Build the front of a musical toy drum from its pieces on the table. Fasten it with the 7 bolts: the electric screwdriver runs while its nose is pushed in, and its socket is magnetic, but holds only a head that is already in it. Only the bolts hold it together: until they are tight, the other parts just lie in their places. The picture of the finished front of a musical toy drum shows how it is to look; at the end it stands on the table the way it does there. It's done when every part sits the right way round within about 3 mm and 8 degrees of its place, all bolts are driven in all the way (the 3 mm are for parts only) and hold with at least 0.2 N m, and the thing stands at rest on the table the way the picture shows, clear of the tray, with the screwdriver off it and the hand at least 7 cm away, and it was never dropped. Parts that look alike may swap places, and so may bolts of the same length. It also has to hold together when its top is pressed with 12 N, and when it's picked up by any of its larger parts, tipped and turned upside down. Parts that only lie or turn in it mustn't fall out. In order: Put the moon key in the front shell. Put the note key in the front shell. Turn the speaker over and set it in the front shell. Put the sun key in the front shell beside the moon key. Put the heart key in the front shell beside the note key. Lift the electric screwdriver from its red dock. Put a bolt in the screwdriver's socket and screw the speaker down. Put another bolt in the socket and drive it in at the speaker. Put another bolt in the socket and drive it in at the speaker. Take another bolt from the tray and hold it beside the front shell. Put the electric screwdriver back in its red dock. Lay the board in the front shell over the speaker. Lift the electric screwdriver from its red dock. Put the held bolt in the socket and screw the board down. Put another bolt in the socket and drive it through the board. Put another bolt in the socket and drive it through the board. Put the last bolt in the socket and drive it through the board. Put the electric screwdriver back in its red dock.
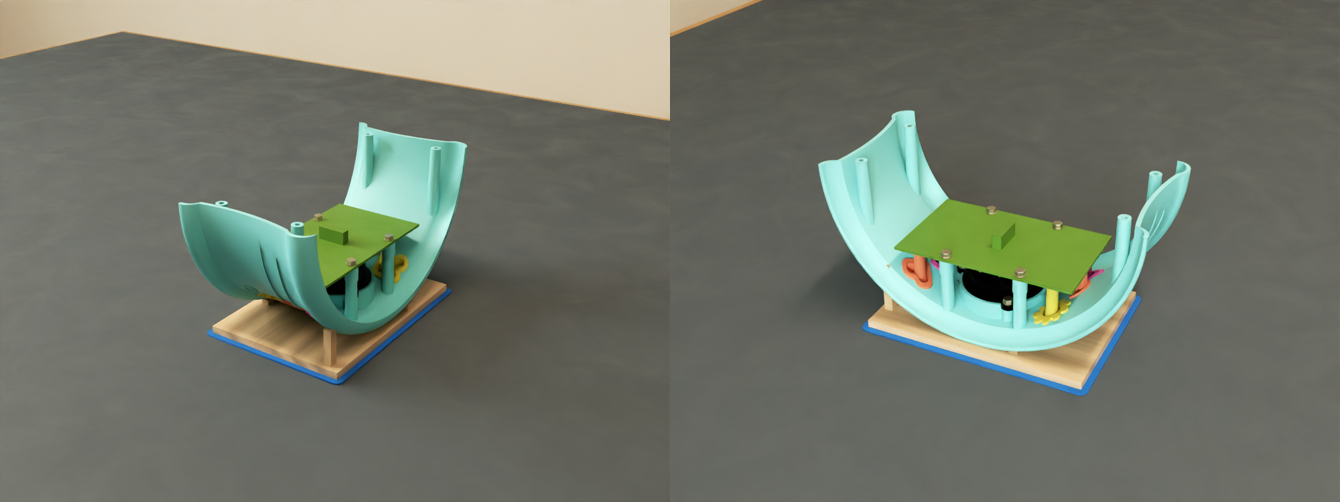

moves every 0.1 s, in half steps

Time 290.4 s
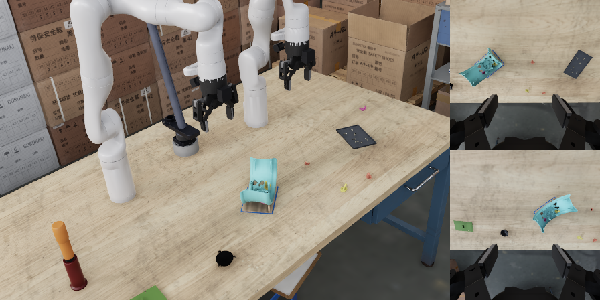C534 R481681557499600500575501567085e405597576 L544685617501600500575499566086e529595693

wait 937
R502500501500502500500 L502500501500498500500
R505504503500508500500 L507504507500492500500
R511510508500516500497 L513510516500484500496
R514518515501526498500 L520516524500474500500
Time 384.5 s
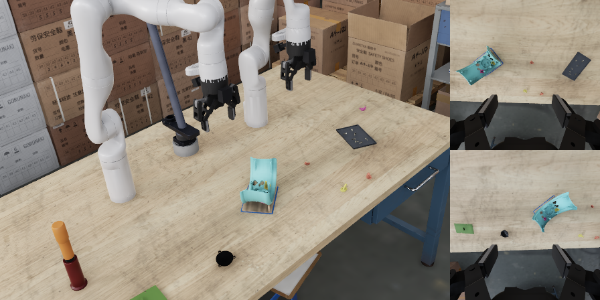C534 R483682557499600500579501562085e406597576 L545686619501600501571499571086e528595694

R518522520499532497494 L525520530500466500494
R521522522499536497500 L529522532500462500500
R522522525501538498500 L529522535500462500497
R523524523501540498500 L529522535500462500500
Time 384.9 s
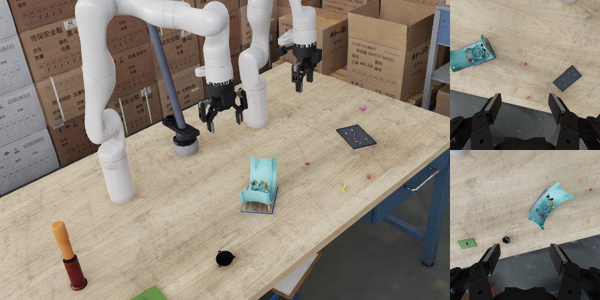C534 R487687562501600500592499540079e409597577 L551690625501600501550499587077e526594697

R523524523501538498496 L530524538500462500500
R523524523501538496500 L529526535498462499500
R521522522501538496497 L529526535498462499495
R521522522501538498500 L529526535500462500500
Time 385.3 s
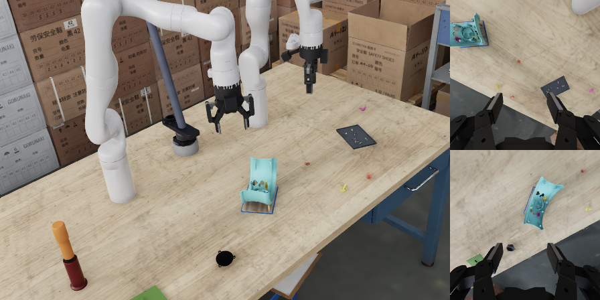C534 R492692567502600500599498512073e412598577 L557696633501600501523499597072e523594700

R521522522501538498500 L529526535500460500500
R523524523502538497500 L527524535500460500500
R522524520502538497496 L527522535500462500495
R521526519501538498500 L528524537500462500500
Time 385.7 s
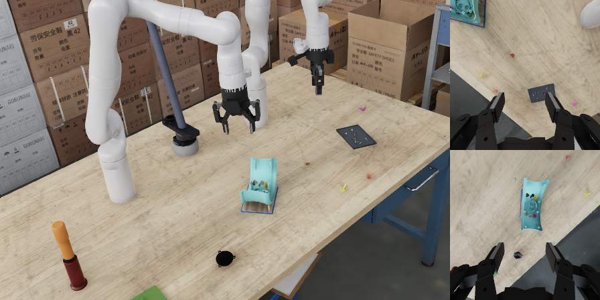C534 R497697571504600501598497483069e417599578 L563701640500600501494499600067e523594701

R520522521502538497497 L530524538500462500500
R518522523502538497500 L531522536498462499500
R520522524502538497500 L528520534498462499495
R522522525501538498500 L529520535501462498500
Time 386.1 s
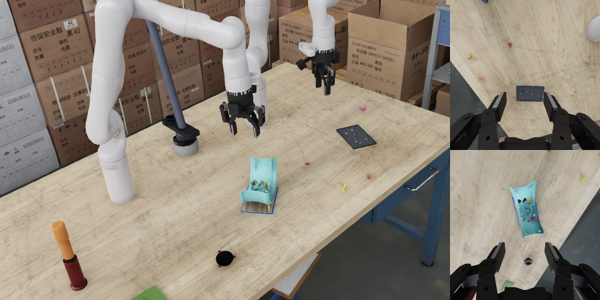C534 R501702576505600501590496456066e420600580 L569706647500600500466500594062e523594702

R524522522502538497496 L531522536501462498500
R526522523502538497500 L531524536500460500500
R525522520502538497497 L531524536500460500495
R526524523504536498500 L529524535500462500500
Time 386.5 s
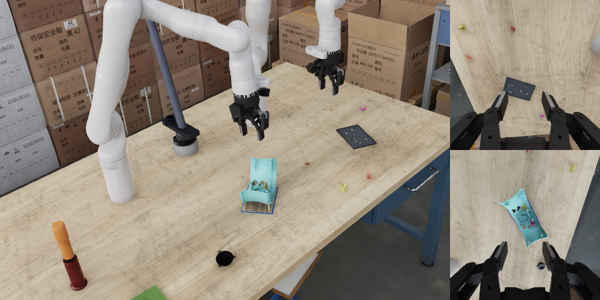C534 R506707580507600501573495432059e425601582 L576711655500600501441499581057e525594702

R525524520504538498497 L529524535498462499500
R523524523502538497500 L529524535500462500500
R523524523502538497500 L530524533501462498495
R520522524504538498500 L529524535501462498500
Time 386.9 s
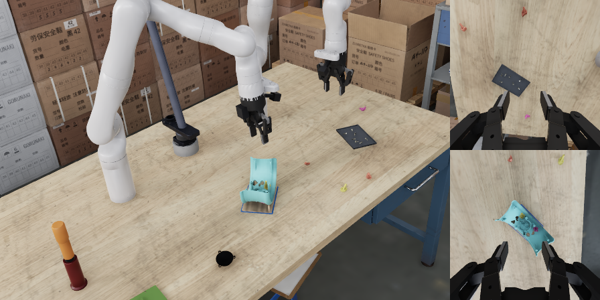C534 R511712585509600501551496414056e430603584 L582716662500600501420500560052e528594701

R520520521504538498496 L528526534498462499500
R521520522504538498500 L528526534498462499500
R522524520504538498497 L529528535500460500495
R523524523504538498500 L529526532500462500500
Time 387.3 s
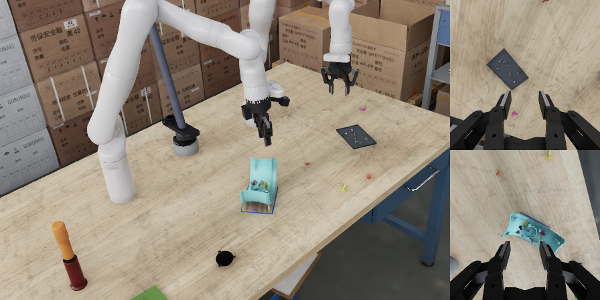C534 R516717589510599501525499403050e435605587 L589722669500600500406500535047e533595700

R522524525504538498497 L529526535500462500500
R520522524502538497500 L530522533499462497500
R521520519502538497500 L531524536500460500495
R521522522504538498500 L531522536500462500500
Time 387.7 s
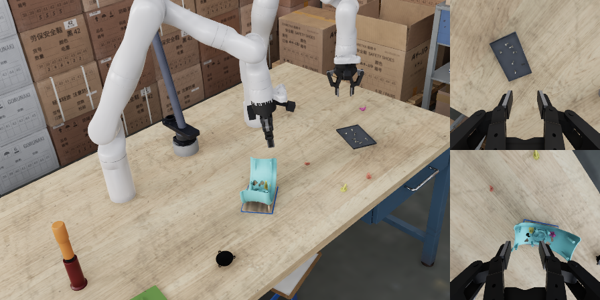C534 R520722594512599501496501400047e440607591 L595727676500600500400500507042e538597699

R523524523507538497495 L528524537500462500500
R524520524505538496500 L528522534499462497500
R522520520504538498500 L526524533501460498495
R523522523504536498500 L525524534500462500500
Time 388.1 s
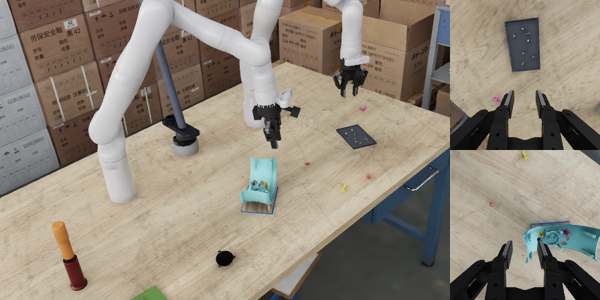C534 R525727599514599501468505405042e444610596 L601732684500600500402500478037e544599698

R523526523505538496496 L528524534498462499500
R523528526507538497500 L529524535498462499500
R524526522506538499497 L530524533501462498495
R525524520506538499500 L533524537501460498500
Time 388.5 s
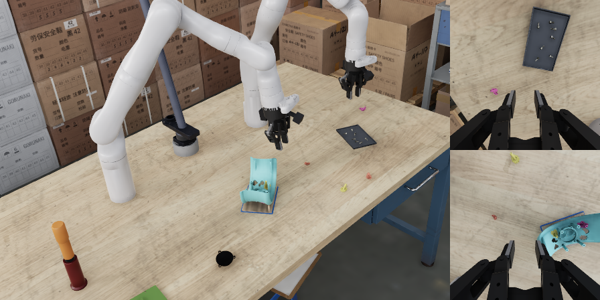C534 R530732603515599501443509418036e450613601 L607737691500600500412500452032e551601698

R521524522507538497500 L534526536500462500500
R522524520505538496500 L533526537500462500500
R524524522504536498496 L528526537500462500496
R523524523506536499500 L525524537500462500500
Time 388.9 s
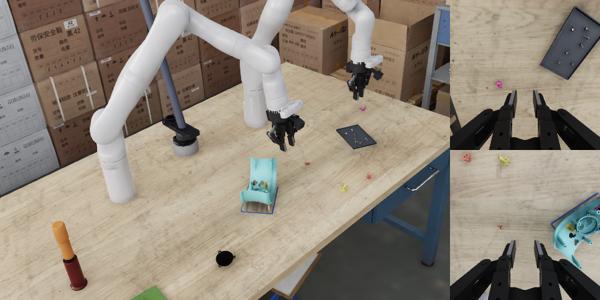C534 R535737608517599500423513438032e454617606 L614743699500600500430500429028e560605697

R521526522507538497497 L527522535498460499497
R522528520507538497500 L528522534499462497500
R521528522507538497497 L528524537501462498497
R521526519507538497500 L531522536500462500500
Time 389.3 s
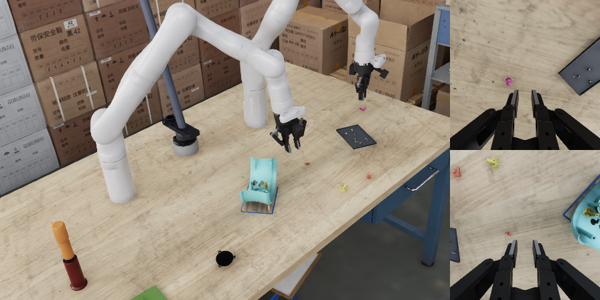C534 R539743612518598500409517463027e458622612 L620748707501600500453500412023e567609698

R521526522507538497497 L530522538500462500497
R524526522507538497500 L529522532498466499500
R526526523507536497500 L522522528500470500500
R525528520508536498500 L516524519500480500500
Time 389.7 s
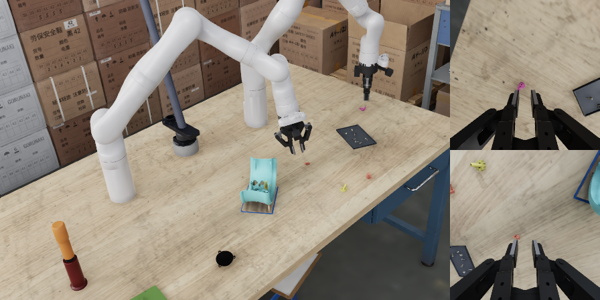C534 R543748617520598500403519487024e462627618 L625752713501600499474500403020e574614699

R524526522508536498496 L509526508500490500500
R517524517507534497500 L504518505
R515520517507528497500 L502506501
R512522511504520498500
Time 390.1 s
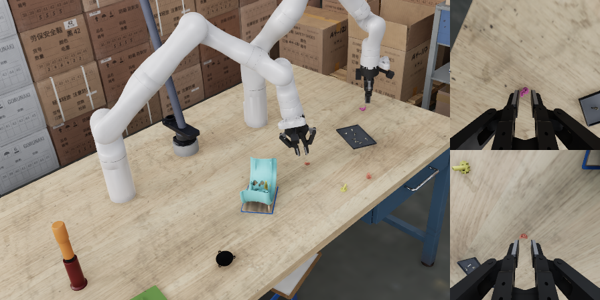C534 R548754622521598500403521516020e466633623 L627756716501600499481500402020e577617699

R510526502501510498500 L498500499
R507518505500504500500
hold
hold
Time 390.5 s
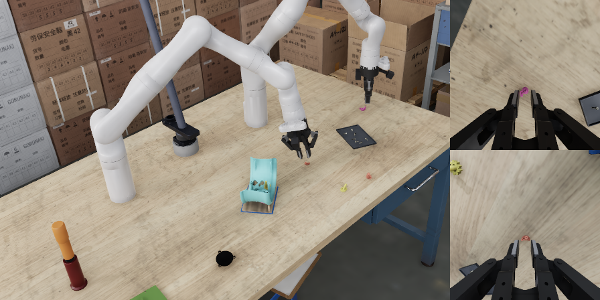C534 R550757622521598499405521521020e467635624 L627756715501600500481500402020e577617699

hold
hold
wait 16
R500504500500500500494
R501516503501500498500
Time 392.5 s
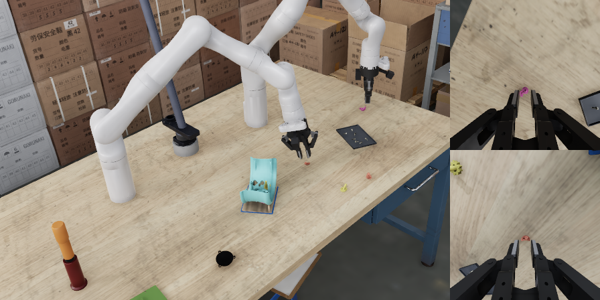C534 R550757622521598499404521521020e467635624 L627756715501600500481500402020e577617699

R501524506
R502526504500500500505
R506518502
R504518498
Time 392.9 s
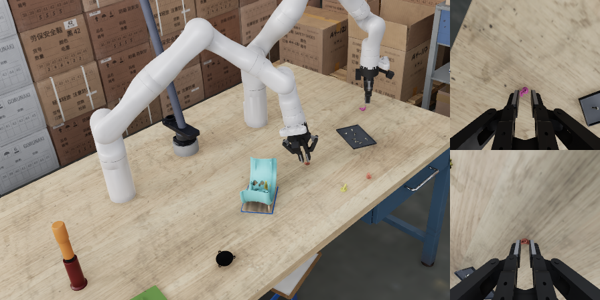C534 R550762623522598500405522521014e469638625 L627756715501600500481500402020e577617699

R501516498
R501508498
R502502501
hold
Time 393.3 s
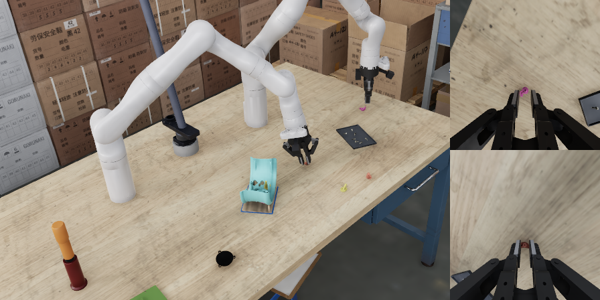C534 R550764623522598500405521521014e470639624 L627756715501600500481500402020e577617699

hold
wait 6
R502500501500500500486
hold
hold
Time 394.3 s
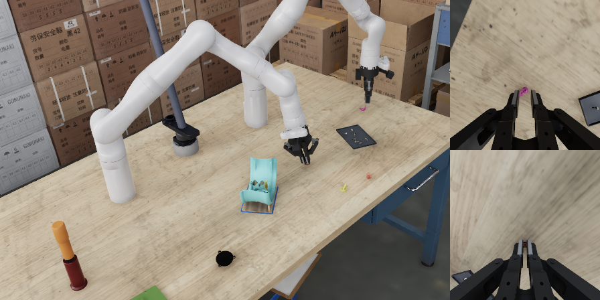C534 R551764623522598500405521521005e470639625 L627756715501600500481500402020e577617699

hold
hold
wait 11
R497488498
R495468497498498499500
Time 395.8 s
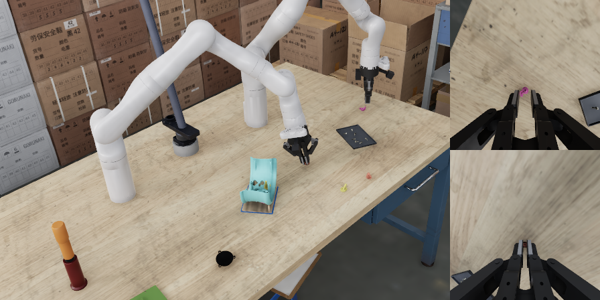C534 R550763622522598500405521521005e470639625 L627756715501600500481500402020e577617699

R485448483494498501500
R465444463488496504500
R450444446481494506500
R448438442480494508500
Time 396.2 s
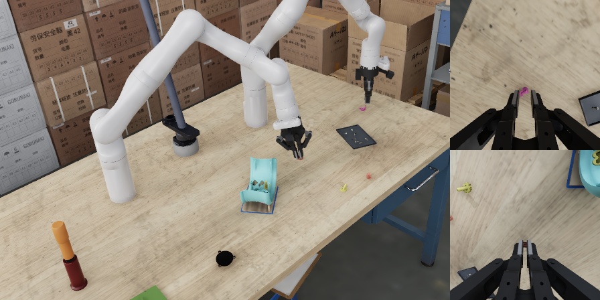C534 R542751614520598491403521515005e463630625 L627756715501600499481500402020e577617699

R451432441479494510500
R450434439477494508500
R449438437477494508500
R446444438477494508500
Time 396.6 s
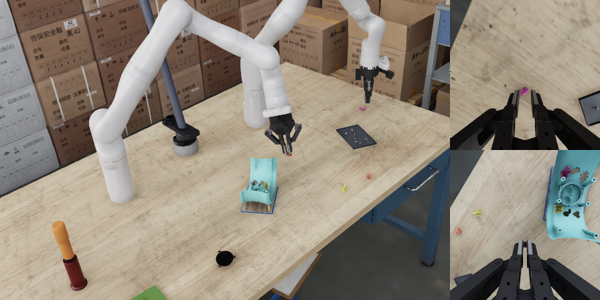C534 R532737601515596477402517508005e453622627 L627756715501600499481500402020e577617699

R442460433476494510500
R440480429475492512500
R439504423474492513500
R440518422474492513500e495508528
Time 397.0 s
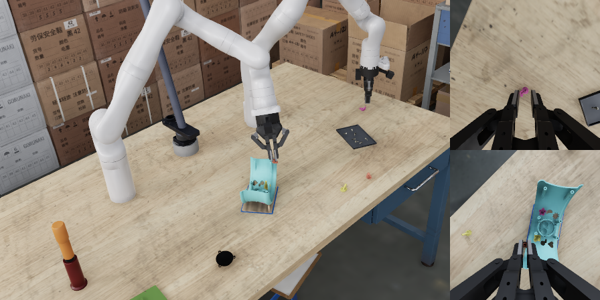C534 R520734587510592463401511501005e447618628 L627756715501600499481500402020e577617699

R439526423474494513500
R439526423474494513500
R446526433478494511500
R457530450483494507500
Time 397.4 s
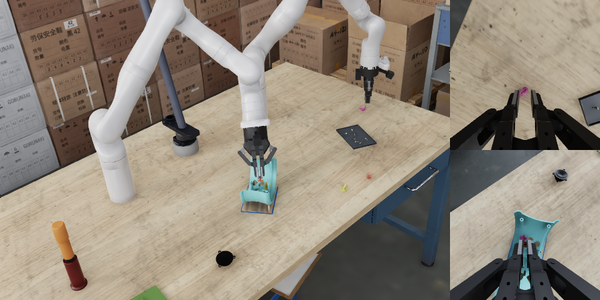C534 R507739570504585447400501494005e448621634 L627756715501600499481500402020e577617699

R473536472489496505500
R489540488493500503500
R499528497
R500514500500500500500
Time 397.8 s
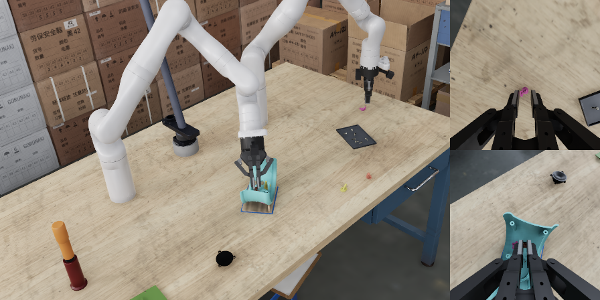C534 R505746568503582443400499494005e452626638 L627756715501600500481500402020e577617699

hold
hold
hold
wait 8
R501502503496498502500
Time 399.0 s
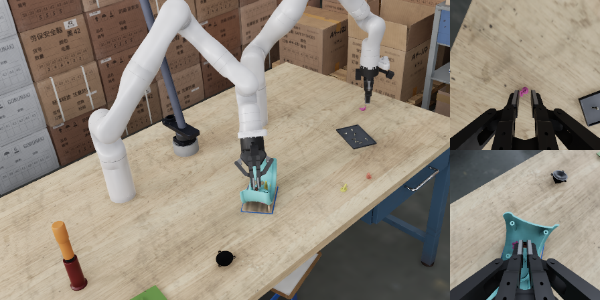C534 R505746568503583444400499494005e452625637 L627756715501600500481500402020e577617699

R499506504489496502500
R498510506483496503500
R498510506481496504500
R501512503485496504500
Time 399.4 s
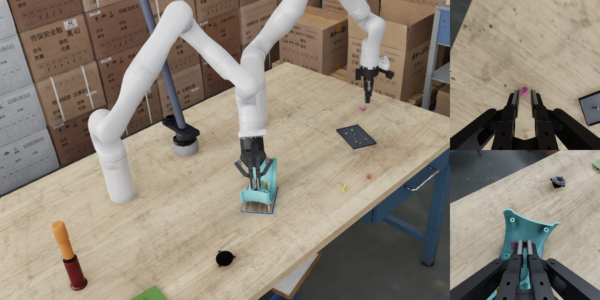C534 R504748569503578437400496492005e453632646 L627756715501600500481500402020e577617699

R501516503
R498520499497500501500
R500520500
R500520500
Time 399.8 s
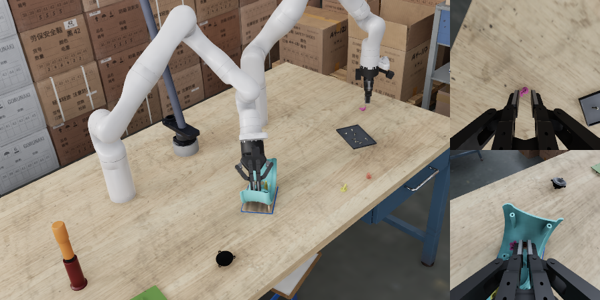C534 R504752569502574433401495491005e454636650 L627756715501600500481500402020e577617699

R502516501
R500514500
R500512500
R498510499
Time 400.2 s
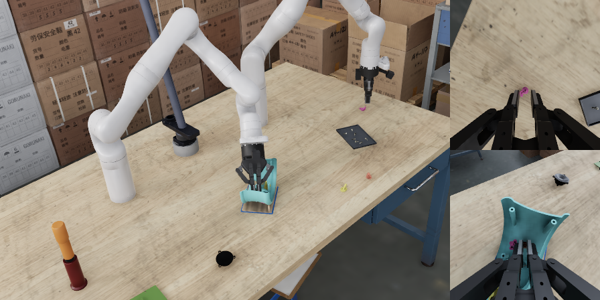C534 R504755569502574433401495490005e456639650 L627756715501600500481500402020e577617699

hold
R500504500
hold
R501506503
R501506503
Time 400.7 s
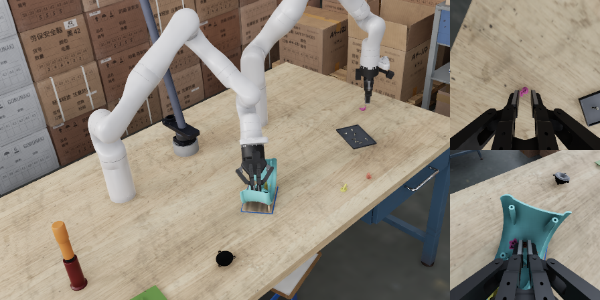C534 R505755569502574433401495491005e456639650 L627756715501600500481500402020e577617699

R501506503503498499500
R500502500508494498500
R498500499511492498500
R498500496514496497500
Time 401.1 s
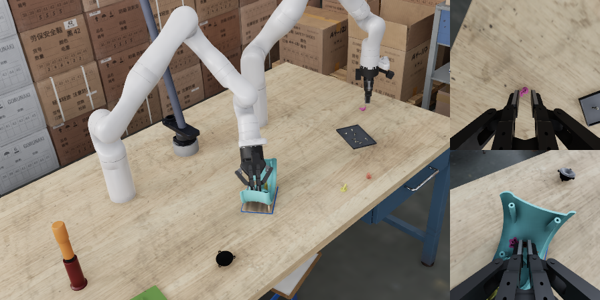C534 R504756569506578438401496486005e456636648 L627756715501600500481500402020e577617699

R498500496514502497500
R499500497514506497500
R499500497510510500500
R501500498504512501500
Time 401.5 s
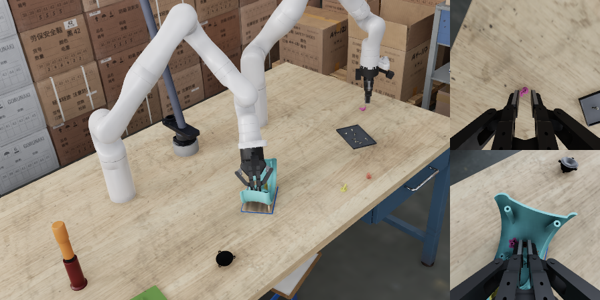C534 R504756569504583444400499491005e456631640 L627756715501600500481500402020e577617699

R501500498500510500500
R499500497
R499500497500498500500
R499500497500492500500
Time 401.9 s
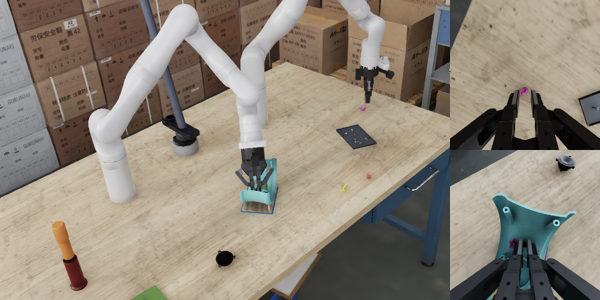C534 R504757569503583444400499493005e457632639 L627756715501600500481500402020e577617699

R501500496500492500500
hold
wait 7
R499500497
R500500500
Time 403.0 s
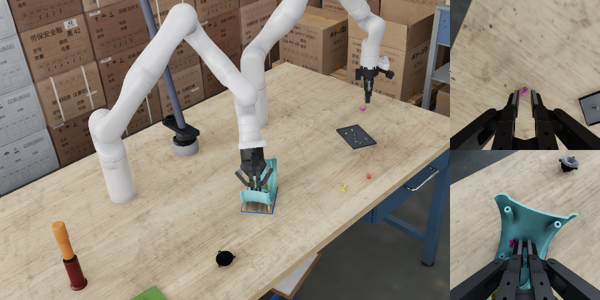C534 R504757569504583445401499490005e456631639 L627756715501600500481500402020e577617699

R500502500
R500504500
R500504500
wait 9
R500502500
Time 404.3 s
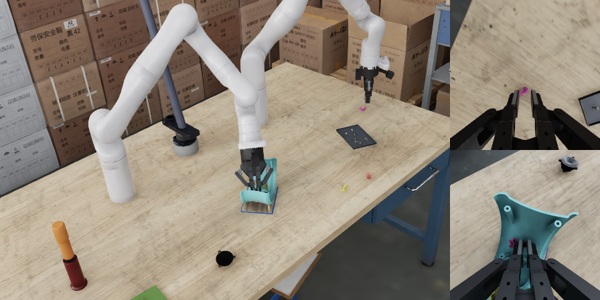C534 R504757569504583444400499490005e457631639 L627756715501600500481500402020e577617699

R500502500500500500514
R500500500500500500505
hold
hold
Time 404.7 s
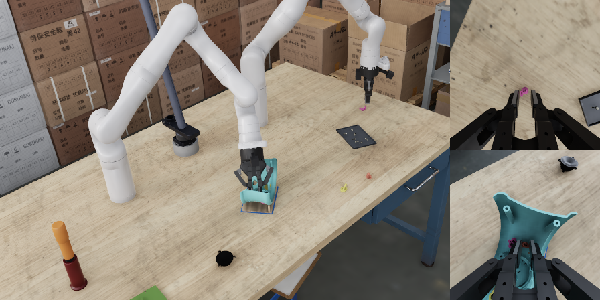C534 R504757569504583444400499490009e457631639 L627756715501600500481500402020e577617699

hold
hold
hold
R499498502
R500492500
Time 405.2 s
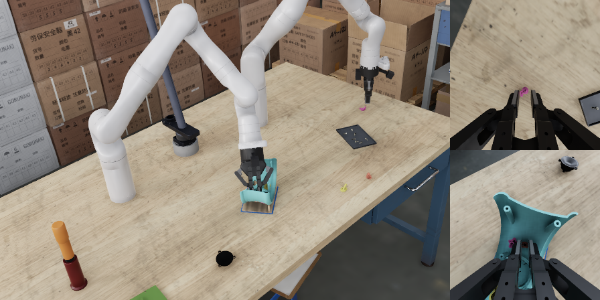C534 R504757569504583444400498490011e457631639 L627756715501600500481500402020e577617699

R502486501
R502480501
R501476503
R502472501
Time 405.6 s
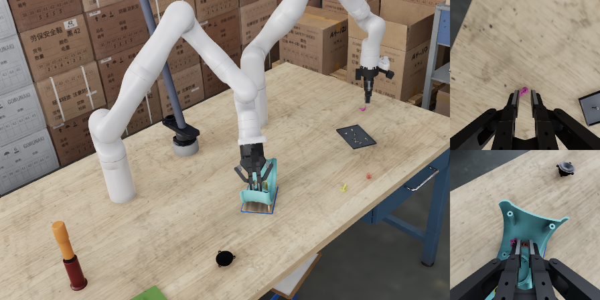C534 R504752569504583444400499490011e454628639 L627756715501600500481500402020e577617699

R500482500
R500492500
R500500500
hold
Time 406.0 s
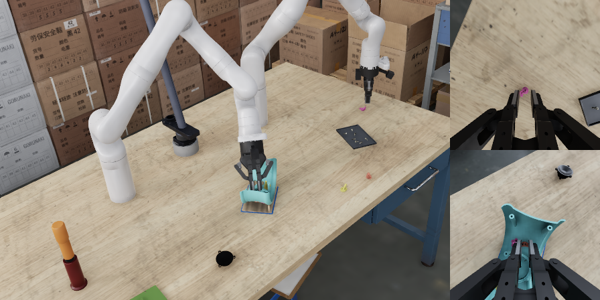C534 R505750569504583444400499490011e453627638 L627756715501600500481500402020e577617699

hold
hold
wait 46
L500504500497498501494
L501516503493498503500
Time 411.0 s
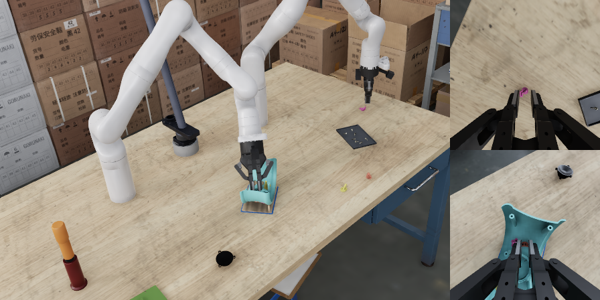C534 R505751569504583444400499490011e453627638 L627757715501600498482498402020e577617699

L499524504492498504500
L500526500
L501522498
L498520499
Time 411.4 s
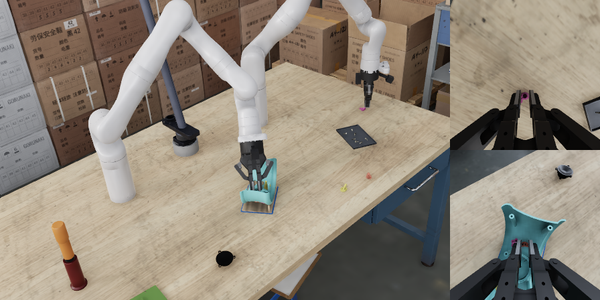C534 R505751569504583444400499490011e453627638 L627762716499600496483495402014e581620702

L501514498498500499500
L501510498
L500506500
hold
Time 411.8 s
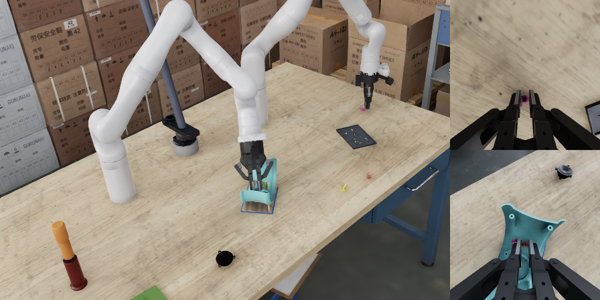C534 R505751569504583444400499490011e453627638 L627764715499600495482495402014e582621703

hold
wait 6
L500500500500500500486
hold
hold
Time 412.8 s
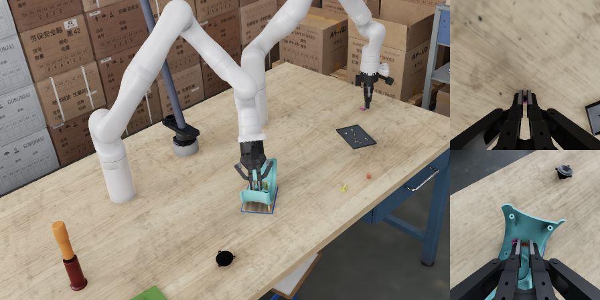C534 R505751569504583444400499490011e453627638 L627764715499600495482495402006e582621703

hold
hold
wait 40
R500494500 L500496500
R500476500 L498478496
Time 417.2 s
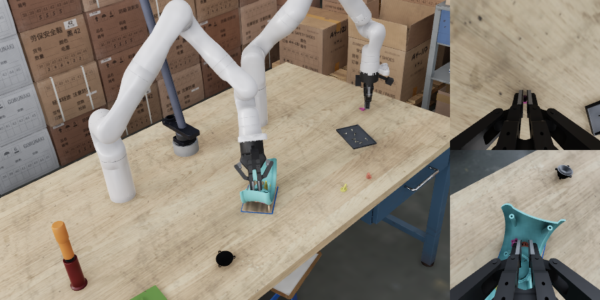C534 R505750569504583444400499490011e453627638 L627764715499600495482495402006e582621703

R501454496501502498503 L492464487503496499500
R497436483507504497500 L470464462506488499500
R487430466511506495510 L450476439508482498500
R476444447517512493500 L440478429511478498500
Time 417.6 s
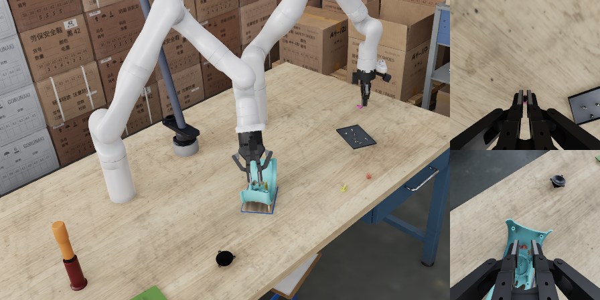C534 R504738565505585448400501493020e446618631 L622757708500600498490498401006e574615696

R468470437523516492509 L441478427513476499500
R470494428524518490500 L444480430511476498500
R470512431524516490507 L449482433511478498500
R469522429525516493500 L448482435509478497500
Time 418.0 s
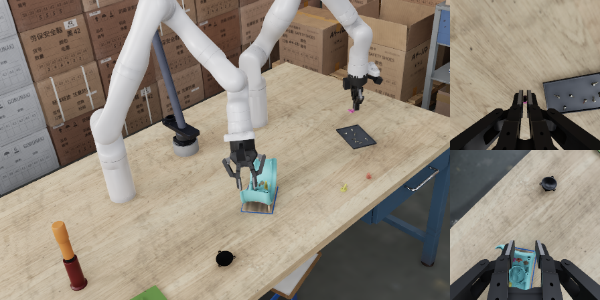C534 R497736552505592462400508505038e442610612 L610753694502600505508505400006e561610680

R467524431525518493500 L447482436509480497500
R469526432525518493508 L445484440509480497500
R472526432525516493500 L445486440509480497500
R476524430523516494507 L444488437509480497500
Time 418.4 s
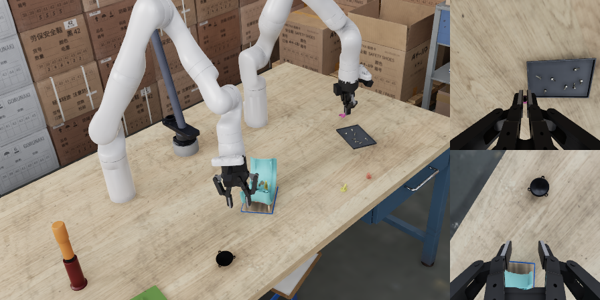C534 R491741537506597477402511519045e443609592 L598749681504599512523511403006e547607668

R474526433523518494500 L446488438509480497500
R471526436523518494500 L447484439508480496500
R470526435524516497508 L448480442508480496500
R470526435526516498500 L449482440509478494500
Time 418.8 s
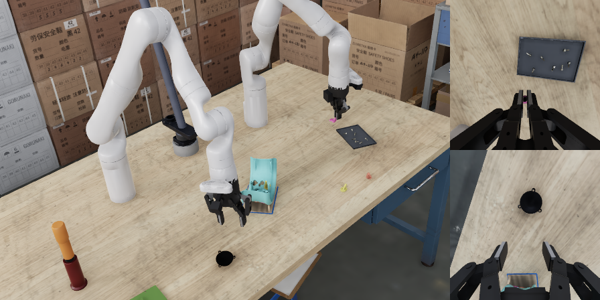C534 R485747523507600493406509533061e443612572 L587745668505598518538515409006e532607659

R471526436526518498505 L449484437509478494500e427512454
R475524438523516499500 L444484437509480494500
R476522444520514499500 L441482435509480494500e420518457
R480522452517512500500 L438482432510478492500e412528451
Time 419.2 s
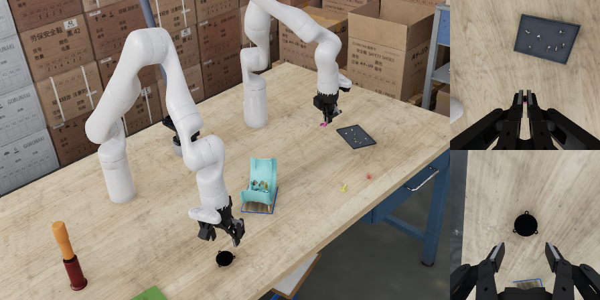C534 R479752511508599509411503545067e442620554 L575741655506597525553518417006e516609650

R487526469512510501500 L435482426510476492500
R495526487 L433480422510474492500
R498516496501502498504 L430478422511476491500e421538462
R499504497 L428480425510476490500
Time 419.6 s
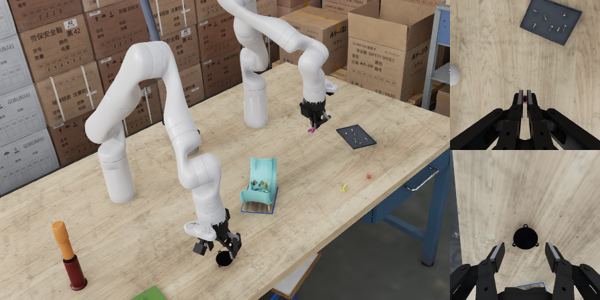C534 R477756507508599514413501549067e443624547 L560736639508594533568519429006e498616642

R501498498500500500500 L429482427510476490500
R502498501 L432484426510476490500
L431486428510476490500
L430486429510476490500
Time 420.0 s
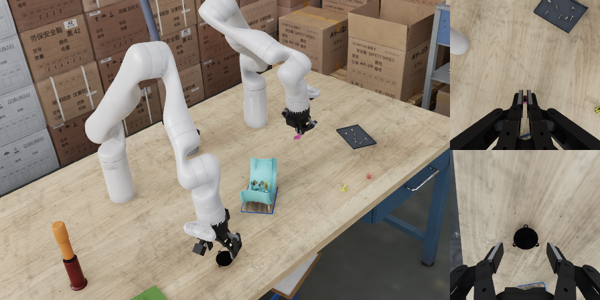C534 R477756506509599514413501549071e443624547 L547733625510591539580516442006e484625636

L430484432511476488500
R500500500500500500503 L430484432511476488500
R500500500500500500503 L429486434509476487500
R500500500500500500503 L429492431508476489500
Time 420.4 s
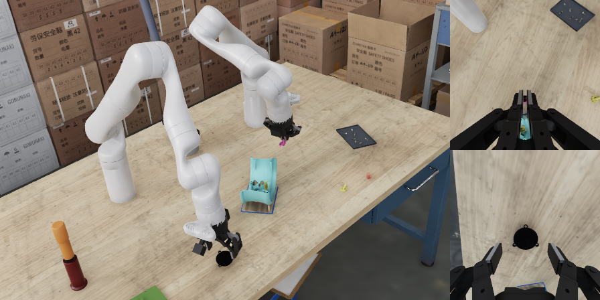C534 R477756506508599514413501549073e443624547 L530728609512587548591510460006e476635630

R500500500500500500495 L427506427509478487500e483576454
L430526432508478489500
L438552442507482490500
L454570458505486493500
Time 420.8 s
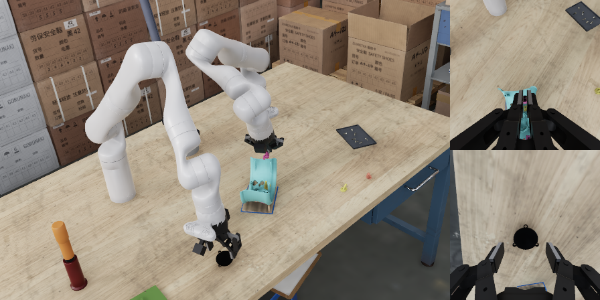C534 R477756506508599514413501549068e443624547 L515732595514583554597501474006e472651621

L473580476504490498500
L491576489500494500500
L501564496
L500544500
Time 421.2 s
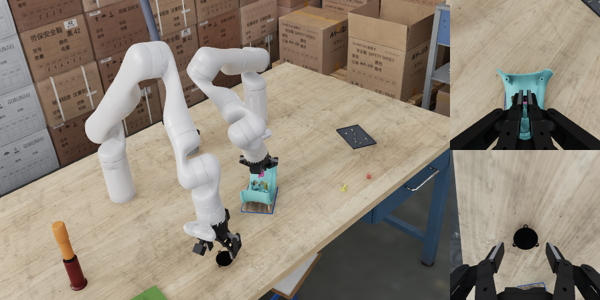C534 R477756506508599514413501549068e443624547 L511747592512581557598500479006e472662616

L502520501500500500500
L500506500
hold
hold
hold
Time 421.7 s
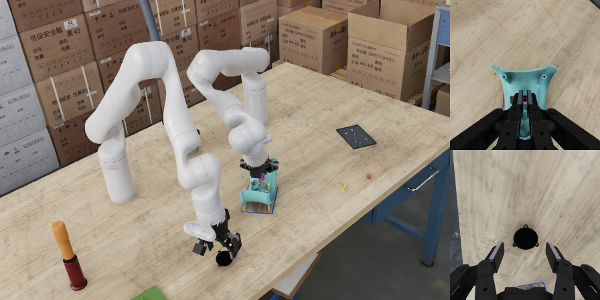C534 R477756506508599514413501549068e443624547 L511750592512581557598500479006e472663615

hold
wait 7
L498502499508500498500
L497504498517500497500
L498506499519500496500
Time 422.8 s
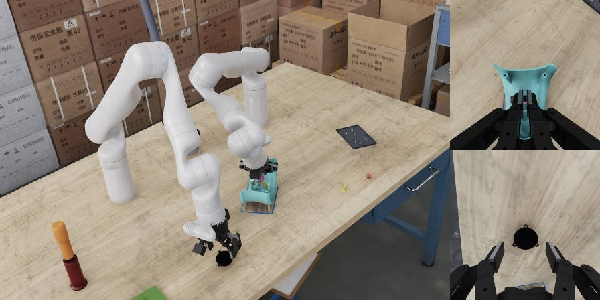C534 R477756506508599514413501549068e443624547 L510750592514578561598500478006e473667613

L503506499518500495500
L502510501511500498500
L499514502
L500514500
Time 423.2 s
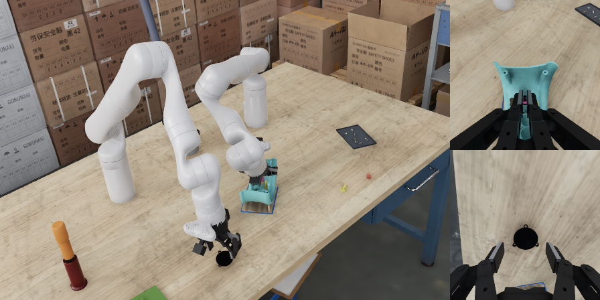C534 R477756506508599514413501549068e443624547 L510752592515572568598500478006e477675610

L500512500
L499510502
hold
L498506499
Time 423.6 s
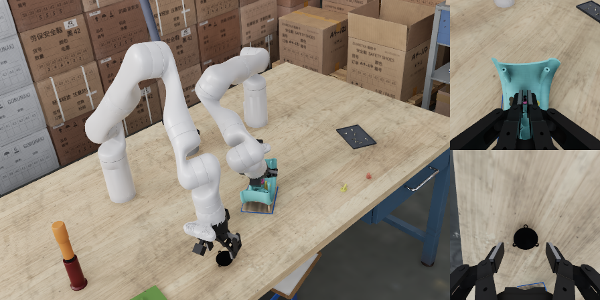C534 R477756506508599514413501549068e443624547 L510753592515572567598500478006e477675610

L499506497
L498506496
L498506496
L500504500494496501500
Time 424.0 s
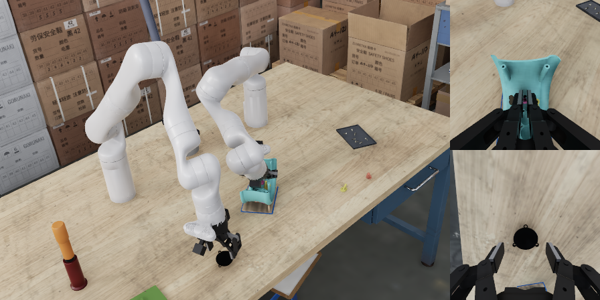C534 R477756506508599514413501549068e443624547 L510754591515572568598500478006e478677609

L499502502489494502500
L501500503486496503500e477468516
L501500503486500503500
L501498503486504503500
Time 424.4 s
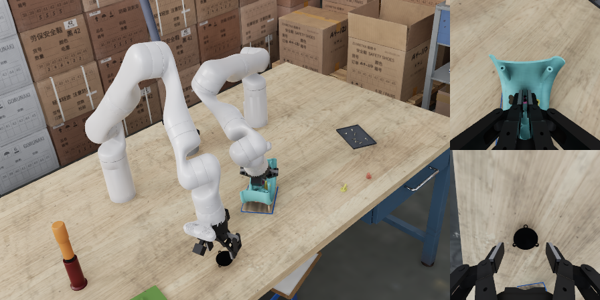C534 R477756506508599514413501549068e443624547 L510755592512578561598500481006e474671612

L499500504488506504500
L498500503492508502500
L499498502497508501500
hold
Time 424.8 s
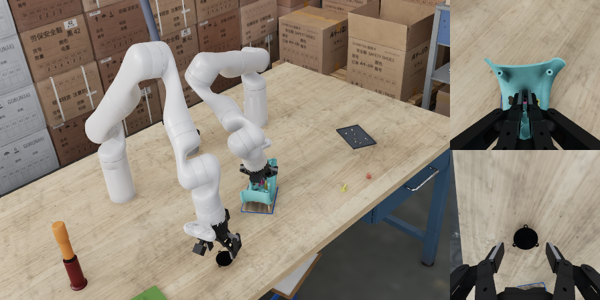C534 R477756506508599514413501549068e443624547 L511755592514582555597500476006e469666616

hold
L499498502502496501500
L499498502502494501500
hold
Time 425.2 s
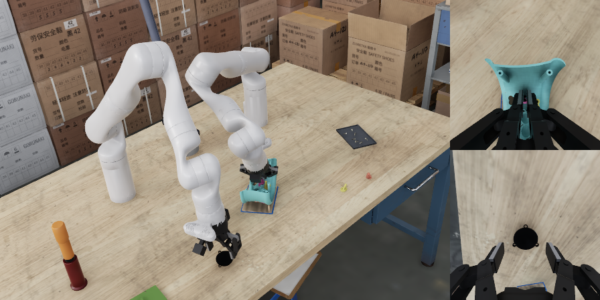C534 R477756506508599514413501549068e443624547 L511755592513582556598500478006e470666615

hold
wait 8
L498502499
L499504497
L499506497500500500500
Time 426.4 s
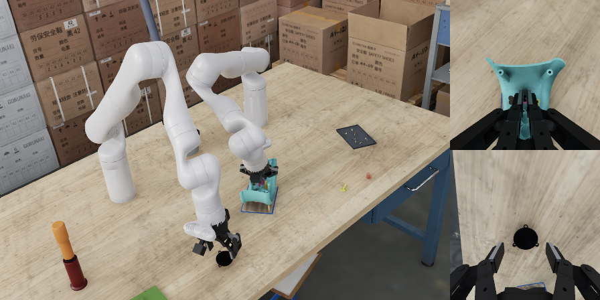C534 R477756506508599514413501549068e443624547 L511755592513581557598500478006e471666615

hold
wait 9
L498500499
L498500499500500500514
L498500499500500500505
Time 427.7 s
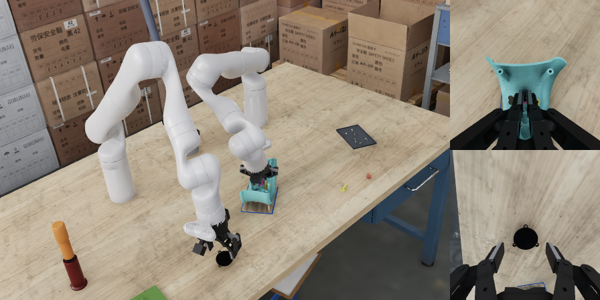C534 R477756506508599514413501549068e443624547 L511755592513581557598500479006e471667615

hold
hold
hold
L503496499
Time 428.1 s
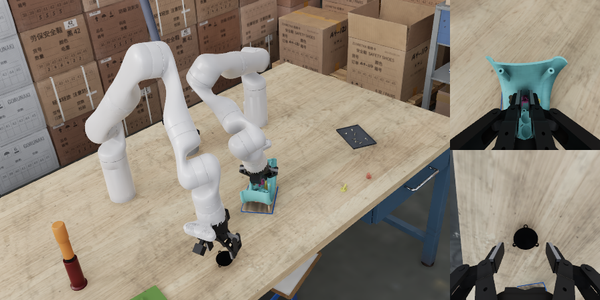C534 R477756506508599514413501549068e443624547 L510755592512581557598500479011e471667615

L503490499
L503484499
L500478500
L501474503
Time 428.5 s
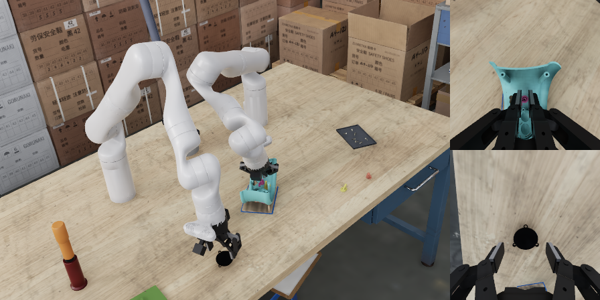C534 R477756506508599514413501549068e443624547 L511752592512581557598500479011e471665615

L501470503
L499480502
hold
hold
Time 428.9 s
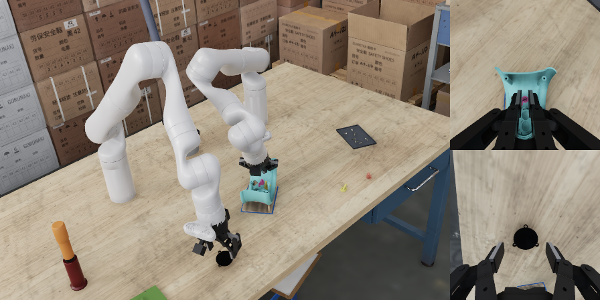C534 R477756506508599514413501549068e443624547 L511748592512582556598500479011e471662616

hold
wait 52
R500502500500500500494
R501514503
R503530507
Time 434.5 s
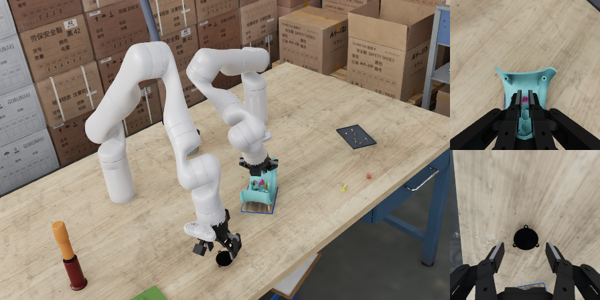C534 R477757506509599514413501549062e443625546 L511748592512581557598500479011e471662616

R503534507
R502526504
R502518504
R501516506
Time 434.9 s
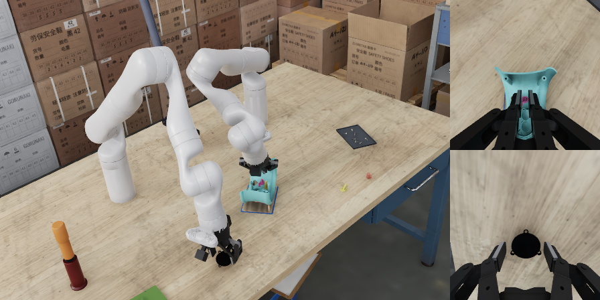C534 R478763508508599514413500549062e445628545 L511748592512581557598500479011e471662616

R501512503
hold
hold
hold
R500500500500500500460
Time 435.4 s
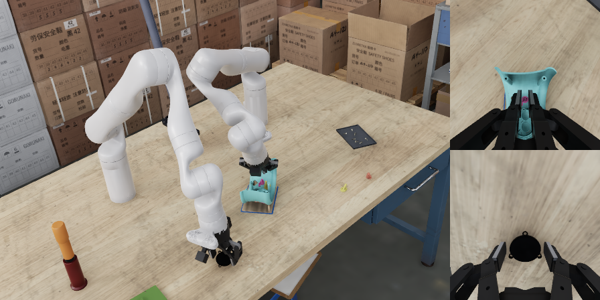C534 R478765508508599514413500549062e446628544 L511748592512581557598500479011e471662616

R500500500500500500460
R500500500500500500460
R500500500500500500460
R500500500500500500490
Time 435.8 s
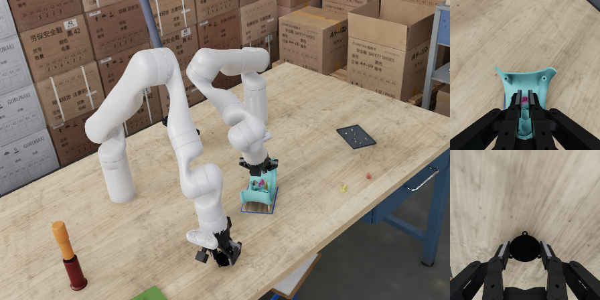C534 R478764508508599514413501549050e446628544 L511748592512581557598500479011e471662616

R500500500500500500490
R500500500500500500490
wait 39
R499492502 L500492500
R501474506501500498500 L503476499499500502500
R504458512505502493500 L502464497494500505505
R505454525513506485500 L502464494484502513500
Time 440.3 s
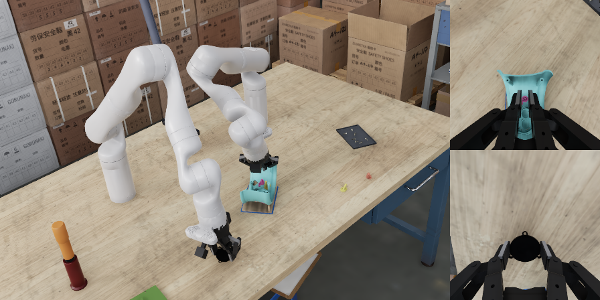C534 R478760509510598515413502550050e443625546 L511744592511583555598501479013e472659617

R505458538522510479500 L498470492476504520500
R512456542527512475500 L497468491474504523500
R515454545528512473500 L495468489471502524503e515428537
R511456544528510473500 L495468489470502525500
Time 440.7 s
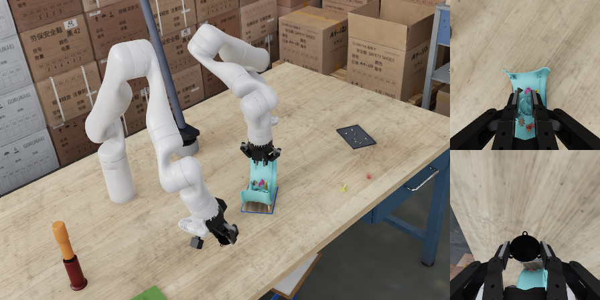C534 R480751518528591530418506557050e432621541 L511738591498592539596513475019e475644624

R510456546528510473500 L494468488470504523503
R508458545530510475500 L495468489470504523500
R509458543532510476500 L492468490470504523504
R510456541532510476500 L497468493470504523500
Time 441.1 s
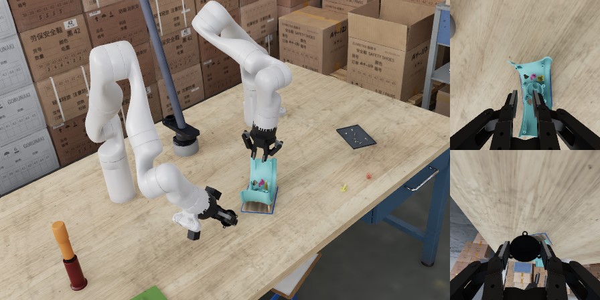C534 R482743526544579542423508564050e422620536 L509732589484596521593522469026e480629633

R511456544532510476500 L496466492470504523503
R512456545532510476500 L498464492468502522500
R512458545533508477500 L497466491468504522503
R510458546532506478500 L498468492468504522500e537460538
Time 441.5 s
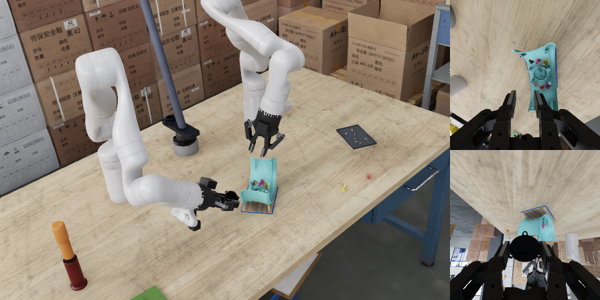C534 R485733537560557556430505571050e414622530 L508725587467594497586529459030e489618643

R508458545532506478500 L500470493468502522504
R510458546533506477500 L498470492468502522500
R509458543533506477500 L500470490467502519503
R508456545532504478500 L498468492467504519500
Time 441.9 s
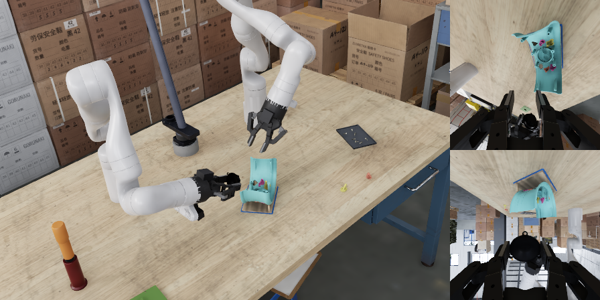C534 R487724547570532563433499575050e410627523 L508719585453585477581532450036e497611649

R508456545534504480500 L500466490466502520503
R506456543534502480500 L501466491466502520500
R507456539533502477500 L500466493467502519503
R509456540533502477500 L498464492467502519500
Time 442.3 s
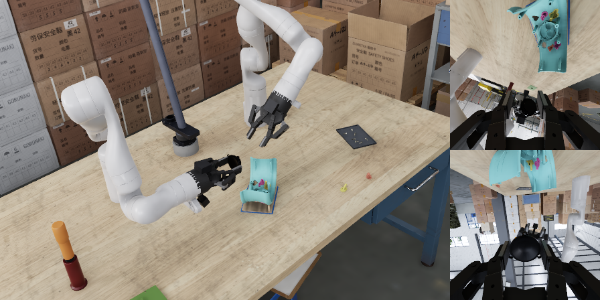C534 R489714556575506566434491575050e407635515 L508712583441570459575529441041e506608653

R509458540534500480500 L497466491467500519504e533502494
R507462539530498482500 L498466492466500520500
R507468532525500485500 L499468494465500519503
R506476523518500488500 L498466496466500518500
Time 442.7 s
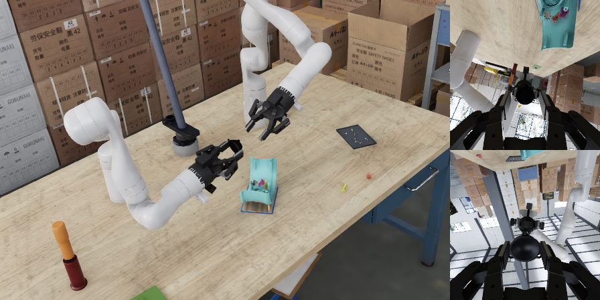C534 R490707563574484565433485572050e408646508 L507705581433552446572525435049e514609652

R504484515513500492500 L496466495469500517500
R502492508506498495500 L497470493471500517500
L492480490476500513500
L484490484487500508500
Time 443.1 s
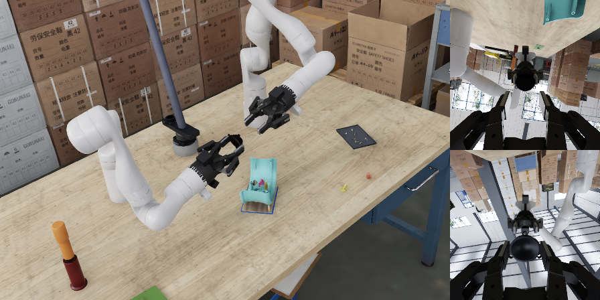C534 R491704566573475564432483571050e409649507 L506698579429529436569517430048e520611648

L480500484495500504505
L485502490
hold
hold
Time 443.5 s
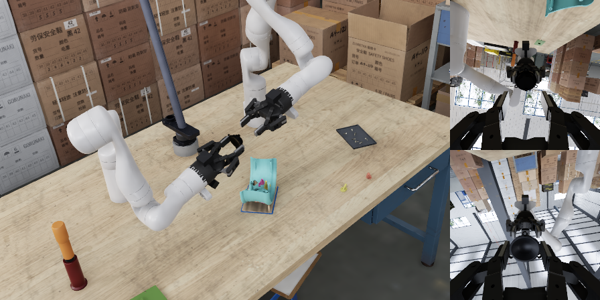C534 R491704566572475564431483571050e409649507 L503698577428526436569516429053e520612646

hold
L500500500500500500497
hold
hold
hold
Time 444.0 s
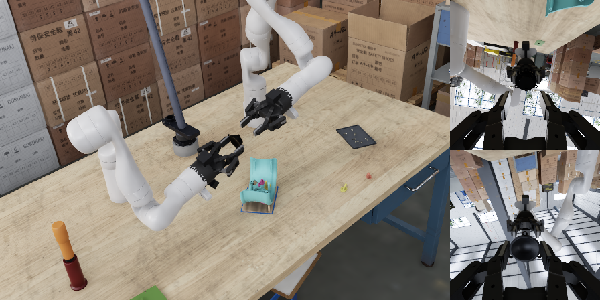C534 R491704566573475564431483571050e409649507 L503698577428526436569516429050e520612646

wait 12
L498500499500500500494
L495504494499500502500e492506490
L491506489499500502488
L489510485499498502500
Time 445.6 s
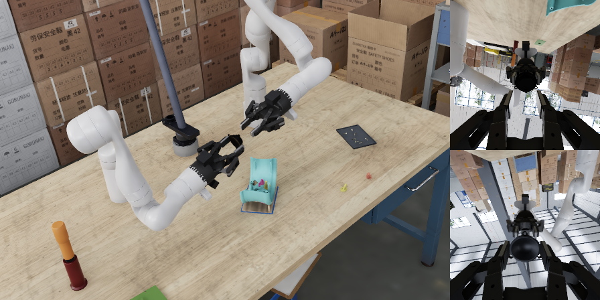C534 R491704566573475564431483571050e409649507 L502699576428526436569517429038e519614645

L487506484
L483510483
L481508482
L477508484
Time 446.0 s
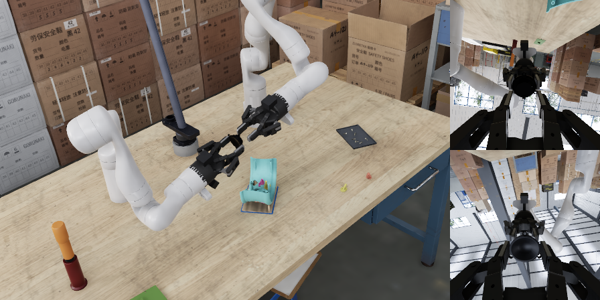C534 R491704566573475564431483571050e409649507 L499701572428525435569517430038e517615642

L481506485
L486506488
L490502490
L493500493
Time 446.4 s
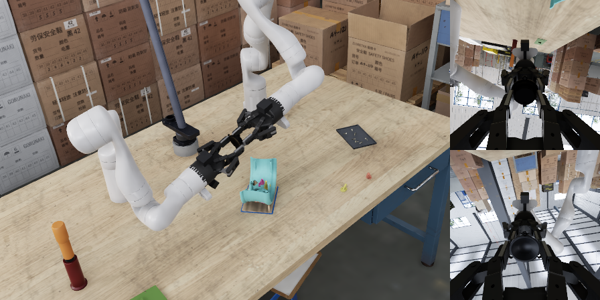C534 R491704566573475564431483571050e409649507 L496702569428525435569517430038e515616641

L495500497
hold
hold
L498500499500500500462
hold
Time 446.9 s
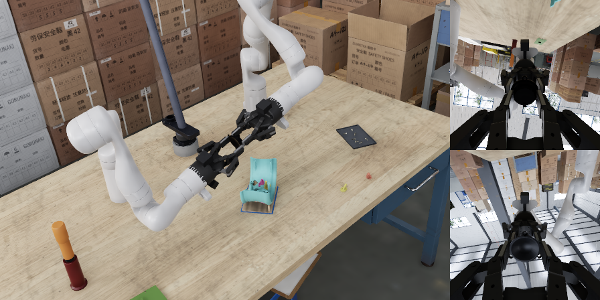C534 R491704566572475564431483571050e409649507 L495702569428525435569516430038e515616641

hold
hold
hold
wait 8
R502498504500500500518
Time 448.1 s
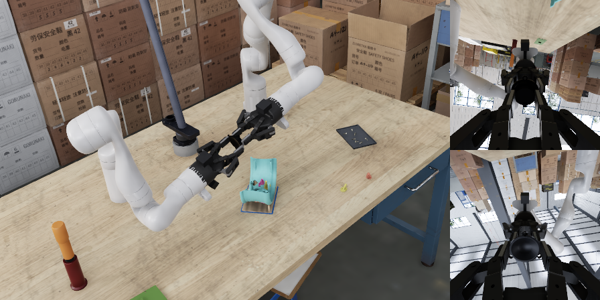C534 R491704566573475564431483571050e409649506 L495702569428525435569517430032e515616641

hold
hold
hold
hold
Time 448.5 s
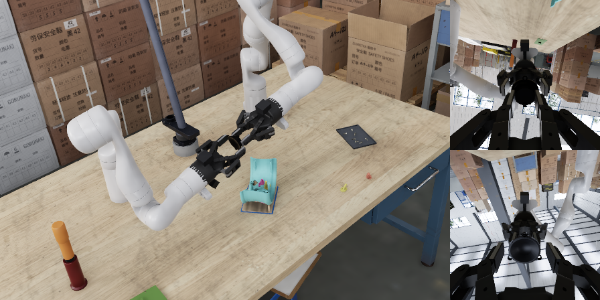C534 R491704566572475564431483571068e409649507 L495702569428525435569517430032e515616641

hold
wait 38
R499500497 L502500501
R495502494 L505498506
R488506489 L514496512
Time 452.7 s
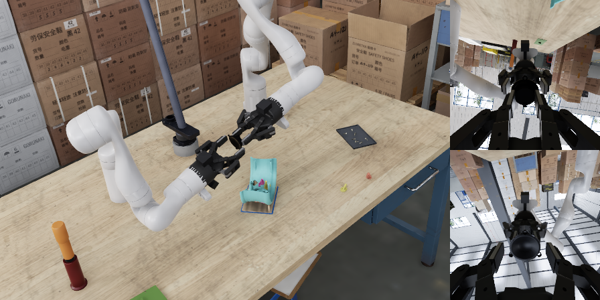C534 R490704565573475564432483571068e409649507 L496702570428525435569517430032e515616642

R478510482 L522490520
R473504479 L524494524501500498500e510496507
R477486481498500503500 L519506515508500496500
R477474481494500508503 L507520505516500491500
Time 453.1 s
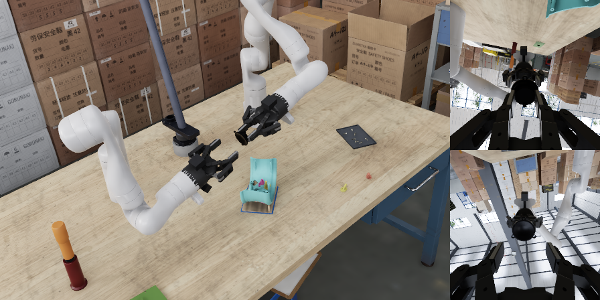C534 R485703561573477564432483571068e405648506 L500702573429529436570518431032e517614643

R460478467486500517500 L502530501524498487500
R441492452480500525497 L504536505529496483500
R430500446478500528500 L505538506533494481500
R424504447478498528493 L508540506534494480500
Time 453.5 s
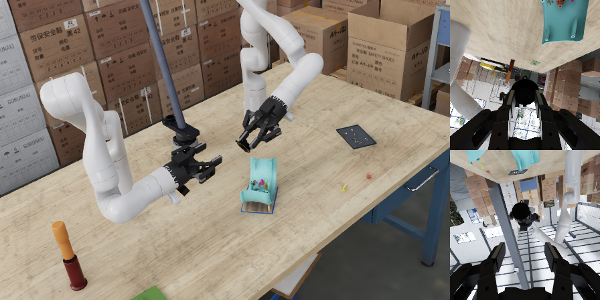C534 R475702553575496565435481574065e396630517 L501709574434547441574523436032e511611648

R418504446475498529500 L507538507532494478500
R419504449474498531500 L507538507532492478500
R421500452474500531500 L507536507530490477500e451494515
R423498454477500530500 L506540509530490477500
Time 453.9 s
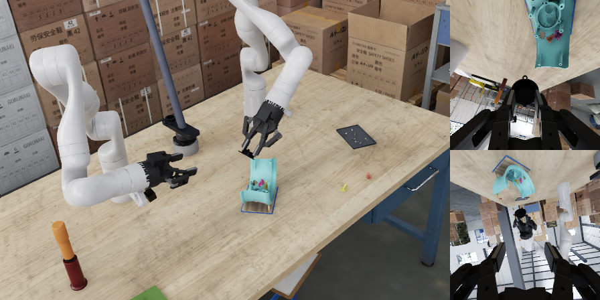C534 R455702541573527563440481578064e389616531 L503718576448571453581525447032e502609652

R422502455477498530503 L504540508530490477500
R420506454477498530496 L504540508529490479500
R419504451475500529500 L505540506529490479500
R418502450474500531493 L507540507529490476500
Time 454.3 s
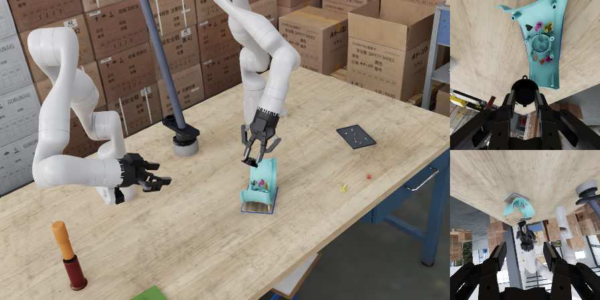C534 R438703531565552555445482581059e387608542 L504726578464587467589521459032e492610652

R418498450476500532500 L507540507529490476500
R419498451476500532500 L508540506529488476500
R418500453476500532500 L508540506527488475500e432546468
R417504452474500531500 L507540507527490475500
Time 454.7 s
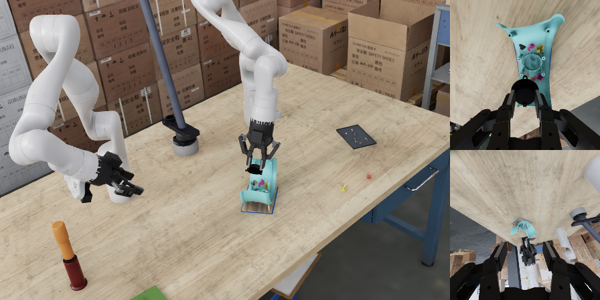C534 R421703521551574544450485585059e386603551 L506734579483597483595512470032e479618647

R417504452475500529500 L506542509527490475500
R417504452477500530496 L507542507523488477500
R415502453476500532500 L505540506518490481500
R415500453474500531495 L505540503512494486500
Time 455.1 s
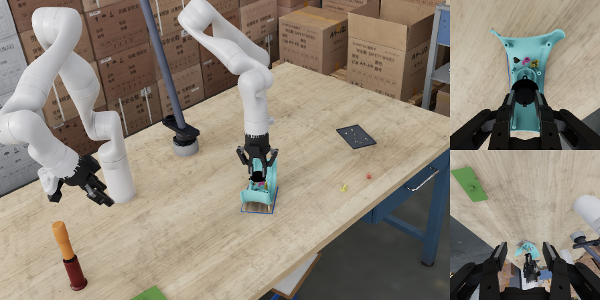C534 R402703511534590529453489588055e387601557 L507743581499600498598501479032e468629640

R415502453474500531505 L503542502507498493500
R417502452474500531500 L503538502
R420500454474502531500
R422496458474502531500 L500504500
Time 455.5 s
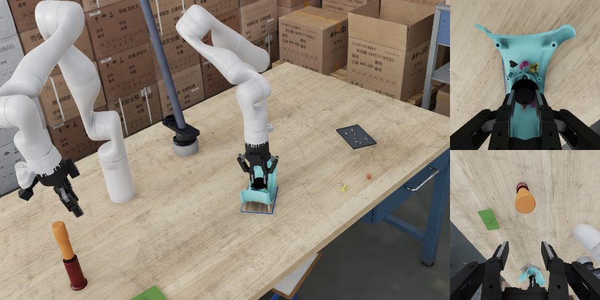C534 R385703501514598511456496590054e387598564 L508749581501600500598499479032e466634636

R429496465476500527500
R442500474482500522503
R463514484488500514500
R482520490492500509497
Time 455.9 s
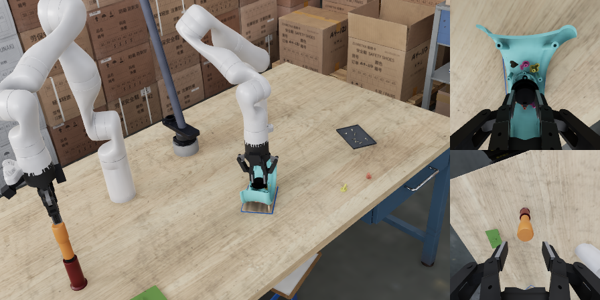C534 R374704496502600500457501590057e388597568 L508749581501600500598500479032e466634636

R493514495
hold
hold
hold
hold
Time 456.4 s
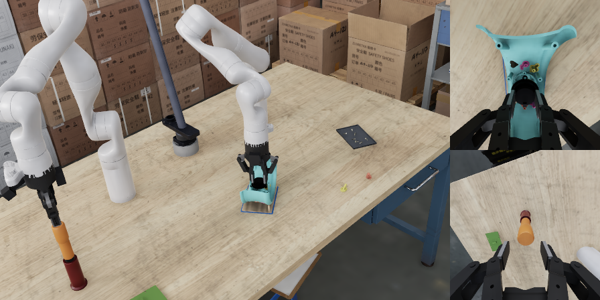C534 R373705496500600499457501590052e388597568 L508749581500600500598500479032e466634636

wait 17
L500502500
L498506499
L498512499
L500516500
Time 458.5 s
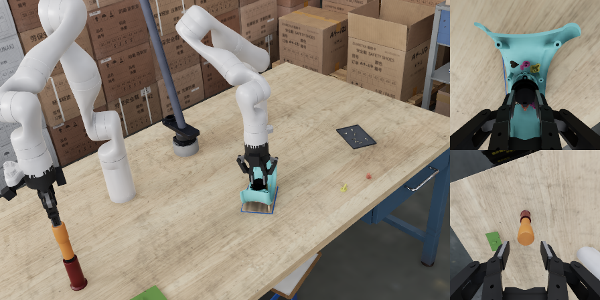C534 R373705496500600499457501590052e388597568 L507750581500600500598500479032e466635636

L500516500
L499516497
L498516496
L498516496
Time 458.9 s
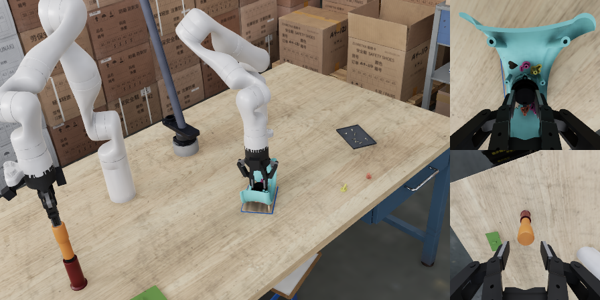C534 R373705496500600499457501590052e388597568 L507754580501600500598499479032e466637634

L498512496
L498510499
L500508500
L501508503
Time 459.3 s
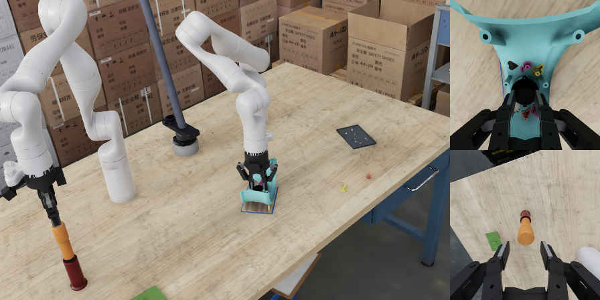C534 R373705496500600499457501590052e388597568 L507757580501600500598500479032e465638633

L500504500
L499506502
L501508503
hold
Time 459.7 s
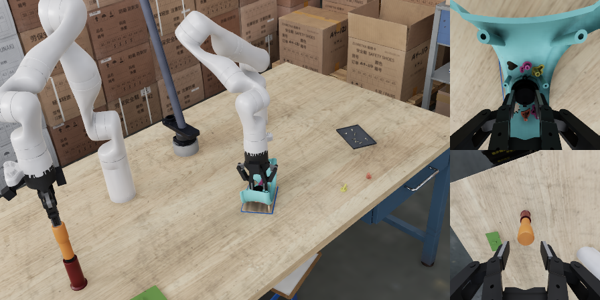C534 R373705496500600499457501590052e388597568 L507757580501600500598499479032e465638634

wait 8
L502504501
hold
L503502502500498500500
L502502504
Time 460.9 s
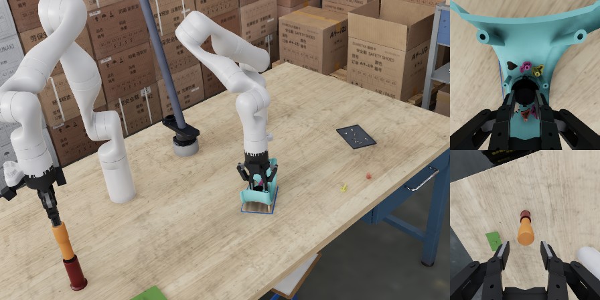C534 R373705496500600499457501590052e388597568 L507757580501600499598499479032e465638633

L498502503500500500500
L496502502500504500500
L493500500502500501500
L494500498502496501500e492510497
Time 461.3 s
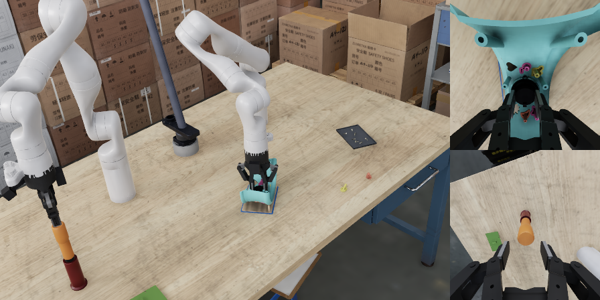C534 R373705496500600499457501590052e388597568 L507757580501600499598499479032e465638634

L495500497502500501500
L495500497499504502500
L498500496499502502500
L499498497
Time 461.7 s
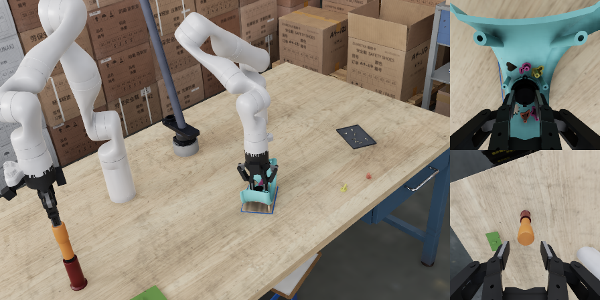C534 R373705496500600499457501590052e388597568 L507757580501600500598499479032e465639633

L501498498500498500500
L501500498
L500502500
L498506499
hold
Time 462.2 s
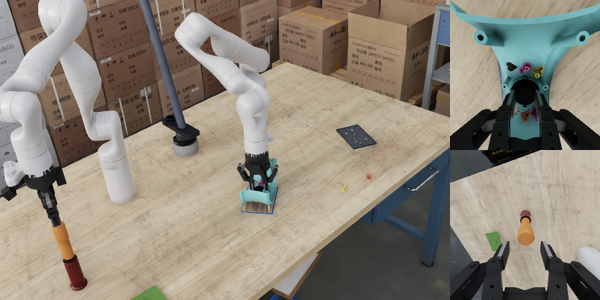C534 R373705496500600499457501590052e388597568 L507758580501600500598499480032e465639633

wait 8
L498502499
L499502497500502500514
L499502497500502500508
hold
hold
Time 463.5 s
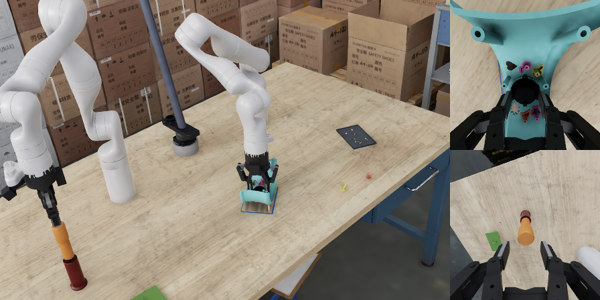C534 R373705496500600499457501590052e388597568 L507758580501600500598499479046e465639633

hold
hold
L500500500500500500504
hold
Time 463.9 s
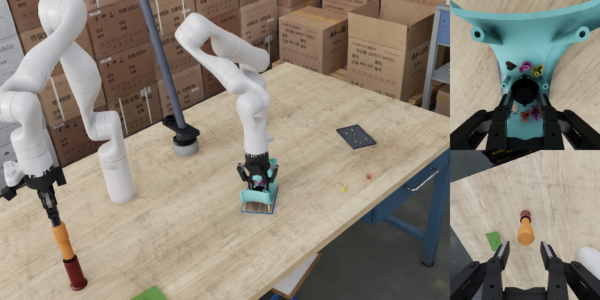C534 R373705496500600499457501590052e388597568 L507758580501600500598499479040e465639633

L499500502
L499496502
L499492502
L500484500
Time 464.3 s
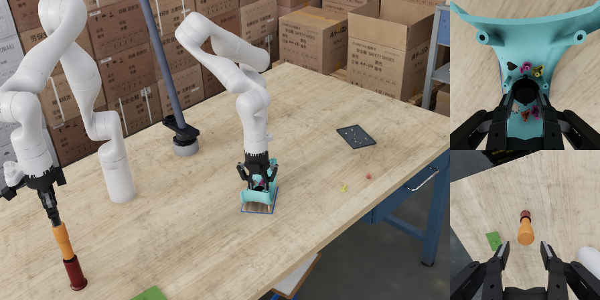C534 R373705496500600499457501590052e388597568 L507757580501600500598499479040e465639633

L498480499
L498472499
L499474502
L502482501
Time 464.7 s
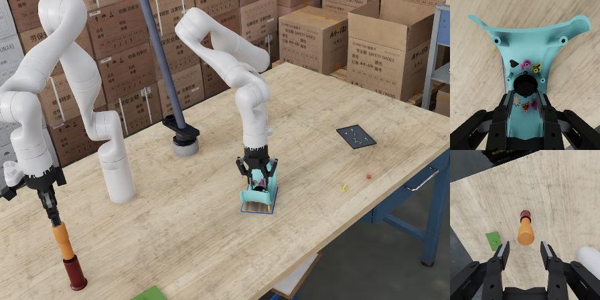C534 R373705496500600499457501590052e388597568 L507751580501600500598499479040e465636635

hold
hold
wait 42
L503496499
L508484498499500502500
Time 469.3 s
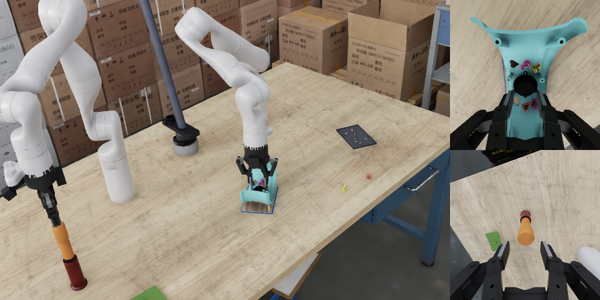C534 R373705496500600499457501590052e388597568 L507751580501600500598499479040e465636635

L523476499498502503497
L553482505498510506500
L580498512497514508494
L601506512495516511500
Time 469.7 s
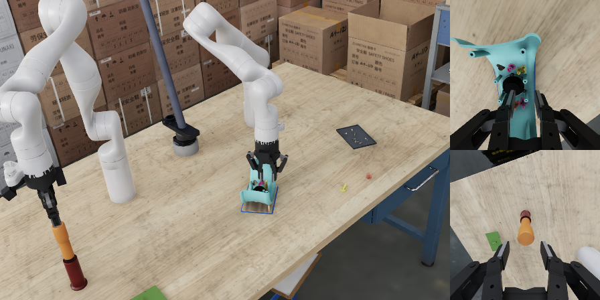C534 R373705496500600499457501590052e388597568 L518748581497600499596502473034e474632634

L604506511494518513497
L607508514494518513500e602498469
L604508511494518513497
L605508510493518510500
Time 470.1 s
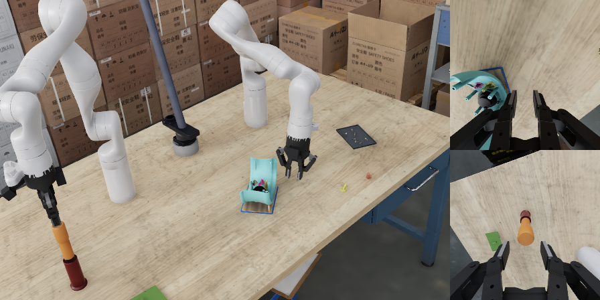C534 R373705496500600499457501590052e388597568 L540750584487599495591510460029e496631627

L606504505492516511497
L603504506492516511500
L605508510492516511496
L602508510490518510500
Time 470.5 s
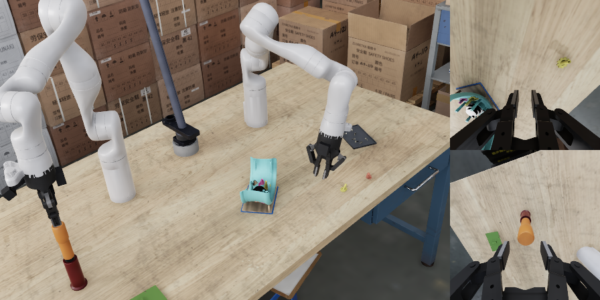C534 R373705496500600499457501590052e388597568 L562751585479597492584514448023e520634624

L601510512492516509500
L591508510492514509500
L576512506493512507500e582538498
L548518501494508505500
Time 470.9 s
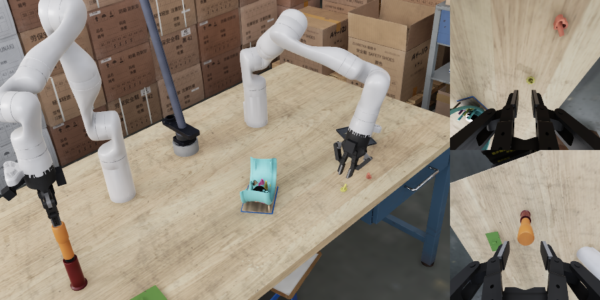C534 R373705496500600499457501590052e388597568 L581753587472595489577516438022e541641624

L518524498498504503503
L503518499
L501504498498500499496
hold
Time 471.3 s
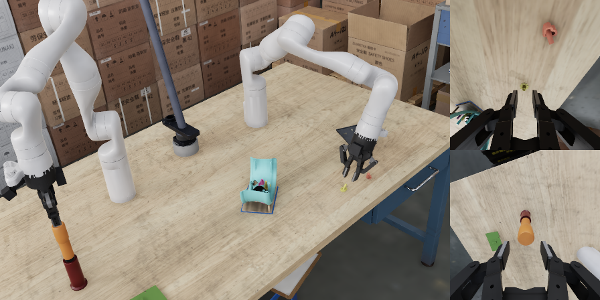C534 R373705496500600499457501590052e388597568 L584756587470595489576516437024e544644623

hold
hold
hold
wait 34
L498502499500500500494
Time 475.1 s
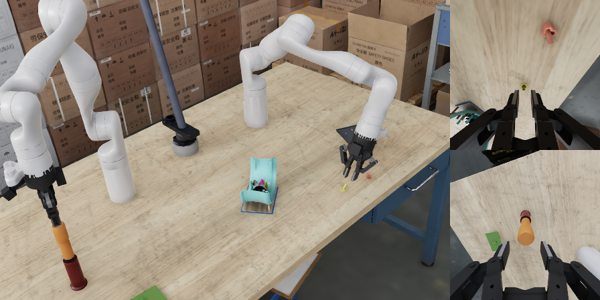C534 R373705496500600499457501590052e388597568 L584756587470595488576516437020e544644623

L494512498
L491522499499500502500
L490526498
L494522498
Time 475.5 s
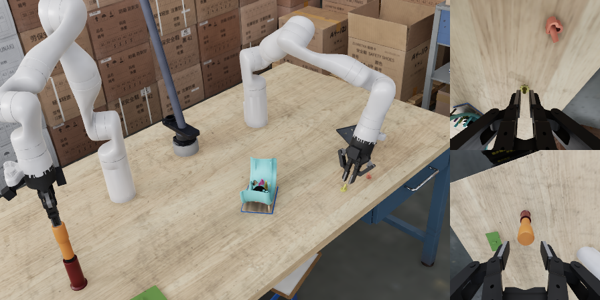C534 R373705496500600499457501590052e388597568 L582760586470595488576516437014e544645622

L494518498
L494514498
L497510498
L497506498
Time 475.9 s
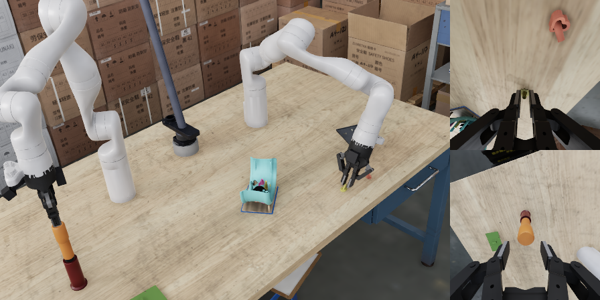C534 R373705496500600499457501590052e388597568 L581763586470594488576516437014e544646621

hold
hold
hold
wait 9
L499500502500500500486
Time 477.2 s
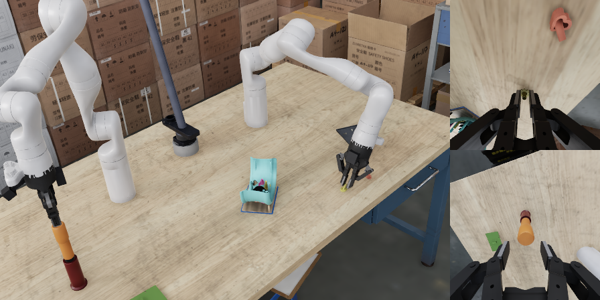C534 R373705496500600499457501590052e388597568 L581763586470595488576516437014e544647621

hold
hold
hold
hold
hold
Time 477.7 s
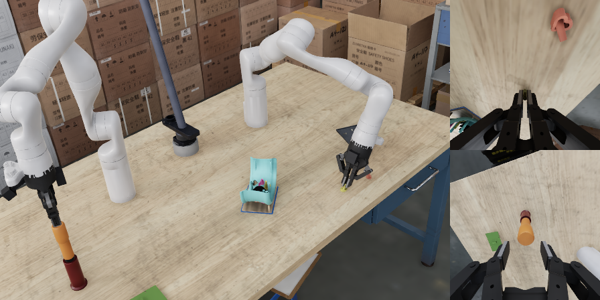C534 R373705496500600499457501590052e388597568 L581763586470595488576516437006e544646621

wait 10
L498496499
L497480498
L491462496498506499500
L477458494493516495500
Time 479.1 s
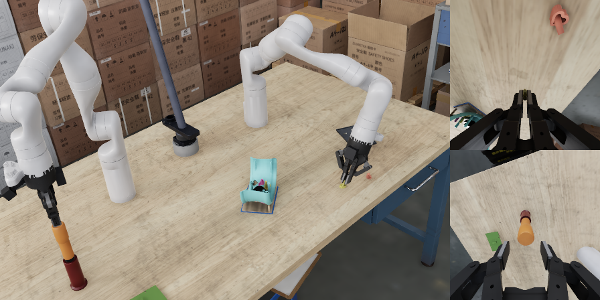C534 R373705496500600499457501590052e388597568 L580758585470595487574515434006e543644622

L463468494491526492500
L454478492489532488500
L451482493489534488500
L452486496489536488500e452468510
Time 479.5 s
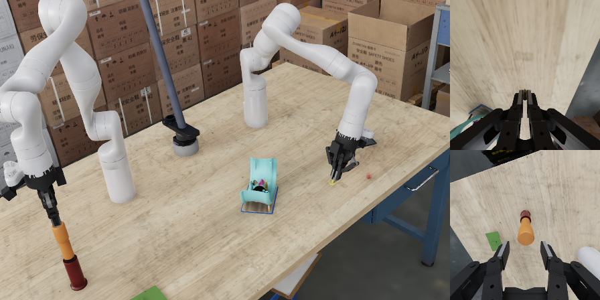C534 R373705496500600499457501590052e388597568 L570754584474596487557504418006e534635626

L451488493489536488500
L454486490489536488500
L452488491491534489500
L452490491491534489500
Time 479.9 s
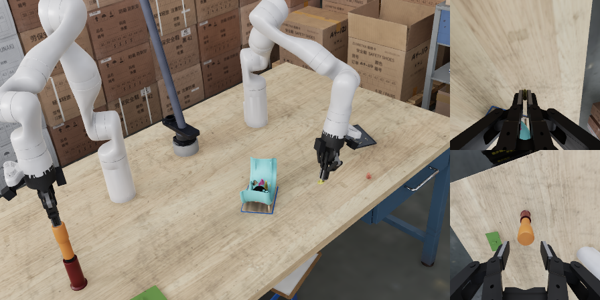C534 R373705496500600499457501590052e388597568 L560751582479597485534493406006e525629629

L451490490492536487500
L452490491492536487500
L452488491492536487500
L451490493492534487500
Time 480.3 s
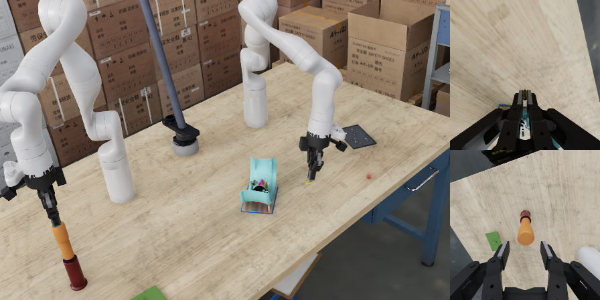C534 R373705496500600499457501590052e388597568 L550749580484597484506485401006e517624633

L450488492494534488500
L450490492494536488500
L450490492495536487500
L451488490495536487500e459484518
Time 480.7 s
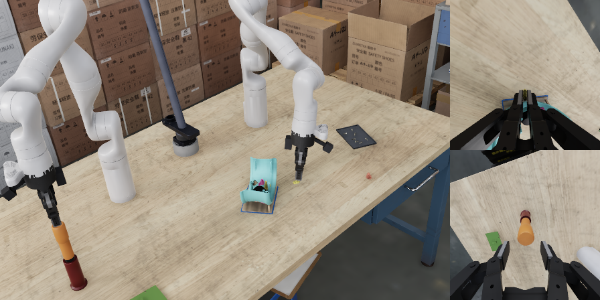C534 R373705496500600499457501590052e388597568 L539747578488598483479481404006e509619637

L449488489495536487500
L452490489495536487500
L454490490495536487500
L454490490496536488500
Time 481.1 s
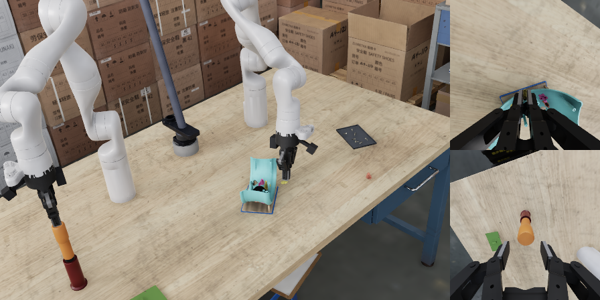C534 R373705496500600499457501590052e388597568 L529744576493598482452481414006e502616641

L452492491496536488500
L451490490497536486500
L450492492497536486500
L451494490497536486500
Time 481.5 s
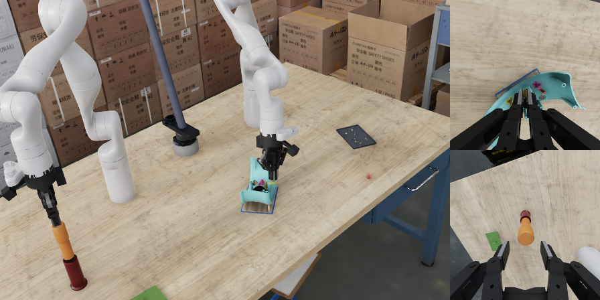C534 R373705496500600499457501590052e388597568 L519742574498598481430485431006e496615644

L454494490497534486500
L452496489497534486500
L451498490500536486500
L451500490500536486500
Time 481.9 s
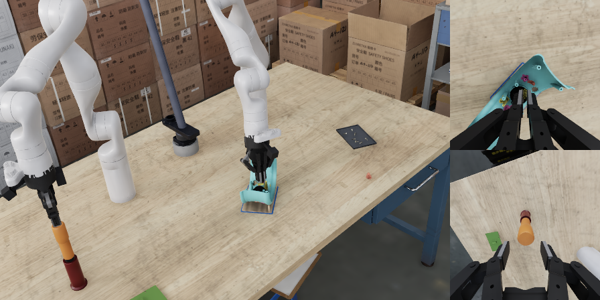C534 R373705496500600499457501590052e388597568 L508742571503598480413493452006e489614647

L454502490499534487500e462508505
L462508491500528490500
L473520493501520491500
L487530498499512494500
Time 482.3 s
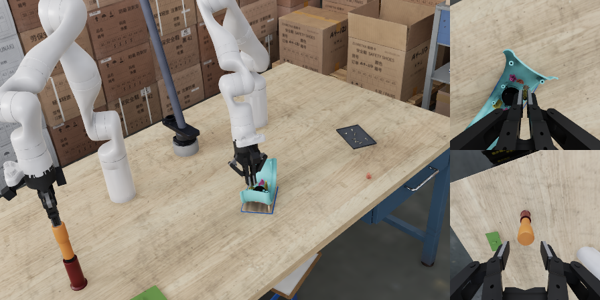C534 R373705496500600499457501590052e388597568 L501744569506598479405500469006e483616647

L496536502
L502524504
L503506499
hold
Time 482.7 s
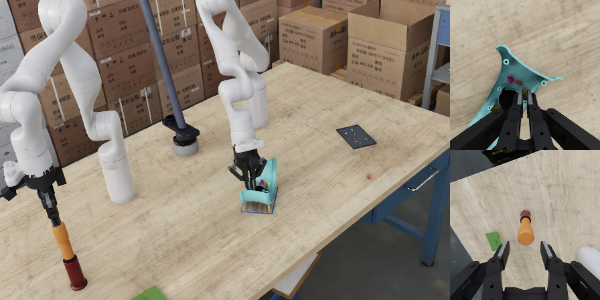C534 R373705496500600499457501590052e388597568 L501748570506597479405500470006e482618645

hold
hold
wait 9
L499506502493500503500
L496514502484500506500e509488511
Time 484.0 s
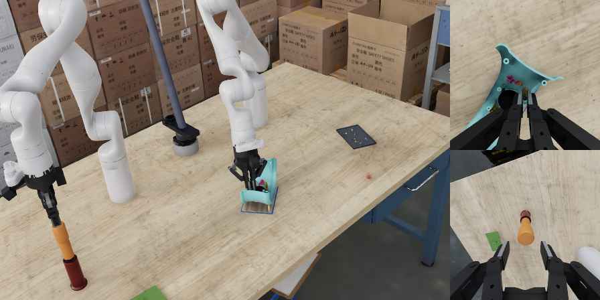C534 R373705496500600499457501590052e388597568 L501749570505597476405498470006e483618645

L499518504482500505500
L501516503489500502500
L501516503
L498514503
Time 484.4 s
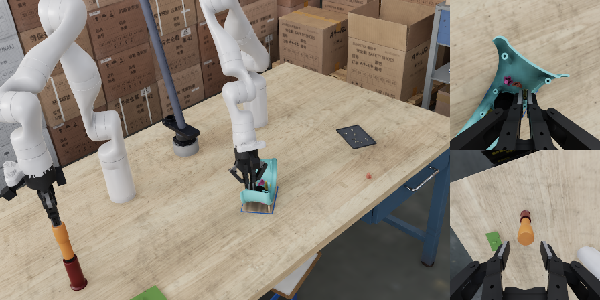C534 R373706496500600499457501590052e388597568 L501753571504595469405494470006e485617645

L499512502
L498510499
L499510497
hold
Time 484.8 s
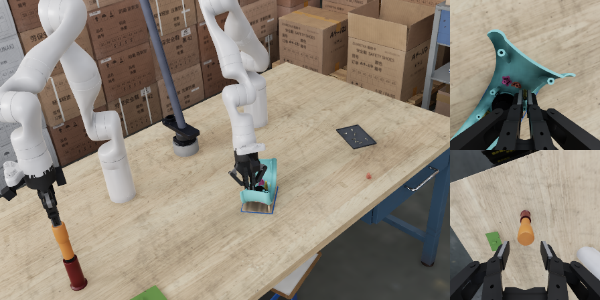C534 R373705496500600499457501590052e388597568 L501755571504595469405494470006e485618644

L500502500
L501502503
L501504506
L501506506
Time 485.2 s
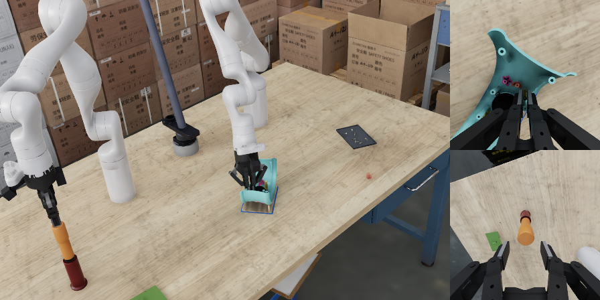C534 R373705496500600499457501590052e388597568 L501755571504595469405494470006e485618644

L501506506501498498500
L501506503506494499500
L498502499508492498500
L499502497511494498500
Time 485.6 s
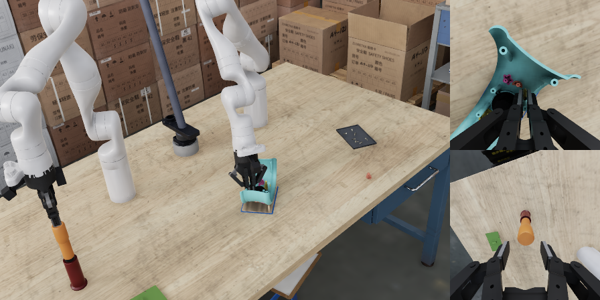C534 R373705496500600499457501590052e388597568 L501756571505596473406496466006e482619643

L498504496509500497500
L498504496509508497500
L497504498508512498500
L498500499504512501500
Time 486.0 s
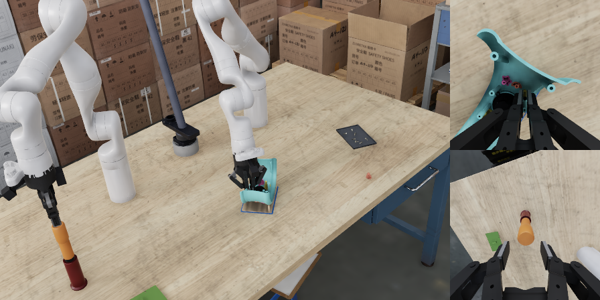C534 R373705496500600499457501590052e388597568 L500756571506598480404500471006e480622641

L498498499500508500500
hold
L498498499500500500500
L498498499499494502500
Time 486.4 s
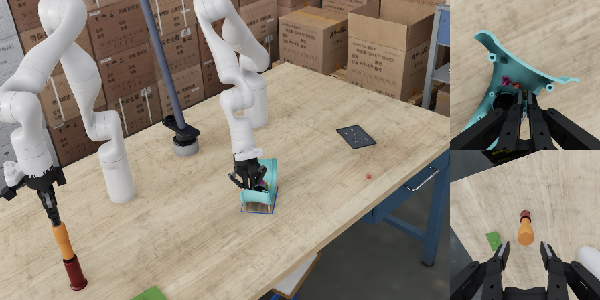C534 R373705496500600499457501590052e388597568 L500756570506598480404500473006e481622640

L498498499499492502500
L498498499
hold
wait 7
L500502500
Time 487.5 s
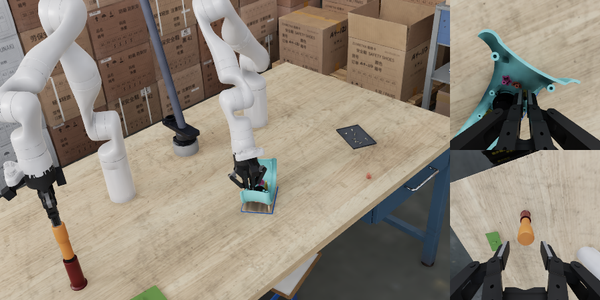C534 R373705496500600499457501590052e388597568 L500756571506598480405500470006e480622641

L500504500
L500506500
hold
hold
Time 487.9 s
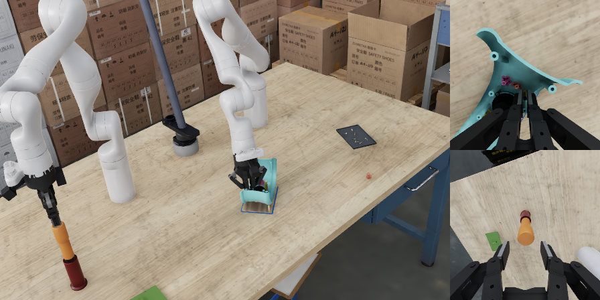C534 R373705496500600499457501590052e388597568 L501757570506598479405499470006e481622640

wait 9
L497502501500500500514
L497502501500500500505
hold
hold
hold
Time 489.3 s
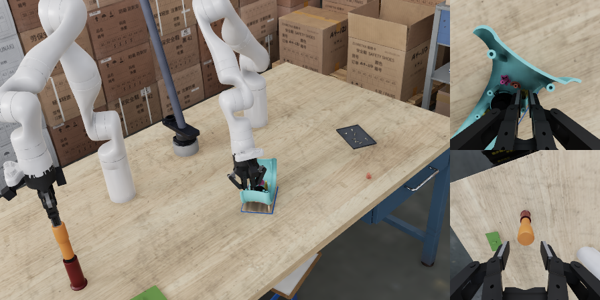C534 R373705496500600499457501590052e388597568 L500757571506598479405499470011e480622640

L503500499
hold
L503496499
L503492499
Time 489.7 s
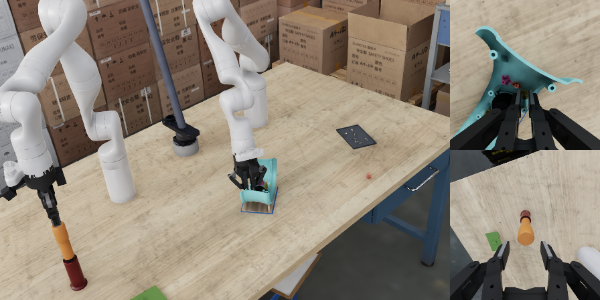C534 R373705496500600499457501590052e388597568 L500757571506598479405499470011e480622640

L501486498
L500482500
L500476500
L498472499
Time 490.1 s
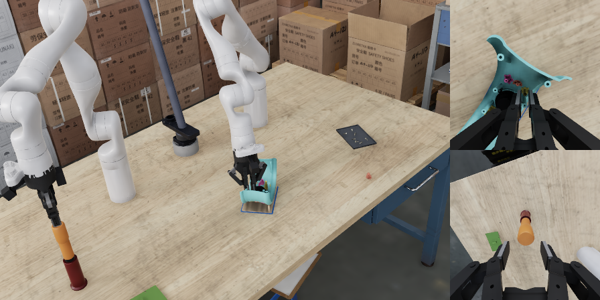C534 R373705496500600499457501590052e388597568 L501752571506598479405499470011e481620642

L498478499
hold
hold
hold
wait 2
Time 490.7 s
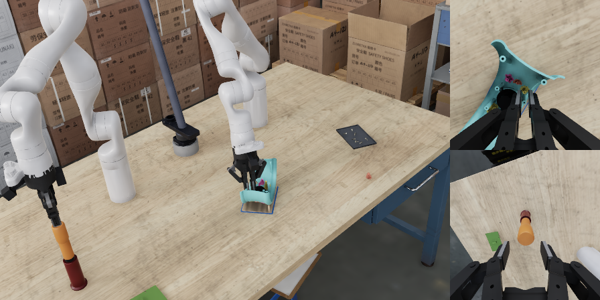C534 R373705496500600499457501590052e388597568 L500750571506598479405499470011e481619644

hold
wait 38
L500494500
L503476499
L512458501500502500500
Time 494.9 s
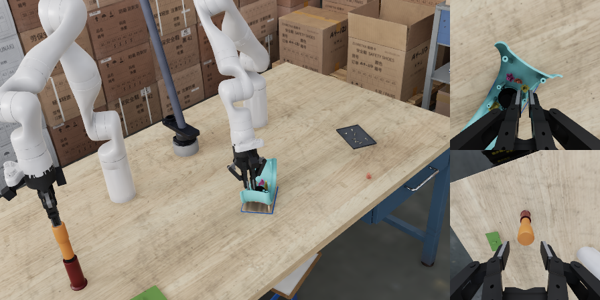C534 R373705496500600499457501590052e388597568 L501747571506598479405499470011e481618645

L533454506503504499500
L559466514506508499504
L584484519506512499500
L598502524506514499500
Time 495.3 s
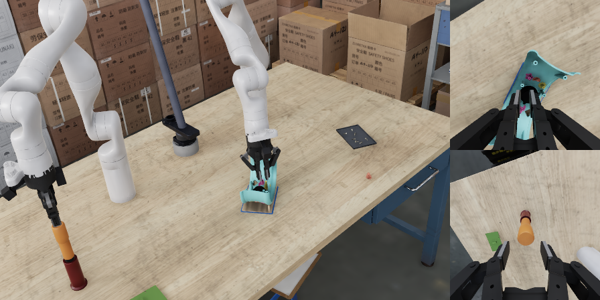C534 R373705496500600499457501590052e388597568 L514741574506598482403501477015e489614647

L601516526507514500500
L596518523506514502500
L601520524507514500500
L605518524507514500500e567510481
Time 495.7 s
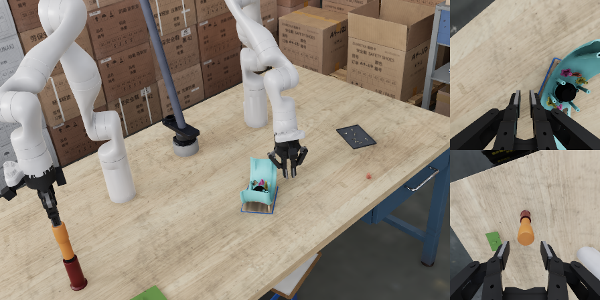C534 R373705496500600499457501590052e388597568 L536745579504599487401502487015e504614644

L602514522507516500500
L600514521506516502504
L598516524504514501500
L599516525506514499500
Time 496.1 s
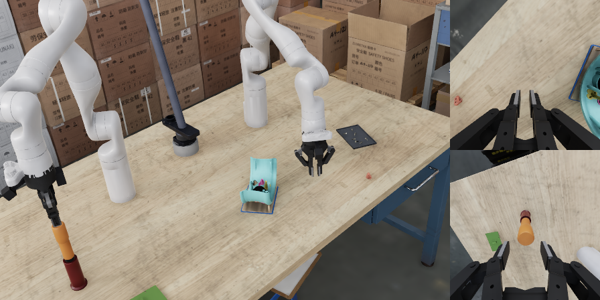C534 R373705496500600499457501590052e388597568 L557748584502600491400502498019e519617640

L598516524507514500500
L599514522506514502500
L601514524506514502500e566526490
L598514524506516502500
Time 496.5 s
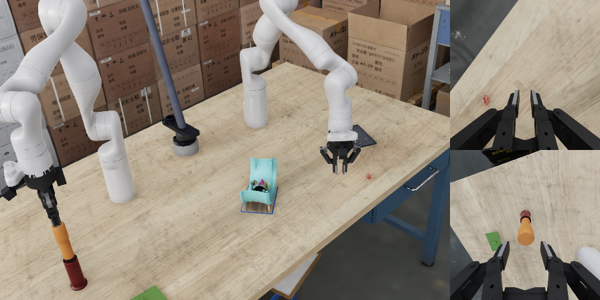C534 R373705496500600499457501590052e388597568 L578752588501600495400501510019e533622638

L603514520506514502500
L604514519504514501504
L588514517504512501500
L566516517504510501500
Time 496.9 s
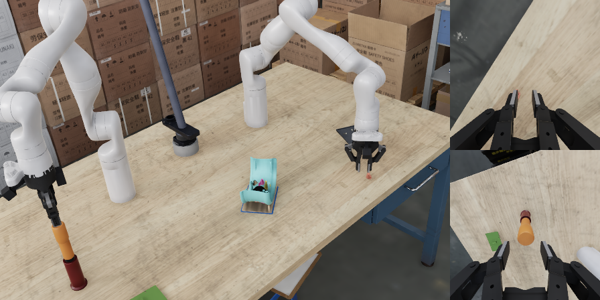C534 R373705496500600499457501590052e388597568 L596754592500600499402500519024e548629637

L541520511503506499496
L518524505
L503516499500502500500
hold
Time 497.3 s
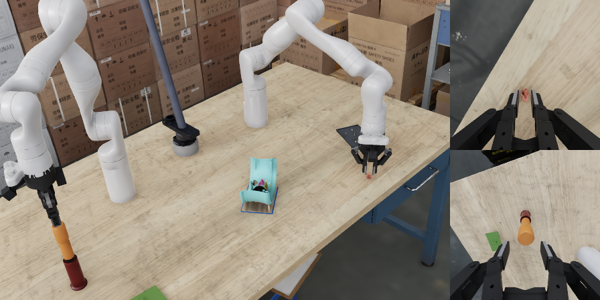C534 R373705496500600499457501590052e388597568 L601758594499600500402499522020e553633636

L503498499
hold
hold
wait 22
L498500499500500500494
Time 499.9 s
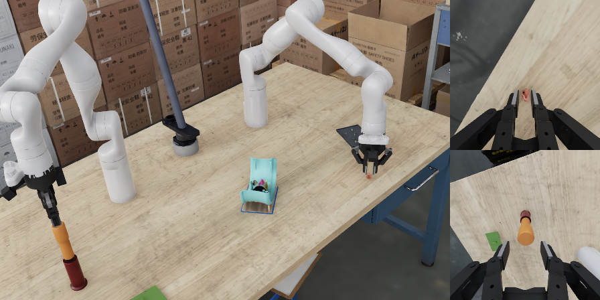C534 R373705496500600499457501590052e388597568 L602758594500600500402500522020e553633636

L497508498
L493518495500498500500
L493526495
L495524497
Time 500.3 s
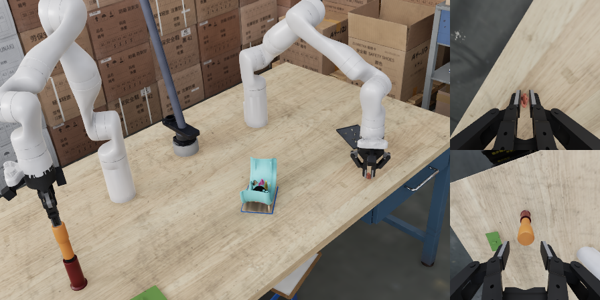C534 R373705496500600499457501590052e388597568 L600762593500600501402499521014e553634635

L500518500
L502514504
L504508505
L501504503
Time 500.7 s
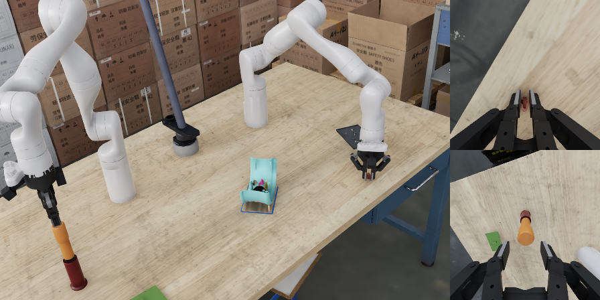C534 R373705496500600499457501590052e388597568 L601764593500600500402499521014e554636634

L500502500
L499504502
L501504503500500500486
hold
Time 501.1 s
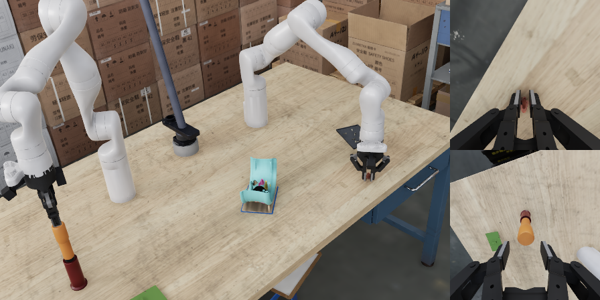C534 R373705496500600499457501590052e388597568 L601765594500600500402499521010e554636634

hold
hold
hold
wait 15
L500496500497498501500
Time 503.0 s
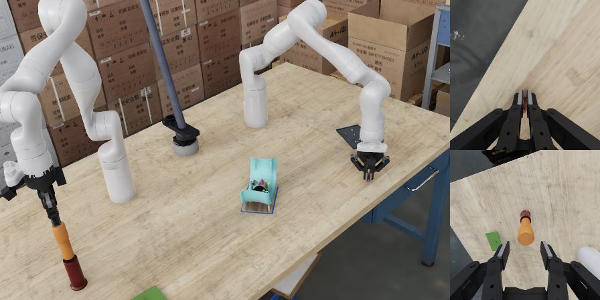C534 R373705496500600499457501590052e388597568 L601765594500600500402499521006e554636634

L502488501492496502500
L502482504483494503500e512470535
L502484504474490506500
L501488503467488509500
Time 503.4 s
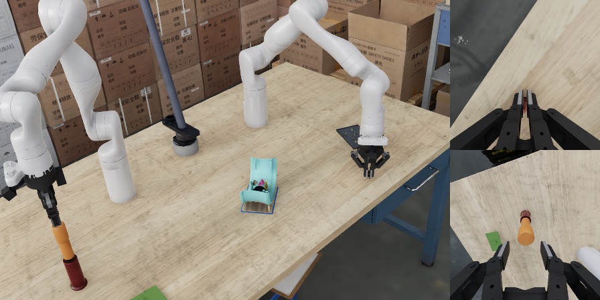C534 R373706496500600499457501590052e388597568 L601762594497599489401499517006e557631641

L503488507464486509500
L503488507463486511500
L502490504463486511500
L502494504464486514500
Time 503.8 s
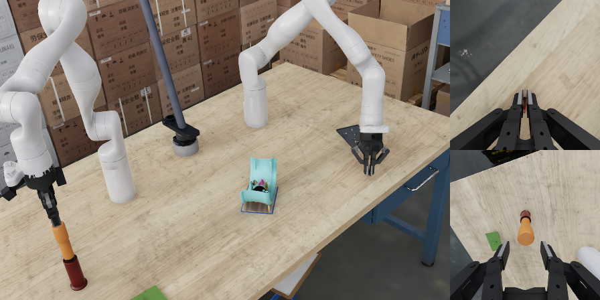C534 R373706496500600499457501590052e388597568 L601760595493593464400495507006e569626658

L504496505464486514500
L505500506463486515500e592530613
L504500505463488515500
L504502505465488515500
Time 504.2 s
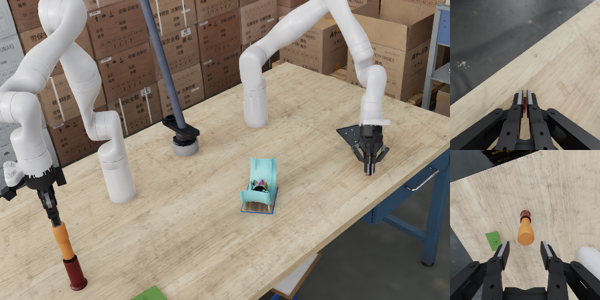C534 R373706496500600499457501590052e388597568 L602760596489582444401487501006e587630680

L504504505468490514500
L502506504474492513500
L503510502480494511500
L502510501488498506500
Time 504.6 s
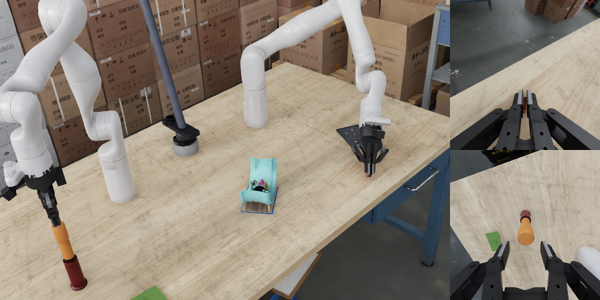C534 R373706496500600499457501590052e388597568 L603761597486567427403477497006e600643699

L500508500
L501504498
L498504499500500500500
L500502500
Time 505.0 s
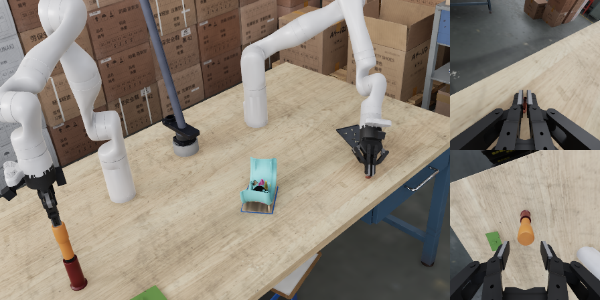C534 R373706496500600499457501590052e388597568 L603762597485566426403476498006e602646701

hold
hold
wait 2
L500502500500500500514
hold
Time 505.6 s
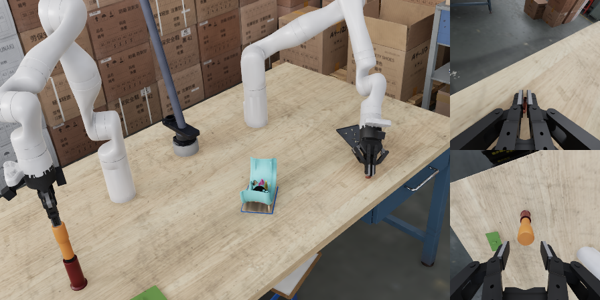C534 R373705496500600499457501590052e388597568 L603762597485565426403476498006e602646701

hold
hold
hold
hold
L500496500
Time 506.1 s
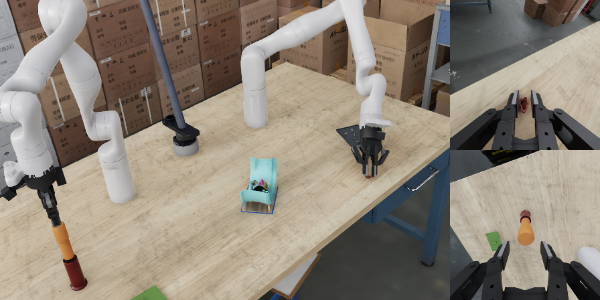C534 R373705496500600499457501590052e388597568 L603763597485565426403476498020e602647701

L499492502
L499488502
L499484502
L500478500
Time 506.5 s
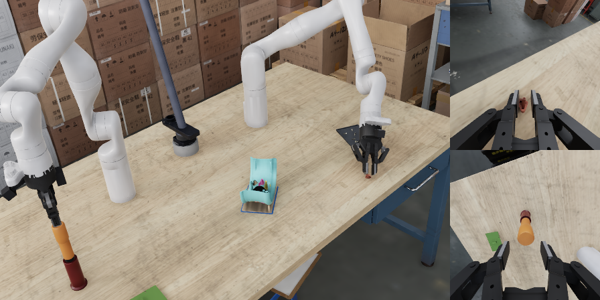C534 R373705496500600499457501590052e388597568 L603760598486565426403476498020e601644702

L500470500504500501500
L500474500512498501500
L499484497520496502500e441436420
L498496496527494504500e427436391
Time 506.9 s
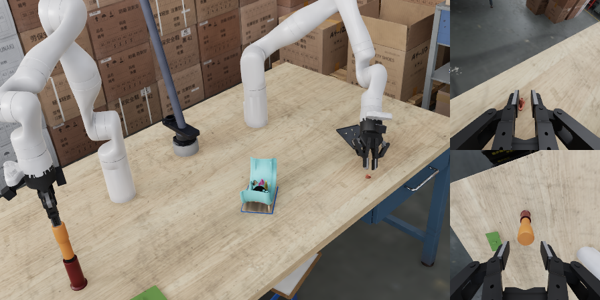C534 R373705496500600499457501590052e388597568 L603756598486569429403475495020e593634693

L500496493529492503500e415442380
L502496494530492502500e412454381
L502496494532492500500e410468384
L502498494532492500500e411480390
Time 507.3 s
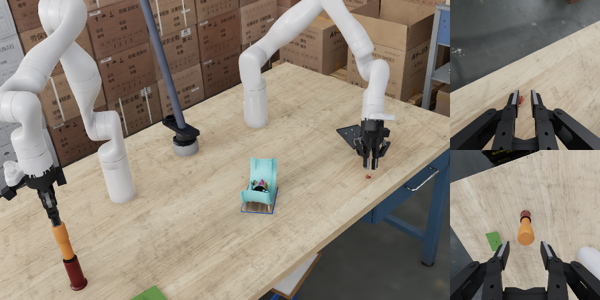C534 R373705496500600499457501590052e388597569 L603755597488584447404476483020e576625669

L499498494533490501500e412494392
L499498494534490500500e411506394
L497498493536490498500e412518395
L499500494536490498500e417530399
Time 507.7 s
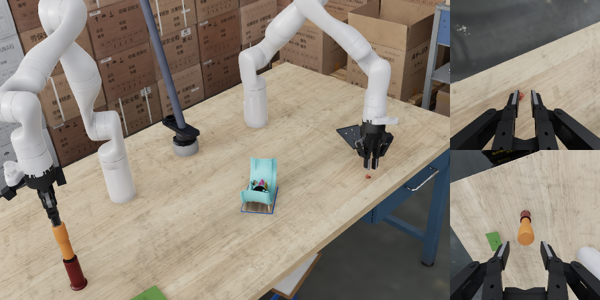C534 R373705496500600499457501590052e388597568 L603754596491594467406481471020e558625648

L499500494536488498500e427538408
L501500496537488496500
L498502496537488496500
L498502496537488496500
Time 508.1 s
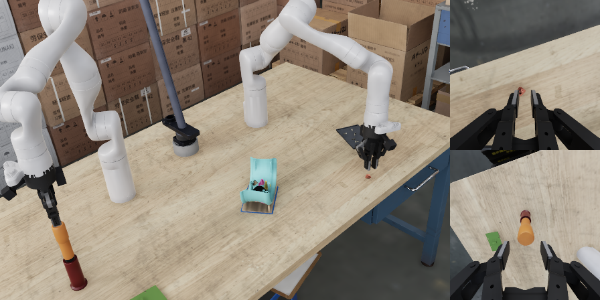C534 R373705496500600499457501590052e388597568 L603754595495599490409491459020e546633632

L499502497538488495500
L502502497535490495500
L501502496531492494500
L501510498522494496500
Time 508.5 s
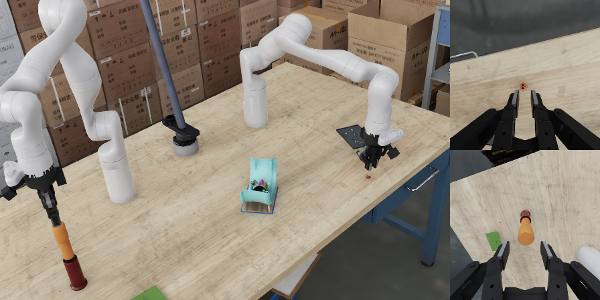C534 R373705496500600499457501590052e388597568 L603753594498599514413505451020e542644622

L498520499514496497500
L501520506
hold
L500502500500500500500
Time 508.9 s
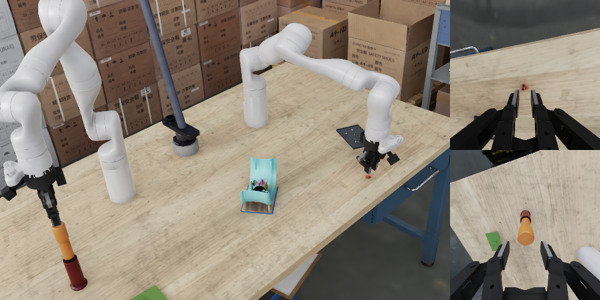C534 R373705496500600499457501590052e388597568 L603756594499598520414509450020e541649619

hold
L500502500
hold
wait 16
L500502500500502500494
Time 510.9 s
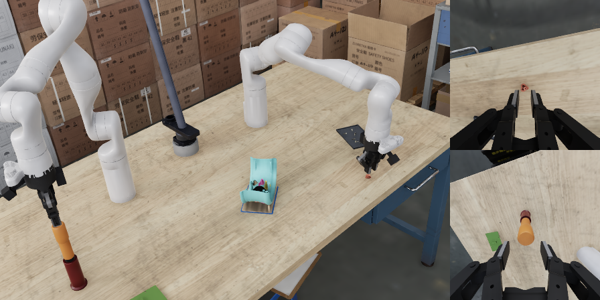C534 R373705496500600499457501590052e388597568 L603756594499598520414509450020e542649619

L497514501500512500500
L496524502500518500500
L497526505
L501522506500504500500e495510494
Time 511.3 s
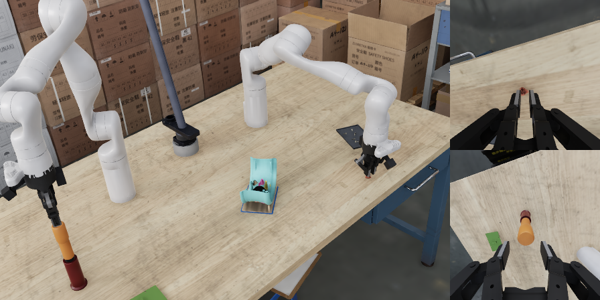C534 R373705496500600499457501590052e388597568 L602760595501598520410509458014e541650618

L501520506
L501516503
L502508501
L502504501
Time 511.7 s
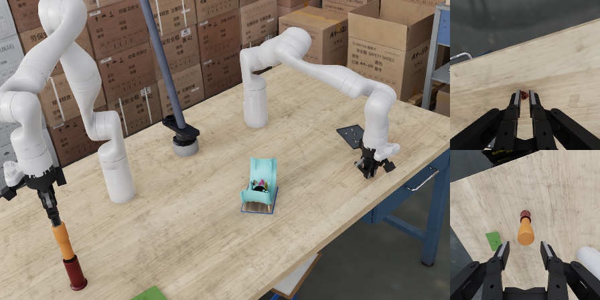C534 R373705496500600499457501590052e388597568 L602763595501598520410509458014e541652617

hold
L500500500
hold
hold
L500500500
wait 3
L500500500500500500486
hold
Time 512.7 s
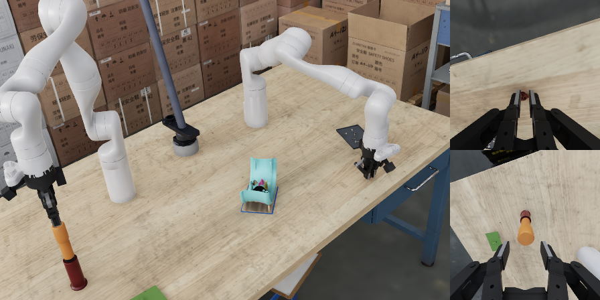C534 R373705496500600499457501590052e388597568 L602764595501598520410509458014e541652617

hold
hold
hold
hold
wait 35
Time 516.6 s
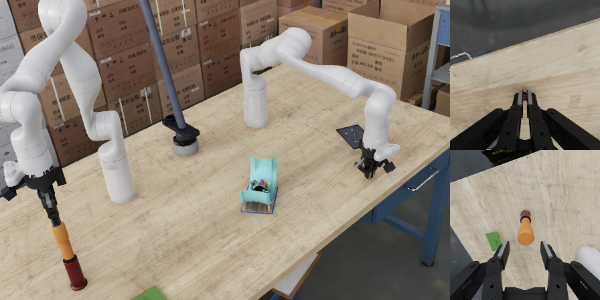C534 R373705496500600499457501590052e388597568 L602764595501598520410509458006e541652617

L500496500
L497482498500498500500
L493466493499494497500
L477462477501484496500
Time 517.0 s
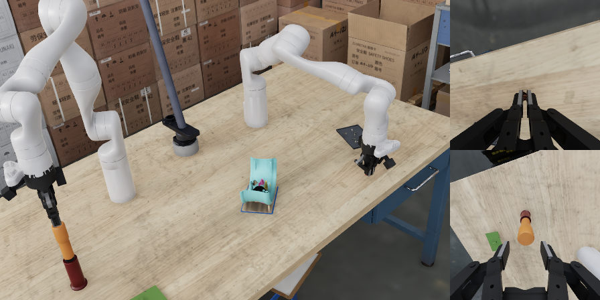C534 R373705496500600499457501590052e388597568 L601759594501598520411510455006e540650618

L460474463505474493500
L448484452504466491500
L444490451504464491500
L445490457504464491500
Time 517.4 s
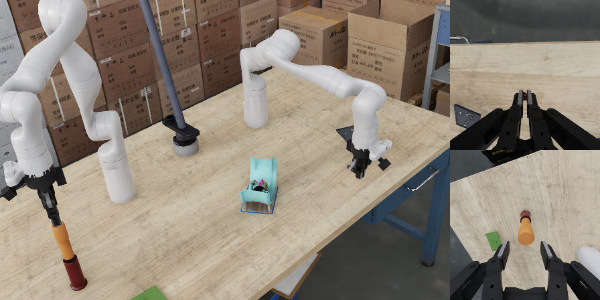C534 R373705496500600499457501590052e388597568 L591755585502597522426517435006e532652615

L444490461502464490500e455518481
L443490463502462490500
L444494466502462490500
L445494467502464490500
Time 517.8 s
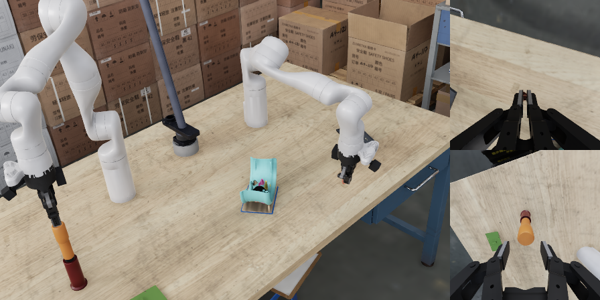C534 R373705496500600499457501590052e388597568 L579753577503597525448523417006e523655611

L447494471502464490500
L447494478502464490500
L447494482502464490500
L447488482501464488500
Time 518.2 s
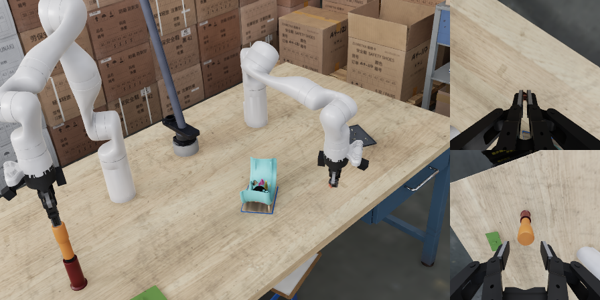C534 R373705496500600499457501590052e388597568 L568752573504596527474527407006e515658610

L444488486502464490500e457510495
L445490488502464490500
L446492490502464490500
L449490493502464487500
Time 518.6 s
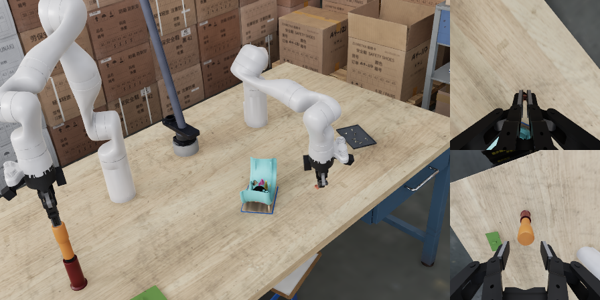C534 R373705496500600499457501590052e388597568 L557750571505596529499529404006e507659609

L447490495502464487500
L448488498502464487500
L448490501502464487500
L446490504501464488500
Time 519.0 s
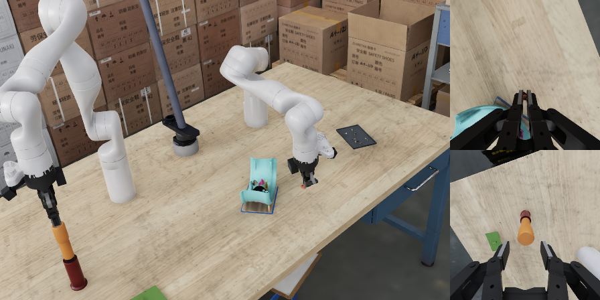C534 R373705496500600499457501590052e388597568 L545747570507595532531528409006e498660610

L448490505502464487500
L453490509502464487500
L452494513502466487500
L454496517502466487500e453506509
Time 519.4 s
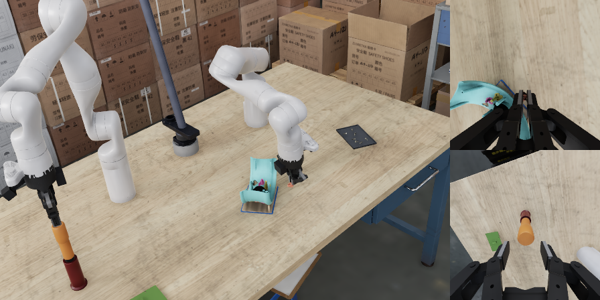C534 R373705496500600499457501590052e388597568 L535746572507594534553525419006e490659611

L453494516502464487500
L452494520502464487500
L451494525501466484500
L449492528501466484500
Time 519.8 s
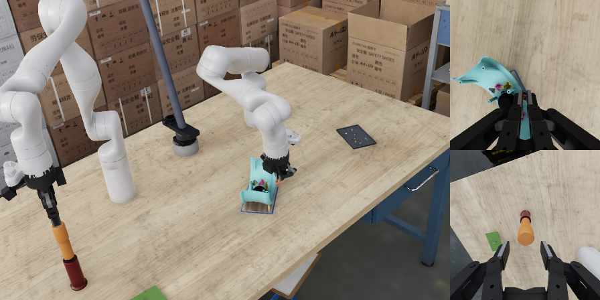C534 R373706496500600499457501590052e388597568 L524744577509593536577517438006e479660614

L448490532501466484500
L452490537500464486500
L449490538500466486500
L450500541501466484500e443506526
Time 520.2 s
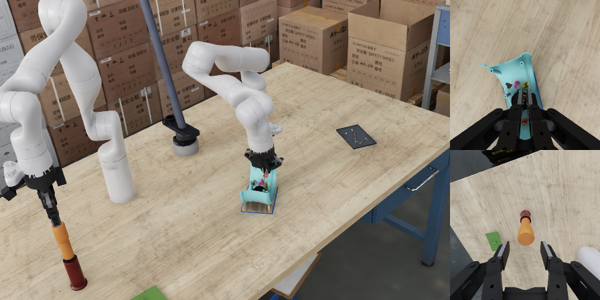C534 R373706496500600499457501590052e388597568 L513742585509592539592507461006e468658620

L451510542501466484500
L457522538502472487500
L467530530501478491500
L479540520501488496500
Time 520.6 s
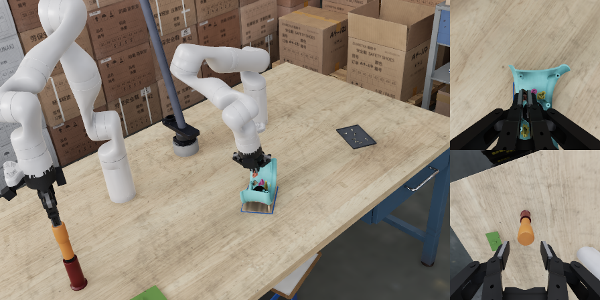C534 R373706496500600499457501590052e388597568 L504747593510591541598499479006e457660625

L493540510
L499526502500500500500
hold
hold
hold
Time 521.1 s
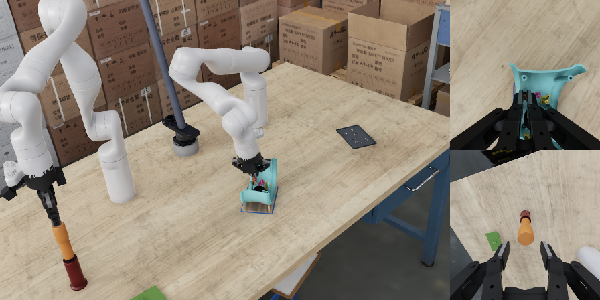C534 R373705496500600499457501590052e388597568 L504752593510591541598499479006e455663624

hold
hold
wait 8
L501502498507500497500
L502506497518500495500
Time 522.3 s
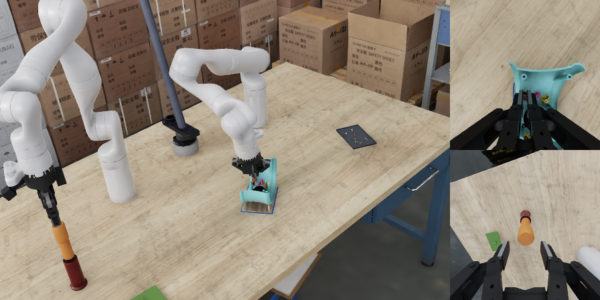C534 R373705496500600499457501590052e388597568 L504752593511589544598498479006e456664624

L501510496523498494500
L503510495523498494500
L502508497517500497500
L503510499507500500500
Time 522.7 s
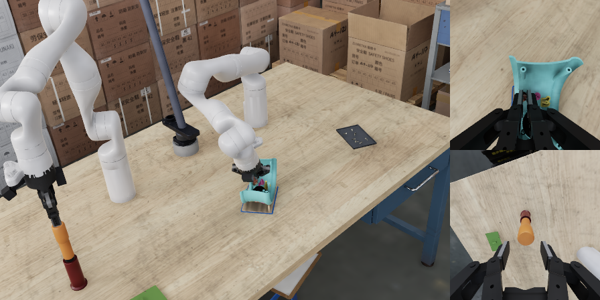C534 R373705496500600499457501590052e388597568 L504753592514582556598498479006e462673617

L504508501e499512497
L503506502
L500506500
L498508499
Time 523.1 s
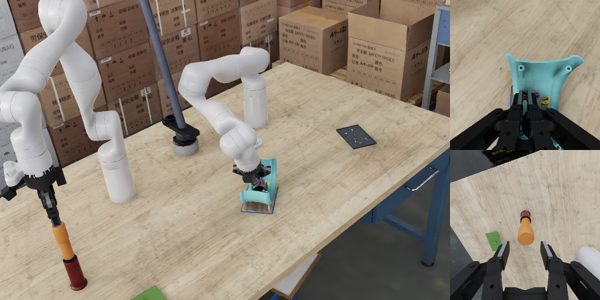C534 R373705496500600499457501590052e388597568 L505754592513582555598498480006e462675617

L497508498
L499508497
L499504497494496501500
L500502500489494502500
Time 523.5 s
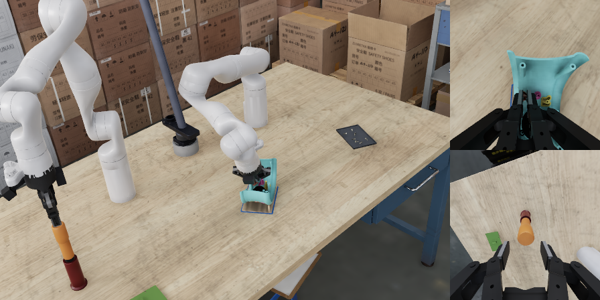C534 R373706496500600499457501590052e388597568 L504756592512582555598498481006e462675616

L502502501483494503500
L501500503483498503500
L501500503483504503500
L502498504484508501500
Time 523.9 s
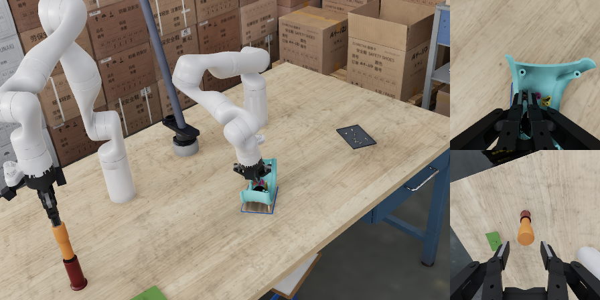C534 R373706496500600499457501590052e388597568 L505756593510589544598499482006e457669621

L502498504489510502500
L502498501494510501500
hold
hold
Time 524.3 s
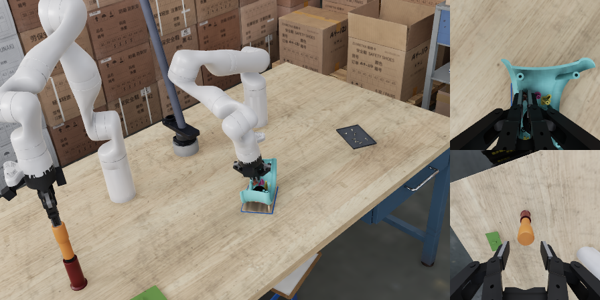C534 R373706496500600499457501590052e388597568 L505756593511591540597498477006e454665624

L502498501501498498500
L502498501501494498500
L502498501500494500500
L502500501500496500500
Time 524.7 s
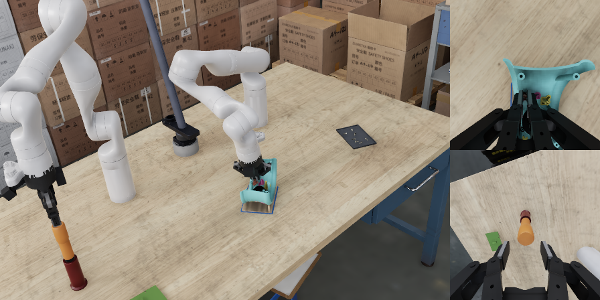C534 R373705496500600499457501590052e388597568 L505755593510591540598498480006e455666624

hold
hold
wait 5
L500502500
L498504499
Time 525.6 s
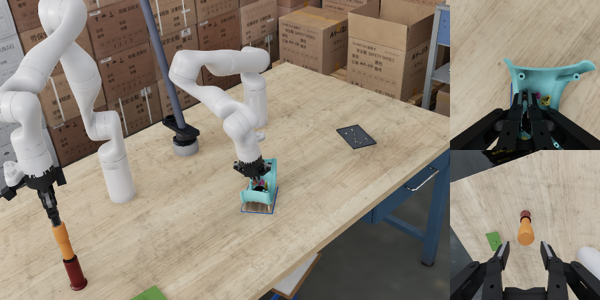C534 R373705496500600499457501590052e388597568 L505756593510591540598498480006e455666624

L499506497
L498506496
hold
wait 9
L499502497
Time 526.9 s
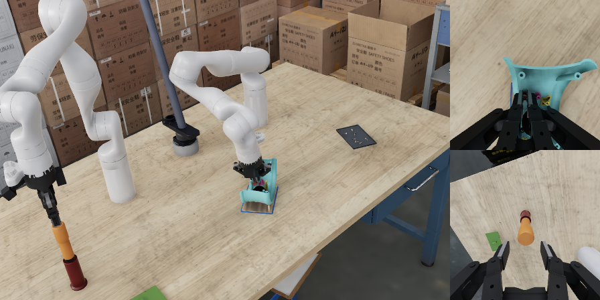C534 R373705496500600499457501590052e388597568 L505756593510591541598498480006e455666623

L499500497500500500514
L499500497500500500505
hold
hold
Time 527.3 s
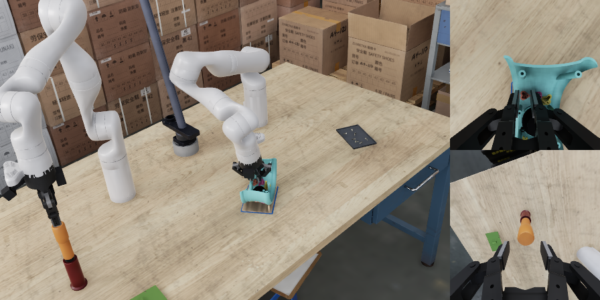C534 R373705496500600499457501590052e388597568 L505756592510591541598498480012e455667623

hold
hold
hold
L499496502
L501490503
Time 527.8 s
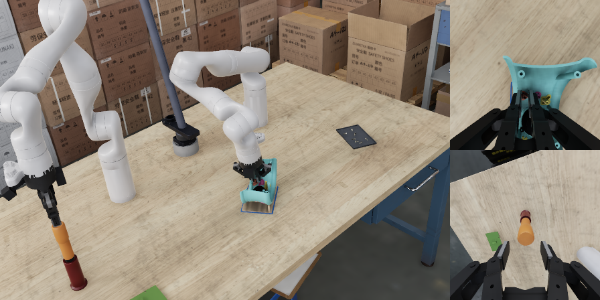C534 R373705496500600499457501590052e388597568 L505756593510591541598498480011e455666623

L502484501
L500480500
L500476500
L499474502
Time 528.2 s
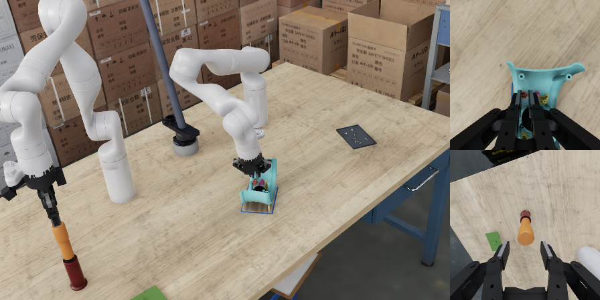C534 R373705496500600499457501590052e388597568 L505752593510591541598498480011e456664624

L499484502
hold
hold
hold
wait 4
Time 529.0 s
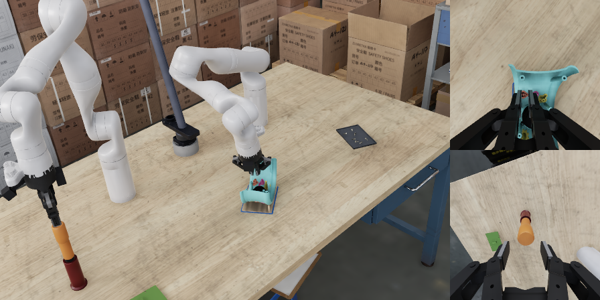C534 R373705496500600499457501590052e388597568 L505750593510591541598498480011e456662624

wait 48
R500502500500500500503
R500508500500500500503
R499514502500500500503
R499520502500500500494
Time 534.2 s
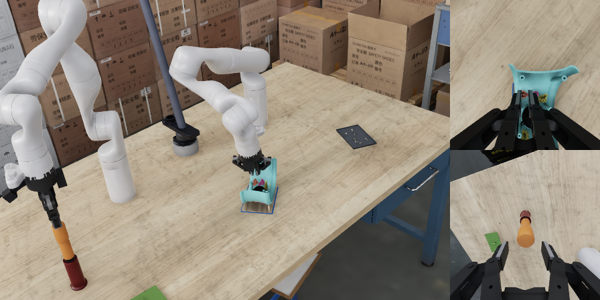C534 R373707496500600499457501590055e388597568 L505750593510591541598498480011e456662624

R499522502
R499528502
R499532502
R500534500
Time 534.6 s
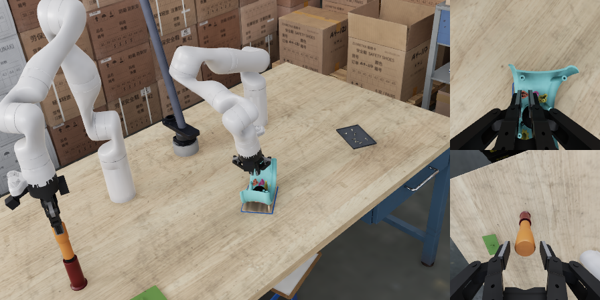C534 R373714496500600499457501590050e388598566 L505750593510591541598498480011e456662624

R499530502
R497526501
R498524499
R500522500
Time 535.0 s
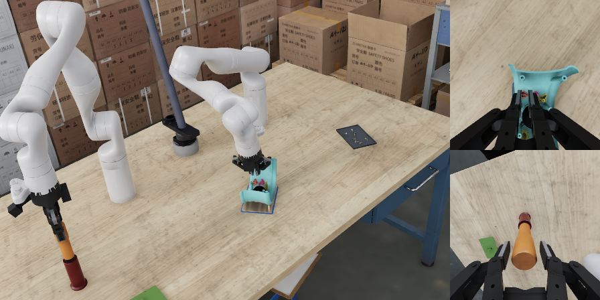C534 R373720497500600499457501590050e388599563 L505750593510591541598498480011e456662624

R501518498
R500512500e493502495
R502508501
hold
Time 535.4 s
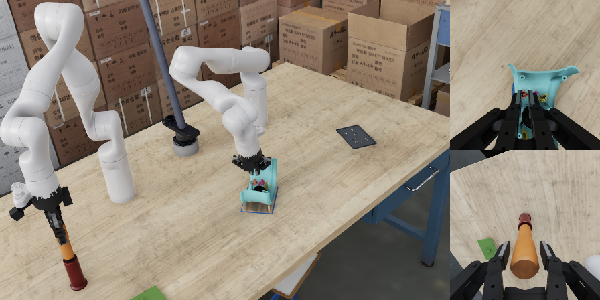C534 R373722496500600499457501590050e387599561 L505750593510591541598498480011e456662624

hold
R500500500500500500460
R500500500500500500460
R500500500500500500460
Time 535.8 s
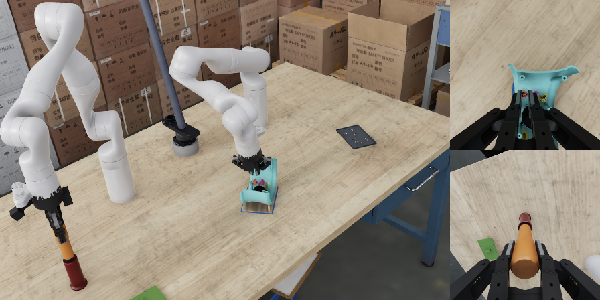C534 R373722496500600499457501590034e387599562 L505750593510591541598498480011e456662624

R500500500500500500465
hold
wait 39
L500494500
L503476499
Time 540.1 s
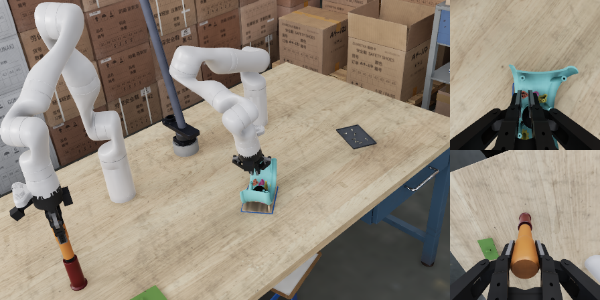C534 R373722496500600499457501590034e387599562 L505749593510591541598498480011e456662624

L506456502
L521440512497502501500e505464513
L536438525496502502500
L556450542493502503500
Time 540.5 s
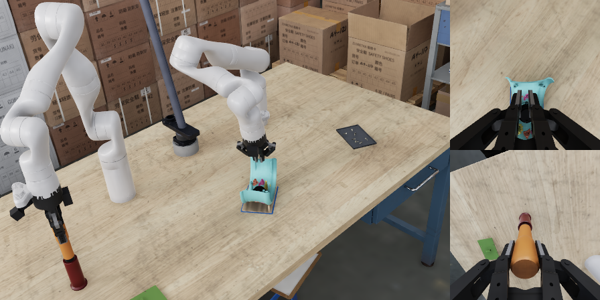C534 R373722496500600499457501590034e387599562 L509738596510591539598498479011e457655627

L571470552492504504500
L579490558492506504500
L581504559491506503500e520466509
L585516559491506503500
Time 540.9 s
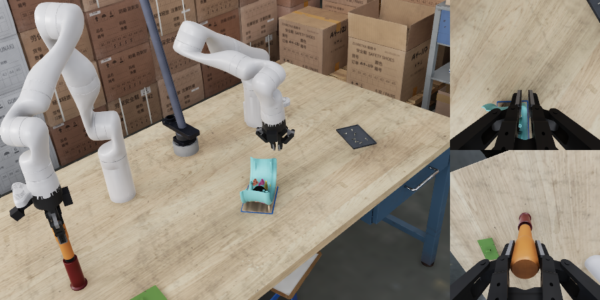C534 R373722496500600499457501590034e387599562 L527736609507594532597501475011e461645631

L590520560491506503500
L590522563492504502500
L583524563490506500504
L580524563489506502500e552474495
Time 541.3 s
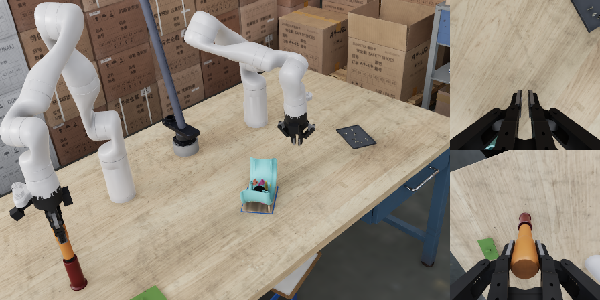C534 R373722496500600499457501590034e387599562 L545741622506597525596502471011e472638630

L579522565489506502500
L581520566492504502500
L579518565492506502500
L581518561489506502500
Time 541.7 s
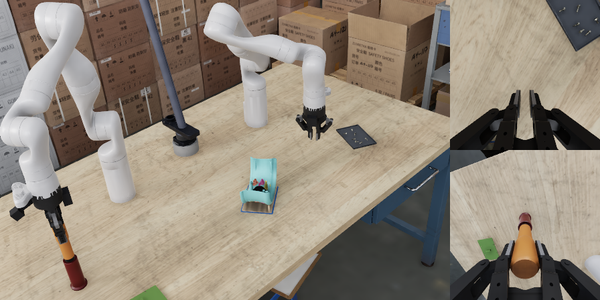C534 R373722496500600499457501590034e387599562 L560745634504598519595502468015e488632628

L585518557489506502500
L582520557489504502500e603484499
L579522558490504500503
L580522560490506500500
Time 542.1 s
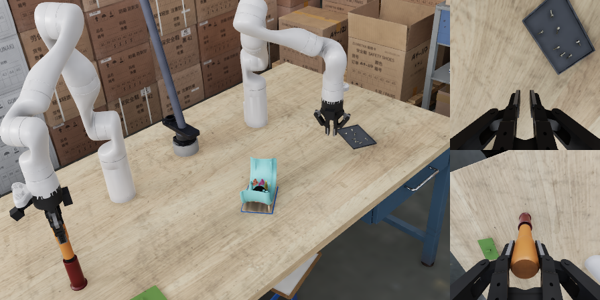C534 R373722496500600499457501590034e387599562 L580750648503599510593501464019e510628628

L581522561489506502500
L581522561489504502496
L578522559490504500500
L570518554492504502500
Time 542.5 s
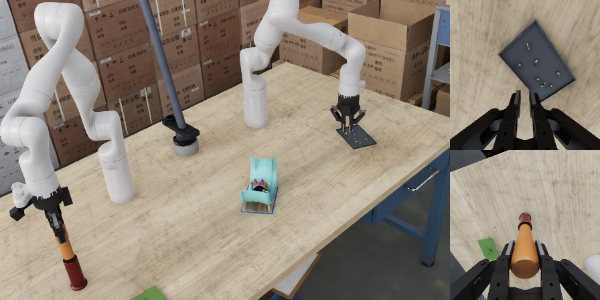C534 R373722496500600499457501590034e387599562 L595754659501600504592501460015e536627633

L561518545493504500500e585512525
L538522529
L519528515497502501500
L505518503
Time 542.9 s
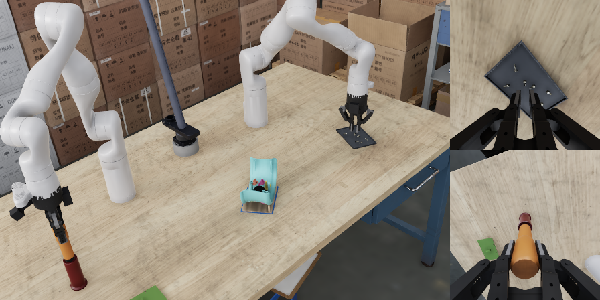C534 R373722496500600499457501590034e387599562 L604760666500600500591500458014e550630637

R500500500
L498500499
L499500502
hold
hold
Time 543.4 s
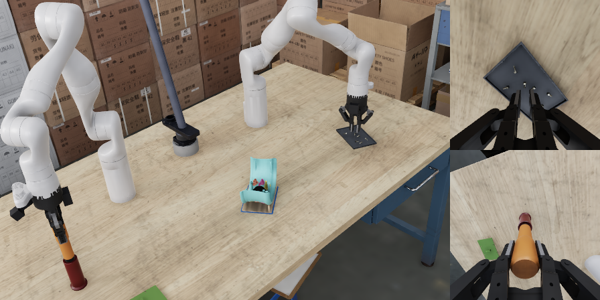C534 R373722496500600499457501590034e387599562 L604760666500600500591500458014e551630637

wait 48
L502500501500498500503
L504504508500486500503
L507508517500474500497
L506510523500470500500
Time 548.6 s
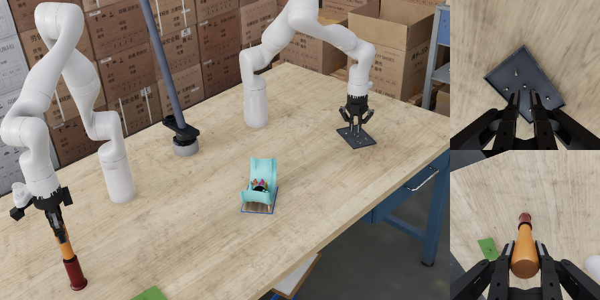C534 R373722496500600499457501590034e387599562 L605761668500600500594500467017e552631637

L505510521500472500500
L504512512500482500500
L501516506
L499516502
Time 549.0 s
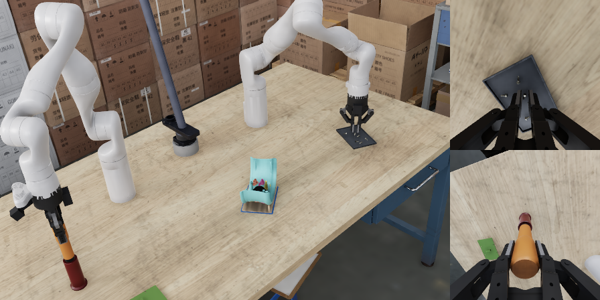C534 R373722496500600499457501590034e387599562 L605764671500600500598500480011e555634636

L500512500
L501508498
L501506498
hold
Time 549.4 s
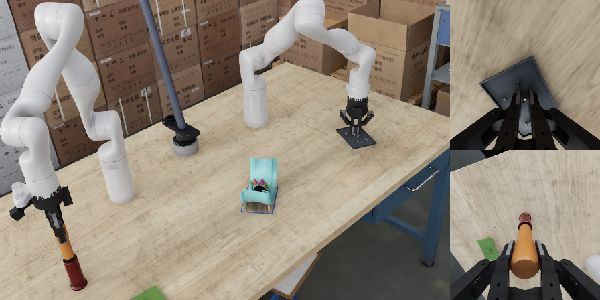C534 R373722496500600499457501590034e387599562 L605765671500600500598500480011e556635636

L500502500
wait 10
L498502499
hold
hold
hold
L498502499500500500500
hold
hold
L498502499500500500495
L500502500500500500495
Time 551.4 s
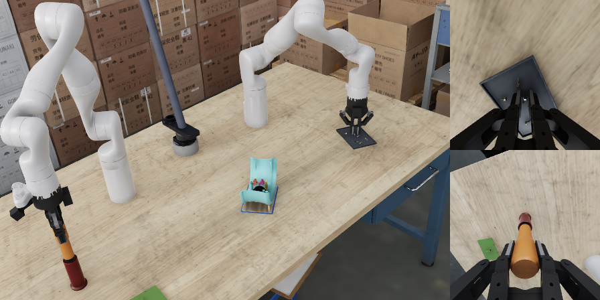C534 R373722496500600499457501590034e387599562 L605765671501600500598499480011e556635636

L498502499500500500495
hold
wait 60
L500498500
L500496500
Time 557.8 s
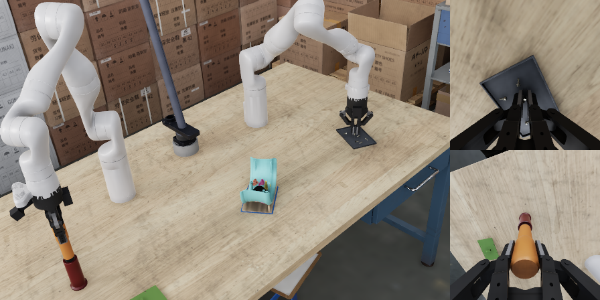C534 R373722496500600499457501590034e387599562 L605765671500600500598500480006e556635636

L500492500
L499490502
L497490505
L494494508
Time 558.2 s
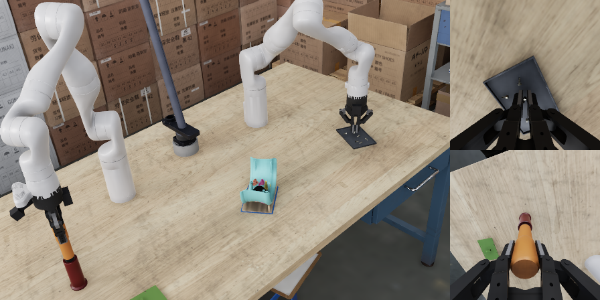C534 R373722496500600499457501590034e387599562 L605763671501600500598499480006e555633637

L493496510e498500499
L495498511
L496500509
L497504508
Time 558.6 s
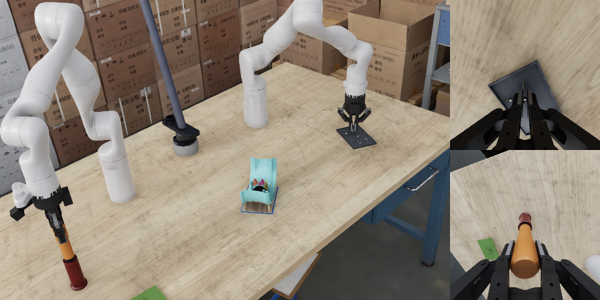C534 R373722496500600499457501590034e387599562 L604763674501600500598499480006e555633637

L498508506
L498510506
L498510503
L500506500500500500506
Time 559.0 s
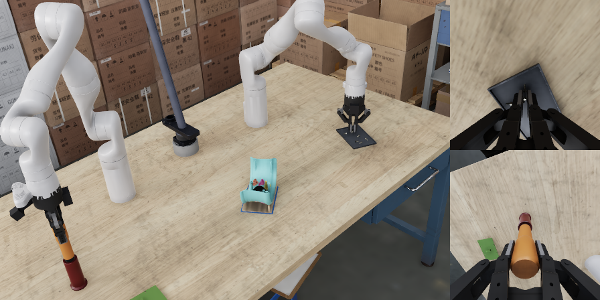C534 R373722496500600499457501590034e387599562 L603765674501600500598499480006e556634637

hold
hold
L500504500
hold
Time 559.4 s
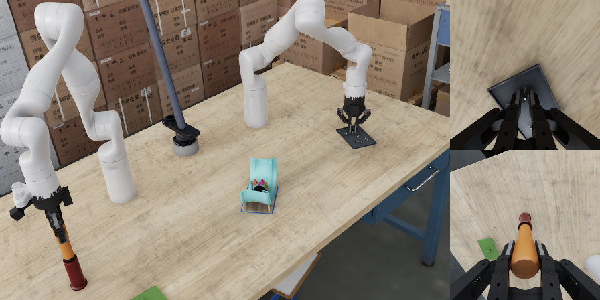C534 R373722496500600499457501590034e387599562 L604765674501600500598499480012e557634637

L500496500
L500492500
L500484500
L499480497500500500504
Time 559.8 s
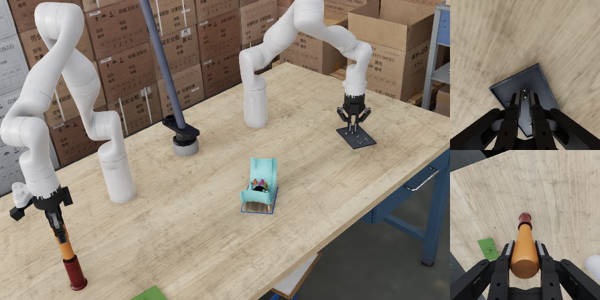C534 R373722496500600499457501590034e387599562 L603764674501600500598499480012e556633638

L498480489500502500500
L496484478500506500500
L494486477
L495486479500504500500
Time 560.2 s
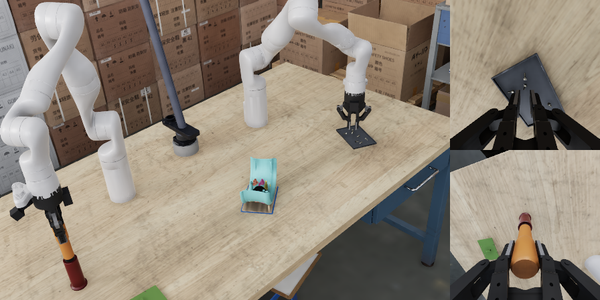C534 R373722496500600499457501590034e387599562 L602760670501600500597499478016e551631637

L496490488
hold
L500500500500500500503
hold
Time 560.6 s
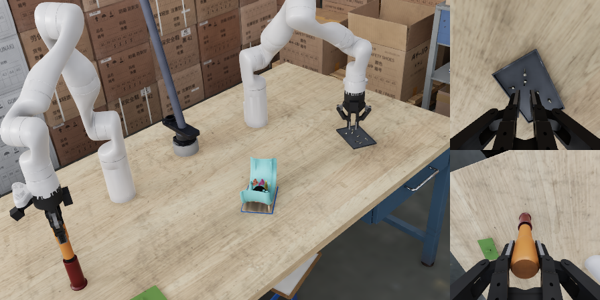C534 R373722496500600499457501590034e387599562 L602759669501600500597499477016e550630637

hold
L500500500502500501496
hold
hold
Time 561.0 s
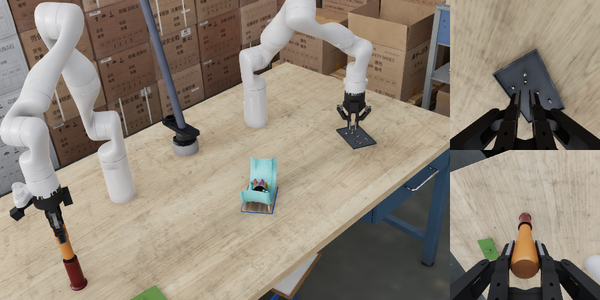C534 R373722496500600499457501590034e387599562 L602759669500600500597500477014e549630636

hold
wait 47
L501504503498498499503
L505512511498494499503
L504518515500492500503
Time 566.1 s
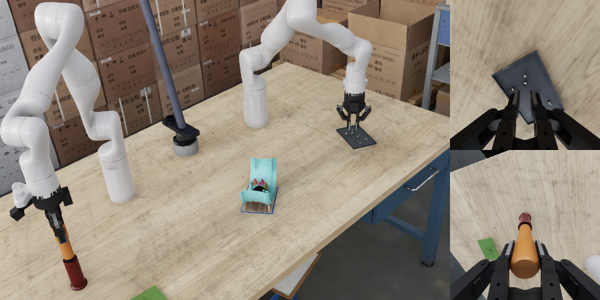C534 R373722496500600499457501590034e387599562 L602759670501600500597499478018e551630637

L502522511502494501495
L499520504
L499516502
L500512500
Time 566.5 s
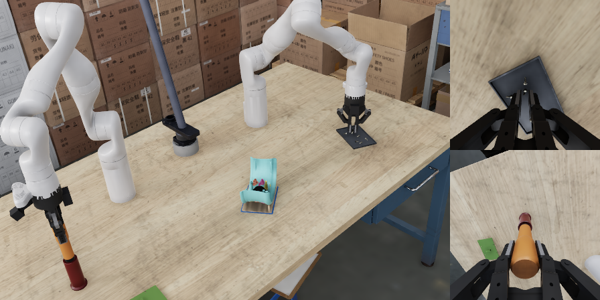C534 R373722496500600499457501590034e387599562 L603763672500600500598500481012e554633636

L501508498
L501506498
hold
L500502500
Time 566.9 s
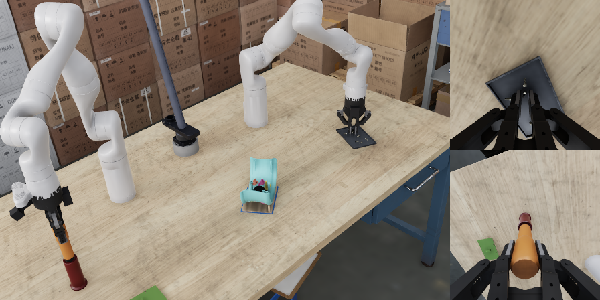C534 R373722496500600499457501590034e387599562 L603765671500600501598500481012e555634636

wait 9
L499502502
hold
hold
L499502502500500500494
L500502500500500500494
L500502500500500500494
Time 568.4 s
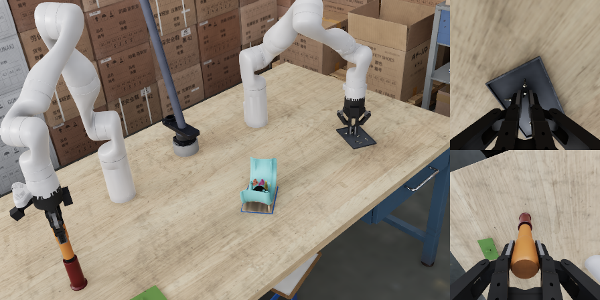C534 R373722496500600499457501590034e387599562 L603765672501600500598500481006e555634636

L500502500500500500489
L500496500
hold
L500502500
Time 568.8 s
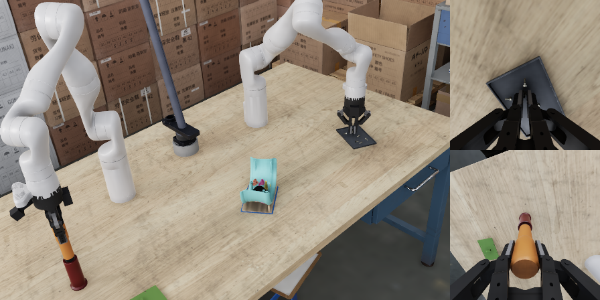C534 R373722496500600499457501590034e387599562 L603765672501600500598499481006e555634636

hold
hold
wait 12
L500500500
L500498500
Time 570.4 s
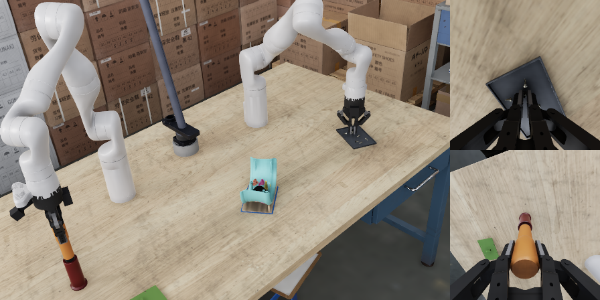C534 R373722496500600499457501590034e387599562 L603765672501600500598499481006e555634636

L500496500
L500496500
L500496500
hold
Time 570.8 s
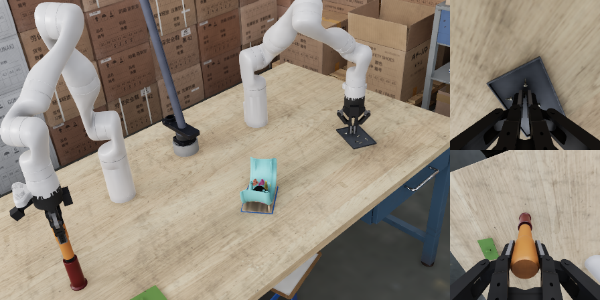C534 R373722496500600499457501590034e387599562 L603765672501600500598499481006e554633636

hold
hold
L502504501
L501506503
L499506502
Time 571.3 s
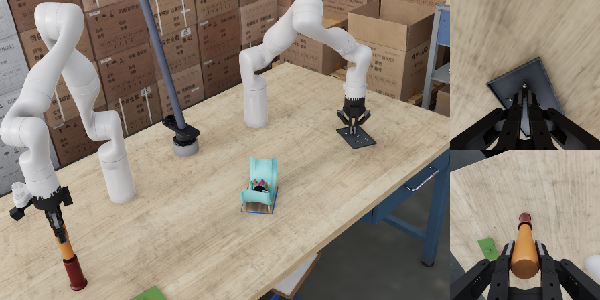C534 R373722496500600499457501590034e387599562 L603765672501600500598500481006e555634636

hold
L500502500500500500514
L500502500500500500507
hold
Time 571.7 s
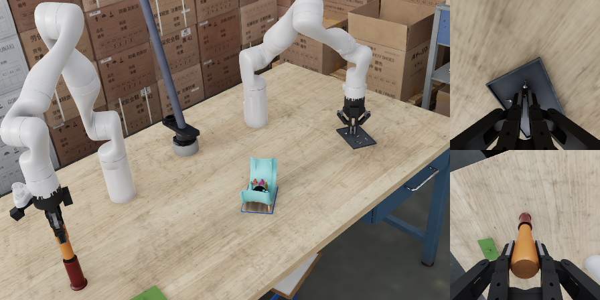C534 R373722496500600499457501590034e387599562 L603765672501600500598499481016e555634636

hold
hold
hold
L500500500
L500498500
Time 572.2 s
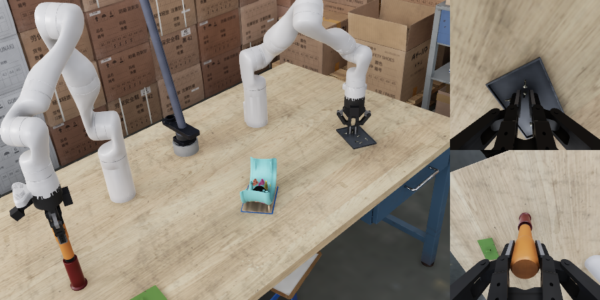C534 R373722496500600499457501590034e387599562 L603765672501600500598499481013e555634636

L500492500
L500482500
L498476496500502500504e481490499
L495472487500506500500
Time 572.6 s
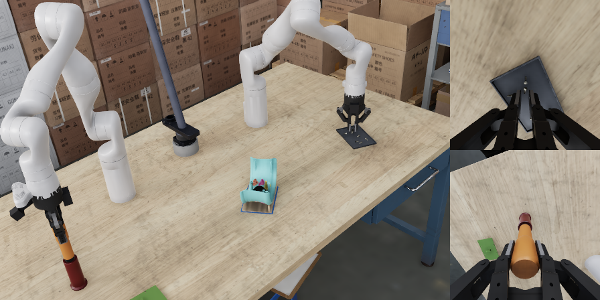C534 R373722496500600499457501590034e387599562 L602762671501600500598499480013e553632637

L496478485500508500500
L498488492
hold
L501500498500500500497
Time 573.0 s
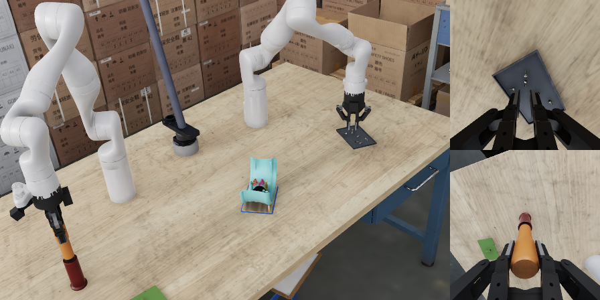C534 R373722496500600499457501590034e387599562 L602759670501600500597499477017e550630636

L500500500
hold
hold
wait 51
L500502500500502500497
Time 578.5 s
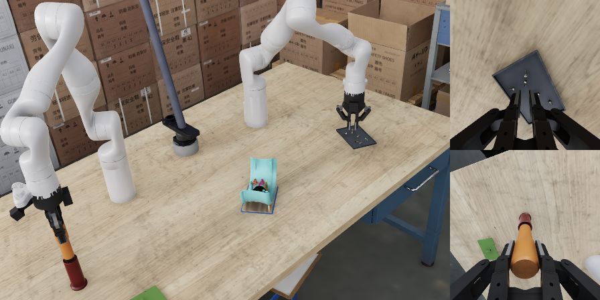C534 R373722496500600499457501590034e387599562 L602759670501600500597499477014e550630636

L499506502500510500500
L499508502500516500495
L499508502500518500500
L500510500500514500500
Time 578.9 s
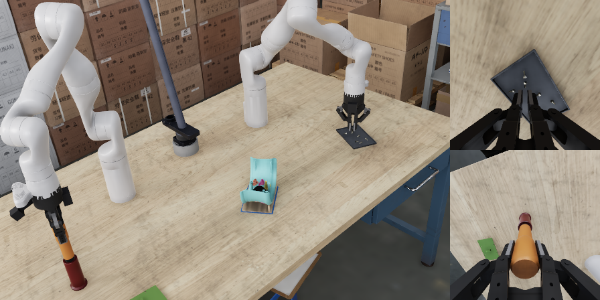C534 R373722496500600499457501590034e387599562 L602761670501600500595499468008e551630637

L500514500500508500500
L500518500
L503516499
L503512499
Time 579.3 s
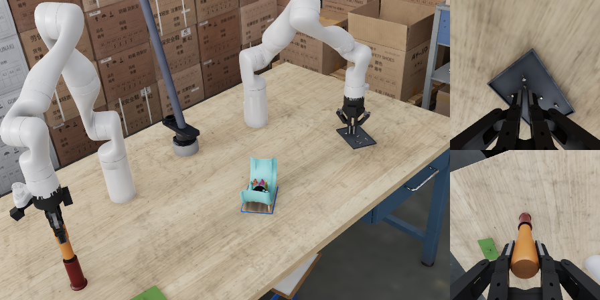C534 R373722496500600499457501590034e387599562 L602764670501600500593500464008e553632637

L502508501
L497506501
hold
L499502497
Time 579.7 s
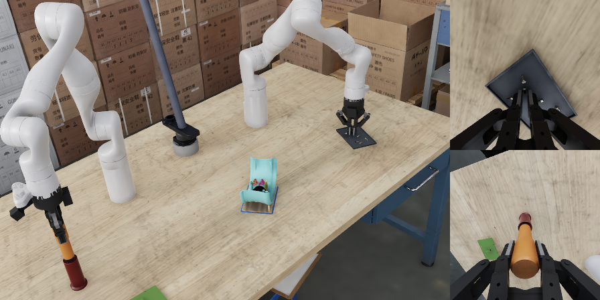C534 R373722496500600499457501590034e387599562 L602765670501600500594499465008e554632637

hold
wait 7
L500500500500500500495
hold
hold
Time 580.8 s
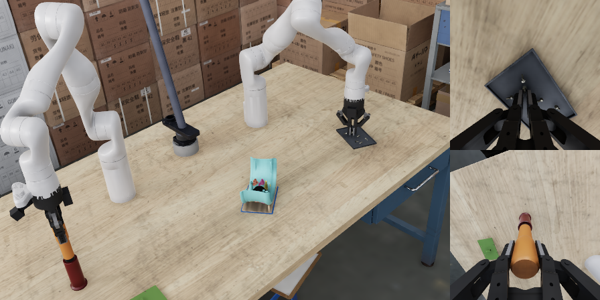C534 R373722496500600499457501590034e387599562 L602765670501600500593499464002e554632637

hold
hold
hold
hold
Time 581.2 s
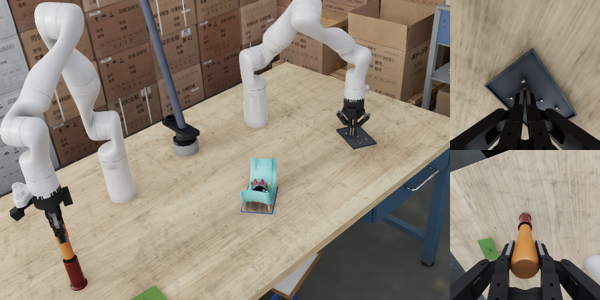C534 R373722496500600499457501590034e387599562 L602765670501600500593499465002e554632637

hold
hold
hold
hold
hold
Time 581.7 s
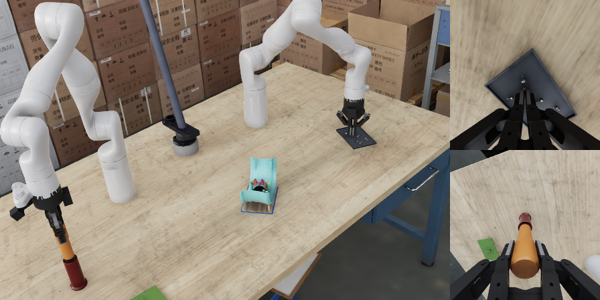C534 R373722496500600499457501590034e387599562 L602765670501600500593499465002e554632637

hold
hold
hold
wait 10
R500494500 L498488499499502502500
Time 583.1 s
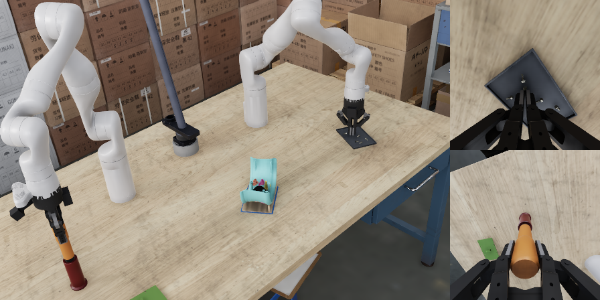C534 R373722496500600499457501590034e387599562 L602765670500600500593500464002e554632637

R500486500 L498472496499504502500
R501472498 L494468488498514503500
R501460498 L486480481497524508500
R501446498 L483490476495532511500
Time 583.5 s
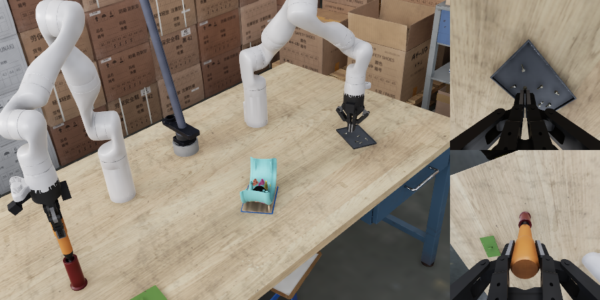C534 R373716497500600499457501590034e387598564 L600760667497600498588502453002e551628639

R499434497 L482496477495536511500e505496506
R501426498 L480496476492536511500
R503426499 L481494475490536510500
R504430498 L483494476490536510500
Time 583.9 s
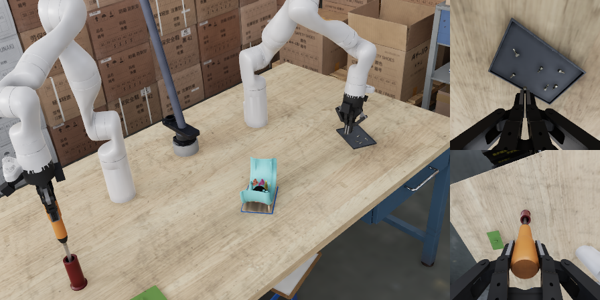C534 R374701496500600499457501590034e387597570 L596759662488599495572505431002e553627642

R506440499502498501500 L484496474490534510500
R532450500502494501500 L483498471490534510500
R565458501500488500500 L481498472489534509500
R593472503500482500500 L482498470487536508500
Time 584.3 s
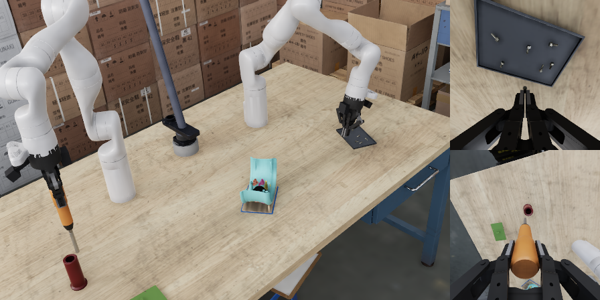C534 R383691496500600499451501587034e389596573 L592758656479597491551503414002e555626644

R600486506500480500500 L482498473487534508500
R606494508500480500500 L483498471487534508500
R606494513500480500500 L482496473484534509500e514504507
R609494515501478498500 L482496473484534509500
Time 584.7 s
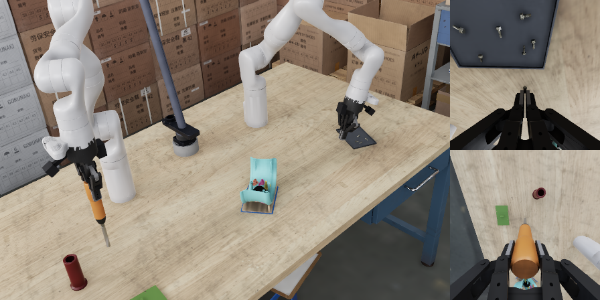C534 R405689498499600499439500579034e392595575 L589758650471595488528496404002e557626646

R612496517501480498500 L481498475484534509500
R611500523501480498500 L479498474483534507500
R606502530500480500500 L481498475481532506500
R603500535498480499500 L482496473481532506500
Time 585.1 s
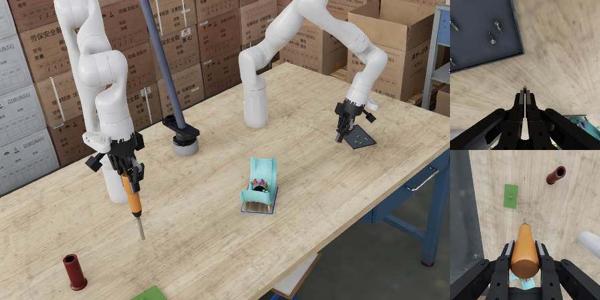C534 R428690503500600499428500569034e396596574 L585757644463592485504485401002e561626649

R603498537498480499500 L482496473481532506500
R598496541500482500500 L482496473481532506500
R597496546501482498500 L481496475481532506500
R596496552501482498500 L482496473479532505500
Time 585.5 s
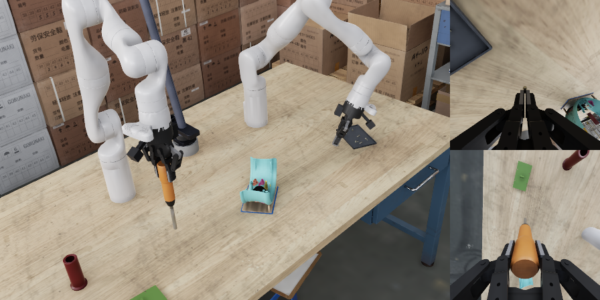C534 R449689513500600499419501559034e401596574 L581756638455587482481471406002e564627651

R595498556500482500500 L482500473478530504500
R594500561500482500500 L482500473477530506500
R594500561501482498500 L482498473477530506500
R594496561499484497500e531508490 L481496475477528506500
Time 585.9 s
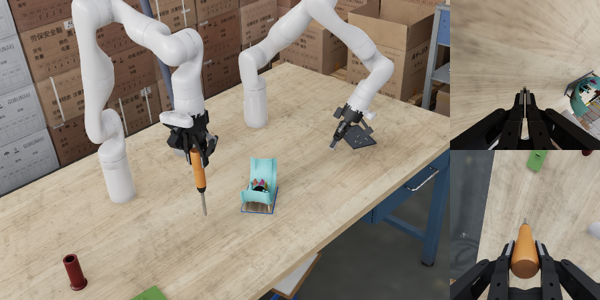C534 R469689525501600499412501547034e408598574 L577756632447582479462455419002e568629653

R590500560500484500500 L481496475475528505500
R589500562500484500500 L483496476474528502500
R585504564500484500500 L484498474474528502500e516514501
R584504565501484498500 L484498474475528505500
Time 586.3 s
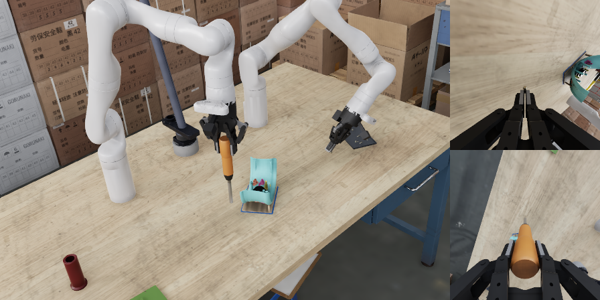C534 R488690538500600499407500537034e417600572 L573755626441577476448441438002e572631654

R582500567501484498500 L481500475475528505500
R581498569500484500500 L481500475473526503500
R583498573500484500500 L482498473472526502500
R583500573500486500500 L483496476472524502500
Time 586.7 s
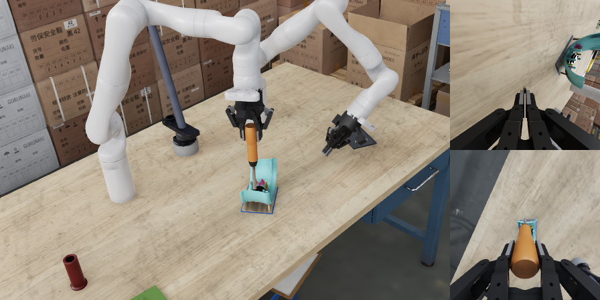C534 R506690553500600500403500526034e429605573 L569755621434571474439430462002e576634655

R579502572501486498500 L482494473471524504500
R576506572499486497500 L482496473469524503500
R576510572498486499500 L481498475470524501500
R578514576500486500500 L484496474470522501500
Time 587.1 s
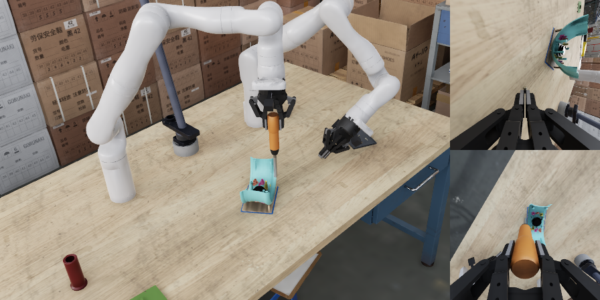C534 R522692568500600499401501516034e443611576 L565754615429564472436424490002e581638657

R578514581500486500500 L482494473469522503500
R568516574501488498500 L481496475469522503500
R554520562501490498500 L481496475468520500500
R532528534 L481496475468520500500
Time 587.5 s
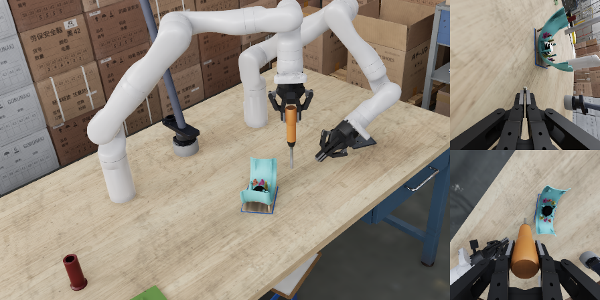C534 R536696583501600500400501508034e457620582 L561753610423557470437424518002e585642658

R514536515 L483498476467518502500
R503528499 L482498473467518502500
L482498473467518502500
L482498473466518500500e515526496
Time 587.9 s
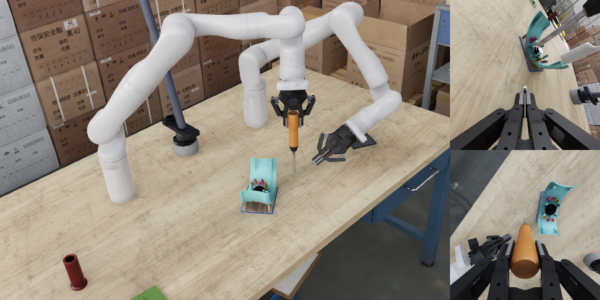C534 R536701584501600500400501508034e458622583 L557752604419549468442431544002e589647659

L481502475466516500500
L479500474466516500500
L481500475466516500500
R500498500 L482498473464514499500
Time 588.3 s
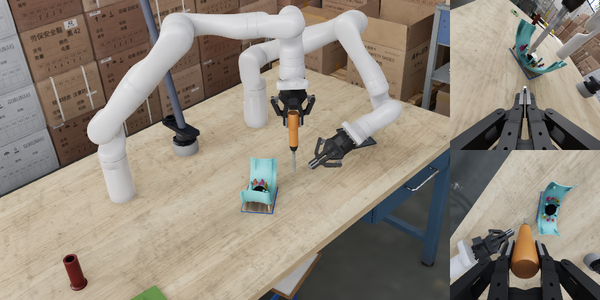C534 R536701584501600500400501508034e458621583 L553752599415540467449446567002e593654658

L481500472464514499500
L483498471464512499500
L484498474464512499500
L485500475464510499500
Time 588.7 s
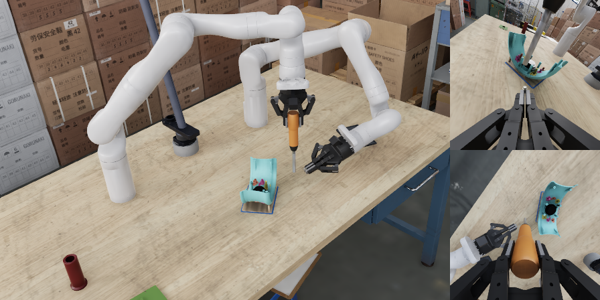C534 R536701584501600500400501508034e458621583 L549752593412532466456467583002e596661658

L484498474464510499500
L481498475464510499500
L483498476464508499500
L480498476468506500500
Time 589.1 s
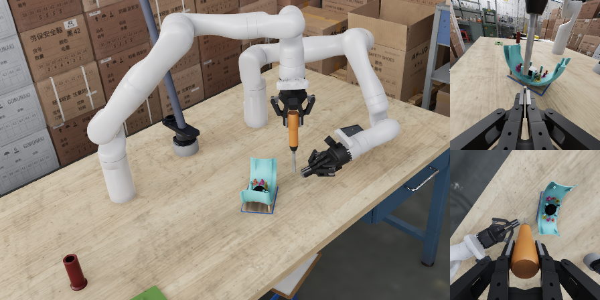C534 R536701584501600500400501508034e458621583 L546752588409523465462490592002e600669658

L478500475474506499500
L472498478484504499500
L467496484
L475494490498500499500
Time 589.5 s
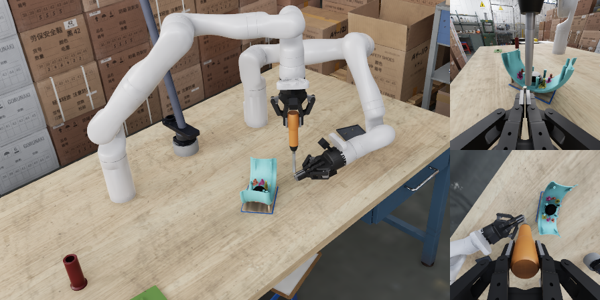C534 R536701584501600500400501508034e458621583 L540751584409520465464499593002e600672657

L488498496
hold
hold
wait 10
L502498501
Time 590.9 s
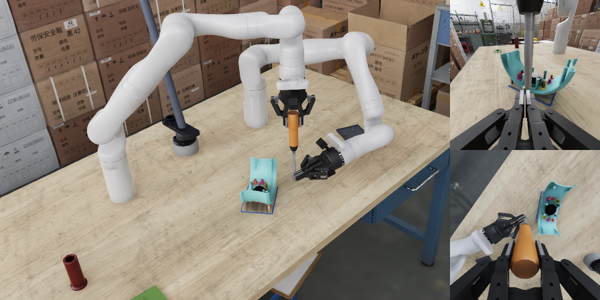C534 R536701584501600500400501508034e458621583 L539751584409520465464500593002e599672656

R500500500 L503498507
L505498511
L504498508
R498498499 L502496501
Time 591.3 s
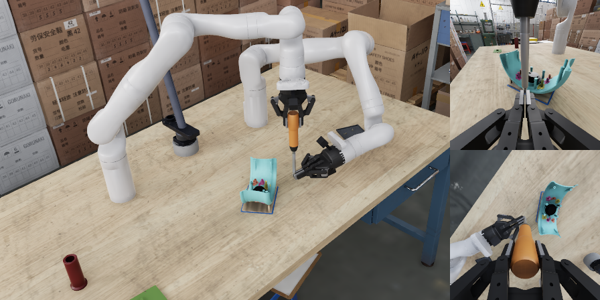C534 R536701584501600500400501508034e458622583 L540751585409520465464500593002e600671658

L500494500
L500494500e495494494
L500494500
L501496498
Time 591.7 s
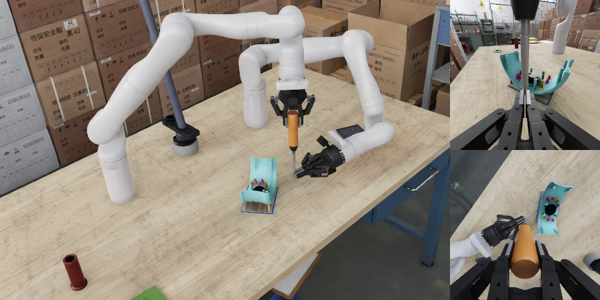C534 R536701583501600500400501508034e458621583 L540750585409521465464500593002e599670657

L501496498
L500496500
R500502500499500502500 L497498501
R500502500499494502500 L497498501
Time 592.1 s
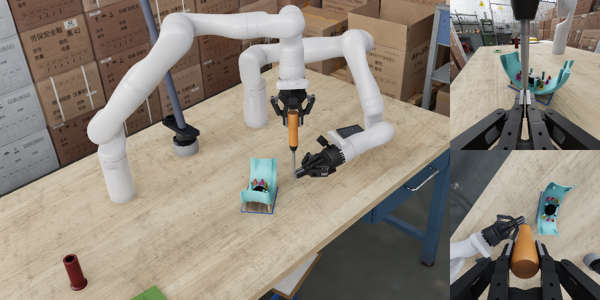C534 R536701584501600500400501507034e458621583 L540750585409521465464500593002e599670657

R500502500500480500500 L498498499
R500502500500466500500
R500500500500460500500e500504486 L501496498
R500502500500460500500 L503498502
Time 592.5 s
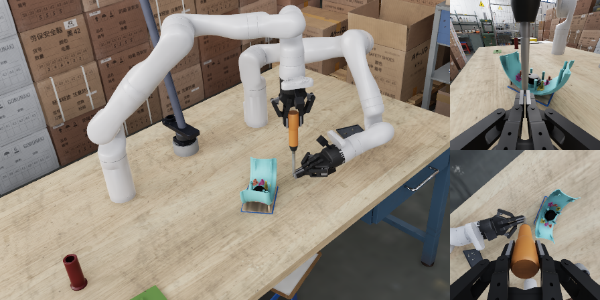C534 R536701584501600499402501483034e458622581 L539749585409521465464500593002e599670657

R500500500500462500500
R500500500500462500500 L501500503
R498498499499460502500 L497498501
R498498499500460500500
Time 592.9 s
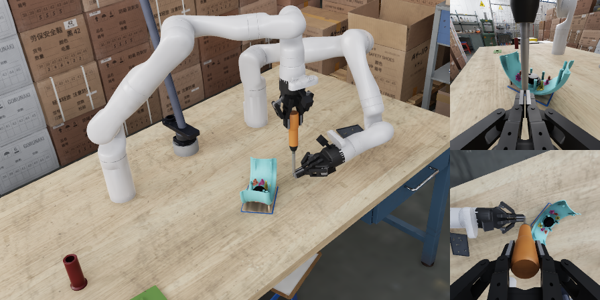C534 R537701583501600500411501455034e458623579 L539749585409521465464500593002e599669657

R497498501498460499500
R499498502498460499500 L501498498
R502500501499460502500 L501500498
R501500498500460500500 L502500501
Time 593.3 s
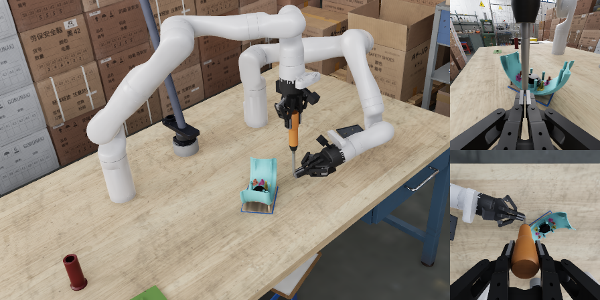C534 R537701584501600500425500433034e458623578 L540749585409521465464500593002e599669657

R500500500500460500500
R500498500500462500500 L499498502
R500500500500462500500
R500498500500470500500 L498498499
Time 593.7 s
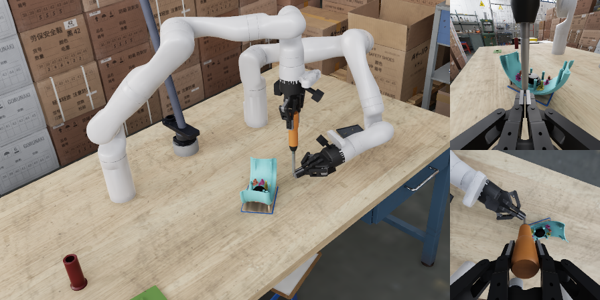C534 R537701584501600501450501413034e458623577 L540749585409521465464500593002e599669657

R502498501500500500500
R502498501500526500500
R501498503498536499500
R501498503498532499500
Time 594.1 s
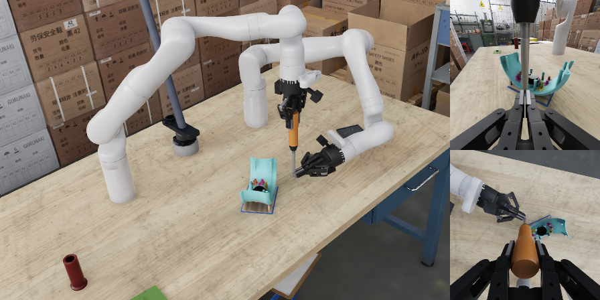C534 R537701584500600500439500421034e459623578 L539749585409520465464500593002e599669657

R500498500500518500500
hold
hold
hold
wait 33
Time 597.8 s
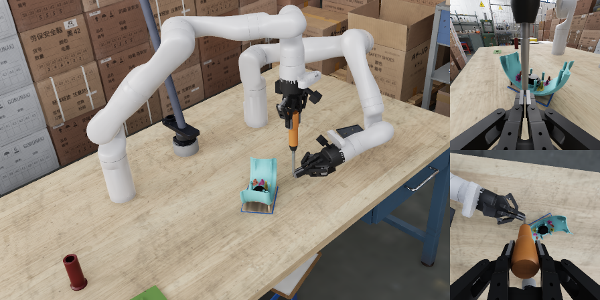C534 R537701584500600500433500426034e459623578 L539749585409520465464500593002e599669657

hold
hold
L500500500500500500514
L500500500500500500504
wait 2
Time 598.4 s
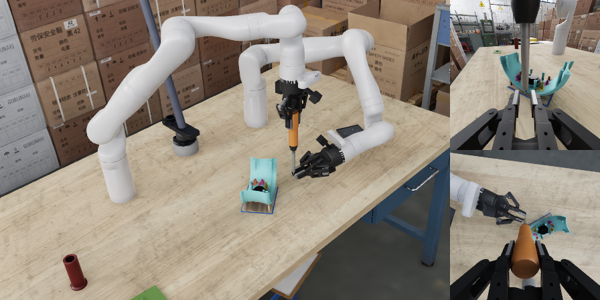C534 R537701584500600500433500426034e459623578 L539749585409520465464500593010e599669657

hold
L502500501
L508500503
L519500508
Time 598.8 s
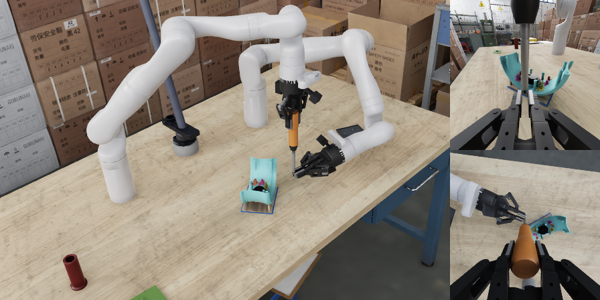C534 R537701584500600500433500426034e459623578 L540749585409520465464500593010e599669657

L531498514500500500504
R494490501 L530498516504500501500
R486474503 L521498515513498499500
R463472504 L516500516520496499496
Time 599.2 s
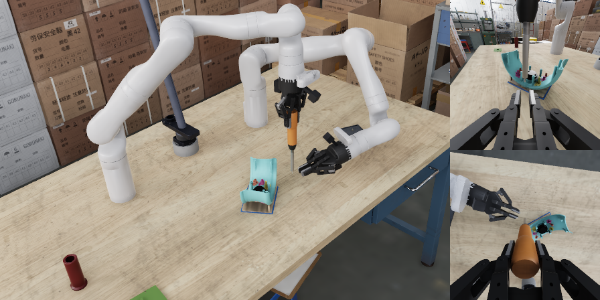C534 R536700584500600500433500426034e457622578 L545749588409521465464498593014e600669660

R436484502e433448485 L520502521528494498500
R416504502 L522506525533492498500
R409514508 L523502526534490500500
R413524510500500500500 L524504529536490498500
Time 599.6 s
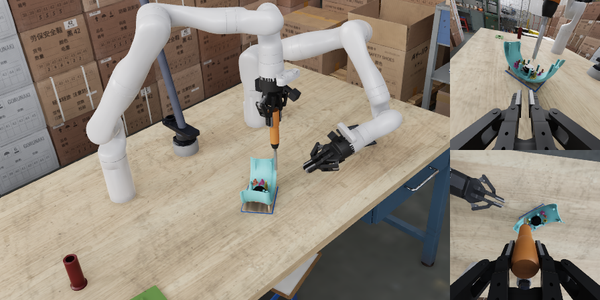C534 R522698584501600500433501426034e442610576 L549749592411529466459479589011e598662660

R427530507 L525504527536488498500
R449532503 L522504528536488498500
R476536503 L522504532536486498500
R494532501 L521500529536486498500
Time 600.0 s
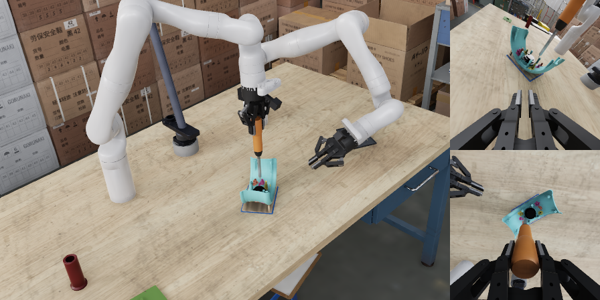C534 R508706586501600500433501426034e433605577 L555750599415541467450455574011e594653661

L521502529536486498500
L521500526534486497504e472462491
R500496500 L522502528535484495500
L521504529534482497500
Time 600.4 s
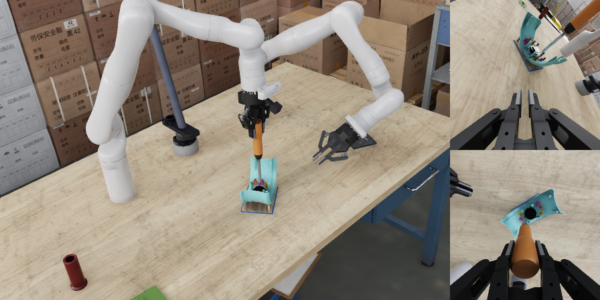C534 R509708586501600500433501426034e433606576 L560751605420551469441439554011e589646660

L523502530534482497500
L521502529532480496500
R500498500 L522500525532480496497
L524502529532480496500
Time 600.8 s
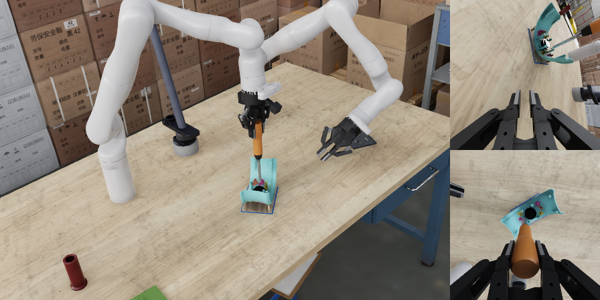C534 R508708586501600500433501426034e433606576 L565751611426560471433431528015e585640660

L522502528531480494500
L523504530531478494500
L520506531529476496500
L520504531529476496500
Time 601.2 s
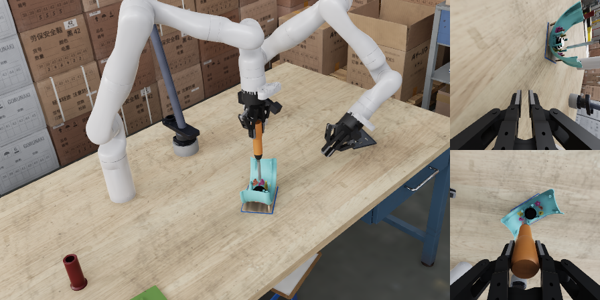C534 R508708586501600500433501426034e433606576 L569752618432568473429430501012e580635659

L521502529529476493500
L522502528529474493500
L525504527528474495500
L525506527526474494500
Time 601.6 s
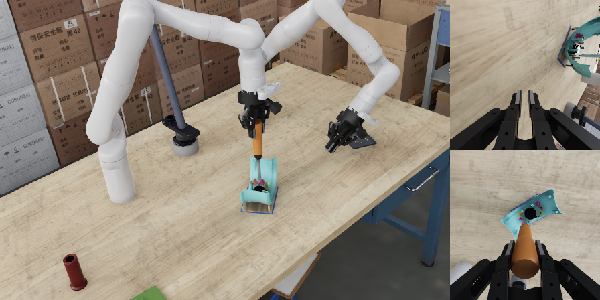C534 R508708586501600500433501426034e433606576 L574753624440576476429435473012e575630658

L524504529525474493500
L523502530525472493504e472484488
L524500529525472493500
L524500529525470493500
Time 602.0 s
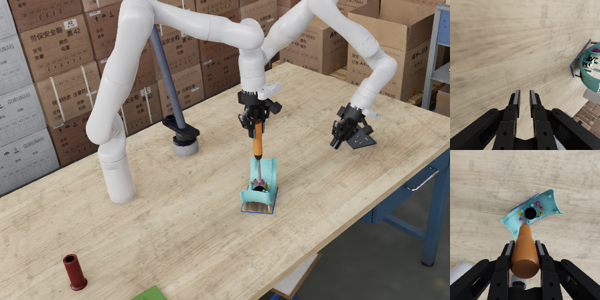C534 R508708586501600500433501426034e433606576 L580753630448583479434446448016e570627657

L523502530525470493497
L521502529523470492500
L521502529521470490500
L523504530521470490500
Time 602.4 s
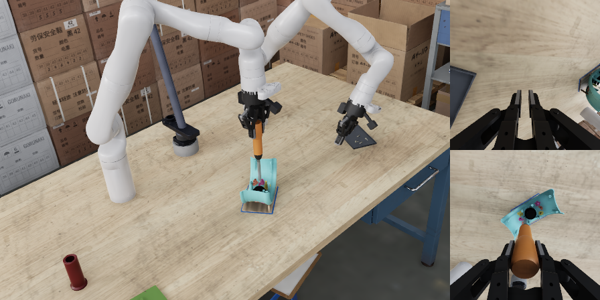C534 R508708586501600500433501426034e433606576 L584754636458589483446460426013e565624655

L525502527520470492500
L524502529518468491500
L525502530518468491500
L524502529517468490500
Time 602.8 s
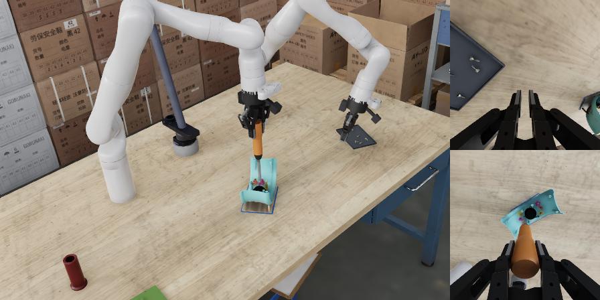C534 R508708586501600500433501426034e433606576 L589754642466593486461472412013e561623654

L523500530517468490500
L523500530515466489500
L523502530515466489500
L521506529515466489504e478502480
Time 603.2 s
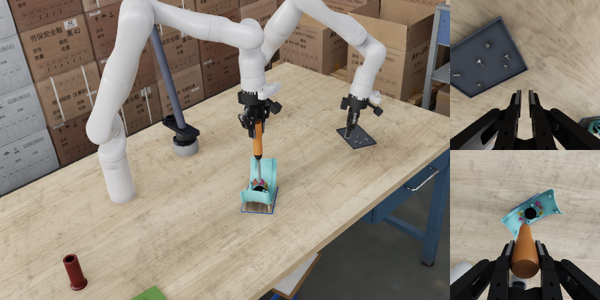C534 R508708586501600500433501426034e433606576 L595755649477597490486487402013e557621652

L522504528514466488500
L524506529514466488500
L523504530511466488500
L523502530511466488497
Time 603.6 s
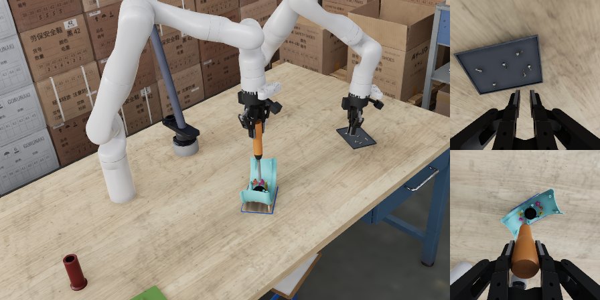C534 R508708586501600500433501426034e433606576 L599756656488599494511496401017e554621649

L524500532509466487500
L523498526509468487500
L521500526506470487500
L514508519504478491500
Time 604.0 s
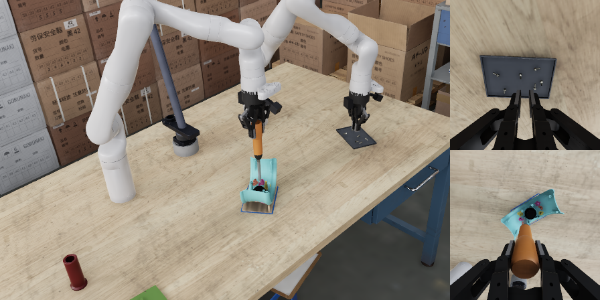C534 R508708586501600500433501426034e433606576 L604756662498600498534499406014e551622647

L509520511503488495500
L505524503502494497500
L501514503501498498500
hold
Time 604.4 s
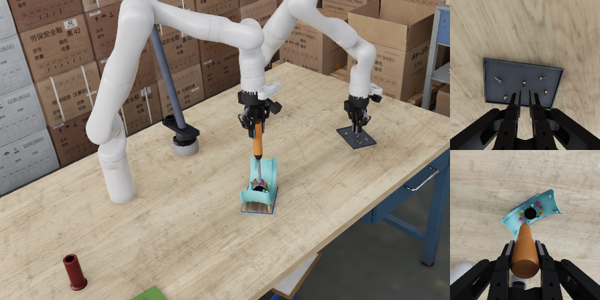C534 R508708586501600500433501426034e433606576 L605759663500600500540500408014e552624645

hold
L501500498
hold
hold
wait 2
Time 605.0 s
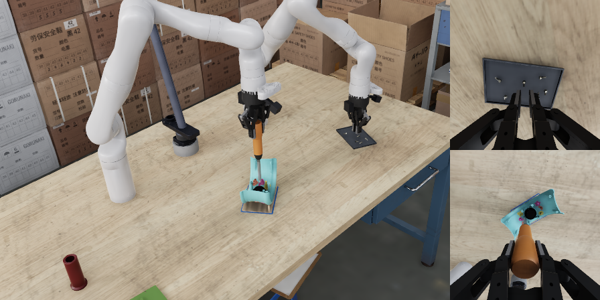C534 R508708586501600500433501426034e433606576 L605759663500600500540500408014e552624645

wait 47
R500500500 L499502502500502500496
R501506503 L498510503500510500500
R498512503 L498518503500514500500e511508498
R499514502 L497520501500508500505
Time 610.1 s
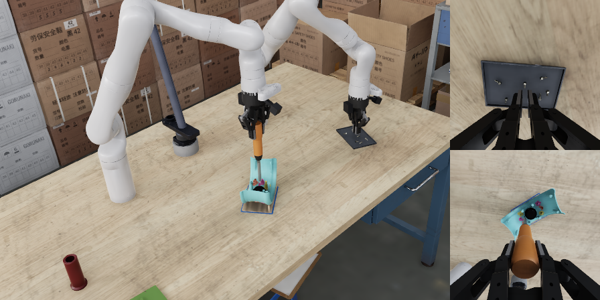C534 R508710586501600500433500426034e434606576 L605761664500600500534500406009e554624645

R500512500 L500518500
R500512500 L502514501
R500510500 L500512500
R500508500 L500508500
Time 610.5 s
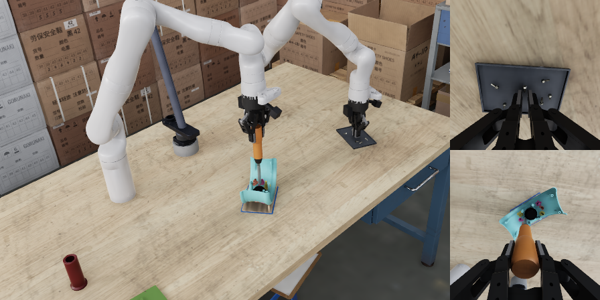C534 R508713586501600500433501426034e435606576 L605765664500600500534500406009e555626644

R502506501 L500506500
R500506500 L502504501
R500504500 L500504500
R500504500
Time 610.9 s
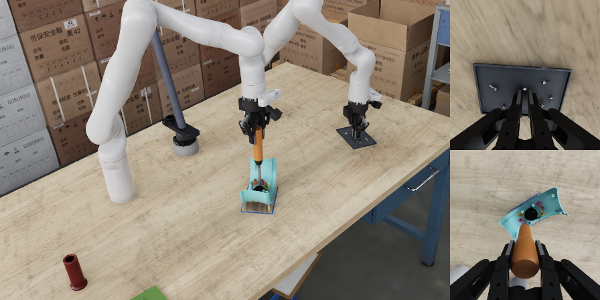C534 R508714586501600500433501426034e435607576 L605765664500600500534499406009e556627644

hold
R500500500
hold
hold
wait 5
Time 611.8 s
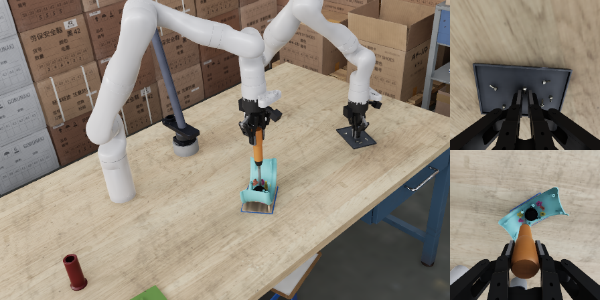C534 R508715586501600500433501426034e435607576 L605765664500600499534499406009e556627644

L500502500500500500495
R500500500
R499502502 L500502500500500500493
R498502503
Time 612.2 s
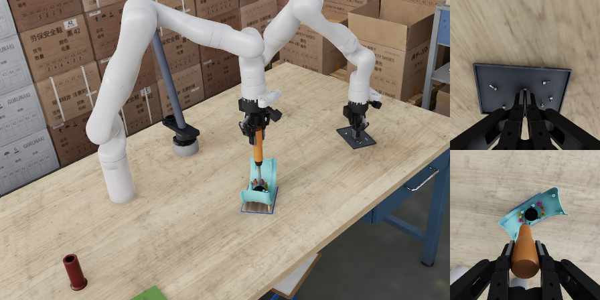C534 R508715587501600500433501426034e435607576 L605765664500600499534499406002e556627645

R499504504
hold
R501504498
R500504493
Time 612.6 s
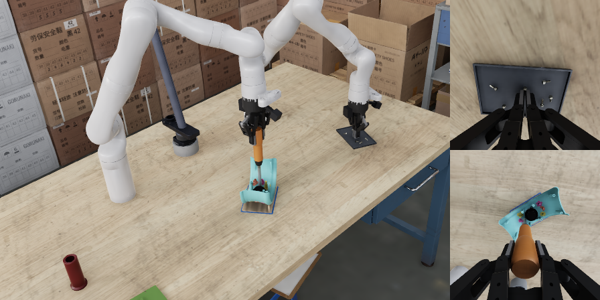C534 R509715587501600500433500426034e435607577 L605765664500600499534499406002e556627644

R501504491
R501504491
R501504496
R498502499
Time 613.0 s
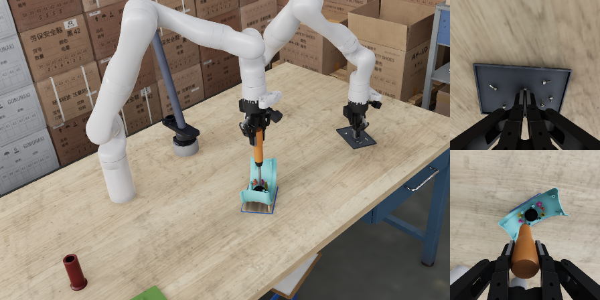C534 R509715586501600501433501426034e436607575 L605765664500600499534499406002e556627645

R496502502
R495502504
R495502504
hold
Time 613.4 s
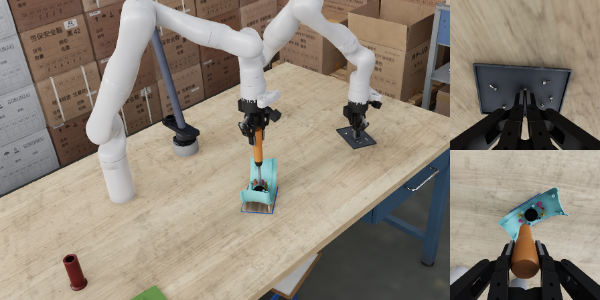C534 R508715586502600499433501426034e435606576 L605765664500600499534499406002e556627644

R500502500
R503504499
hold
hold
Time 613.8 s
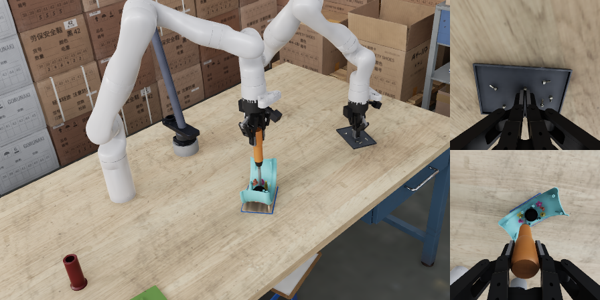C534 R508715586501600500433501426034e435607576 L605765664500600499534499406002e556627644

hold
R500502500
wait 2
L500498500
R500506500 L498486499499504502500
R500510500 L497472493499508502500
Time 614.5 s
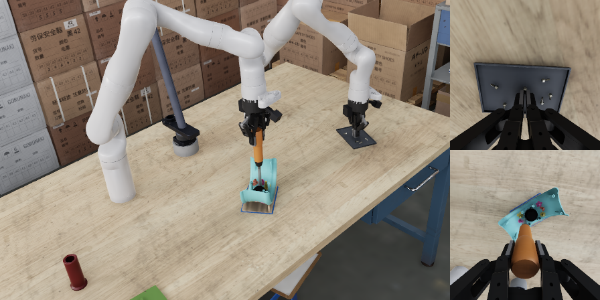C534 R509715586501600500433501426034e435607576 L605764663500600499532499405002e556626645

R500512500 L491472484498516506500
R500514500 L483484476495526511500
R500514500 L481492472493532514500
R500514500 L479494471493534514500
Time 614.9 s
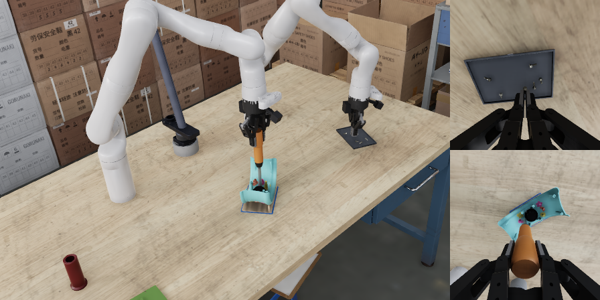C534 R509716586501600500433500426034e436607576 L602760658492600496513497401002e555623648

R499516502 L477494467491536513500
L476494468488536514500
L477494470486534512500
R498516499 L477496470486534512500e516504509
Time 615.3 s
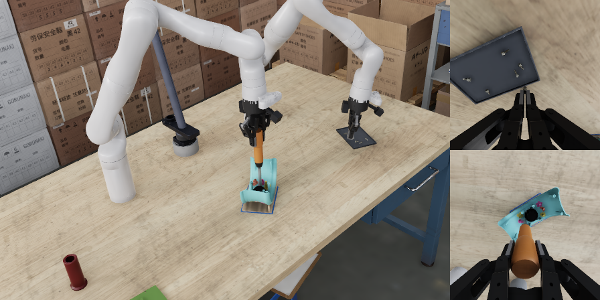C534 R509716586501600499433500426034e436607576 L597759651481598492487489401002e558623651

L476496468486534512500
L475498470486534512500
L476498471485534511500
L476498468483534510500
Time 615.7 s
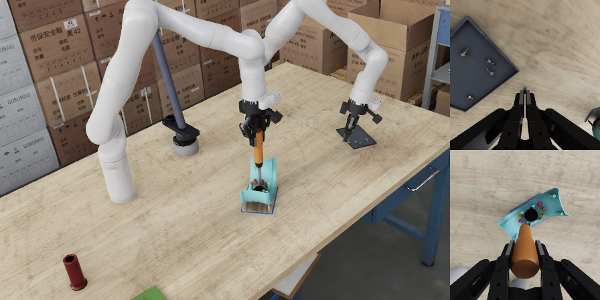C534 R509716586501600500433500426034e436607576 L591758645470595488464477409002e561624652

L478496468483532510500
L478496468482532512500
L477496470480532511500
L476496468479530510500
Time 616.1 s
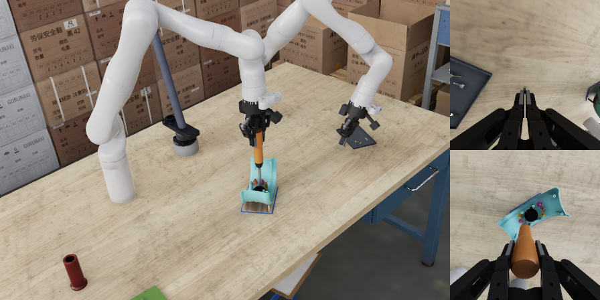C534 R509717586501600500433500426034e436607576 L587757638460590484446463424002e566625655

L475496470479530510500
L476498471479530510500
L476496471477530508500
L476496471477530508500
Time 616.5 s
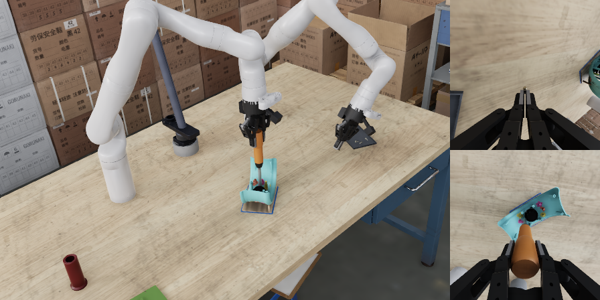C534 R509717586501600500433500426034e436607576 L582757632452585481435450442002e571627657

L477496470475530507500
L476498468475528507500
L477496470474528506500e520518502
L477496470474528506500
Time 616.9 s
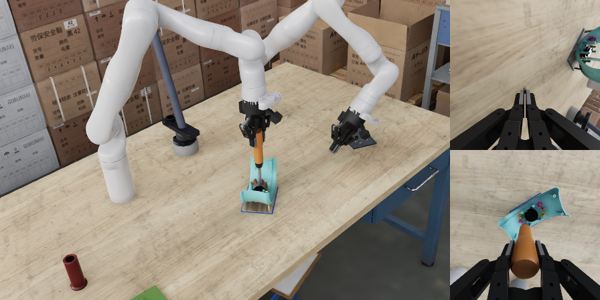C534 R509717586501600500433500426034e436607576 L576756625442578477427438471002e575631658

L477498470473526508500
L477498470473526508500
L476496468471524507500
L476496468472524505500
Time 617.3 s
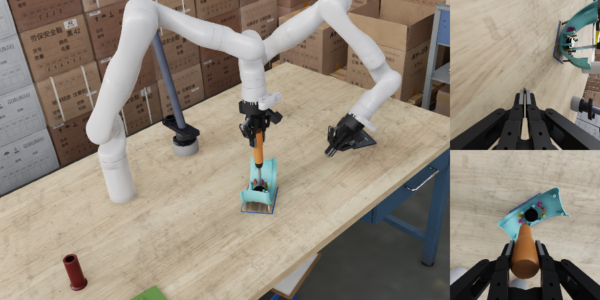C534 R509717586501600500433500426034e436607576 L571755619435571474427431495002e580635659

L476498471471524504500
L475500473469524506500
L479500471469522506500
L477498470469522506500
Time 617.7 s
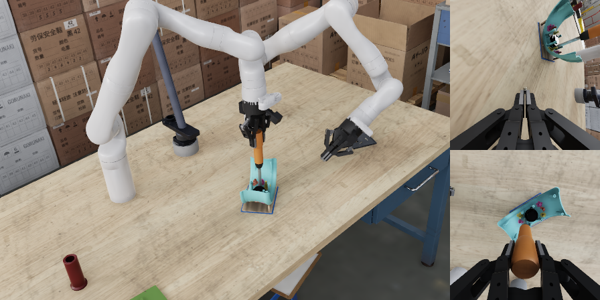C534 R509717586501600500433500426034e436607576 L567755613428563472431431523002e585640660

L478498468468520504500
L482496470468518504500
L480496469468520504500
L477496470466520503500
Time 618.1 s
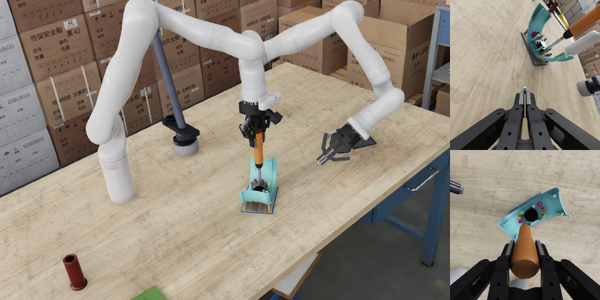C534 R509717586501600500433500426034e436607576 L562754606421554470439438549002e590647661

L476498471465518505500
L475496470465516505500e520536499
L476496468465514505500
L477496467464514502500
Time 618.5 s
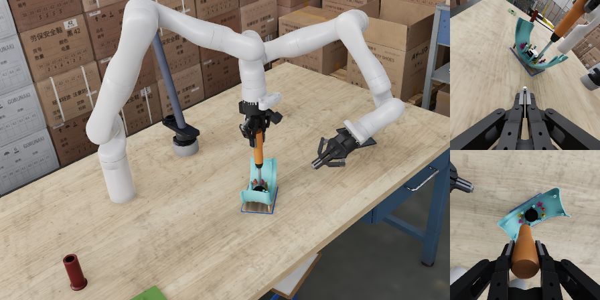C534 R509717586501600500433500426034e436607576 L556753599415542467449454573002e595654661

L477498470464514502500
L477496470464512502500
L479496471463512504500
L479496471463510504500
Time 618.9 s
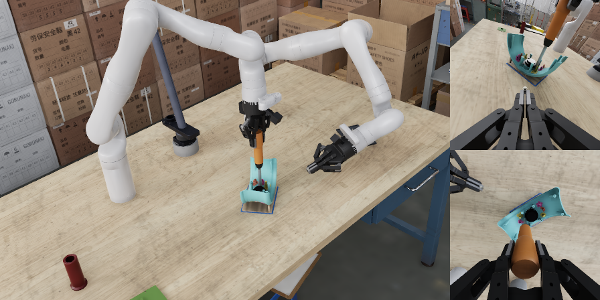C534 R509717586501600500433501426034e436607576 L551752593411532466457475587002e598662661

L476496471463510504500
L479494471464508502500
L478494472467506502500
L476496476474504502500
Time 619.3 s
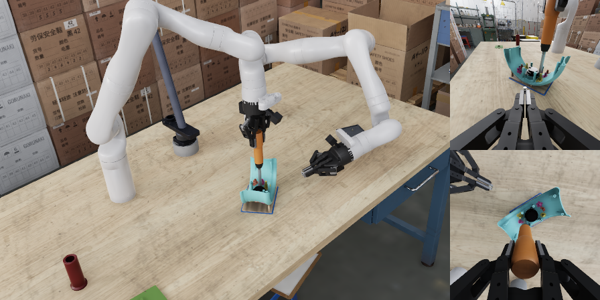C534 R509717586501600500433501426034e436607576 L547751588409523465463495593002e601671661

L467496477487502501500e494510484
L465494480496502499500
L474496489
hold
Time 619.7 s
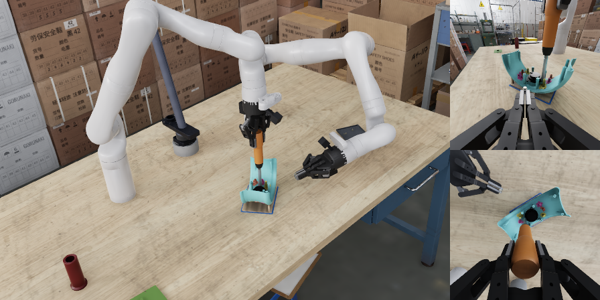C534 R509717586501600500433500426034e436607576 L541750584409520465464500593002e600672658

hold
hold
hold
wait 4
R500506500500496500500
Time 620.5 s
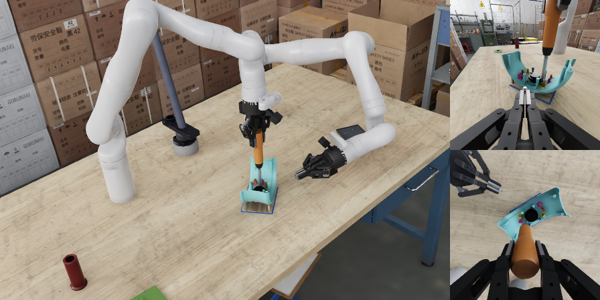C534 R509717586501600500433500426034e436607576 L541750584409520465464500593002e600672658

R500498500500490500500
R500494500500490500500
R498494499
R500494500
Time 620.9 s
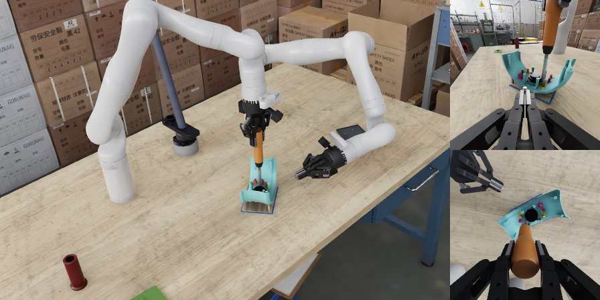C534 R509716586501600500437500422034e436607576 L541750584409520465464500593002e600672658

R501492498
hold
R500490500
hold
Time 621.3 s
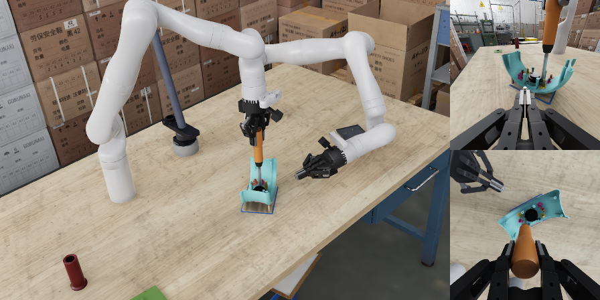C534 R509716586501600500437500422034e435607576 L541750584409520465464500593002e600672658

hold
hold
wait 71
R500494500
R500490500
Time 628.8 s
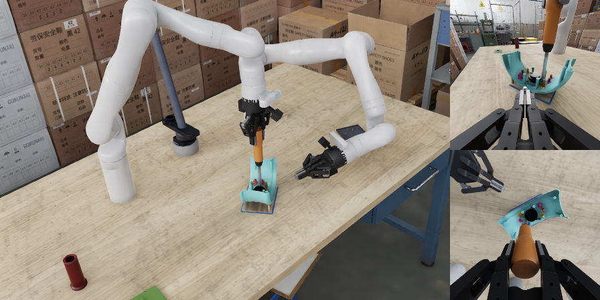C534 R509715586501600500437500422034e435607576 L541750584409520465464500593002e600672658

R500482500
R500476500
R503468499
R506460499
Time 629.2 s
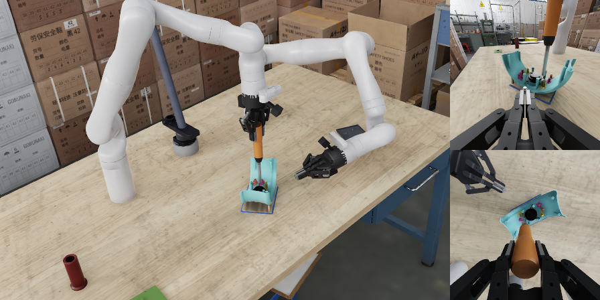C534 R509710586501600500437501422034e434606576 L541750584409520465464500593002e600672658

R526452498500502500500
R557450496500504500500
R579454494501504503500
R582458494502504501500
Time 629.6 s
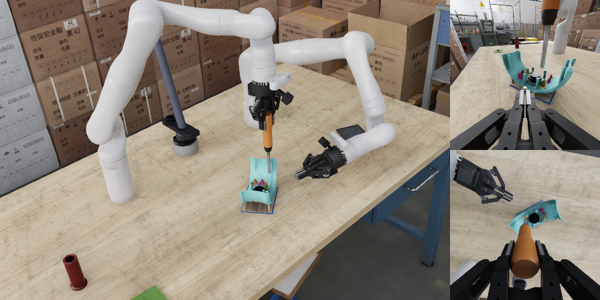C534 R519700585501600500435500424034e441610577 L541750584409520465464500593002e600672658

R580462497500504500500
R574474495498504499500
R565492494498504499500
R542516495
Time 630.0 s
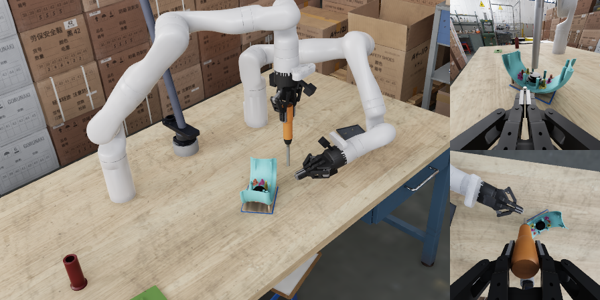C534 R533695584500600500433500425034e457621579 L541750584409520465464500593002e600672658

R518532498
R503526499501500498500
hold
hold
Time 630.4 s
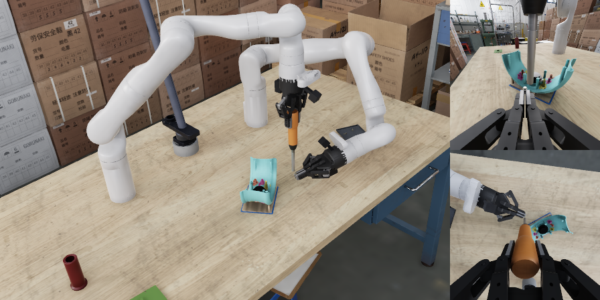C534 R536700584501600500433501426034e458622578 L541750584409520465464500593002e600672658

R502498501
hold
R500500500
hold
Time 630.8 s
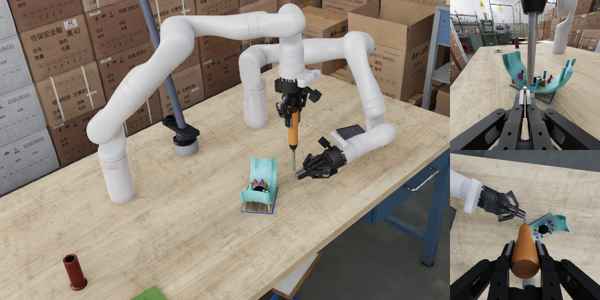C534 R537700584501600500433501426034e458623578 L541750584409520465464500593002e600672658

hold
hold
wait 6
L498498503
L493494510
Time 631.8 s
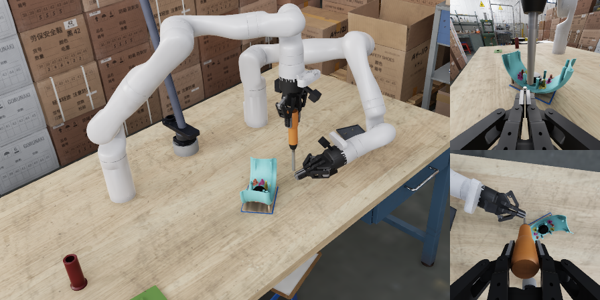C534 R537700584501600500433501426034e458623578 L541750584409520465464500593002e600672658

L492494511
L495494507
L499496502
L500494500
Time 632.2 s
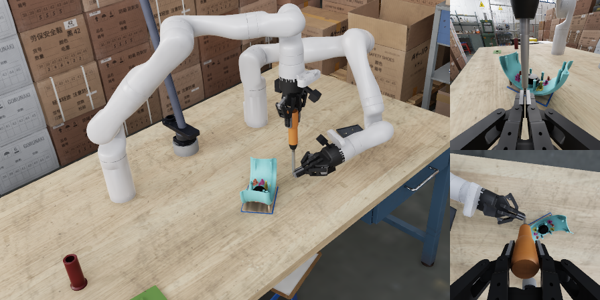C534 R537700584501600500433501426034e458623578 L539749586409520465464500593002e600670659

L500496500
L501496498
hold
L502498501
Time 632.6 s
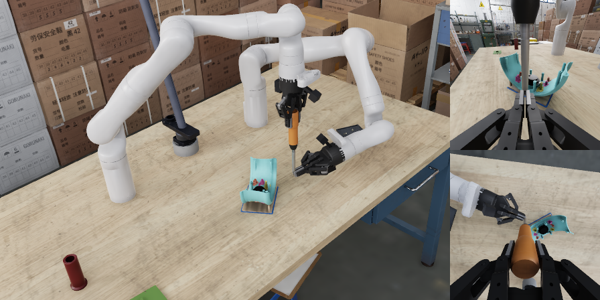C534 R537700584501600500433501426034e458622578 L540748585409520465464500593002e600669659

hold
L499500502
R498498499500508500500 L497500501
R498498499499524502500 L497500498
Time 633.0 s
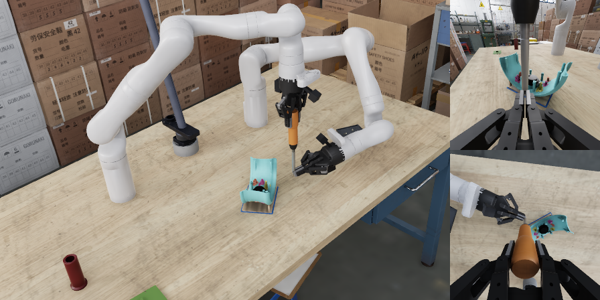C534 R536700584501600501431501427034e458622578 L539748586409520465464500593002e600669659

R498498499499536502500
R500498500500538500500e499500502 L500500500
R499498502498540499500
R500498500500540500500 L501500503
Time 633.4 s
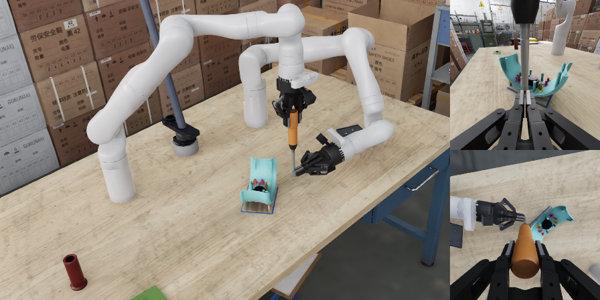C534 R536700584501600500414501449034e458622579 L539748585409520465464500593002e600669659

R500498500499540502500 L497500501
R500498500499540502500
R499498502497538501500 L498498499
R499498502498538499500
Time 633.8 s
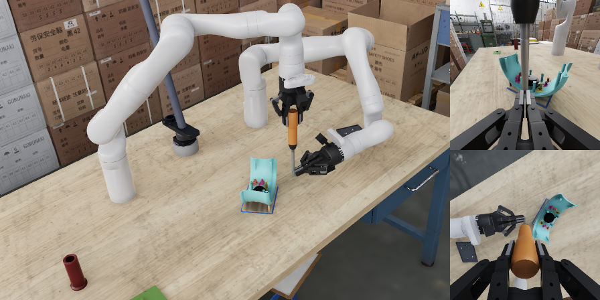C534 R536700584501600499403500476034e458622581 L539748586409520465464500593002e600669659

R500498500500540500500 L500500500
R500498500500540500500
R500500500498540499500 L502500501
R500498500498540499500
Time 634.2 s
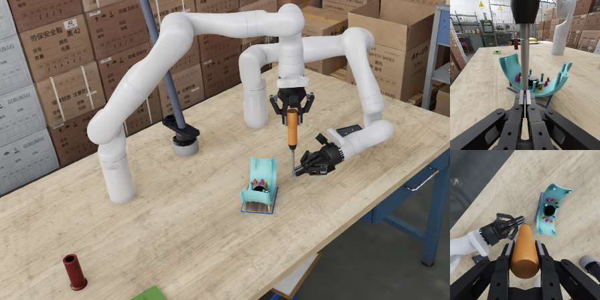C534 R536700584501600499400501506034e457621583 L539748586409520465464500593002e600669659

R499498497500540500500 L499500502
R499500497500540500500
hold
R502498501497492501500 L500498500
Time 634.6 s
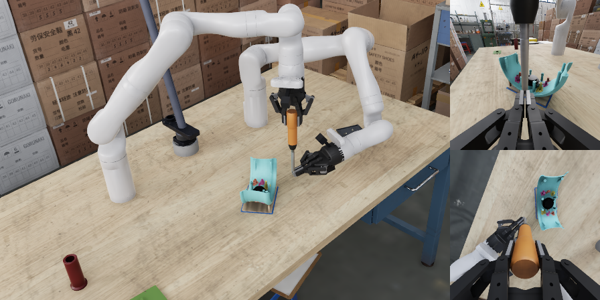C534 R536700584501600500405501531034e457621584 L539748586409520465464500593002e600669659

R500498500497470501500
R499498497500464500500
R499498497500472500500
R501498498500486500500
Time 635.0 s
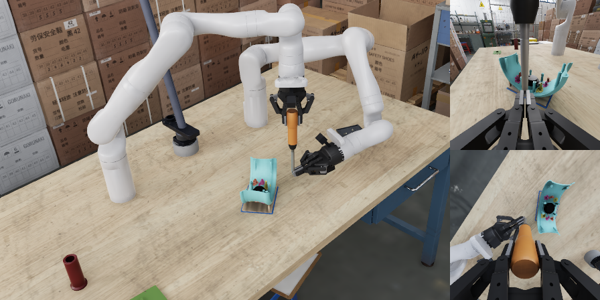C534 R536700584500600500400500509034e458621583 L539748586409520465464500593002e600669659

hold
R500498500498498499500
hold
hold
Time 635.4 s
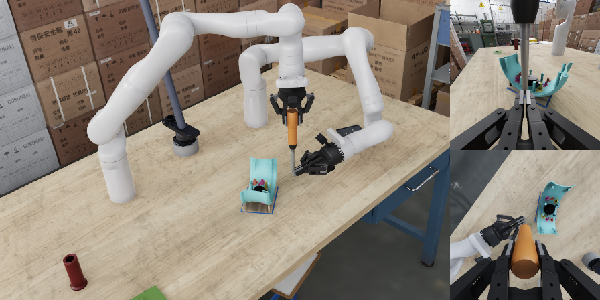C534 R536699584501600500400501507034e458621583 L539748586409520465464500593002e600669659

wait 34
L500500500500500500514
L500500500500500500504
hold
hold
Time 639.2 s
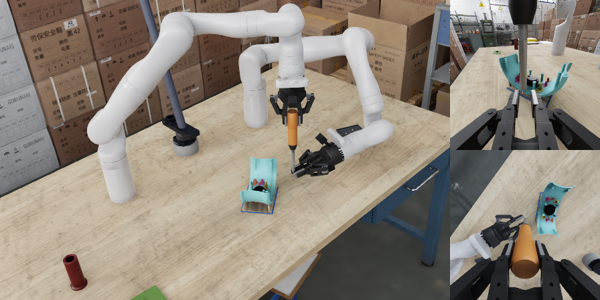C534 R536700584501600499400501507034e458621583 L539748586409520465464500593020e600669659

hold
hold
hold
L503500502
L508500503
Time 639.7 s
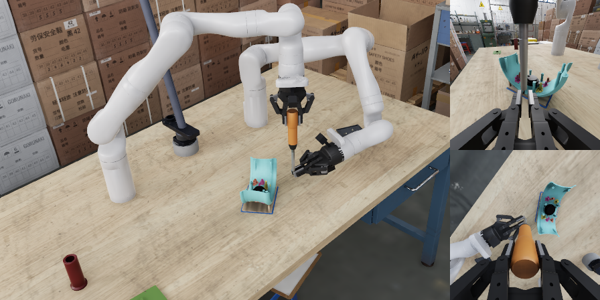C534 R536700584501600499400501507034e458621583 L539748586409520465464500593010e600669659

L520498506500500500504
L531496512
R496488499 L534498521504500498500
R487474498 L528502529512498494500
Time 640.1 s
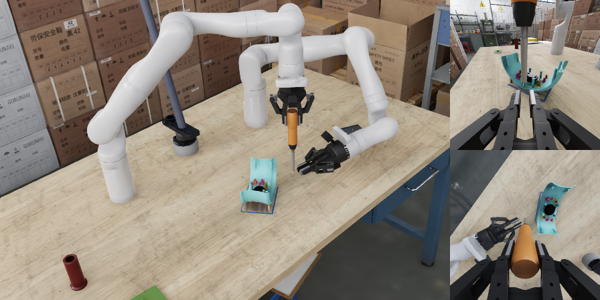C534 R535699584501600499400501507034e457621583 L545748588409521465464499593014e601669662

R465470495 L529504539518496488500
R438484488e437452483 L535506551524496483500e481434516
R417504483 L540508562528494481500
R407510484 L540506565529492479503
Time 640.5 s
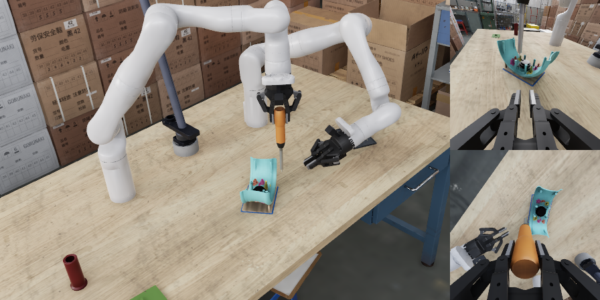C534 R524696582501600499400501507034e445612581 L551749599413537466460488591014e598656666

R403514486 L544508567529492479503
R404518484 L544506567529492479503
R418520485 L546508566529490479495e462434513
R439522487 L548504565528488478500
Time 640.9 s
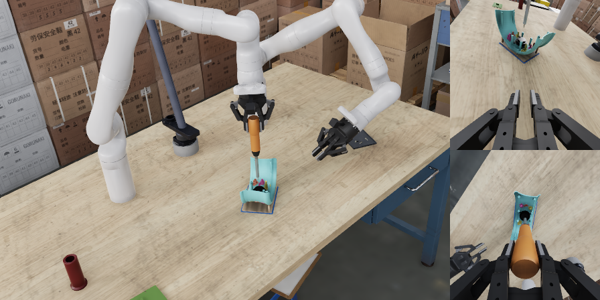C534 R506700579501600499400501507034e427602581 L560750611421554470452478585017e592642670

R464530492 L548504568528488478500
R485536497 L547504569526486477500
R498526499 L546508571526486477500
L544510570526486477500
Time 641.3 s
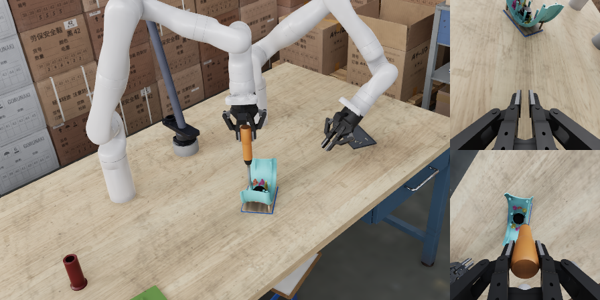C534 R500707578501600499400501507034e426602580 L571752627436573475438471573012e584630674

L544508570526484477500e456456501
R500498500 L545504568524484476500
L544502567523482474500
L542504566523482474504
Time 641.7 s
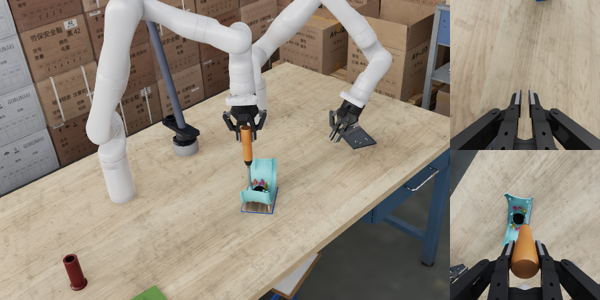C534 R500707578501600499400501507034e426602580 L581753642453586482424471559012e575621675

L542504566520482475500
L545504565520482475500
L546504566518480474496
L545502565518480474500
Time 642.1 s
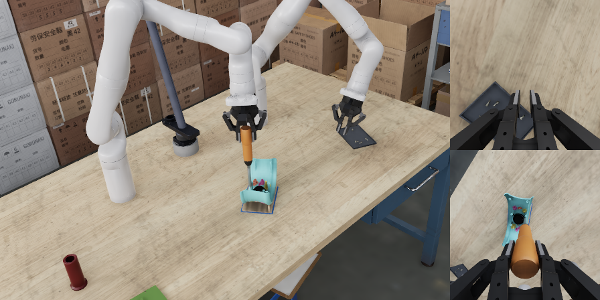C534 R500707578501600499400501507034e426602580 L590754656472595489412479543016e568615677

L545502568517480473500
L542502563515480471500e464480492
L539504559514480473500
L535506551512484476500
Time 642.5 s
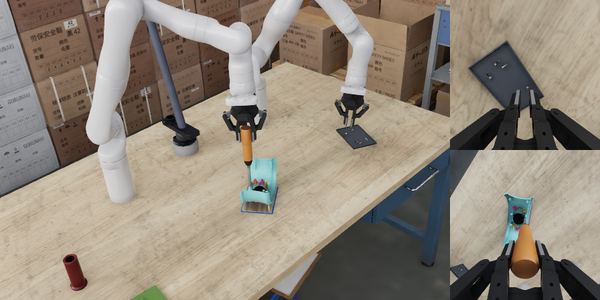C534 R500707578501600499400501507034e426602580 L599755669491600496404493528014e561611677

L527516538509488484500
L514526522506494492500
L506524509502498497500
hold
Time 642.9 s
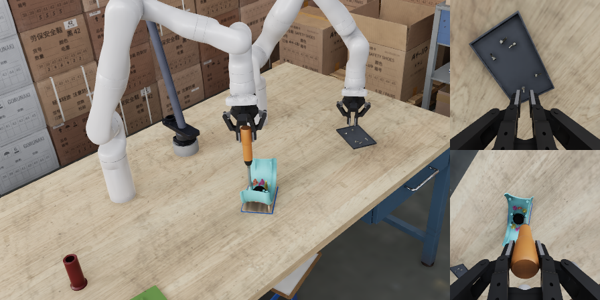C534 R500707578501600499400501507034e426602580 L603759675499600500402499522014e563612676

hold
L498500499
hold
hold
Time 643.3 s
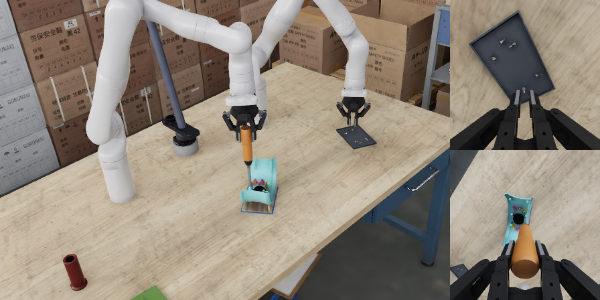C534 R500707578501600499400501507034e426602581 L603759675499600500402499522014e563612676

hold
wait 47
L502504501500496500503
L503512502500490500503
L503520502500488500503
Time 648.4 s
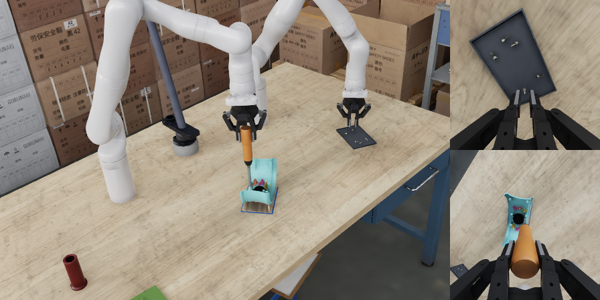C534 R500707578501600499400501507034e426602580 L604761675499600500402499518017e564613675

L502520501500492500497
L499518497
L501516498
L500512500
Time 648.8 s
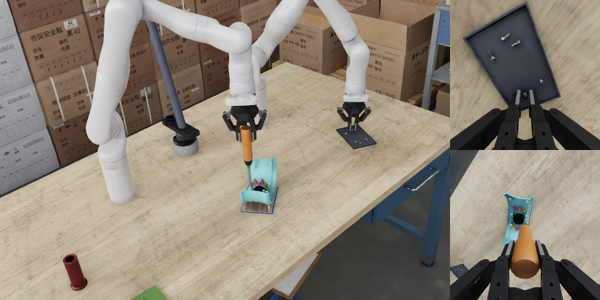C534 R500707578501600499400501507034e426602581 L604765675499600500401499515011e567615674

L502506501
L500504500
L500504500
L500504500
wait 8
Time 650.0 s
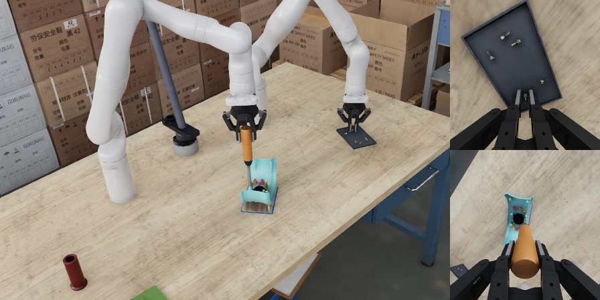C534 R500707578501600499400501507034e426602581 L604765675499600500401499515011e568616675

L500502500500500500494
L500502500500500500494
L500502500500500500494
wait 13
L499500502
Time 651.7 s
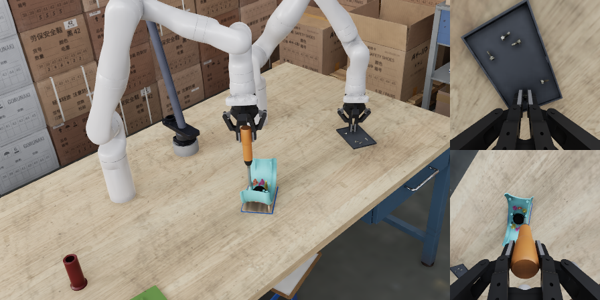C534 R500707578501600499400501507034e426602581 L604765675499600500401499515006e568616675

L500498500
L500496500
L502494497
L502494497
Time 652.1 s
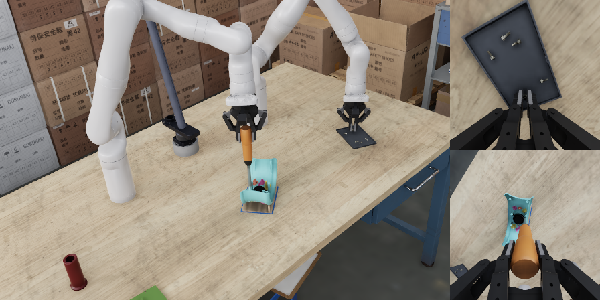C534 R500707578501600499400501507034e426602581 L604765675499600500401499515006e567615675

L503496495
hold
L505502496
L504504498
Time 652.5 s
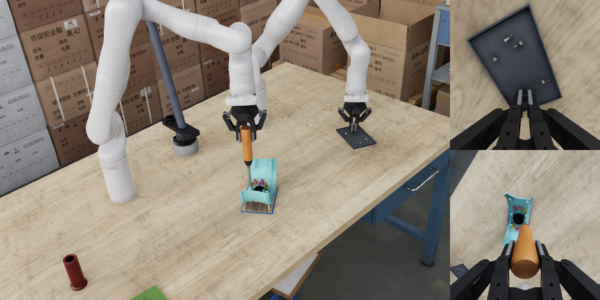C534 R500707578501600499400501507034e426602581 L605764674499600500401499515006e567616674

L502504497
hold
L498502499500500500506
hold
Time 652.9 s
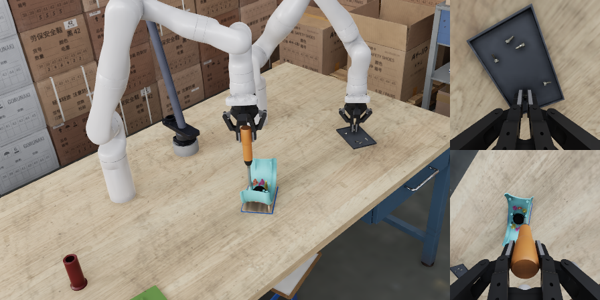C534 R500707578501600499400501507034e426602580 L605765674499600500401499515006e568616674

hold
hold
hold
L502496501
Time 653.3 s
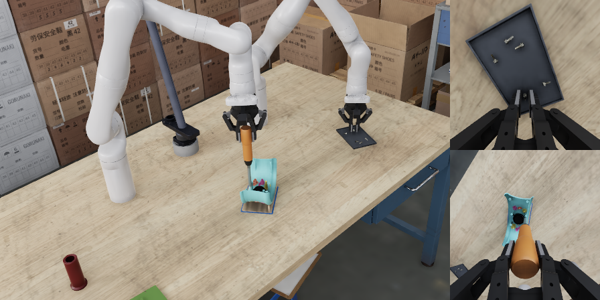C534 R500707578501600499400501507034e426602581 L605765674499600500401499515012e568616674

L502490501
L501482498
L500480500
L503482507
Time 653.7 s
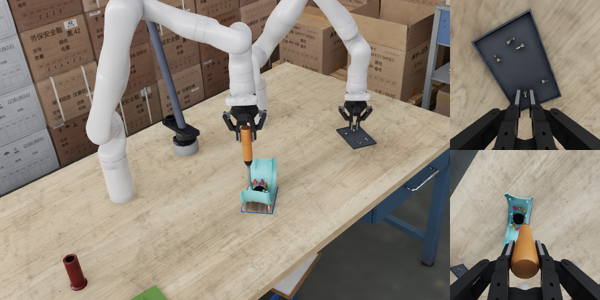C534 R500707578501600499400501507034e426602580 L605763674499600500401499515012e565614674

L503486514500500500505
L501486516
L499488512
hold
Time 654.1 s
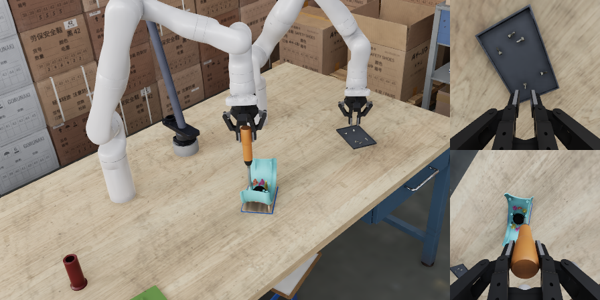C534 R500707578501600499400501507034e426602580 L605759676500600500401500515017e564612677

L499498502500500500497
hold
hold
hold
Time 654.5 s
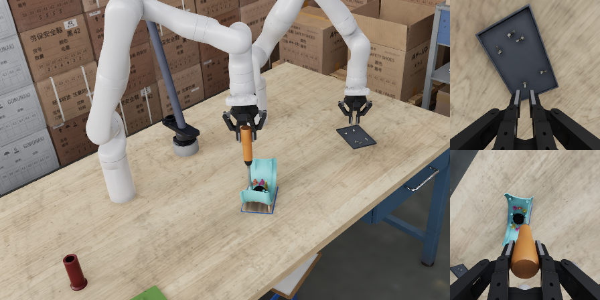C534 R500707578501600499400501507034e426602581 L605759677500600500401500515014e563612677

hold
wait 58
R502502501 L500504500500498500495
R503508502 L499512502502496501500
R503514502 L498520503502494501500
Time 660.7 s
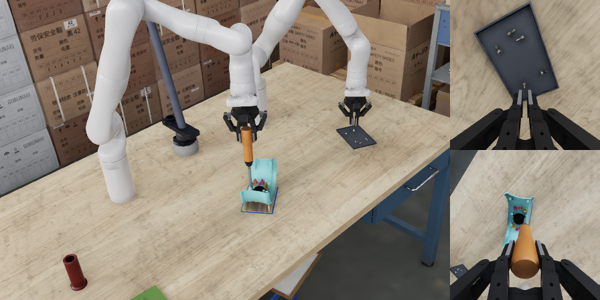C534 R500708578501600499400501507034e426602580 L605760677499600500401499514007e564613676

R502516501 L502520501
R500514500 L503518499
R498512499 L503516499
R498508499 L500512500
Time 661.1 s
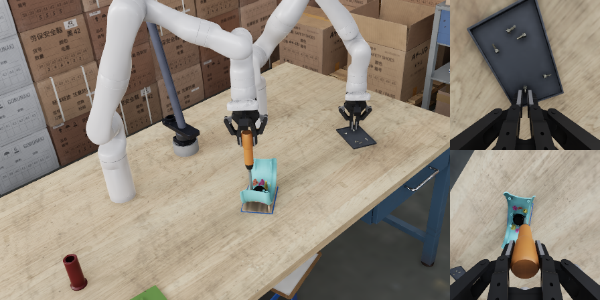C534 R500712578501600499400501507034e427602580 L605764677499600501401499512008e567615675

R498508499 L500508500
R498506499 L500506500
R500506500 Le502504497
R501504498 L500502500
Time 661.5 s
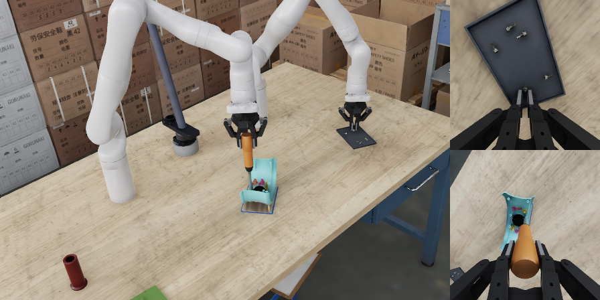C534 R500714578501600499400501507034e428603580 L605765677499600500401499512008e568616675

R501504498
R500502500
hold
hold
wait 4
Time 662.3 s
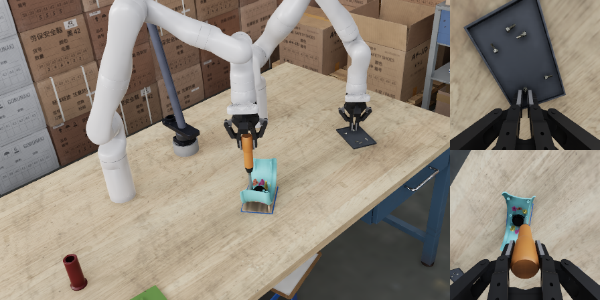C534 R500714578501600499400501507034e428603580 L605765677499600500401499512008e568616675

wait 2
L500500500500500500495
R500500500
R499500502
R498502503
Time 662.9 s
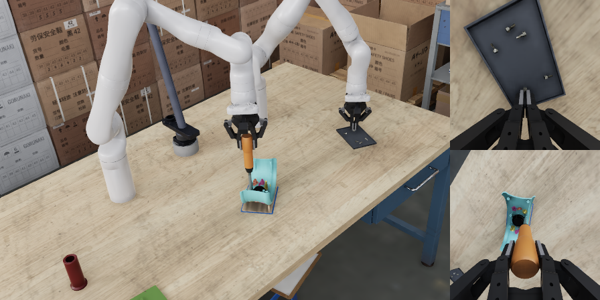C534 R500715578501600499400501507034e428603580 L605765677499600500401499512002e568616675

R498502503
R500502500
hold
R503502495
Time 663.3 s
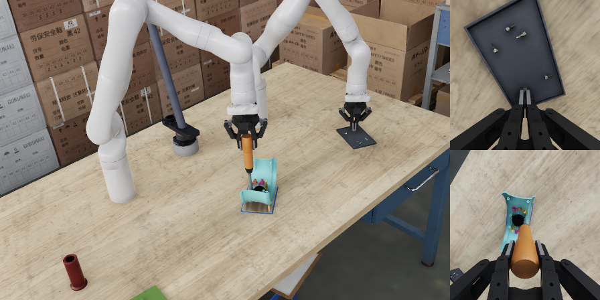C534 R500715578501600499400501507034e428603580 L605765677499600500401499512002e568616675

R505502493
hold
hold
R500500500
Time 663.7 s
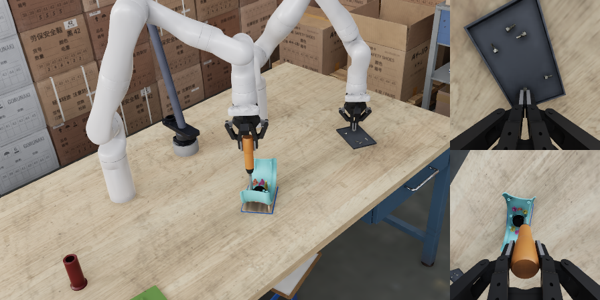C534 R501715577500600500400500507034e429603579 L605765677499600500401499512002e568616675

R498500503
R495500504
R493500503
R497500501
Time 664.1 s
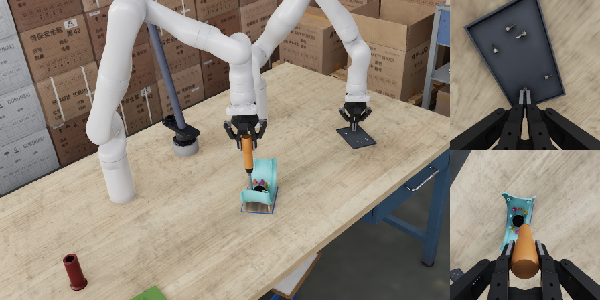C534 R500715578502600499400502507034e428603580 L605765677499600500401499512002e568616675

R502502501
hold
R502502501
hold
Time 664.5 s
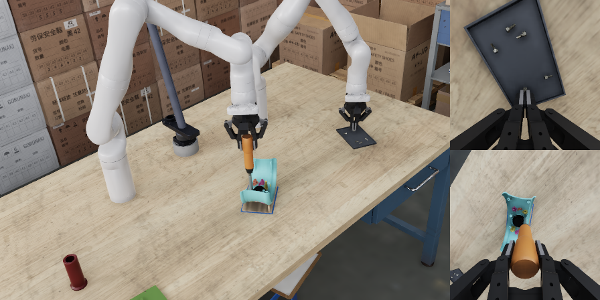C534 R500715578501600499400501507034e428603580 L605765677499600500401499512002e568616675

hold
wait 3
L499496497
R500506500 L496482492499502502500
R499510502 L490472483497506505500
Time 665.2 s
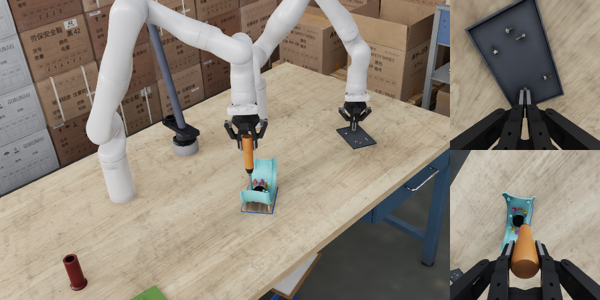C534 R500715578501600499400501507034e429603580 L605764676499600500401499513002e567615675

R501512503 L476474464493512514500
R501512503 L463486445491518523500
R500514500 L455492432487522525500e513512492
R500516500 L450494429486522527500
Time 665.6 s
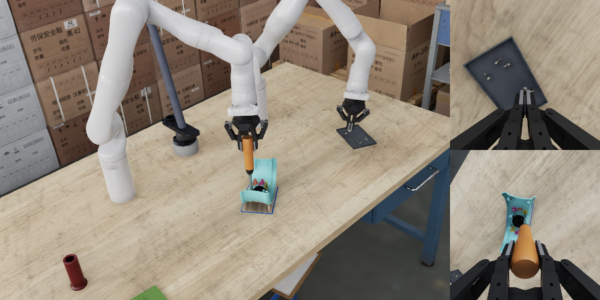C534 R500716578501600498400501507034e429603580 L598760666486599495404487525002e567615675

R500516500 L450492429483522527500
L456490430482522526500
R499518502 L456494433482522526500
L456496433480522525500
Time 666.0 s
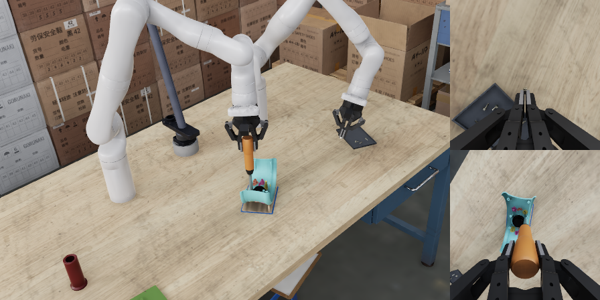C534 R500716578501600499400501507034e429603580 L588758651466593487413474543002e572619675

L455498435478520524500
L454496434477518526500
L454496434477518526500
L455496435477518523500e538542490
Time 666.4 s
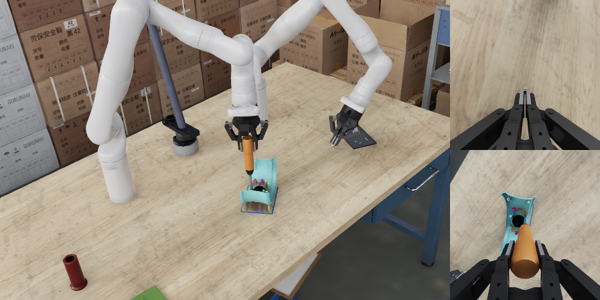C534 R500716578501600499400501507034e429603580 L578757637448583480426468559002e580626674

L455496432475518522500
L451494430474518523500
L453492431474516523500
L455492432472514522500
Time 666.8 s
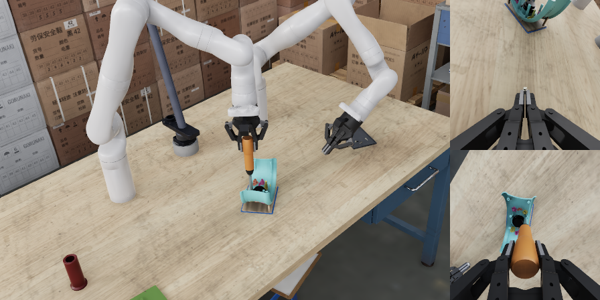C534 R500717578501600499400501507034e429603580 L568755623432569475440469574002e588636672

L457494431471514521500
L458494434471514521500e536562483
L459492433471512521500
L457492431471510521500
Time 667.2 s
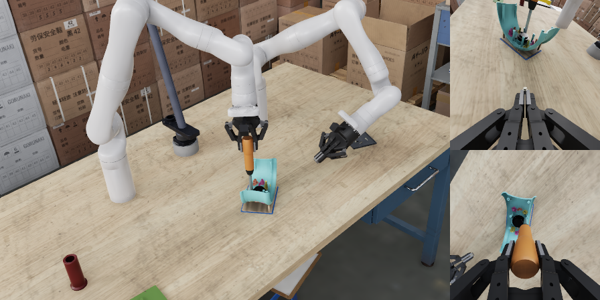C534 R500717578501600499400501507034e429603580 L559754609420552470453477585002e595648669

L457494431471510521500
L457492431469508520500
L456490430469506520500
L458490434470506518500
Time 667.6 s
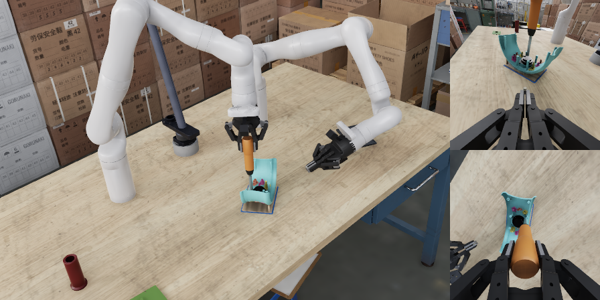C534 R500717578501600499400501507034e429603580 L550752594412533466461491592002e601663665

L459492443475504515500e506562470
L463494455482502512500
L460494470490500508500
L465498483
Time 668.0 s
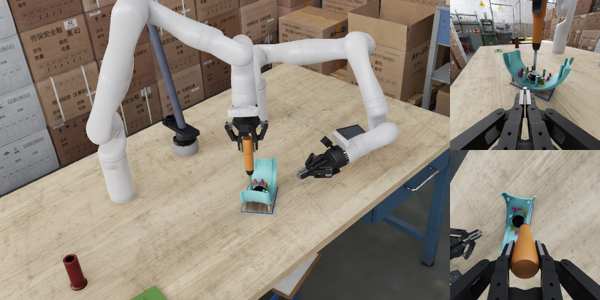C534 R500717578501600499400501507034e430603580 L543750585409520465464500593002e601673659

L480498491
hold
hold
hold
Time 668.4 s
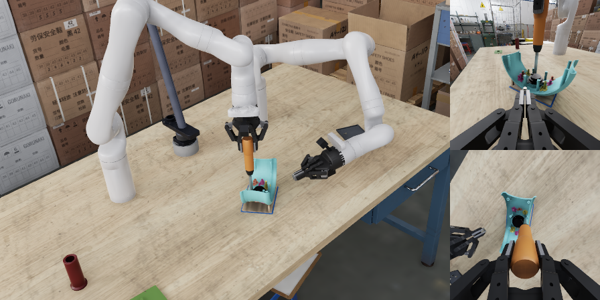C534 R500717578501600499400501507034e430603580 L539750583409520465464500593002e601673658

hold
L499500502
hold
hold
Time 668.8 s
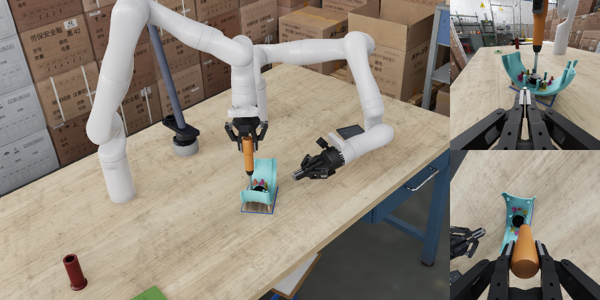C534 R500717578501600499400501507034e430603580 L539750583409520465464500593002e601673659

hold
hold
hold
hold
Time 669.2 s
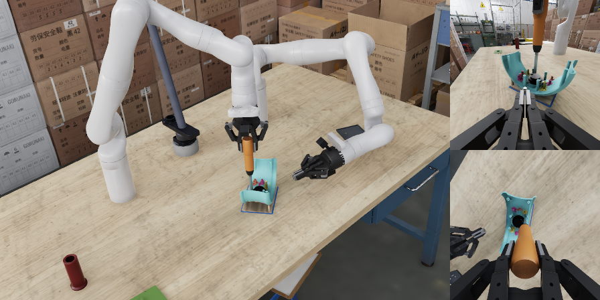C534 R500717578501600499400501507034e430603580 L539750583409520464464500593002e601673659

hold
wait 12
R502508501502498501500
R502504501500492500500
R501500503500490500500
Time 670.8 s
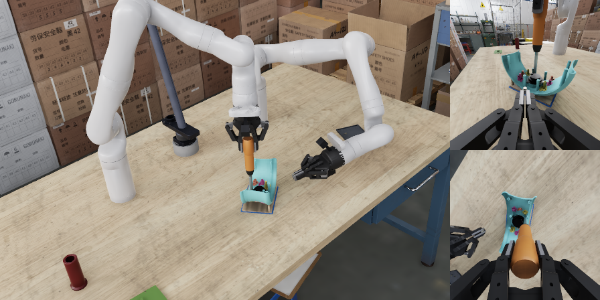C534 R501717578500600499400500505034e430604580 L539750583409520465464500593002e601673659

R498496503
R499496502
R497496501
R500496500
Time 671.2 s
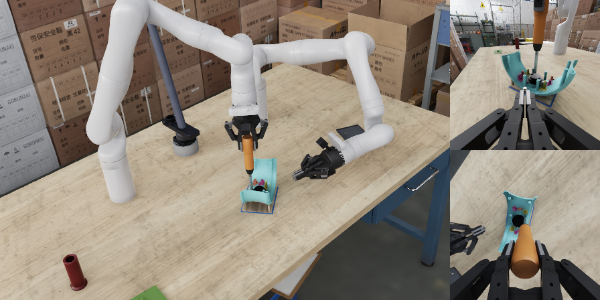C534 R500716578501600498400501502034e429603580 L539750583409520465464500593002e601673659

R500492500
R500492500
R498490499
R499492497
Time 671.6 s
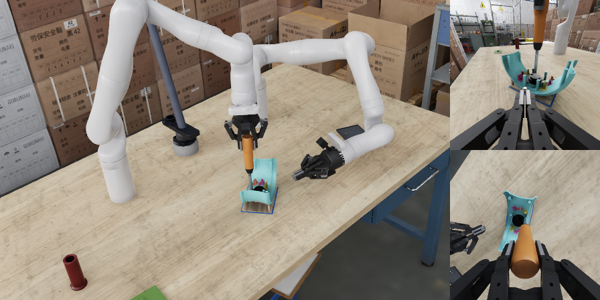C534 R500715578501600498400501502034e429603580 L539750583409520465464500593002e601673659

hold
hold
hold
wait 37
R500496500
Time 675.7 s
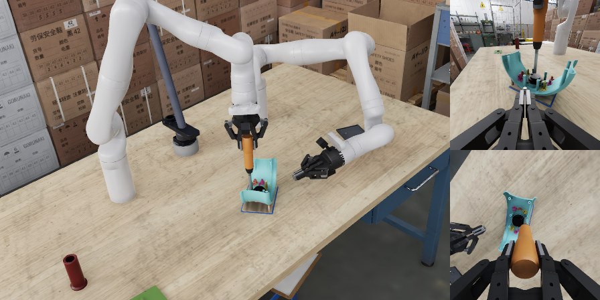C534 R500715578500600499400500502034e429603580 L539750583409520465464500593002e601673659

R500492500
R500486500
R500480500
R502472501
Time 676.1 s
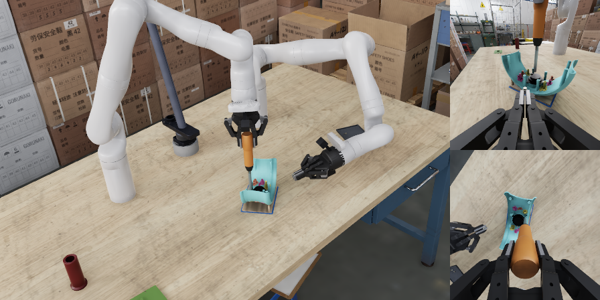C534 R500712578500600499400500502034e428603580 L539750583409520465464500593002e601673659

R506462502
R517454504
R542456510
R567460515500502500500
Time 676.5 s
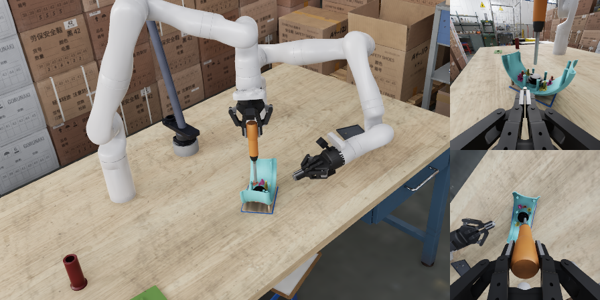C534 R507703579501600499400501502034e429603581 L539750583409520465464500593002e601673659

R586466521500504500500
R593468521500504500500
R591472520500504500500
R585476515501504498500
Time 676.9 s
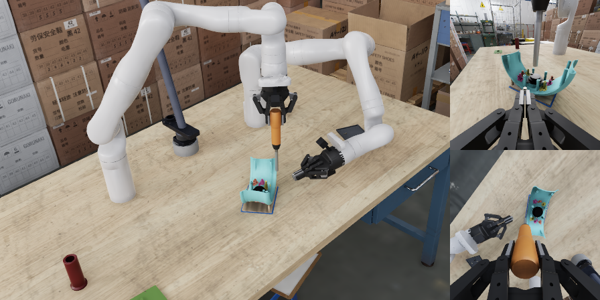C534 R525697583500600499400500506034e446612582 L539750583409520465464500593002e601673659

R575482511
R562494509501502498500
R539514507
R518528503498502499500
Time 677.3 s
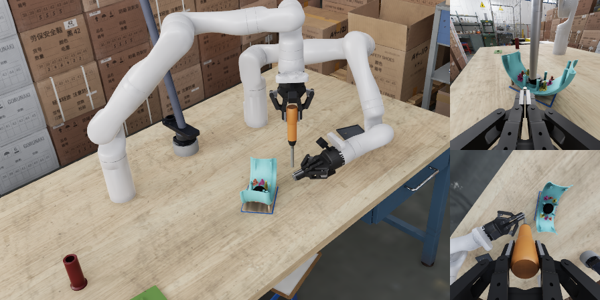C534 R536697585500600499400500507034e458621583 L539750583409520465464500593002e601673659

R504524498
R500508500
hold
hold
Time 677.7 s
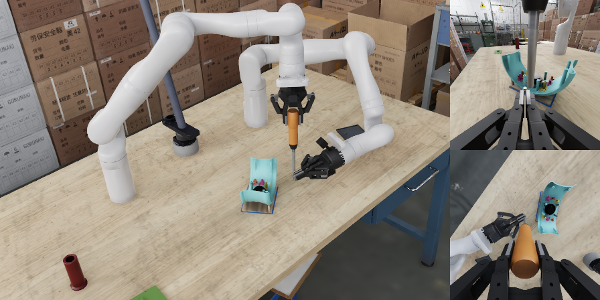C534 R536700584501600499400501508034e458621584 L539750583409520465464500593002e601673659

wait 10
L502498501
L502494508
R502498501 L503488514
L502490511
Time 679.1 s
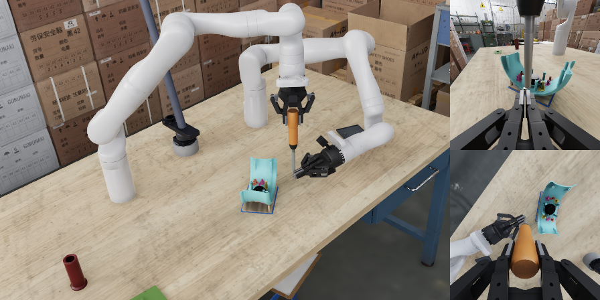C534 R536699585501600499400501508034e458621584 L539749585409520464464500593002e601671660

L501492503
L500494500
hold
L501494498
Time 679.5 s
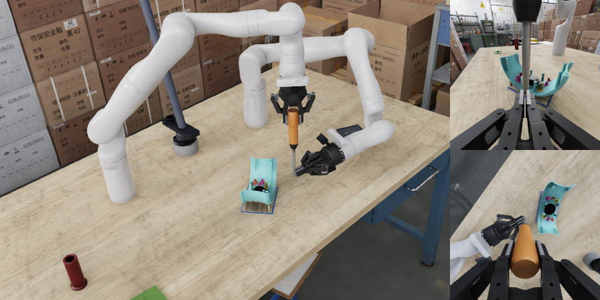C534 R536699585501600499400501508034e458622584 L540748585409520464464500593002e601670661

hold
L500496500
L501498503
L498498503
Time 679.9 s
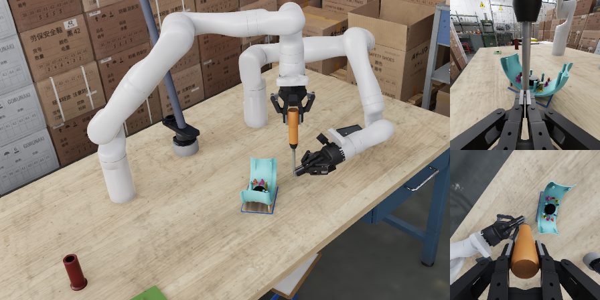C534 R536699585501600499400501508034e458621584 L540748585409520465464500593002e601670661

R500502500500496500500
R498502499500482500500 L497498498
R498502499500468500500
R498502499500460500500e499502484
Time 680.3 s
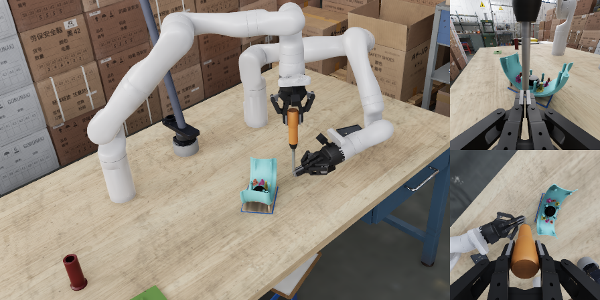C534 R536699585501600499400501495034e458621583 L539748585409520465464500593002e601670661

R500502500500460500500 L502498501
R501502498501460498500 L501498503
R501502498500460500500
R501502498500460500500 L498498499
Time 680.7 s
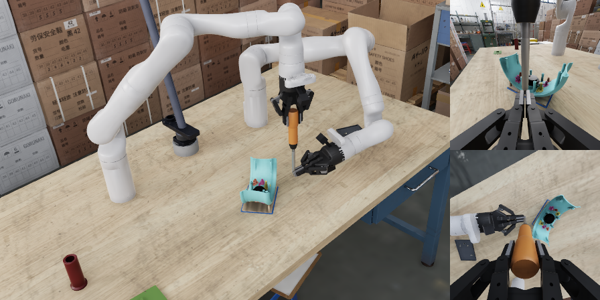C534 R536700584501600499406500466034e458622580 L539747585409520464464500593002e601670661

R502500501501460498500
R500500500501460498500
R501498503501460498500 L501500498
R501498503500460500500
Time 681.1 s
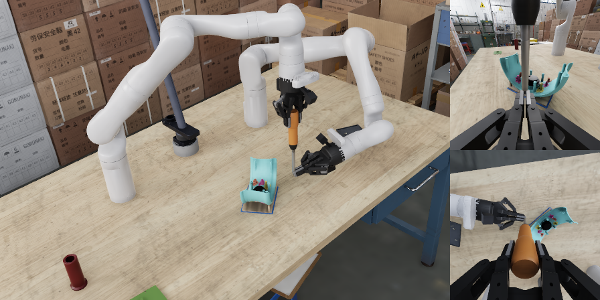C534 R536700584501600499420500440034e458622579 L539748585409520465464500593002e601670661

R500500500501462498500 L502500501
R500500500503462499500 L501500503
R498496499503460499500 L499498504
R500498500500460500500 L499498502
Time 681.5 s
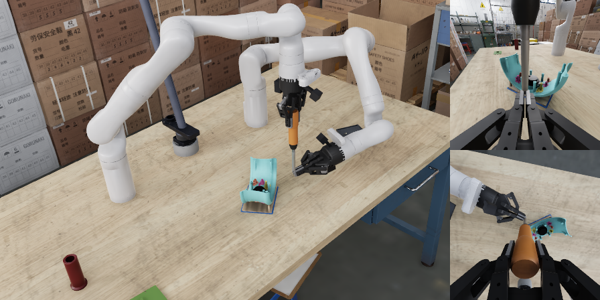C534 R537700584501600500438501422034e458623577 L539748586409520464464500593002e601670661

R500498500500468500500
R501498498500496500500
R500500500500524500500
R503500499500536500500
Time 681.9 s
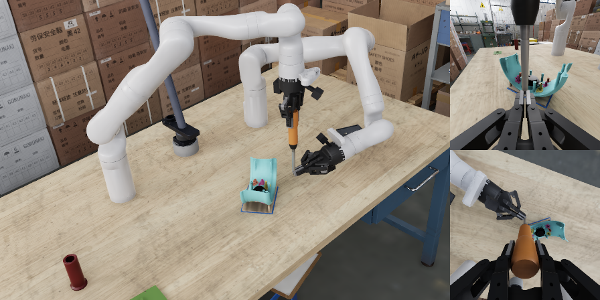C534 R537699584501600501448501414034e458623577 L539748586409520465464500593002e601670661

R502500501500534500500
R502500501498520499500
hold
hold
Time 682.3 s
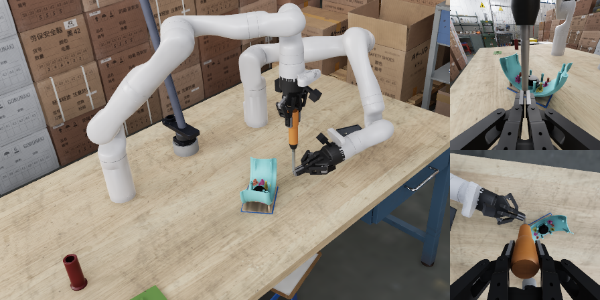C534 R537700584501600500433500426034e458623578 L539748586409520465464500593002e601670661

hold
hold
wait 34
L497500501500500500514
L497500501500500500504
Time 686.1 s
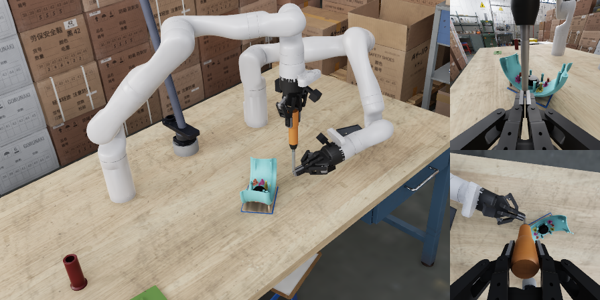C534 R537700584501600500433500426034e459623578 L539748586409520464464500593006e601670661

hold
L503500499
hold
hold
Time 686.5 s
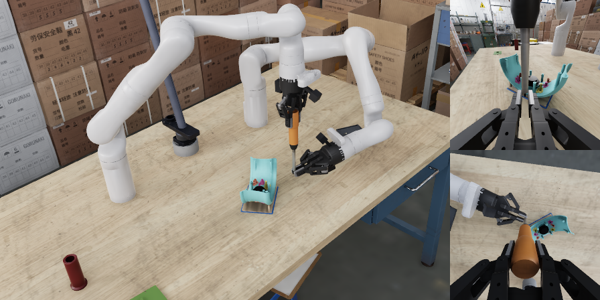C534 R537700584501600500433501426034e458623578 L539747586409520464464500593010e601670661

hold
L503500502
L511500505
L526498508500500500504
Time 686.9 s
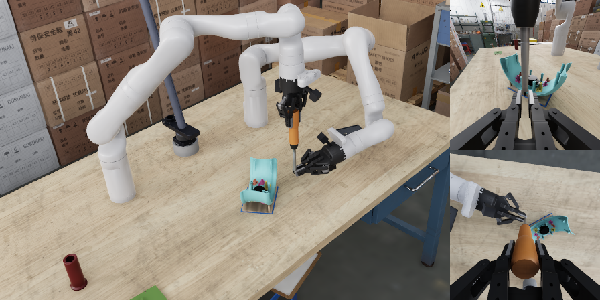C534 R537700585502600501433502426034e458622578 L541747586409520465464500593010e601670661

R497494498 L535496512
R491482496 L540498520501500491500
R481472496 L533502530501502484500
R455476484 L536506542503502475500
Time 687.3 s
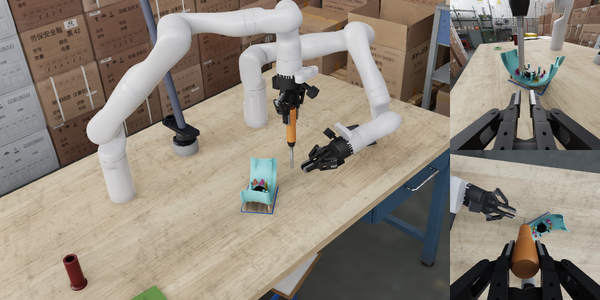C534 R534696583501600500433501426034e456621578 L548747591410527465464502593014e602666665

R429498473e430450471 L544512555506502470497e481428523
R416516466 L550510557505504465500
R417526469 L549508559506506463500
R431532476 L548508560507504461500
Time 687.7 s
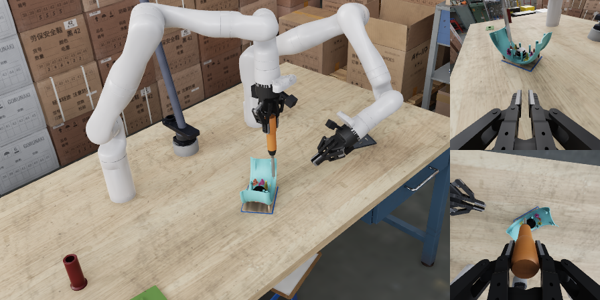C534 R517700577502600500433501426034e440610573 L558750604420550469468507594011e597651670

R448536483 L550508561507504461500
R473536493 L549510563508506464500
R491532496 L549508563508506464500
R498520499 L550508564509506462505
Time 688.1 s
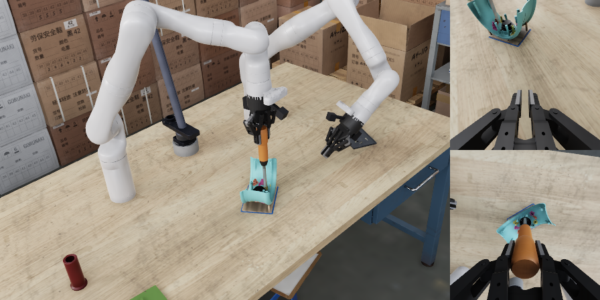C534 R512708575501600500433501426034e435608572 L569752617435571474473510596011e590636676

R500506500 L553506564509508462500e450438509
L553506564511508464500
L550502561511508464496
L549502559511508464500
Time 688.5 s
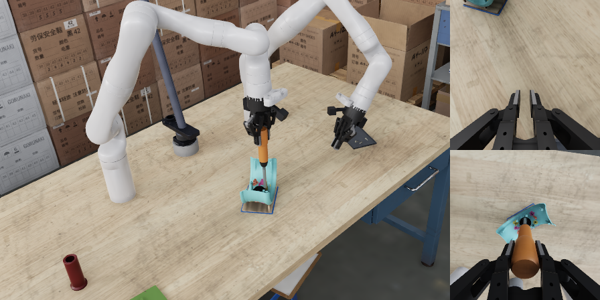C534 R512708575501600500433501426034e436608572 L580753631455588483481510598013e580624679

L552504558511508464500
L554508559512508465500
L553508561512508465500
L553508561512510465500
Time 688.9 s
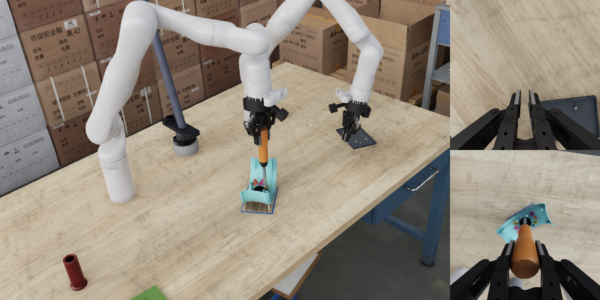C534 R512708575501600500433501426034e436608572 L591755644478597492489506599014e571616680

L552506558512510465500
L548506553512508469500e463480484
L538508543510506475500
L523518526509504484500
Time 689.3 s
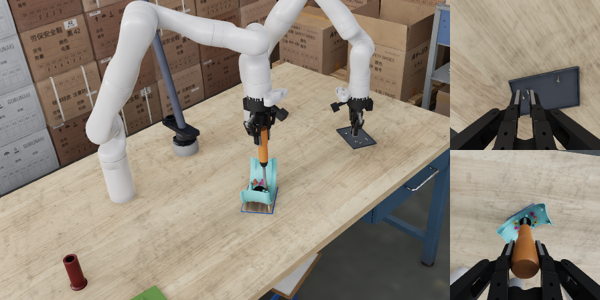C534 R512708575501600500433501426034e436608572 L601756654498600499495501600014e565612679

L509524511506502492500
L501520503502500497500
hold
hold
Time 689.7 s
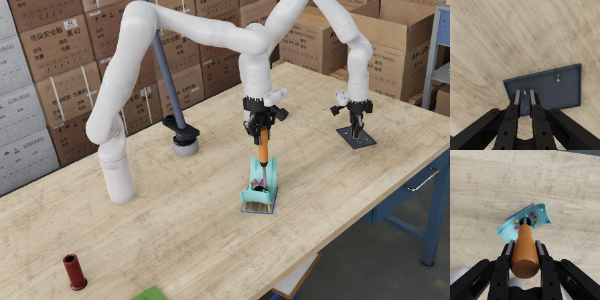C534 R512708575501600500433501426034e436608572 L601760655500600501495499600014e565613676

hold
hold
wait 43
L500502500500502500503
L498510499500504500503
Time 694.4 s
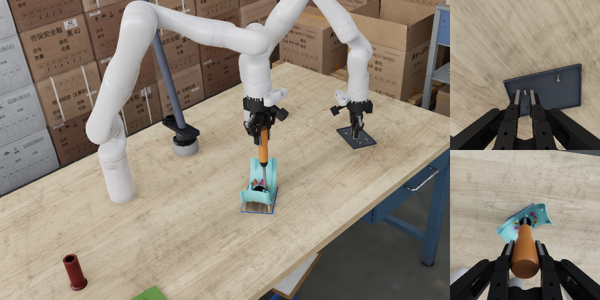C534 R512708575501600500433501426034e436608572 L601760655500600501496499600014e565613676

L497518498500504500503
L497520498500504500494
L498516499500502500500
L499514502
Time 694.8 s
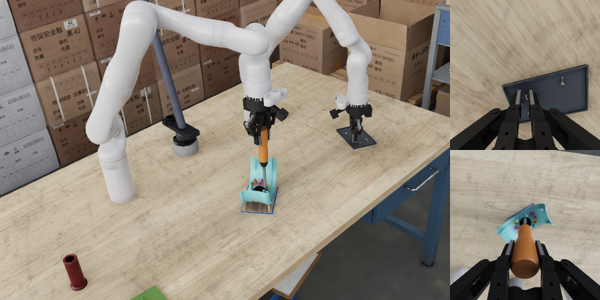C534 R512708575501600500433501426034e436608572 L601763654500600501499499600012e567615675

L499512502
L499510502
L500506500
L498504499
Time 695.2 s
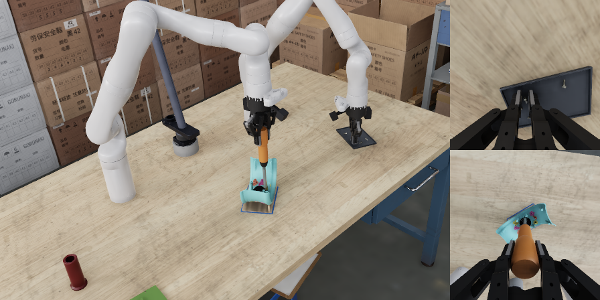C534 R512708575501600500433501426034e436608572 L600765654500600501499499600011e569617674

hold
hold
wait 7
L499500502
L501500503
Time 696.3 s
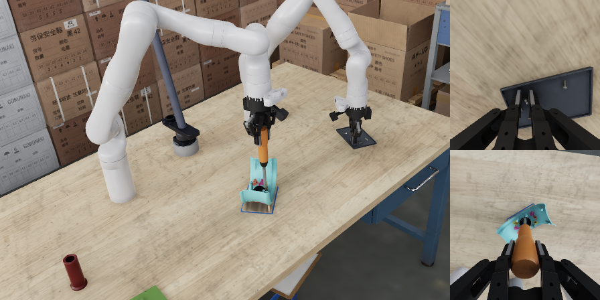C534 R512708575501600500433501426034e436608572 L600765654500600501499499600011e569617674

hold
hold
L502500501500500500489
hold
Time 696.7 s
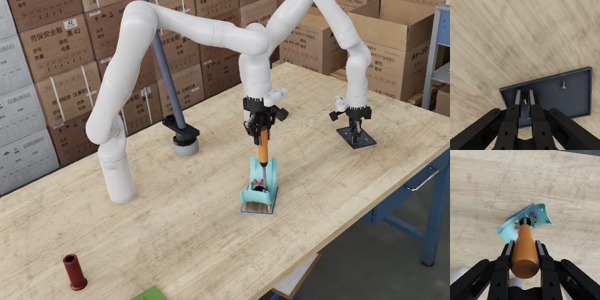C534 R512708575501600500433501426034e436608572 L600765655500600501499499600011e569617674

hold
hold
hold
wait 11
L500498500
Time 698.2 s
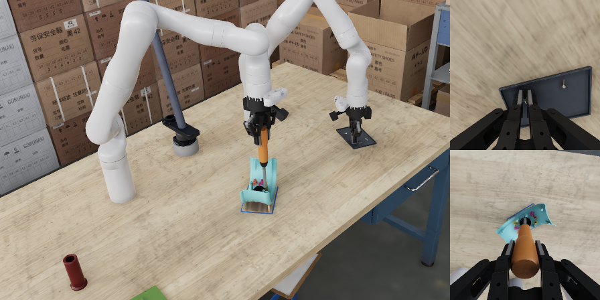C534 R512708575501600500433501426034e436608572 L601765655500600501499499600006e569617675

L500494500
L500490500
L502488501
L501492506
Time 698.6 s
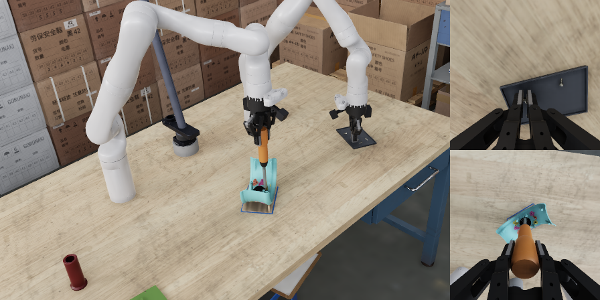C534 R512708575501600500433501426034e436608572 L600764655500600501499499600006e568616675

L502494508
L500498510
L502498511
L501502513
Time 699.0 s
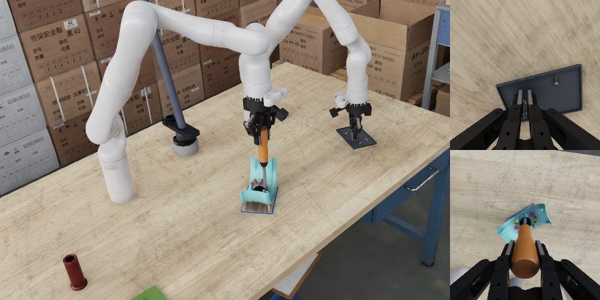C534 R512708575501600500433501426034e436608572 L601763657500600501498499600006e568615677

L501504513
L502508508
L501512506
L501510503
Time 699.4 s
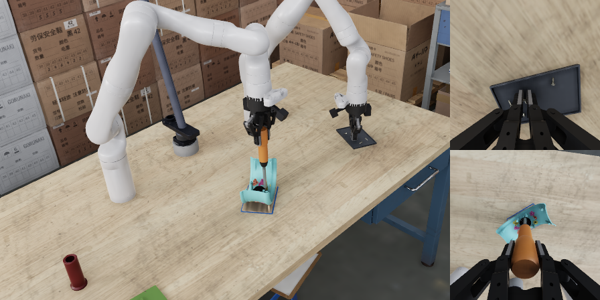C534 R512708575501600500433501426034e436608572 L601765659500600501499499600006e569616678

L500506500500500500514
L500502500500500500506
hold
L500500500
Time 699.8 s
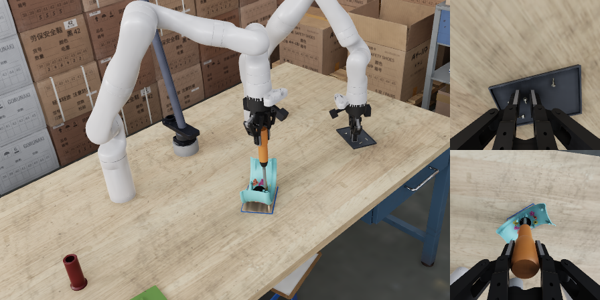C534 R512708575501600500433501426034e436608572 L601765659500600501499499600011e570616678

hold
hold
hold
L501496498
L501492498
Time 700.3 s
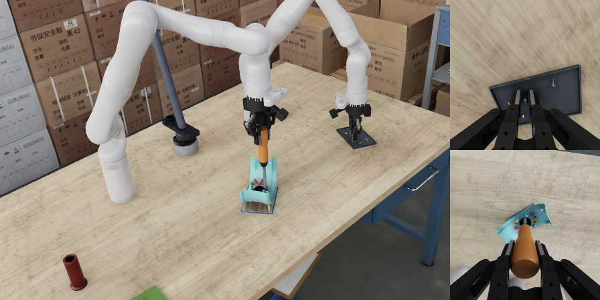C534 R512708575501600500433501426034e436608572 L601765659500600501499499600012e570616677

L501486498
L500482500500500500504
L509480501500498500500
L518482503500496500500
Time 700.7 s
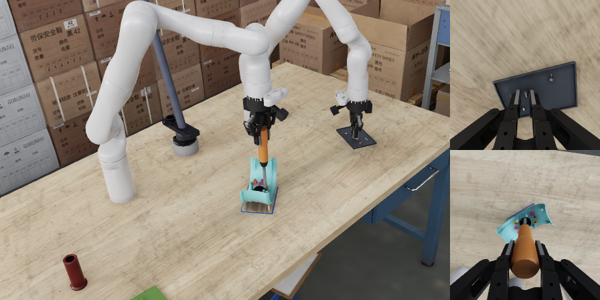C534 R512708575501600500433501426034e436608572 L602761659500600501498499600016e568614679

L522486503500494500500
L522488500500494500500
L514492500
hold
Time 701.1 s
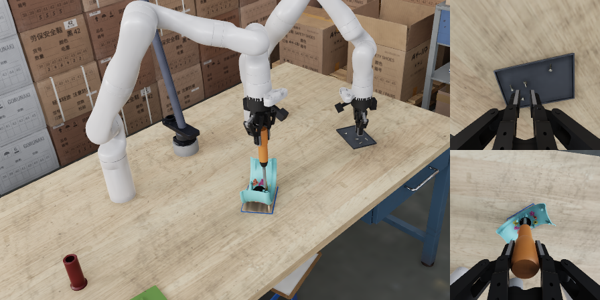C534 R512708575501600500433501426034e436608572 L606759659500600501494499600016e568614680

hold
L499502502500500500503
hold
L500500500
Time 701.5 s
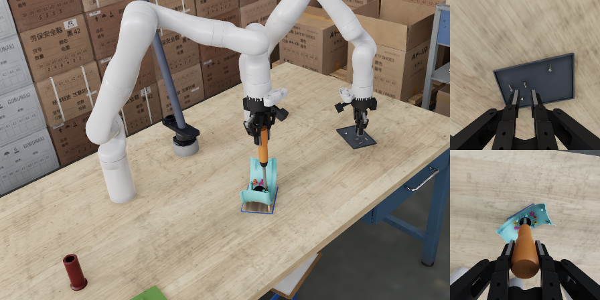C534 R512708575501600500433501426034e436608572 L606759659500600501494499600019e568614680

L500500500500500500495
hold
L500500500
hold
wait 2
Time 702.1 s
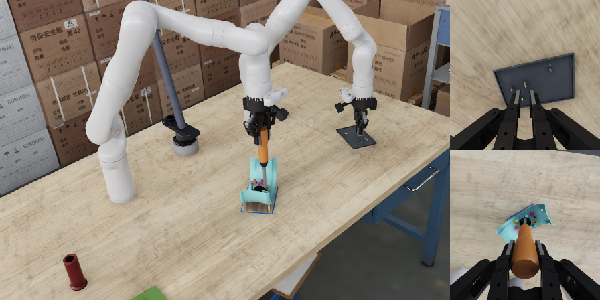C534 R512708575501600500433501426034e436608572 L606759659500600501494499600014e568614680

hold
hold
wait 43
R500500500 L500500500500496500497
R500506500 L499504502500488500500
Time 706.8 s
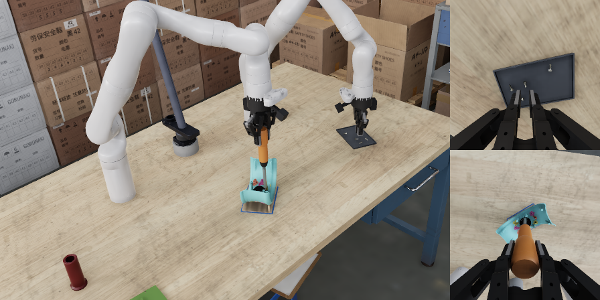C534 R512708575501600500433501426034e436608572 L606759659500600501493499600014e568614680

R497512501 L501510503500480500495
R498514499 L501514503500476500505
R501510498 L501512503500478500500e501506484
R501510498 L502514501500486500500
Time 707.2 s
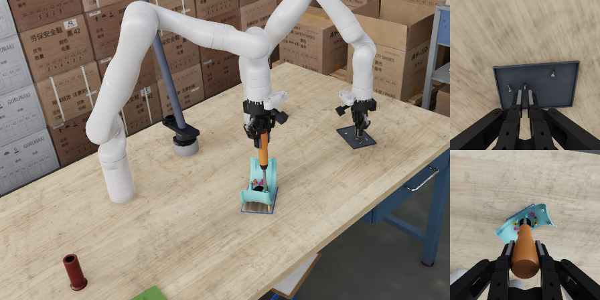C534 R512711575501600500433501426034e436609571 L606762660500600501478499598009e568615677

R499508497 L502516501
R499506497 L500516500
R500504500 L499512502
R501504503 L501508503
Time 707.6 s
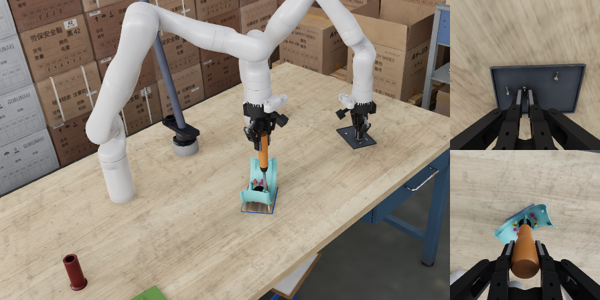C534 R512713575501600500433501426034e437609571 L606765660500600501476499597009e570617676

R500504500 L500506500
R500504500
L498504499
hold
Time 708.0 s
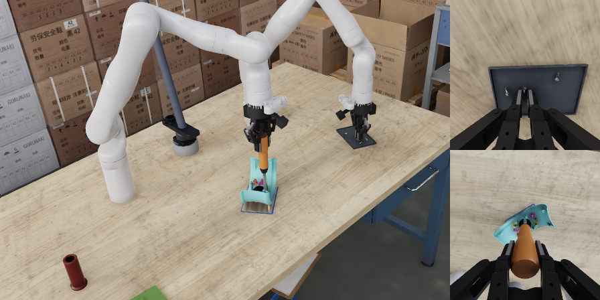C534 R512714575501600500433501426034e437609571 L606765660500600501476499597009e571617676

R500498500
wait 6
L499502502500500500492
hold
R497500501
R497502501
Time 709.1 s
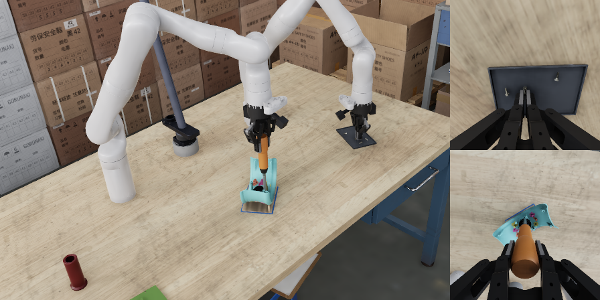C534 R512714575501600500433501426034e437609571 L606766660500600501476499597002e571617676

R496504502
R499502502
R501500498
R504500498
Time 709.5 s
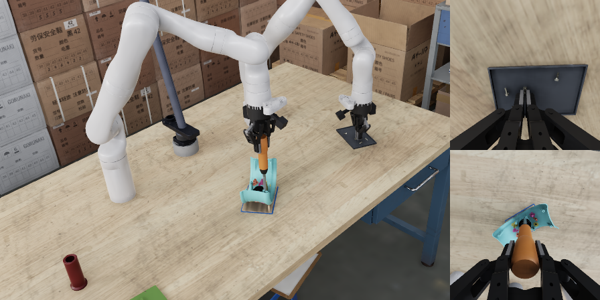C534 R512715575501600500433501426034e437609571 L606766660500600501476499597002e571617676

R505502496
R504502498
hold
hold
R497500501
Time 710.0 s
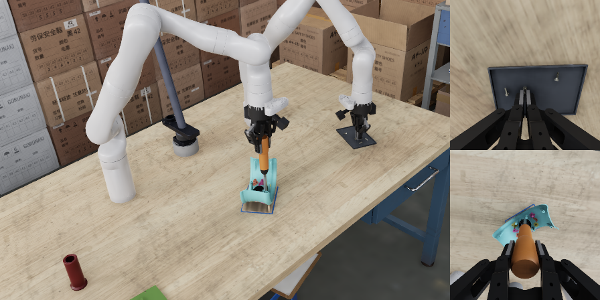C534 R512715575501600500433501426034e438610571 L606766660500600501476499597002e571617676

R494500501
R494500501
hold
R502502501501500503500
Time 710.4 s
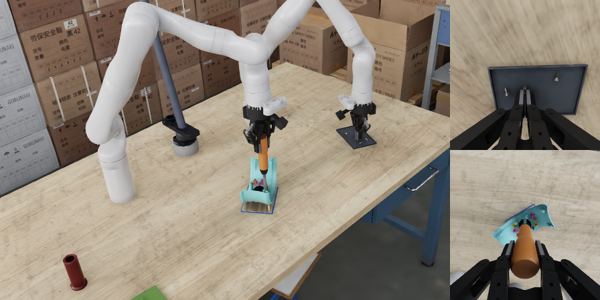C534 R512715575502600500433501426034e437609571 L606766660500600501476499597002e571617676

R503502502
hold
hold
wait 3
R500502500
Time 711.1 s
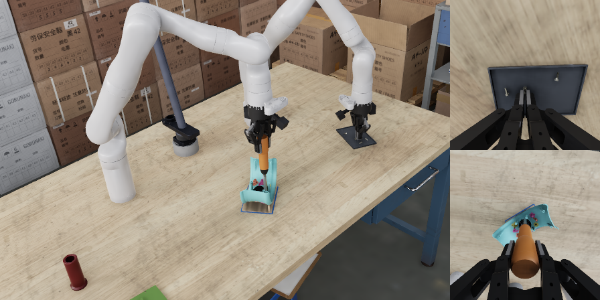C534 R512715575501600499433500426034e438609571 L606766660500600501476499597002e571617676

L498500499
R500504500 L496488495499500502500
R500506500 L491470489498500506500
R500508500 L480466469495498514500
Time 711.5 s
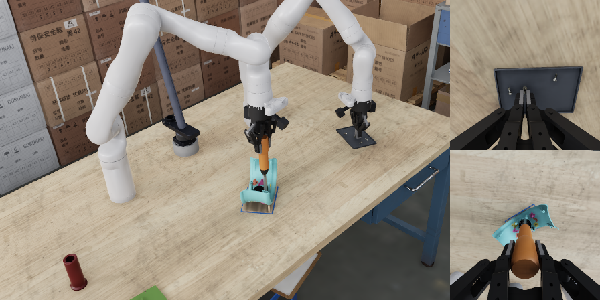C534 R512715575501600500433500426034e438610571 L605761658497600500476500597002e569616677

R500510500 L458480449490498525500
R497512501 L442492436487498532500
R497514501 L440490432487496537500e537526503
R499514502 L441488427485496539500
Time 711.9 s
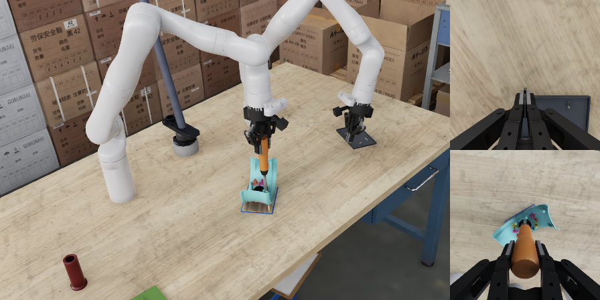C534 R512716575501600499433500426034e438609571 L594759647478597492474501596002e573618679

R500514500 L443488424485496539500
L442492426485496539500
R497514501 L441494427485496539500
L442498426485496539500e551556487
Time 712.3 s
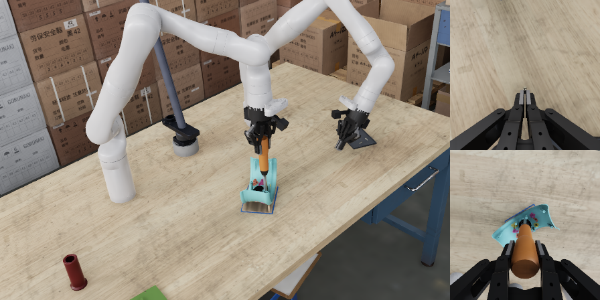C534 R512716575501600499433500426034e438610571 L581756630451585482470503595002e582626678

L444498420485496539500
L443496421485498539500
L445494425487498537500
L445494428488496538500
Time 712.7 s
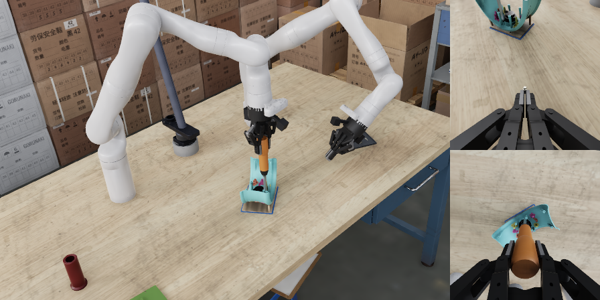C534 R512716575501600499433500426034e438610571 L569755614431567474467503594002e592640674

L441494427487496540500
L439494431487498540500
L439492433488498538500e529580472
L440490432488498538500
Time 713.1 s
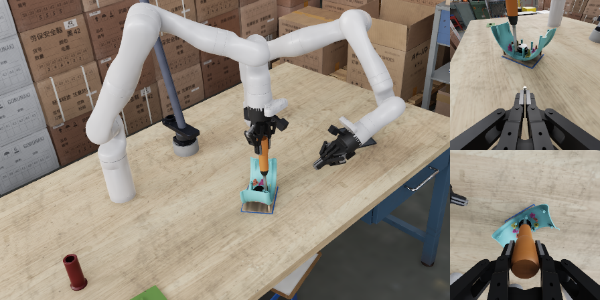C534 R512717575501600499433500426034e438610571 L557753599415543468466501594002e599656669

L441490430487496537500
L445492435490498532500
L450492443492498526500
L455492459494498515500
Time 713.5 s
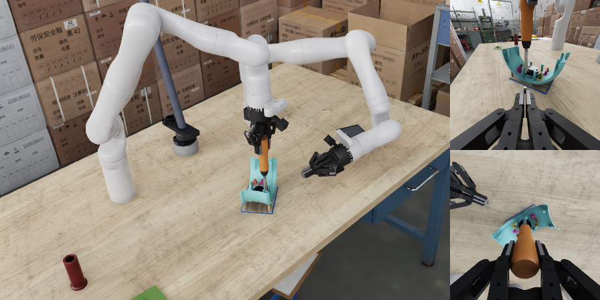C534 R512717575501600499433500426034e438610571 L545751586409522465465500594002e602673662

L458494476497498508500
L474494489
L488498496
L500500500
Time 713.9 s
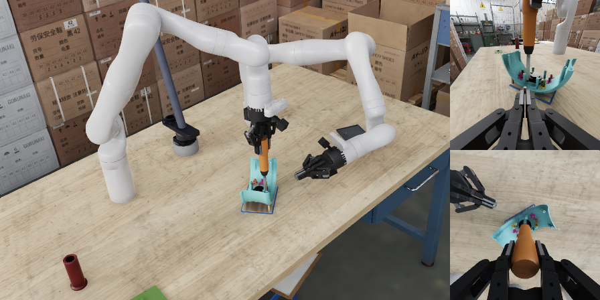C534 R512717575501600499433500426034e438610571 L541751584409520465464500593002e602674660

hold
hold
hold
hold
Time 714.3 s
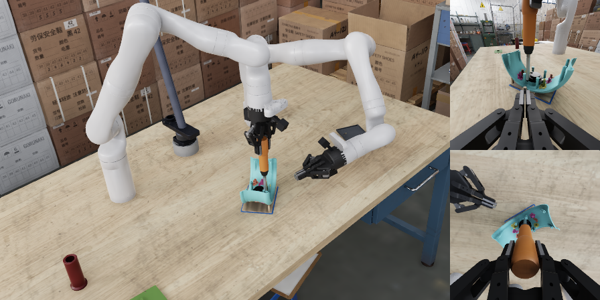C534 R512717575501600499433500426034e438610571 L541751584409520465464500593002e602674660

hold
hold
hold
hold
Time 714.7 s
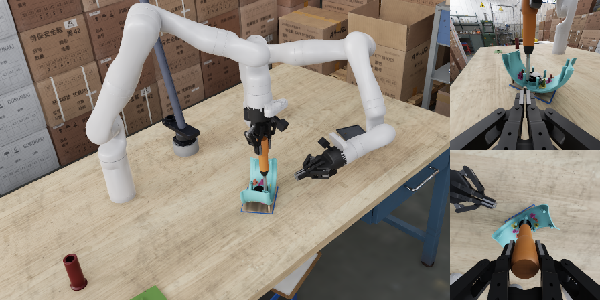C534 R512717575501600499433500426034e438610571 L541751584409520465464500593002e602674660

hold
hold
hold
hold
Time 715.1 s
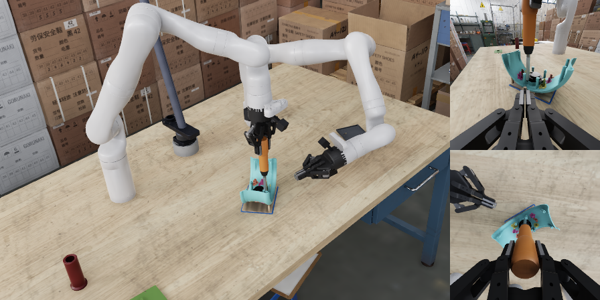C534 R512717575501600499433500426034e438610571 L541751584409520465464500593002e602674660

hold
hold
hold
hold
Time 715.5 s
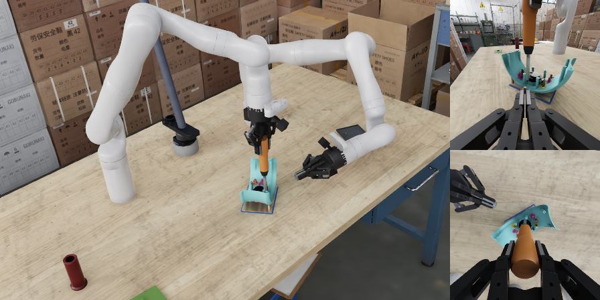C534 R512717575501600499433500425034e438610571 L541751584409520465464500593002e602674660

hold
hold
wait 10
R500508500502498501500
R500502500500494500500
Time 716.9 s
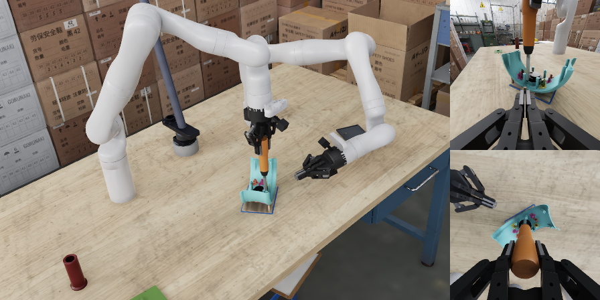C534 R512717575501600500434500425034e438610571 L541751584409520465464500593002e602674660

R500496500500490500500
R498494499
R499494497
R498492499
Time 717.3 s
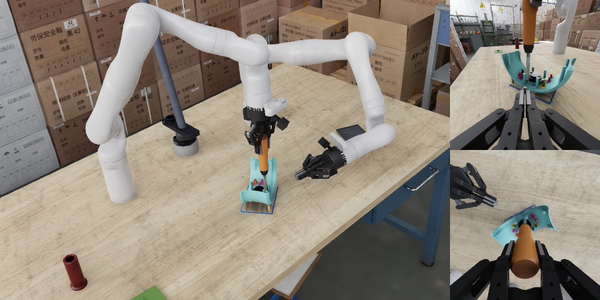C534 R512716575502600500437501423034e437609571 L541751584409520465464500593002e602674660

hold
R500490500
R500490500
hold
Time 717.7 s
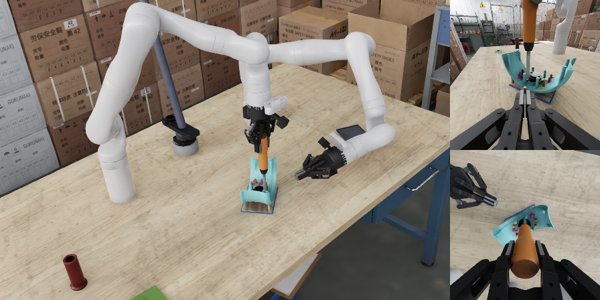C534 R512715575501600500437500423034e437609571 L541751584409520465464500593002e602674660

hold
hold
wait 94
R500496500
R500492500
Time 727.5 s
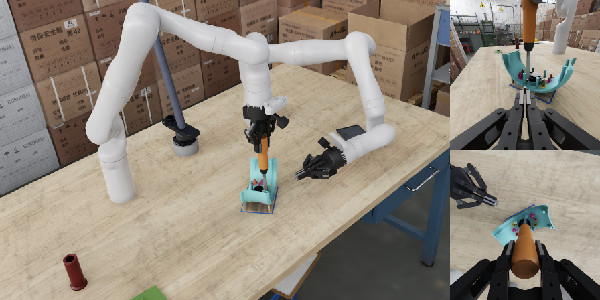C534 R512715575501600500437500423034e437609571 L541751584409520465464500593002e602674660

R500488500
R500480500
R500474500
R499460497
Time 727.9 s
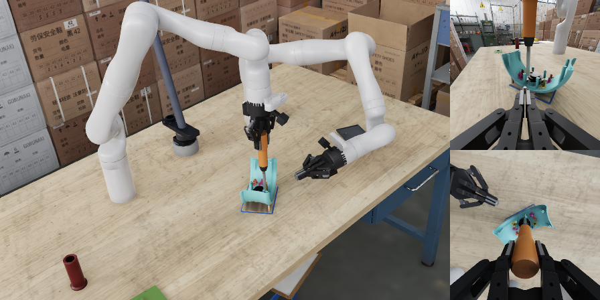C534 R512711575501600500437500423034e436609571 L541751584409520465464500593002e602674660

R495450494
R480434479
R465426463
R452428447
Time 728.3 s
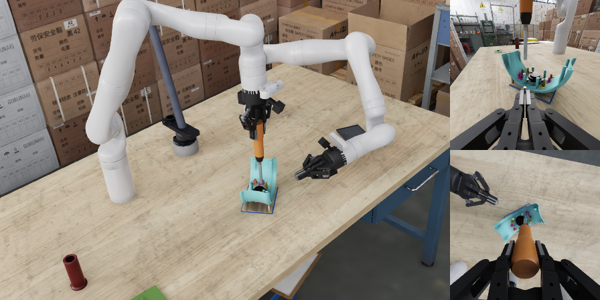C534 R508699571501600499437500423034e430605572 L541751584409520465464500593002e602674660

R443442441
R434462434
R426478431e437480493
R424490428
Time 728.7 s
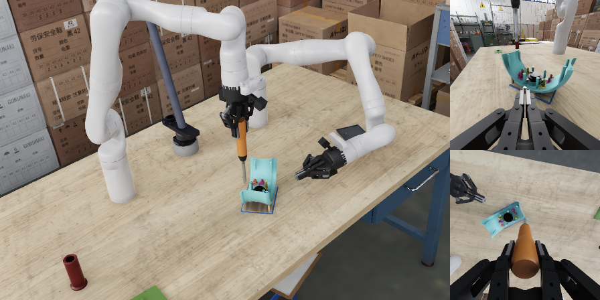C534 R494690557502600500437501423034e416600571 L541751584409520465464500593002e602674660

R425494426
R418498429
R413502432
R412500434
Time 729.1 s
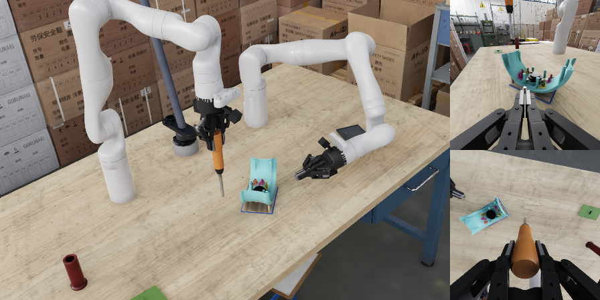C534 R479690544501600500437501422034e404597573 L541751584409520465464500593002e602674660

R413498432
R416496435
R417496440
R413498442
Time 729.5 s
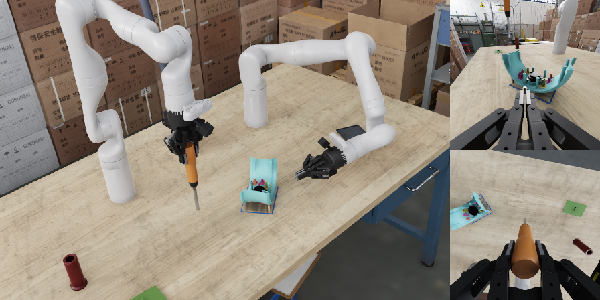C534 R459690529502600500437501422034e396595576 L541751584409520465464500593002e602674660

R409502442
R407500445
R409496449
R407496452
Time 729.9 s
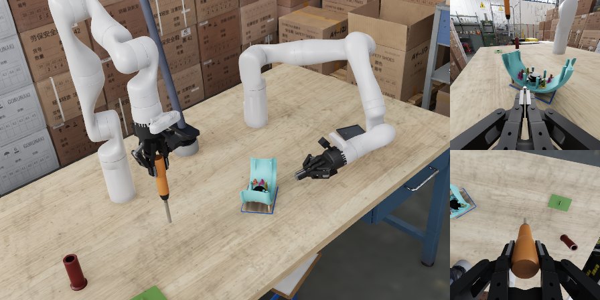C534 R440690517502600500437501422034e391595579 L541751584409520465464500593002e602674660

R402500452
R401502453
R403502454
R402500459
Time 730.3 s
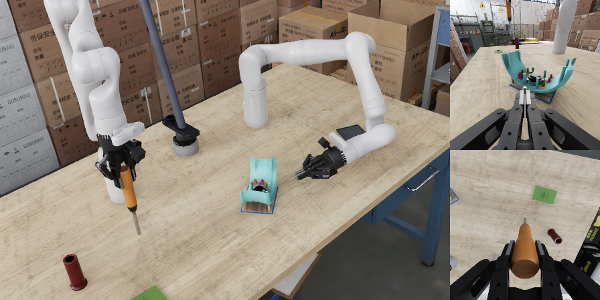C534 R419690507502600500437501422034e388594579 L541751584409520465464500593002e602674660

R400500462
R400500465
R399502466
R396500474e475504483
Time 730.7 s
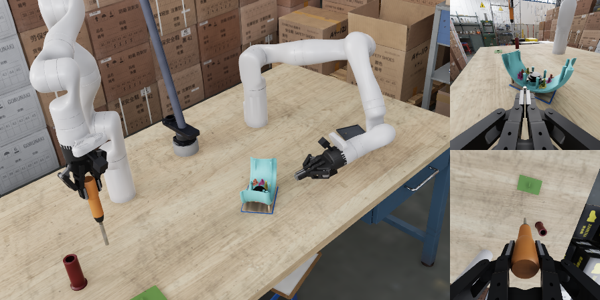C534 R397691500501600500437501422034e385595577 L541751584409520465464500593002e602674660

R396500481502500501500
R408500485
R424504486
R450512492
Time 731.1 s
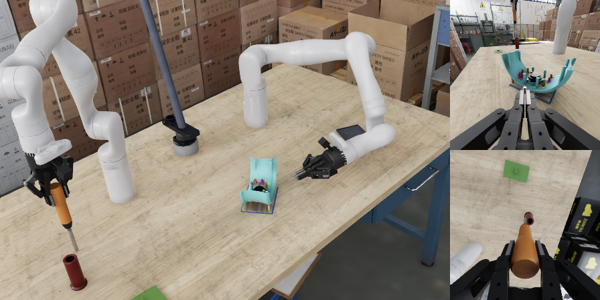C534 R378691496501600501437501422034e380596574 L541751584409520465464500593002e602674660

R472520495
R492528502
R499530502
R501536503
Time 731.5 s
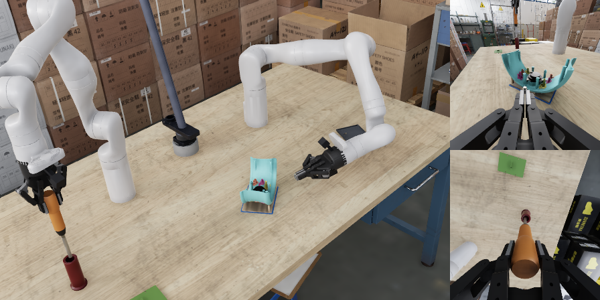C534 R374697496501600501437501422034e379596572 L541751584409520465464500593002e602674660

R500540500
R500548500
R500552500
R500552500
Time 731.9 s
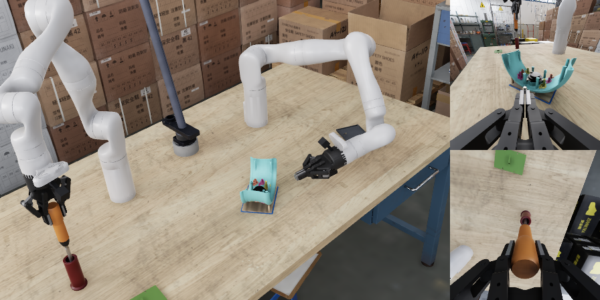C534 R374708496501600501437501422034e379597569 L541751584409520465464500593002e602674660

R500548500
R500544500
R499538502
R498530499
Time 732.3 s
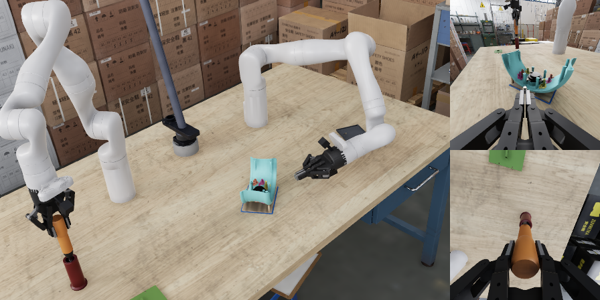C534 R374718496501600501437501422034e378598565 L541751584409520465464500593002e602674660

R499522497
R499514497
R501508498
hold
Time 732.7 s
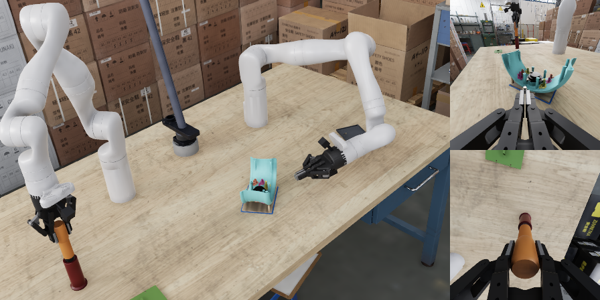C534 R374721495501600501437501422034e377599562 L541751584409520465464500593002e602674660

hold
hold
hold
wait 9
R501500498498500499518
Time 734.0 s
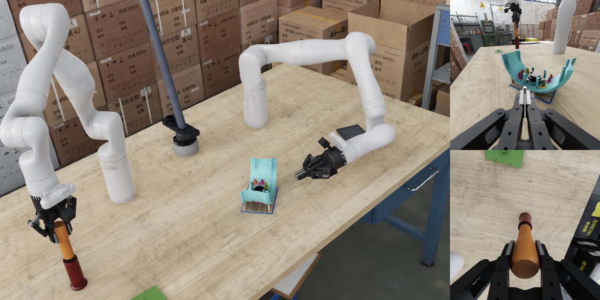C534 R374722495500600501437501422034e378599562 L541751584409520465464500593002e602674660

hold
hold
R499500502
hold
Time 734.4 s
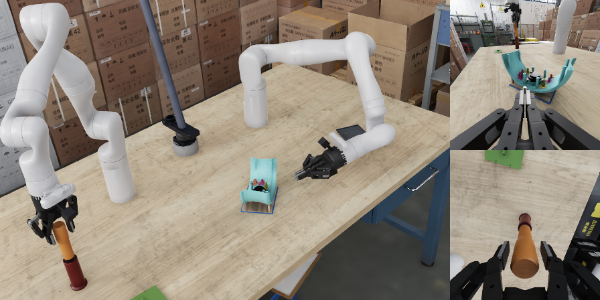C534 R374722495501600500437501422052e378599562 L541751584409520465464500593002e602674660

R499492502
R499484502
R497468501
R499460502
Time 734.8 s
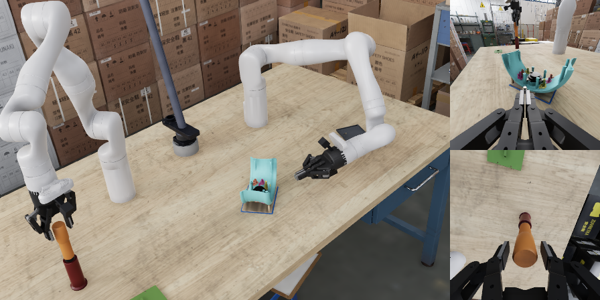C534 R374718495501600500437501422052e378599564 L541751584409520465464500593002e602674660

R497450501
R500452500501500498503
R513456495500502500500
R532470488502504501493
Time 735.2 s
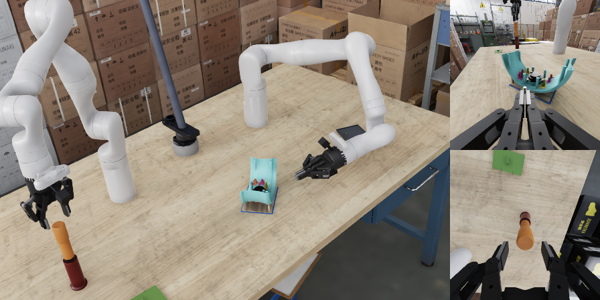C534 R376707495501600500436501423056e379597569 L541751584409520465464500593002e602674660

R554490479502506501500
R563516473503510499488
R567544471500510500500
R561560472500510500496
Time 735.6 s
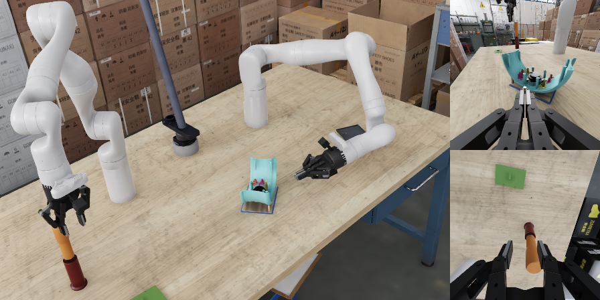C534 R388712489501600500431501427037e382599563 L541751584409520465464500593002e602674660

R560572473500508500500
R560578473500508500496
R563580473498508499500
R564578471498508499496
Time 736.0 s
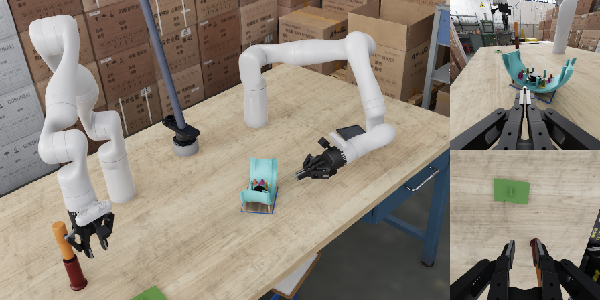C534 R401728483501600501427501432030e386604550 L541751584409520465464500593002e602674660

R563576473498508499500
R564574474497508501496
R563572476499510502500
R563570476500508500497
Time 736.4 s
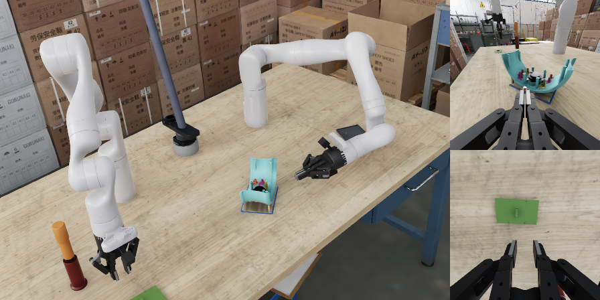C534 R415744478500600501422501437024e395612537 L541751584409520465464500593002e602674660

R555562477498508499500
R550554481498506499500
R534544487498504499500
R515536493
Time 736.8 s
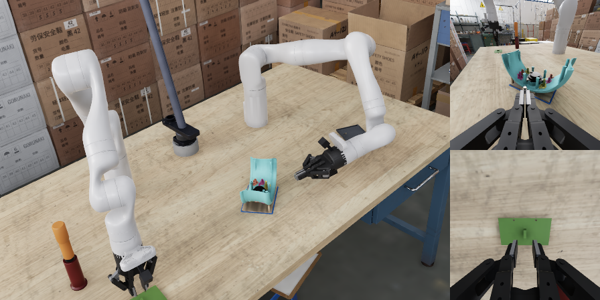C534 R423754475501600501420501440025e402620528 L541751584409520465464500593002e602674660

R503518495
R502506501500500500503
R500500500499500502503
R498498499499500502503
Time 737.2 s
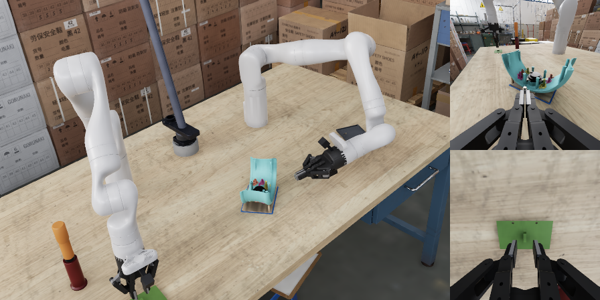C534 R424757474500600500420500440028e403621527 L541751584409520465464500593002e602674660

R500498500498500499497
hold
hold
hold
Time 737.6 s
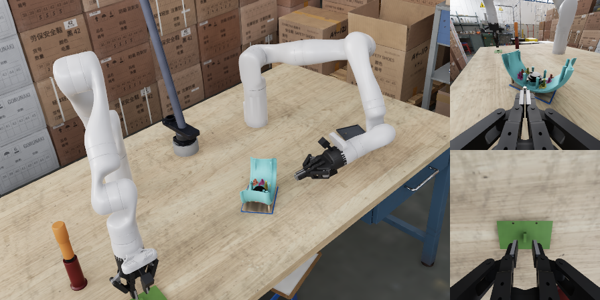C534 R424757474501600500420501440024e403621527 L541751584409520465464500593002e602674660

hold
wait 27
R500504500502500501492
R499514502
R499524504
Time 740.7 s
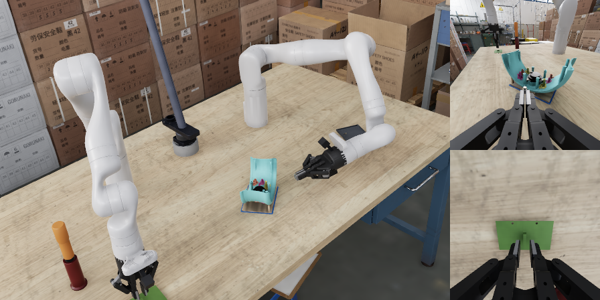C534 R423759474500600501420501440016e403622527 L541751584409520465464500593002e602674660

R502526504
R503524502
R503520499
R500516500
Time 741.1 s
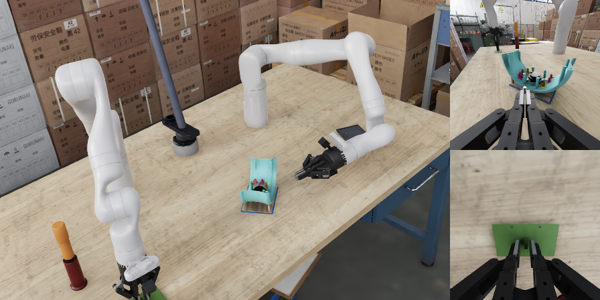C534 R424763474500600501420501440016e404624524 L541751584409520465464500593002e602674660

R500510500
R500506500
hold
R500502500500500500484
hold
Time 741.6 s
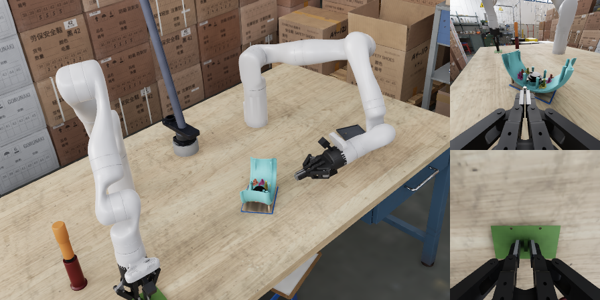C534 R424764474500600500420501440016e404625523 L541751584409520465464500593002e602674660

R500500500
hold
hold
hold
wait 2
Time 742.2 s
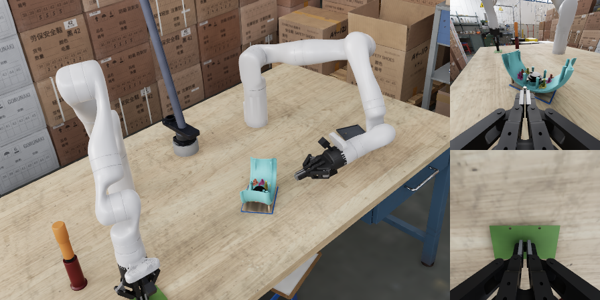C534 R424764474500600501420501440004e404625523 L541751584409520465464500593002e602674660

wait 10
R500498500
R502482504500502500500
R506464509498506499500
R522458525498516499500
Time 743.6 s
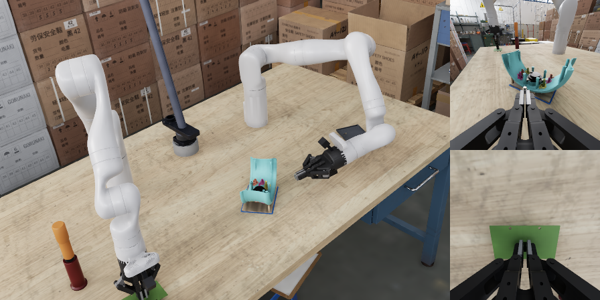C534 R425759476501600500418501443004e404623526 L541751584409520465464500593002e602674660

R532468544500528500500
R542476556502534501500
R541478557502536501500
R545482558502538501500
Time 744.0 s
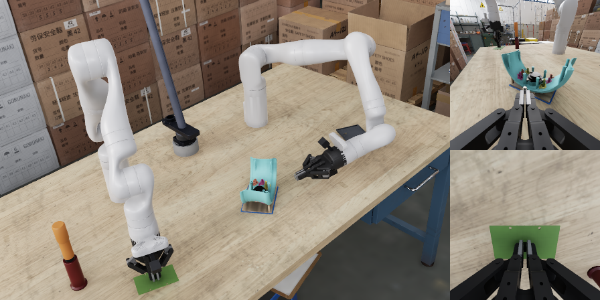C534 R433754487501600500406501466004e410616535 L541751584409520465464500593002e602674660

R545482558500538500500
R545482558500538500500
R544480555500538500500
R545480558502536501500
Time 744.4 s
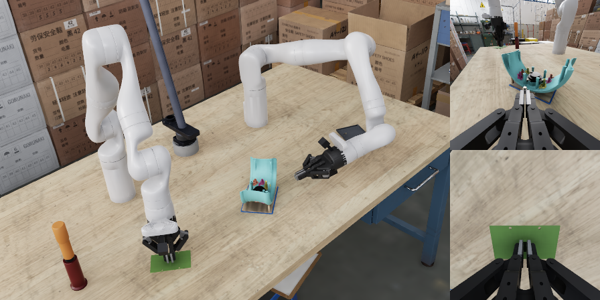C534 R443750500501600500400501494004e418612545 L541751584409520465464500593002e602674660

R545478561501536503500
R549476559499538502500
R548480558500538500500
R546480556500538500500
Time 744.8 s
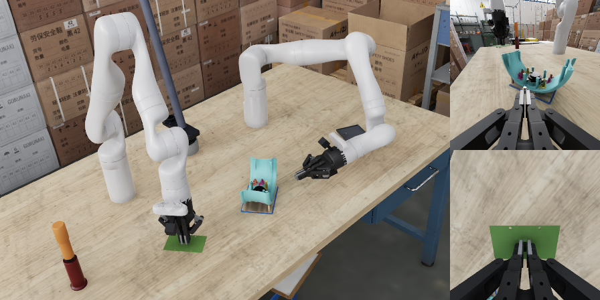C534 R452746511501600499402501518004e424608557 L541751584409520465464500593002e602674660

R543480557502538501500
R545478558500538500500e512488545
R545482558500536500500
R545482558500536500500
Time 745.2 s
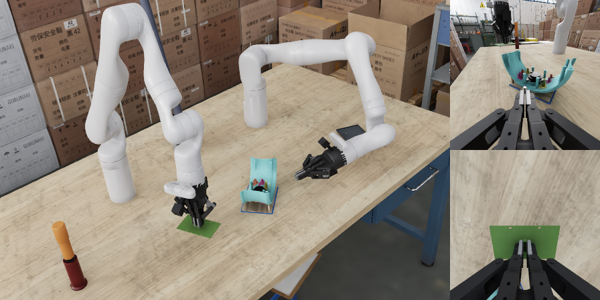C534 R462742525501600499412501547004e427606567 L541751584409520465464500593002e602674660

R546482554502536501500
R544482552502536501500
R543482554500536500500
R543482557500536500500e517496553
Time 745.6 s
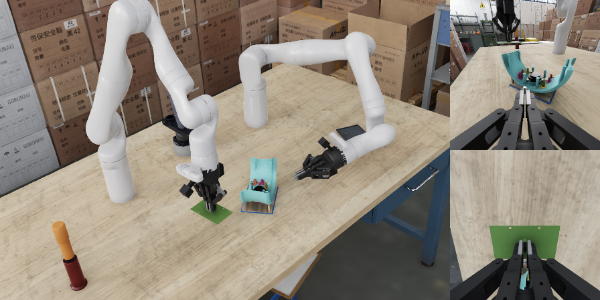C534 R471738536500600499428501570004e430604576 L541751584409520465464500593002e602674660

R547482559500538500500e527502563
R549482559500538500500e531506571
R548480558500538500500e531508571
R546480556500536500500
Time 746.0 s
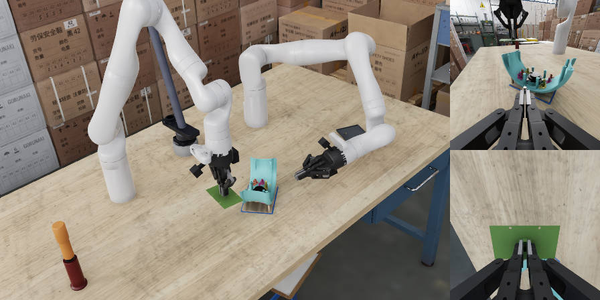C534 R482733549500600499451501587004e436605590 L541751584409520465464500593002e602674660

R546480556502536501500
R544490555502538501500
R546498556500538500500
R545504558500538500500
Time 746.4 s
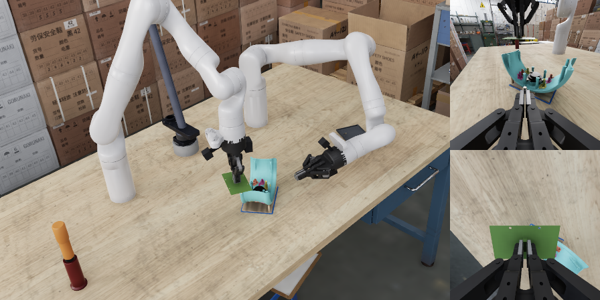C534 R491732561500600499476501597004e440607600 L541751584409520465464500593002e602674660

R546504556500538500500
R543504554500538500500
R540504555500536500500
R541512553501536498500
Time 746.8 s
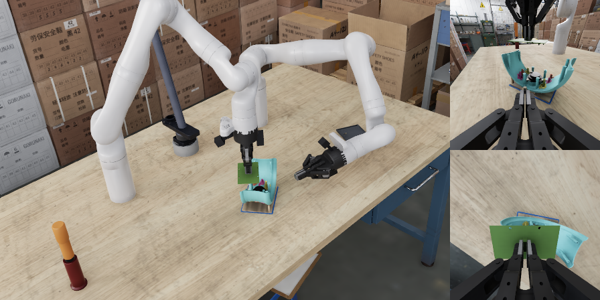C534 R501732573500600499504501600004e444610608 L541751584409520465464500593002e602674660

R540528552501532498500
R530550538500524500500e539534535
R518564523500514500500
R508564510
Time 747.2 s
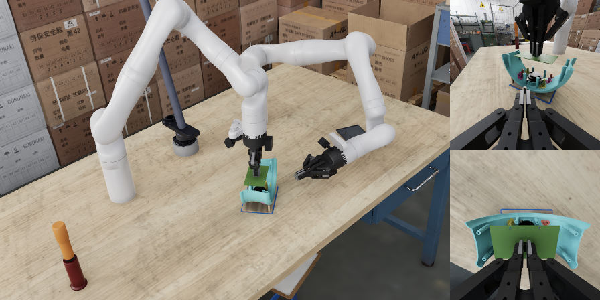C534 R506743580499600499520501598004e452617615 L541751584409520465464500593002e602674660

R502550504501502498500
R500530500
hold
hold
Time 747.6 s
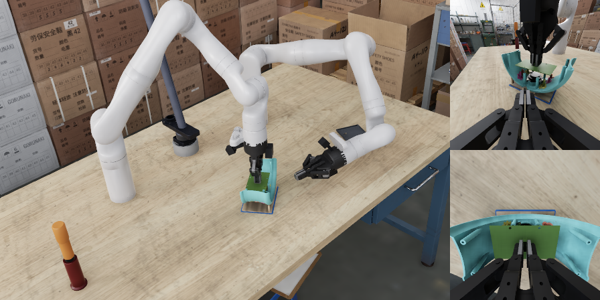C534 R506749580500600499520501598004e456620615 L541751584409520465464500593002e602674660

hold
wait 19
R500502500
R503506502500502500500
R506510502
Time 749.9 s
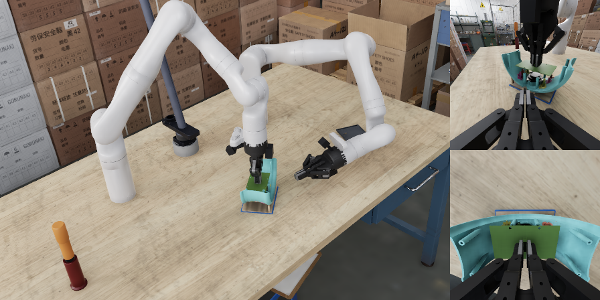C534 R507749580499600499521501598004e456620615 L541751584409520465464500593002e602674660

R506512502
R503512499
R500510500
R500508500
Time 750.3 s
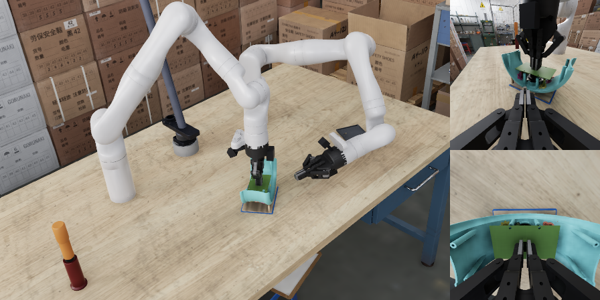C534 R507752580500600499521501598004e458622615 L541751584409520465464500593002e602674660

R500508500
R500506500
R500506500
R500506500
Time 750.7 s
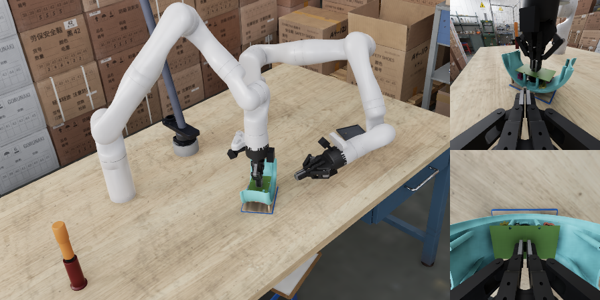C534 R507753580500600499521501598004e458622615 L541751584409520465464500593002e602674660

R500506500
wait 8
R502504501
hold
R503504502
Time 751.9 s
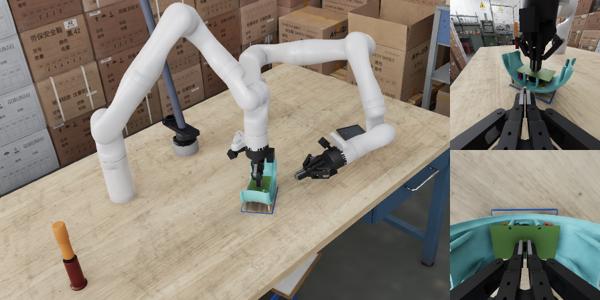C534 R507753580499600500521501598004e458623615 L541751584409520465464500593002e602674660

R502504504
hold
R499502504500500500500
R498502503
R496502502500498500500
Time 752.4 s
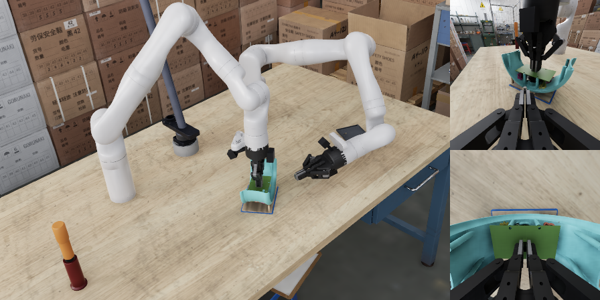C534 R507753580500600499521501598004e458622615 L541751584409520465464500593002e602674660

R497504501
R498502499500500500500
hold
R501500498
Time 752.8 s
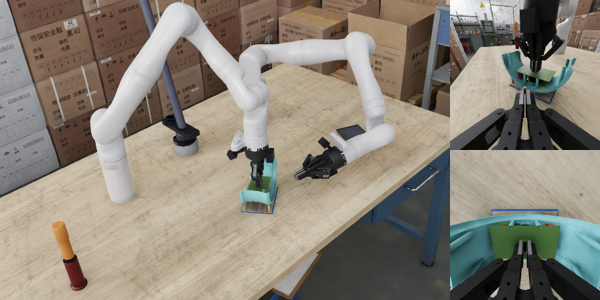C534 R507753580500600499521501598004e458622615 L541751584409520465464500593002e602674660

R503500499
R504500501
R502500501
R500502500
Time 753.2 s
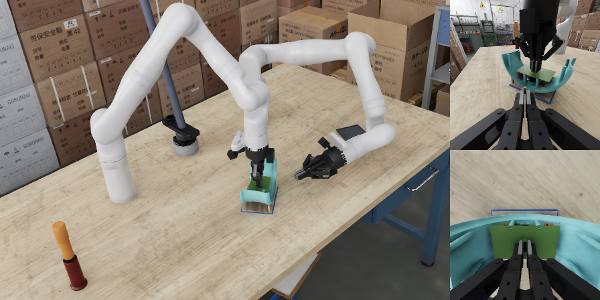C534 R507753580500600499521501598004e458623615 L541751584409520465464500593002e602674660

hold
hold
hold
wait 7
R500502500502500501514
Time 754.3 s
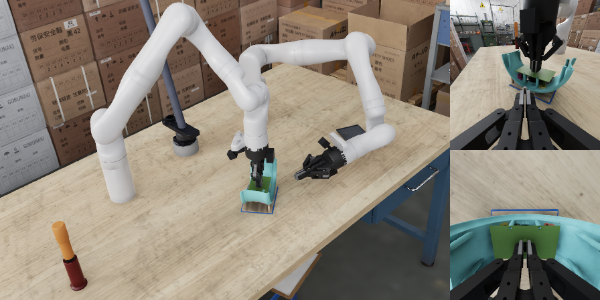C534 R507753580500600499521501598004e458623615 L541751584409520465464500593002e602674660

R499502502502500501508
hold
hold
R500500500
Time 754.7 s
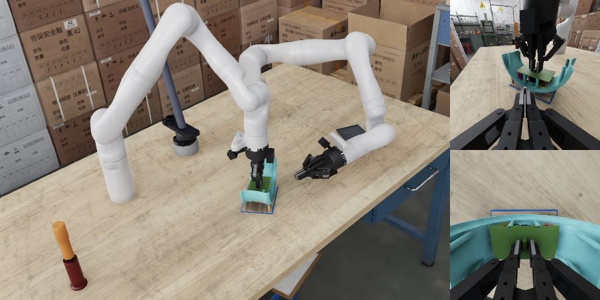C534 R507753581499600500521500598014e458623615 L541751584409520465464500593002e602674660

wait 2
R500498500
R500494500
R500486500
R502480501
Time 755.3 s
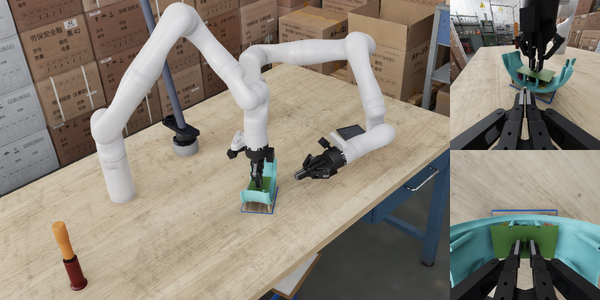C534 R507752580499600500521500598014e458622615 L541751584409520465464500593002e602674660

R501476503
R501472503
R500478500
R500490500
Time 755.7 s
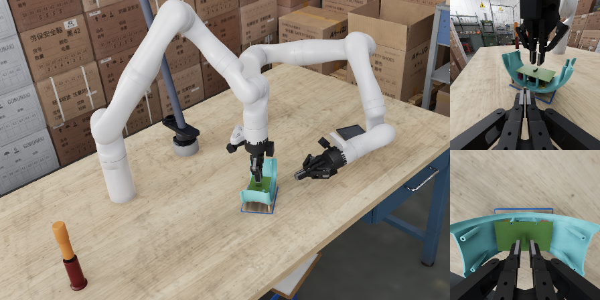C534 R507747581500600500521500598014e455620615 L541751584409520465464500593002e602674660

hold
hold
hold
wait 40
R498498499
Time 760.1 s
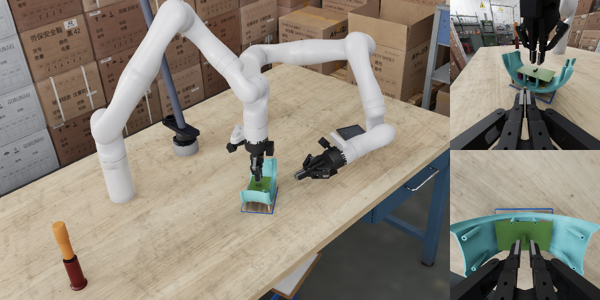C534 R507747581499600500521500598014e455620615 L541751584409520465464500593002e602674660

R495484494500498500500
R486466485500496500503
R468454466498488499500
R443452448500480500506
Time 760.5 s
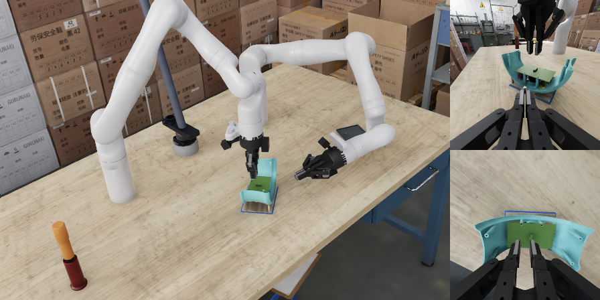C534 R504741577500600499517501599016e451616613 L541751584409520465464500593002e602674660

R429456438500474500500
R423464439500470500503
R422474436500470500500
R423476432499470502503
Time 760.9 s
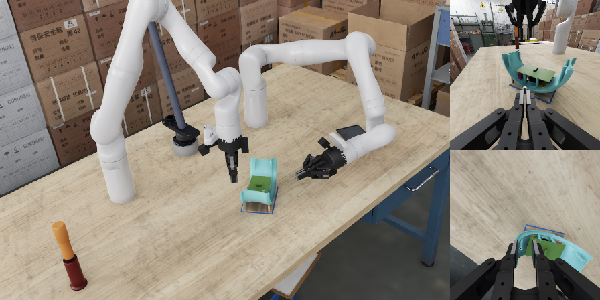C534 R486732562501600500493501600026e438606604 L541751584409520465464500593002e602674660

R419476431499470502500
R415474433499470502503
R415476433499470502500
R417476437500470500503
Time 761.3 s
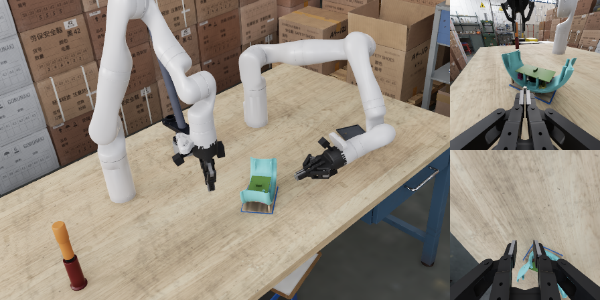C534 R468727548500600499471501596031e427601595 L541751584409520465464500593002e602674660

R414472438500470500500
R412468441499470502503
R412470444499470502500
R415472443499472502503e445488474
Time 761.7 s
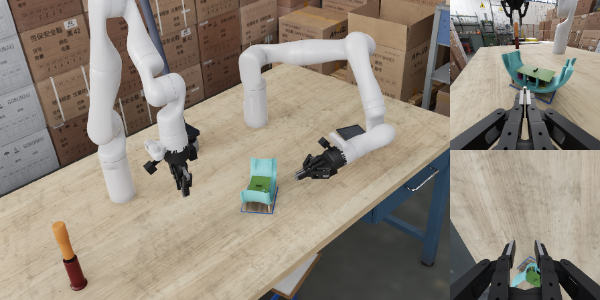C534 R449721535501600499450501587036e414597590 L541751584409520465464500593002e602674660

R413476442499472502500e443490470
R412478441499472502503e446492472
R410478444500472500500e452494479
R412474448500472500504e455496484
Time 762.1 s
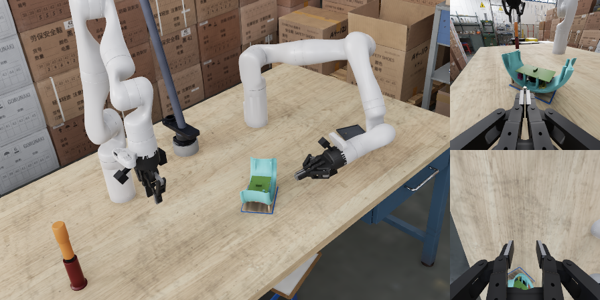C534 R430716523501600500433501574042e403595584 L541751584409520465464500593002e602674660

R413474450499472502500e459496486
R414476452499472502500
R414476452500474500500e470500484
R413478454500474500500e468500480
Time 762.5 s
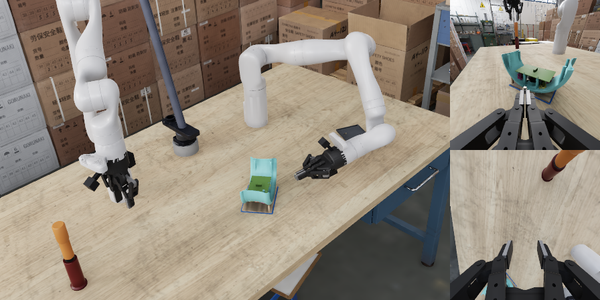C534 R412711513501600499419501559042e395594582 L541751584409520465464500593002e602674660

R410478454499472502505e469502478
R406480457500474500500e469502478
R408480460500474500503e467504477
R405482461500474500500e463504477
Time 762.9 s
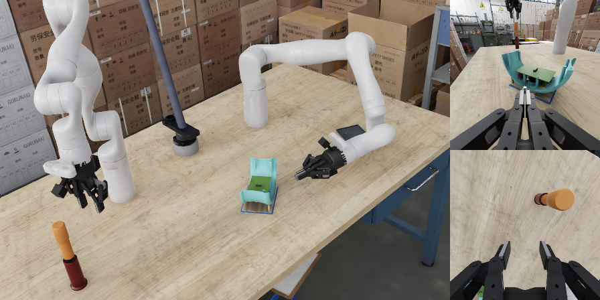C534 R393706504501600499409501541050e388595577 L541751584409520465464500593002e602674660

R406480464500472500500e460506477
R409486463499474502500
R420492464500478500503
R445504471500484500500
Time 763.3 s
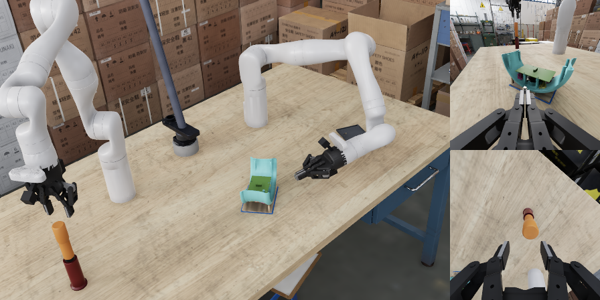C534 R375704497501600500403501524053e382596572 L541751584409520465464500593002e602674660

R467514484500492500500
R489512495499496502500
hold
hold
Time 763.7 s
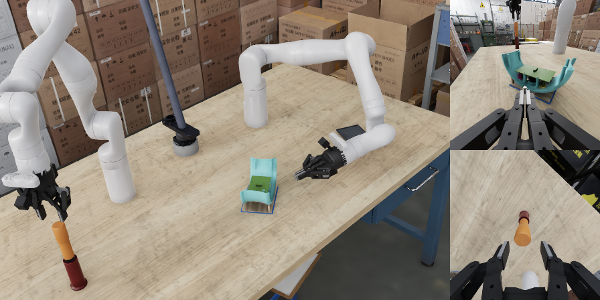C534 R372705496501600499402501521053e380597569 L541751584409520465464500593002e602674660

hold
hold
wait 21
R500500500500500500503
R501506498
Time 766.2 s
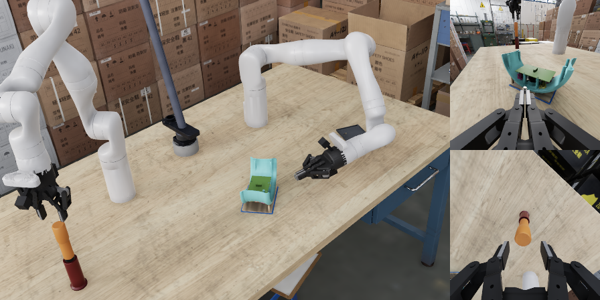C534 R372705496500600499402501521053e381597569 L541751584409520465464500593002e602674660

R503516499502500501500
R503524502502500501494
R503524502502500501500
R502526501
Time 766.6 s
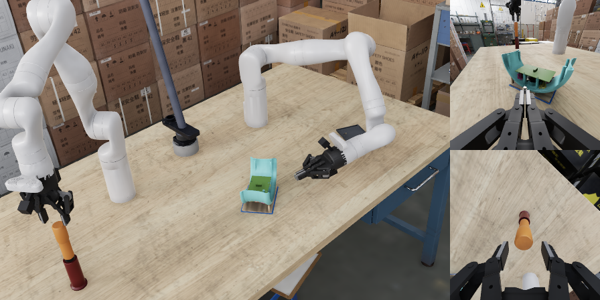C534 R373709496500600500402500521049e381597567 L541751584409520465464500593002e602674660

R501530498
R498530499
R499528502
R499526502
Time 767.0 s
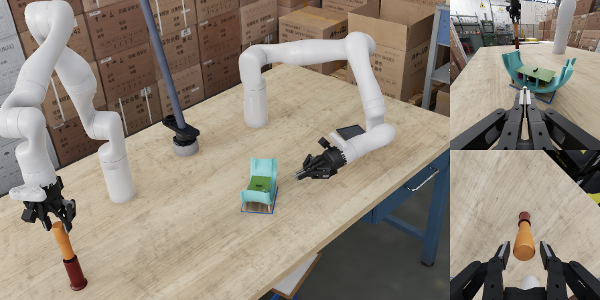C534 R373716496500600500402500521050e380598564 L541751584409520465464500593002e602674660

R501526503
R502522501
R503516499
R501512498
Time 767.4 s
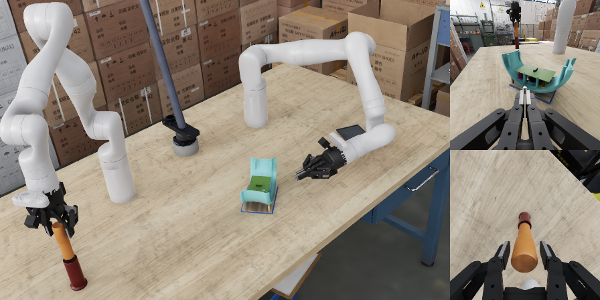C534 R373720496500600500402500521050e380599562 L541751584409520465464500593002e602674660

R500508500
hold
hold
R500500500500500500460
R500500500500500500460
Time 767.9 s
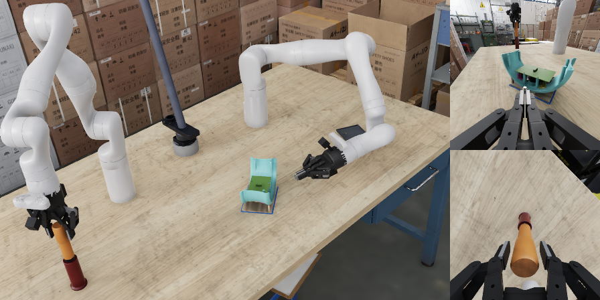C534 R373722496500600500402500521050e380599562 L541751584409520465464500593002e602674660

R500500500500500500460
hold
R500500500500500500466
hold
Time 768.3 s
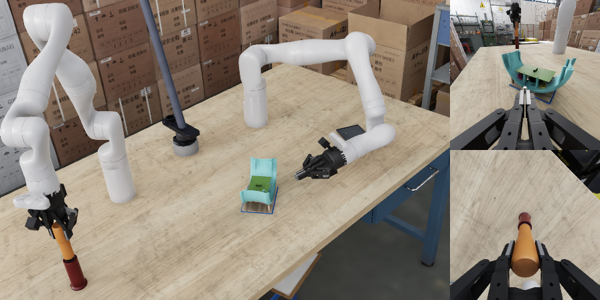C534 R373722496500600500402500521034e380599562 L541751584409520465464500593002e602674660

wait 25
R500496500
R497490501498500499500
R497474501
R500460500498500499500
R503444499
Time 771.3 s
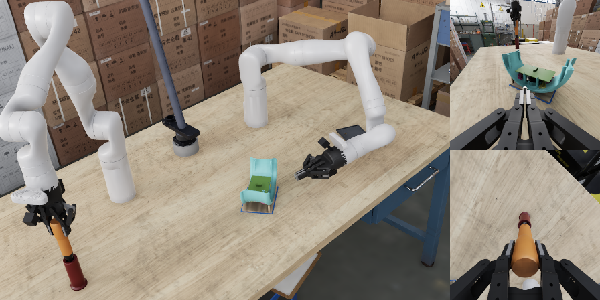C534 R373718496500600500402500521034e380598565 L541751584409520465464500593002e602674660

R503438499
R501428498
R501426498e497494525
R503428499
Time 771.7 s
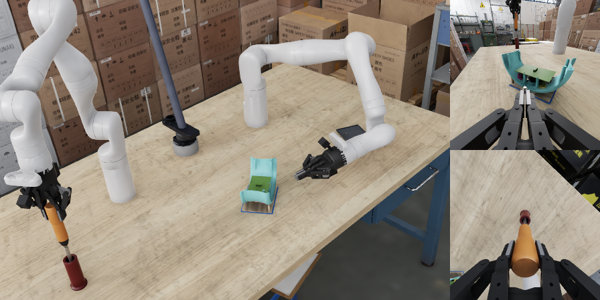C534 R373705496500600500402501521034e381597570 L541751584409520465464500593002e602674660

R504438498
R526452498500494500500
R557460496500488500500
R589474498500482500500
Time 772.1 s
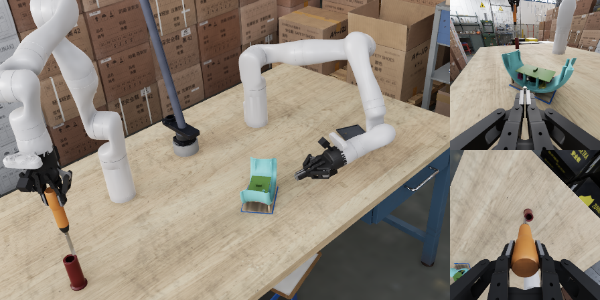C534 R379692496501600499401501517034e382596573 L541751584409520465464500593002e602674660

R603488503500480500500
R608494509500480500500
R606496515500480500500
R607496521500480500500
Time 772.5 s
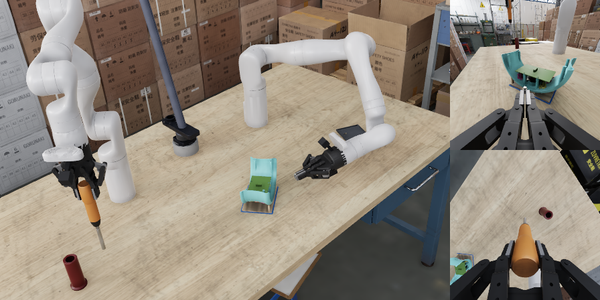C534 R401690497500600500400500503034e386596573 L541751584409520465464500593002e602674660

R611498526501480498500
R613500527501480498500
R608504527500480500500
R603502530498480499500
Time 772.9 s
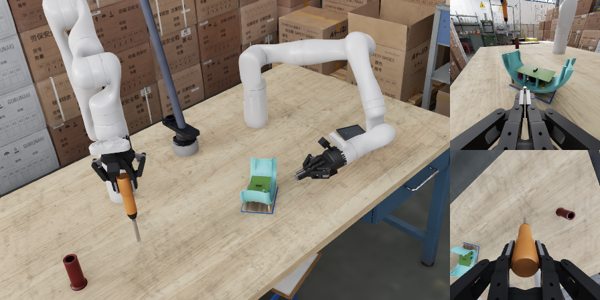C534 R422690502501600500401501490034e390596572 L541751584409520465464500593002e602674660

R599498537498480499500
R598494541499482497500
R597496546501482498500
R596498547500482500500
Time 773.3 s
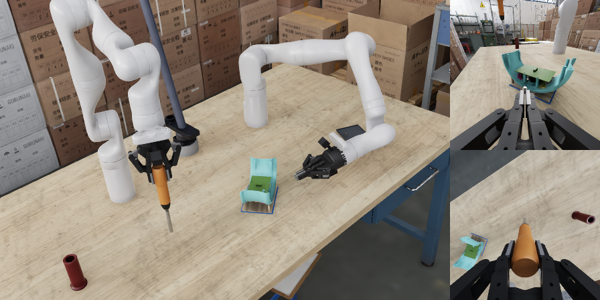C534 R443690510501600500403501476034e395597570 L541751584409520465464500593002e602674660

R595502549500482500500e528508481
R594500553500482500500
R592498557500482500500
R591496558500482500500
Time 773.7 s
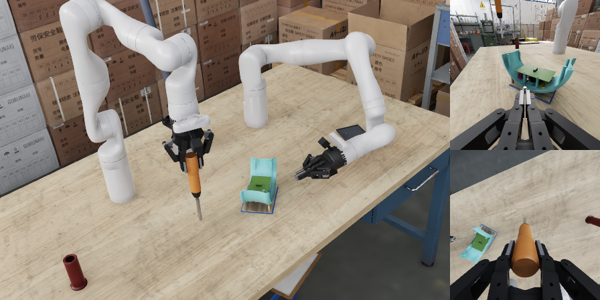C534 R466691522500600500408500462034e402598567 L541751584409520465464500593002e602674660

R589496554501484498500
R587500558501484498500
R585504564500484500500
R583506570498484499500
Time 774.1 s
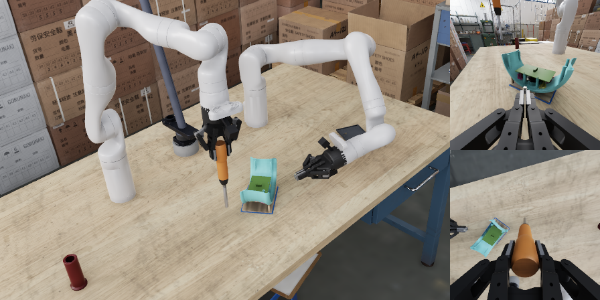C534 R485691534500600500413500451034e413601565 L541751584409520465464500593002e602674660

R581500573498484499500
R585496574501484498500
R590496574501486498500e569528495
R588498573500486500500
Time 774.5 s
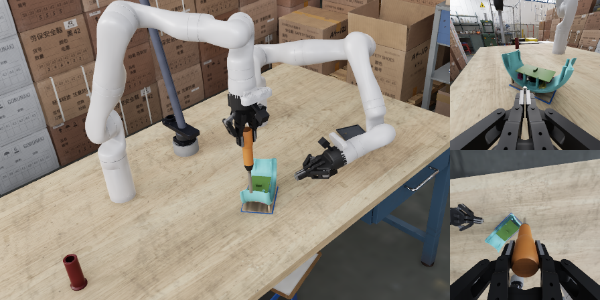C534 R501691548501600500418501442034e426606564 L541751584409520465464500593002e602674660

R581498576500486500500
R577500578500486500500
R576502580499486497500
R573506580499486497500
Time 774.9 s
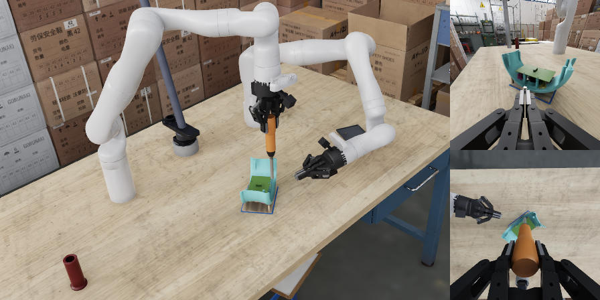C534 R520691566501600500426501433034e441613568 L541751584409520465464500593002e602674660

R571508583501486498500
R564514576500488500500
R556520563500490500500
R539526539
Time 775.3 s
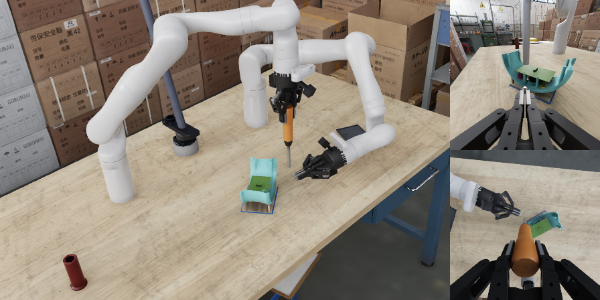C534 R534694582501600500432501427034e456621576 L541751584409520465464500593002e602674660

R517534514
R503526499501498498500
R499512497
hold
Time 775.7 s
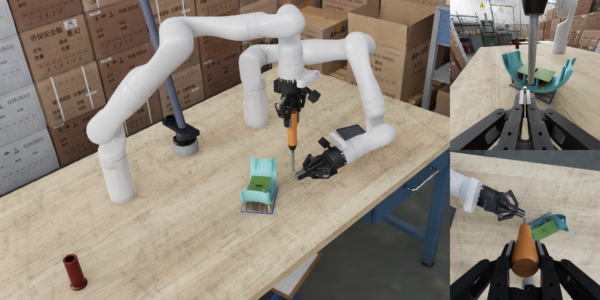C534 R536700584501600501433501426034e458623576 L541751584409520465464500593002e602674660

hold
hold
hold
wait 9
L495498507
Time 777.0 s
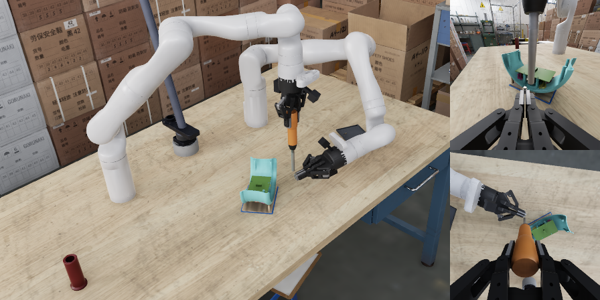C534 R536700584501600501433501426034e457623576 L541751584409520465464500593002e602674660

R499498502 L488494514e498486503
L489492512
L497492505
R500496500 L503494499
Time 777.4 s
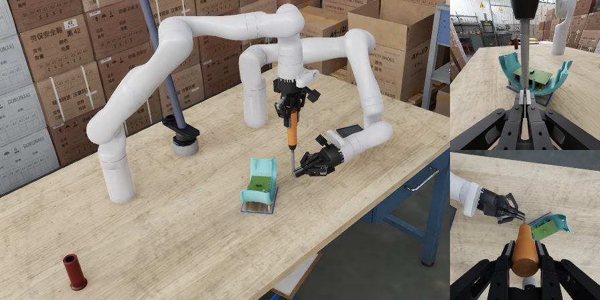C534 R536700584501600501433501426034e457622576 L539749586409520465464500593002e602671661

L503494499
L500494500
hold
L500496500
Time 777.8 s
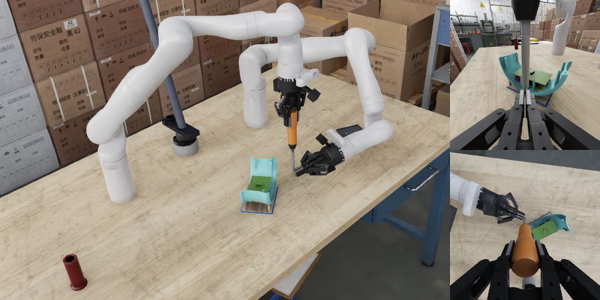C534 R536699584501600501433501426034e457622576 L539749586409520465464500593002e602671661

hold
L497496501
R500502500499502502500 L496498499
R500502500499514502500 L497498498
R500504500498528499500
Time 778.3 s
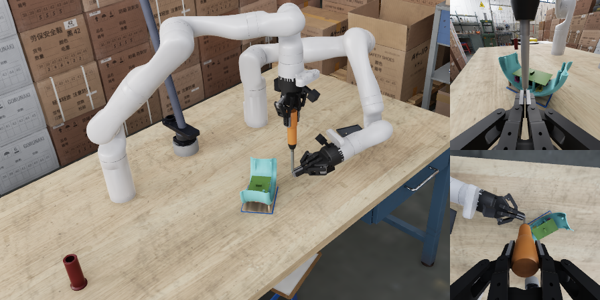C534 R536699584500600500428501431034e458623577 L539749586409520465464500593002e601670661

R498502499498538499500 L501498498
R500502500500540500500 L503498499
R502502501500540500500 L502498501
R501502503500540500500e502500501
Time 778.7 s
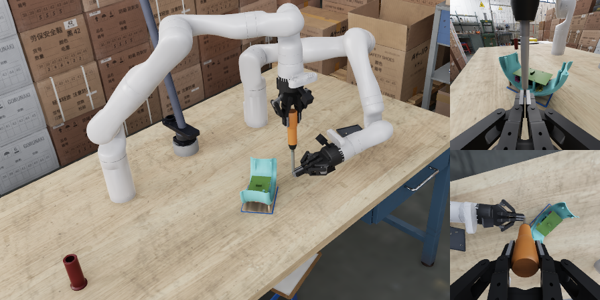C534 R536699584501600500413501451034e457622578 L539749586409520465464500593002e601671661

R501500503500540500500
R500502500500540500500
R498502499500540500500 L498498499
R500502500500540500500
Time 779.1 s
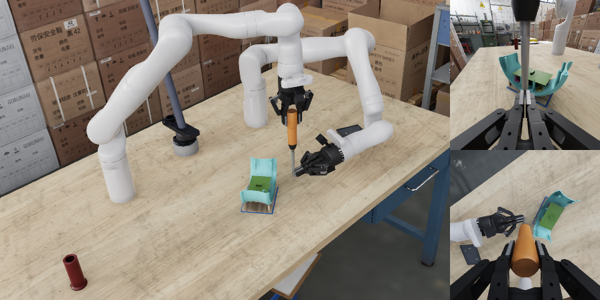C534 R535699585501600500401501483034e457621579 L539749586409520465464500593002e601671661

R500500500500540500500 L501498498
R500500500500538500500 L503498499
R499498502500538500500
R500500500502540501500 L500500500
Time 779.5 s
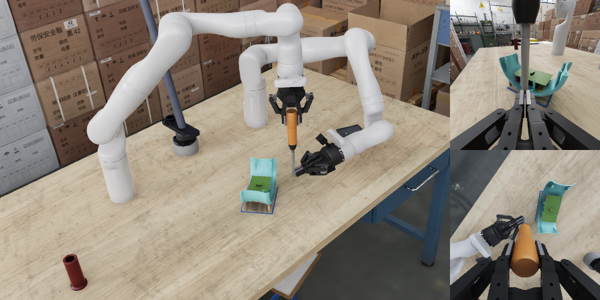C534 R535700585501600499401501512034e457621581 L539748586409520465464500593002e601671661

R500500500502540501500
R502498501499538502500 L498498499
R501498503499512502500
R500500500500482500500 L500498500
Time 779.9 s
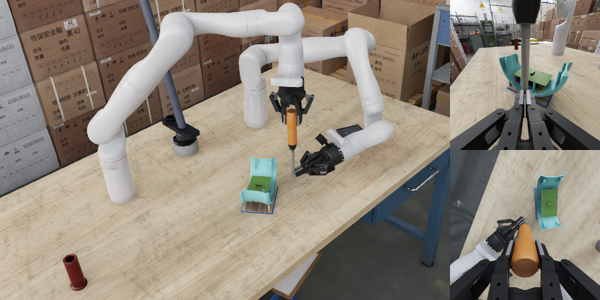C534 R535700585500600499404501528034e458621583 L539748586409520465464500593002e601671661

R499500497503466499500
R501500498502464501500
R500500500500476500500 L502500501
R499500502500490500500
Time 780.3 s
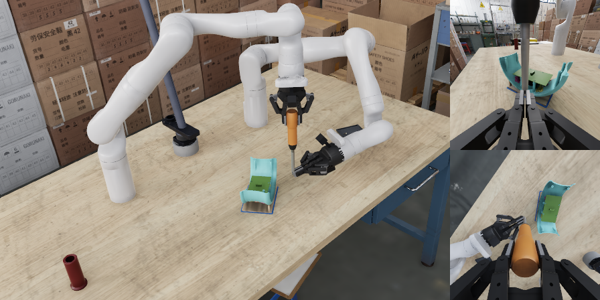C534 R536700585501600499400501508034e458621581 L539748586409520465464500593002e601670661

R500500500500498500500
hold
hold
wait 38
L500498500499500502514
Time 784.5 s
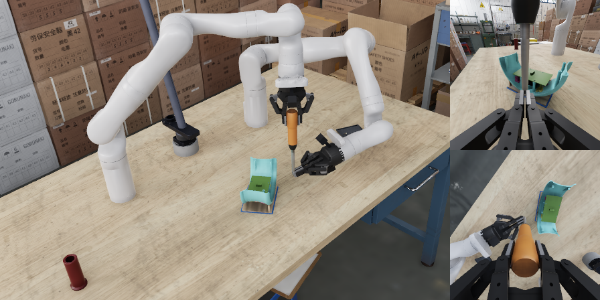C534 R536700585501600499400501508034e457621581 L539748586409520465464500593002e601671661

L500500500500500500504
hold
hold
R500496500
L502500501
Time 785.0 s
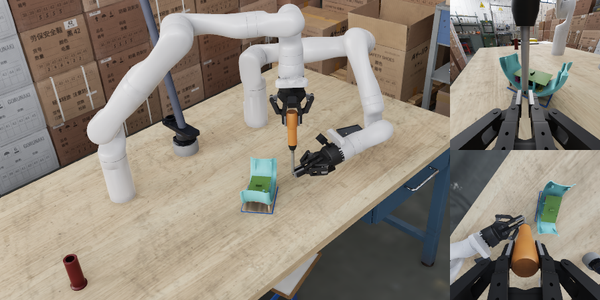C534 R536700585500600499400501508034e458622581 L539748586409520465464500593010e601671661

L506500502
L518500505
L528500512500500500504
R497488501 L530500516504500501500
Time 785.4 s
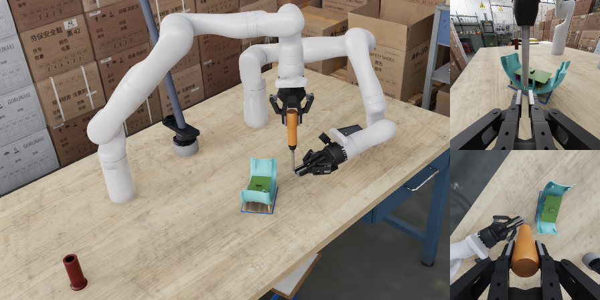C534 R536700585501600499400501508034e458621581 L542748587409520465464500593010e602671663

R490474500 L520502516513498499500
R469470503 L514502519521496498500
R441480505 L517502524528492498497
R419494505 L520502531534492497500
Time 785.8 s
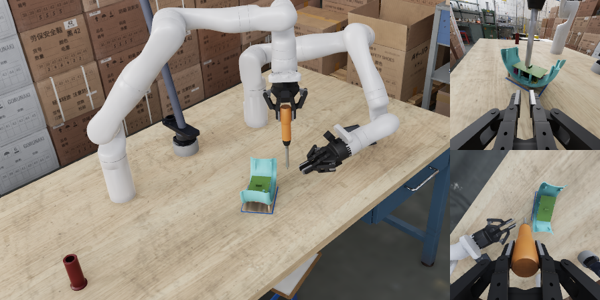C534 R529696585501600499400501507034e451616581 L547749591410526465461487591014e601666664

R410498503 L522502535537490496500
R411500506e419452495 L522502535537490496500
R411504509 L522504535537488496500
R424510508 L522502535537488496500
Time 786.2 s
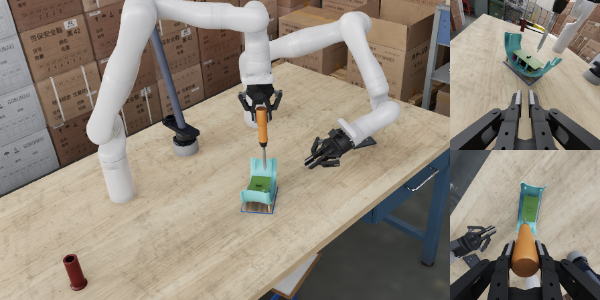C534 R510696587501600499400501508034e433605581 L552749598414537466453465581011e598656666

R441514505 L522502535537486496500
R463524501 L522502535534486497500e473456496
R483528496 L519500535534486497504
R496524495 L518502534535484495500
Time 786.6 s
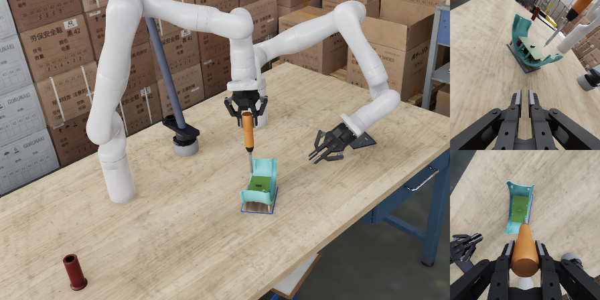C534 R501701587501600499400501508034e426601582 L556750606418548468444447564011e593647665

L519502535533482494500
L519504535533482494500
L522506535533482494497
L520504534532480496500
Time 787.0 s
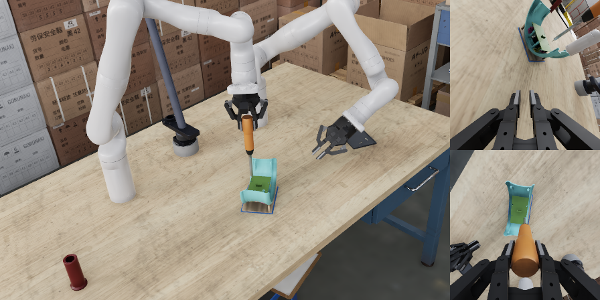C534 R501703587501600499400501508034e426602581 L560751613425559471435436541015e587638666

L522504535531478494500
L523504533531478494500
L522502532531478494500
L522504535532478493500
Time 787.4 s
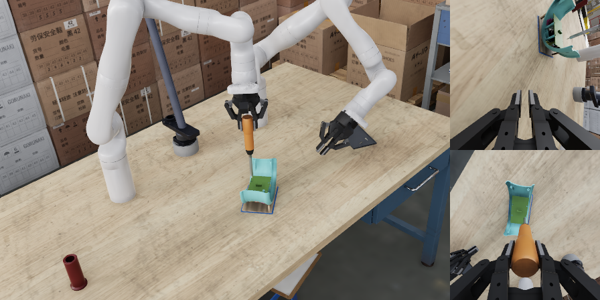C534 R501703587501600499400501508034e426602581 L565752620431568473428432514012e582632665

L522504535530476492500
L521506536527476492500
L523504538527474492500
L522504535527474492500
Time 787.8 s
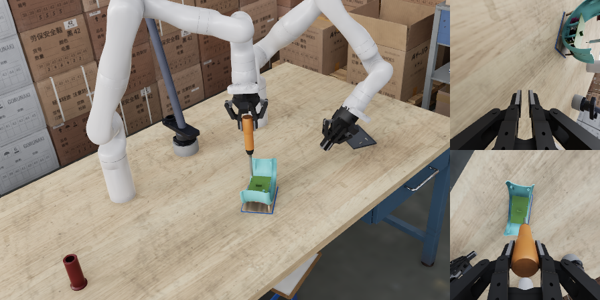C534 R501703587501600499400501508034e426602581 L570753628440576476424436486012e576627665

L518504534526474491504
L519504535525472493500
L521502536525472493500
L522502535524472490497
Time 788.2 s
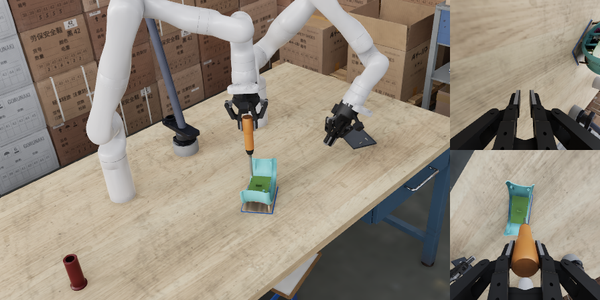C534 R501703587501600499400501508034e426602581 L575753636449583479427445460016e571622665

L523504533524472490500e468482487
L525502534521470490500
L520504534521470490500
L522504535521470490500
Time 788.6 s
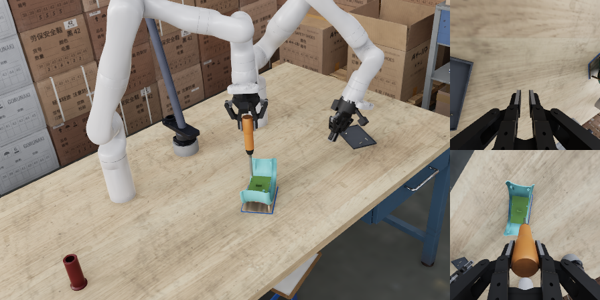C534 R501703587501600499400501508034e426602581 L579754642458589483434457439013e565619663

L520504534520470489500
L524502536518468488500
L519500535518468488500
L521500536518468488500
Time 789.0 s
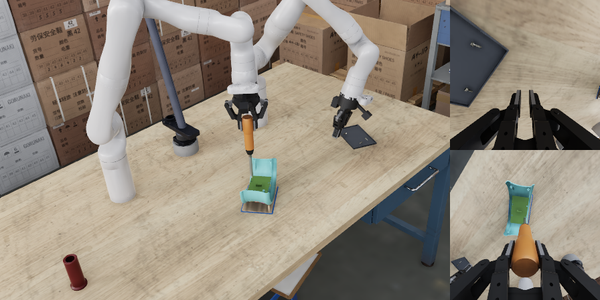C534 R501703587501600499400501508034e426602581 L584755651470595487450473418014e560616662

L520504534516468487500
L523502533516466487500
L522500532514466488500e474494485
L520500534512466486500
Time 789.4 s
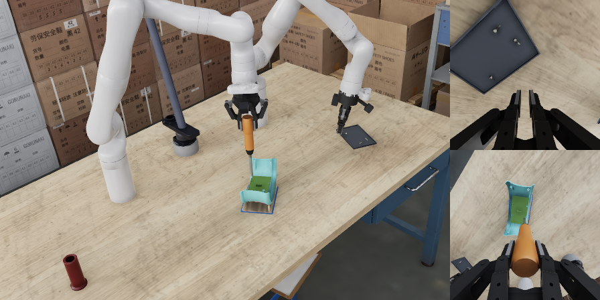C534 R501703587501600499400501508034e426602581 L589755658481598492470486406013e555615660

L517502536512466486500
L519502535512468486500
L521502536512468486500
L522500532509468487500
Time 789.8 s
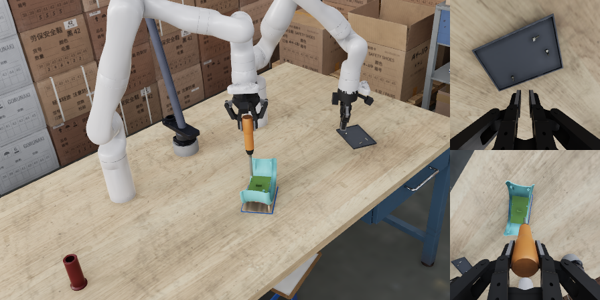C534 R501703587501600499400501508034e426602581 L593755666492600496494496400014e551614658

L518502527506472487500
L515510520505480489500
L510522514503488495500
L505520506
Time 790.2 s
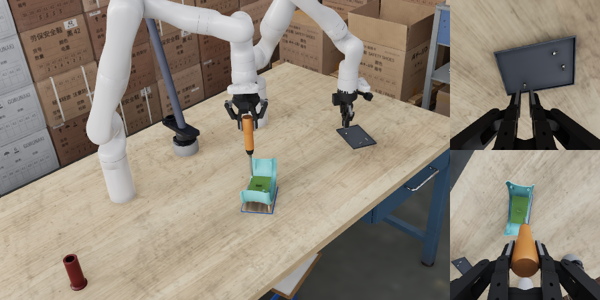C534 R501703587501600499400501508034e426602581 L596758670499600499509499400014e551615657

L502510504
L500502500501500498500
hold
hold
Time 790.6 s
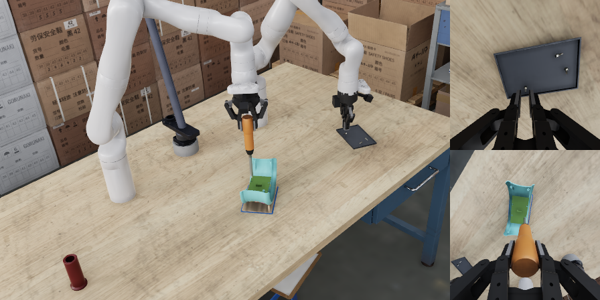C534 R501703587501600499400501508034e426602581 L597759671500600500510500400014e552615656

hold
hold
hold
hold
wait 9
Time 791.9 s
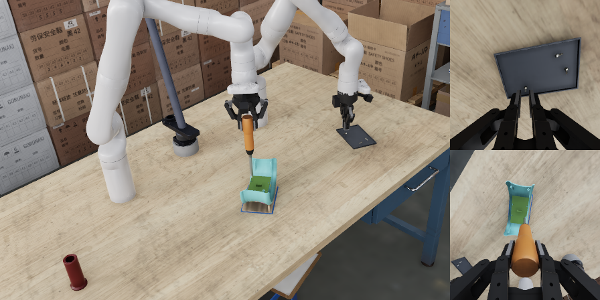C534 R501703587501600499400501508034e426602581 L597759671500600500510500400014e552615656

hold
hold
hold
hold
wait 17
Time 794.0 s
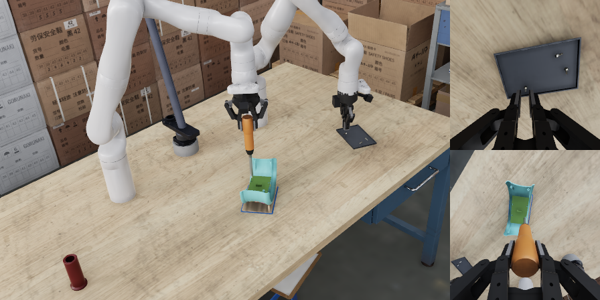C534 R501703587501600499400501508034e426602581 L597759671500600500510500400014e552615656

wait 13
L500500500500500500503
L500508500500506500500
L498516499500510500500
L498522499500508500494
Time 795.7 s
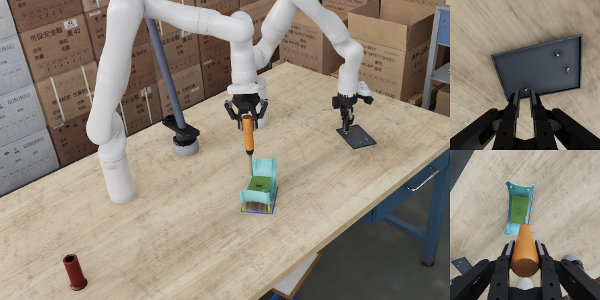C534 R501703587501600499400501508034e426602581 L597761671500600500506500400017e553616656

L501520498
L502518501
L500514500500500500505
L498510499
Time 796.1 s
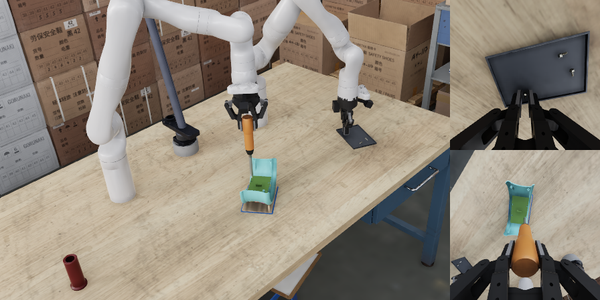C534 R501703587501600499400501508034e426602581 L597765670500600500505500400011e556618656

L500508500
hold
L501502498
hold
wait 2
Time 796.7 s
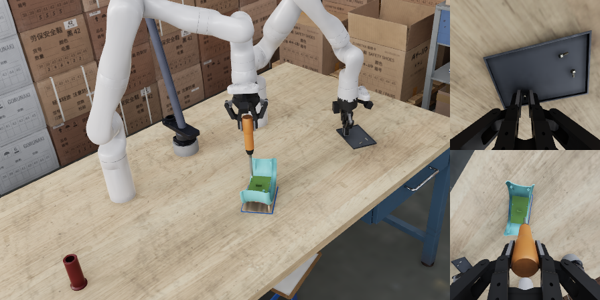C534 R501703587501600499400501508034e426602581 L597765670500600500505500400011e557619656

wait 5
L500502500500500500489
hold
hold
hold
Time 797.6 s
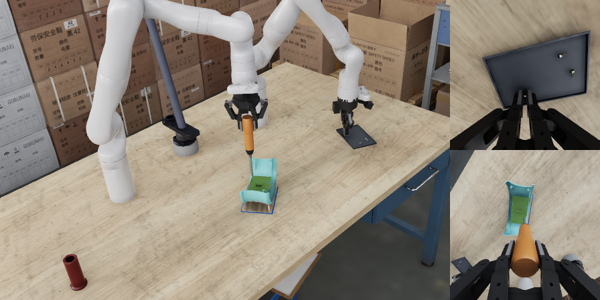C534 R501703587501600499400501508034e426602581 L597765670500600500504500400006e557619656

hold
hold
hold
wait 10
L499498502
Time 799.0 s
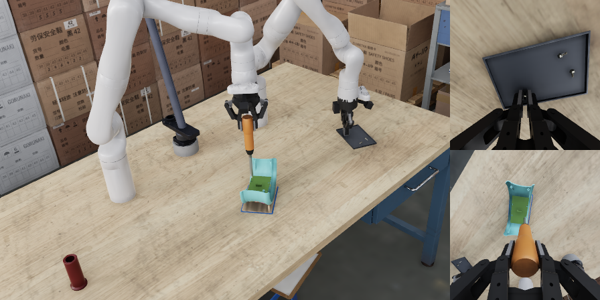C534 R501703587501600499400501508034e426602581 L597765670500600500504500400006e557619656

L500496500
L502492501
L503490502
L505492503
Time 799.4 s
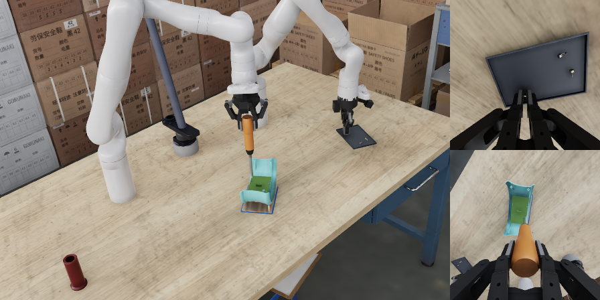C534 R501703587501600499400501508034e426602581 L597764670500600500505500400006e556618656

L509494504
L509496504
L511500505
L510504507
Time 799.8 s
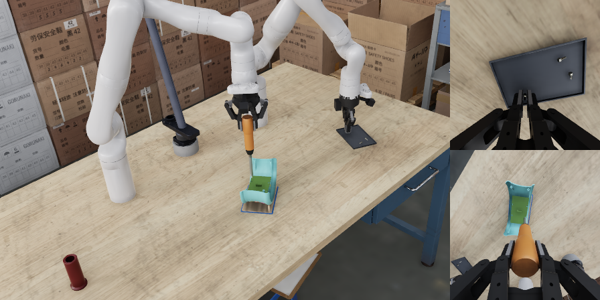C534 R501703587501600499400501508034e426602581 L599763671500600500504500400006e557618656

L508506506
L506510502
L504512501
hold
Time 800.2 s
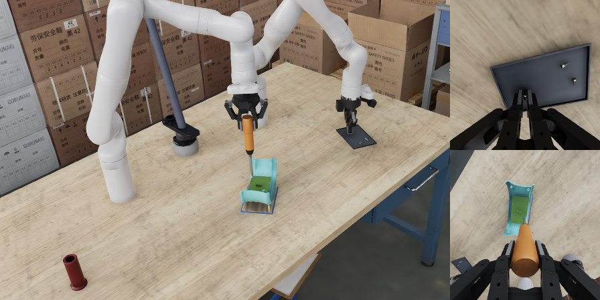C534 R501703587501600499400501508034e426602581 L600765672500600500504500400006e559620656

L499502502498500499514
L499500502498500499506
hold
hold
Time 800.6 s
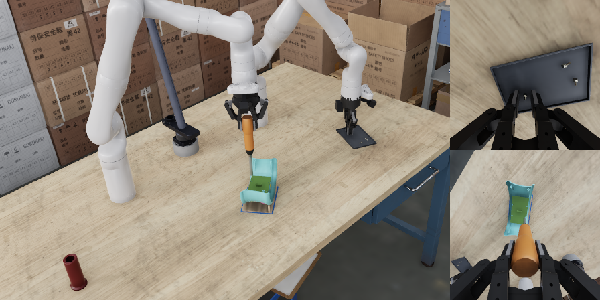C534 R501703587501600499400501508034e426602581 L600765672500600499504499400019e560619657

hold
hold
hold
L500496500
L501490498
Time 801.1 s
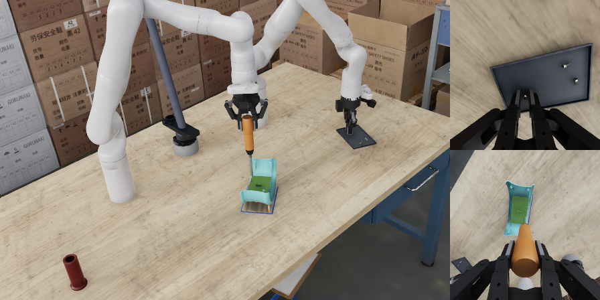C534 R501703587501600499400501508034e426602581 L600765672500600499504499400012e560619657

L501482498
L498480499500500500504
L490482500
L486484500
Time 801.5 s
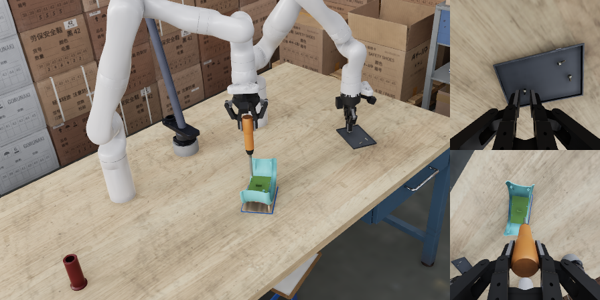C534 R501703587501600499400501508034e426602581 L600761672501600499504499400016e556617658

L487486501
L491490499
L494496501
L497500501
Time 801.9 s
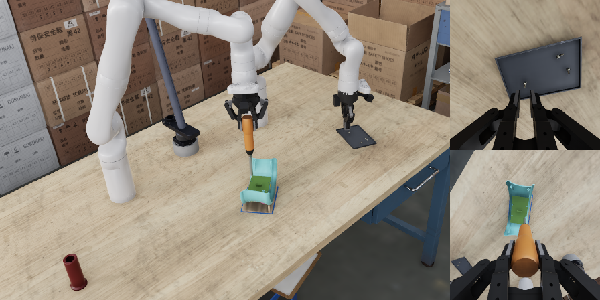C534 R501703587501600499400501508034e426602581 L598759672501600499504499400016e554615659

L500500500502500501503
L500500500502500501503e500506490
L500500500500500500503
L500500500500500500495
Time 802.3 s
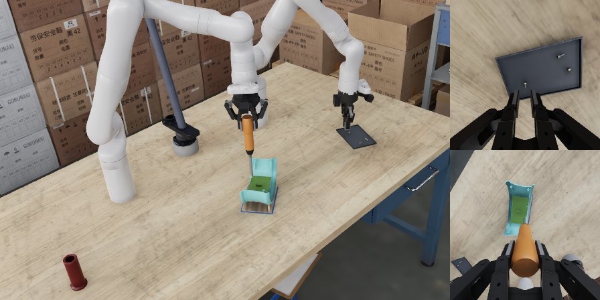C534 R501703587501600499400501508034e426602581 L598759672500600500504500400019e553615658

L500500500
hold
hold
hold
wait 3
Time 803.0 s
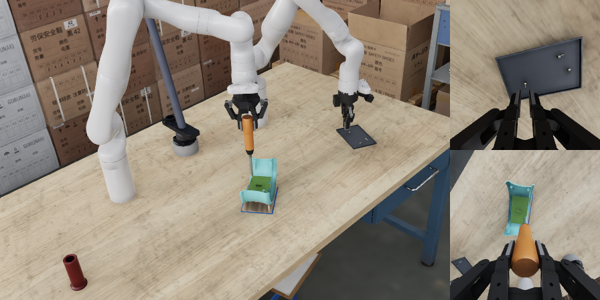C534 R501703587501600499400501508034e426602581 L598759672500600500504500400014e553615658

hold
hold
hold
hold
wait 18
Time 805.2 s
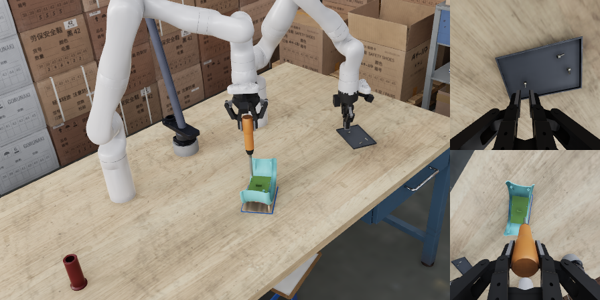C534 R501703587501600499400501508034e426602581 L598759672500600500504500400014e553615658

hold
hold
hold
hold
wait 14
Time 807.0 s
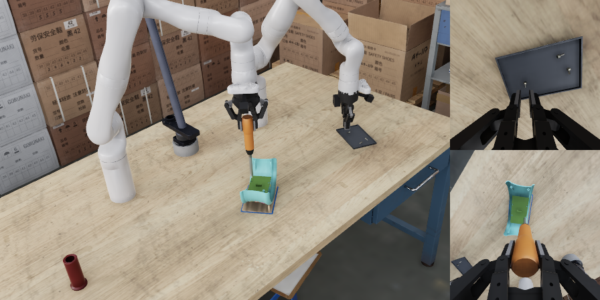C534 R501703587501600499400501508034e426602581 L598759672500600500504500400014e553615658

hold
hold
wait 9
R499502502 L500504500500502500495
R498508503 L498514499500506500500
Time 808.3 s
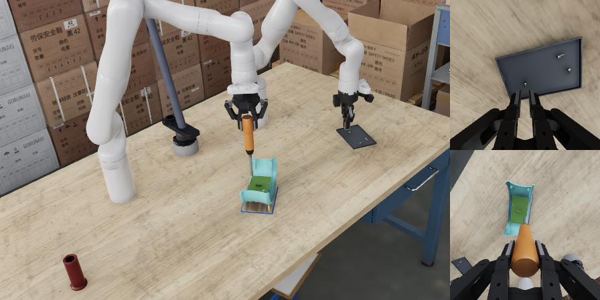C534 R501703587501600499400501508034e426602581 L598760672500600500504500400014e554615658

R498512503 L497520501500506500500
R497512501 L498520499
R498510499 L500516500
R498508499 L498514499
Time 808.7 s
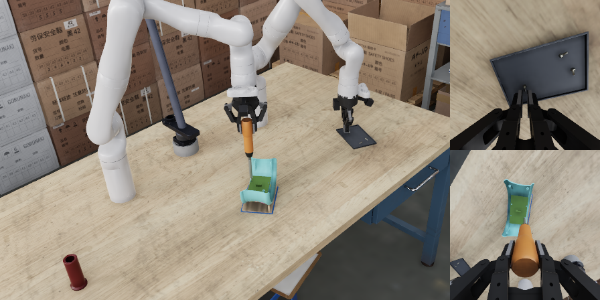C534 R501706587501600499400501508034e427602581 L597764672500600500501500400008e557617657

R500506500 L500510500
R500504500 L500506500
R500504500 L500504500
R499504502
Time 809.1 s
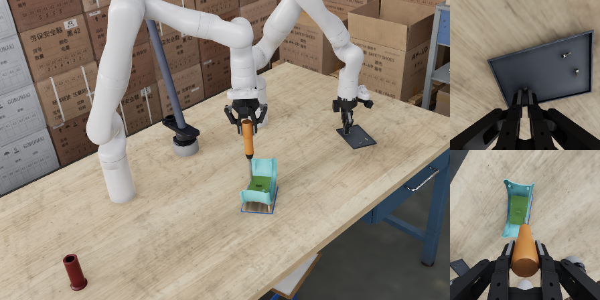C534 R501707587501600499400501508034e427602581 L597765672500600500501500400008e558618657

R499504502 L500502500
hold
hold
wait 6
L500500500500500500495
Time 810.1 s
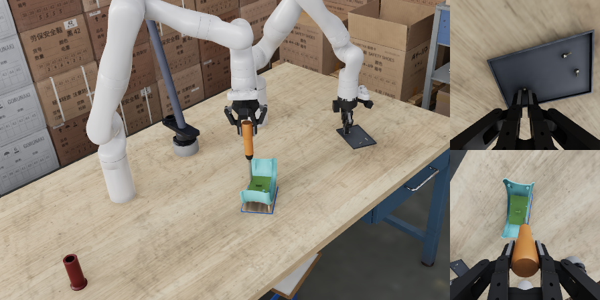C534 R501708587501600499400501508034e427602581 L597765672500600500501500400008e558618657

hold
R499500502
R498502503
hold
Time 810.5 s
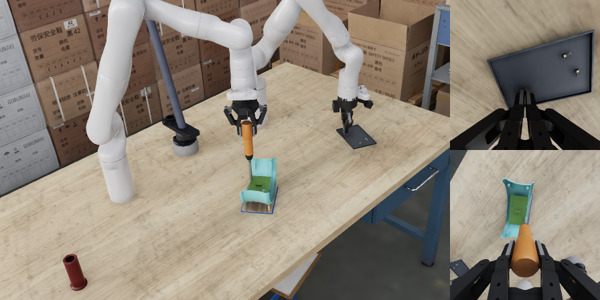C534 R501708587501600499400501508034e427602581 L597765672500600500501500400002e558618657

R499502502
R501502498
R503502495
R507502493
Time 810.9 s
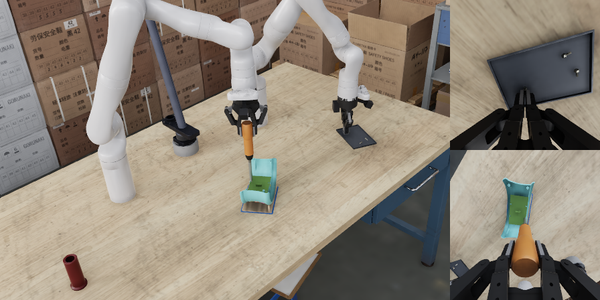C534 R501708587500600499400500507034e427602581 L597765672500600500501500400002e558618657

hold
hold
R499500502
R496502502
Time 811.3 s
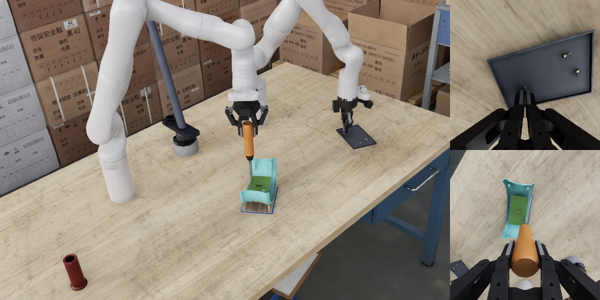C534 R501708587500600500400500508034e428603581 L597765672500600500501500400002e558618657

R493502503
R493502503
R499502502
R502502501
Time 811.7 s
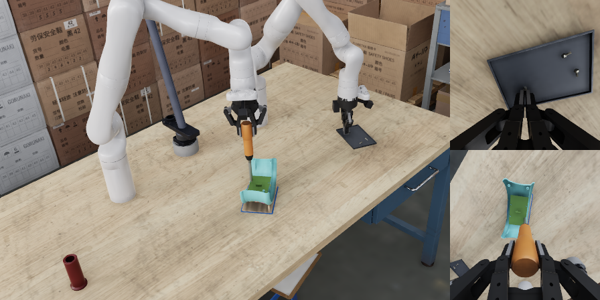C534 R501709587501600499400501508034e426602582 L597765672500600500501500400002e558618657

R503502499
hold
hold
hold
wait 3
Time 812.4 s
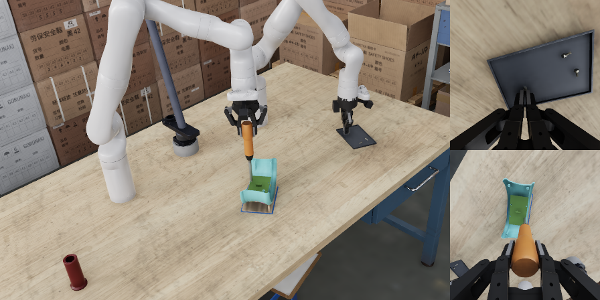C534 R501708587501600499400501508034e427602581 L597765672500600500501500400002e558618657

L500496500499502502500
R501506503 L498482496499504502500
R501510503 L496468492498508503500
R501512503 L488470479497516508500
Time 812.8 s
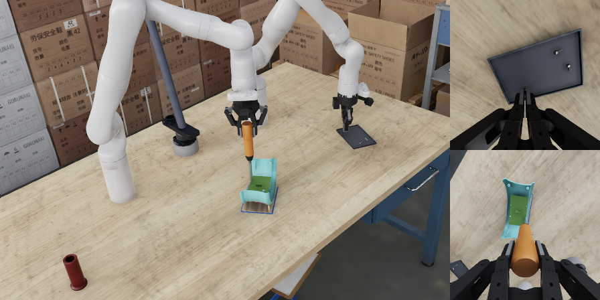C534 R501709587501600499400501508034e428602582 L596761671499600498497498400002e556616659

R500512500 L482482470495526514500
R500514500 L477490462493532514500
R500516500 L478494465490534515500
L479496464488534514500e515504506
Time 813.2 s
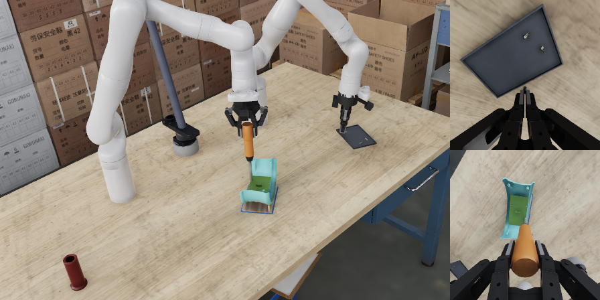C534 R501710587500600499400500508034e428602581 L592759663488599494474491404002e556615660

R502516501 L479496464488534514500
L479496464487534515500
L479496464487534515500
L480498462485532514500
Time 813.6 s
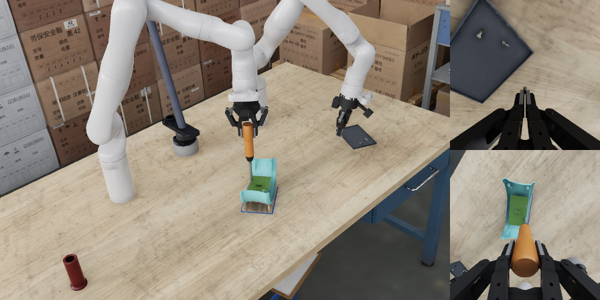C534 R501710587500600499400500508034e429603581 L587758655476597490452479415002e559617661

L479500464484532513500
L476498464482532512500
L473496465482532512500
L475498463482532512500
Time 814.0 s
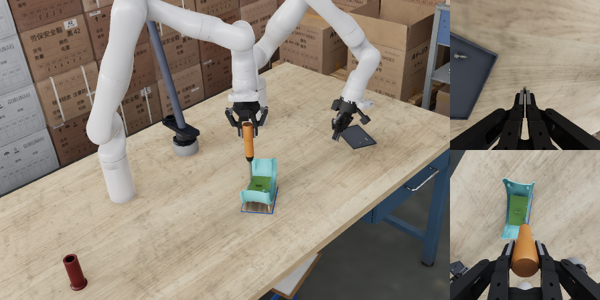C534 R501710587500600499400500508034e428603581 L582757647464592486436465432002e564619663

L475500463480532511500
L477498462479530510500
L477496462478528511500
L477498462478528511500
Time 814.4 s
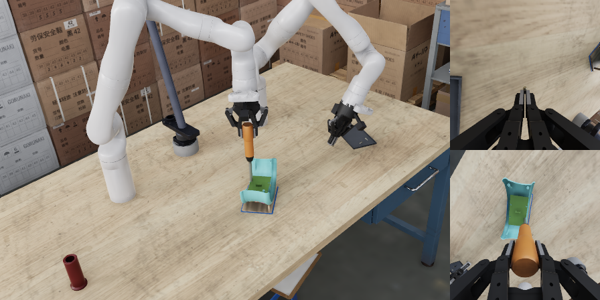C534 R501710587500600499400500508034e429603581 L577757639454587482426451454002e569622664

L476498461476530510500
L479496461476530510500
L480496462476528510500e526522498
L482496463474526509500
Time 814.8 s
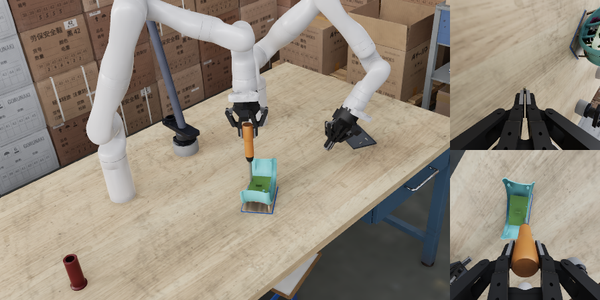C534 R501710587500600499400500508034e429603581 L572756631444580478422440480002e575626665

L481496465473526508500
L481498465473526508500
L479498464473526508500
L477498462473524508500
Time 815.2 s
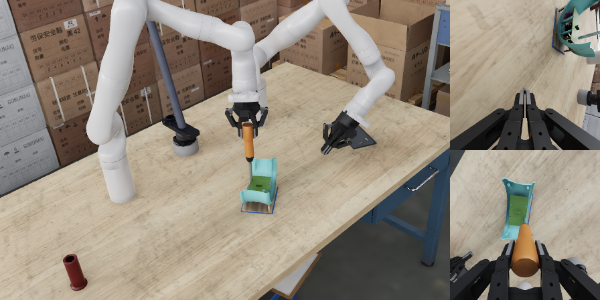C534 R501710587500600499400500508034e429603581 L568755623435572475425435508002e581632666

L476496461471522507500
L476496461468522507500
L476496461468522507500
L476498461468522507500
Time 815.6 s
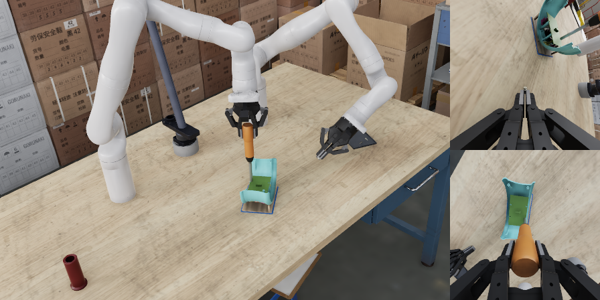C534 R501710587500600499400500508034e429603581 L563754615427563472431436535002e587638666

L479498464468520507500
L478498465468520507500
L478496465468518504500
L477496462467518506500
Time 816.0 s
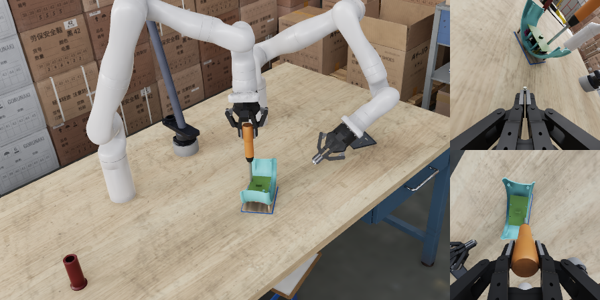C534 R501710587500600499400500508034e429603581 L558754607421552469441445559002e593646666

L479496461465516505500e522542493
L476496461465516505500
L476494461465514505500
L479496464465514505500
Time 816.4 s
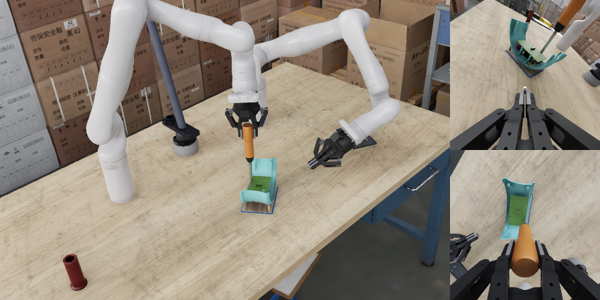C534 R501710587500600499400500508034e429603581 L553753600416543467450458576002e597655665

L481496465465514505500
L479498464465512505500
L477498462463510504500
L479498461463510504500
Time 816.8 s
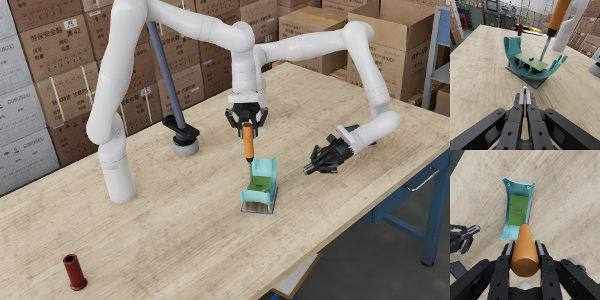C534 R501711587500600499400500507034e429603581 L548752591411530466459482590002e601665664

L479496461463508504500
L475494466471506504500
L472494471476504503500
L467492477
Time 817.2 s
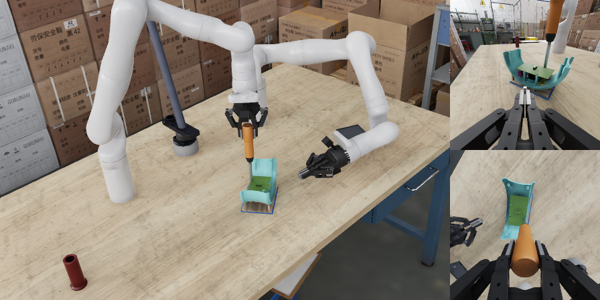C534 R501711587500600499400500507034e429603581 L543751584409521465464500593002e603674662

L464496485
L479496492500500500500
L494498498
hold
hold
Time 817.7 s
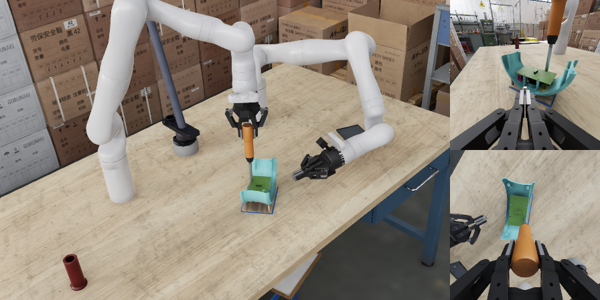C534 R501711587500600499400500508034e429603581 L539750583409520465464500593002e602674661

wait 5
R501504503501496498500
R501500503500490500500
R501496503500490500500
R502496501
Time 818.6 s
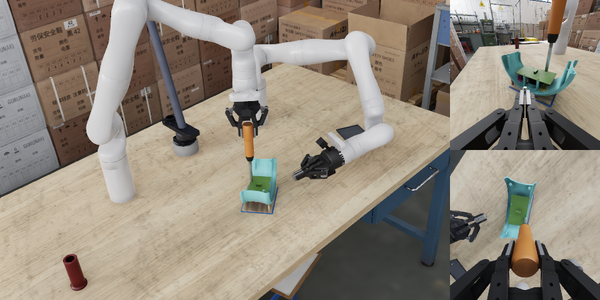C534 R501710587500600498400500503034e429603581 L539750583409520465464500593002e602674661

R500494500
hold
R500492500
R500490500
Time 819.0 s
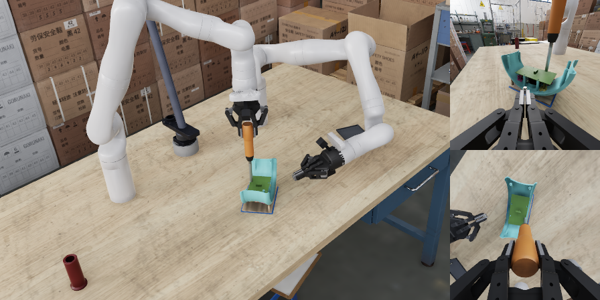C534 R501710587500600499400500502034e428603581 L539750583409520465464500593002e602674661

hold
R500492500
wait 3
R500496500
hold
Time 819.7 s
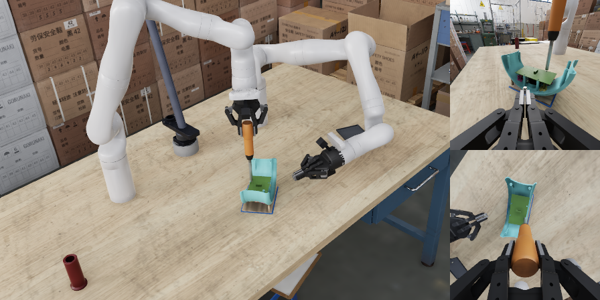C534 R501708587500600499400500502034e428602581 L539750583409520465464500593002e602674661

hold
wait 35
R500496500
R500492500
R500484500
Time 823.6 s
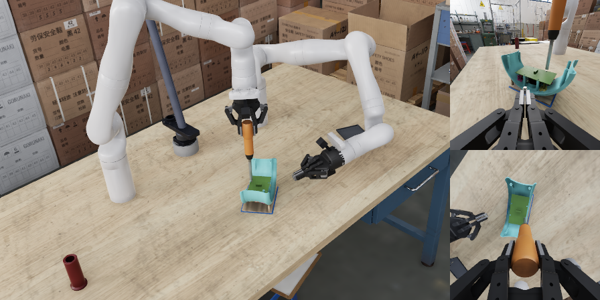C534 R501708587500600499400500502034e428602581 L539750583409520465464500593002e602674661

R498476499
R500468500
R502462501
R523460502500502500500
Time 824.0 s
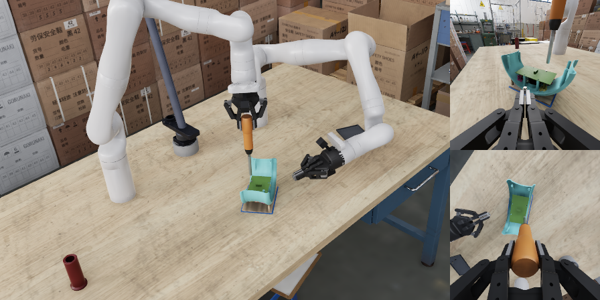C534 R501703587500600499400500502034e426601582 L539750583409520465464500593002e602674661

R553466500
R580476497502504501500
R596482496502504501500
R599484494500504500500
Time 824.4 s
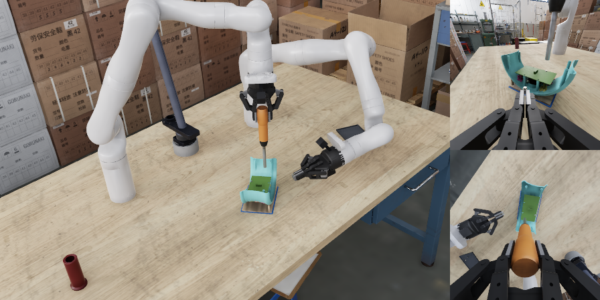C534 R516695587500600500400500505034e439608581 L539750583409520465464500593002e602674661

R595488493
R582494491499504497500
R566504492
R543516494
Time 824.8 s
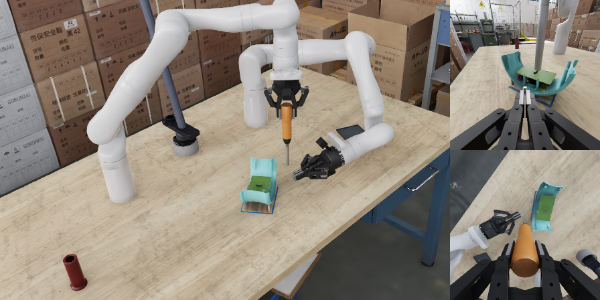C534 R533694585500600500400500507034e456620582 L539750583409520465464500593002e602674661

R521528495
R506524499
R501512498
hold
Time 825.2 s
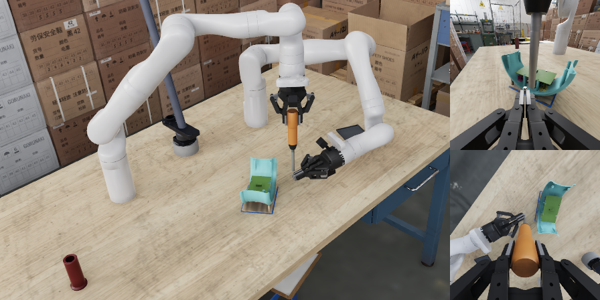C534 R536700585500600499400500507034e458622582 L539750583409520465464500593002e602674661

hold
hold
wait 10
L500498507
L500496514
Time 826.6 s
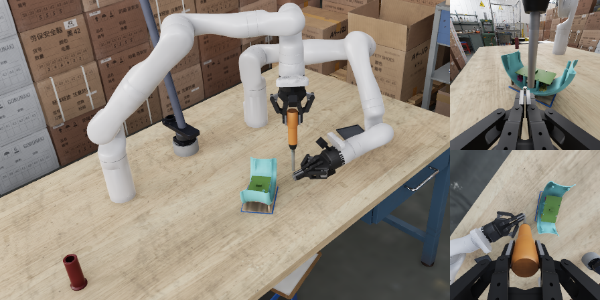C534 R536699585500600499400500507034e458622581 L539750584409520465464500593002e602674661

R502498501 L500494514
L500496507
L499494502
L500494500
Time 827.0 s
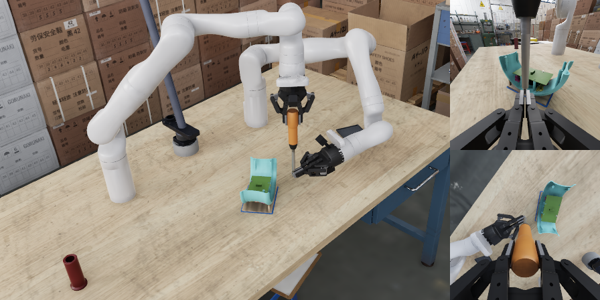C534 R536699585500600499400500507034e458622582 L539749585409520465464500593002e603672663

L501494498
L503496499
L504496501
L503496502
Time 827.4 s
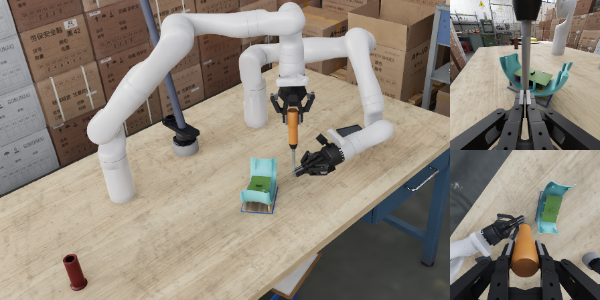C534 R536699585501600499400501507034e458622582 L539748585409521465464500593002e603672663

L501498503
hold
R498500499500490500500 L498498499
R500500500500472500500
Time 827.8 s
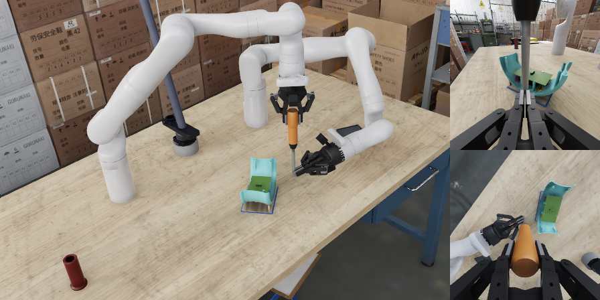C534 R536699585501600500400501504034e458622581 L539748586409521465464500593002e603671663

R500500500500462500500
R500502500500460500500e503506485 L500498500
R500502500500460500500
R500502500500460500500
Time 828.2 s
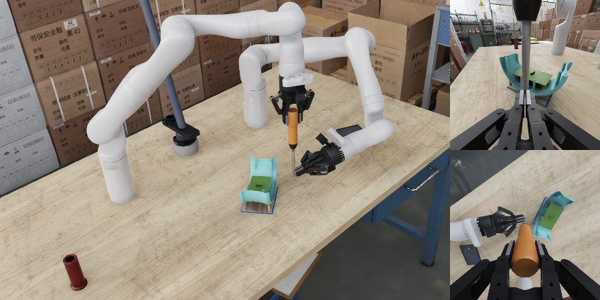C534 R536699585500600499403500476034e458623579 L539748586409521465464500593002e603671663

R500502500500462500500 L497498501
R499500502502462501500
R499498502503460499500 L498500499
R500498500501460498500
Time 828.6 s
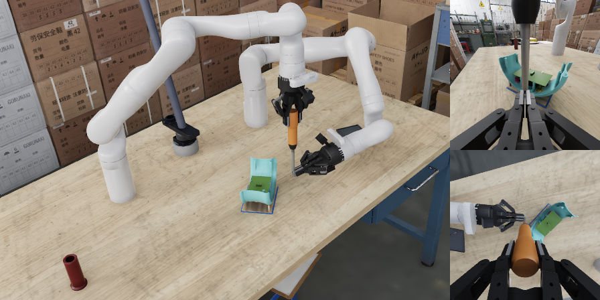C534 R536699584500600499414500449034e459623578 L539748586409520465464500593002e603671663

R500498500501460498500 L501498498
R500500500503460499500 L502498501
R500500500503460499500 L503498502
R500500500502460501500
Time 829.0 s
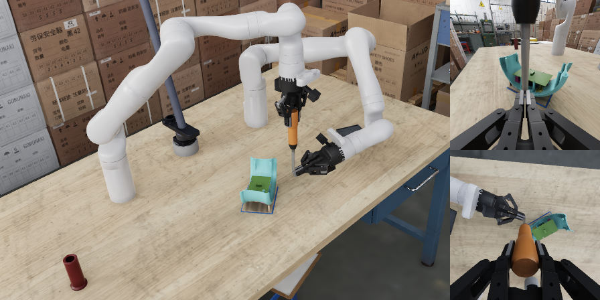C534 R536699584501600500430500428034e458623576 L539748586409521465464500593002e603671663

R500500500500460500500
R498500499500462500500 L500498500
R498500499500484500500
R500500500502516501500 L500500500
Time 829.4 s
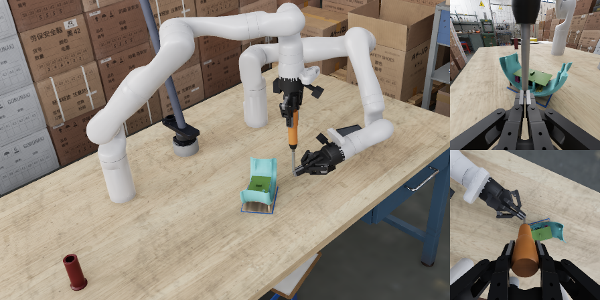C534 R536699584501600500452500412034e458623575 L539748586409521465464500593002e603671663

R500500500500534500500
R499500502500536500500
R499500502500526500500
hold
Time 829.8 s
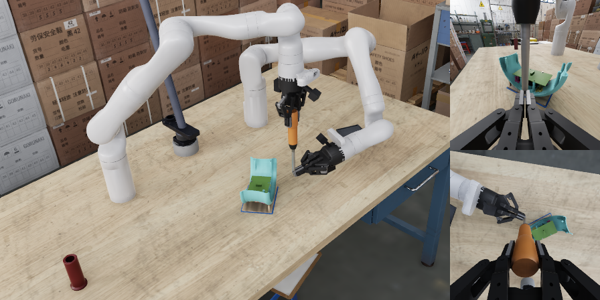C534 R536699584501600500434501425034e458623576 L539748586409520465464500593002e603671663

hold
hold
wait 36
L500500500500500500514
L500500500500500500504
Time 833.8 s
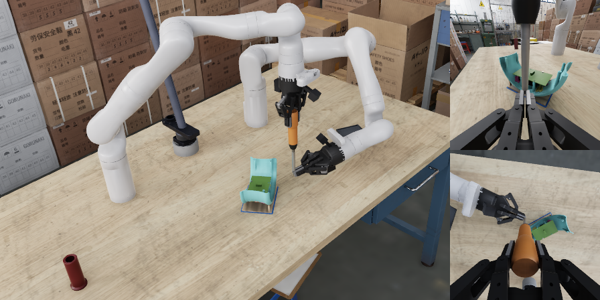C534 R536699584501600500433501426034e458623577 L539748586409521465464500593002e603671663

hold
R500498500
hold
hold
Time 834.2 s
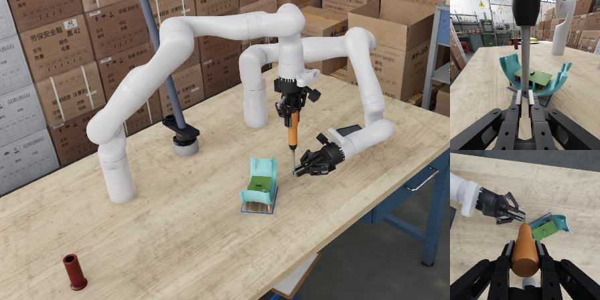C534 R536700584501600500433501426034e458623577 L539748586409521465464500593010e603671663

hold
L503500502
L509500504
L523498509500500500504e502500504
R500496500 L534496514
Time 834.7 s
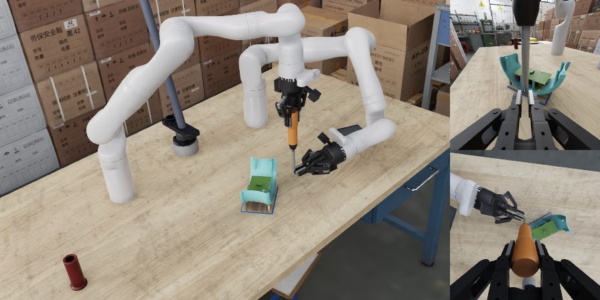C534 R536699584501600500433501426034e458623576 L542748587409520465464500593010e603671664

R494484498 L531496514507498500500
R485470494 L518500513514496500497
R460468480 L512502514524496500500
R436480465e437456471 L518504520532494500500
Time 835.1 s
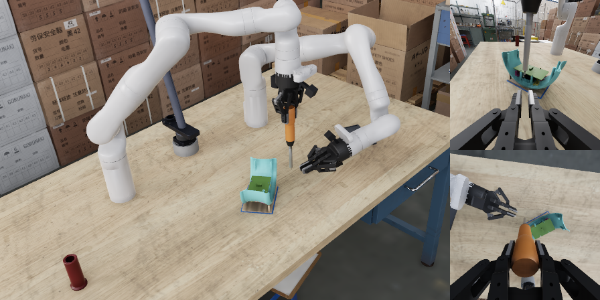C534 R534696584501600500433501426034e454620576 L546748589409523465462493592011e603668665

R422494455 L521504522534492500500
R421502460 L523506526536490498500
R431514466 L523502526536488498500
R448522473 L524500524536488498500
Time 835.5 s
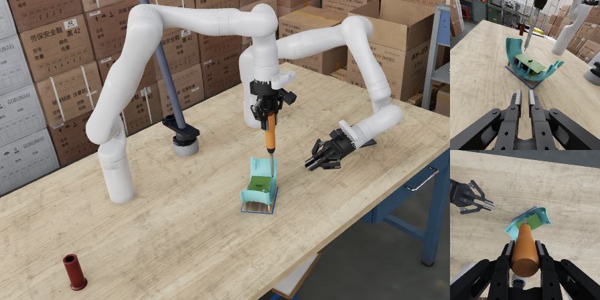C534 R517696574502600500433501426034e438610570 L552748595412534466455468583011e600660666

R471530485 L522502525536488498500
R491534496 L522502525536488498500
R498524499 L522504525536486498500
L523504523536484498500
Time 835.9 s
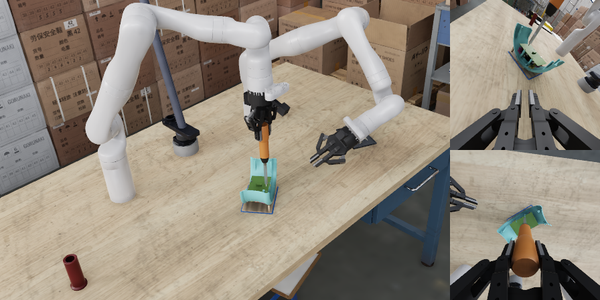C534 R513703572501600500433501426034e435609569 L556749600416544468447448567011e596652666

L523504523534484497500
L524502524534484497500
L522502525534482497500
L522504525532482496500e474468489
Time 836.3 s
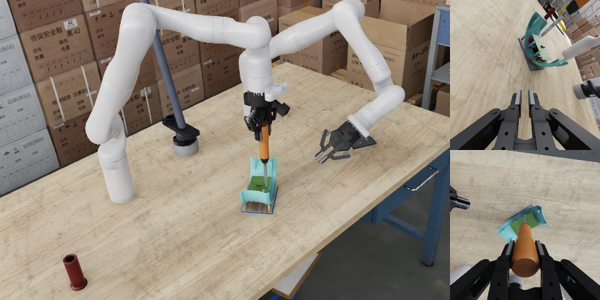C534 R513703572501600500433501426034e435609569 L561750605421553469439435545012e591645665

L524506524531482497500
L526504523531480497500
L526506523532478496500
L522502520529480496500
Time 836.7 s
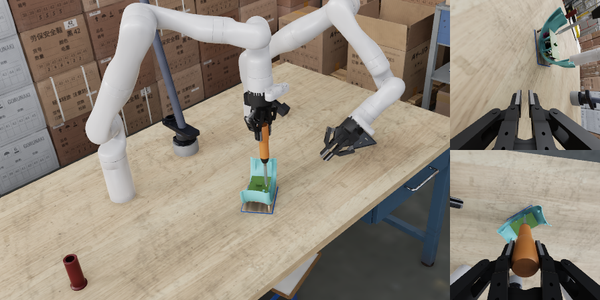C534 R513703572501600500433501426034e435609569 L567751610427562471432429519011e587640663

L523504523529478496500
L523504526531476494500
L520504524529476496500
L523502523528476495504
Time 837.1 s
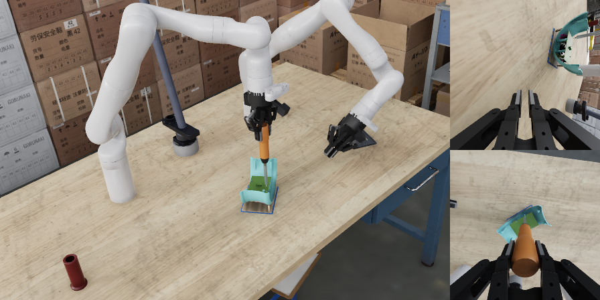C534 R513703572501600500433501426034e435609569 L571752615433570473430429492012e582635662

L526504525528476495500
L522502525528476495500
L522504525528474495500
L524504524526474494497
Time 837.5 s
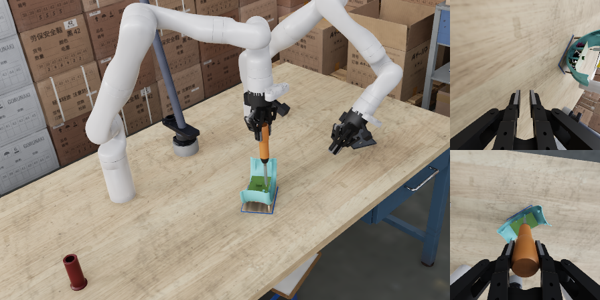C534 R513703572501600500433501426034e435609569 L577753620441577476432436464016e577631661

L526504525525474493500
L526502525525472493500
L524498524525470493500
L526498523525472493500
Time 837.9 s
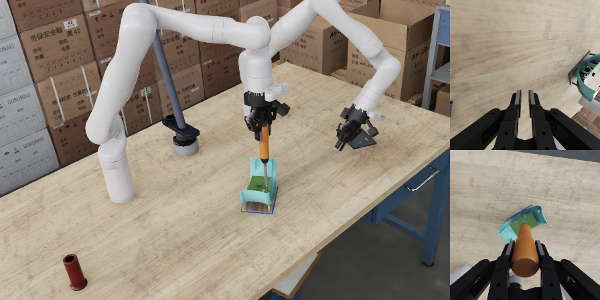C534 R513703572501600500433501426034e435609569 L582753626449584479439448440013e573627659

L524502524522472493500
L523502523522470493500e474490485
L524502524520468492500
L524502522520470492500
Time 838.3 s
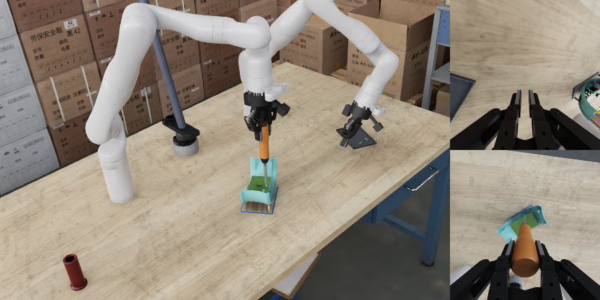C534 R513703572501600500433501426034e435609569 L588753631458589483452462421012e568625657

L526504525521470490500
L524502522518470491504
L524502524517468490500
L524502524517468490500
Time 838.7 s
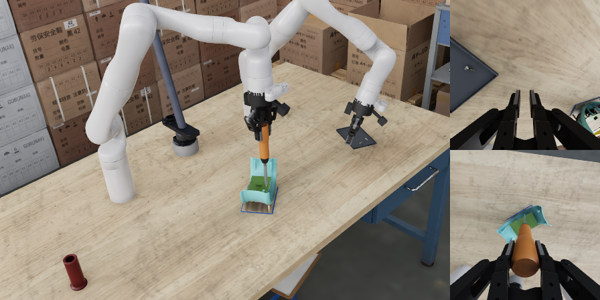C534 R513703572501600500433501426034e435609569 L593754636467594486471476407016e564623655

L522504525517466490497
L526504525517466490500
L524504524514468490500
L523504526514468490500
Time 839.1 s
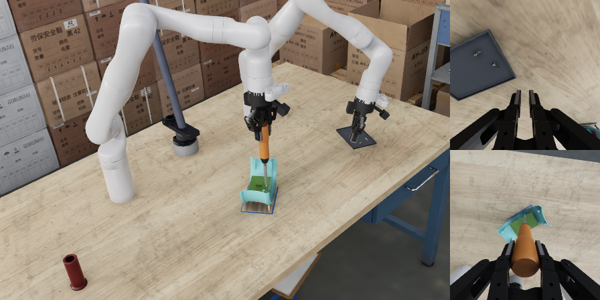C534 R513703572501600500433501426034e435609569 L598755641476597490491487401014e560622653

L523502526512466489500
L523502523512466489500
L526502523512466486500e476502478
L523504523511466488500
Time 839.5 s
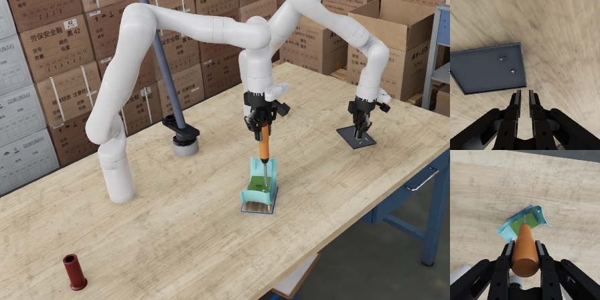C534 R513703572501600500433501426034e435609569 L604755647487599494518497402013e556622650

L522502525509466487500
L523500523509466487500
L519500518506470487500
L516506519505474489500
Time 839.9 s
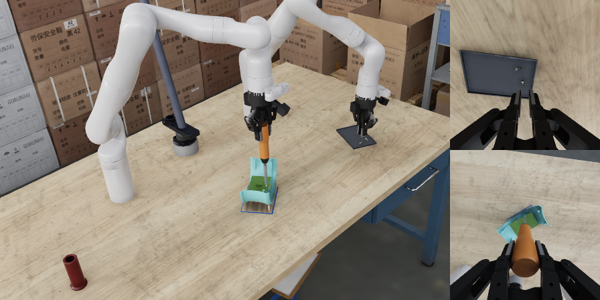C534 R513703572501600500433501426034e435609569 L608755651496600498539499408013e552623646

L511516512505482493500
L505524506502492497500
L502518501501498498500
hold
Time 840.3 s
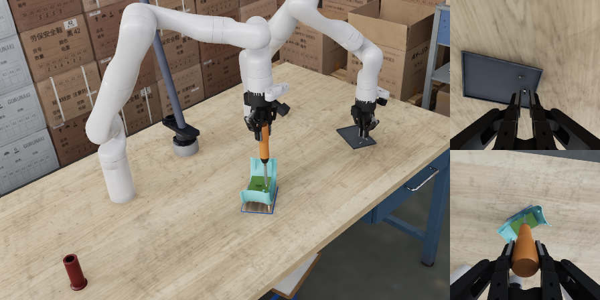C534 R513703572501600500433501426034e435609569 L610759654500600500549500413013e553625644

hold
L500500500500500500500
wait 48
L498502499500500500503
L498508499500502500500
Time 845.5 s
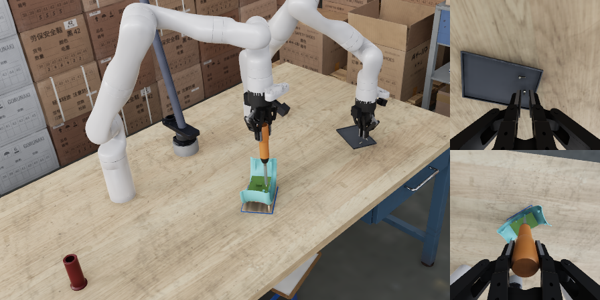C534 R513703572501600500433501426034e435609569 L610759654500600500549499413017e553625644

L500516500500506500500
L502520501500506500495
L502520501500502500500
L499516502
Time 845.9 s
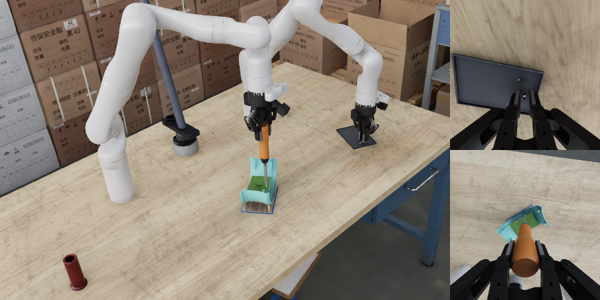C534 R513703572501600500433501426034e435609569 L610764654500600500547500412010e555627644

L499512504
L501508503
L499508502
hold
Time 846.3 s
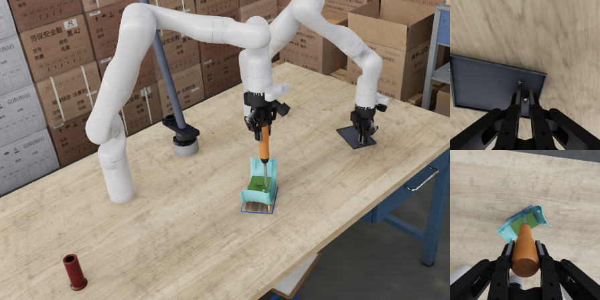C534 R513703572501600500433501426034e435609569 L609765654500600500547500412011e557628643

L500502500
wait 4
L500502500
hold
hold
hold
L500502500500500500495
L500502500500500500495
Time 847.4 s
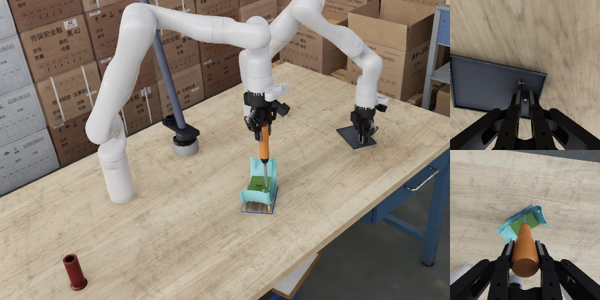C534 R513703572501600500433501426034e435609569 L610765654500600500547500412011e557628643

L500502500500500500495
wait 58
L500500500
L500498500
L502496501
L502494501
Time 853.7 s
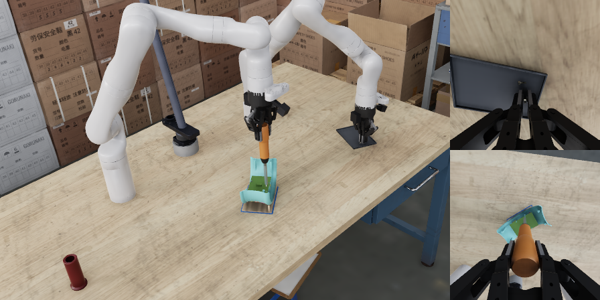C534 R513703572501600500433501426034e435609569 L610765654500600500547500412006e557628644

hold
L501498503
L501500506
L503500507
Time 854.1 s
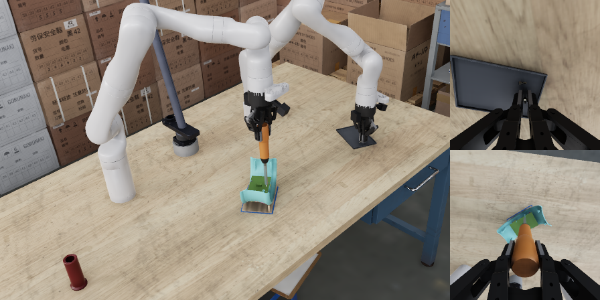C534 R513703572501600500433501426034e435609569 L610765655500600500547500412006e557627644

L501502503
L499506502
hold
L501504503500500500506
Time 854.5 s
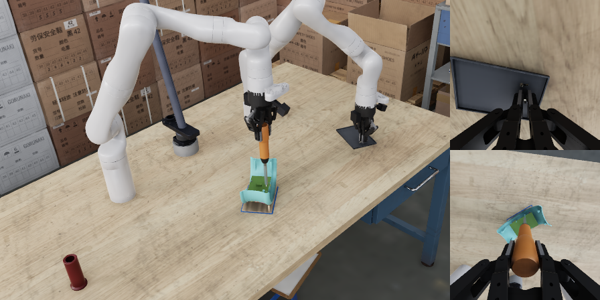C534 R513703572501600500433501426034e435609569 L610765655500600500547500412006e557628644

L500504500
hold
hold
hold
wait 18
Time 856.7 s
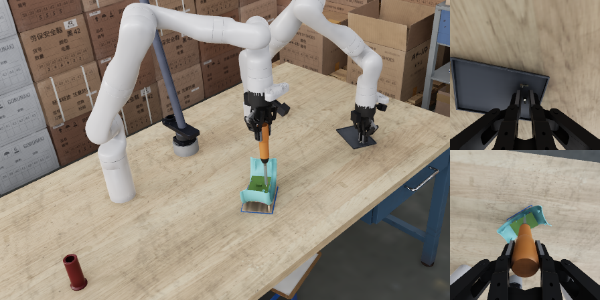C534 R513703572501600500433501426034e435609569 L610765655500600500547499412012e558627644

hold
hold
hold
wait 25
L498500499
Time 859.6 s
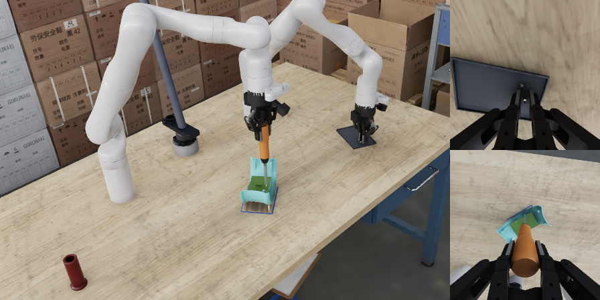C534 R513703572501600500433501426034e435609569 L610765655500600500547499412012e558627644

L498496499
L498488499
L500478500
L495478497e481490496
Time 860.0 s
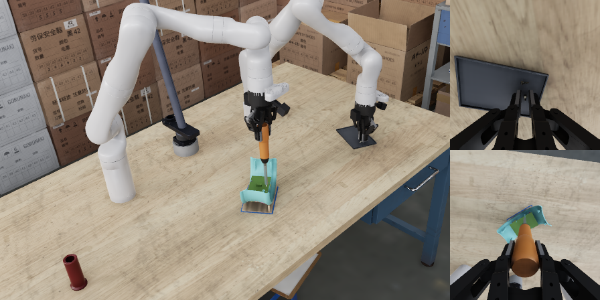C534 R513703572501600500433501426034e435609569 L610763655500600499547499412012e556626645

L487482491500500500505
L478486487
L480484491
L483490493500500500497
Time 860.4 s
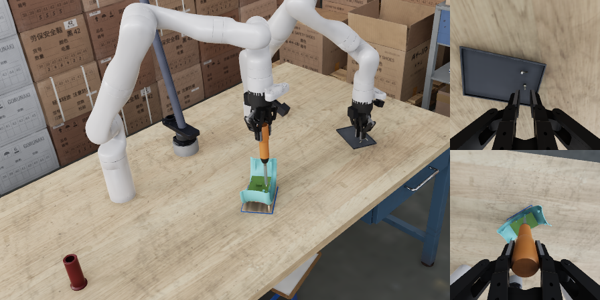C534 R513703572501600500433501426034e435609569 L606759653501600499547499412018e551624644

hold
hold
hold
hold
L500500500
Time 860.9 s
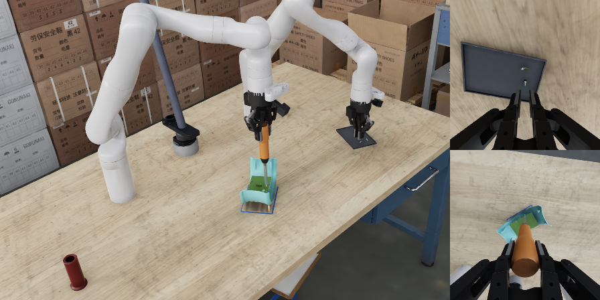C534 R513703572501600500433501426034e435609569 L605759653500600499547499412014e550623644

hold
hold
hold
hold
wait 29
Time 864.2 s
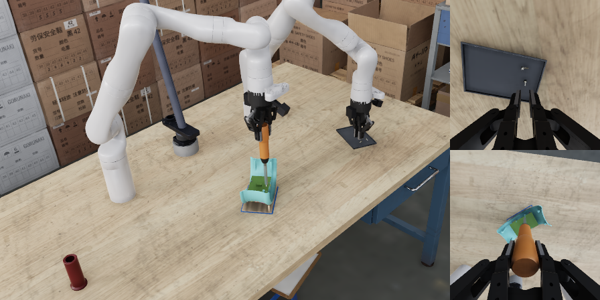C534 R513703572501600500433501426034e435609569 L605759653500600499547499412014e550623644

hold
hold
hold
hold
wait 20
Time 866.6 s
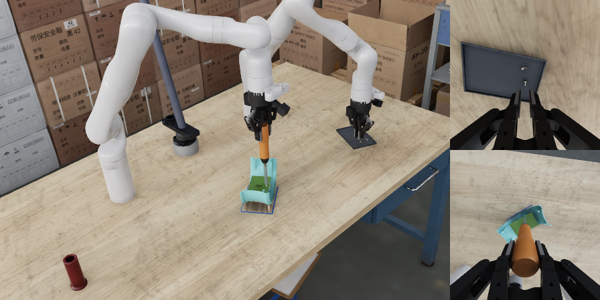C534 R513703572501600500433501426034e435609569 L605759653500600499547499412014e550623644

L500500500500500500495
R500504500 L501506498500498500500
R498510499 L501514498500494500500
R498514499 L501520498500494500500
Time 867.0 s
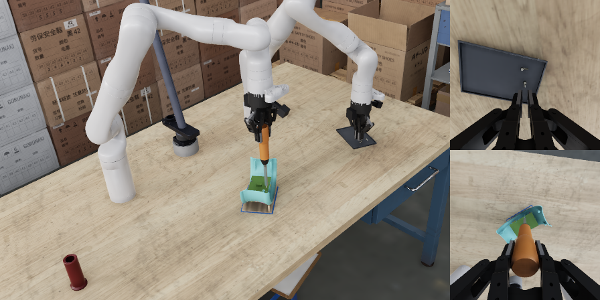C534 R513704572501600500433501426034e435609569 L605761653500600499549499413008e551624644

R498512499 L500518500500496500500
R498510499 L500516500
R500508500 L502512501
R502506501 L502510501
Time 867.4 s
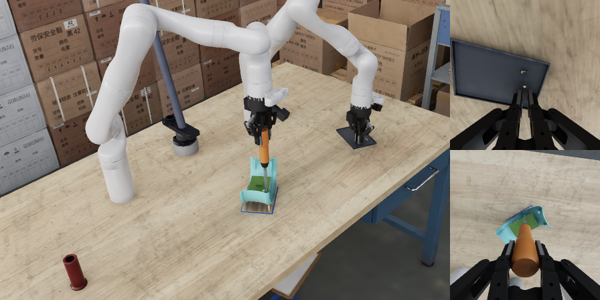C534 R513707572501600500433501426034e436609568 L605764653500600500550499413008e553626642

R501506503 L502508501
L500506500
R500504500 L500504500
hold
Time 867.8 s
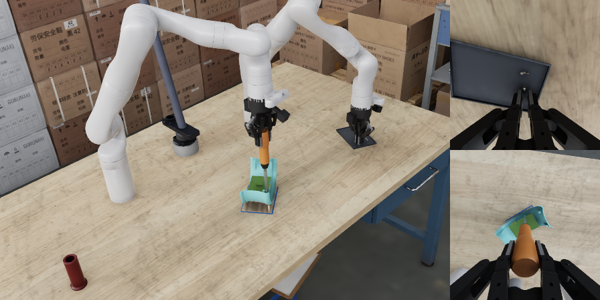C534 R513708572501600500433501426034e436609569 L605765653500600500550499413008e553627642

R500500500
L500500500
R500498500
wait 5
L500500500500500500495
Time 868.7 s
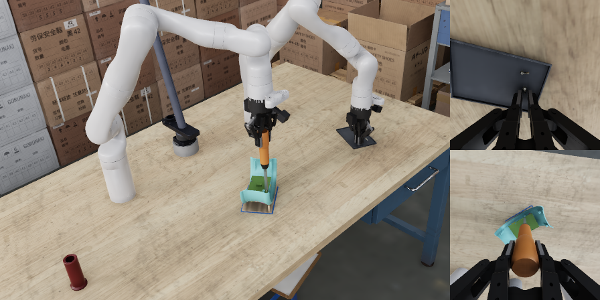C534 R513708572501600500433501426034e436609568 L605765653500600499550499413008e554627642

R499500502
R501502503
R502502504
R501502503
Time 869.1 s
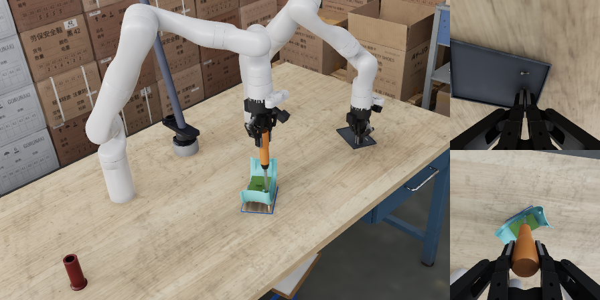C534 R513708573501600500433500426034e436609569 L605765653500600499550499413002e554627642

R500502500
R498502496
R499502494
R499504494
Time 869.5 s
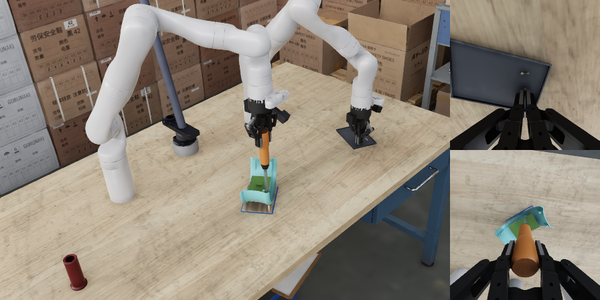C534 R513708572501600500433501426034e436609568 L605765653500600499550499413002e554627642

R499504494
R499502497
R499502502
R498500506
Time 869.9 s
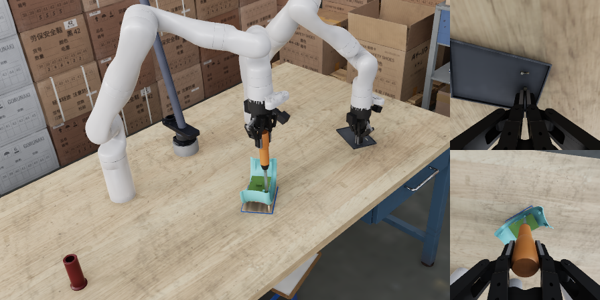C534 R513708572501600501433501426034e436610568 L605765653500600499550499413002e554627642

R497500508
hold
R499500502
R501502498
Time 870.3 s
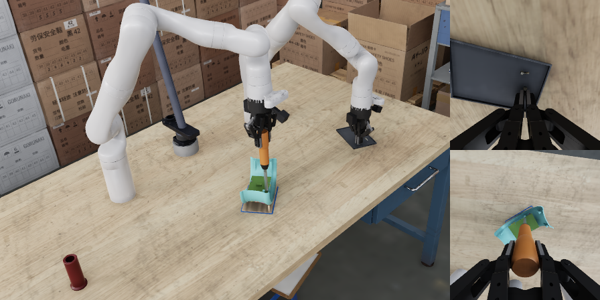C534 R513708573502600499433500426034e436609569 L605765653500600499550499413002e554627642

hold
hold
hold
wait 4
L500498500
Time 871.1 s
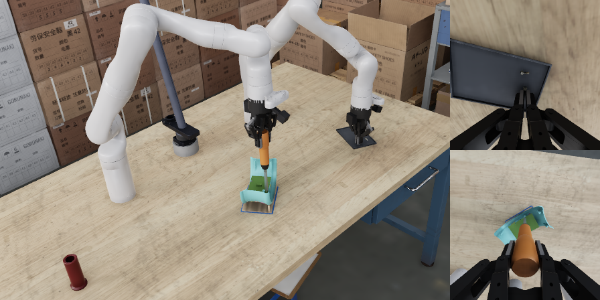C534 R513708572501600500433501426034e436609569 L605765653500600499550499413002e554627642

R500504500 L498484499500502500500
R500508500 L495466497499506502500
R500512500 L489466488497516508500
R500514500 L484480481495528511500
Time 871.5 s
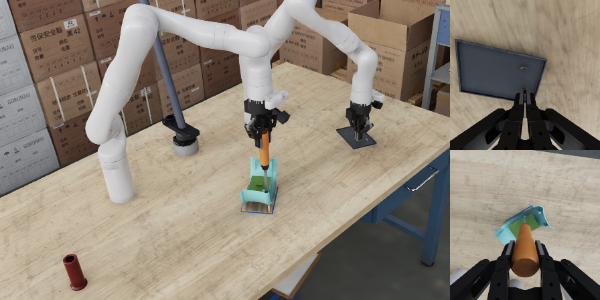C534 R513709572501600500433501426034e436610569 L604760652498600498545499411002e551624645

R500514500 L480490476494534513500
R500516500 L478494475494534513500
R498516499 L477496474491536513500
L477498477489536512500
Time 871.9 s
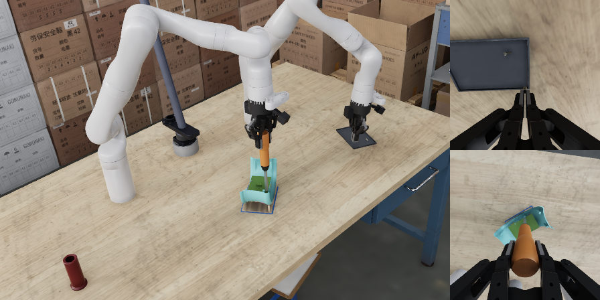C534 R513710572501600500433500426034e437610569 L600759647490599496524498403002e554623648

R498516499 L477496474489534512500
L475496473488534514500
L478498472486534512500
L478500475485534511500e521508508
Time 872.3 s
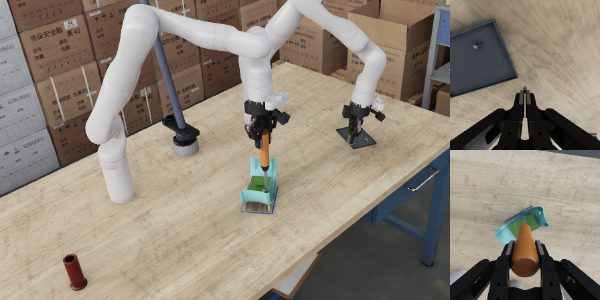C534 R513710572501600500433501426034e437610568 L595758641478597491496490401002e559623651

L477500474485534511500
L479502478485534511500
L480500476483534510500
L480498476482532509500
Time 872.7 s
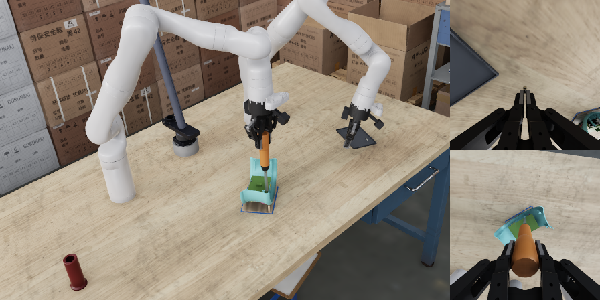C534 R513710572501600500433501426034e437610568 L591758636469594488475479405002e563625653

L479496474482532509500
L478496472482532509500
L478496472480532508500
L479498474478532507500
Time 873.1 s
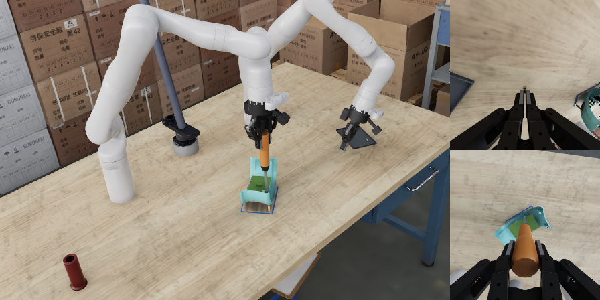C534 R513710572501600500433501426034e437610568 L586757630460590484455465418002e568626655

L478498475477532508500
L478496475477530508500
L478494475477530508500
L478496475475530507500
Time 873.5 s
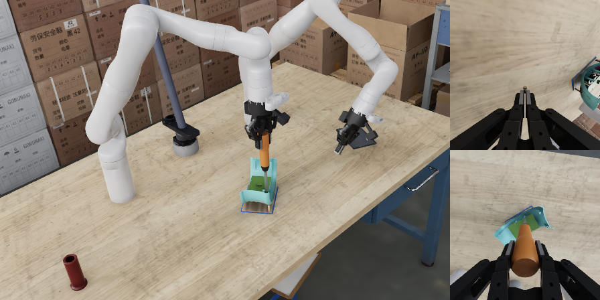C534 R513710572501600500433501426034e437610568 L581756624449584480438449440002e573629658

L480498476475528507500
L477500477475528507500
L477498477474528506500
L476496476472526505500
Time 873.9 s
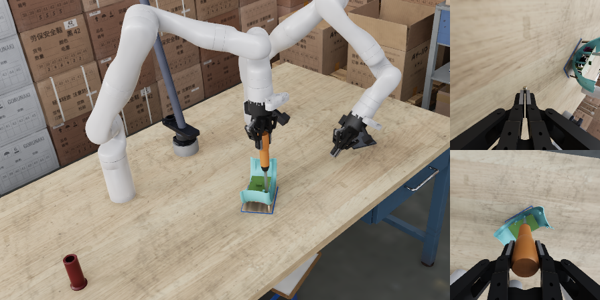C534 R513710572501600500433501426034e437610568 L576756619441577477431437465002e578633660

L478498475472526505500
L477498474471526507500
L478498475471526507500
L477500474471524504500
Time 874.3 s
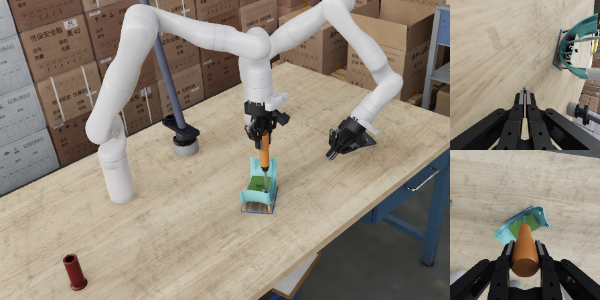C534 R513710572501600500433501426034e437610568 L571755613433570474429430493002e584637662

L478498472471524504500e522526500
L481498475469522506500
L480498476468522504500
L480498476468520504500
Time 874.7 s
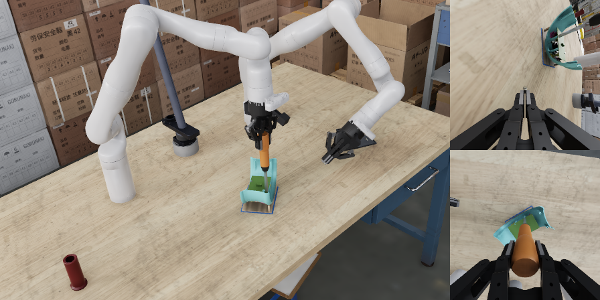C534 R513710572501600500433501426034e437610568 L566755608427562471432429521002e589643663

L479494474468520504500
L479496474468520504500
R500510500 L477494474466520503500
L478498475466518503500
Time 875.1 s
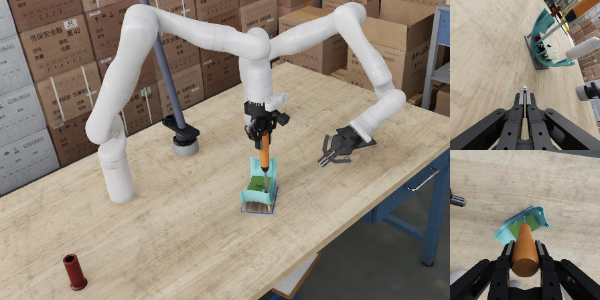C534 R513710572501600500433501426034e437610568 L562754602421552469440436547002e593649664

L478498475464516502500
L478498475464516502500
L478496475464516502500
L478498475464516502500
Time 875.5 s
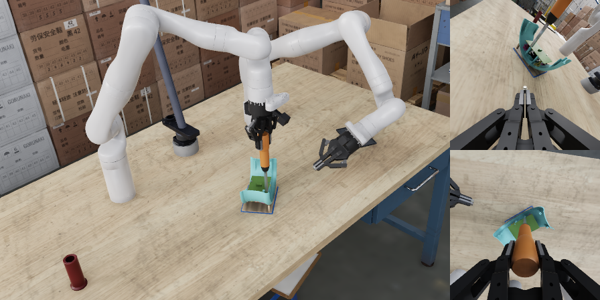C534 R513710572501600500434500425034e437610568 L557753597416543467448451570002e598657665

L477498477464514502500
L479496474464512502500e513538495
L479494474464512502500
L477494474463512501500
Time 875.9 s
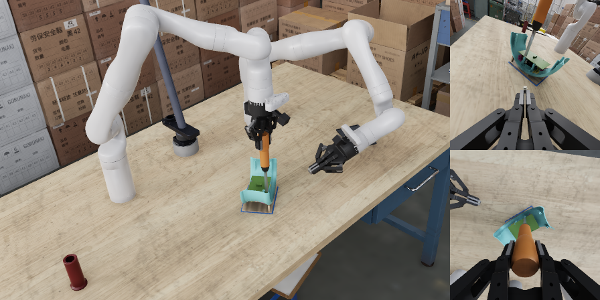C534 R513710572501600500433501426034e437610568 L552752592412533466456471585002e601665664

L480496476462510503500
L480498479464508502500
L479498481469506503500
L476494478474506502500
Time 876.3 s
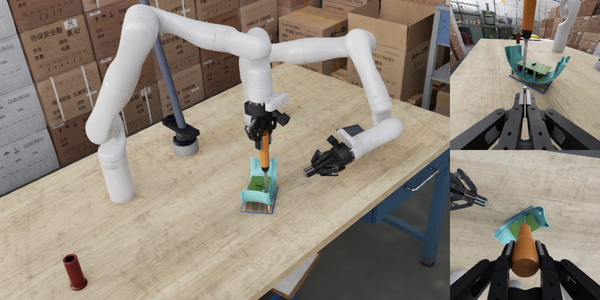C534 R513710572501600500433501426034e437610568 L548751587409523465463494593002e604674664

L469496481484502501500
L461494483493500500500
L472498491
L491498496
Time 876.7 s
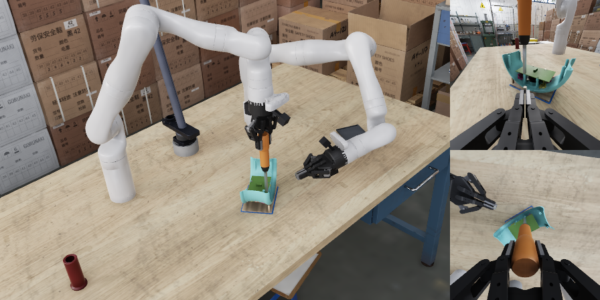C534 R513710572501600500433501426034e437610568 L541750584409520465464501593002e604675663

hold
hold
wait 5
R500506500500498500500
R500500500500492500500
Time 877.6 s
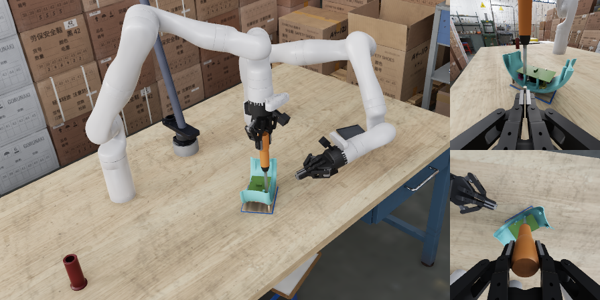C534 R513710572501600500433500425034e437610568 L541750584409520464464500593002e604675663

R500496500500490500500
R500496500
R501494498
R501494498
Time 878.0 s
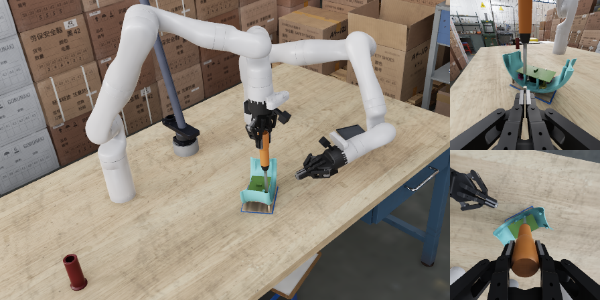C534 R513710572501600500437500423034e437610568 L541750584409520464464500593002e604675663

R500492500
R500490500
R500488500
R500490500
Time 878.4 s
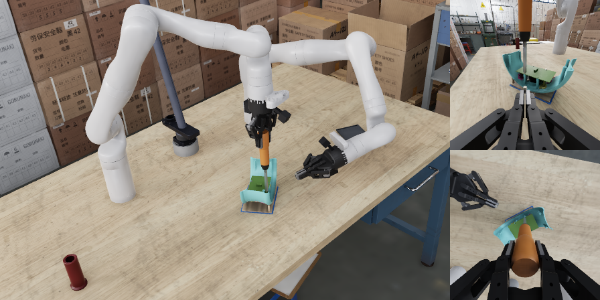C534 R513709572501600500437501423034e436610568 L541750584409520464464500593002e604675663

hold
hold
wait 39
R500494500
R498490499
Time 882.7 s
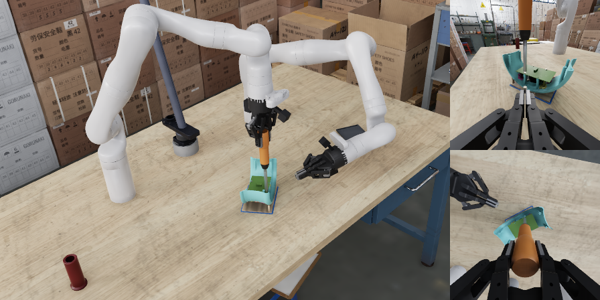C534 R513708572501600500437500423034e436610568 L541750584409520464464500593002e604675663

R500482500
R500478500e496500495
R502468501
R504460501
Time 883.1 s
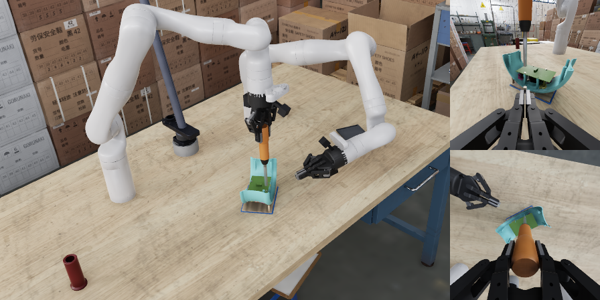C534 R513704572501600500437501423034e435609568 L541750584409520464464500593002e604675663

R528456512
R557464527500502500500
R577476539501504503500
R586480541499506502500
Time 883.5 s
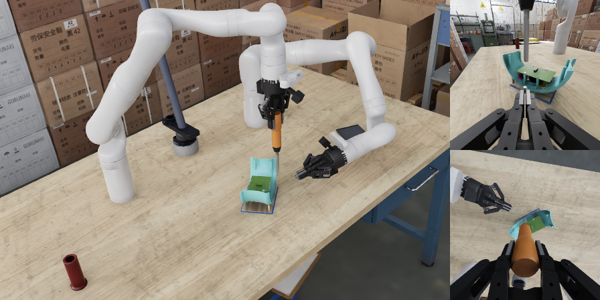C534 R525695578500600500435500424034e445614571 L541750584409520464464500593002e604675663

R576488538500506500500
R559498531
R535514517499504497500
R514528507
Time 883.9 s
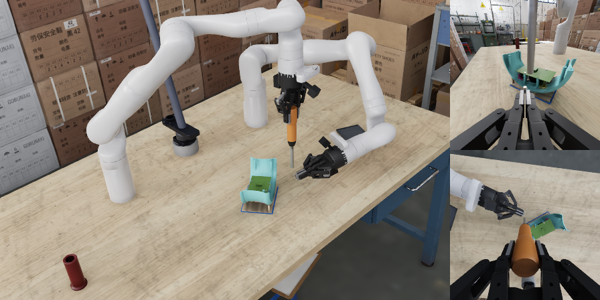C534 R536697584500600500432500426034e458623576 L541750584409520464464500593002e604675663

R502526501
hold
hold
hold
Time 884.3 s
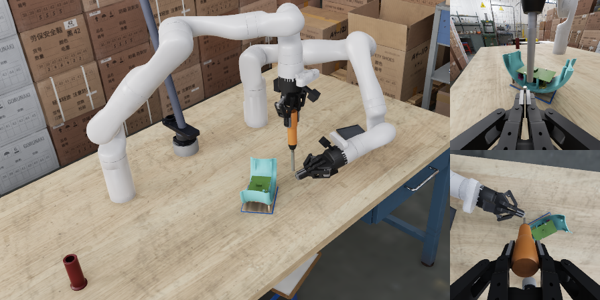C534 R536699584501600500432501426034e458623576 L541750584409520464464500593002e604675663

hold
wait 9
L499498502
L491496506
L484494509
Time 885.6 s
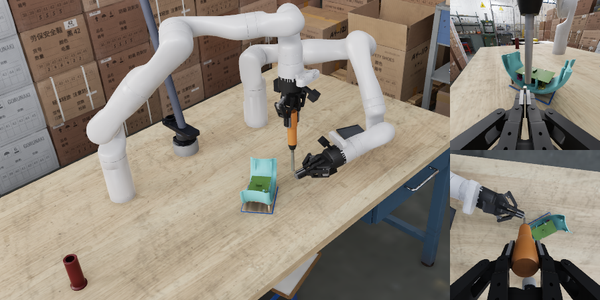C534 R536699583501600500432501426034e458623576 L540750585409520464464500593002e604675663

L488492506
L496492502
L501494498
L500496500
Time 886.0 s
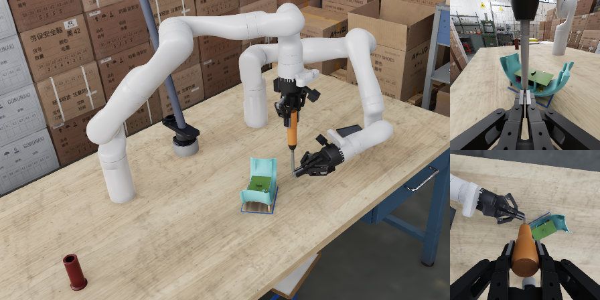C534 R536699583501600500432501426034e458623576 L539749585409520464463500593002e603673664

L500496500
L500496500
hold
R500500500 L499498502
hold
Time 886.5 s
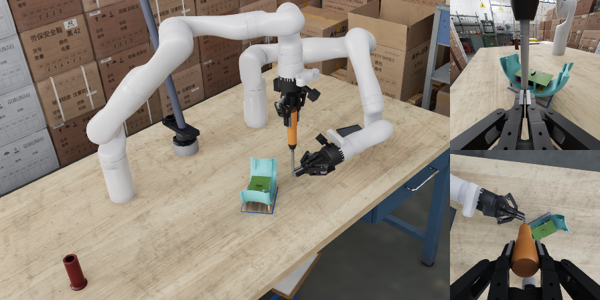C534 R536699584501600500432501426034e458623576 L539748585409520464464500593002e603672664

R500500500500502500500 L497500501
R500500500500516500500 L497498498
R499500502500532500500
R500500500500538500500
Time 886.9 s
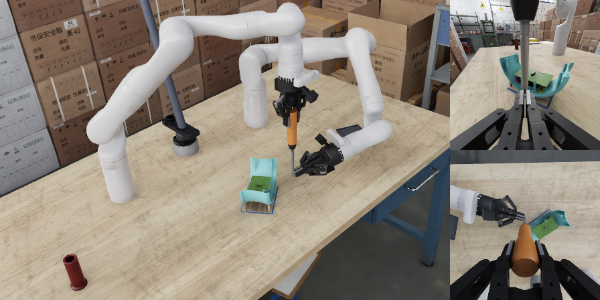C534 R536699584500600500422500438034e458623577 L539748585409520464464500593002e603672664

R500500500500538500500 L500498500
R502502501500540500500
R501502503500540500500 L499498502
R501502503500540500500
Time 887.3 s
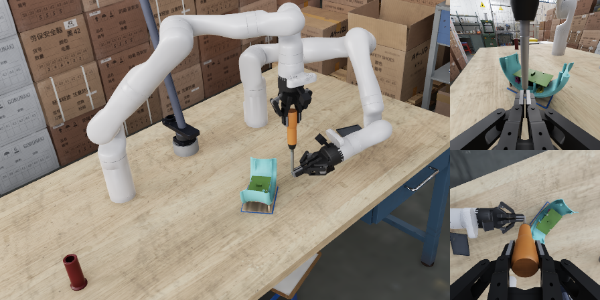C534 R535699584500600500407500463034e458622578 L538748585409520464464500593002e603672664

R501502498500540500500 L498496499
R500502500498540499500
R500498500498540499500e497496501 L501496498
R502498501500538500500
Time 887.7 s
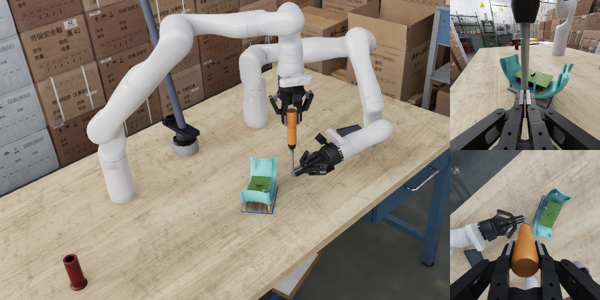C534 R535699584500600499400500492034e458622580 L538748585409520464464500593002e603672664

R501500498501538498500 L502500501
R501502498501540498500
R500500500500540500500 L500500500
R501500498499540502500
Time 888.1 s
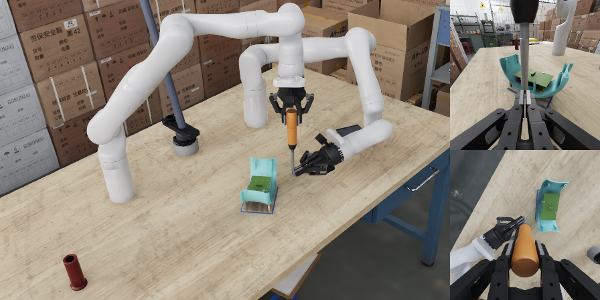C534 R535699584500600500402500521034e458622580 L539748585409520464464500593002e603672664

R500500500500534500500 L498500499
R500500500500506500500
R500498500500478500500 L501500498
R499498502500464500500 L500500500
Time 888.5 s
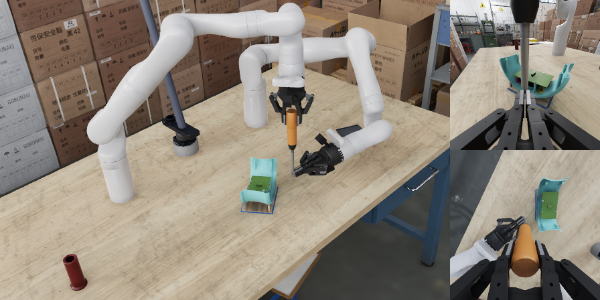C534 R535699584500600499402500520034e458622581 L539748585409520464464500593002e603672664

R497500501500466500500
R498498499501478498500
L502498501
hold
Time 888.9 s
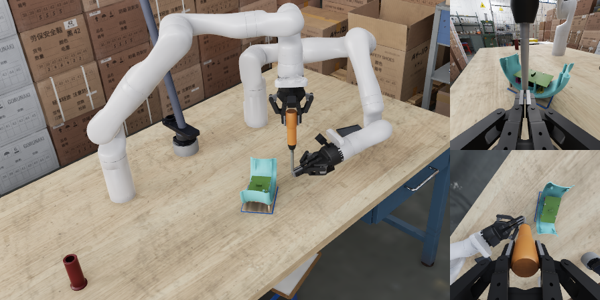C534 R535699584501600500400501507034e457621580 L538748585409520464464500593002e603672664

hold
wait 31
L500500500500500500504
hold
hold
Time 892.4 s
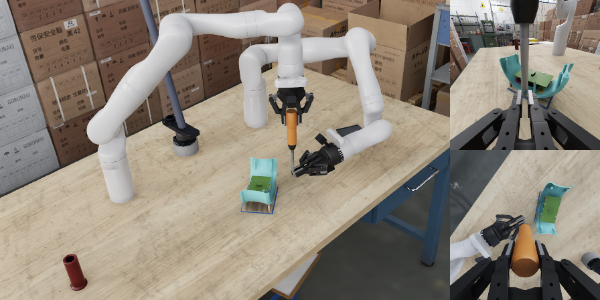C534 R535699584501600500400501507034e457621580 L538748585409520464464500593010e603672664

hold
hold
L504502501
L512502504
L525500510
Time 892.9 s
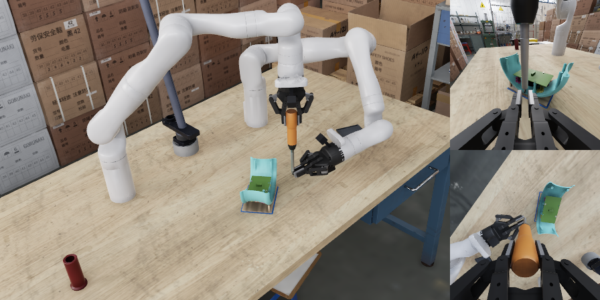C534 R535699584501600500400501507034e457621580 L540748585409520464464500593010e604672664

R499496502 L535498517500500500504
R496482499 L534500524500500493500
R485468497 L530504531501502484500
R458468490 L539504542501504474500
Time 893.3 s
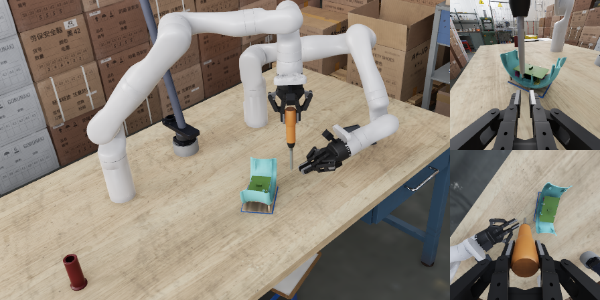C534 R534696584501600500400501507034e456620580 L546748590410525465464502593014e604669668

R428484484 L554508552501504467500e483426525
R410498479 L559506558503504463500
R404500477 L558508560503506463500
R403502479 L563506563505506462500
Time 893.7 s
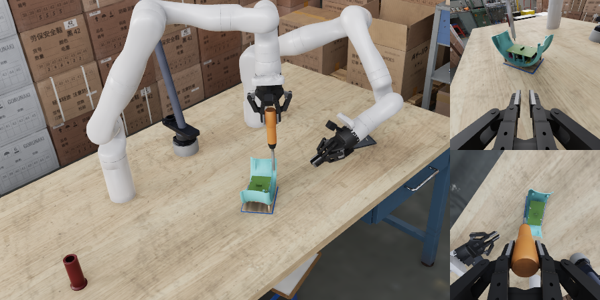C534 R517695580501600500400501507034e438608578 L558750602418547468468509594014e600653675

R406506481499500502500 L563506563505508462500
R421512484 L562506565505510462500
R440520485 L562512568505510462500
R468528490 L564510566506510463500
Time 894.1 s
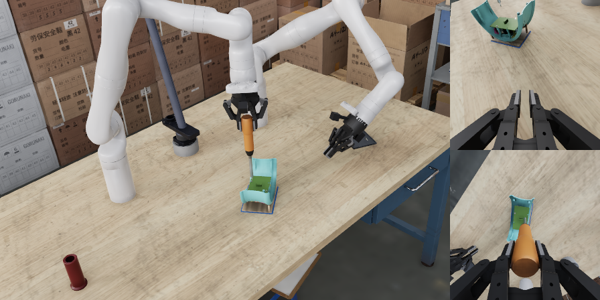C534 R500698576501600499400501507034e423601579 L571752616432569474477515596014e594639681

R490532498 L566508563506510463504e459444510
R499522502 L563506561506510463500
L561504559509510462500
L563506563509512462500
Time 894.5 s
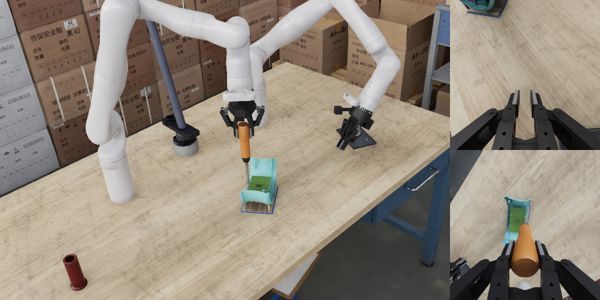C534 R498703576501600500400501507034e423601579 L585753629452586481488515598018e586628684

L564506566509512462500
L567506568511512464500
L565504564511512464500
L561504562512512465500
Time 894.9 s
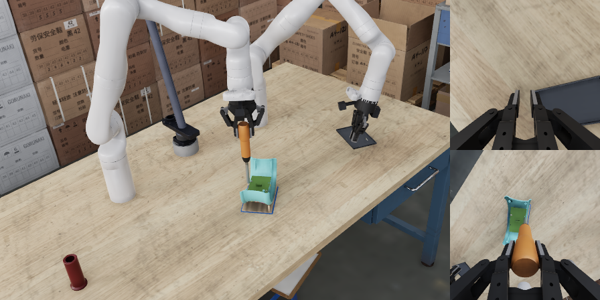C534 R498702576501600500400501507034e423601579 L599755643475596490500510599018e579620686

L560506561511512466500
L554506555512512469500
L546508546511510474500e473484483
L528514527507506483500
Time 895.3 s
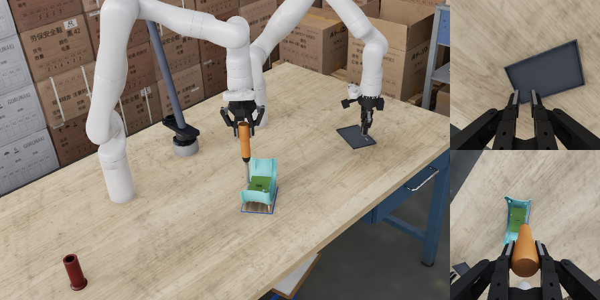C534 R498702576501600500400501507034e423601579 L610756655496600499510502599018e573616685

L515522513504502491500
L505520503
hold
L502500501501500498500
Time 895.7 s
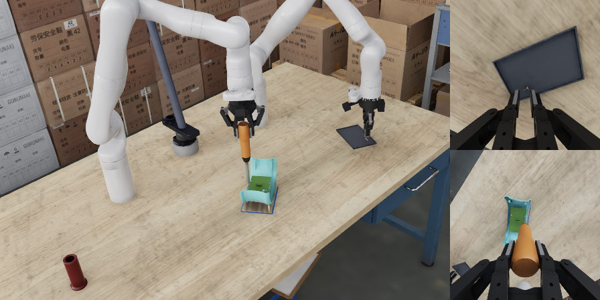C534 R498702576501600500400501507034e423601579 L613759657500600500511500599018e574617684

L498500499
hold
hold
hold
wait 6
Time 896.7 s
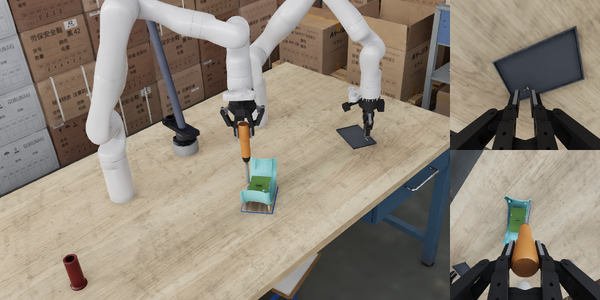C534 R498702576501600500400501507034e423601579 L612759657500600501511499599018e573617683

hold
hold
hold
hold
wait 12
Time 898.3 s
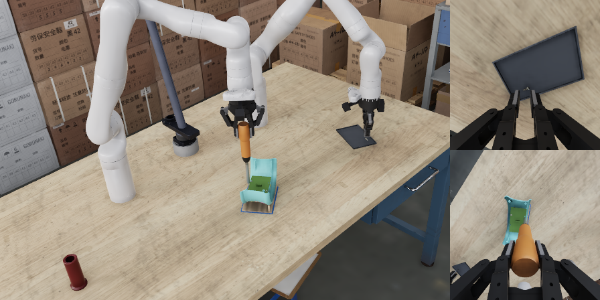C534 R498702576501600500400501507034e423601579 L612759657500600501511499599018e573617683

hold
hold
hold
hold
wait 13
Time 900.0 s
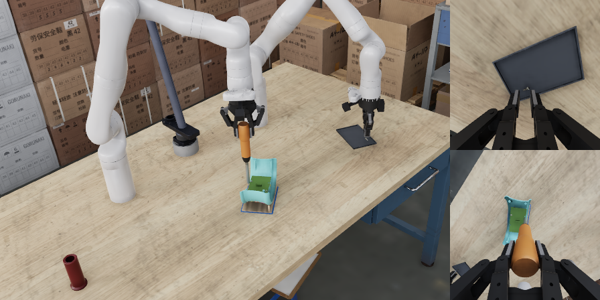C534 R498702576501600500400501507034e423601579 L612759657500600501511499599018e573617683

hold
hold
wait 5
L499500502500504500500
L498504503500512500500
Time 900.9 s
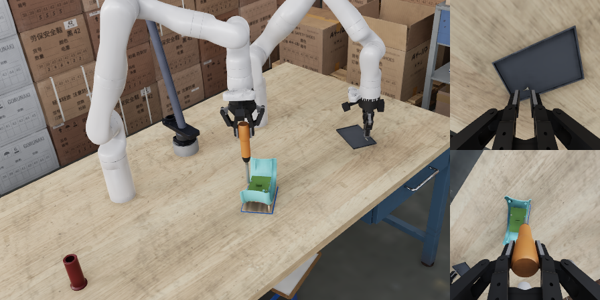C534 R498702576501600500400501507034e423601579 L612759657500600501513499599018e573617683

L498506503500520500503
L498508503500522500503e514506519
L496508502500522500503
L497508505500522500503e517508529
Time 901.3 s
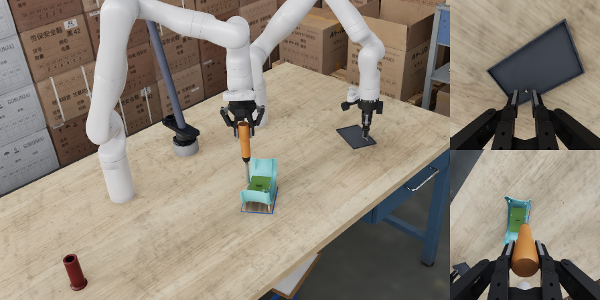C534 R498702576501600500400501507034e423601579 L612761658500600501529499596021e575618686

L498510503500518500496
L499514504
L498516499
L500514500500500500500
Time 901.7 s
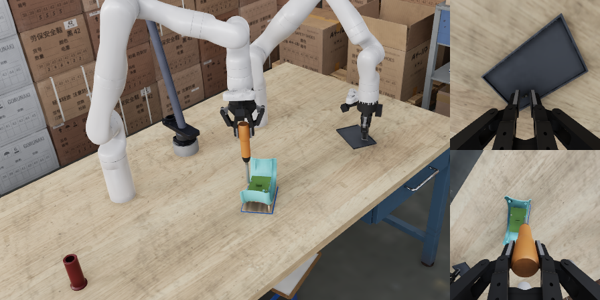C534 R498702576501600499400501507034e423601579 L611764658500600501534499594017e578619689

L500510500
L500508500
L500506500
hold
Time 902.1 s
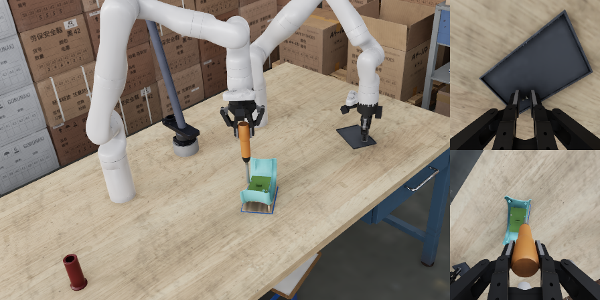C534 R498702576501600499400501507034e423601579 L611765658500600501535499594017e579621688

L499502502
hold
hold
hold
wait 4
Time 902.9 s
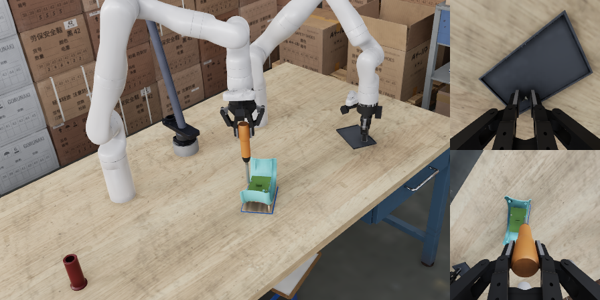C534 R498702576501600500400501507034e423601579 L611765658500600501535499594017e579621688

hold
L500500500500500500492
L500500500500500500492
L500500500500500500483
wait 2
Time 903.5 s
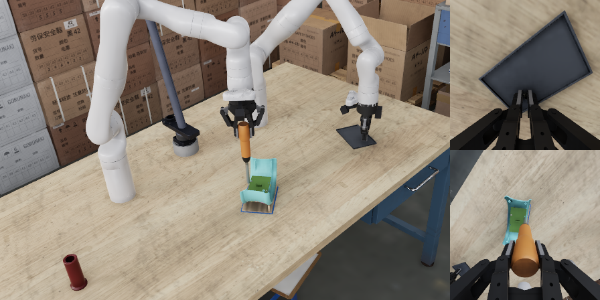C534 R498702576501600500400501507034e423601579 L611765658500600501535499594007e579621688

hold
hold
hold
hold
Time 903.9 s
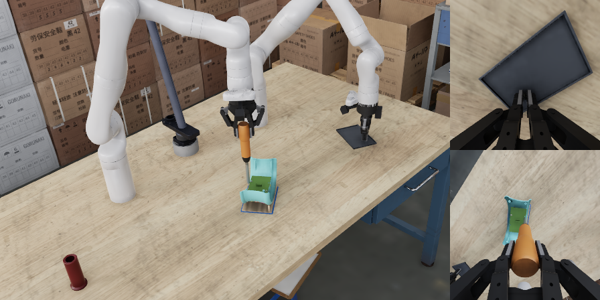C534 R498702576501600500400501507034e423601579 L611765658500600501535499594006e579621688

hold
hold
hold
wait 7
L500498500
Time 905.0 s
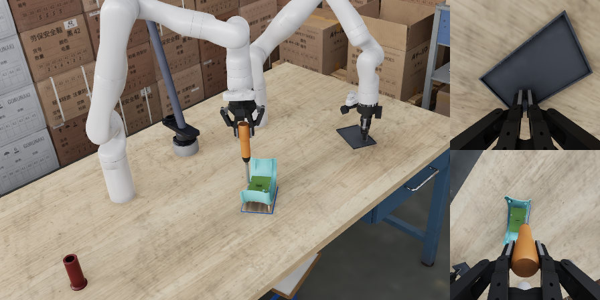C534 R498702576501600500400501507034e423601579 L611765658500600501535499594006e579621688

L500494500
L498490499
L496490499
L494492498
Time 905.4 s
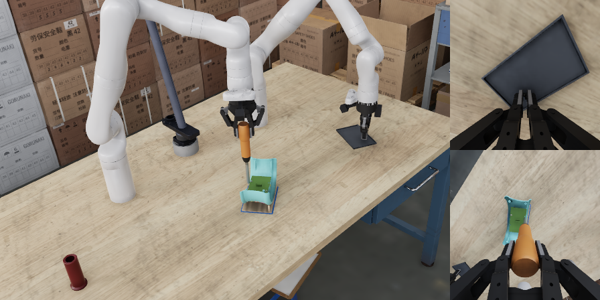C534 R498702576501600500400501507034e423601579 L611764658500600501535499594006e578620688

L494494498
L492496497
L490498498
L490502498
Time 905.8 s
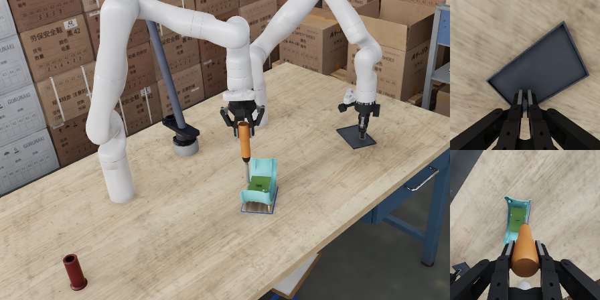C534 R498702576501600500400501507034e423601579 L609763658500600501535499594006e577618688

L491506499
L493510500
L496510499
L497508501
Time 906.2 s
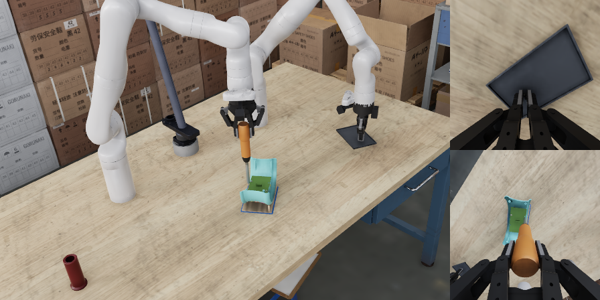C534 R498702576501600500400501507034e423601579 L608765658500600501535499594006e577619687

L500506500500500500514
L500504500500500500512
hold
hold
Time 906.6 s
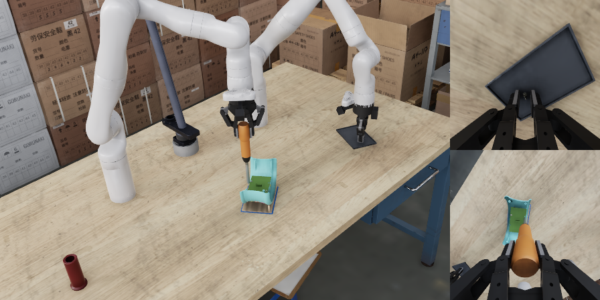C534 R498702576501600499400501507034e423601579 L608765658500600501535499594018e578619687

hold
L499498502
L501494503
L502486501
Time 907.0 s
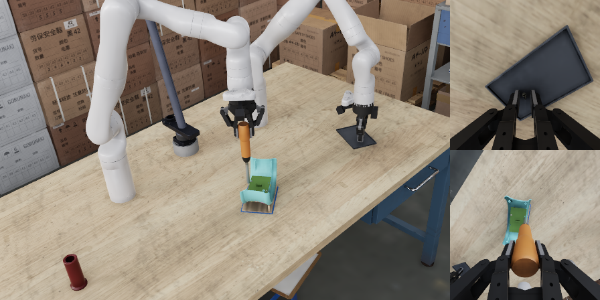C534 R498702576501600500400501507034e423601579 L607765658500600501535499594018e577619687

L502480497500502500503
L507482493500508500503
L515484493500514500496e508502520
L520486492500516500500
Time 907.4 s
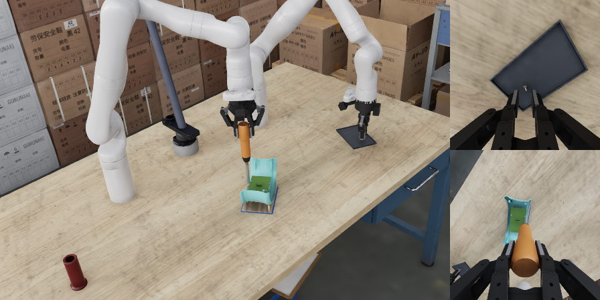C534 R498702576501600500400501507034e423601579 L610761657501600501541499591021e577618690

L517486493500514500500e512506521
L509492494
L504496501500502500500
hold
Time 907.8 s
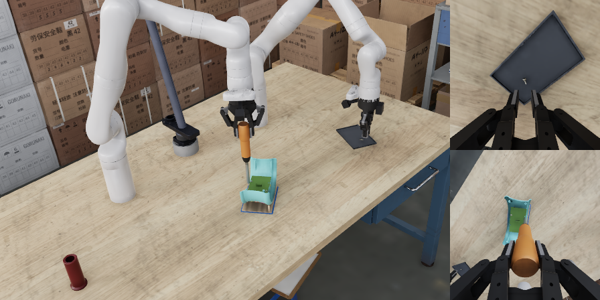C534 R498702576501600500400501507034e423601579 L611759656500600501546499589019e578619693

hold
hold
hold
hold
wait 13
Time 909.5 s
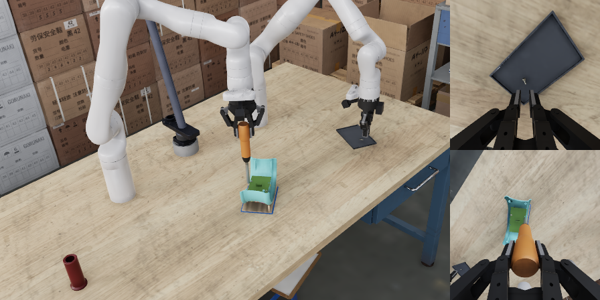C534 R498702576501600500400501507034e423601579 L611759656501600501546499589014e578619693

hold
hold
hold
hold
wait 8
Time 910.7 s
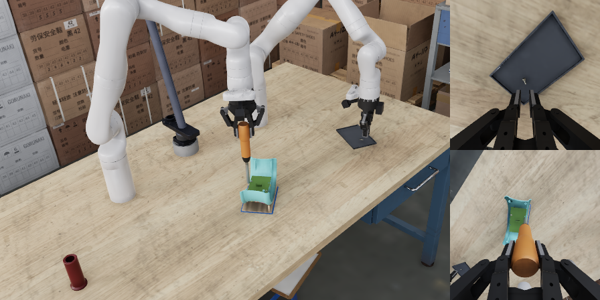C534 R498702576501600500400501507034e423601579 L611759656501600501546499589014e578619693

hold
hold
hold
hold
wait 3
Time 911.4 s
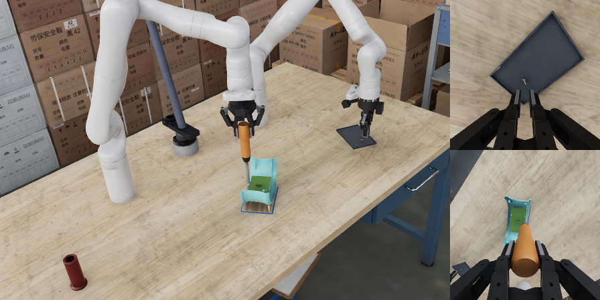C534 R498702576501600500400501507034e423601579 L611759656501600501546499589014e578619693

hold
hold
hold
hold
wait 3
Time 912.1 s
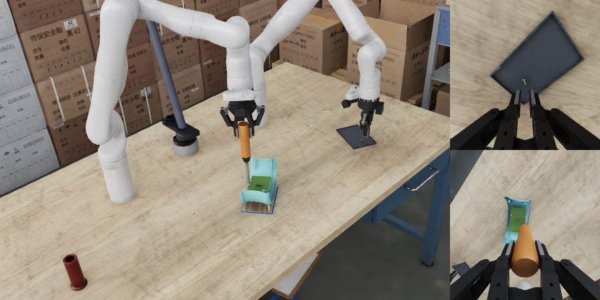C534 R498702576501600500400501507034e423601579 L611759656501600501546499589014e578619693

hold
hold
hold
hold
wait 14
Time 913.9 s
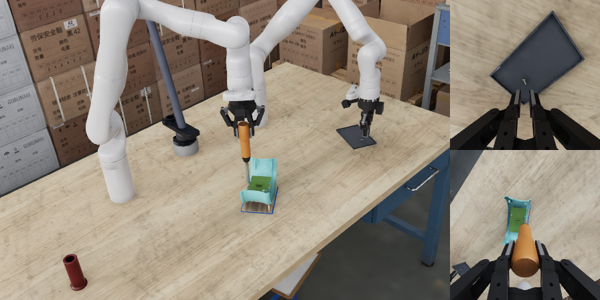C534 R498702576501600500400501507034e423601579 L611759656501600501546499589014e578619693

hold
R500500500 L500502500500496500503
R501506498 L497504501500484500503
R500512500 L496508502500474500496
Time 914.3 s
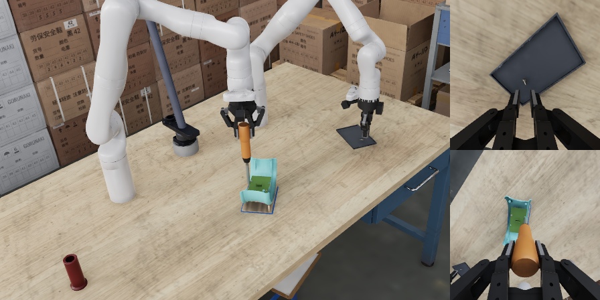C534 R499703576501600499400501507034e423601579 L611760656500600501539499592017e578619692

R498514499 L495508504500472500500
R497510501 L498506503500472500492
R499506502 L497506505500472500500
R502506501 L498508503500474500500
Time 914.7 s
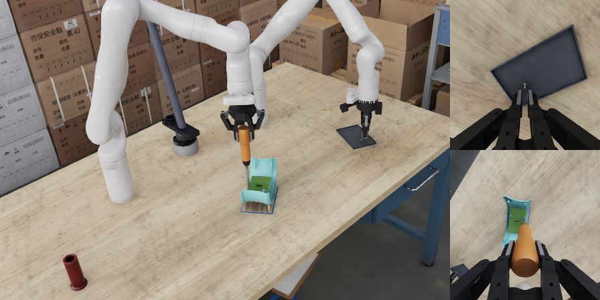C534 R498706576501600500400501507034e424601579 L610761657500600501518499598008e577619690

R500508500 L499512502
R498508499 L499514497
R498506499 L498514499
R501506498 L498512499
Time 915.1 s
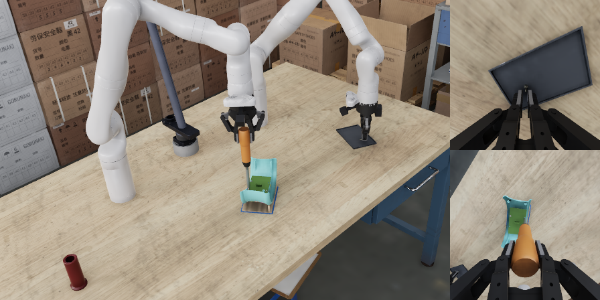C534 R498707576501600500400501507034e424601578 L610764657500600501515499599008e579620688

L500510500
L502508501
hold
L499504502
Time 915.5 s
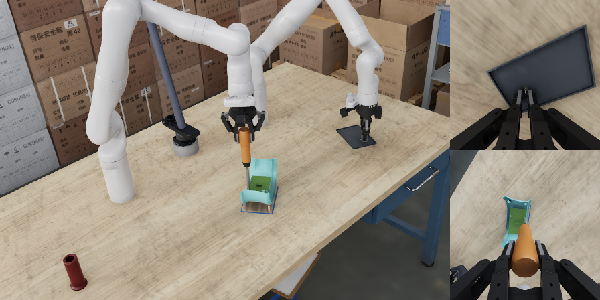C534 R498707576501600500400501507034e424601578 L610765657500600501515499599008e579621688

hold
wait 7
L499502502500500500492
R500504500
R501502503
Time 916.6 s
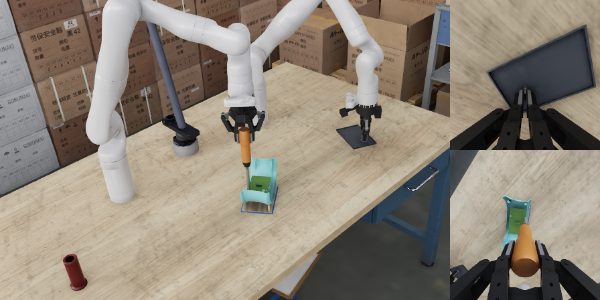C534 R498707576501600500400501507034e424601578 L610765657500600501515499599002e579621688

R500502500
R499502497 L500502500
R499502494e500502490
R499502494
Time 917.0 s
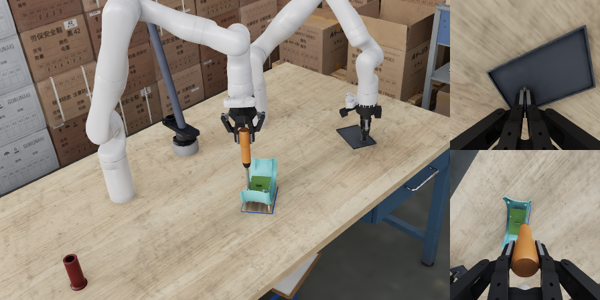C534 R498707575501600500400501507034e424602578 L610766657500600501515499599002e579621688

R499500497
hold
hold
R502498501
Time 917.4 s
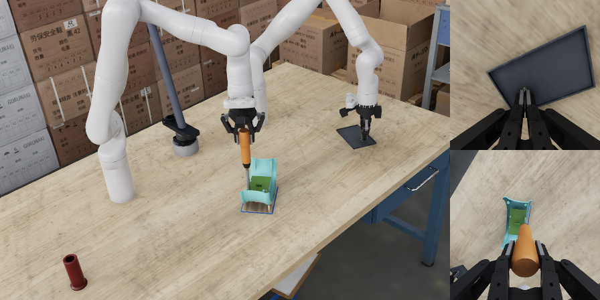C534 R498708575501600500400501507034e424602577 L610766657500600501515499599002e579621688

R501500503
R498500503
hold
hold
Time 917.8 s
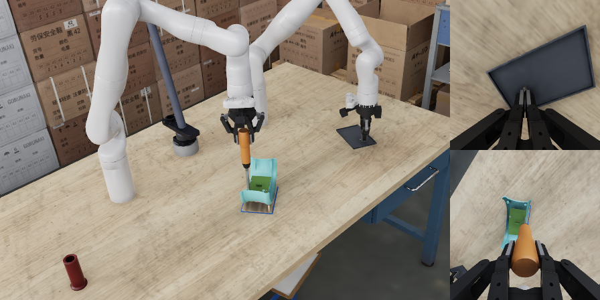C534 R498708575501600499400501507034e424601577 L610766657500600501515499599002e579621688

hold
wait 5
L498496499
R497500501 L495478497498498503500
L486464485497496508500
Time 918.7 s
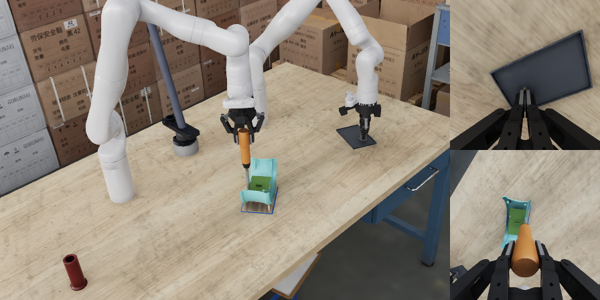C534 R498708575501600499400501507034e424601577 L609763657499600500514500599002e579620689

R497502498 L469468464493492517500
L447482446491490528500
R502502501 L440490439490488532500
R505500503 L439494433488488535500e534532500
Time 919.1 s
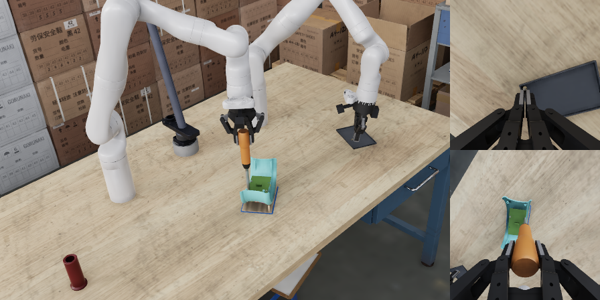C534 R498708575501600500400501507034e424601577 L601759647484599494507507600002e581621692

R505500503 L440496432489486536500
R506500502 L445496432489486536500
L444492434491488538500
R502500501 L442492436491488538500
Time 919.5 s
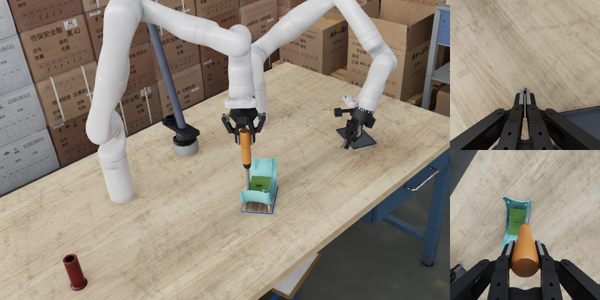C534 R499708576500600499400500507034e425602577 L587757632457589484493514599002e589629690

R498500499 L442492436492488536500
R495500497 L443496438492490536500
R495500497 L441496437494490537500
R497500498 L440496436494490537500
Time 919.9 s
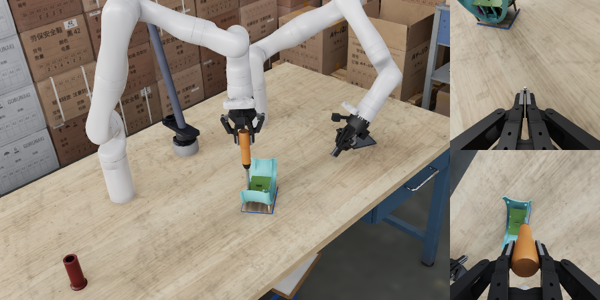C534 R498708575501600500400501507034e424602577 L575756618437574477482515597002e597641688

R500500500 L438494435495490535500
R501502503 L439494438497490537500
R502506504 L440494439495492538500
R502510501 L443492441495492538500
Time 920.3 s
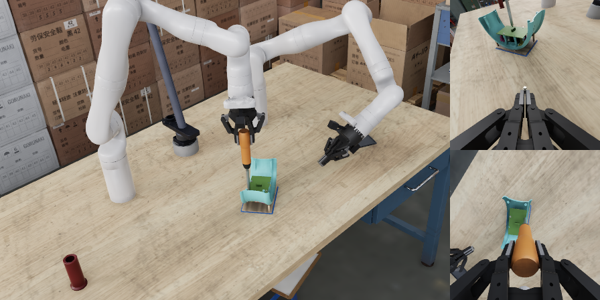C534 R498709576501600499400501507034e425602578 L562754605422555470472511595002e604655683

R500512500 L445490440497492537500e522574469
R500514500 L444490437498494538500
R500516500 L447492436498494538500
R500516500 L449492440498494535500
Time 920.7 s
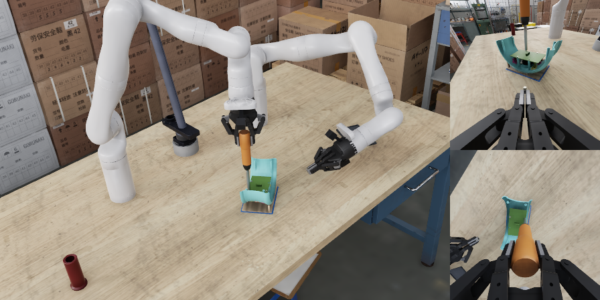C534 R498710575500600499400500507034e425602577 L551752592411531466466504594002e608671676

R500516500 L448492445498496528500
R497518501 L450492456498498520500
L455494471
L465496483501498503500
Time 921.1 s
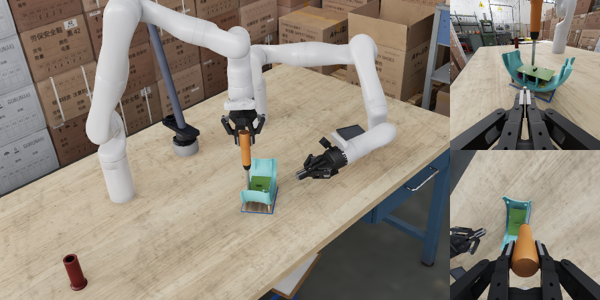C534 R498710576501600499400501507034e425602577 L541751584408520465465500594002e608682669

L481498492
hold
hold
hold
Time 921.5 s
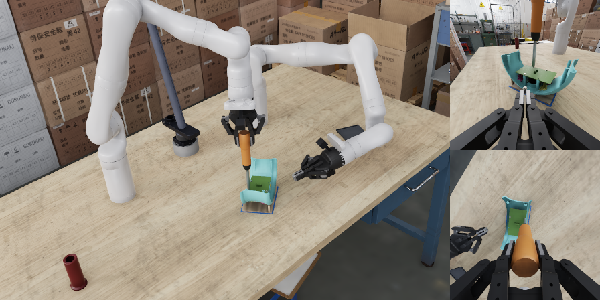C534 R498710575501600499400501507034e425602577 L539751583409520465464500593002e607681669

hold
hold
hold
R500516500
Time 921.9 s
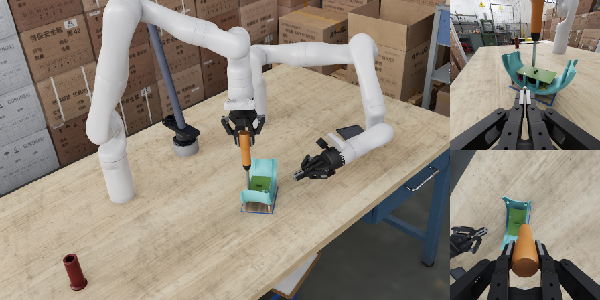C534 R498710575501600499400501507034e425602577 L539751583409520465464500593002e607681669

hold
hold
hold
hold
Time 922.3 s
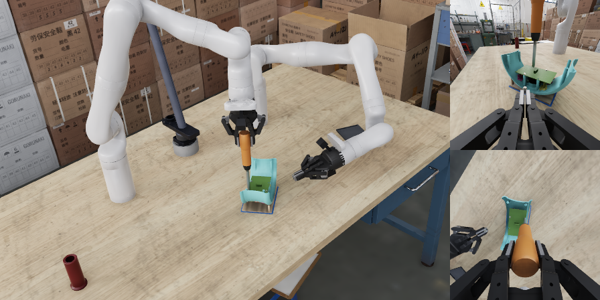C534 R499710575500600499400500507034e425602577 L539751583409520465464500593002e607681669

hold
hold
hold
hold
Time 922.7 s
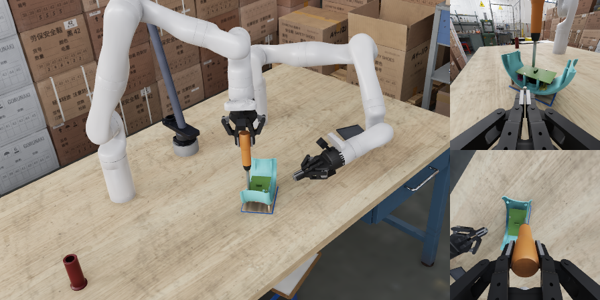C534 R498710575500600499400500507034e425602577 L539751583409520465464500593002e607681669

hold
hold
hold
hold
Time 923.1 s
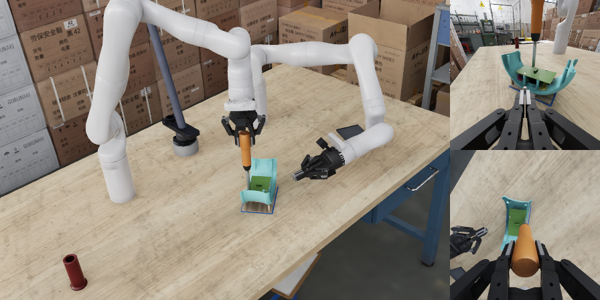C534 R498710575500600499400500507034e425602577 L539751583409520465464500593002e607681669

hold
hold
hold
hold
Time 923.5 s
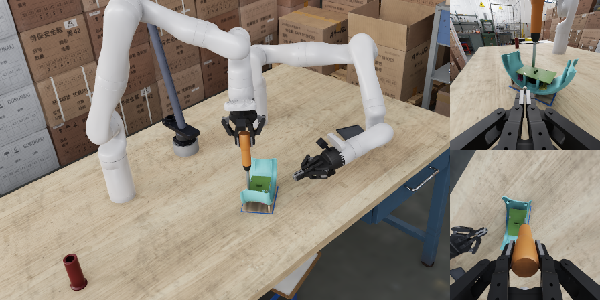C534 R498710575500600499400500507034e426602577 L539751583409520465464500593002e607681669

hold
hold
hold
hold
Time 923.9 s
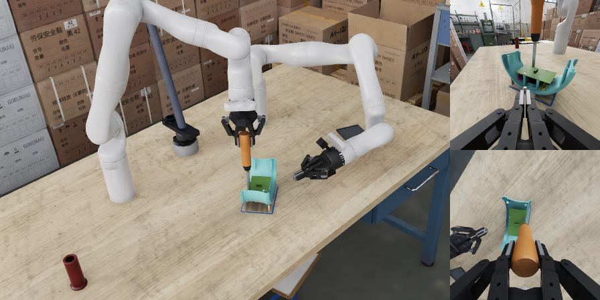C534 R498710575500600499400500507034e426602577 L539751583409520465464500593002e607681669

hold
hold
hold
hold
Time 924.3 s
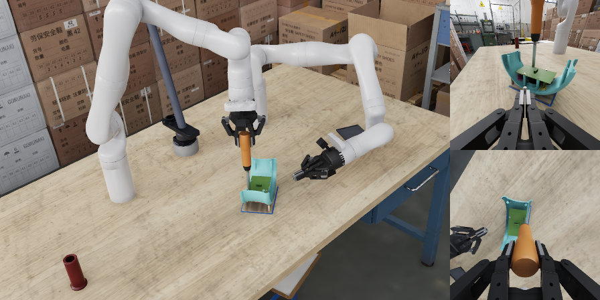C534 R498710575500600499400500507034e426602577 L539751583409520465464500593002e607681669

hold
hold
hold
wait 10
R499506502500496500500
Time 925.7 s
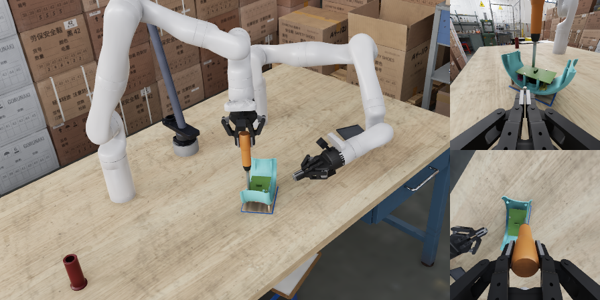C534 R498711575500600499400501507034e426602577 L539751583409520465464500593002e607681669

R500500500500490500500
R500498500500490500500
R500498500
R500498500
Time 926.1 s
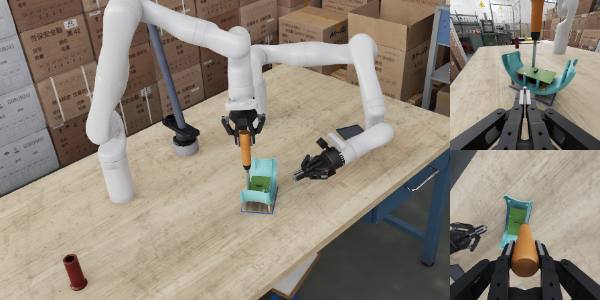C534 R499710575500600499400500502034e425602577 L539751583409520465464500593002e607681669

R500496500
hold
R500494500
R500492500
hold
R502492501
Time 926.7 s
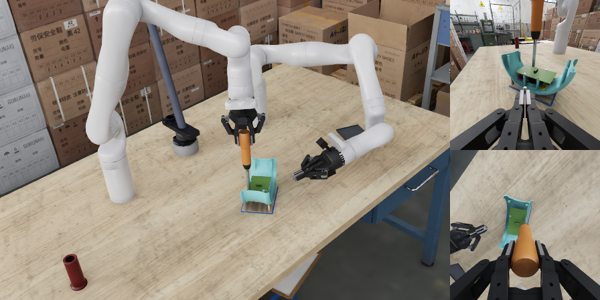C534 R498709575501600499400501502034e425602577 L539751583409520465464500593002e607681669

hold
hold
hold
hold
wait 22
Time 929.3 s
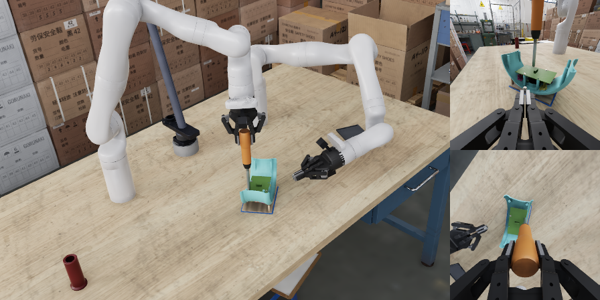C534 R499709576500600499400500502034e425602577 L539751583409520465464500593002e607681669

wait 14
R500496500
R500492500
R500484500
R500476500
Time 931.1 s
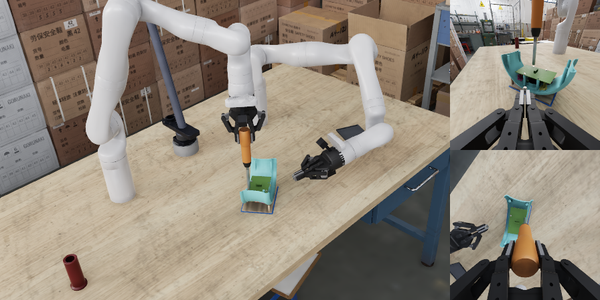C534 R499707576501600499400501502034e425602577 L539751583409520465464500593002e607681669

R501468498
R506462499
R524462504
R554470513500502500500
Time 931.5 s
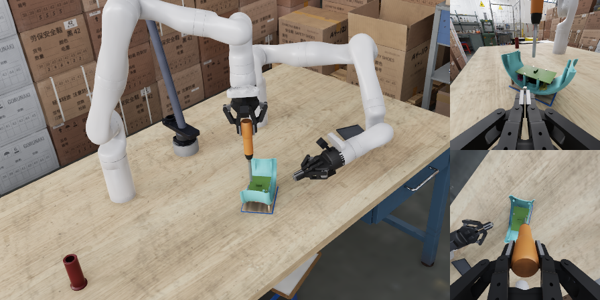C534 R502699576501600499400501502034e424601578 L539751583409520465464500593002e607681669

R580480522499504502500
R593484523500504500500
R598484527500504500500
R597484526500504500500
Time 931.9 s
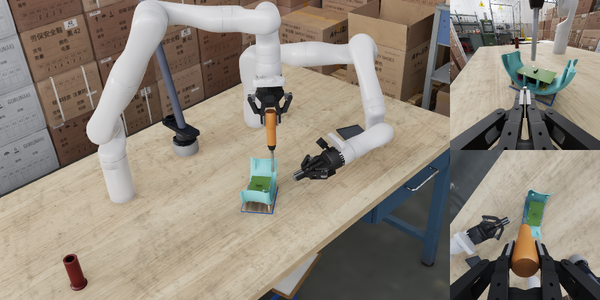C534 R522695581500600499400500506034e442610578 L539751583409520465464500593002e607681669

R587490526500504500500
R574496520
R554510513499502497500
R527528504
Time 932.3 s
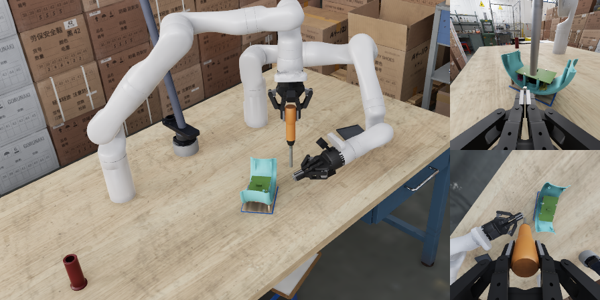C534 R535696585500600499400500507034e458621582 L539751583409520465464500593002e607681669

R508530498
R501516498
hold
hold
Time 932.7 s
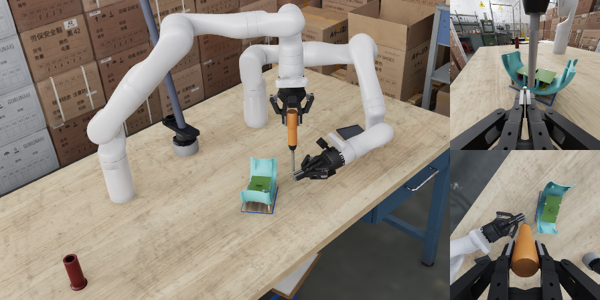C534 R536700585500600499400501507034e458622581 L539751583409520465464500593002e607681669

hold
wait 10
L499498504
L496496512
L496496517
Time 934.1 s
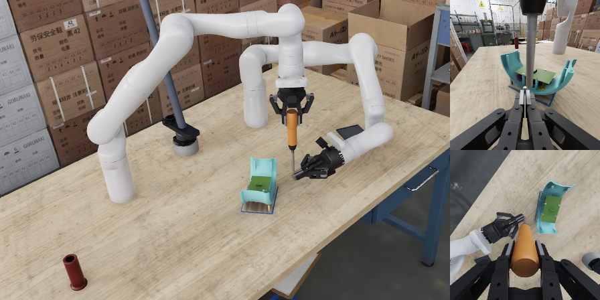C534 R536700585500600499400500507034e458622581 L539750584409520465464500593002e608680670

L498496510
L501494503
L500494500
L500494500
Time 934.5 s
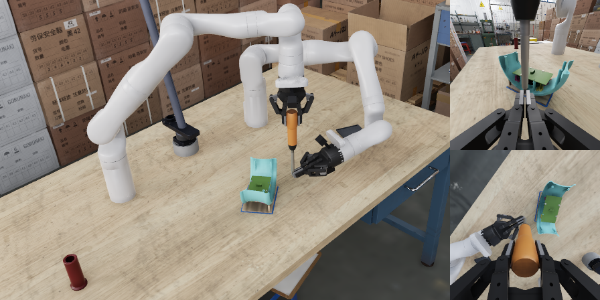C534 R535700585500600499400500507034e458622581 L539749586409520465464500593002e608679671

L501496498
L503496499
L502498501
R499502502 L498498503
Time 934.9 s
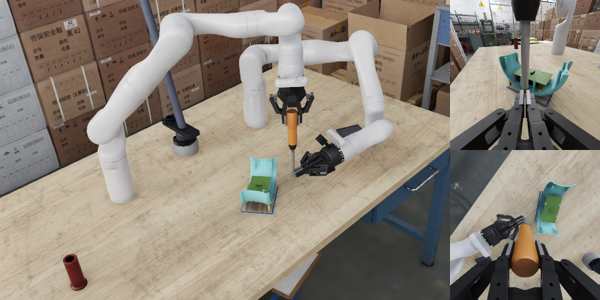C534 R536699585501600499400501507034e458621581 L539749586409521465464500593002e608679671

hold
R500500500500492500500 L497498501
R501500498500478500500 L498500499
R501500498500466500500 L499500497
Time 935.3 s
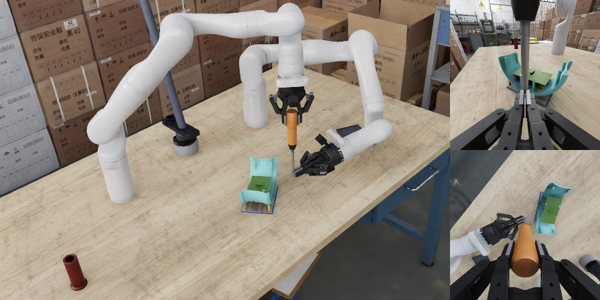C534 R536700585500600499400500500034e458622581 L539749586409521465464500593002e608679671

R501500498500460500500e499504484 L503500499
R500500500501460498500
R500500500500460500500 L501500503
R500498500500460500500 L499498502
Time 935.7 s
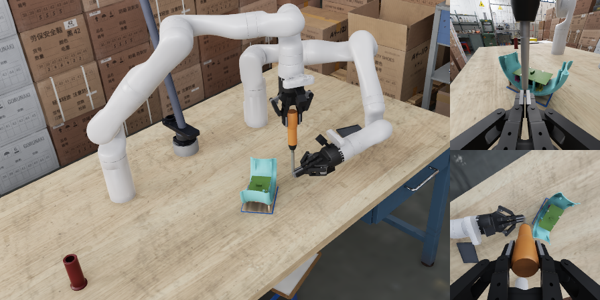C534 R536700584501600500403501475034e458622578 L539749586409521465464500593002e608679671

R502500501500460500500
R501498498500462500500 L498498499
R501498498500462500500 L499498497
R498498499501460498500 L501498498
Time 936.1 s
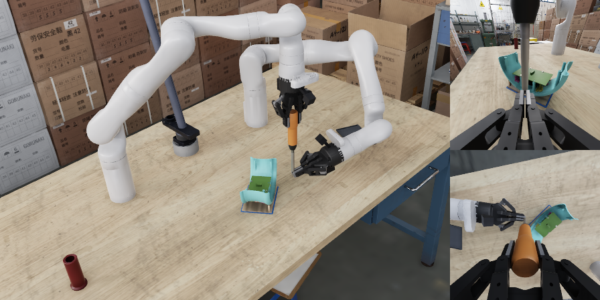C534 R536700584500600500417500444034e459623577 L539749586409521465464500593002e608679671

R500498500501460498500
R499498502500460500500 L502500501
R502498501500460500500 L501500503
R500498500500460500500
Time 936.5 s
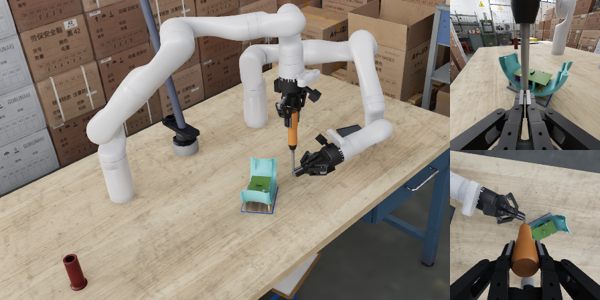C534 R536700584500600500437500422034e458623576 L539749586409520465464500593002e608679671

R500496500500460500500
R498498499500476500500 L498500499
R500498500500508500500
R501498498500530500500 L501500498
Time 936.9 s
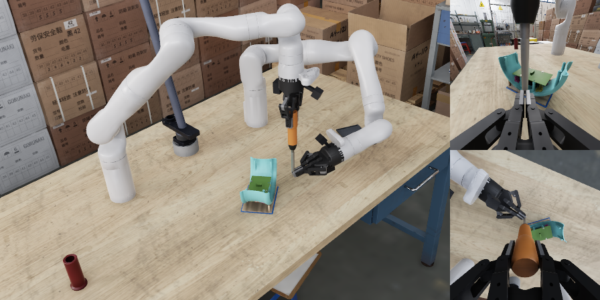C534 R536700584500600500449500414034e458624575 L539748586409520465464500593002e608679671

R502498501500536500500
R499498502498530499500 L500500500
R499498502
hold
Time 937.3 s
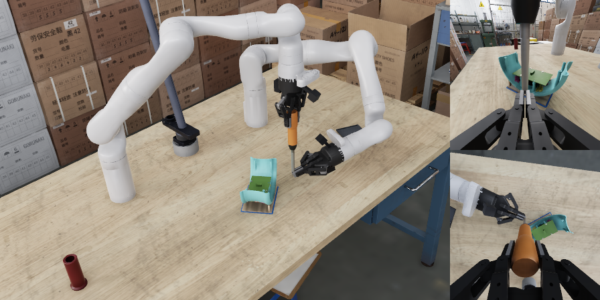C534 R536700584501600500433500426034e458623577 L539749586409520465464500593002e608679671

hold
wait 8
L500500500500500500514
L500500500500500500504
hold
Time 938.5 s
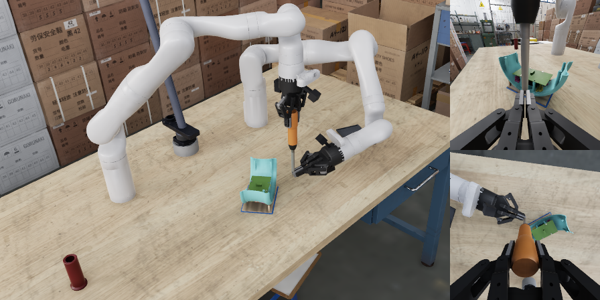C534 R536700584501600500433500426034e458623577 L539748586409520465464500593009e608679671

hold
L502500501
L506500502
L517500507
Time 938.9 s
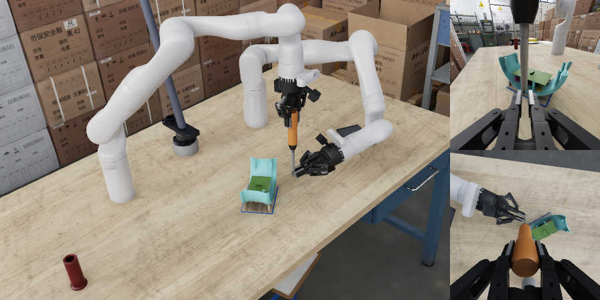C534 R536700584501600500433500426034e458623577 L539748586409520465464500593010e608679672

L531498512
R497492501 L534490511500500500504
R494478501 L519474508501500498500
R480470501 L504466512503500492500
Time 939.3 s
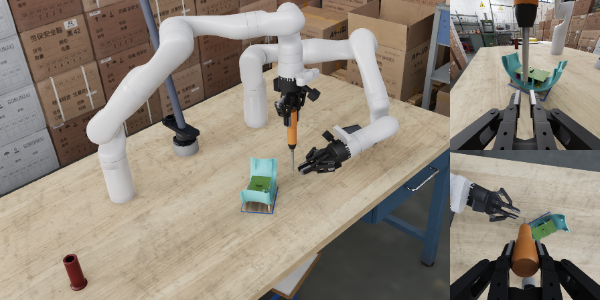C534 R536698584501600500433500426034e458623577 L545746588409521465464500593014e608677674

R455474498 L499472526508500481500e481414514
R435490496e434452479 L499488540511500474497
R425498492 L497492547513500468500
R430510495502500501500 L497496549514500466500
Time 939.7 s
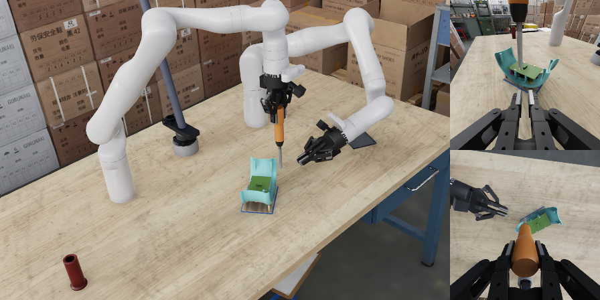C534 R524695584501600499433500426034e445613574 L544743595414539467464500593011e603657678

R443520497 L499492550512502465500
R463528501 L500494553514502466500
R483530500 L498492552515500464500
R496526499 L495492553515500464500
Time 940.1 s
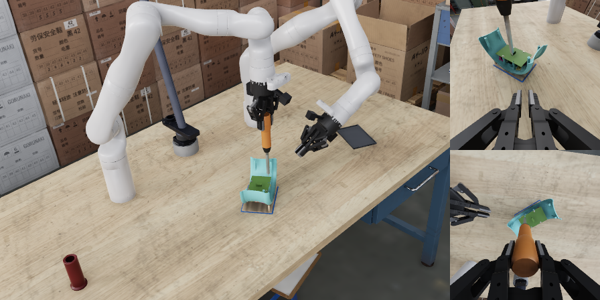C534 R515701584501600500433501426034e438609573 L544741606427562472464500593011e591635682

L495490553514500466500
L496490551514500466500
L496488551512502465500
L496488551515502464500
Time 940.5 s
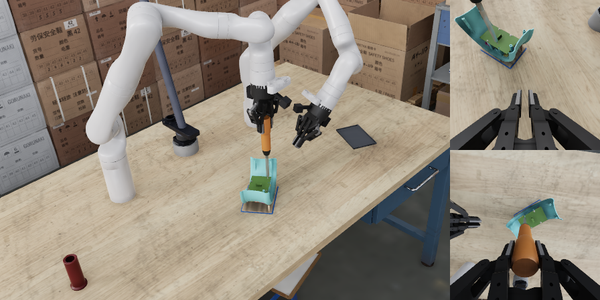C534 R515703584500600500433500426034e439610573 L543739617445581479464500593011e573616685

L499490550515500464500
L497492549514500466500
L499492550514500466500
L497492549515502464500
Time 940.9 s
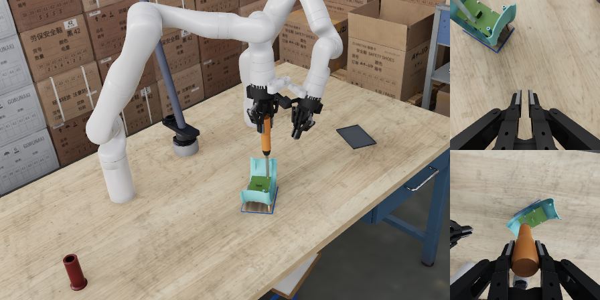C534 R515703584500600500433500426034e439610573 L543738628467593487463500593011e552603687

L499492548515502464500
L501492547513500468500
L502490543512500472500
L502492536510500475500
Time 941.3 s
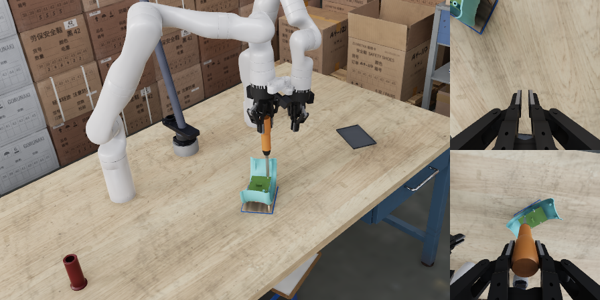C534 R515703584500600500433500426034e439610573 L543736637487599495464500593011e534597690

L501494527509500480500
L500496517507500486500
L500496507
hold
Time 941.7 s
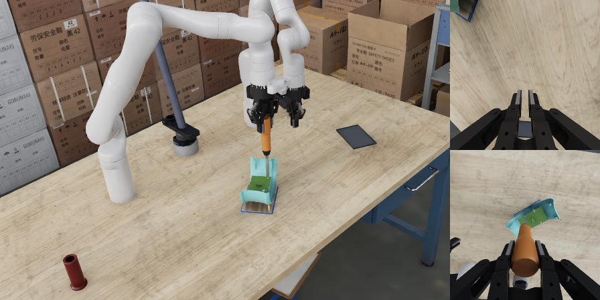C534 R515703584500600500433500426034e439610573 L543735642500600501463499593011e528596691

hold
hold
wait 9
R500500500
R501504498
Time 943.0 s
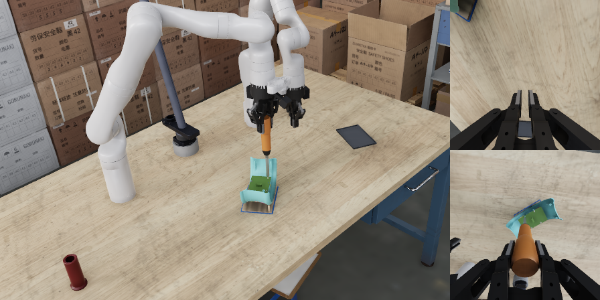C534 R515703584501600500433500426034e439610573 L543735642500600501464499593011e528596691

R501510498
R499512497
R498512499
R498508499
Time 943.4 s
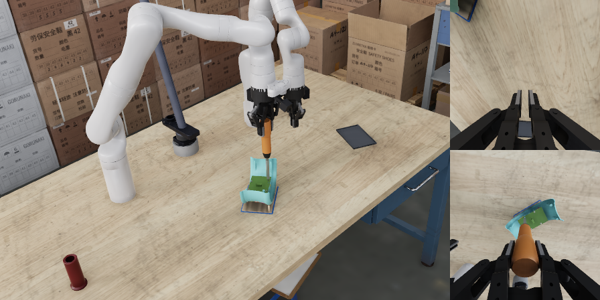C534 R515706583501600500433500426034e439610572 L543735642500600501464499593011e528596691

R500506500
R503504499
R502506501
R500504500
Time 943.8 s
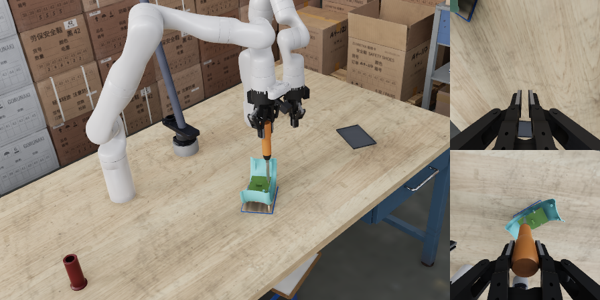C534 R515707583500600500433500426034e440610572 L543735642500600501464499593011e528596691

R500504500
hold
hold
hold
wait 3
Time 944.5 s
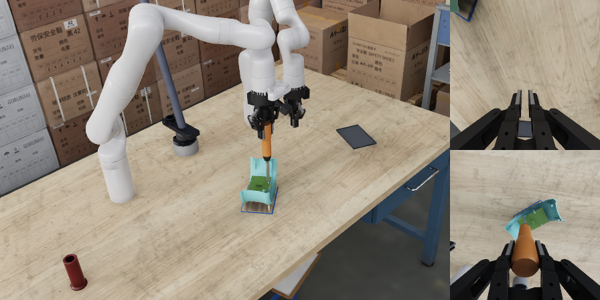C534 R515708583501600500433500426034e440610572 L543735642500600501464499593011e528596691

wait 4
R498500499
hold
R497502498
R500500500
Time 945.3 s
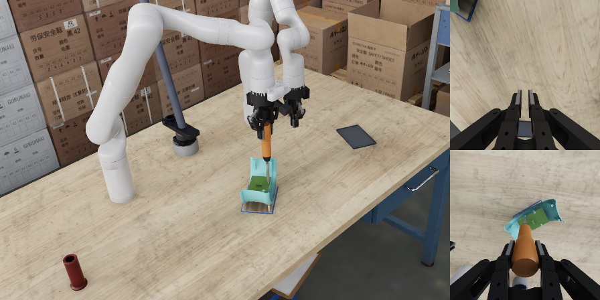C534 R515708583501600500433501426034e439610572 L543735642500600501464499593011e528596691

R502502501499500502500
R505502503
R504502505
R504502505
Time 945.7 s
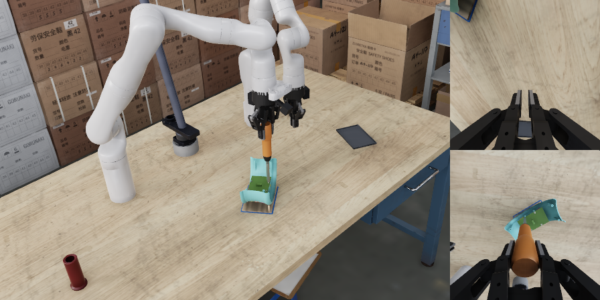C534 R516708584500600500433500426034e440611572 L543735642500600501464499593011e528596691

hold
R500500500
R498500496
R497500493
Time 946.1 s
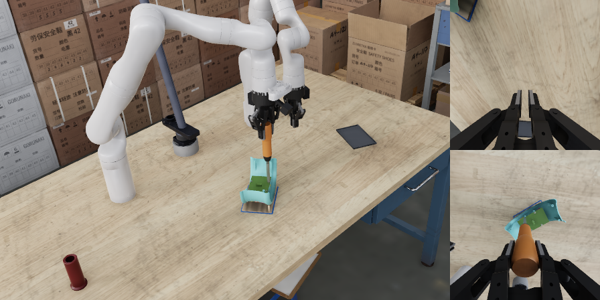C534 R516708583500600500433500426034e440611572 L543735642500600501464499593011e528596691

R497500493
hold
R499502502
R499504502
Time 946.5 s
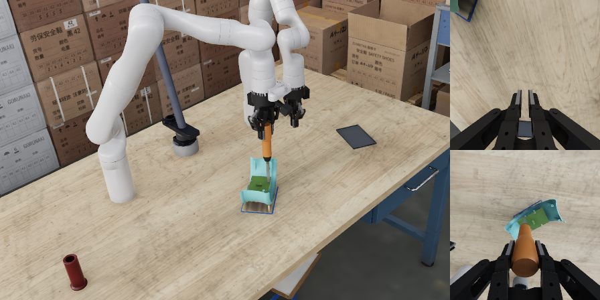C534 R516708583501600500433501426034e440611572 L543735642500600501464499593011e528596691

R499508502
R498512499
R498512499
R501514498
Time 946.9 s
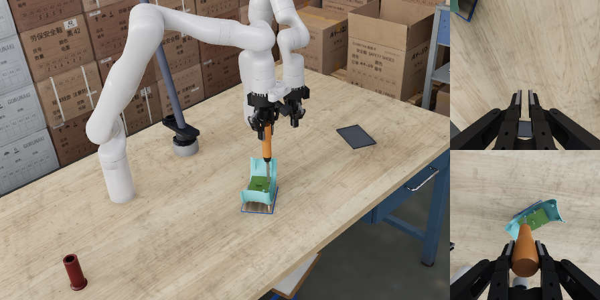C534 R515709583501600500433500426034e440611572 L543735642500600501464499593011e528596691

R501514498
R501516498
R500516500
hold
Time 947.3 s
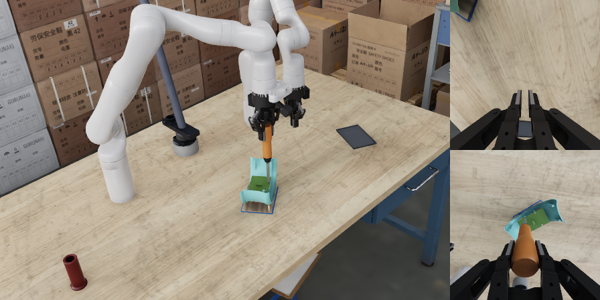C534 R516710583500600500433500426034e441611572 L543735642500600501464499593011e528596691

hold
hold
hold
hold
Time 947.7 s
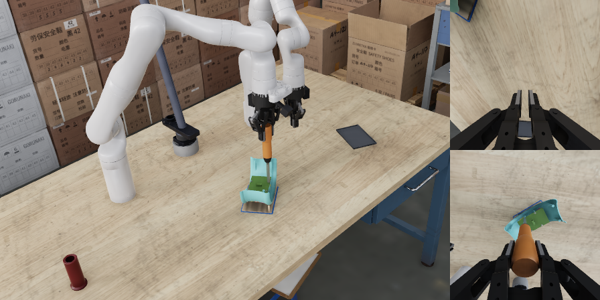C534 R516710583500600500433500426034e441611572 L543735642500600501464499593011e528596691

hold
hold
hold
hold
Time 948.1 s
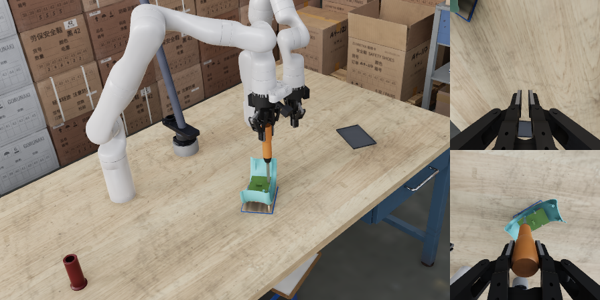C534 R516710583500600500433500426034e441611572 L543735642500600501464499593011e528596691

hold
hold
hold
hold
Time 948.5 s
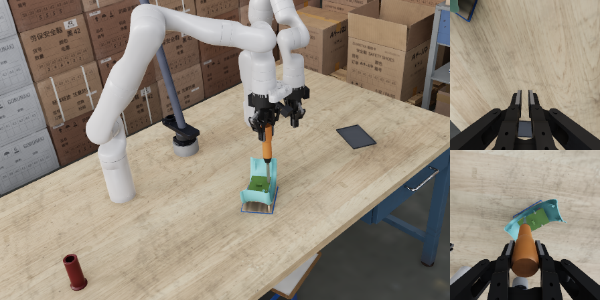C534 R516710583500600500433500426034e441611572 L543735642500600501464499593011e528596691

hold
hold
hold
hold
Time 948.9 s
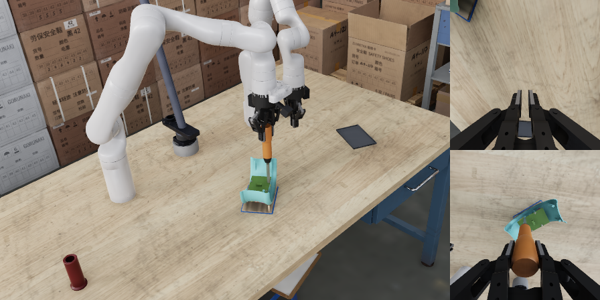C534 R516710583500600500433500426034e441611572 L543735642500600501464499593011e528596691

hold
hold
hold
hold
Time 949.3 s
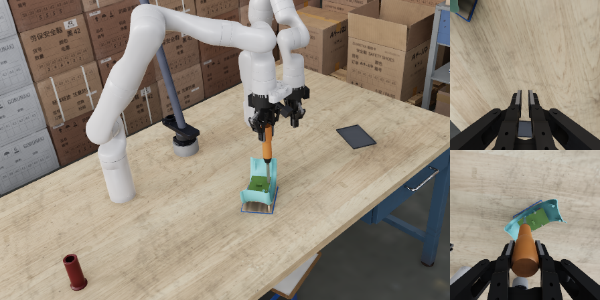C534 R516710583500600500433500426034e441611572 L543735642500600501464499593011e528596691

hold
hold
hold
hold
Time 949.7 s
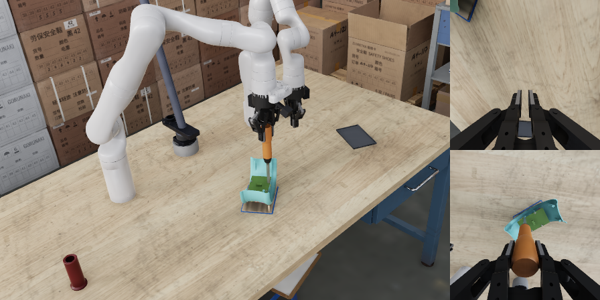C534 R516710583500600500433500426034e441611572 L543735642500600501464499593011e528596691

hold
hold
hold
hold
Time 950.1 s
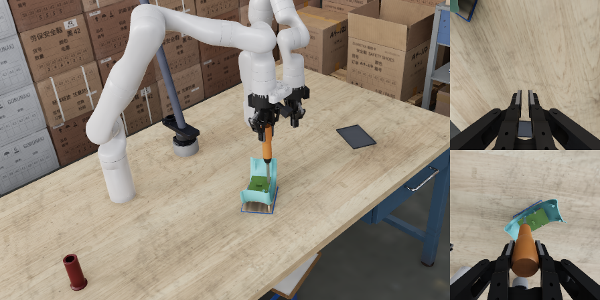C534 R516710583500600500433500426034e441611572 L543735642500600501464499593011e528596691

hold
hold
hold
hold
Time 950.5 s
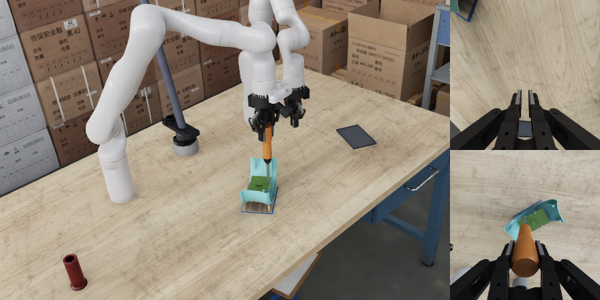C534 R516710583500600500433500426034e441611572 L543735642500600501464499593011e528596691

hold
hold
hold
hold
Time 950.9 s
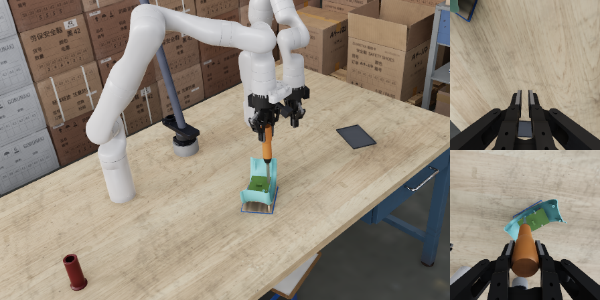C534 R516710583500600500433500426034e441611572 L543735642500600501464499593011e528596691

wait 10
R500508500
R500502500500494500500
R500496500500490500500
R500496500500492500500
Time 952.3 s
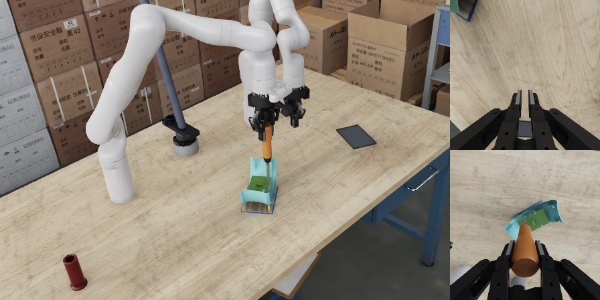C534 R516710583500600500436500423034e441611572 L543735642500600501464499593011e528596691

R497496501
R497494501
R500492500
R503488499
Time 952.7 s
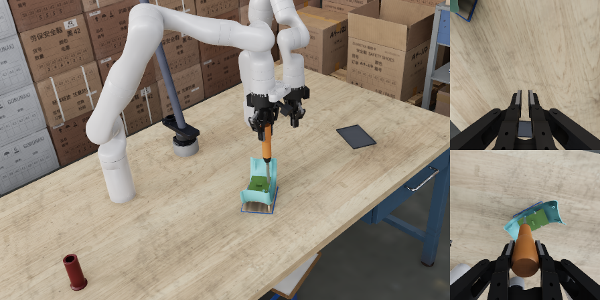C534 R515709583501600500437500422034e440611572 L543735642500600501464499593011e528596691

hold
R500494500
hold
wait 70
R500494500
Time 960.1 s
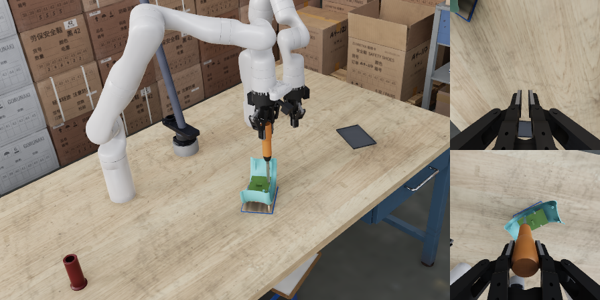C534 R516708583500600500437500422034e440611572 L543735642500600501464499593011e528596691

R499488502
R499480502
R500474500
R496462495
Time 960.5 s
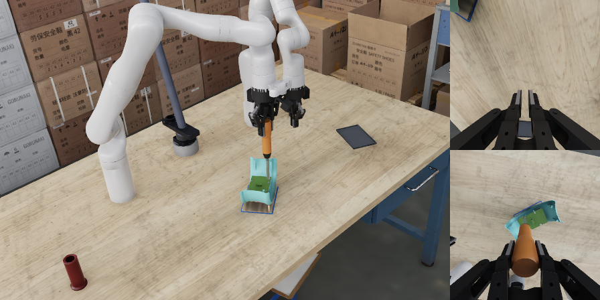C534 R516705583500600500437500422034e439610572 L543735642500600501464499593011e528596691

R489454488
R468454466
R448462445
R437460427
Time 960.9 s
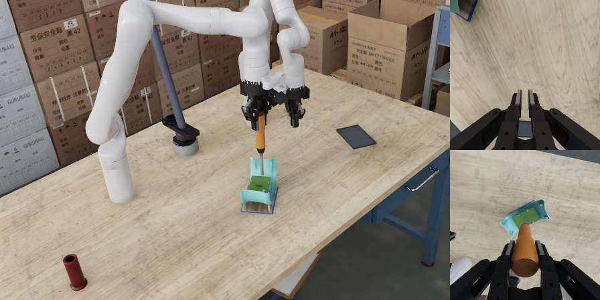C534 R509696577500600500437500422034e432606571 L543735642500600501464499593011e528596691

R433460424
R429470419e433478485
R428484418
R426494421
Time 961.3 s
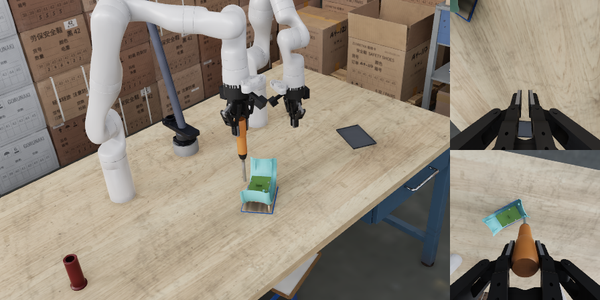C534 R495690560500600500437500422034e417601569 L543735642500600501464499593011e528596691

R425496426
R425498426
R425498426
R423500429
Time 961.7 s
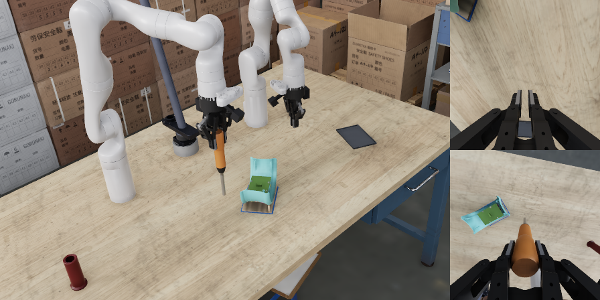C534 R479690544500600500437500422034e405598570 L543735642500600501464499593011e528596691

R418500429
R414502431
R411502431
R412500434
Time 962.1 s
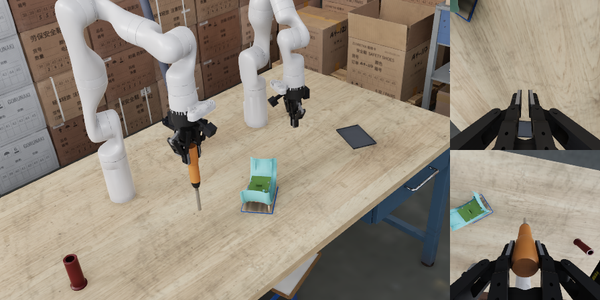C534 R461691529500600500437500422034e396596573 L543735642500600501464499593011e528596691

R411496438
R409494442
R408494446
R404494445
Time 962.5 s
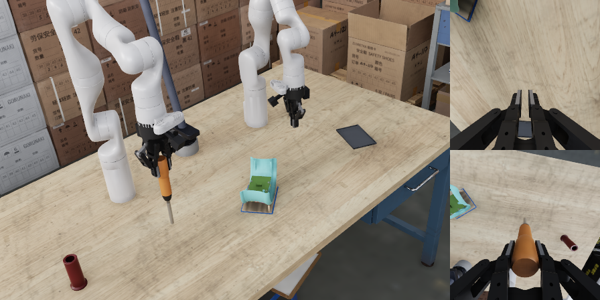C534 R441690517500600500437500422034e391595576 L543735642500600501464499593011e528596691

R401498446
R398500451e476500500
R396500457
R395500459
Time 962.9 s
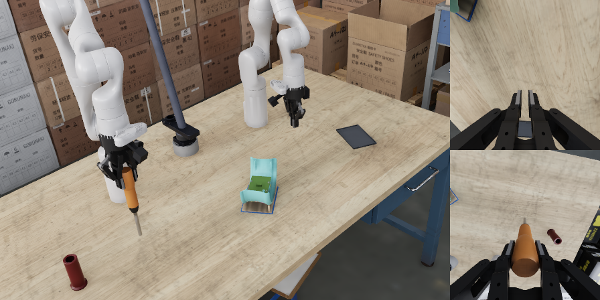C534 R420690506500600500437500422034e386595577 L543735642500600501464499593011e528596691

R397502463
R397500470
R397498477
R394496477
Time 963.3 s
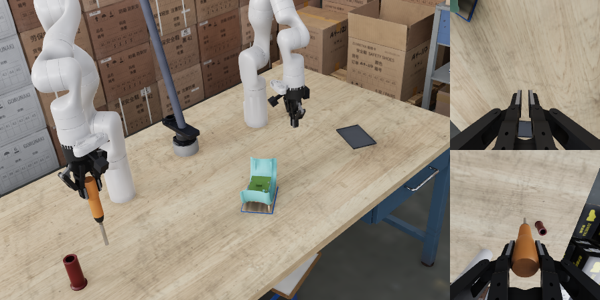C534 R398690500500600500437500422034e383595576 L543735642500600501464499593011e528596691

R396498479
R402500483
R420504488
R447512492
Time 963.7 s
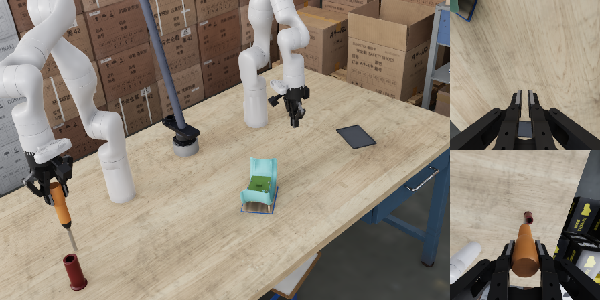C534 R377691496501600500437500422034e379596575 L543735642500600501464499593011e528596691

R471522497
R488528499
R496530499
R500536500
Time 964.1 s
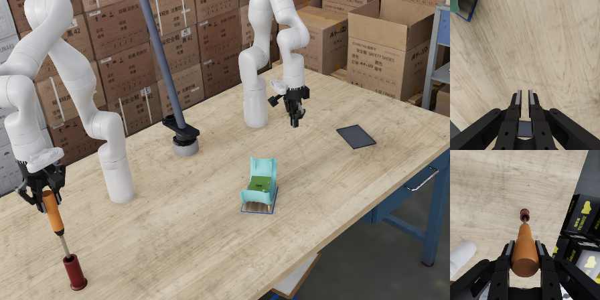C534 R373697496500600500437500423034e378596573 L543735642500600501464499593011e528596691

R502542501
R503550499
R501552498
R500552500
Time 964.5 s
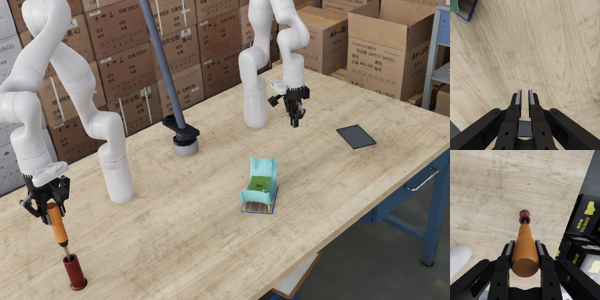C534 R373707496500600500437500422034e377597569 L543735642500600501464499593011e528596691

R499546502
R499542502e487506484
R497538501
R497530501
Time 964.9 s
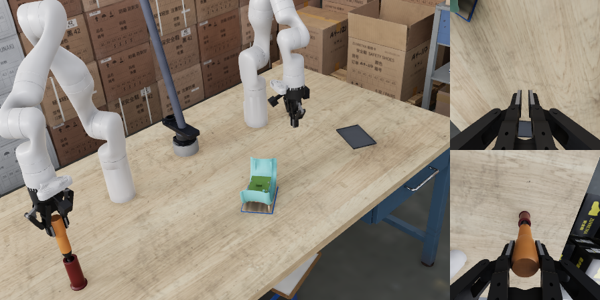C534 R373717496500600500437500422034e375599566 L543735642500600501464499593011e528596691

R500522500
R503514499
R502516501
R502516501
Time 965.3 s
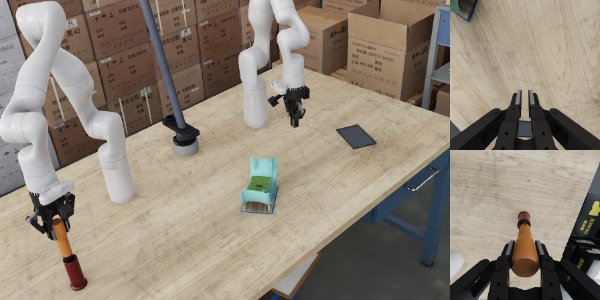C534 R373719496499600500437500423034e375599564 L543735642500600501464499593011e528596691

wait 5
R502510501
R502502501
R503502499502500494500
R501502498505500493500
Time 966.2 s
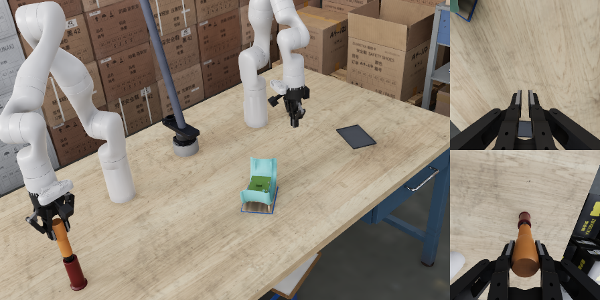C534 R373720496502600501437502423034e374599564 L543735642500600501464499593011e528596691

R502500497507500497500
R501496496505500503500
R504498498501500506500
R504498501497500508500
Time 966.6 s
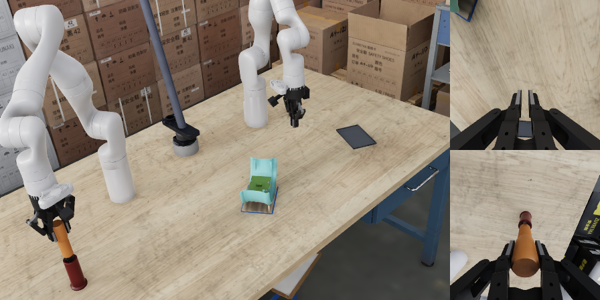C534 R374720495499600504436502423034e374600561 L543735642500600501464499593011e528596691

R506496502495498507500
R503496502494498505500
R501498506492500502500
R501496506491500499500
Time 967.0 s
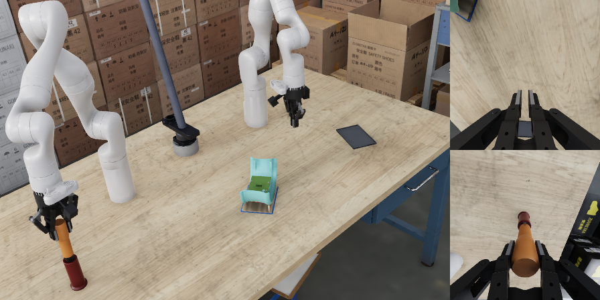C534 R374720496496600499437497422034e376599565 L543735642500600501464499593011e528596691

R497496505493500495500
R495498504496500492500
R492498502498500492500
R494498498501500491500
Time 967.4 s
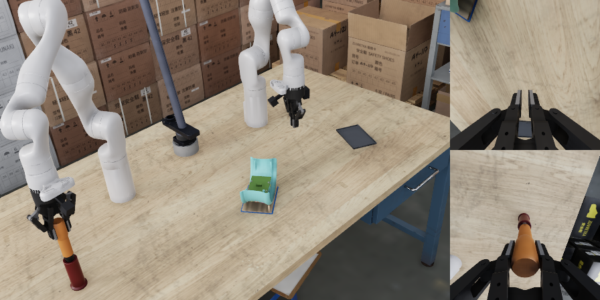C534 R373719496502600496437498422034e375598568 L543735642500600501464499593011e528596691

R495498497506500492500
R496500495509500494500
R497500493509500497500
R500500493509500501500
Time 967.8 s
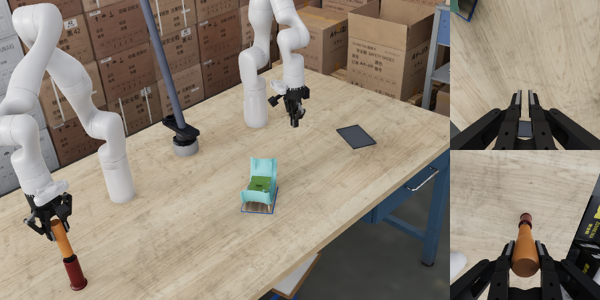C534 R373720495505600502437505422034e372600563 L543735642500600501464499593011e528596691

R505498493508500506500
R505498496506500509500
R508498498502500511500
R509498501498500510500
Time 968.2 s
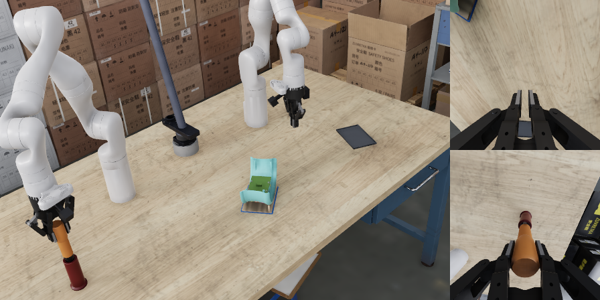C534 R374720495499600505437503423034e374601560 L543735642500600501464499593011e528596691

R508498506493500510500
R504496508491500506500
R499496504494500498500
R493498500498498489500
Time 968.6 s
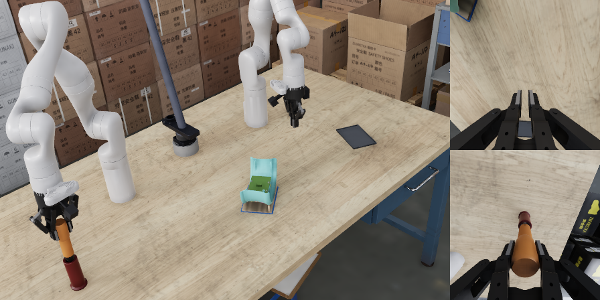C534 R374720496497600500437498422034e377599564 L543735642500600501464499593011e528596691

R491502499500500490500
R498506499
R503506499
R502504501
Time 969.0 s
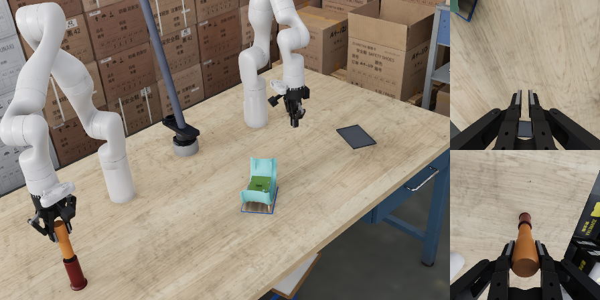C534 R374721495500600500437500422034e375599563 L543735642500600501464499593011e528596691

R500502500
hold
hold
hold
hold
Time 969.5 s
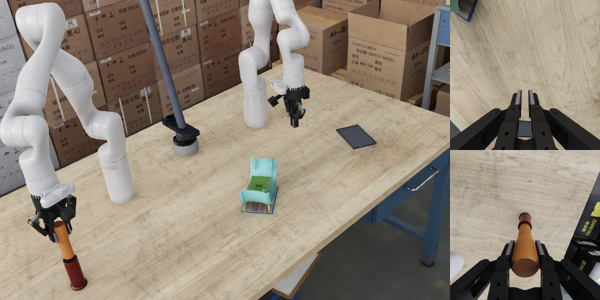C534 R374721495500600500437500422034e375599563 L543735642500600501464499593011e528596691

R502500501498500499518
hold
hold
hold
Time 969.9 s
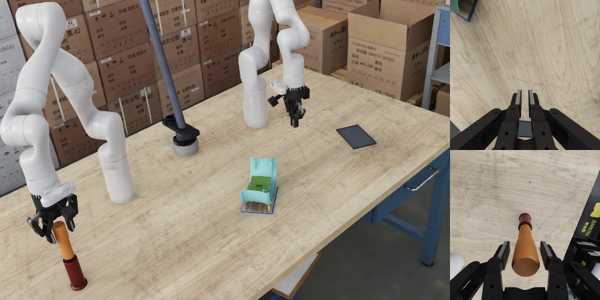C534 R374721496501600500437500422052e375599564 L543735642500600501464499593011e528596691

hold
R497494501
R497484501
R498470499
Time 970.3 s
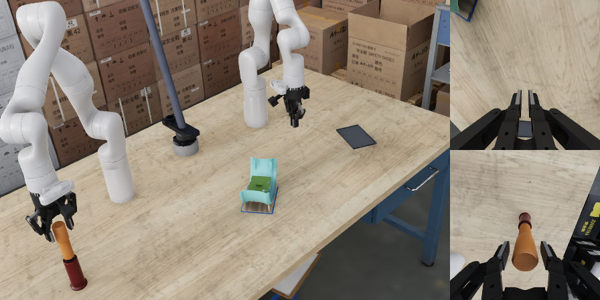C534 R374719496501600500437500422052e375599564 L543735642500600501464499593011e528596691

R500458500
R499450502
R497448501
R499452502
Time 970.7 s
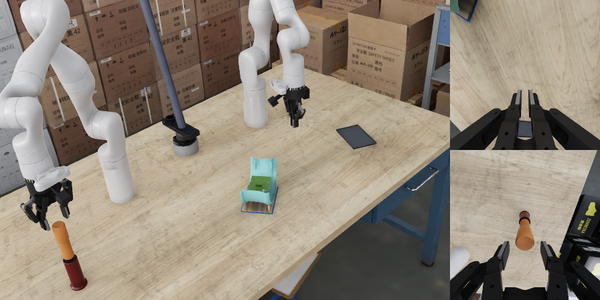C534 R373708496500600499437500422052e376597569 L543735642500600501464499593011e528596691

R500462500
R500478500
hold
hold
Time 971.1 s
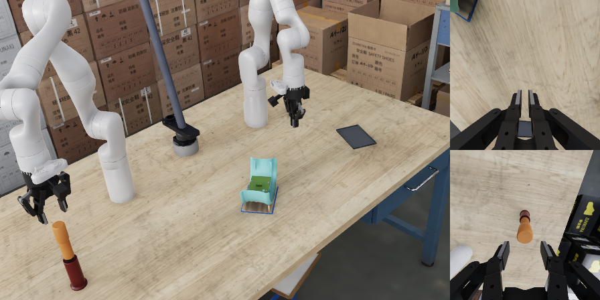C534 R373704496501600500437500422052e377597571 L543735642500600501464499593011e528596691

hold
hold
hold
hold
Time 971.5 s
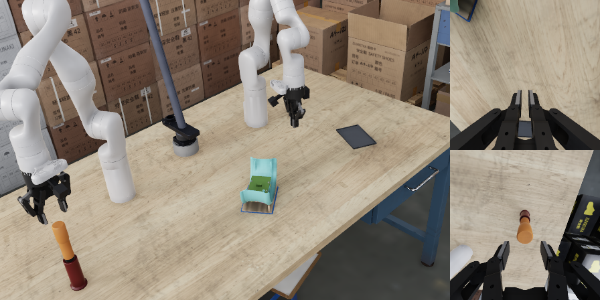C534 R373704496501600500437500422052e377597571 L543735642500600501464499593011e528596691

hold
hold
hold
hold
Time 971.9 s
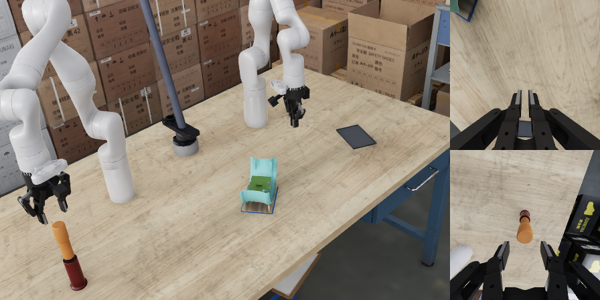C534 R373704496501600500437500422052e377597571 L543735642500600501464499593011e528596691

done
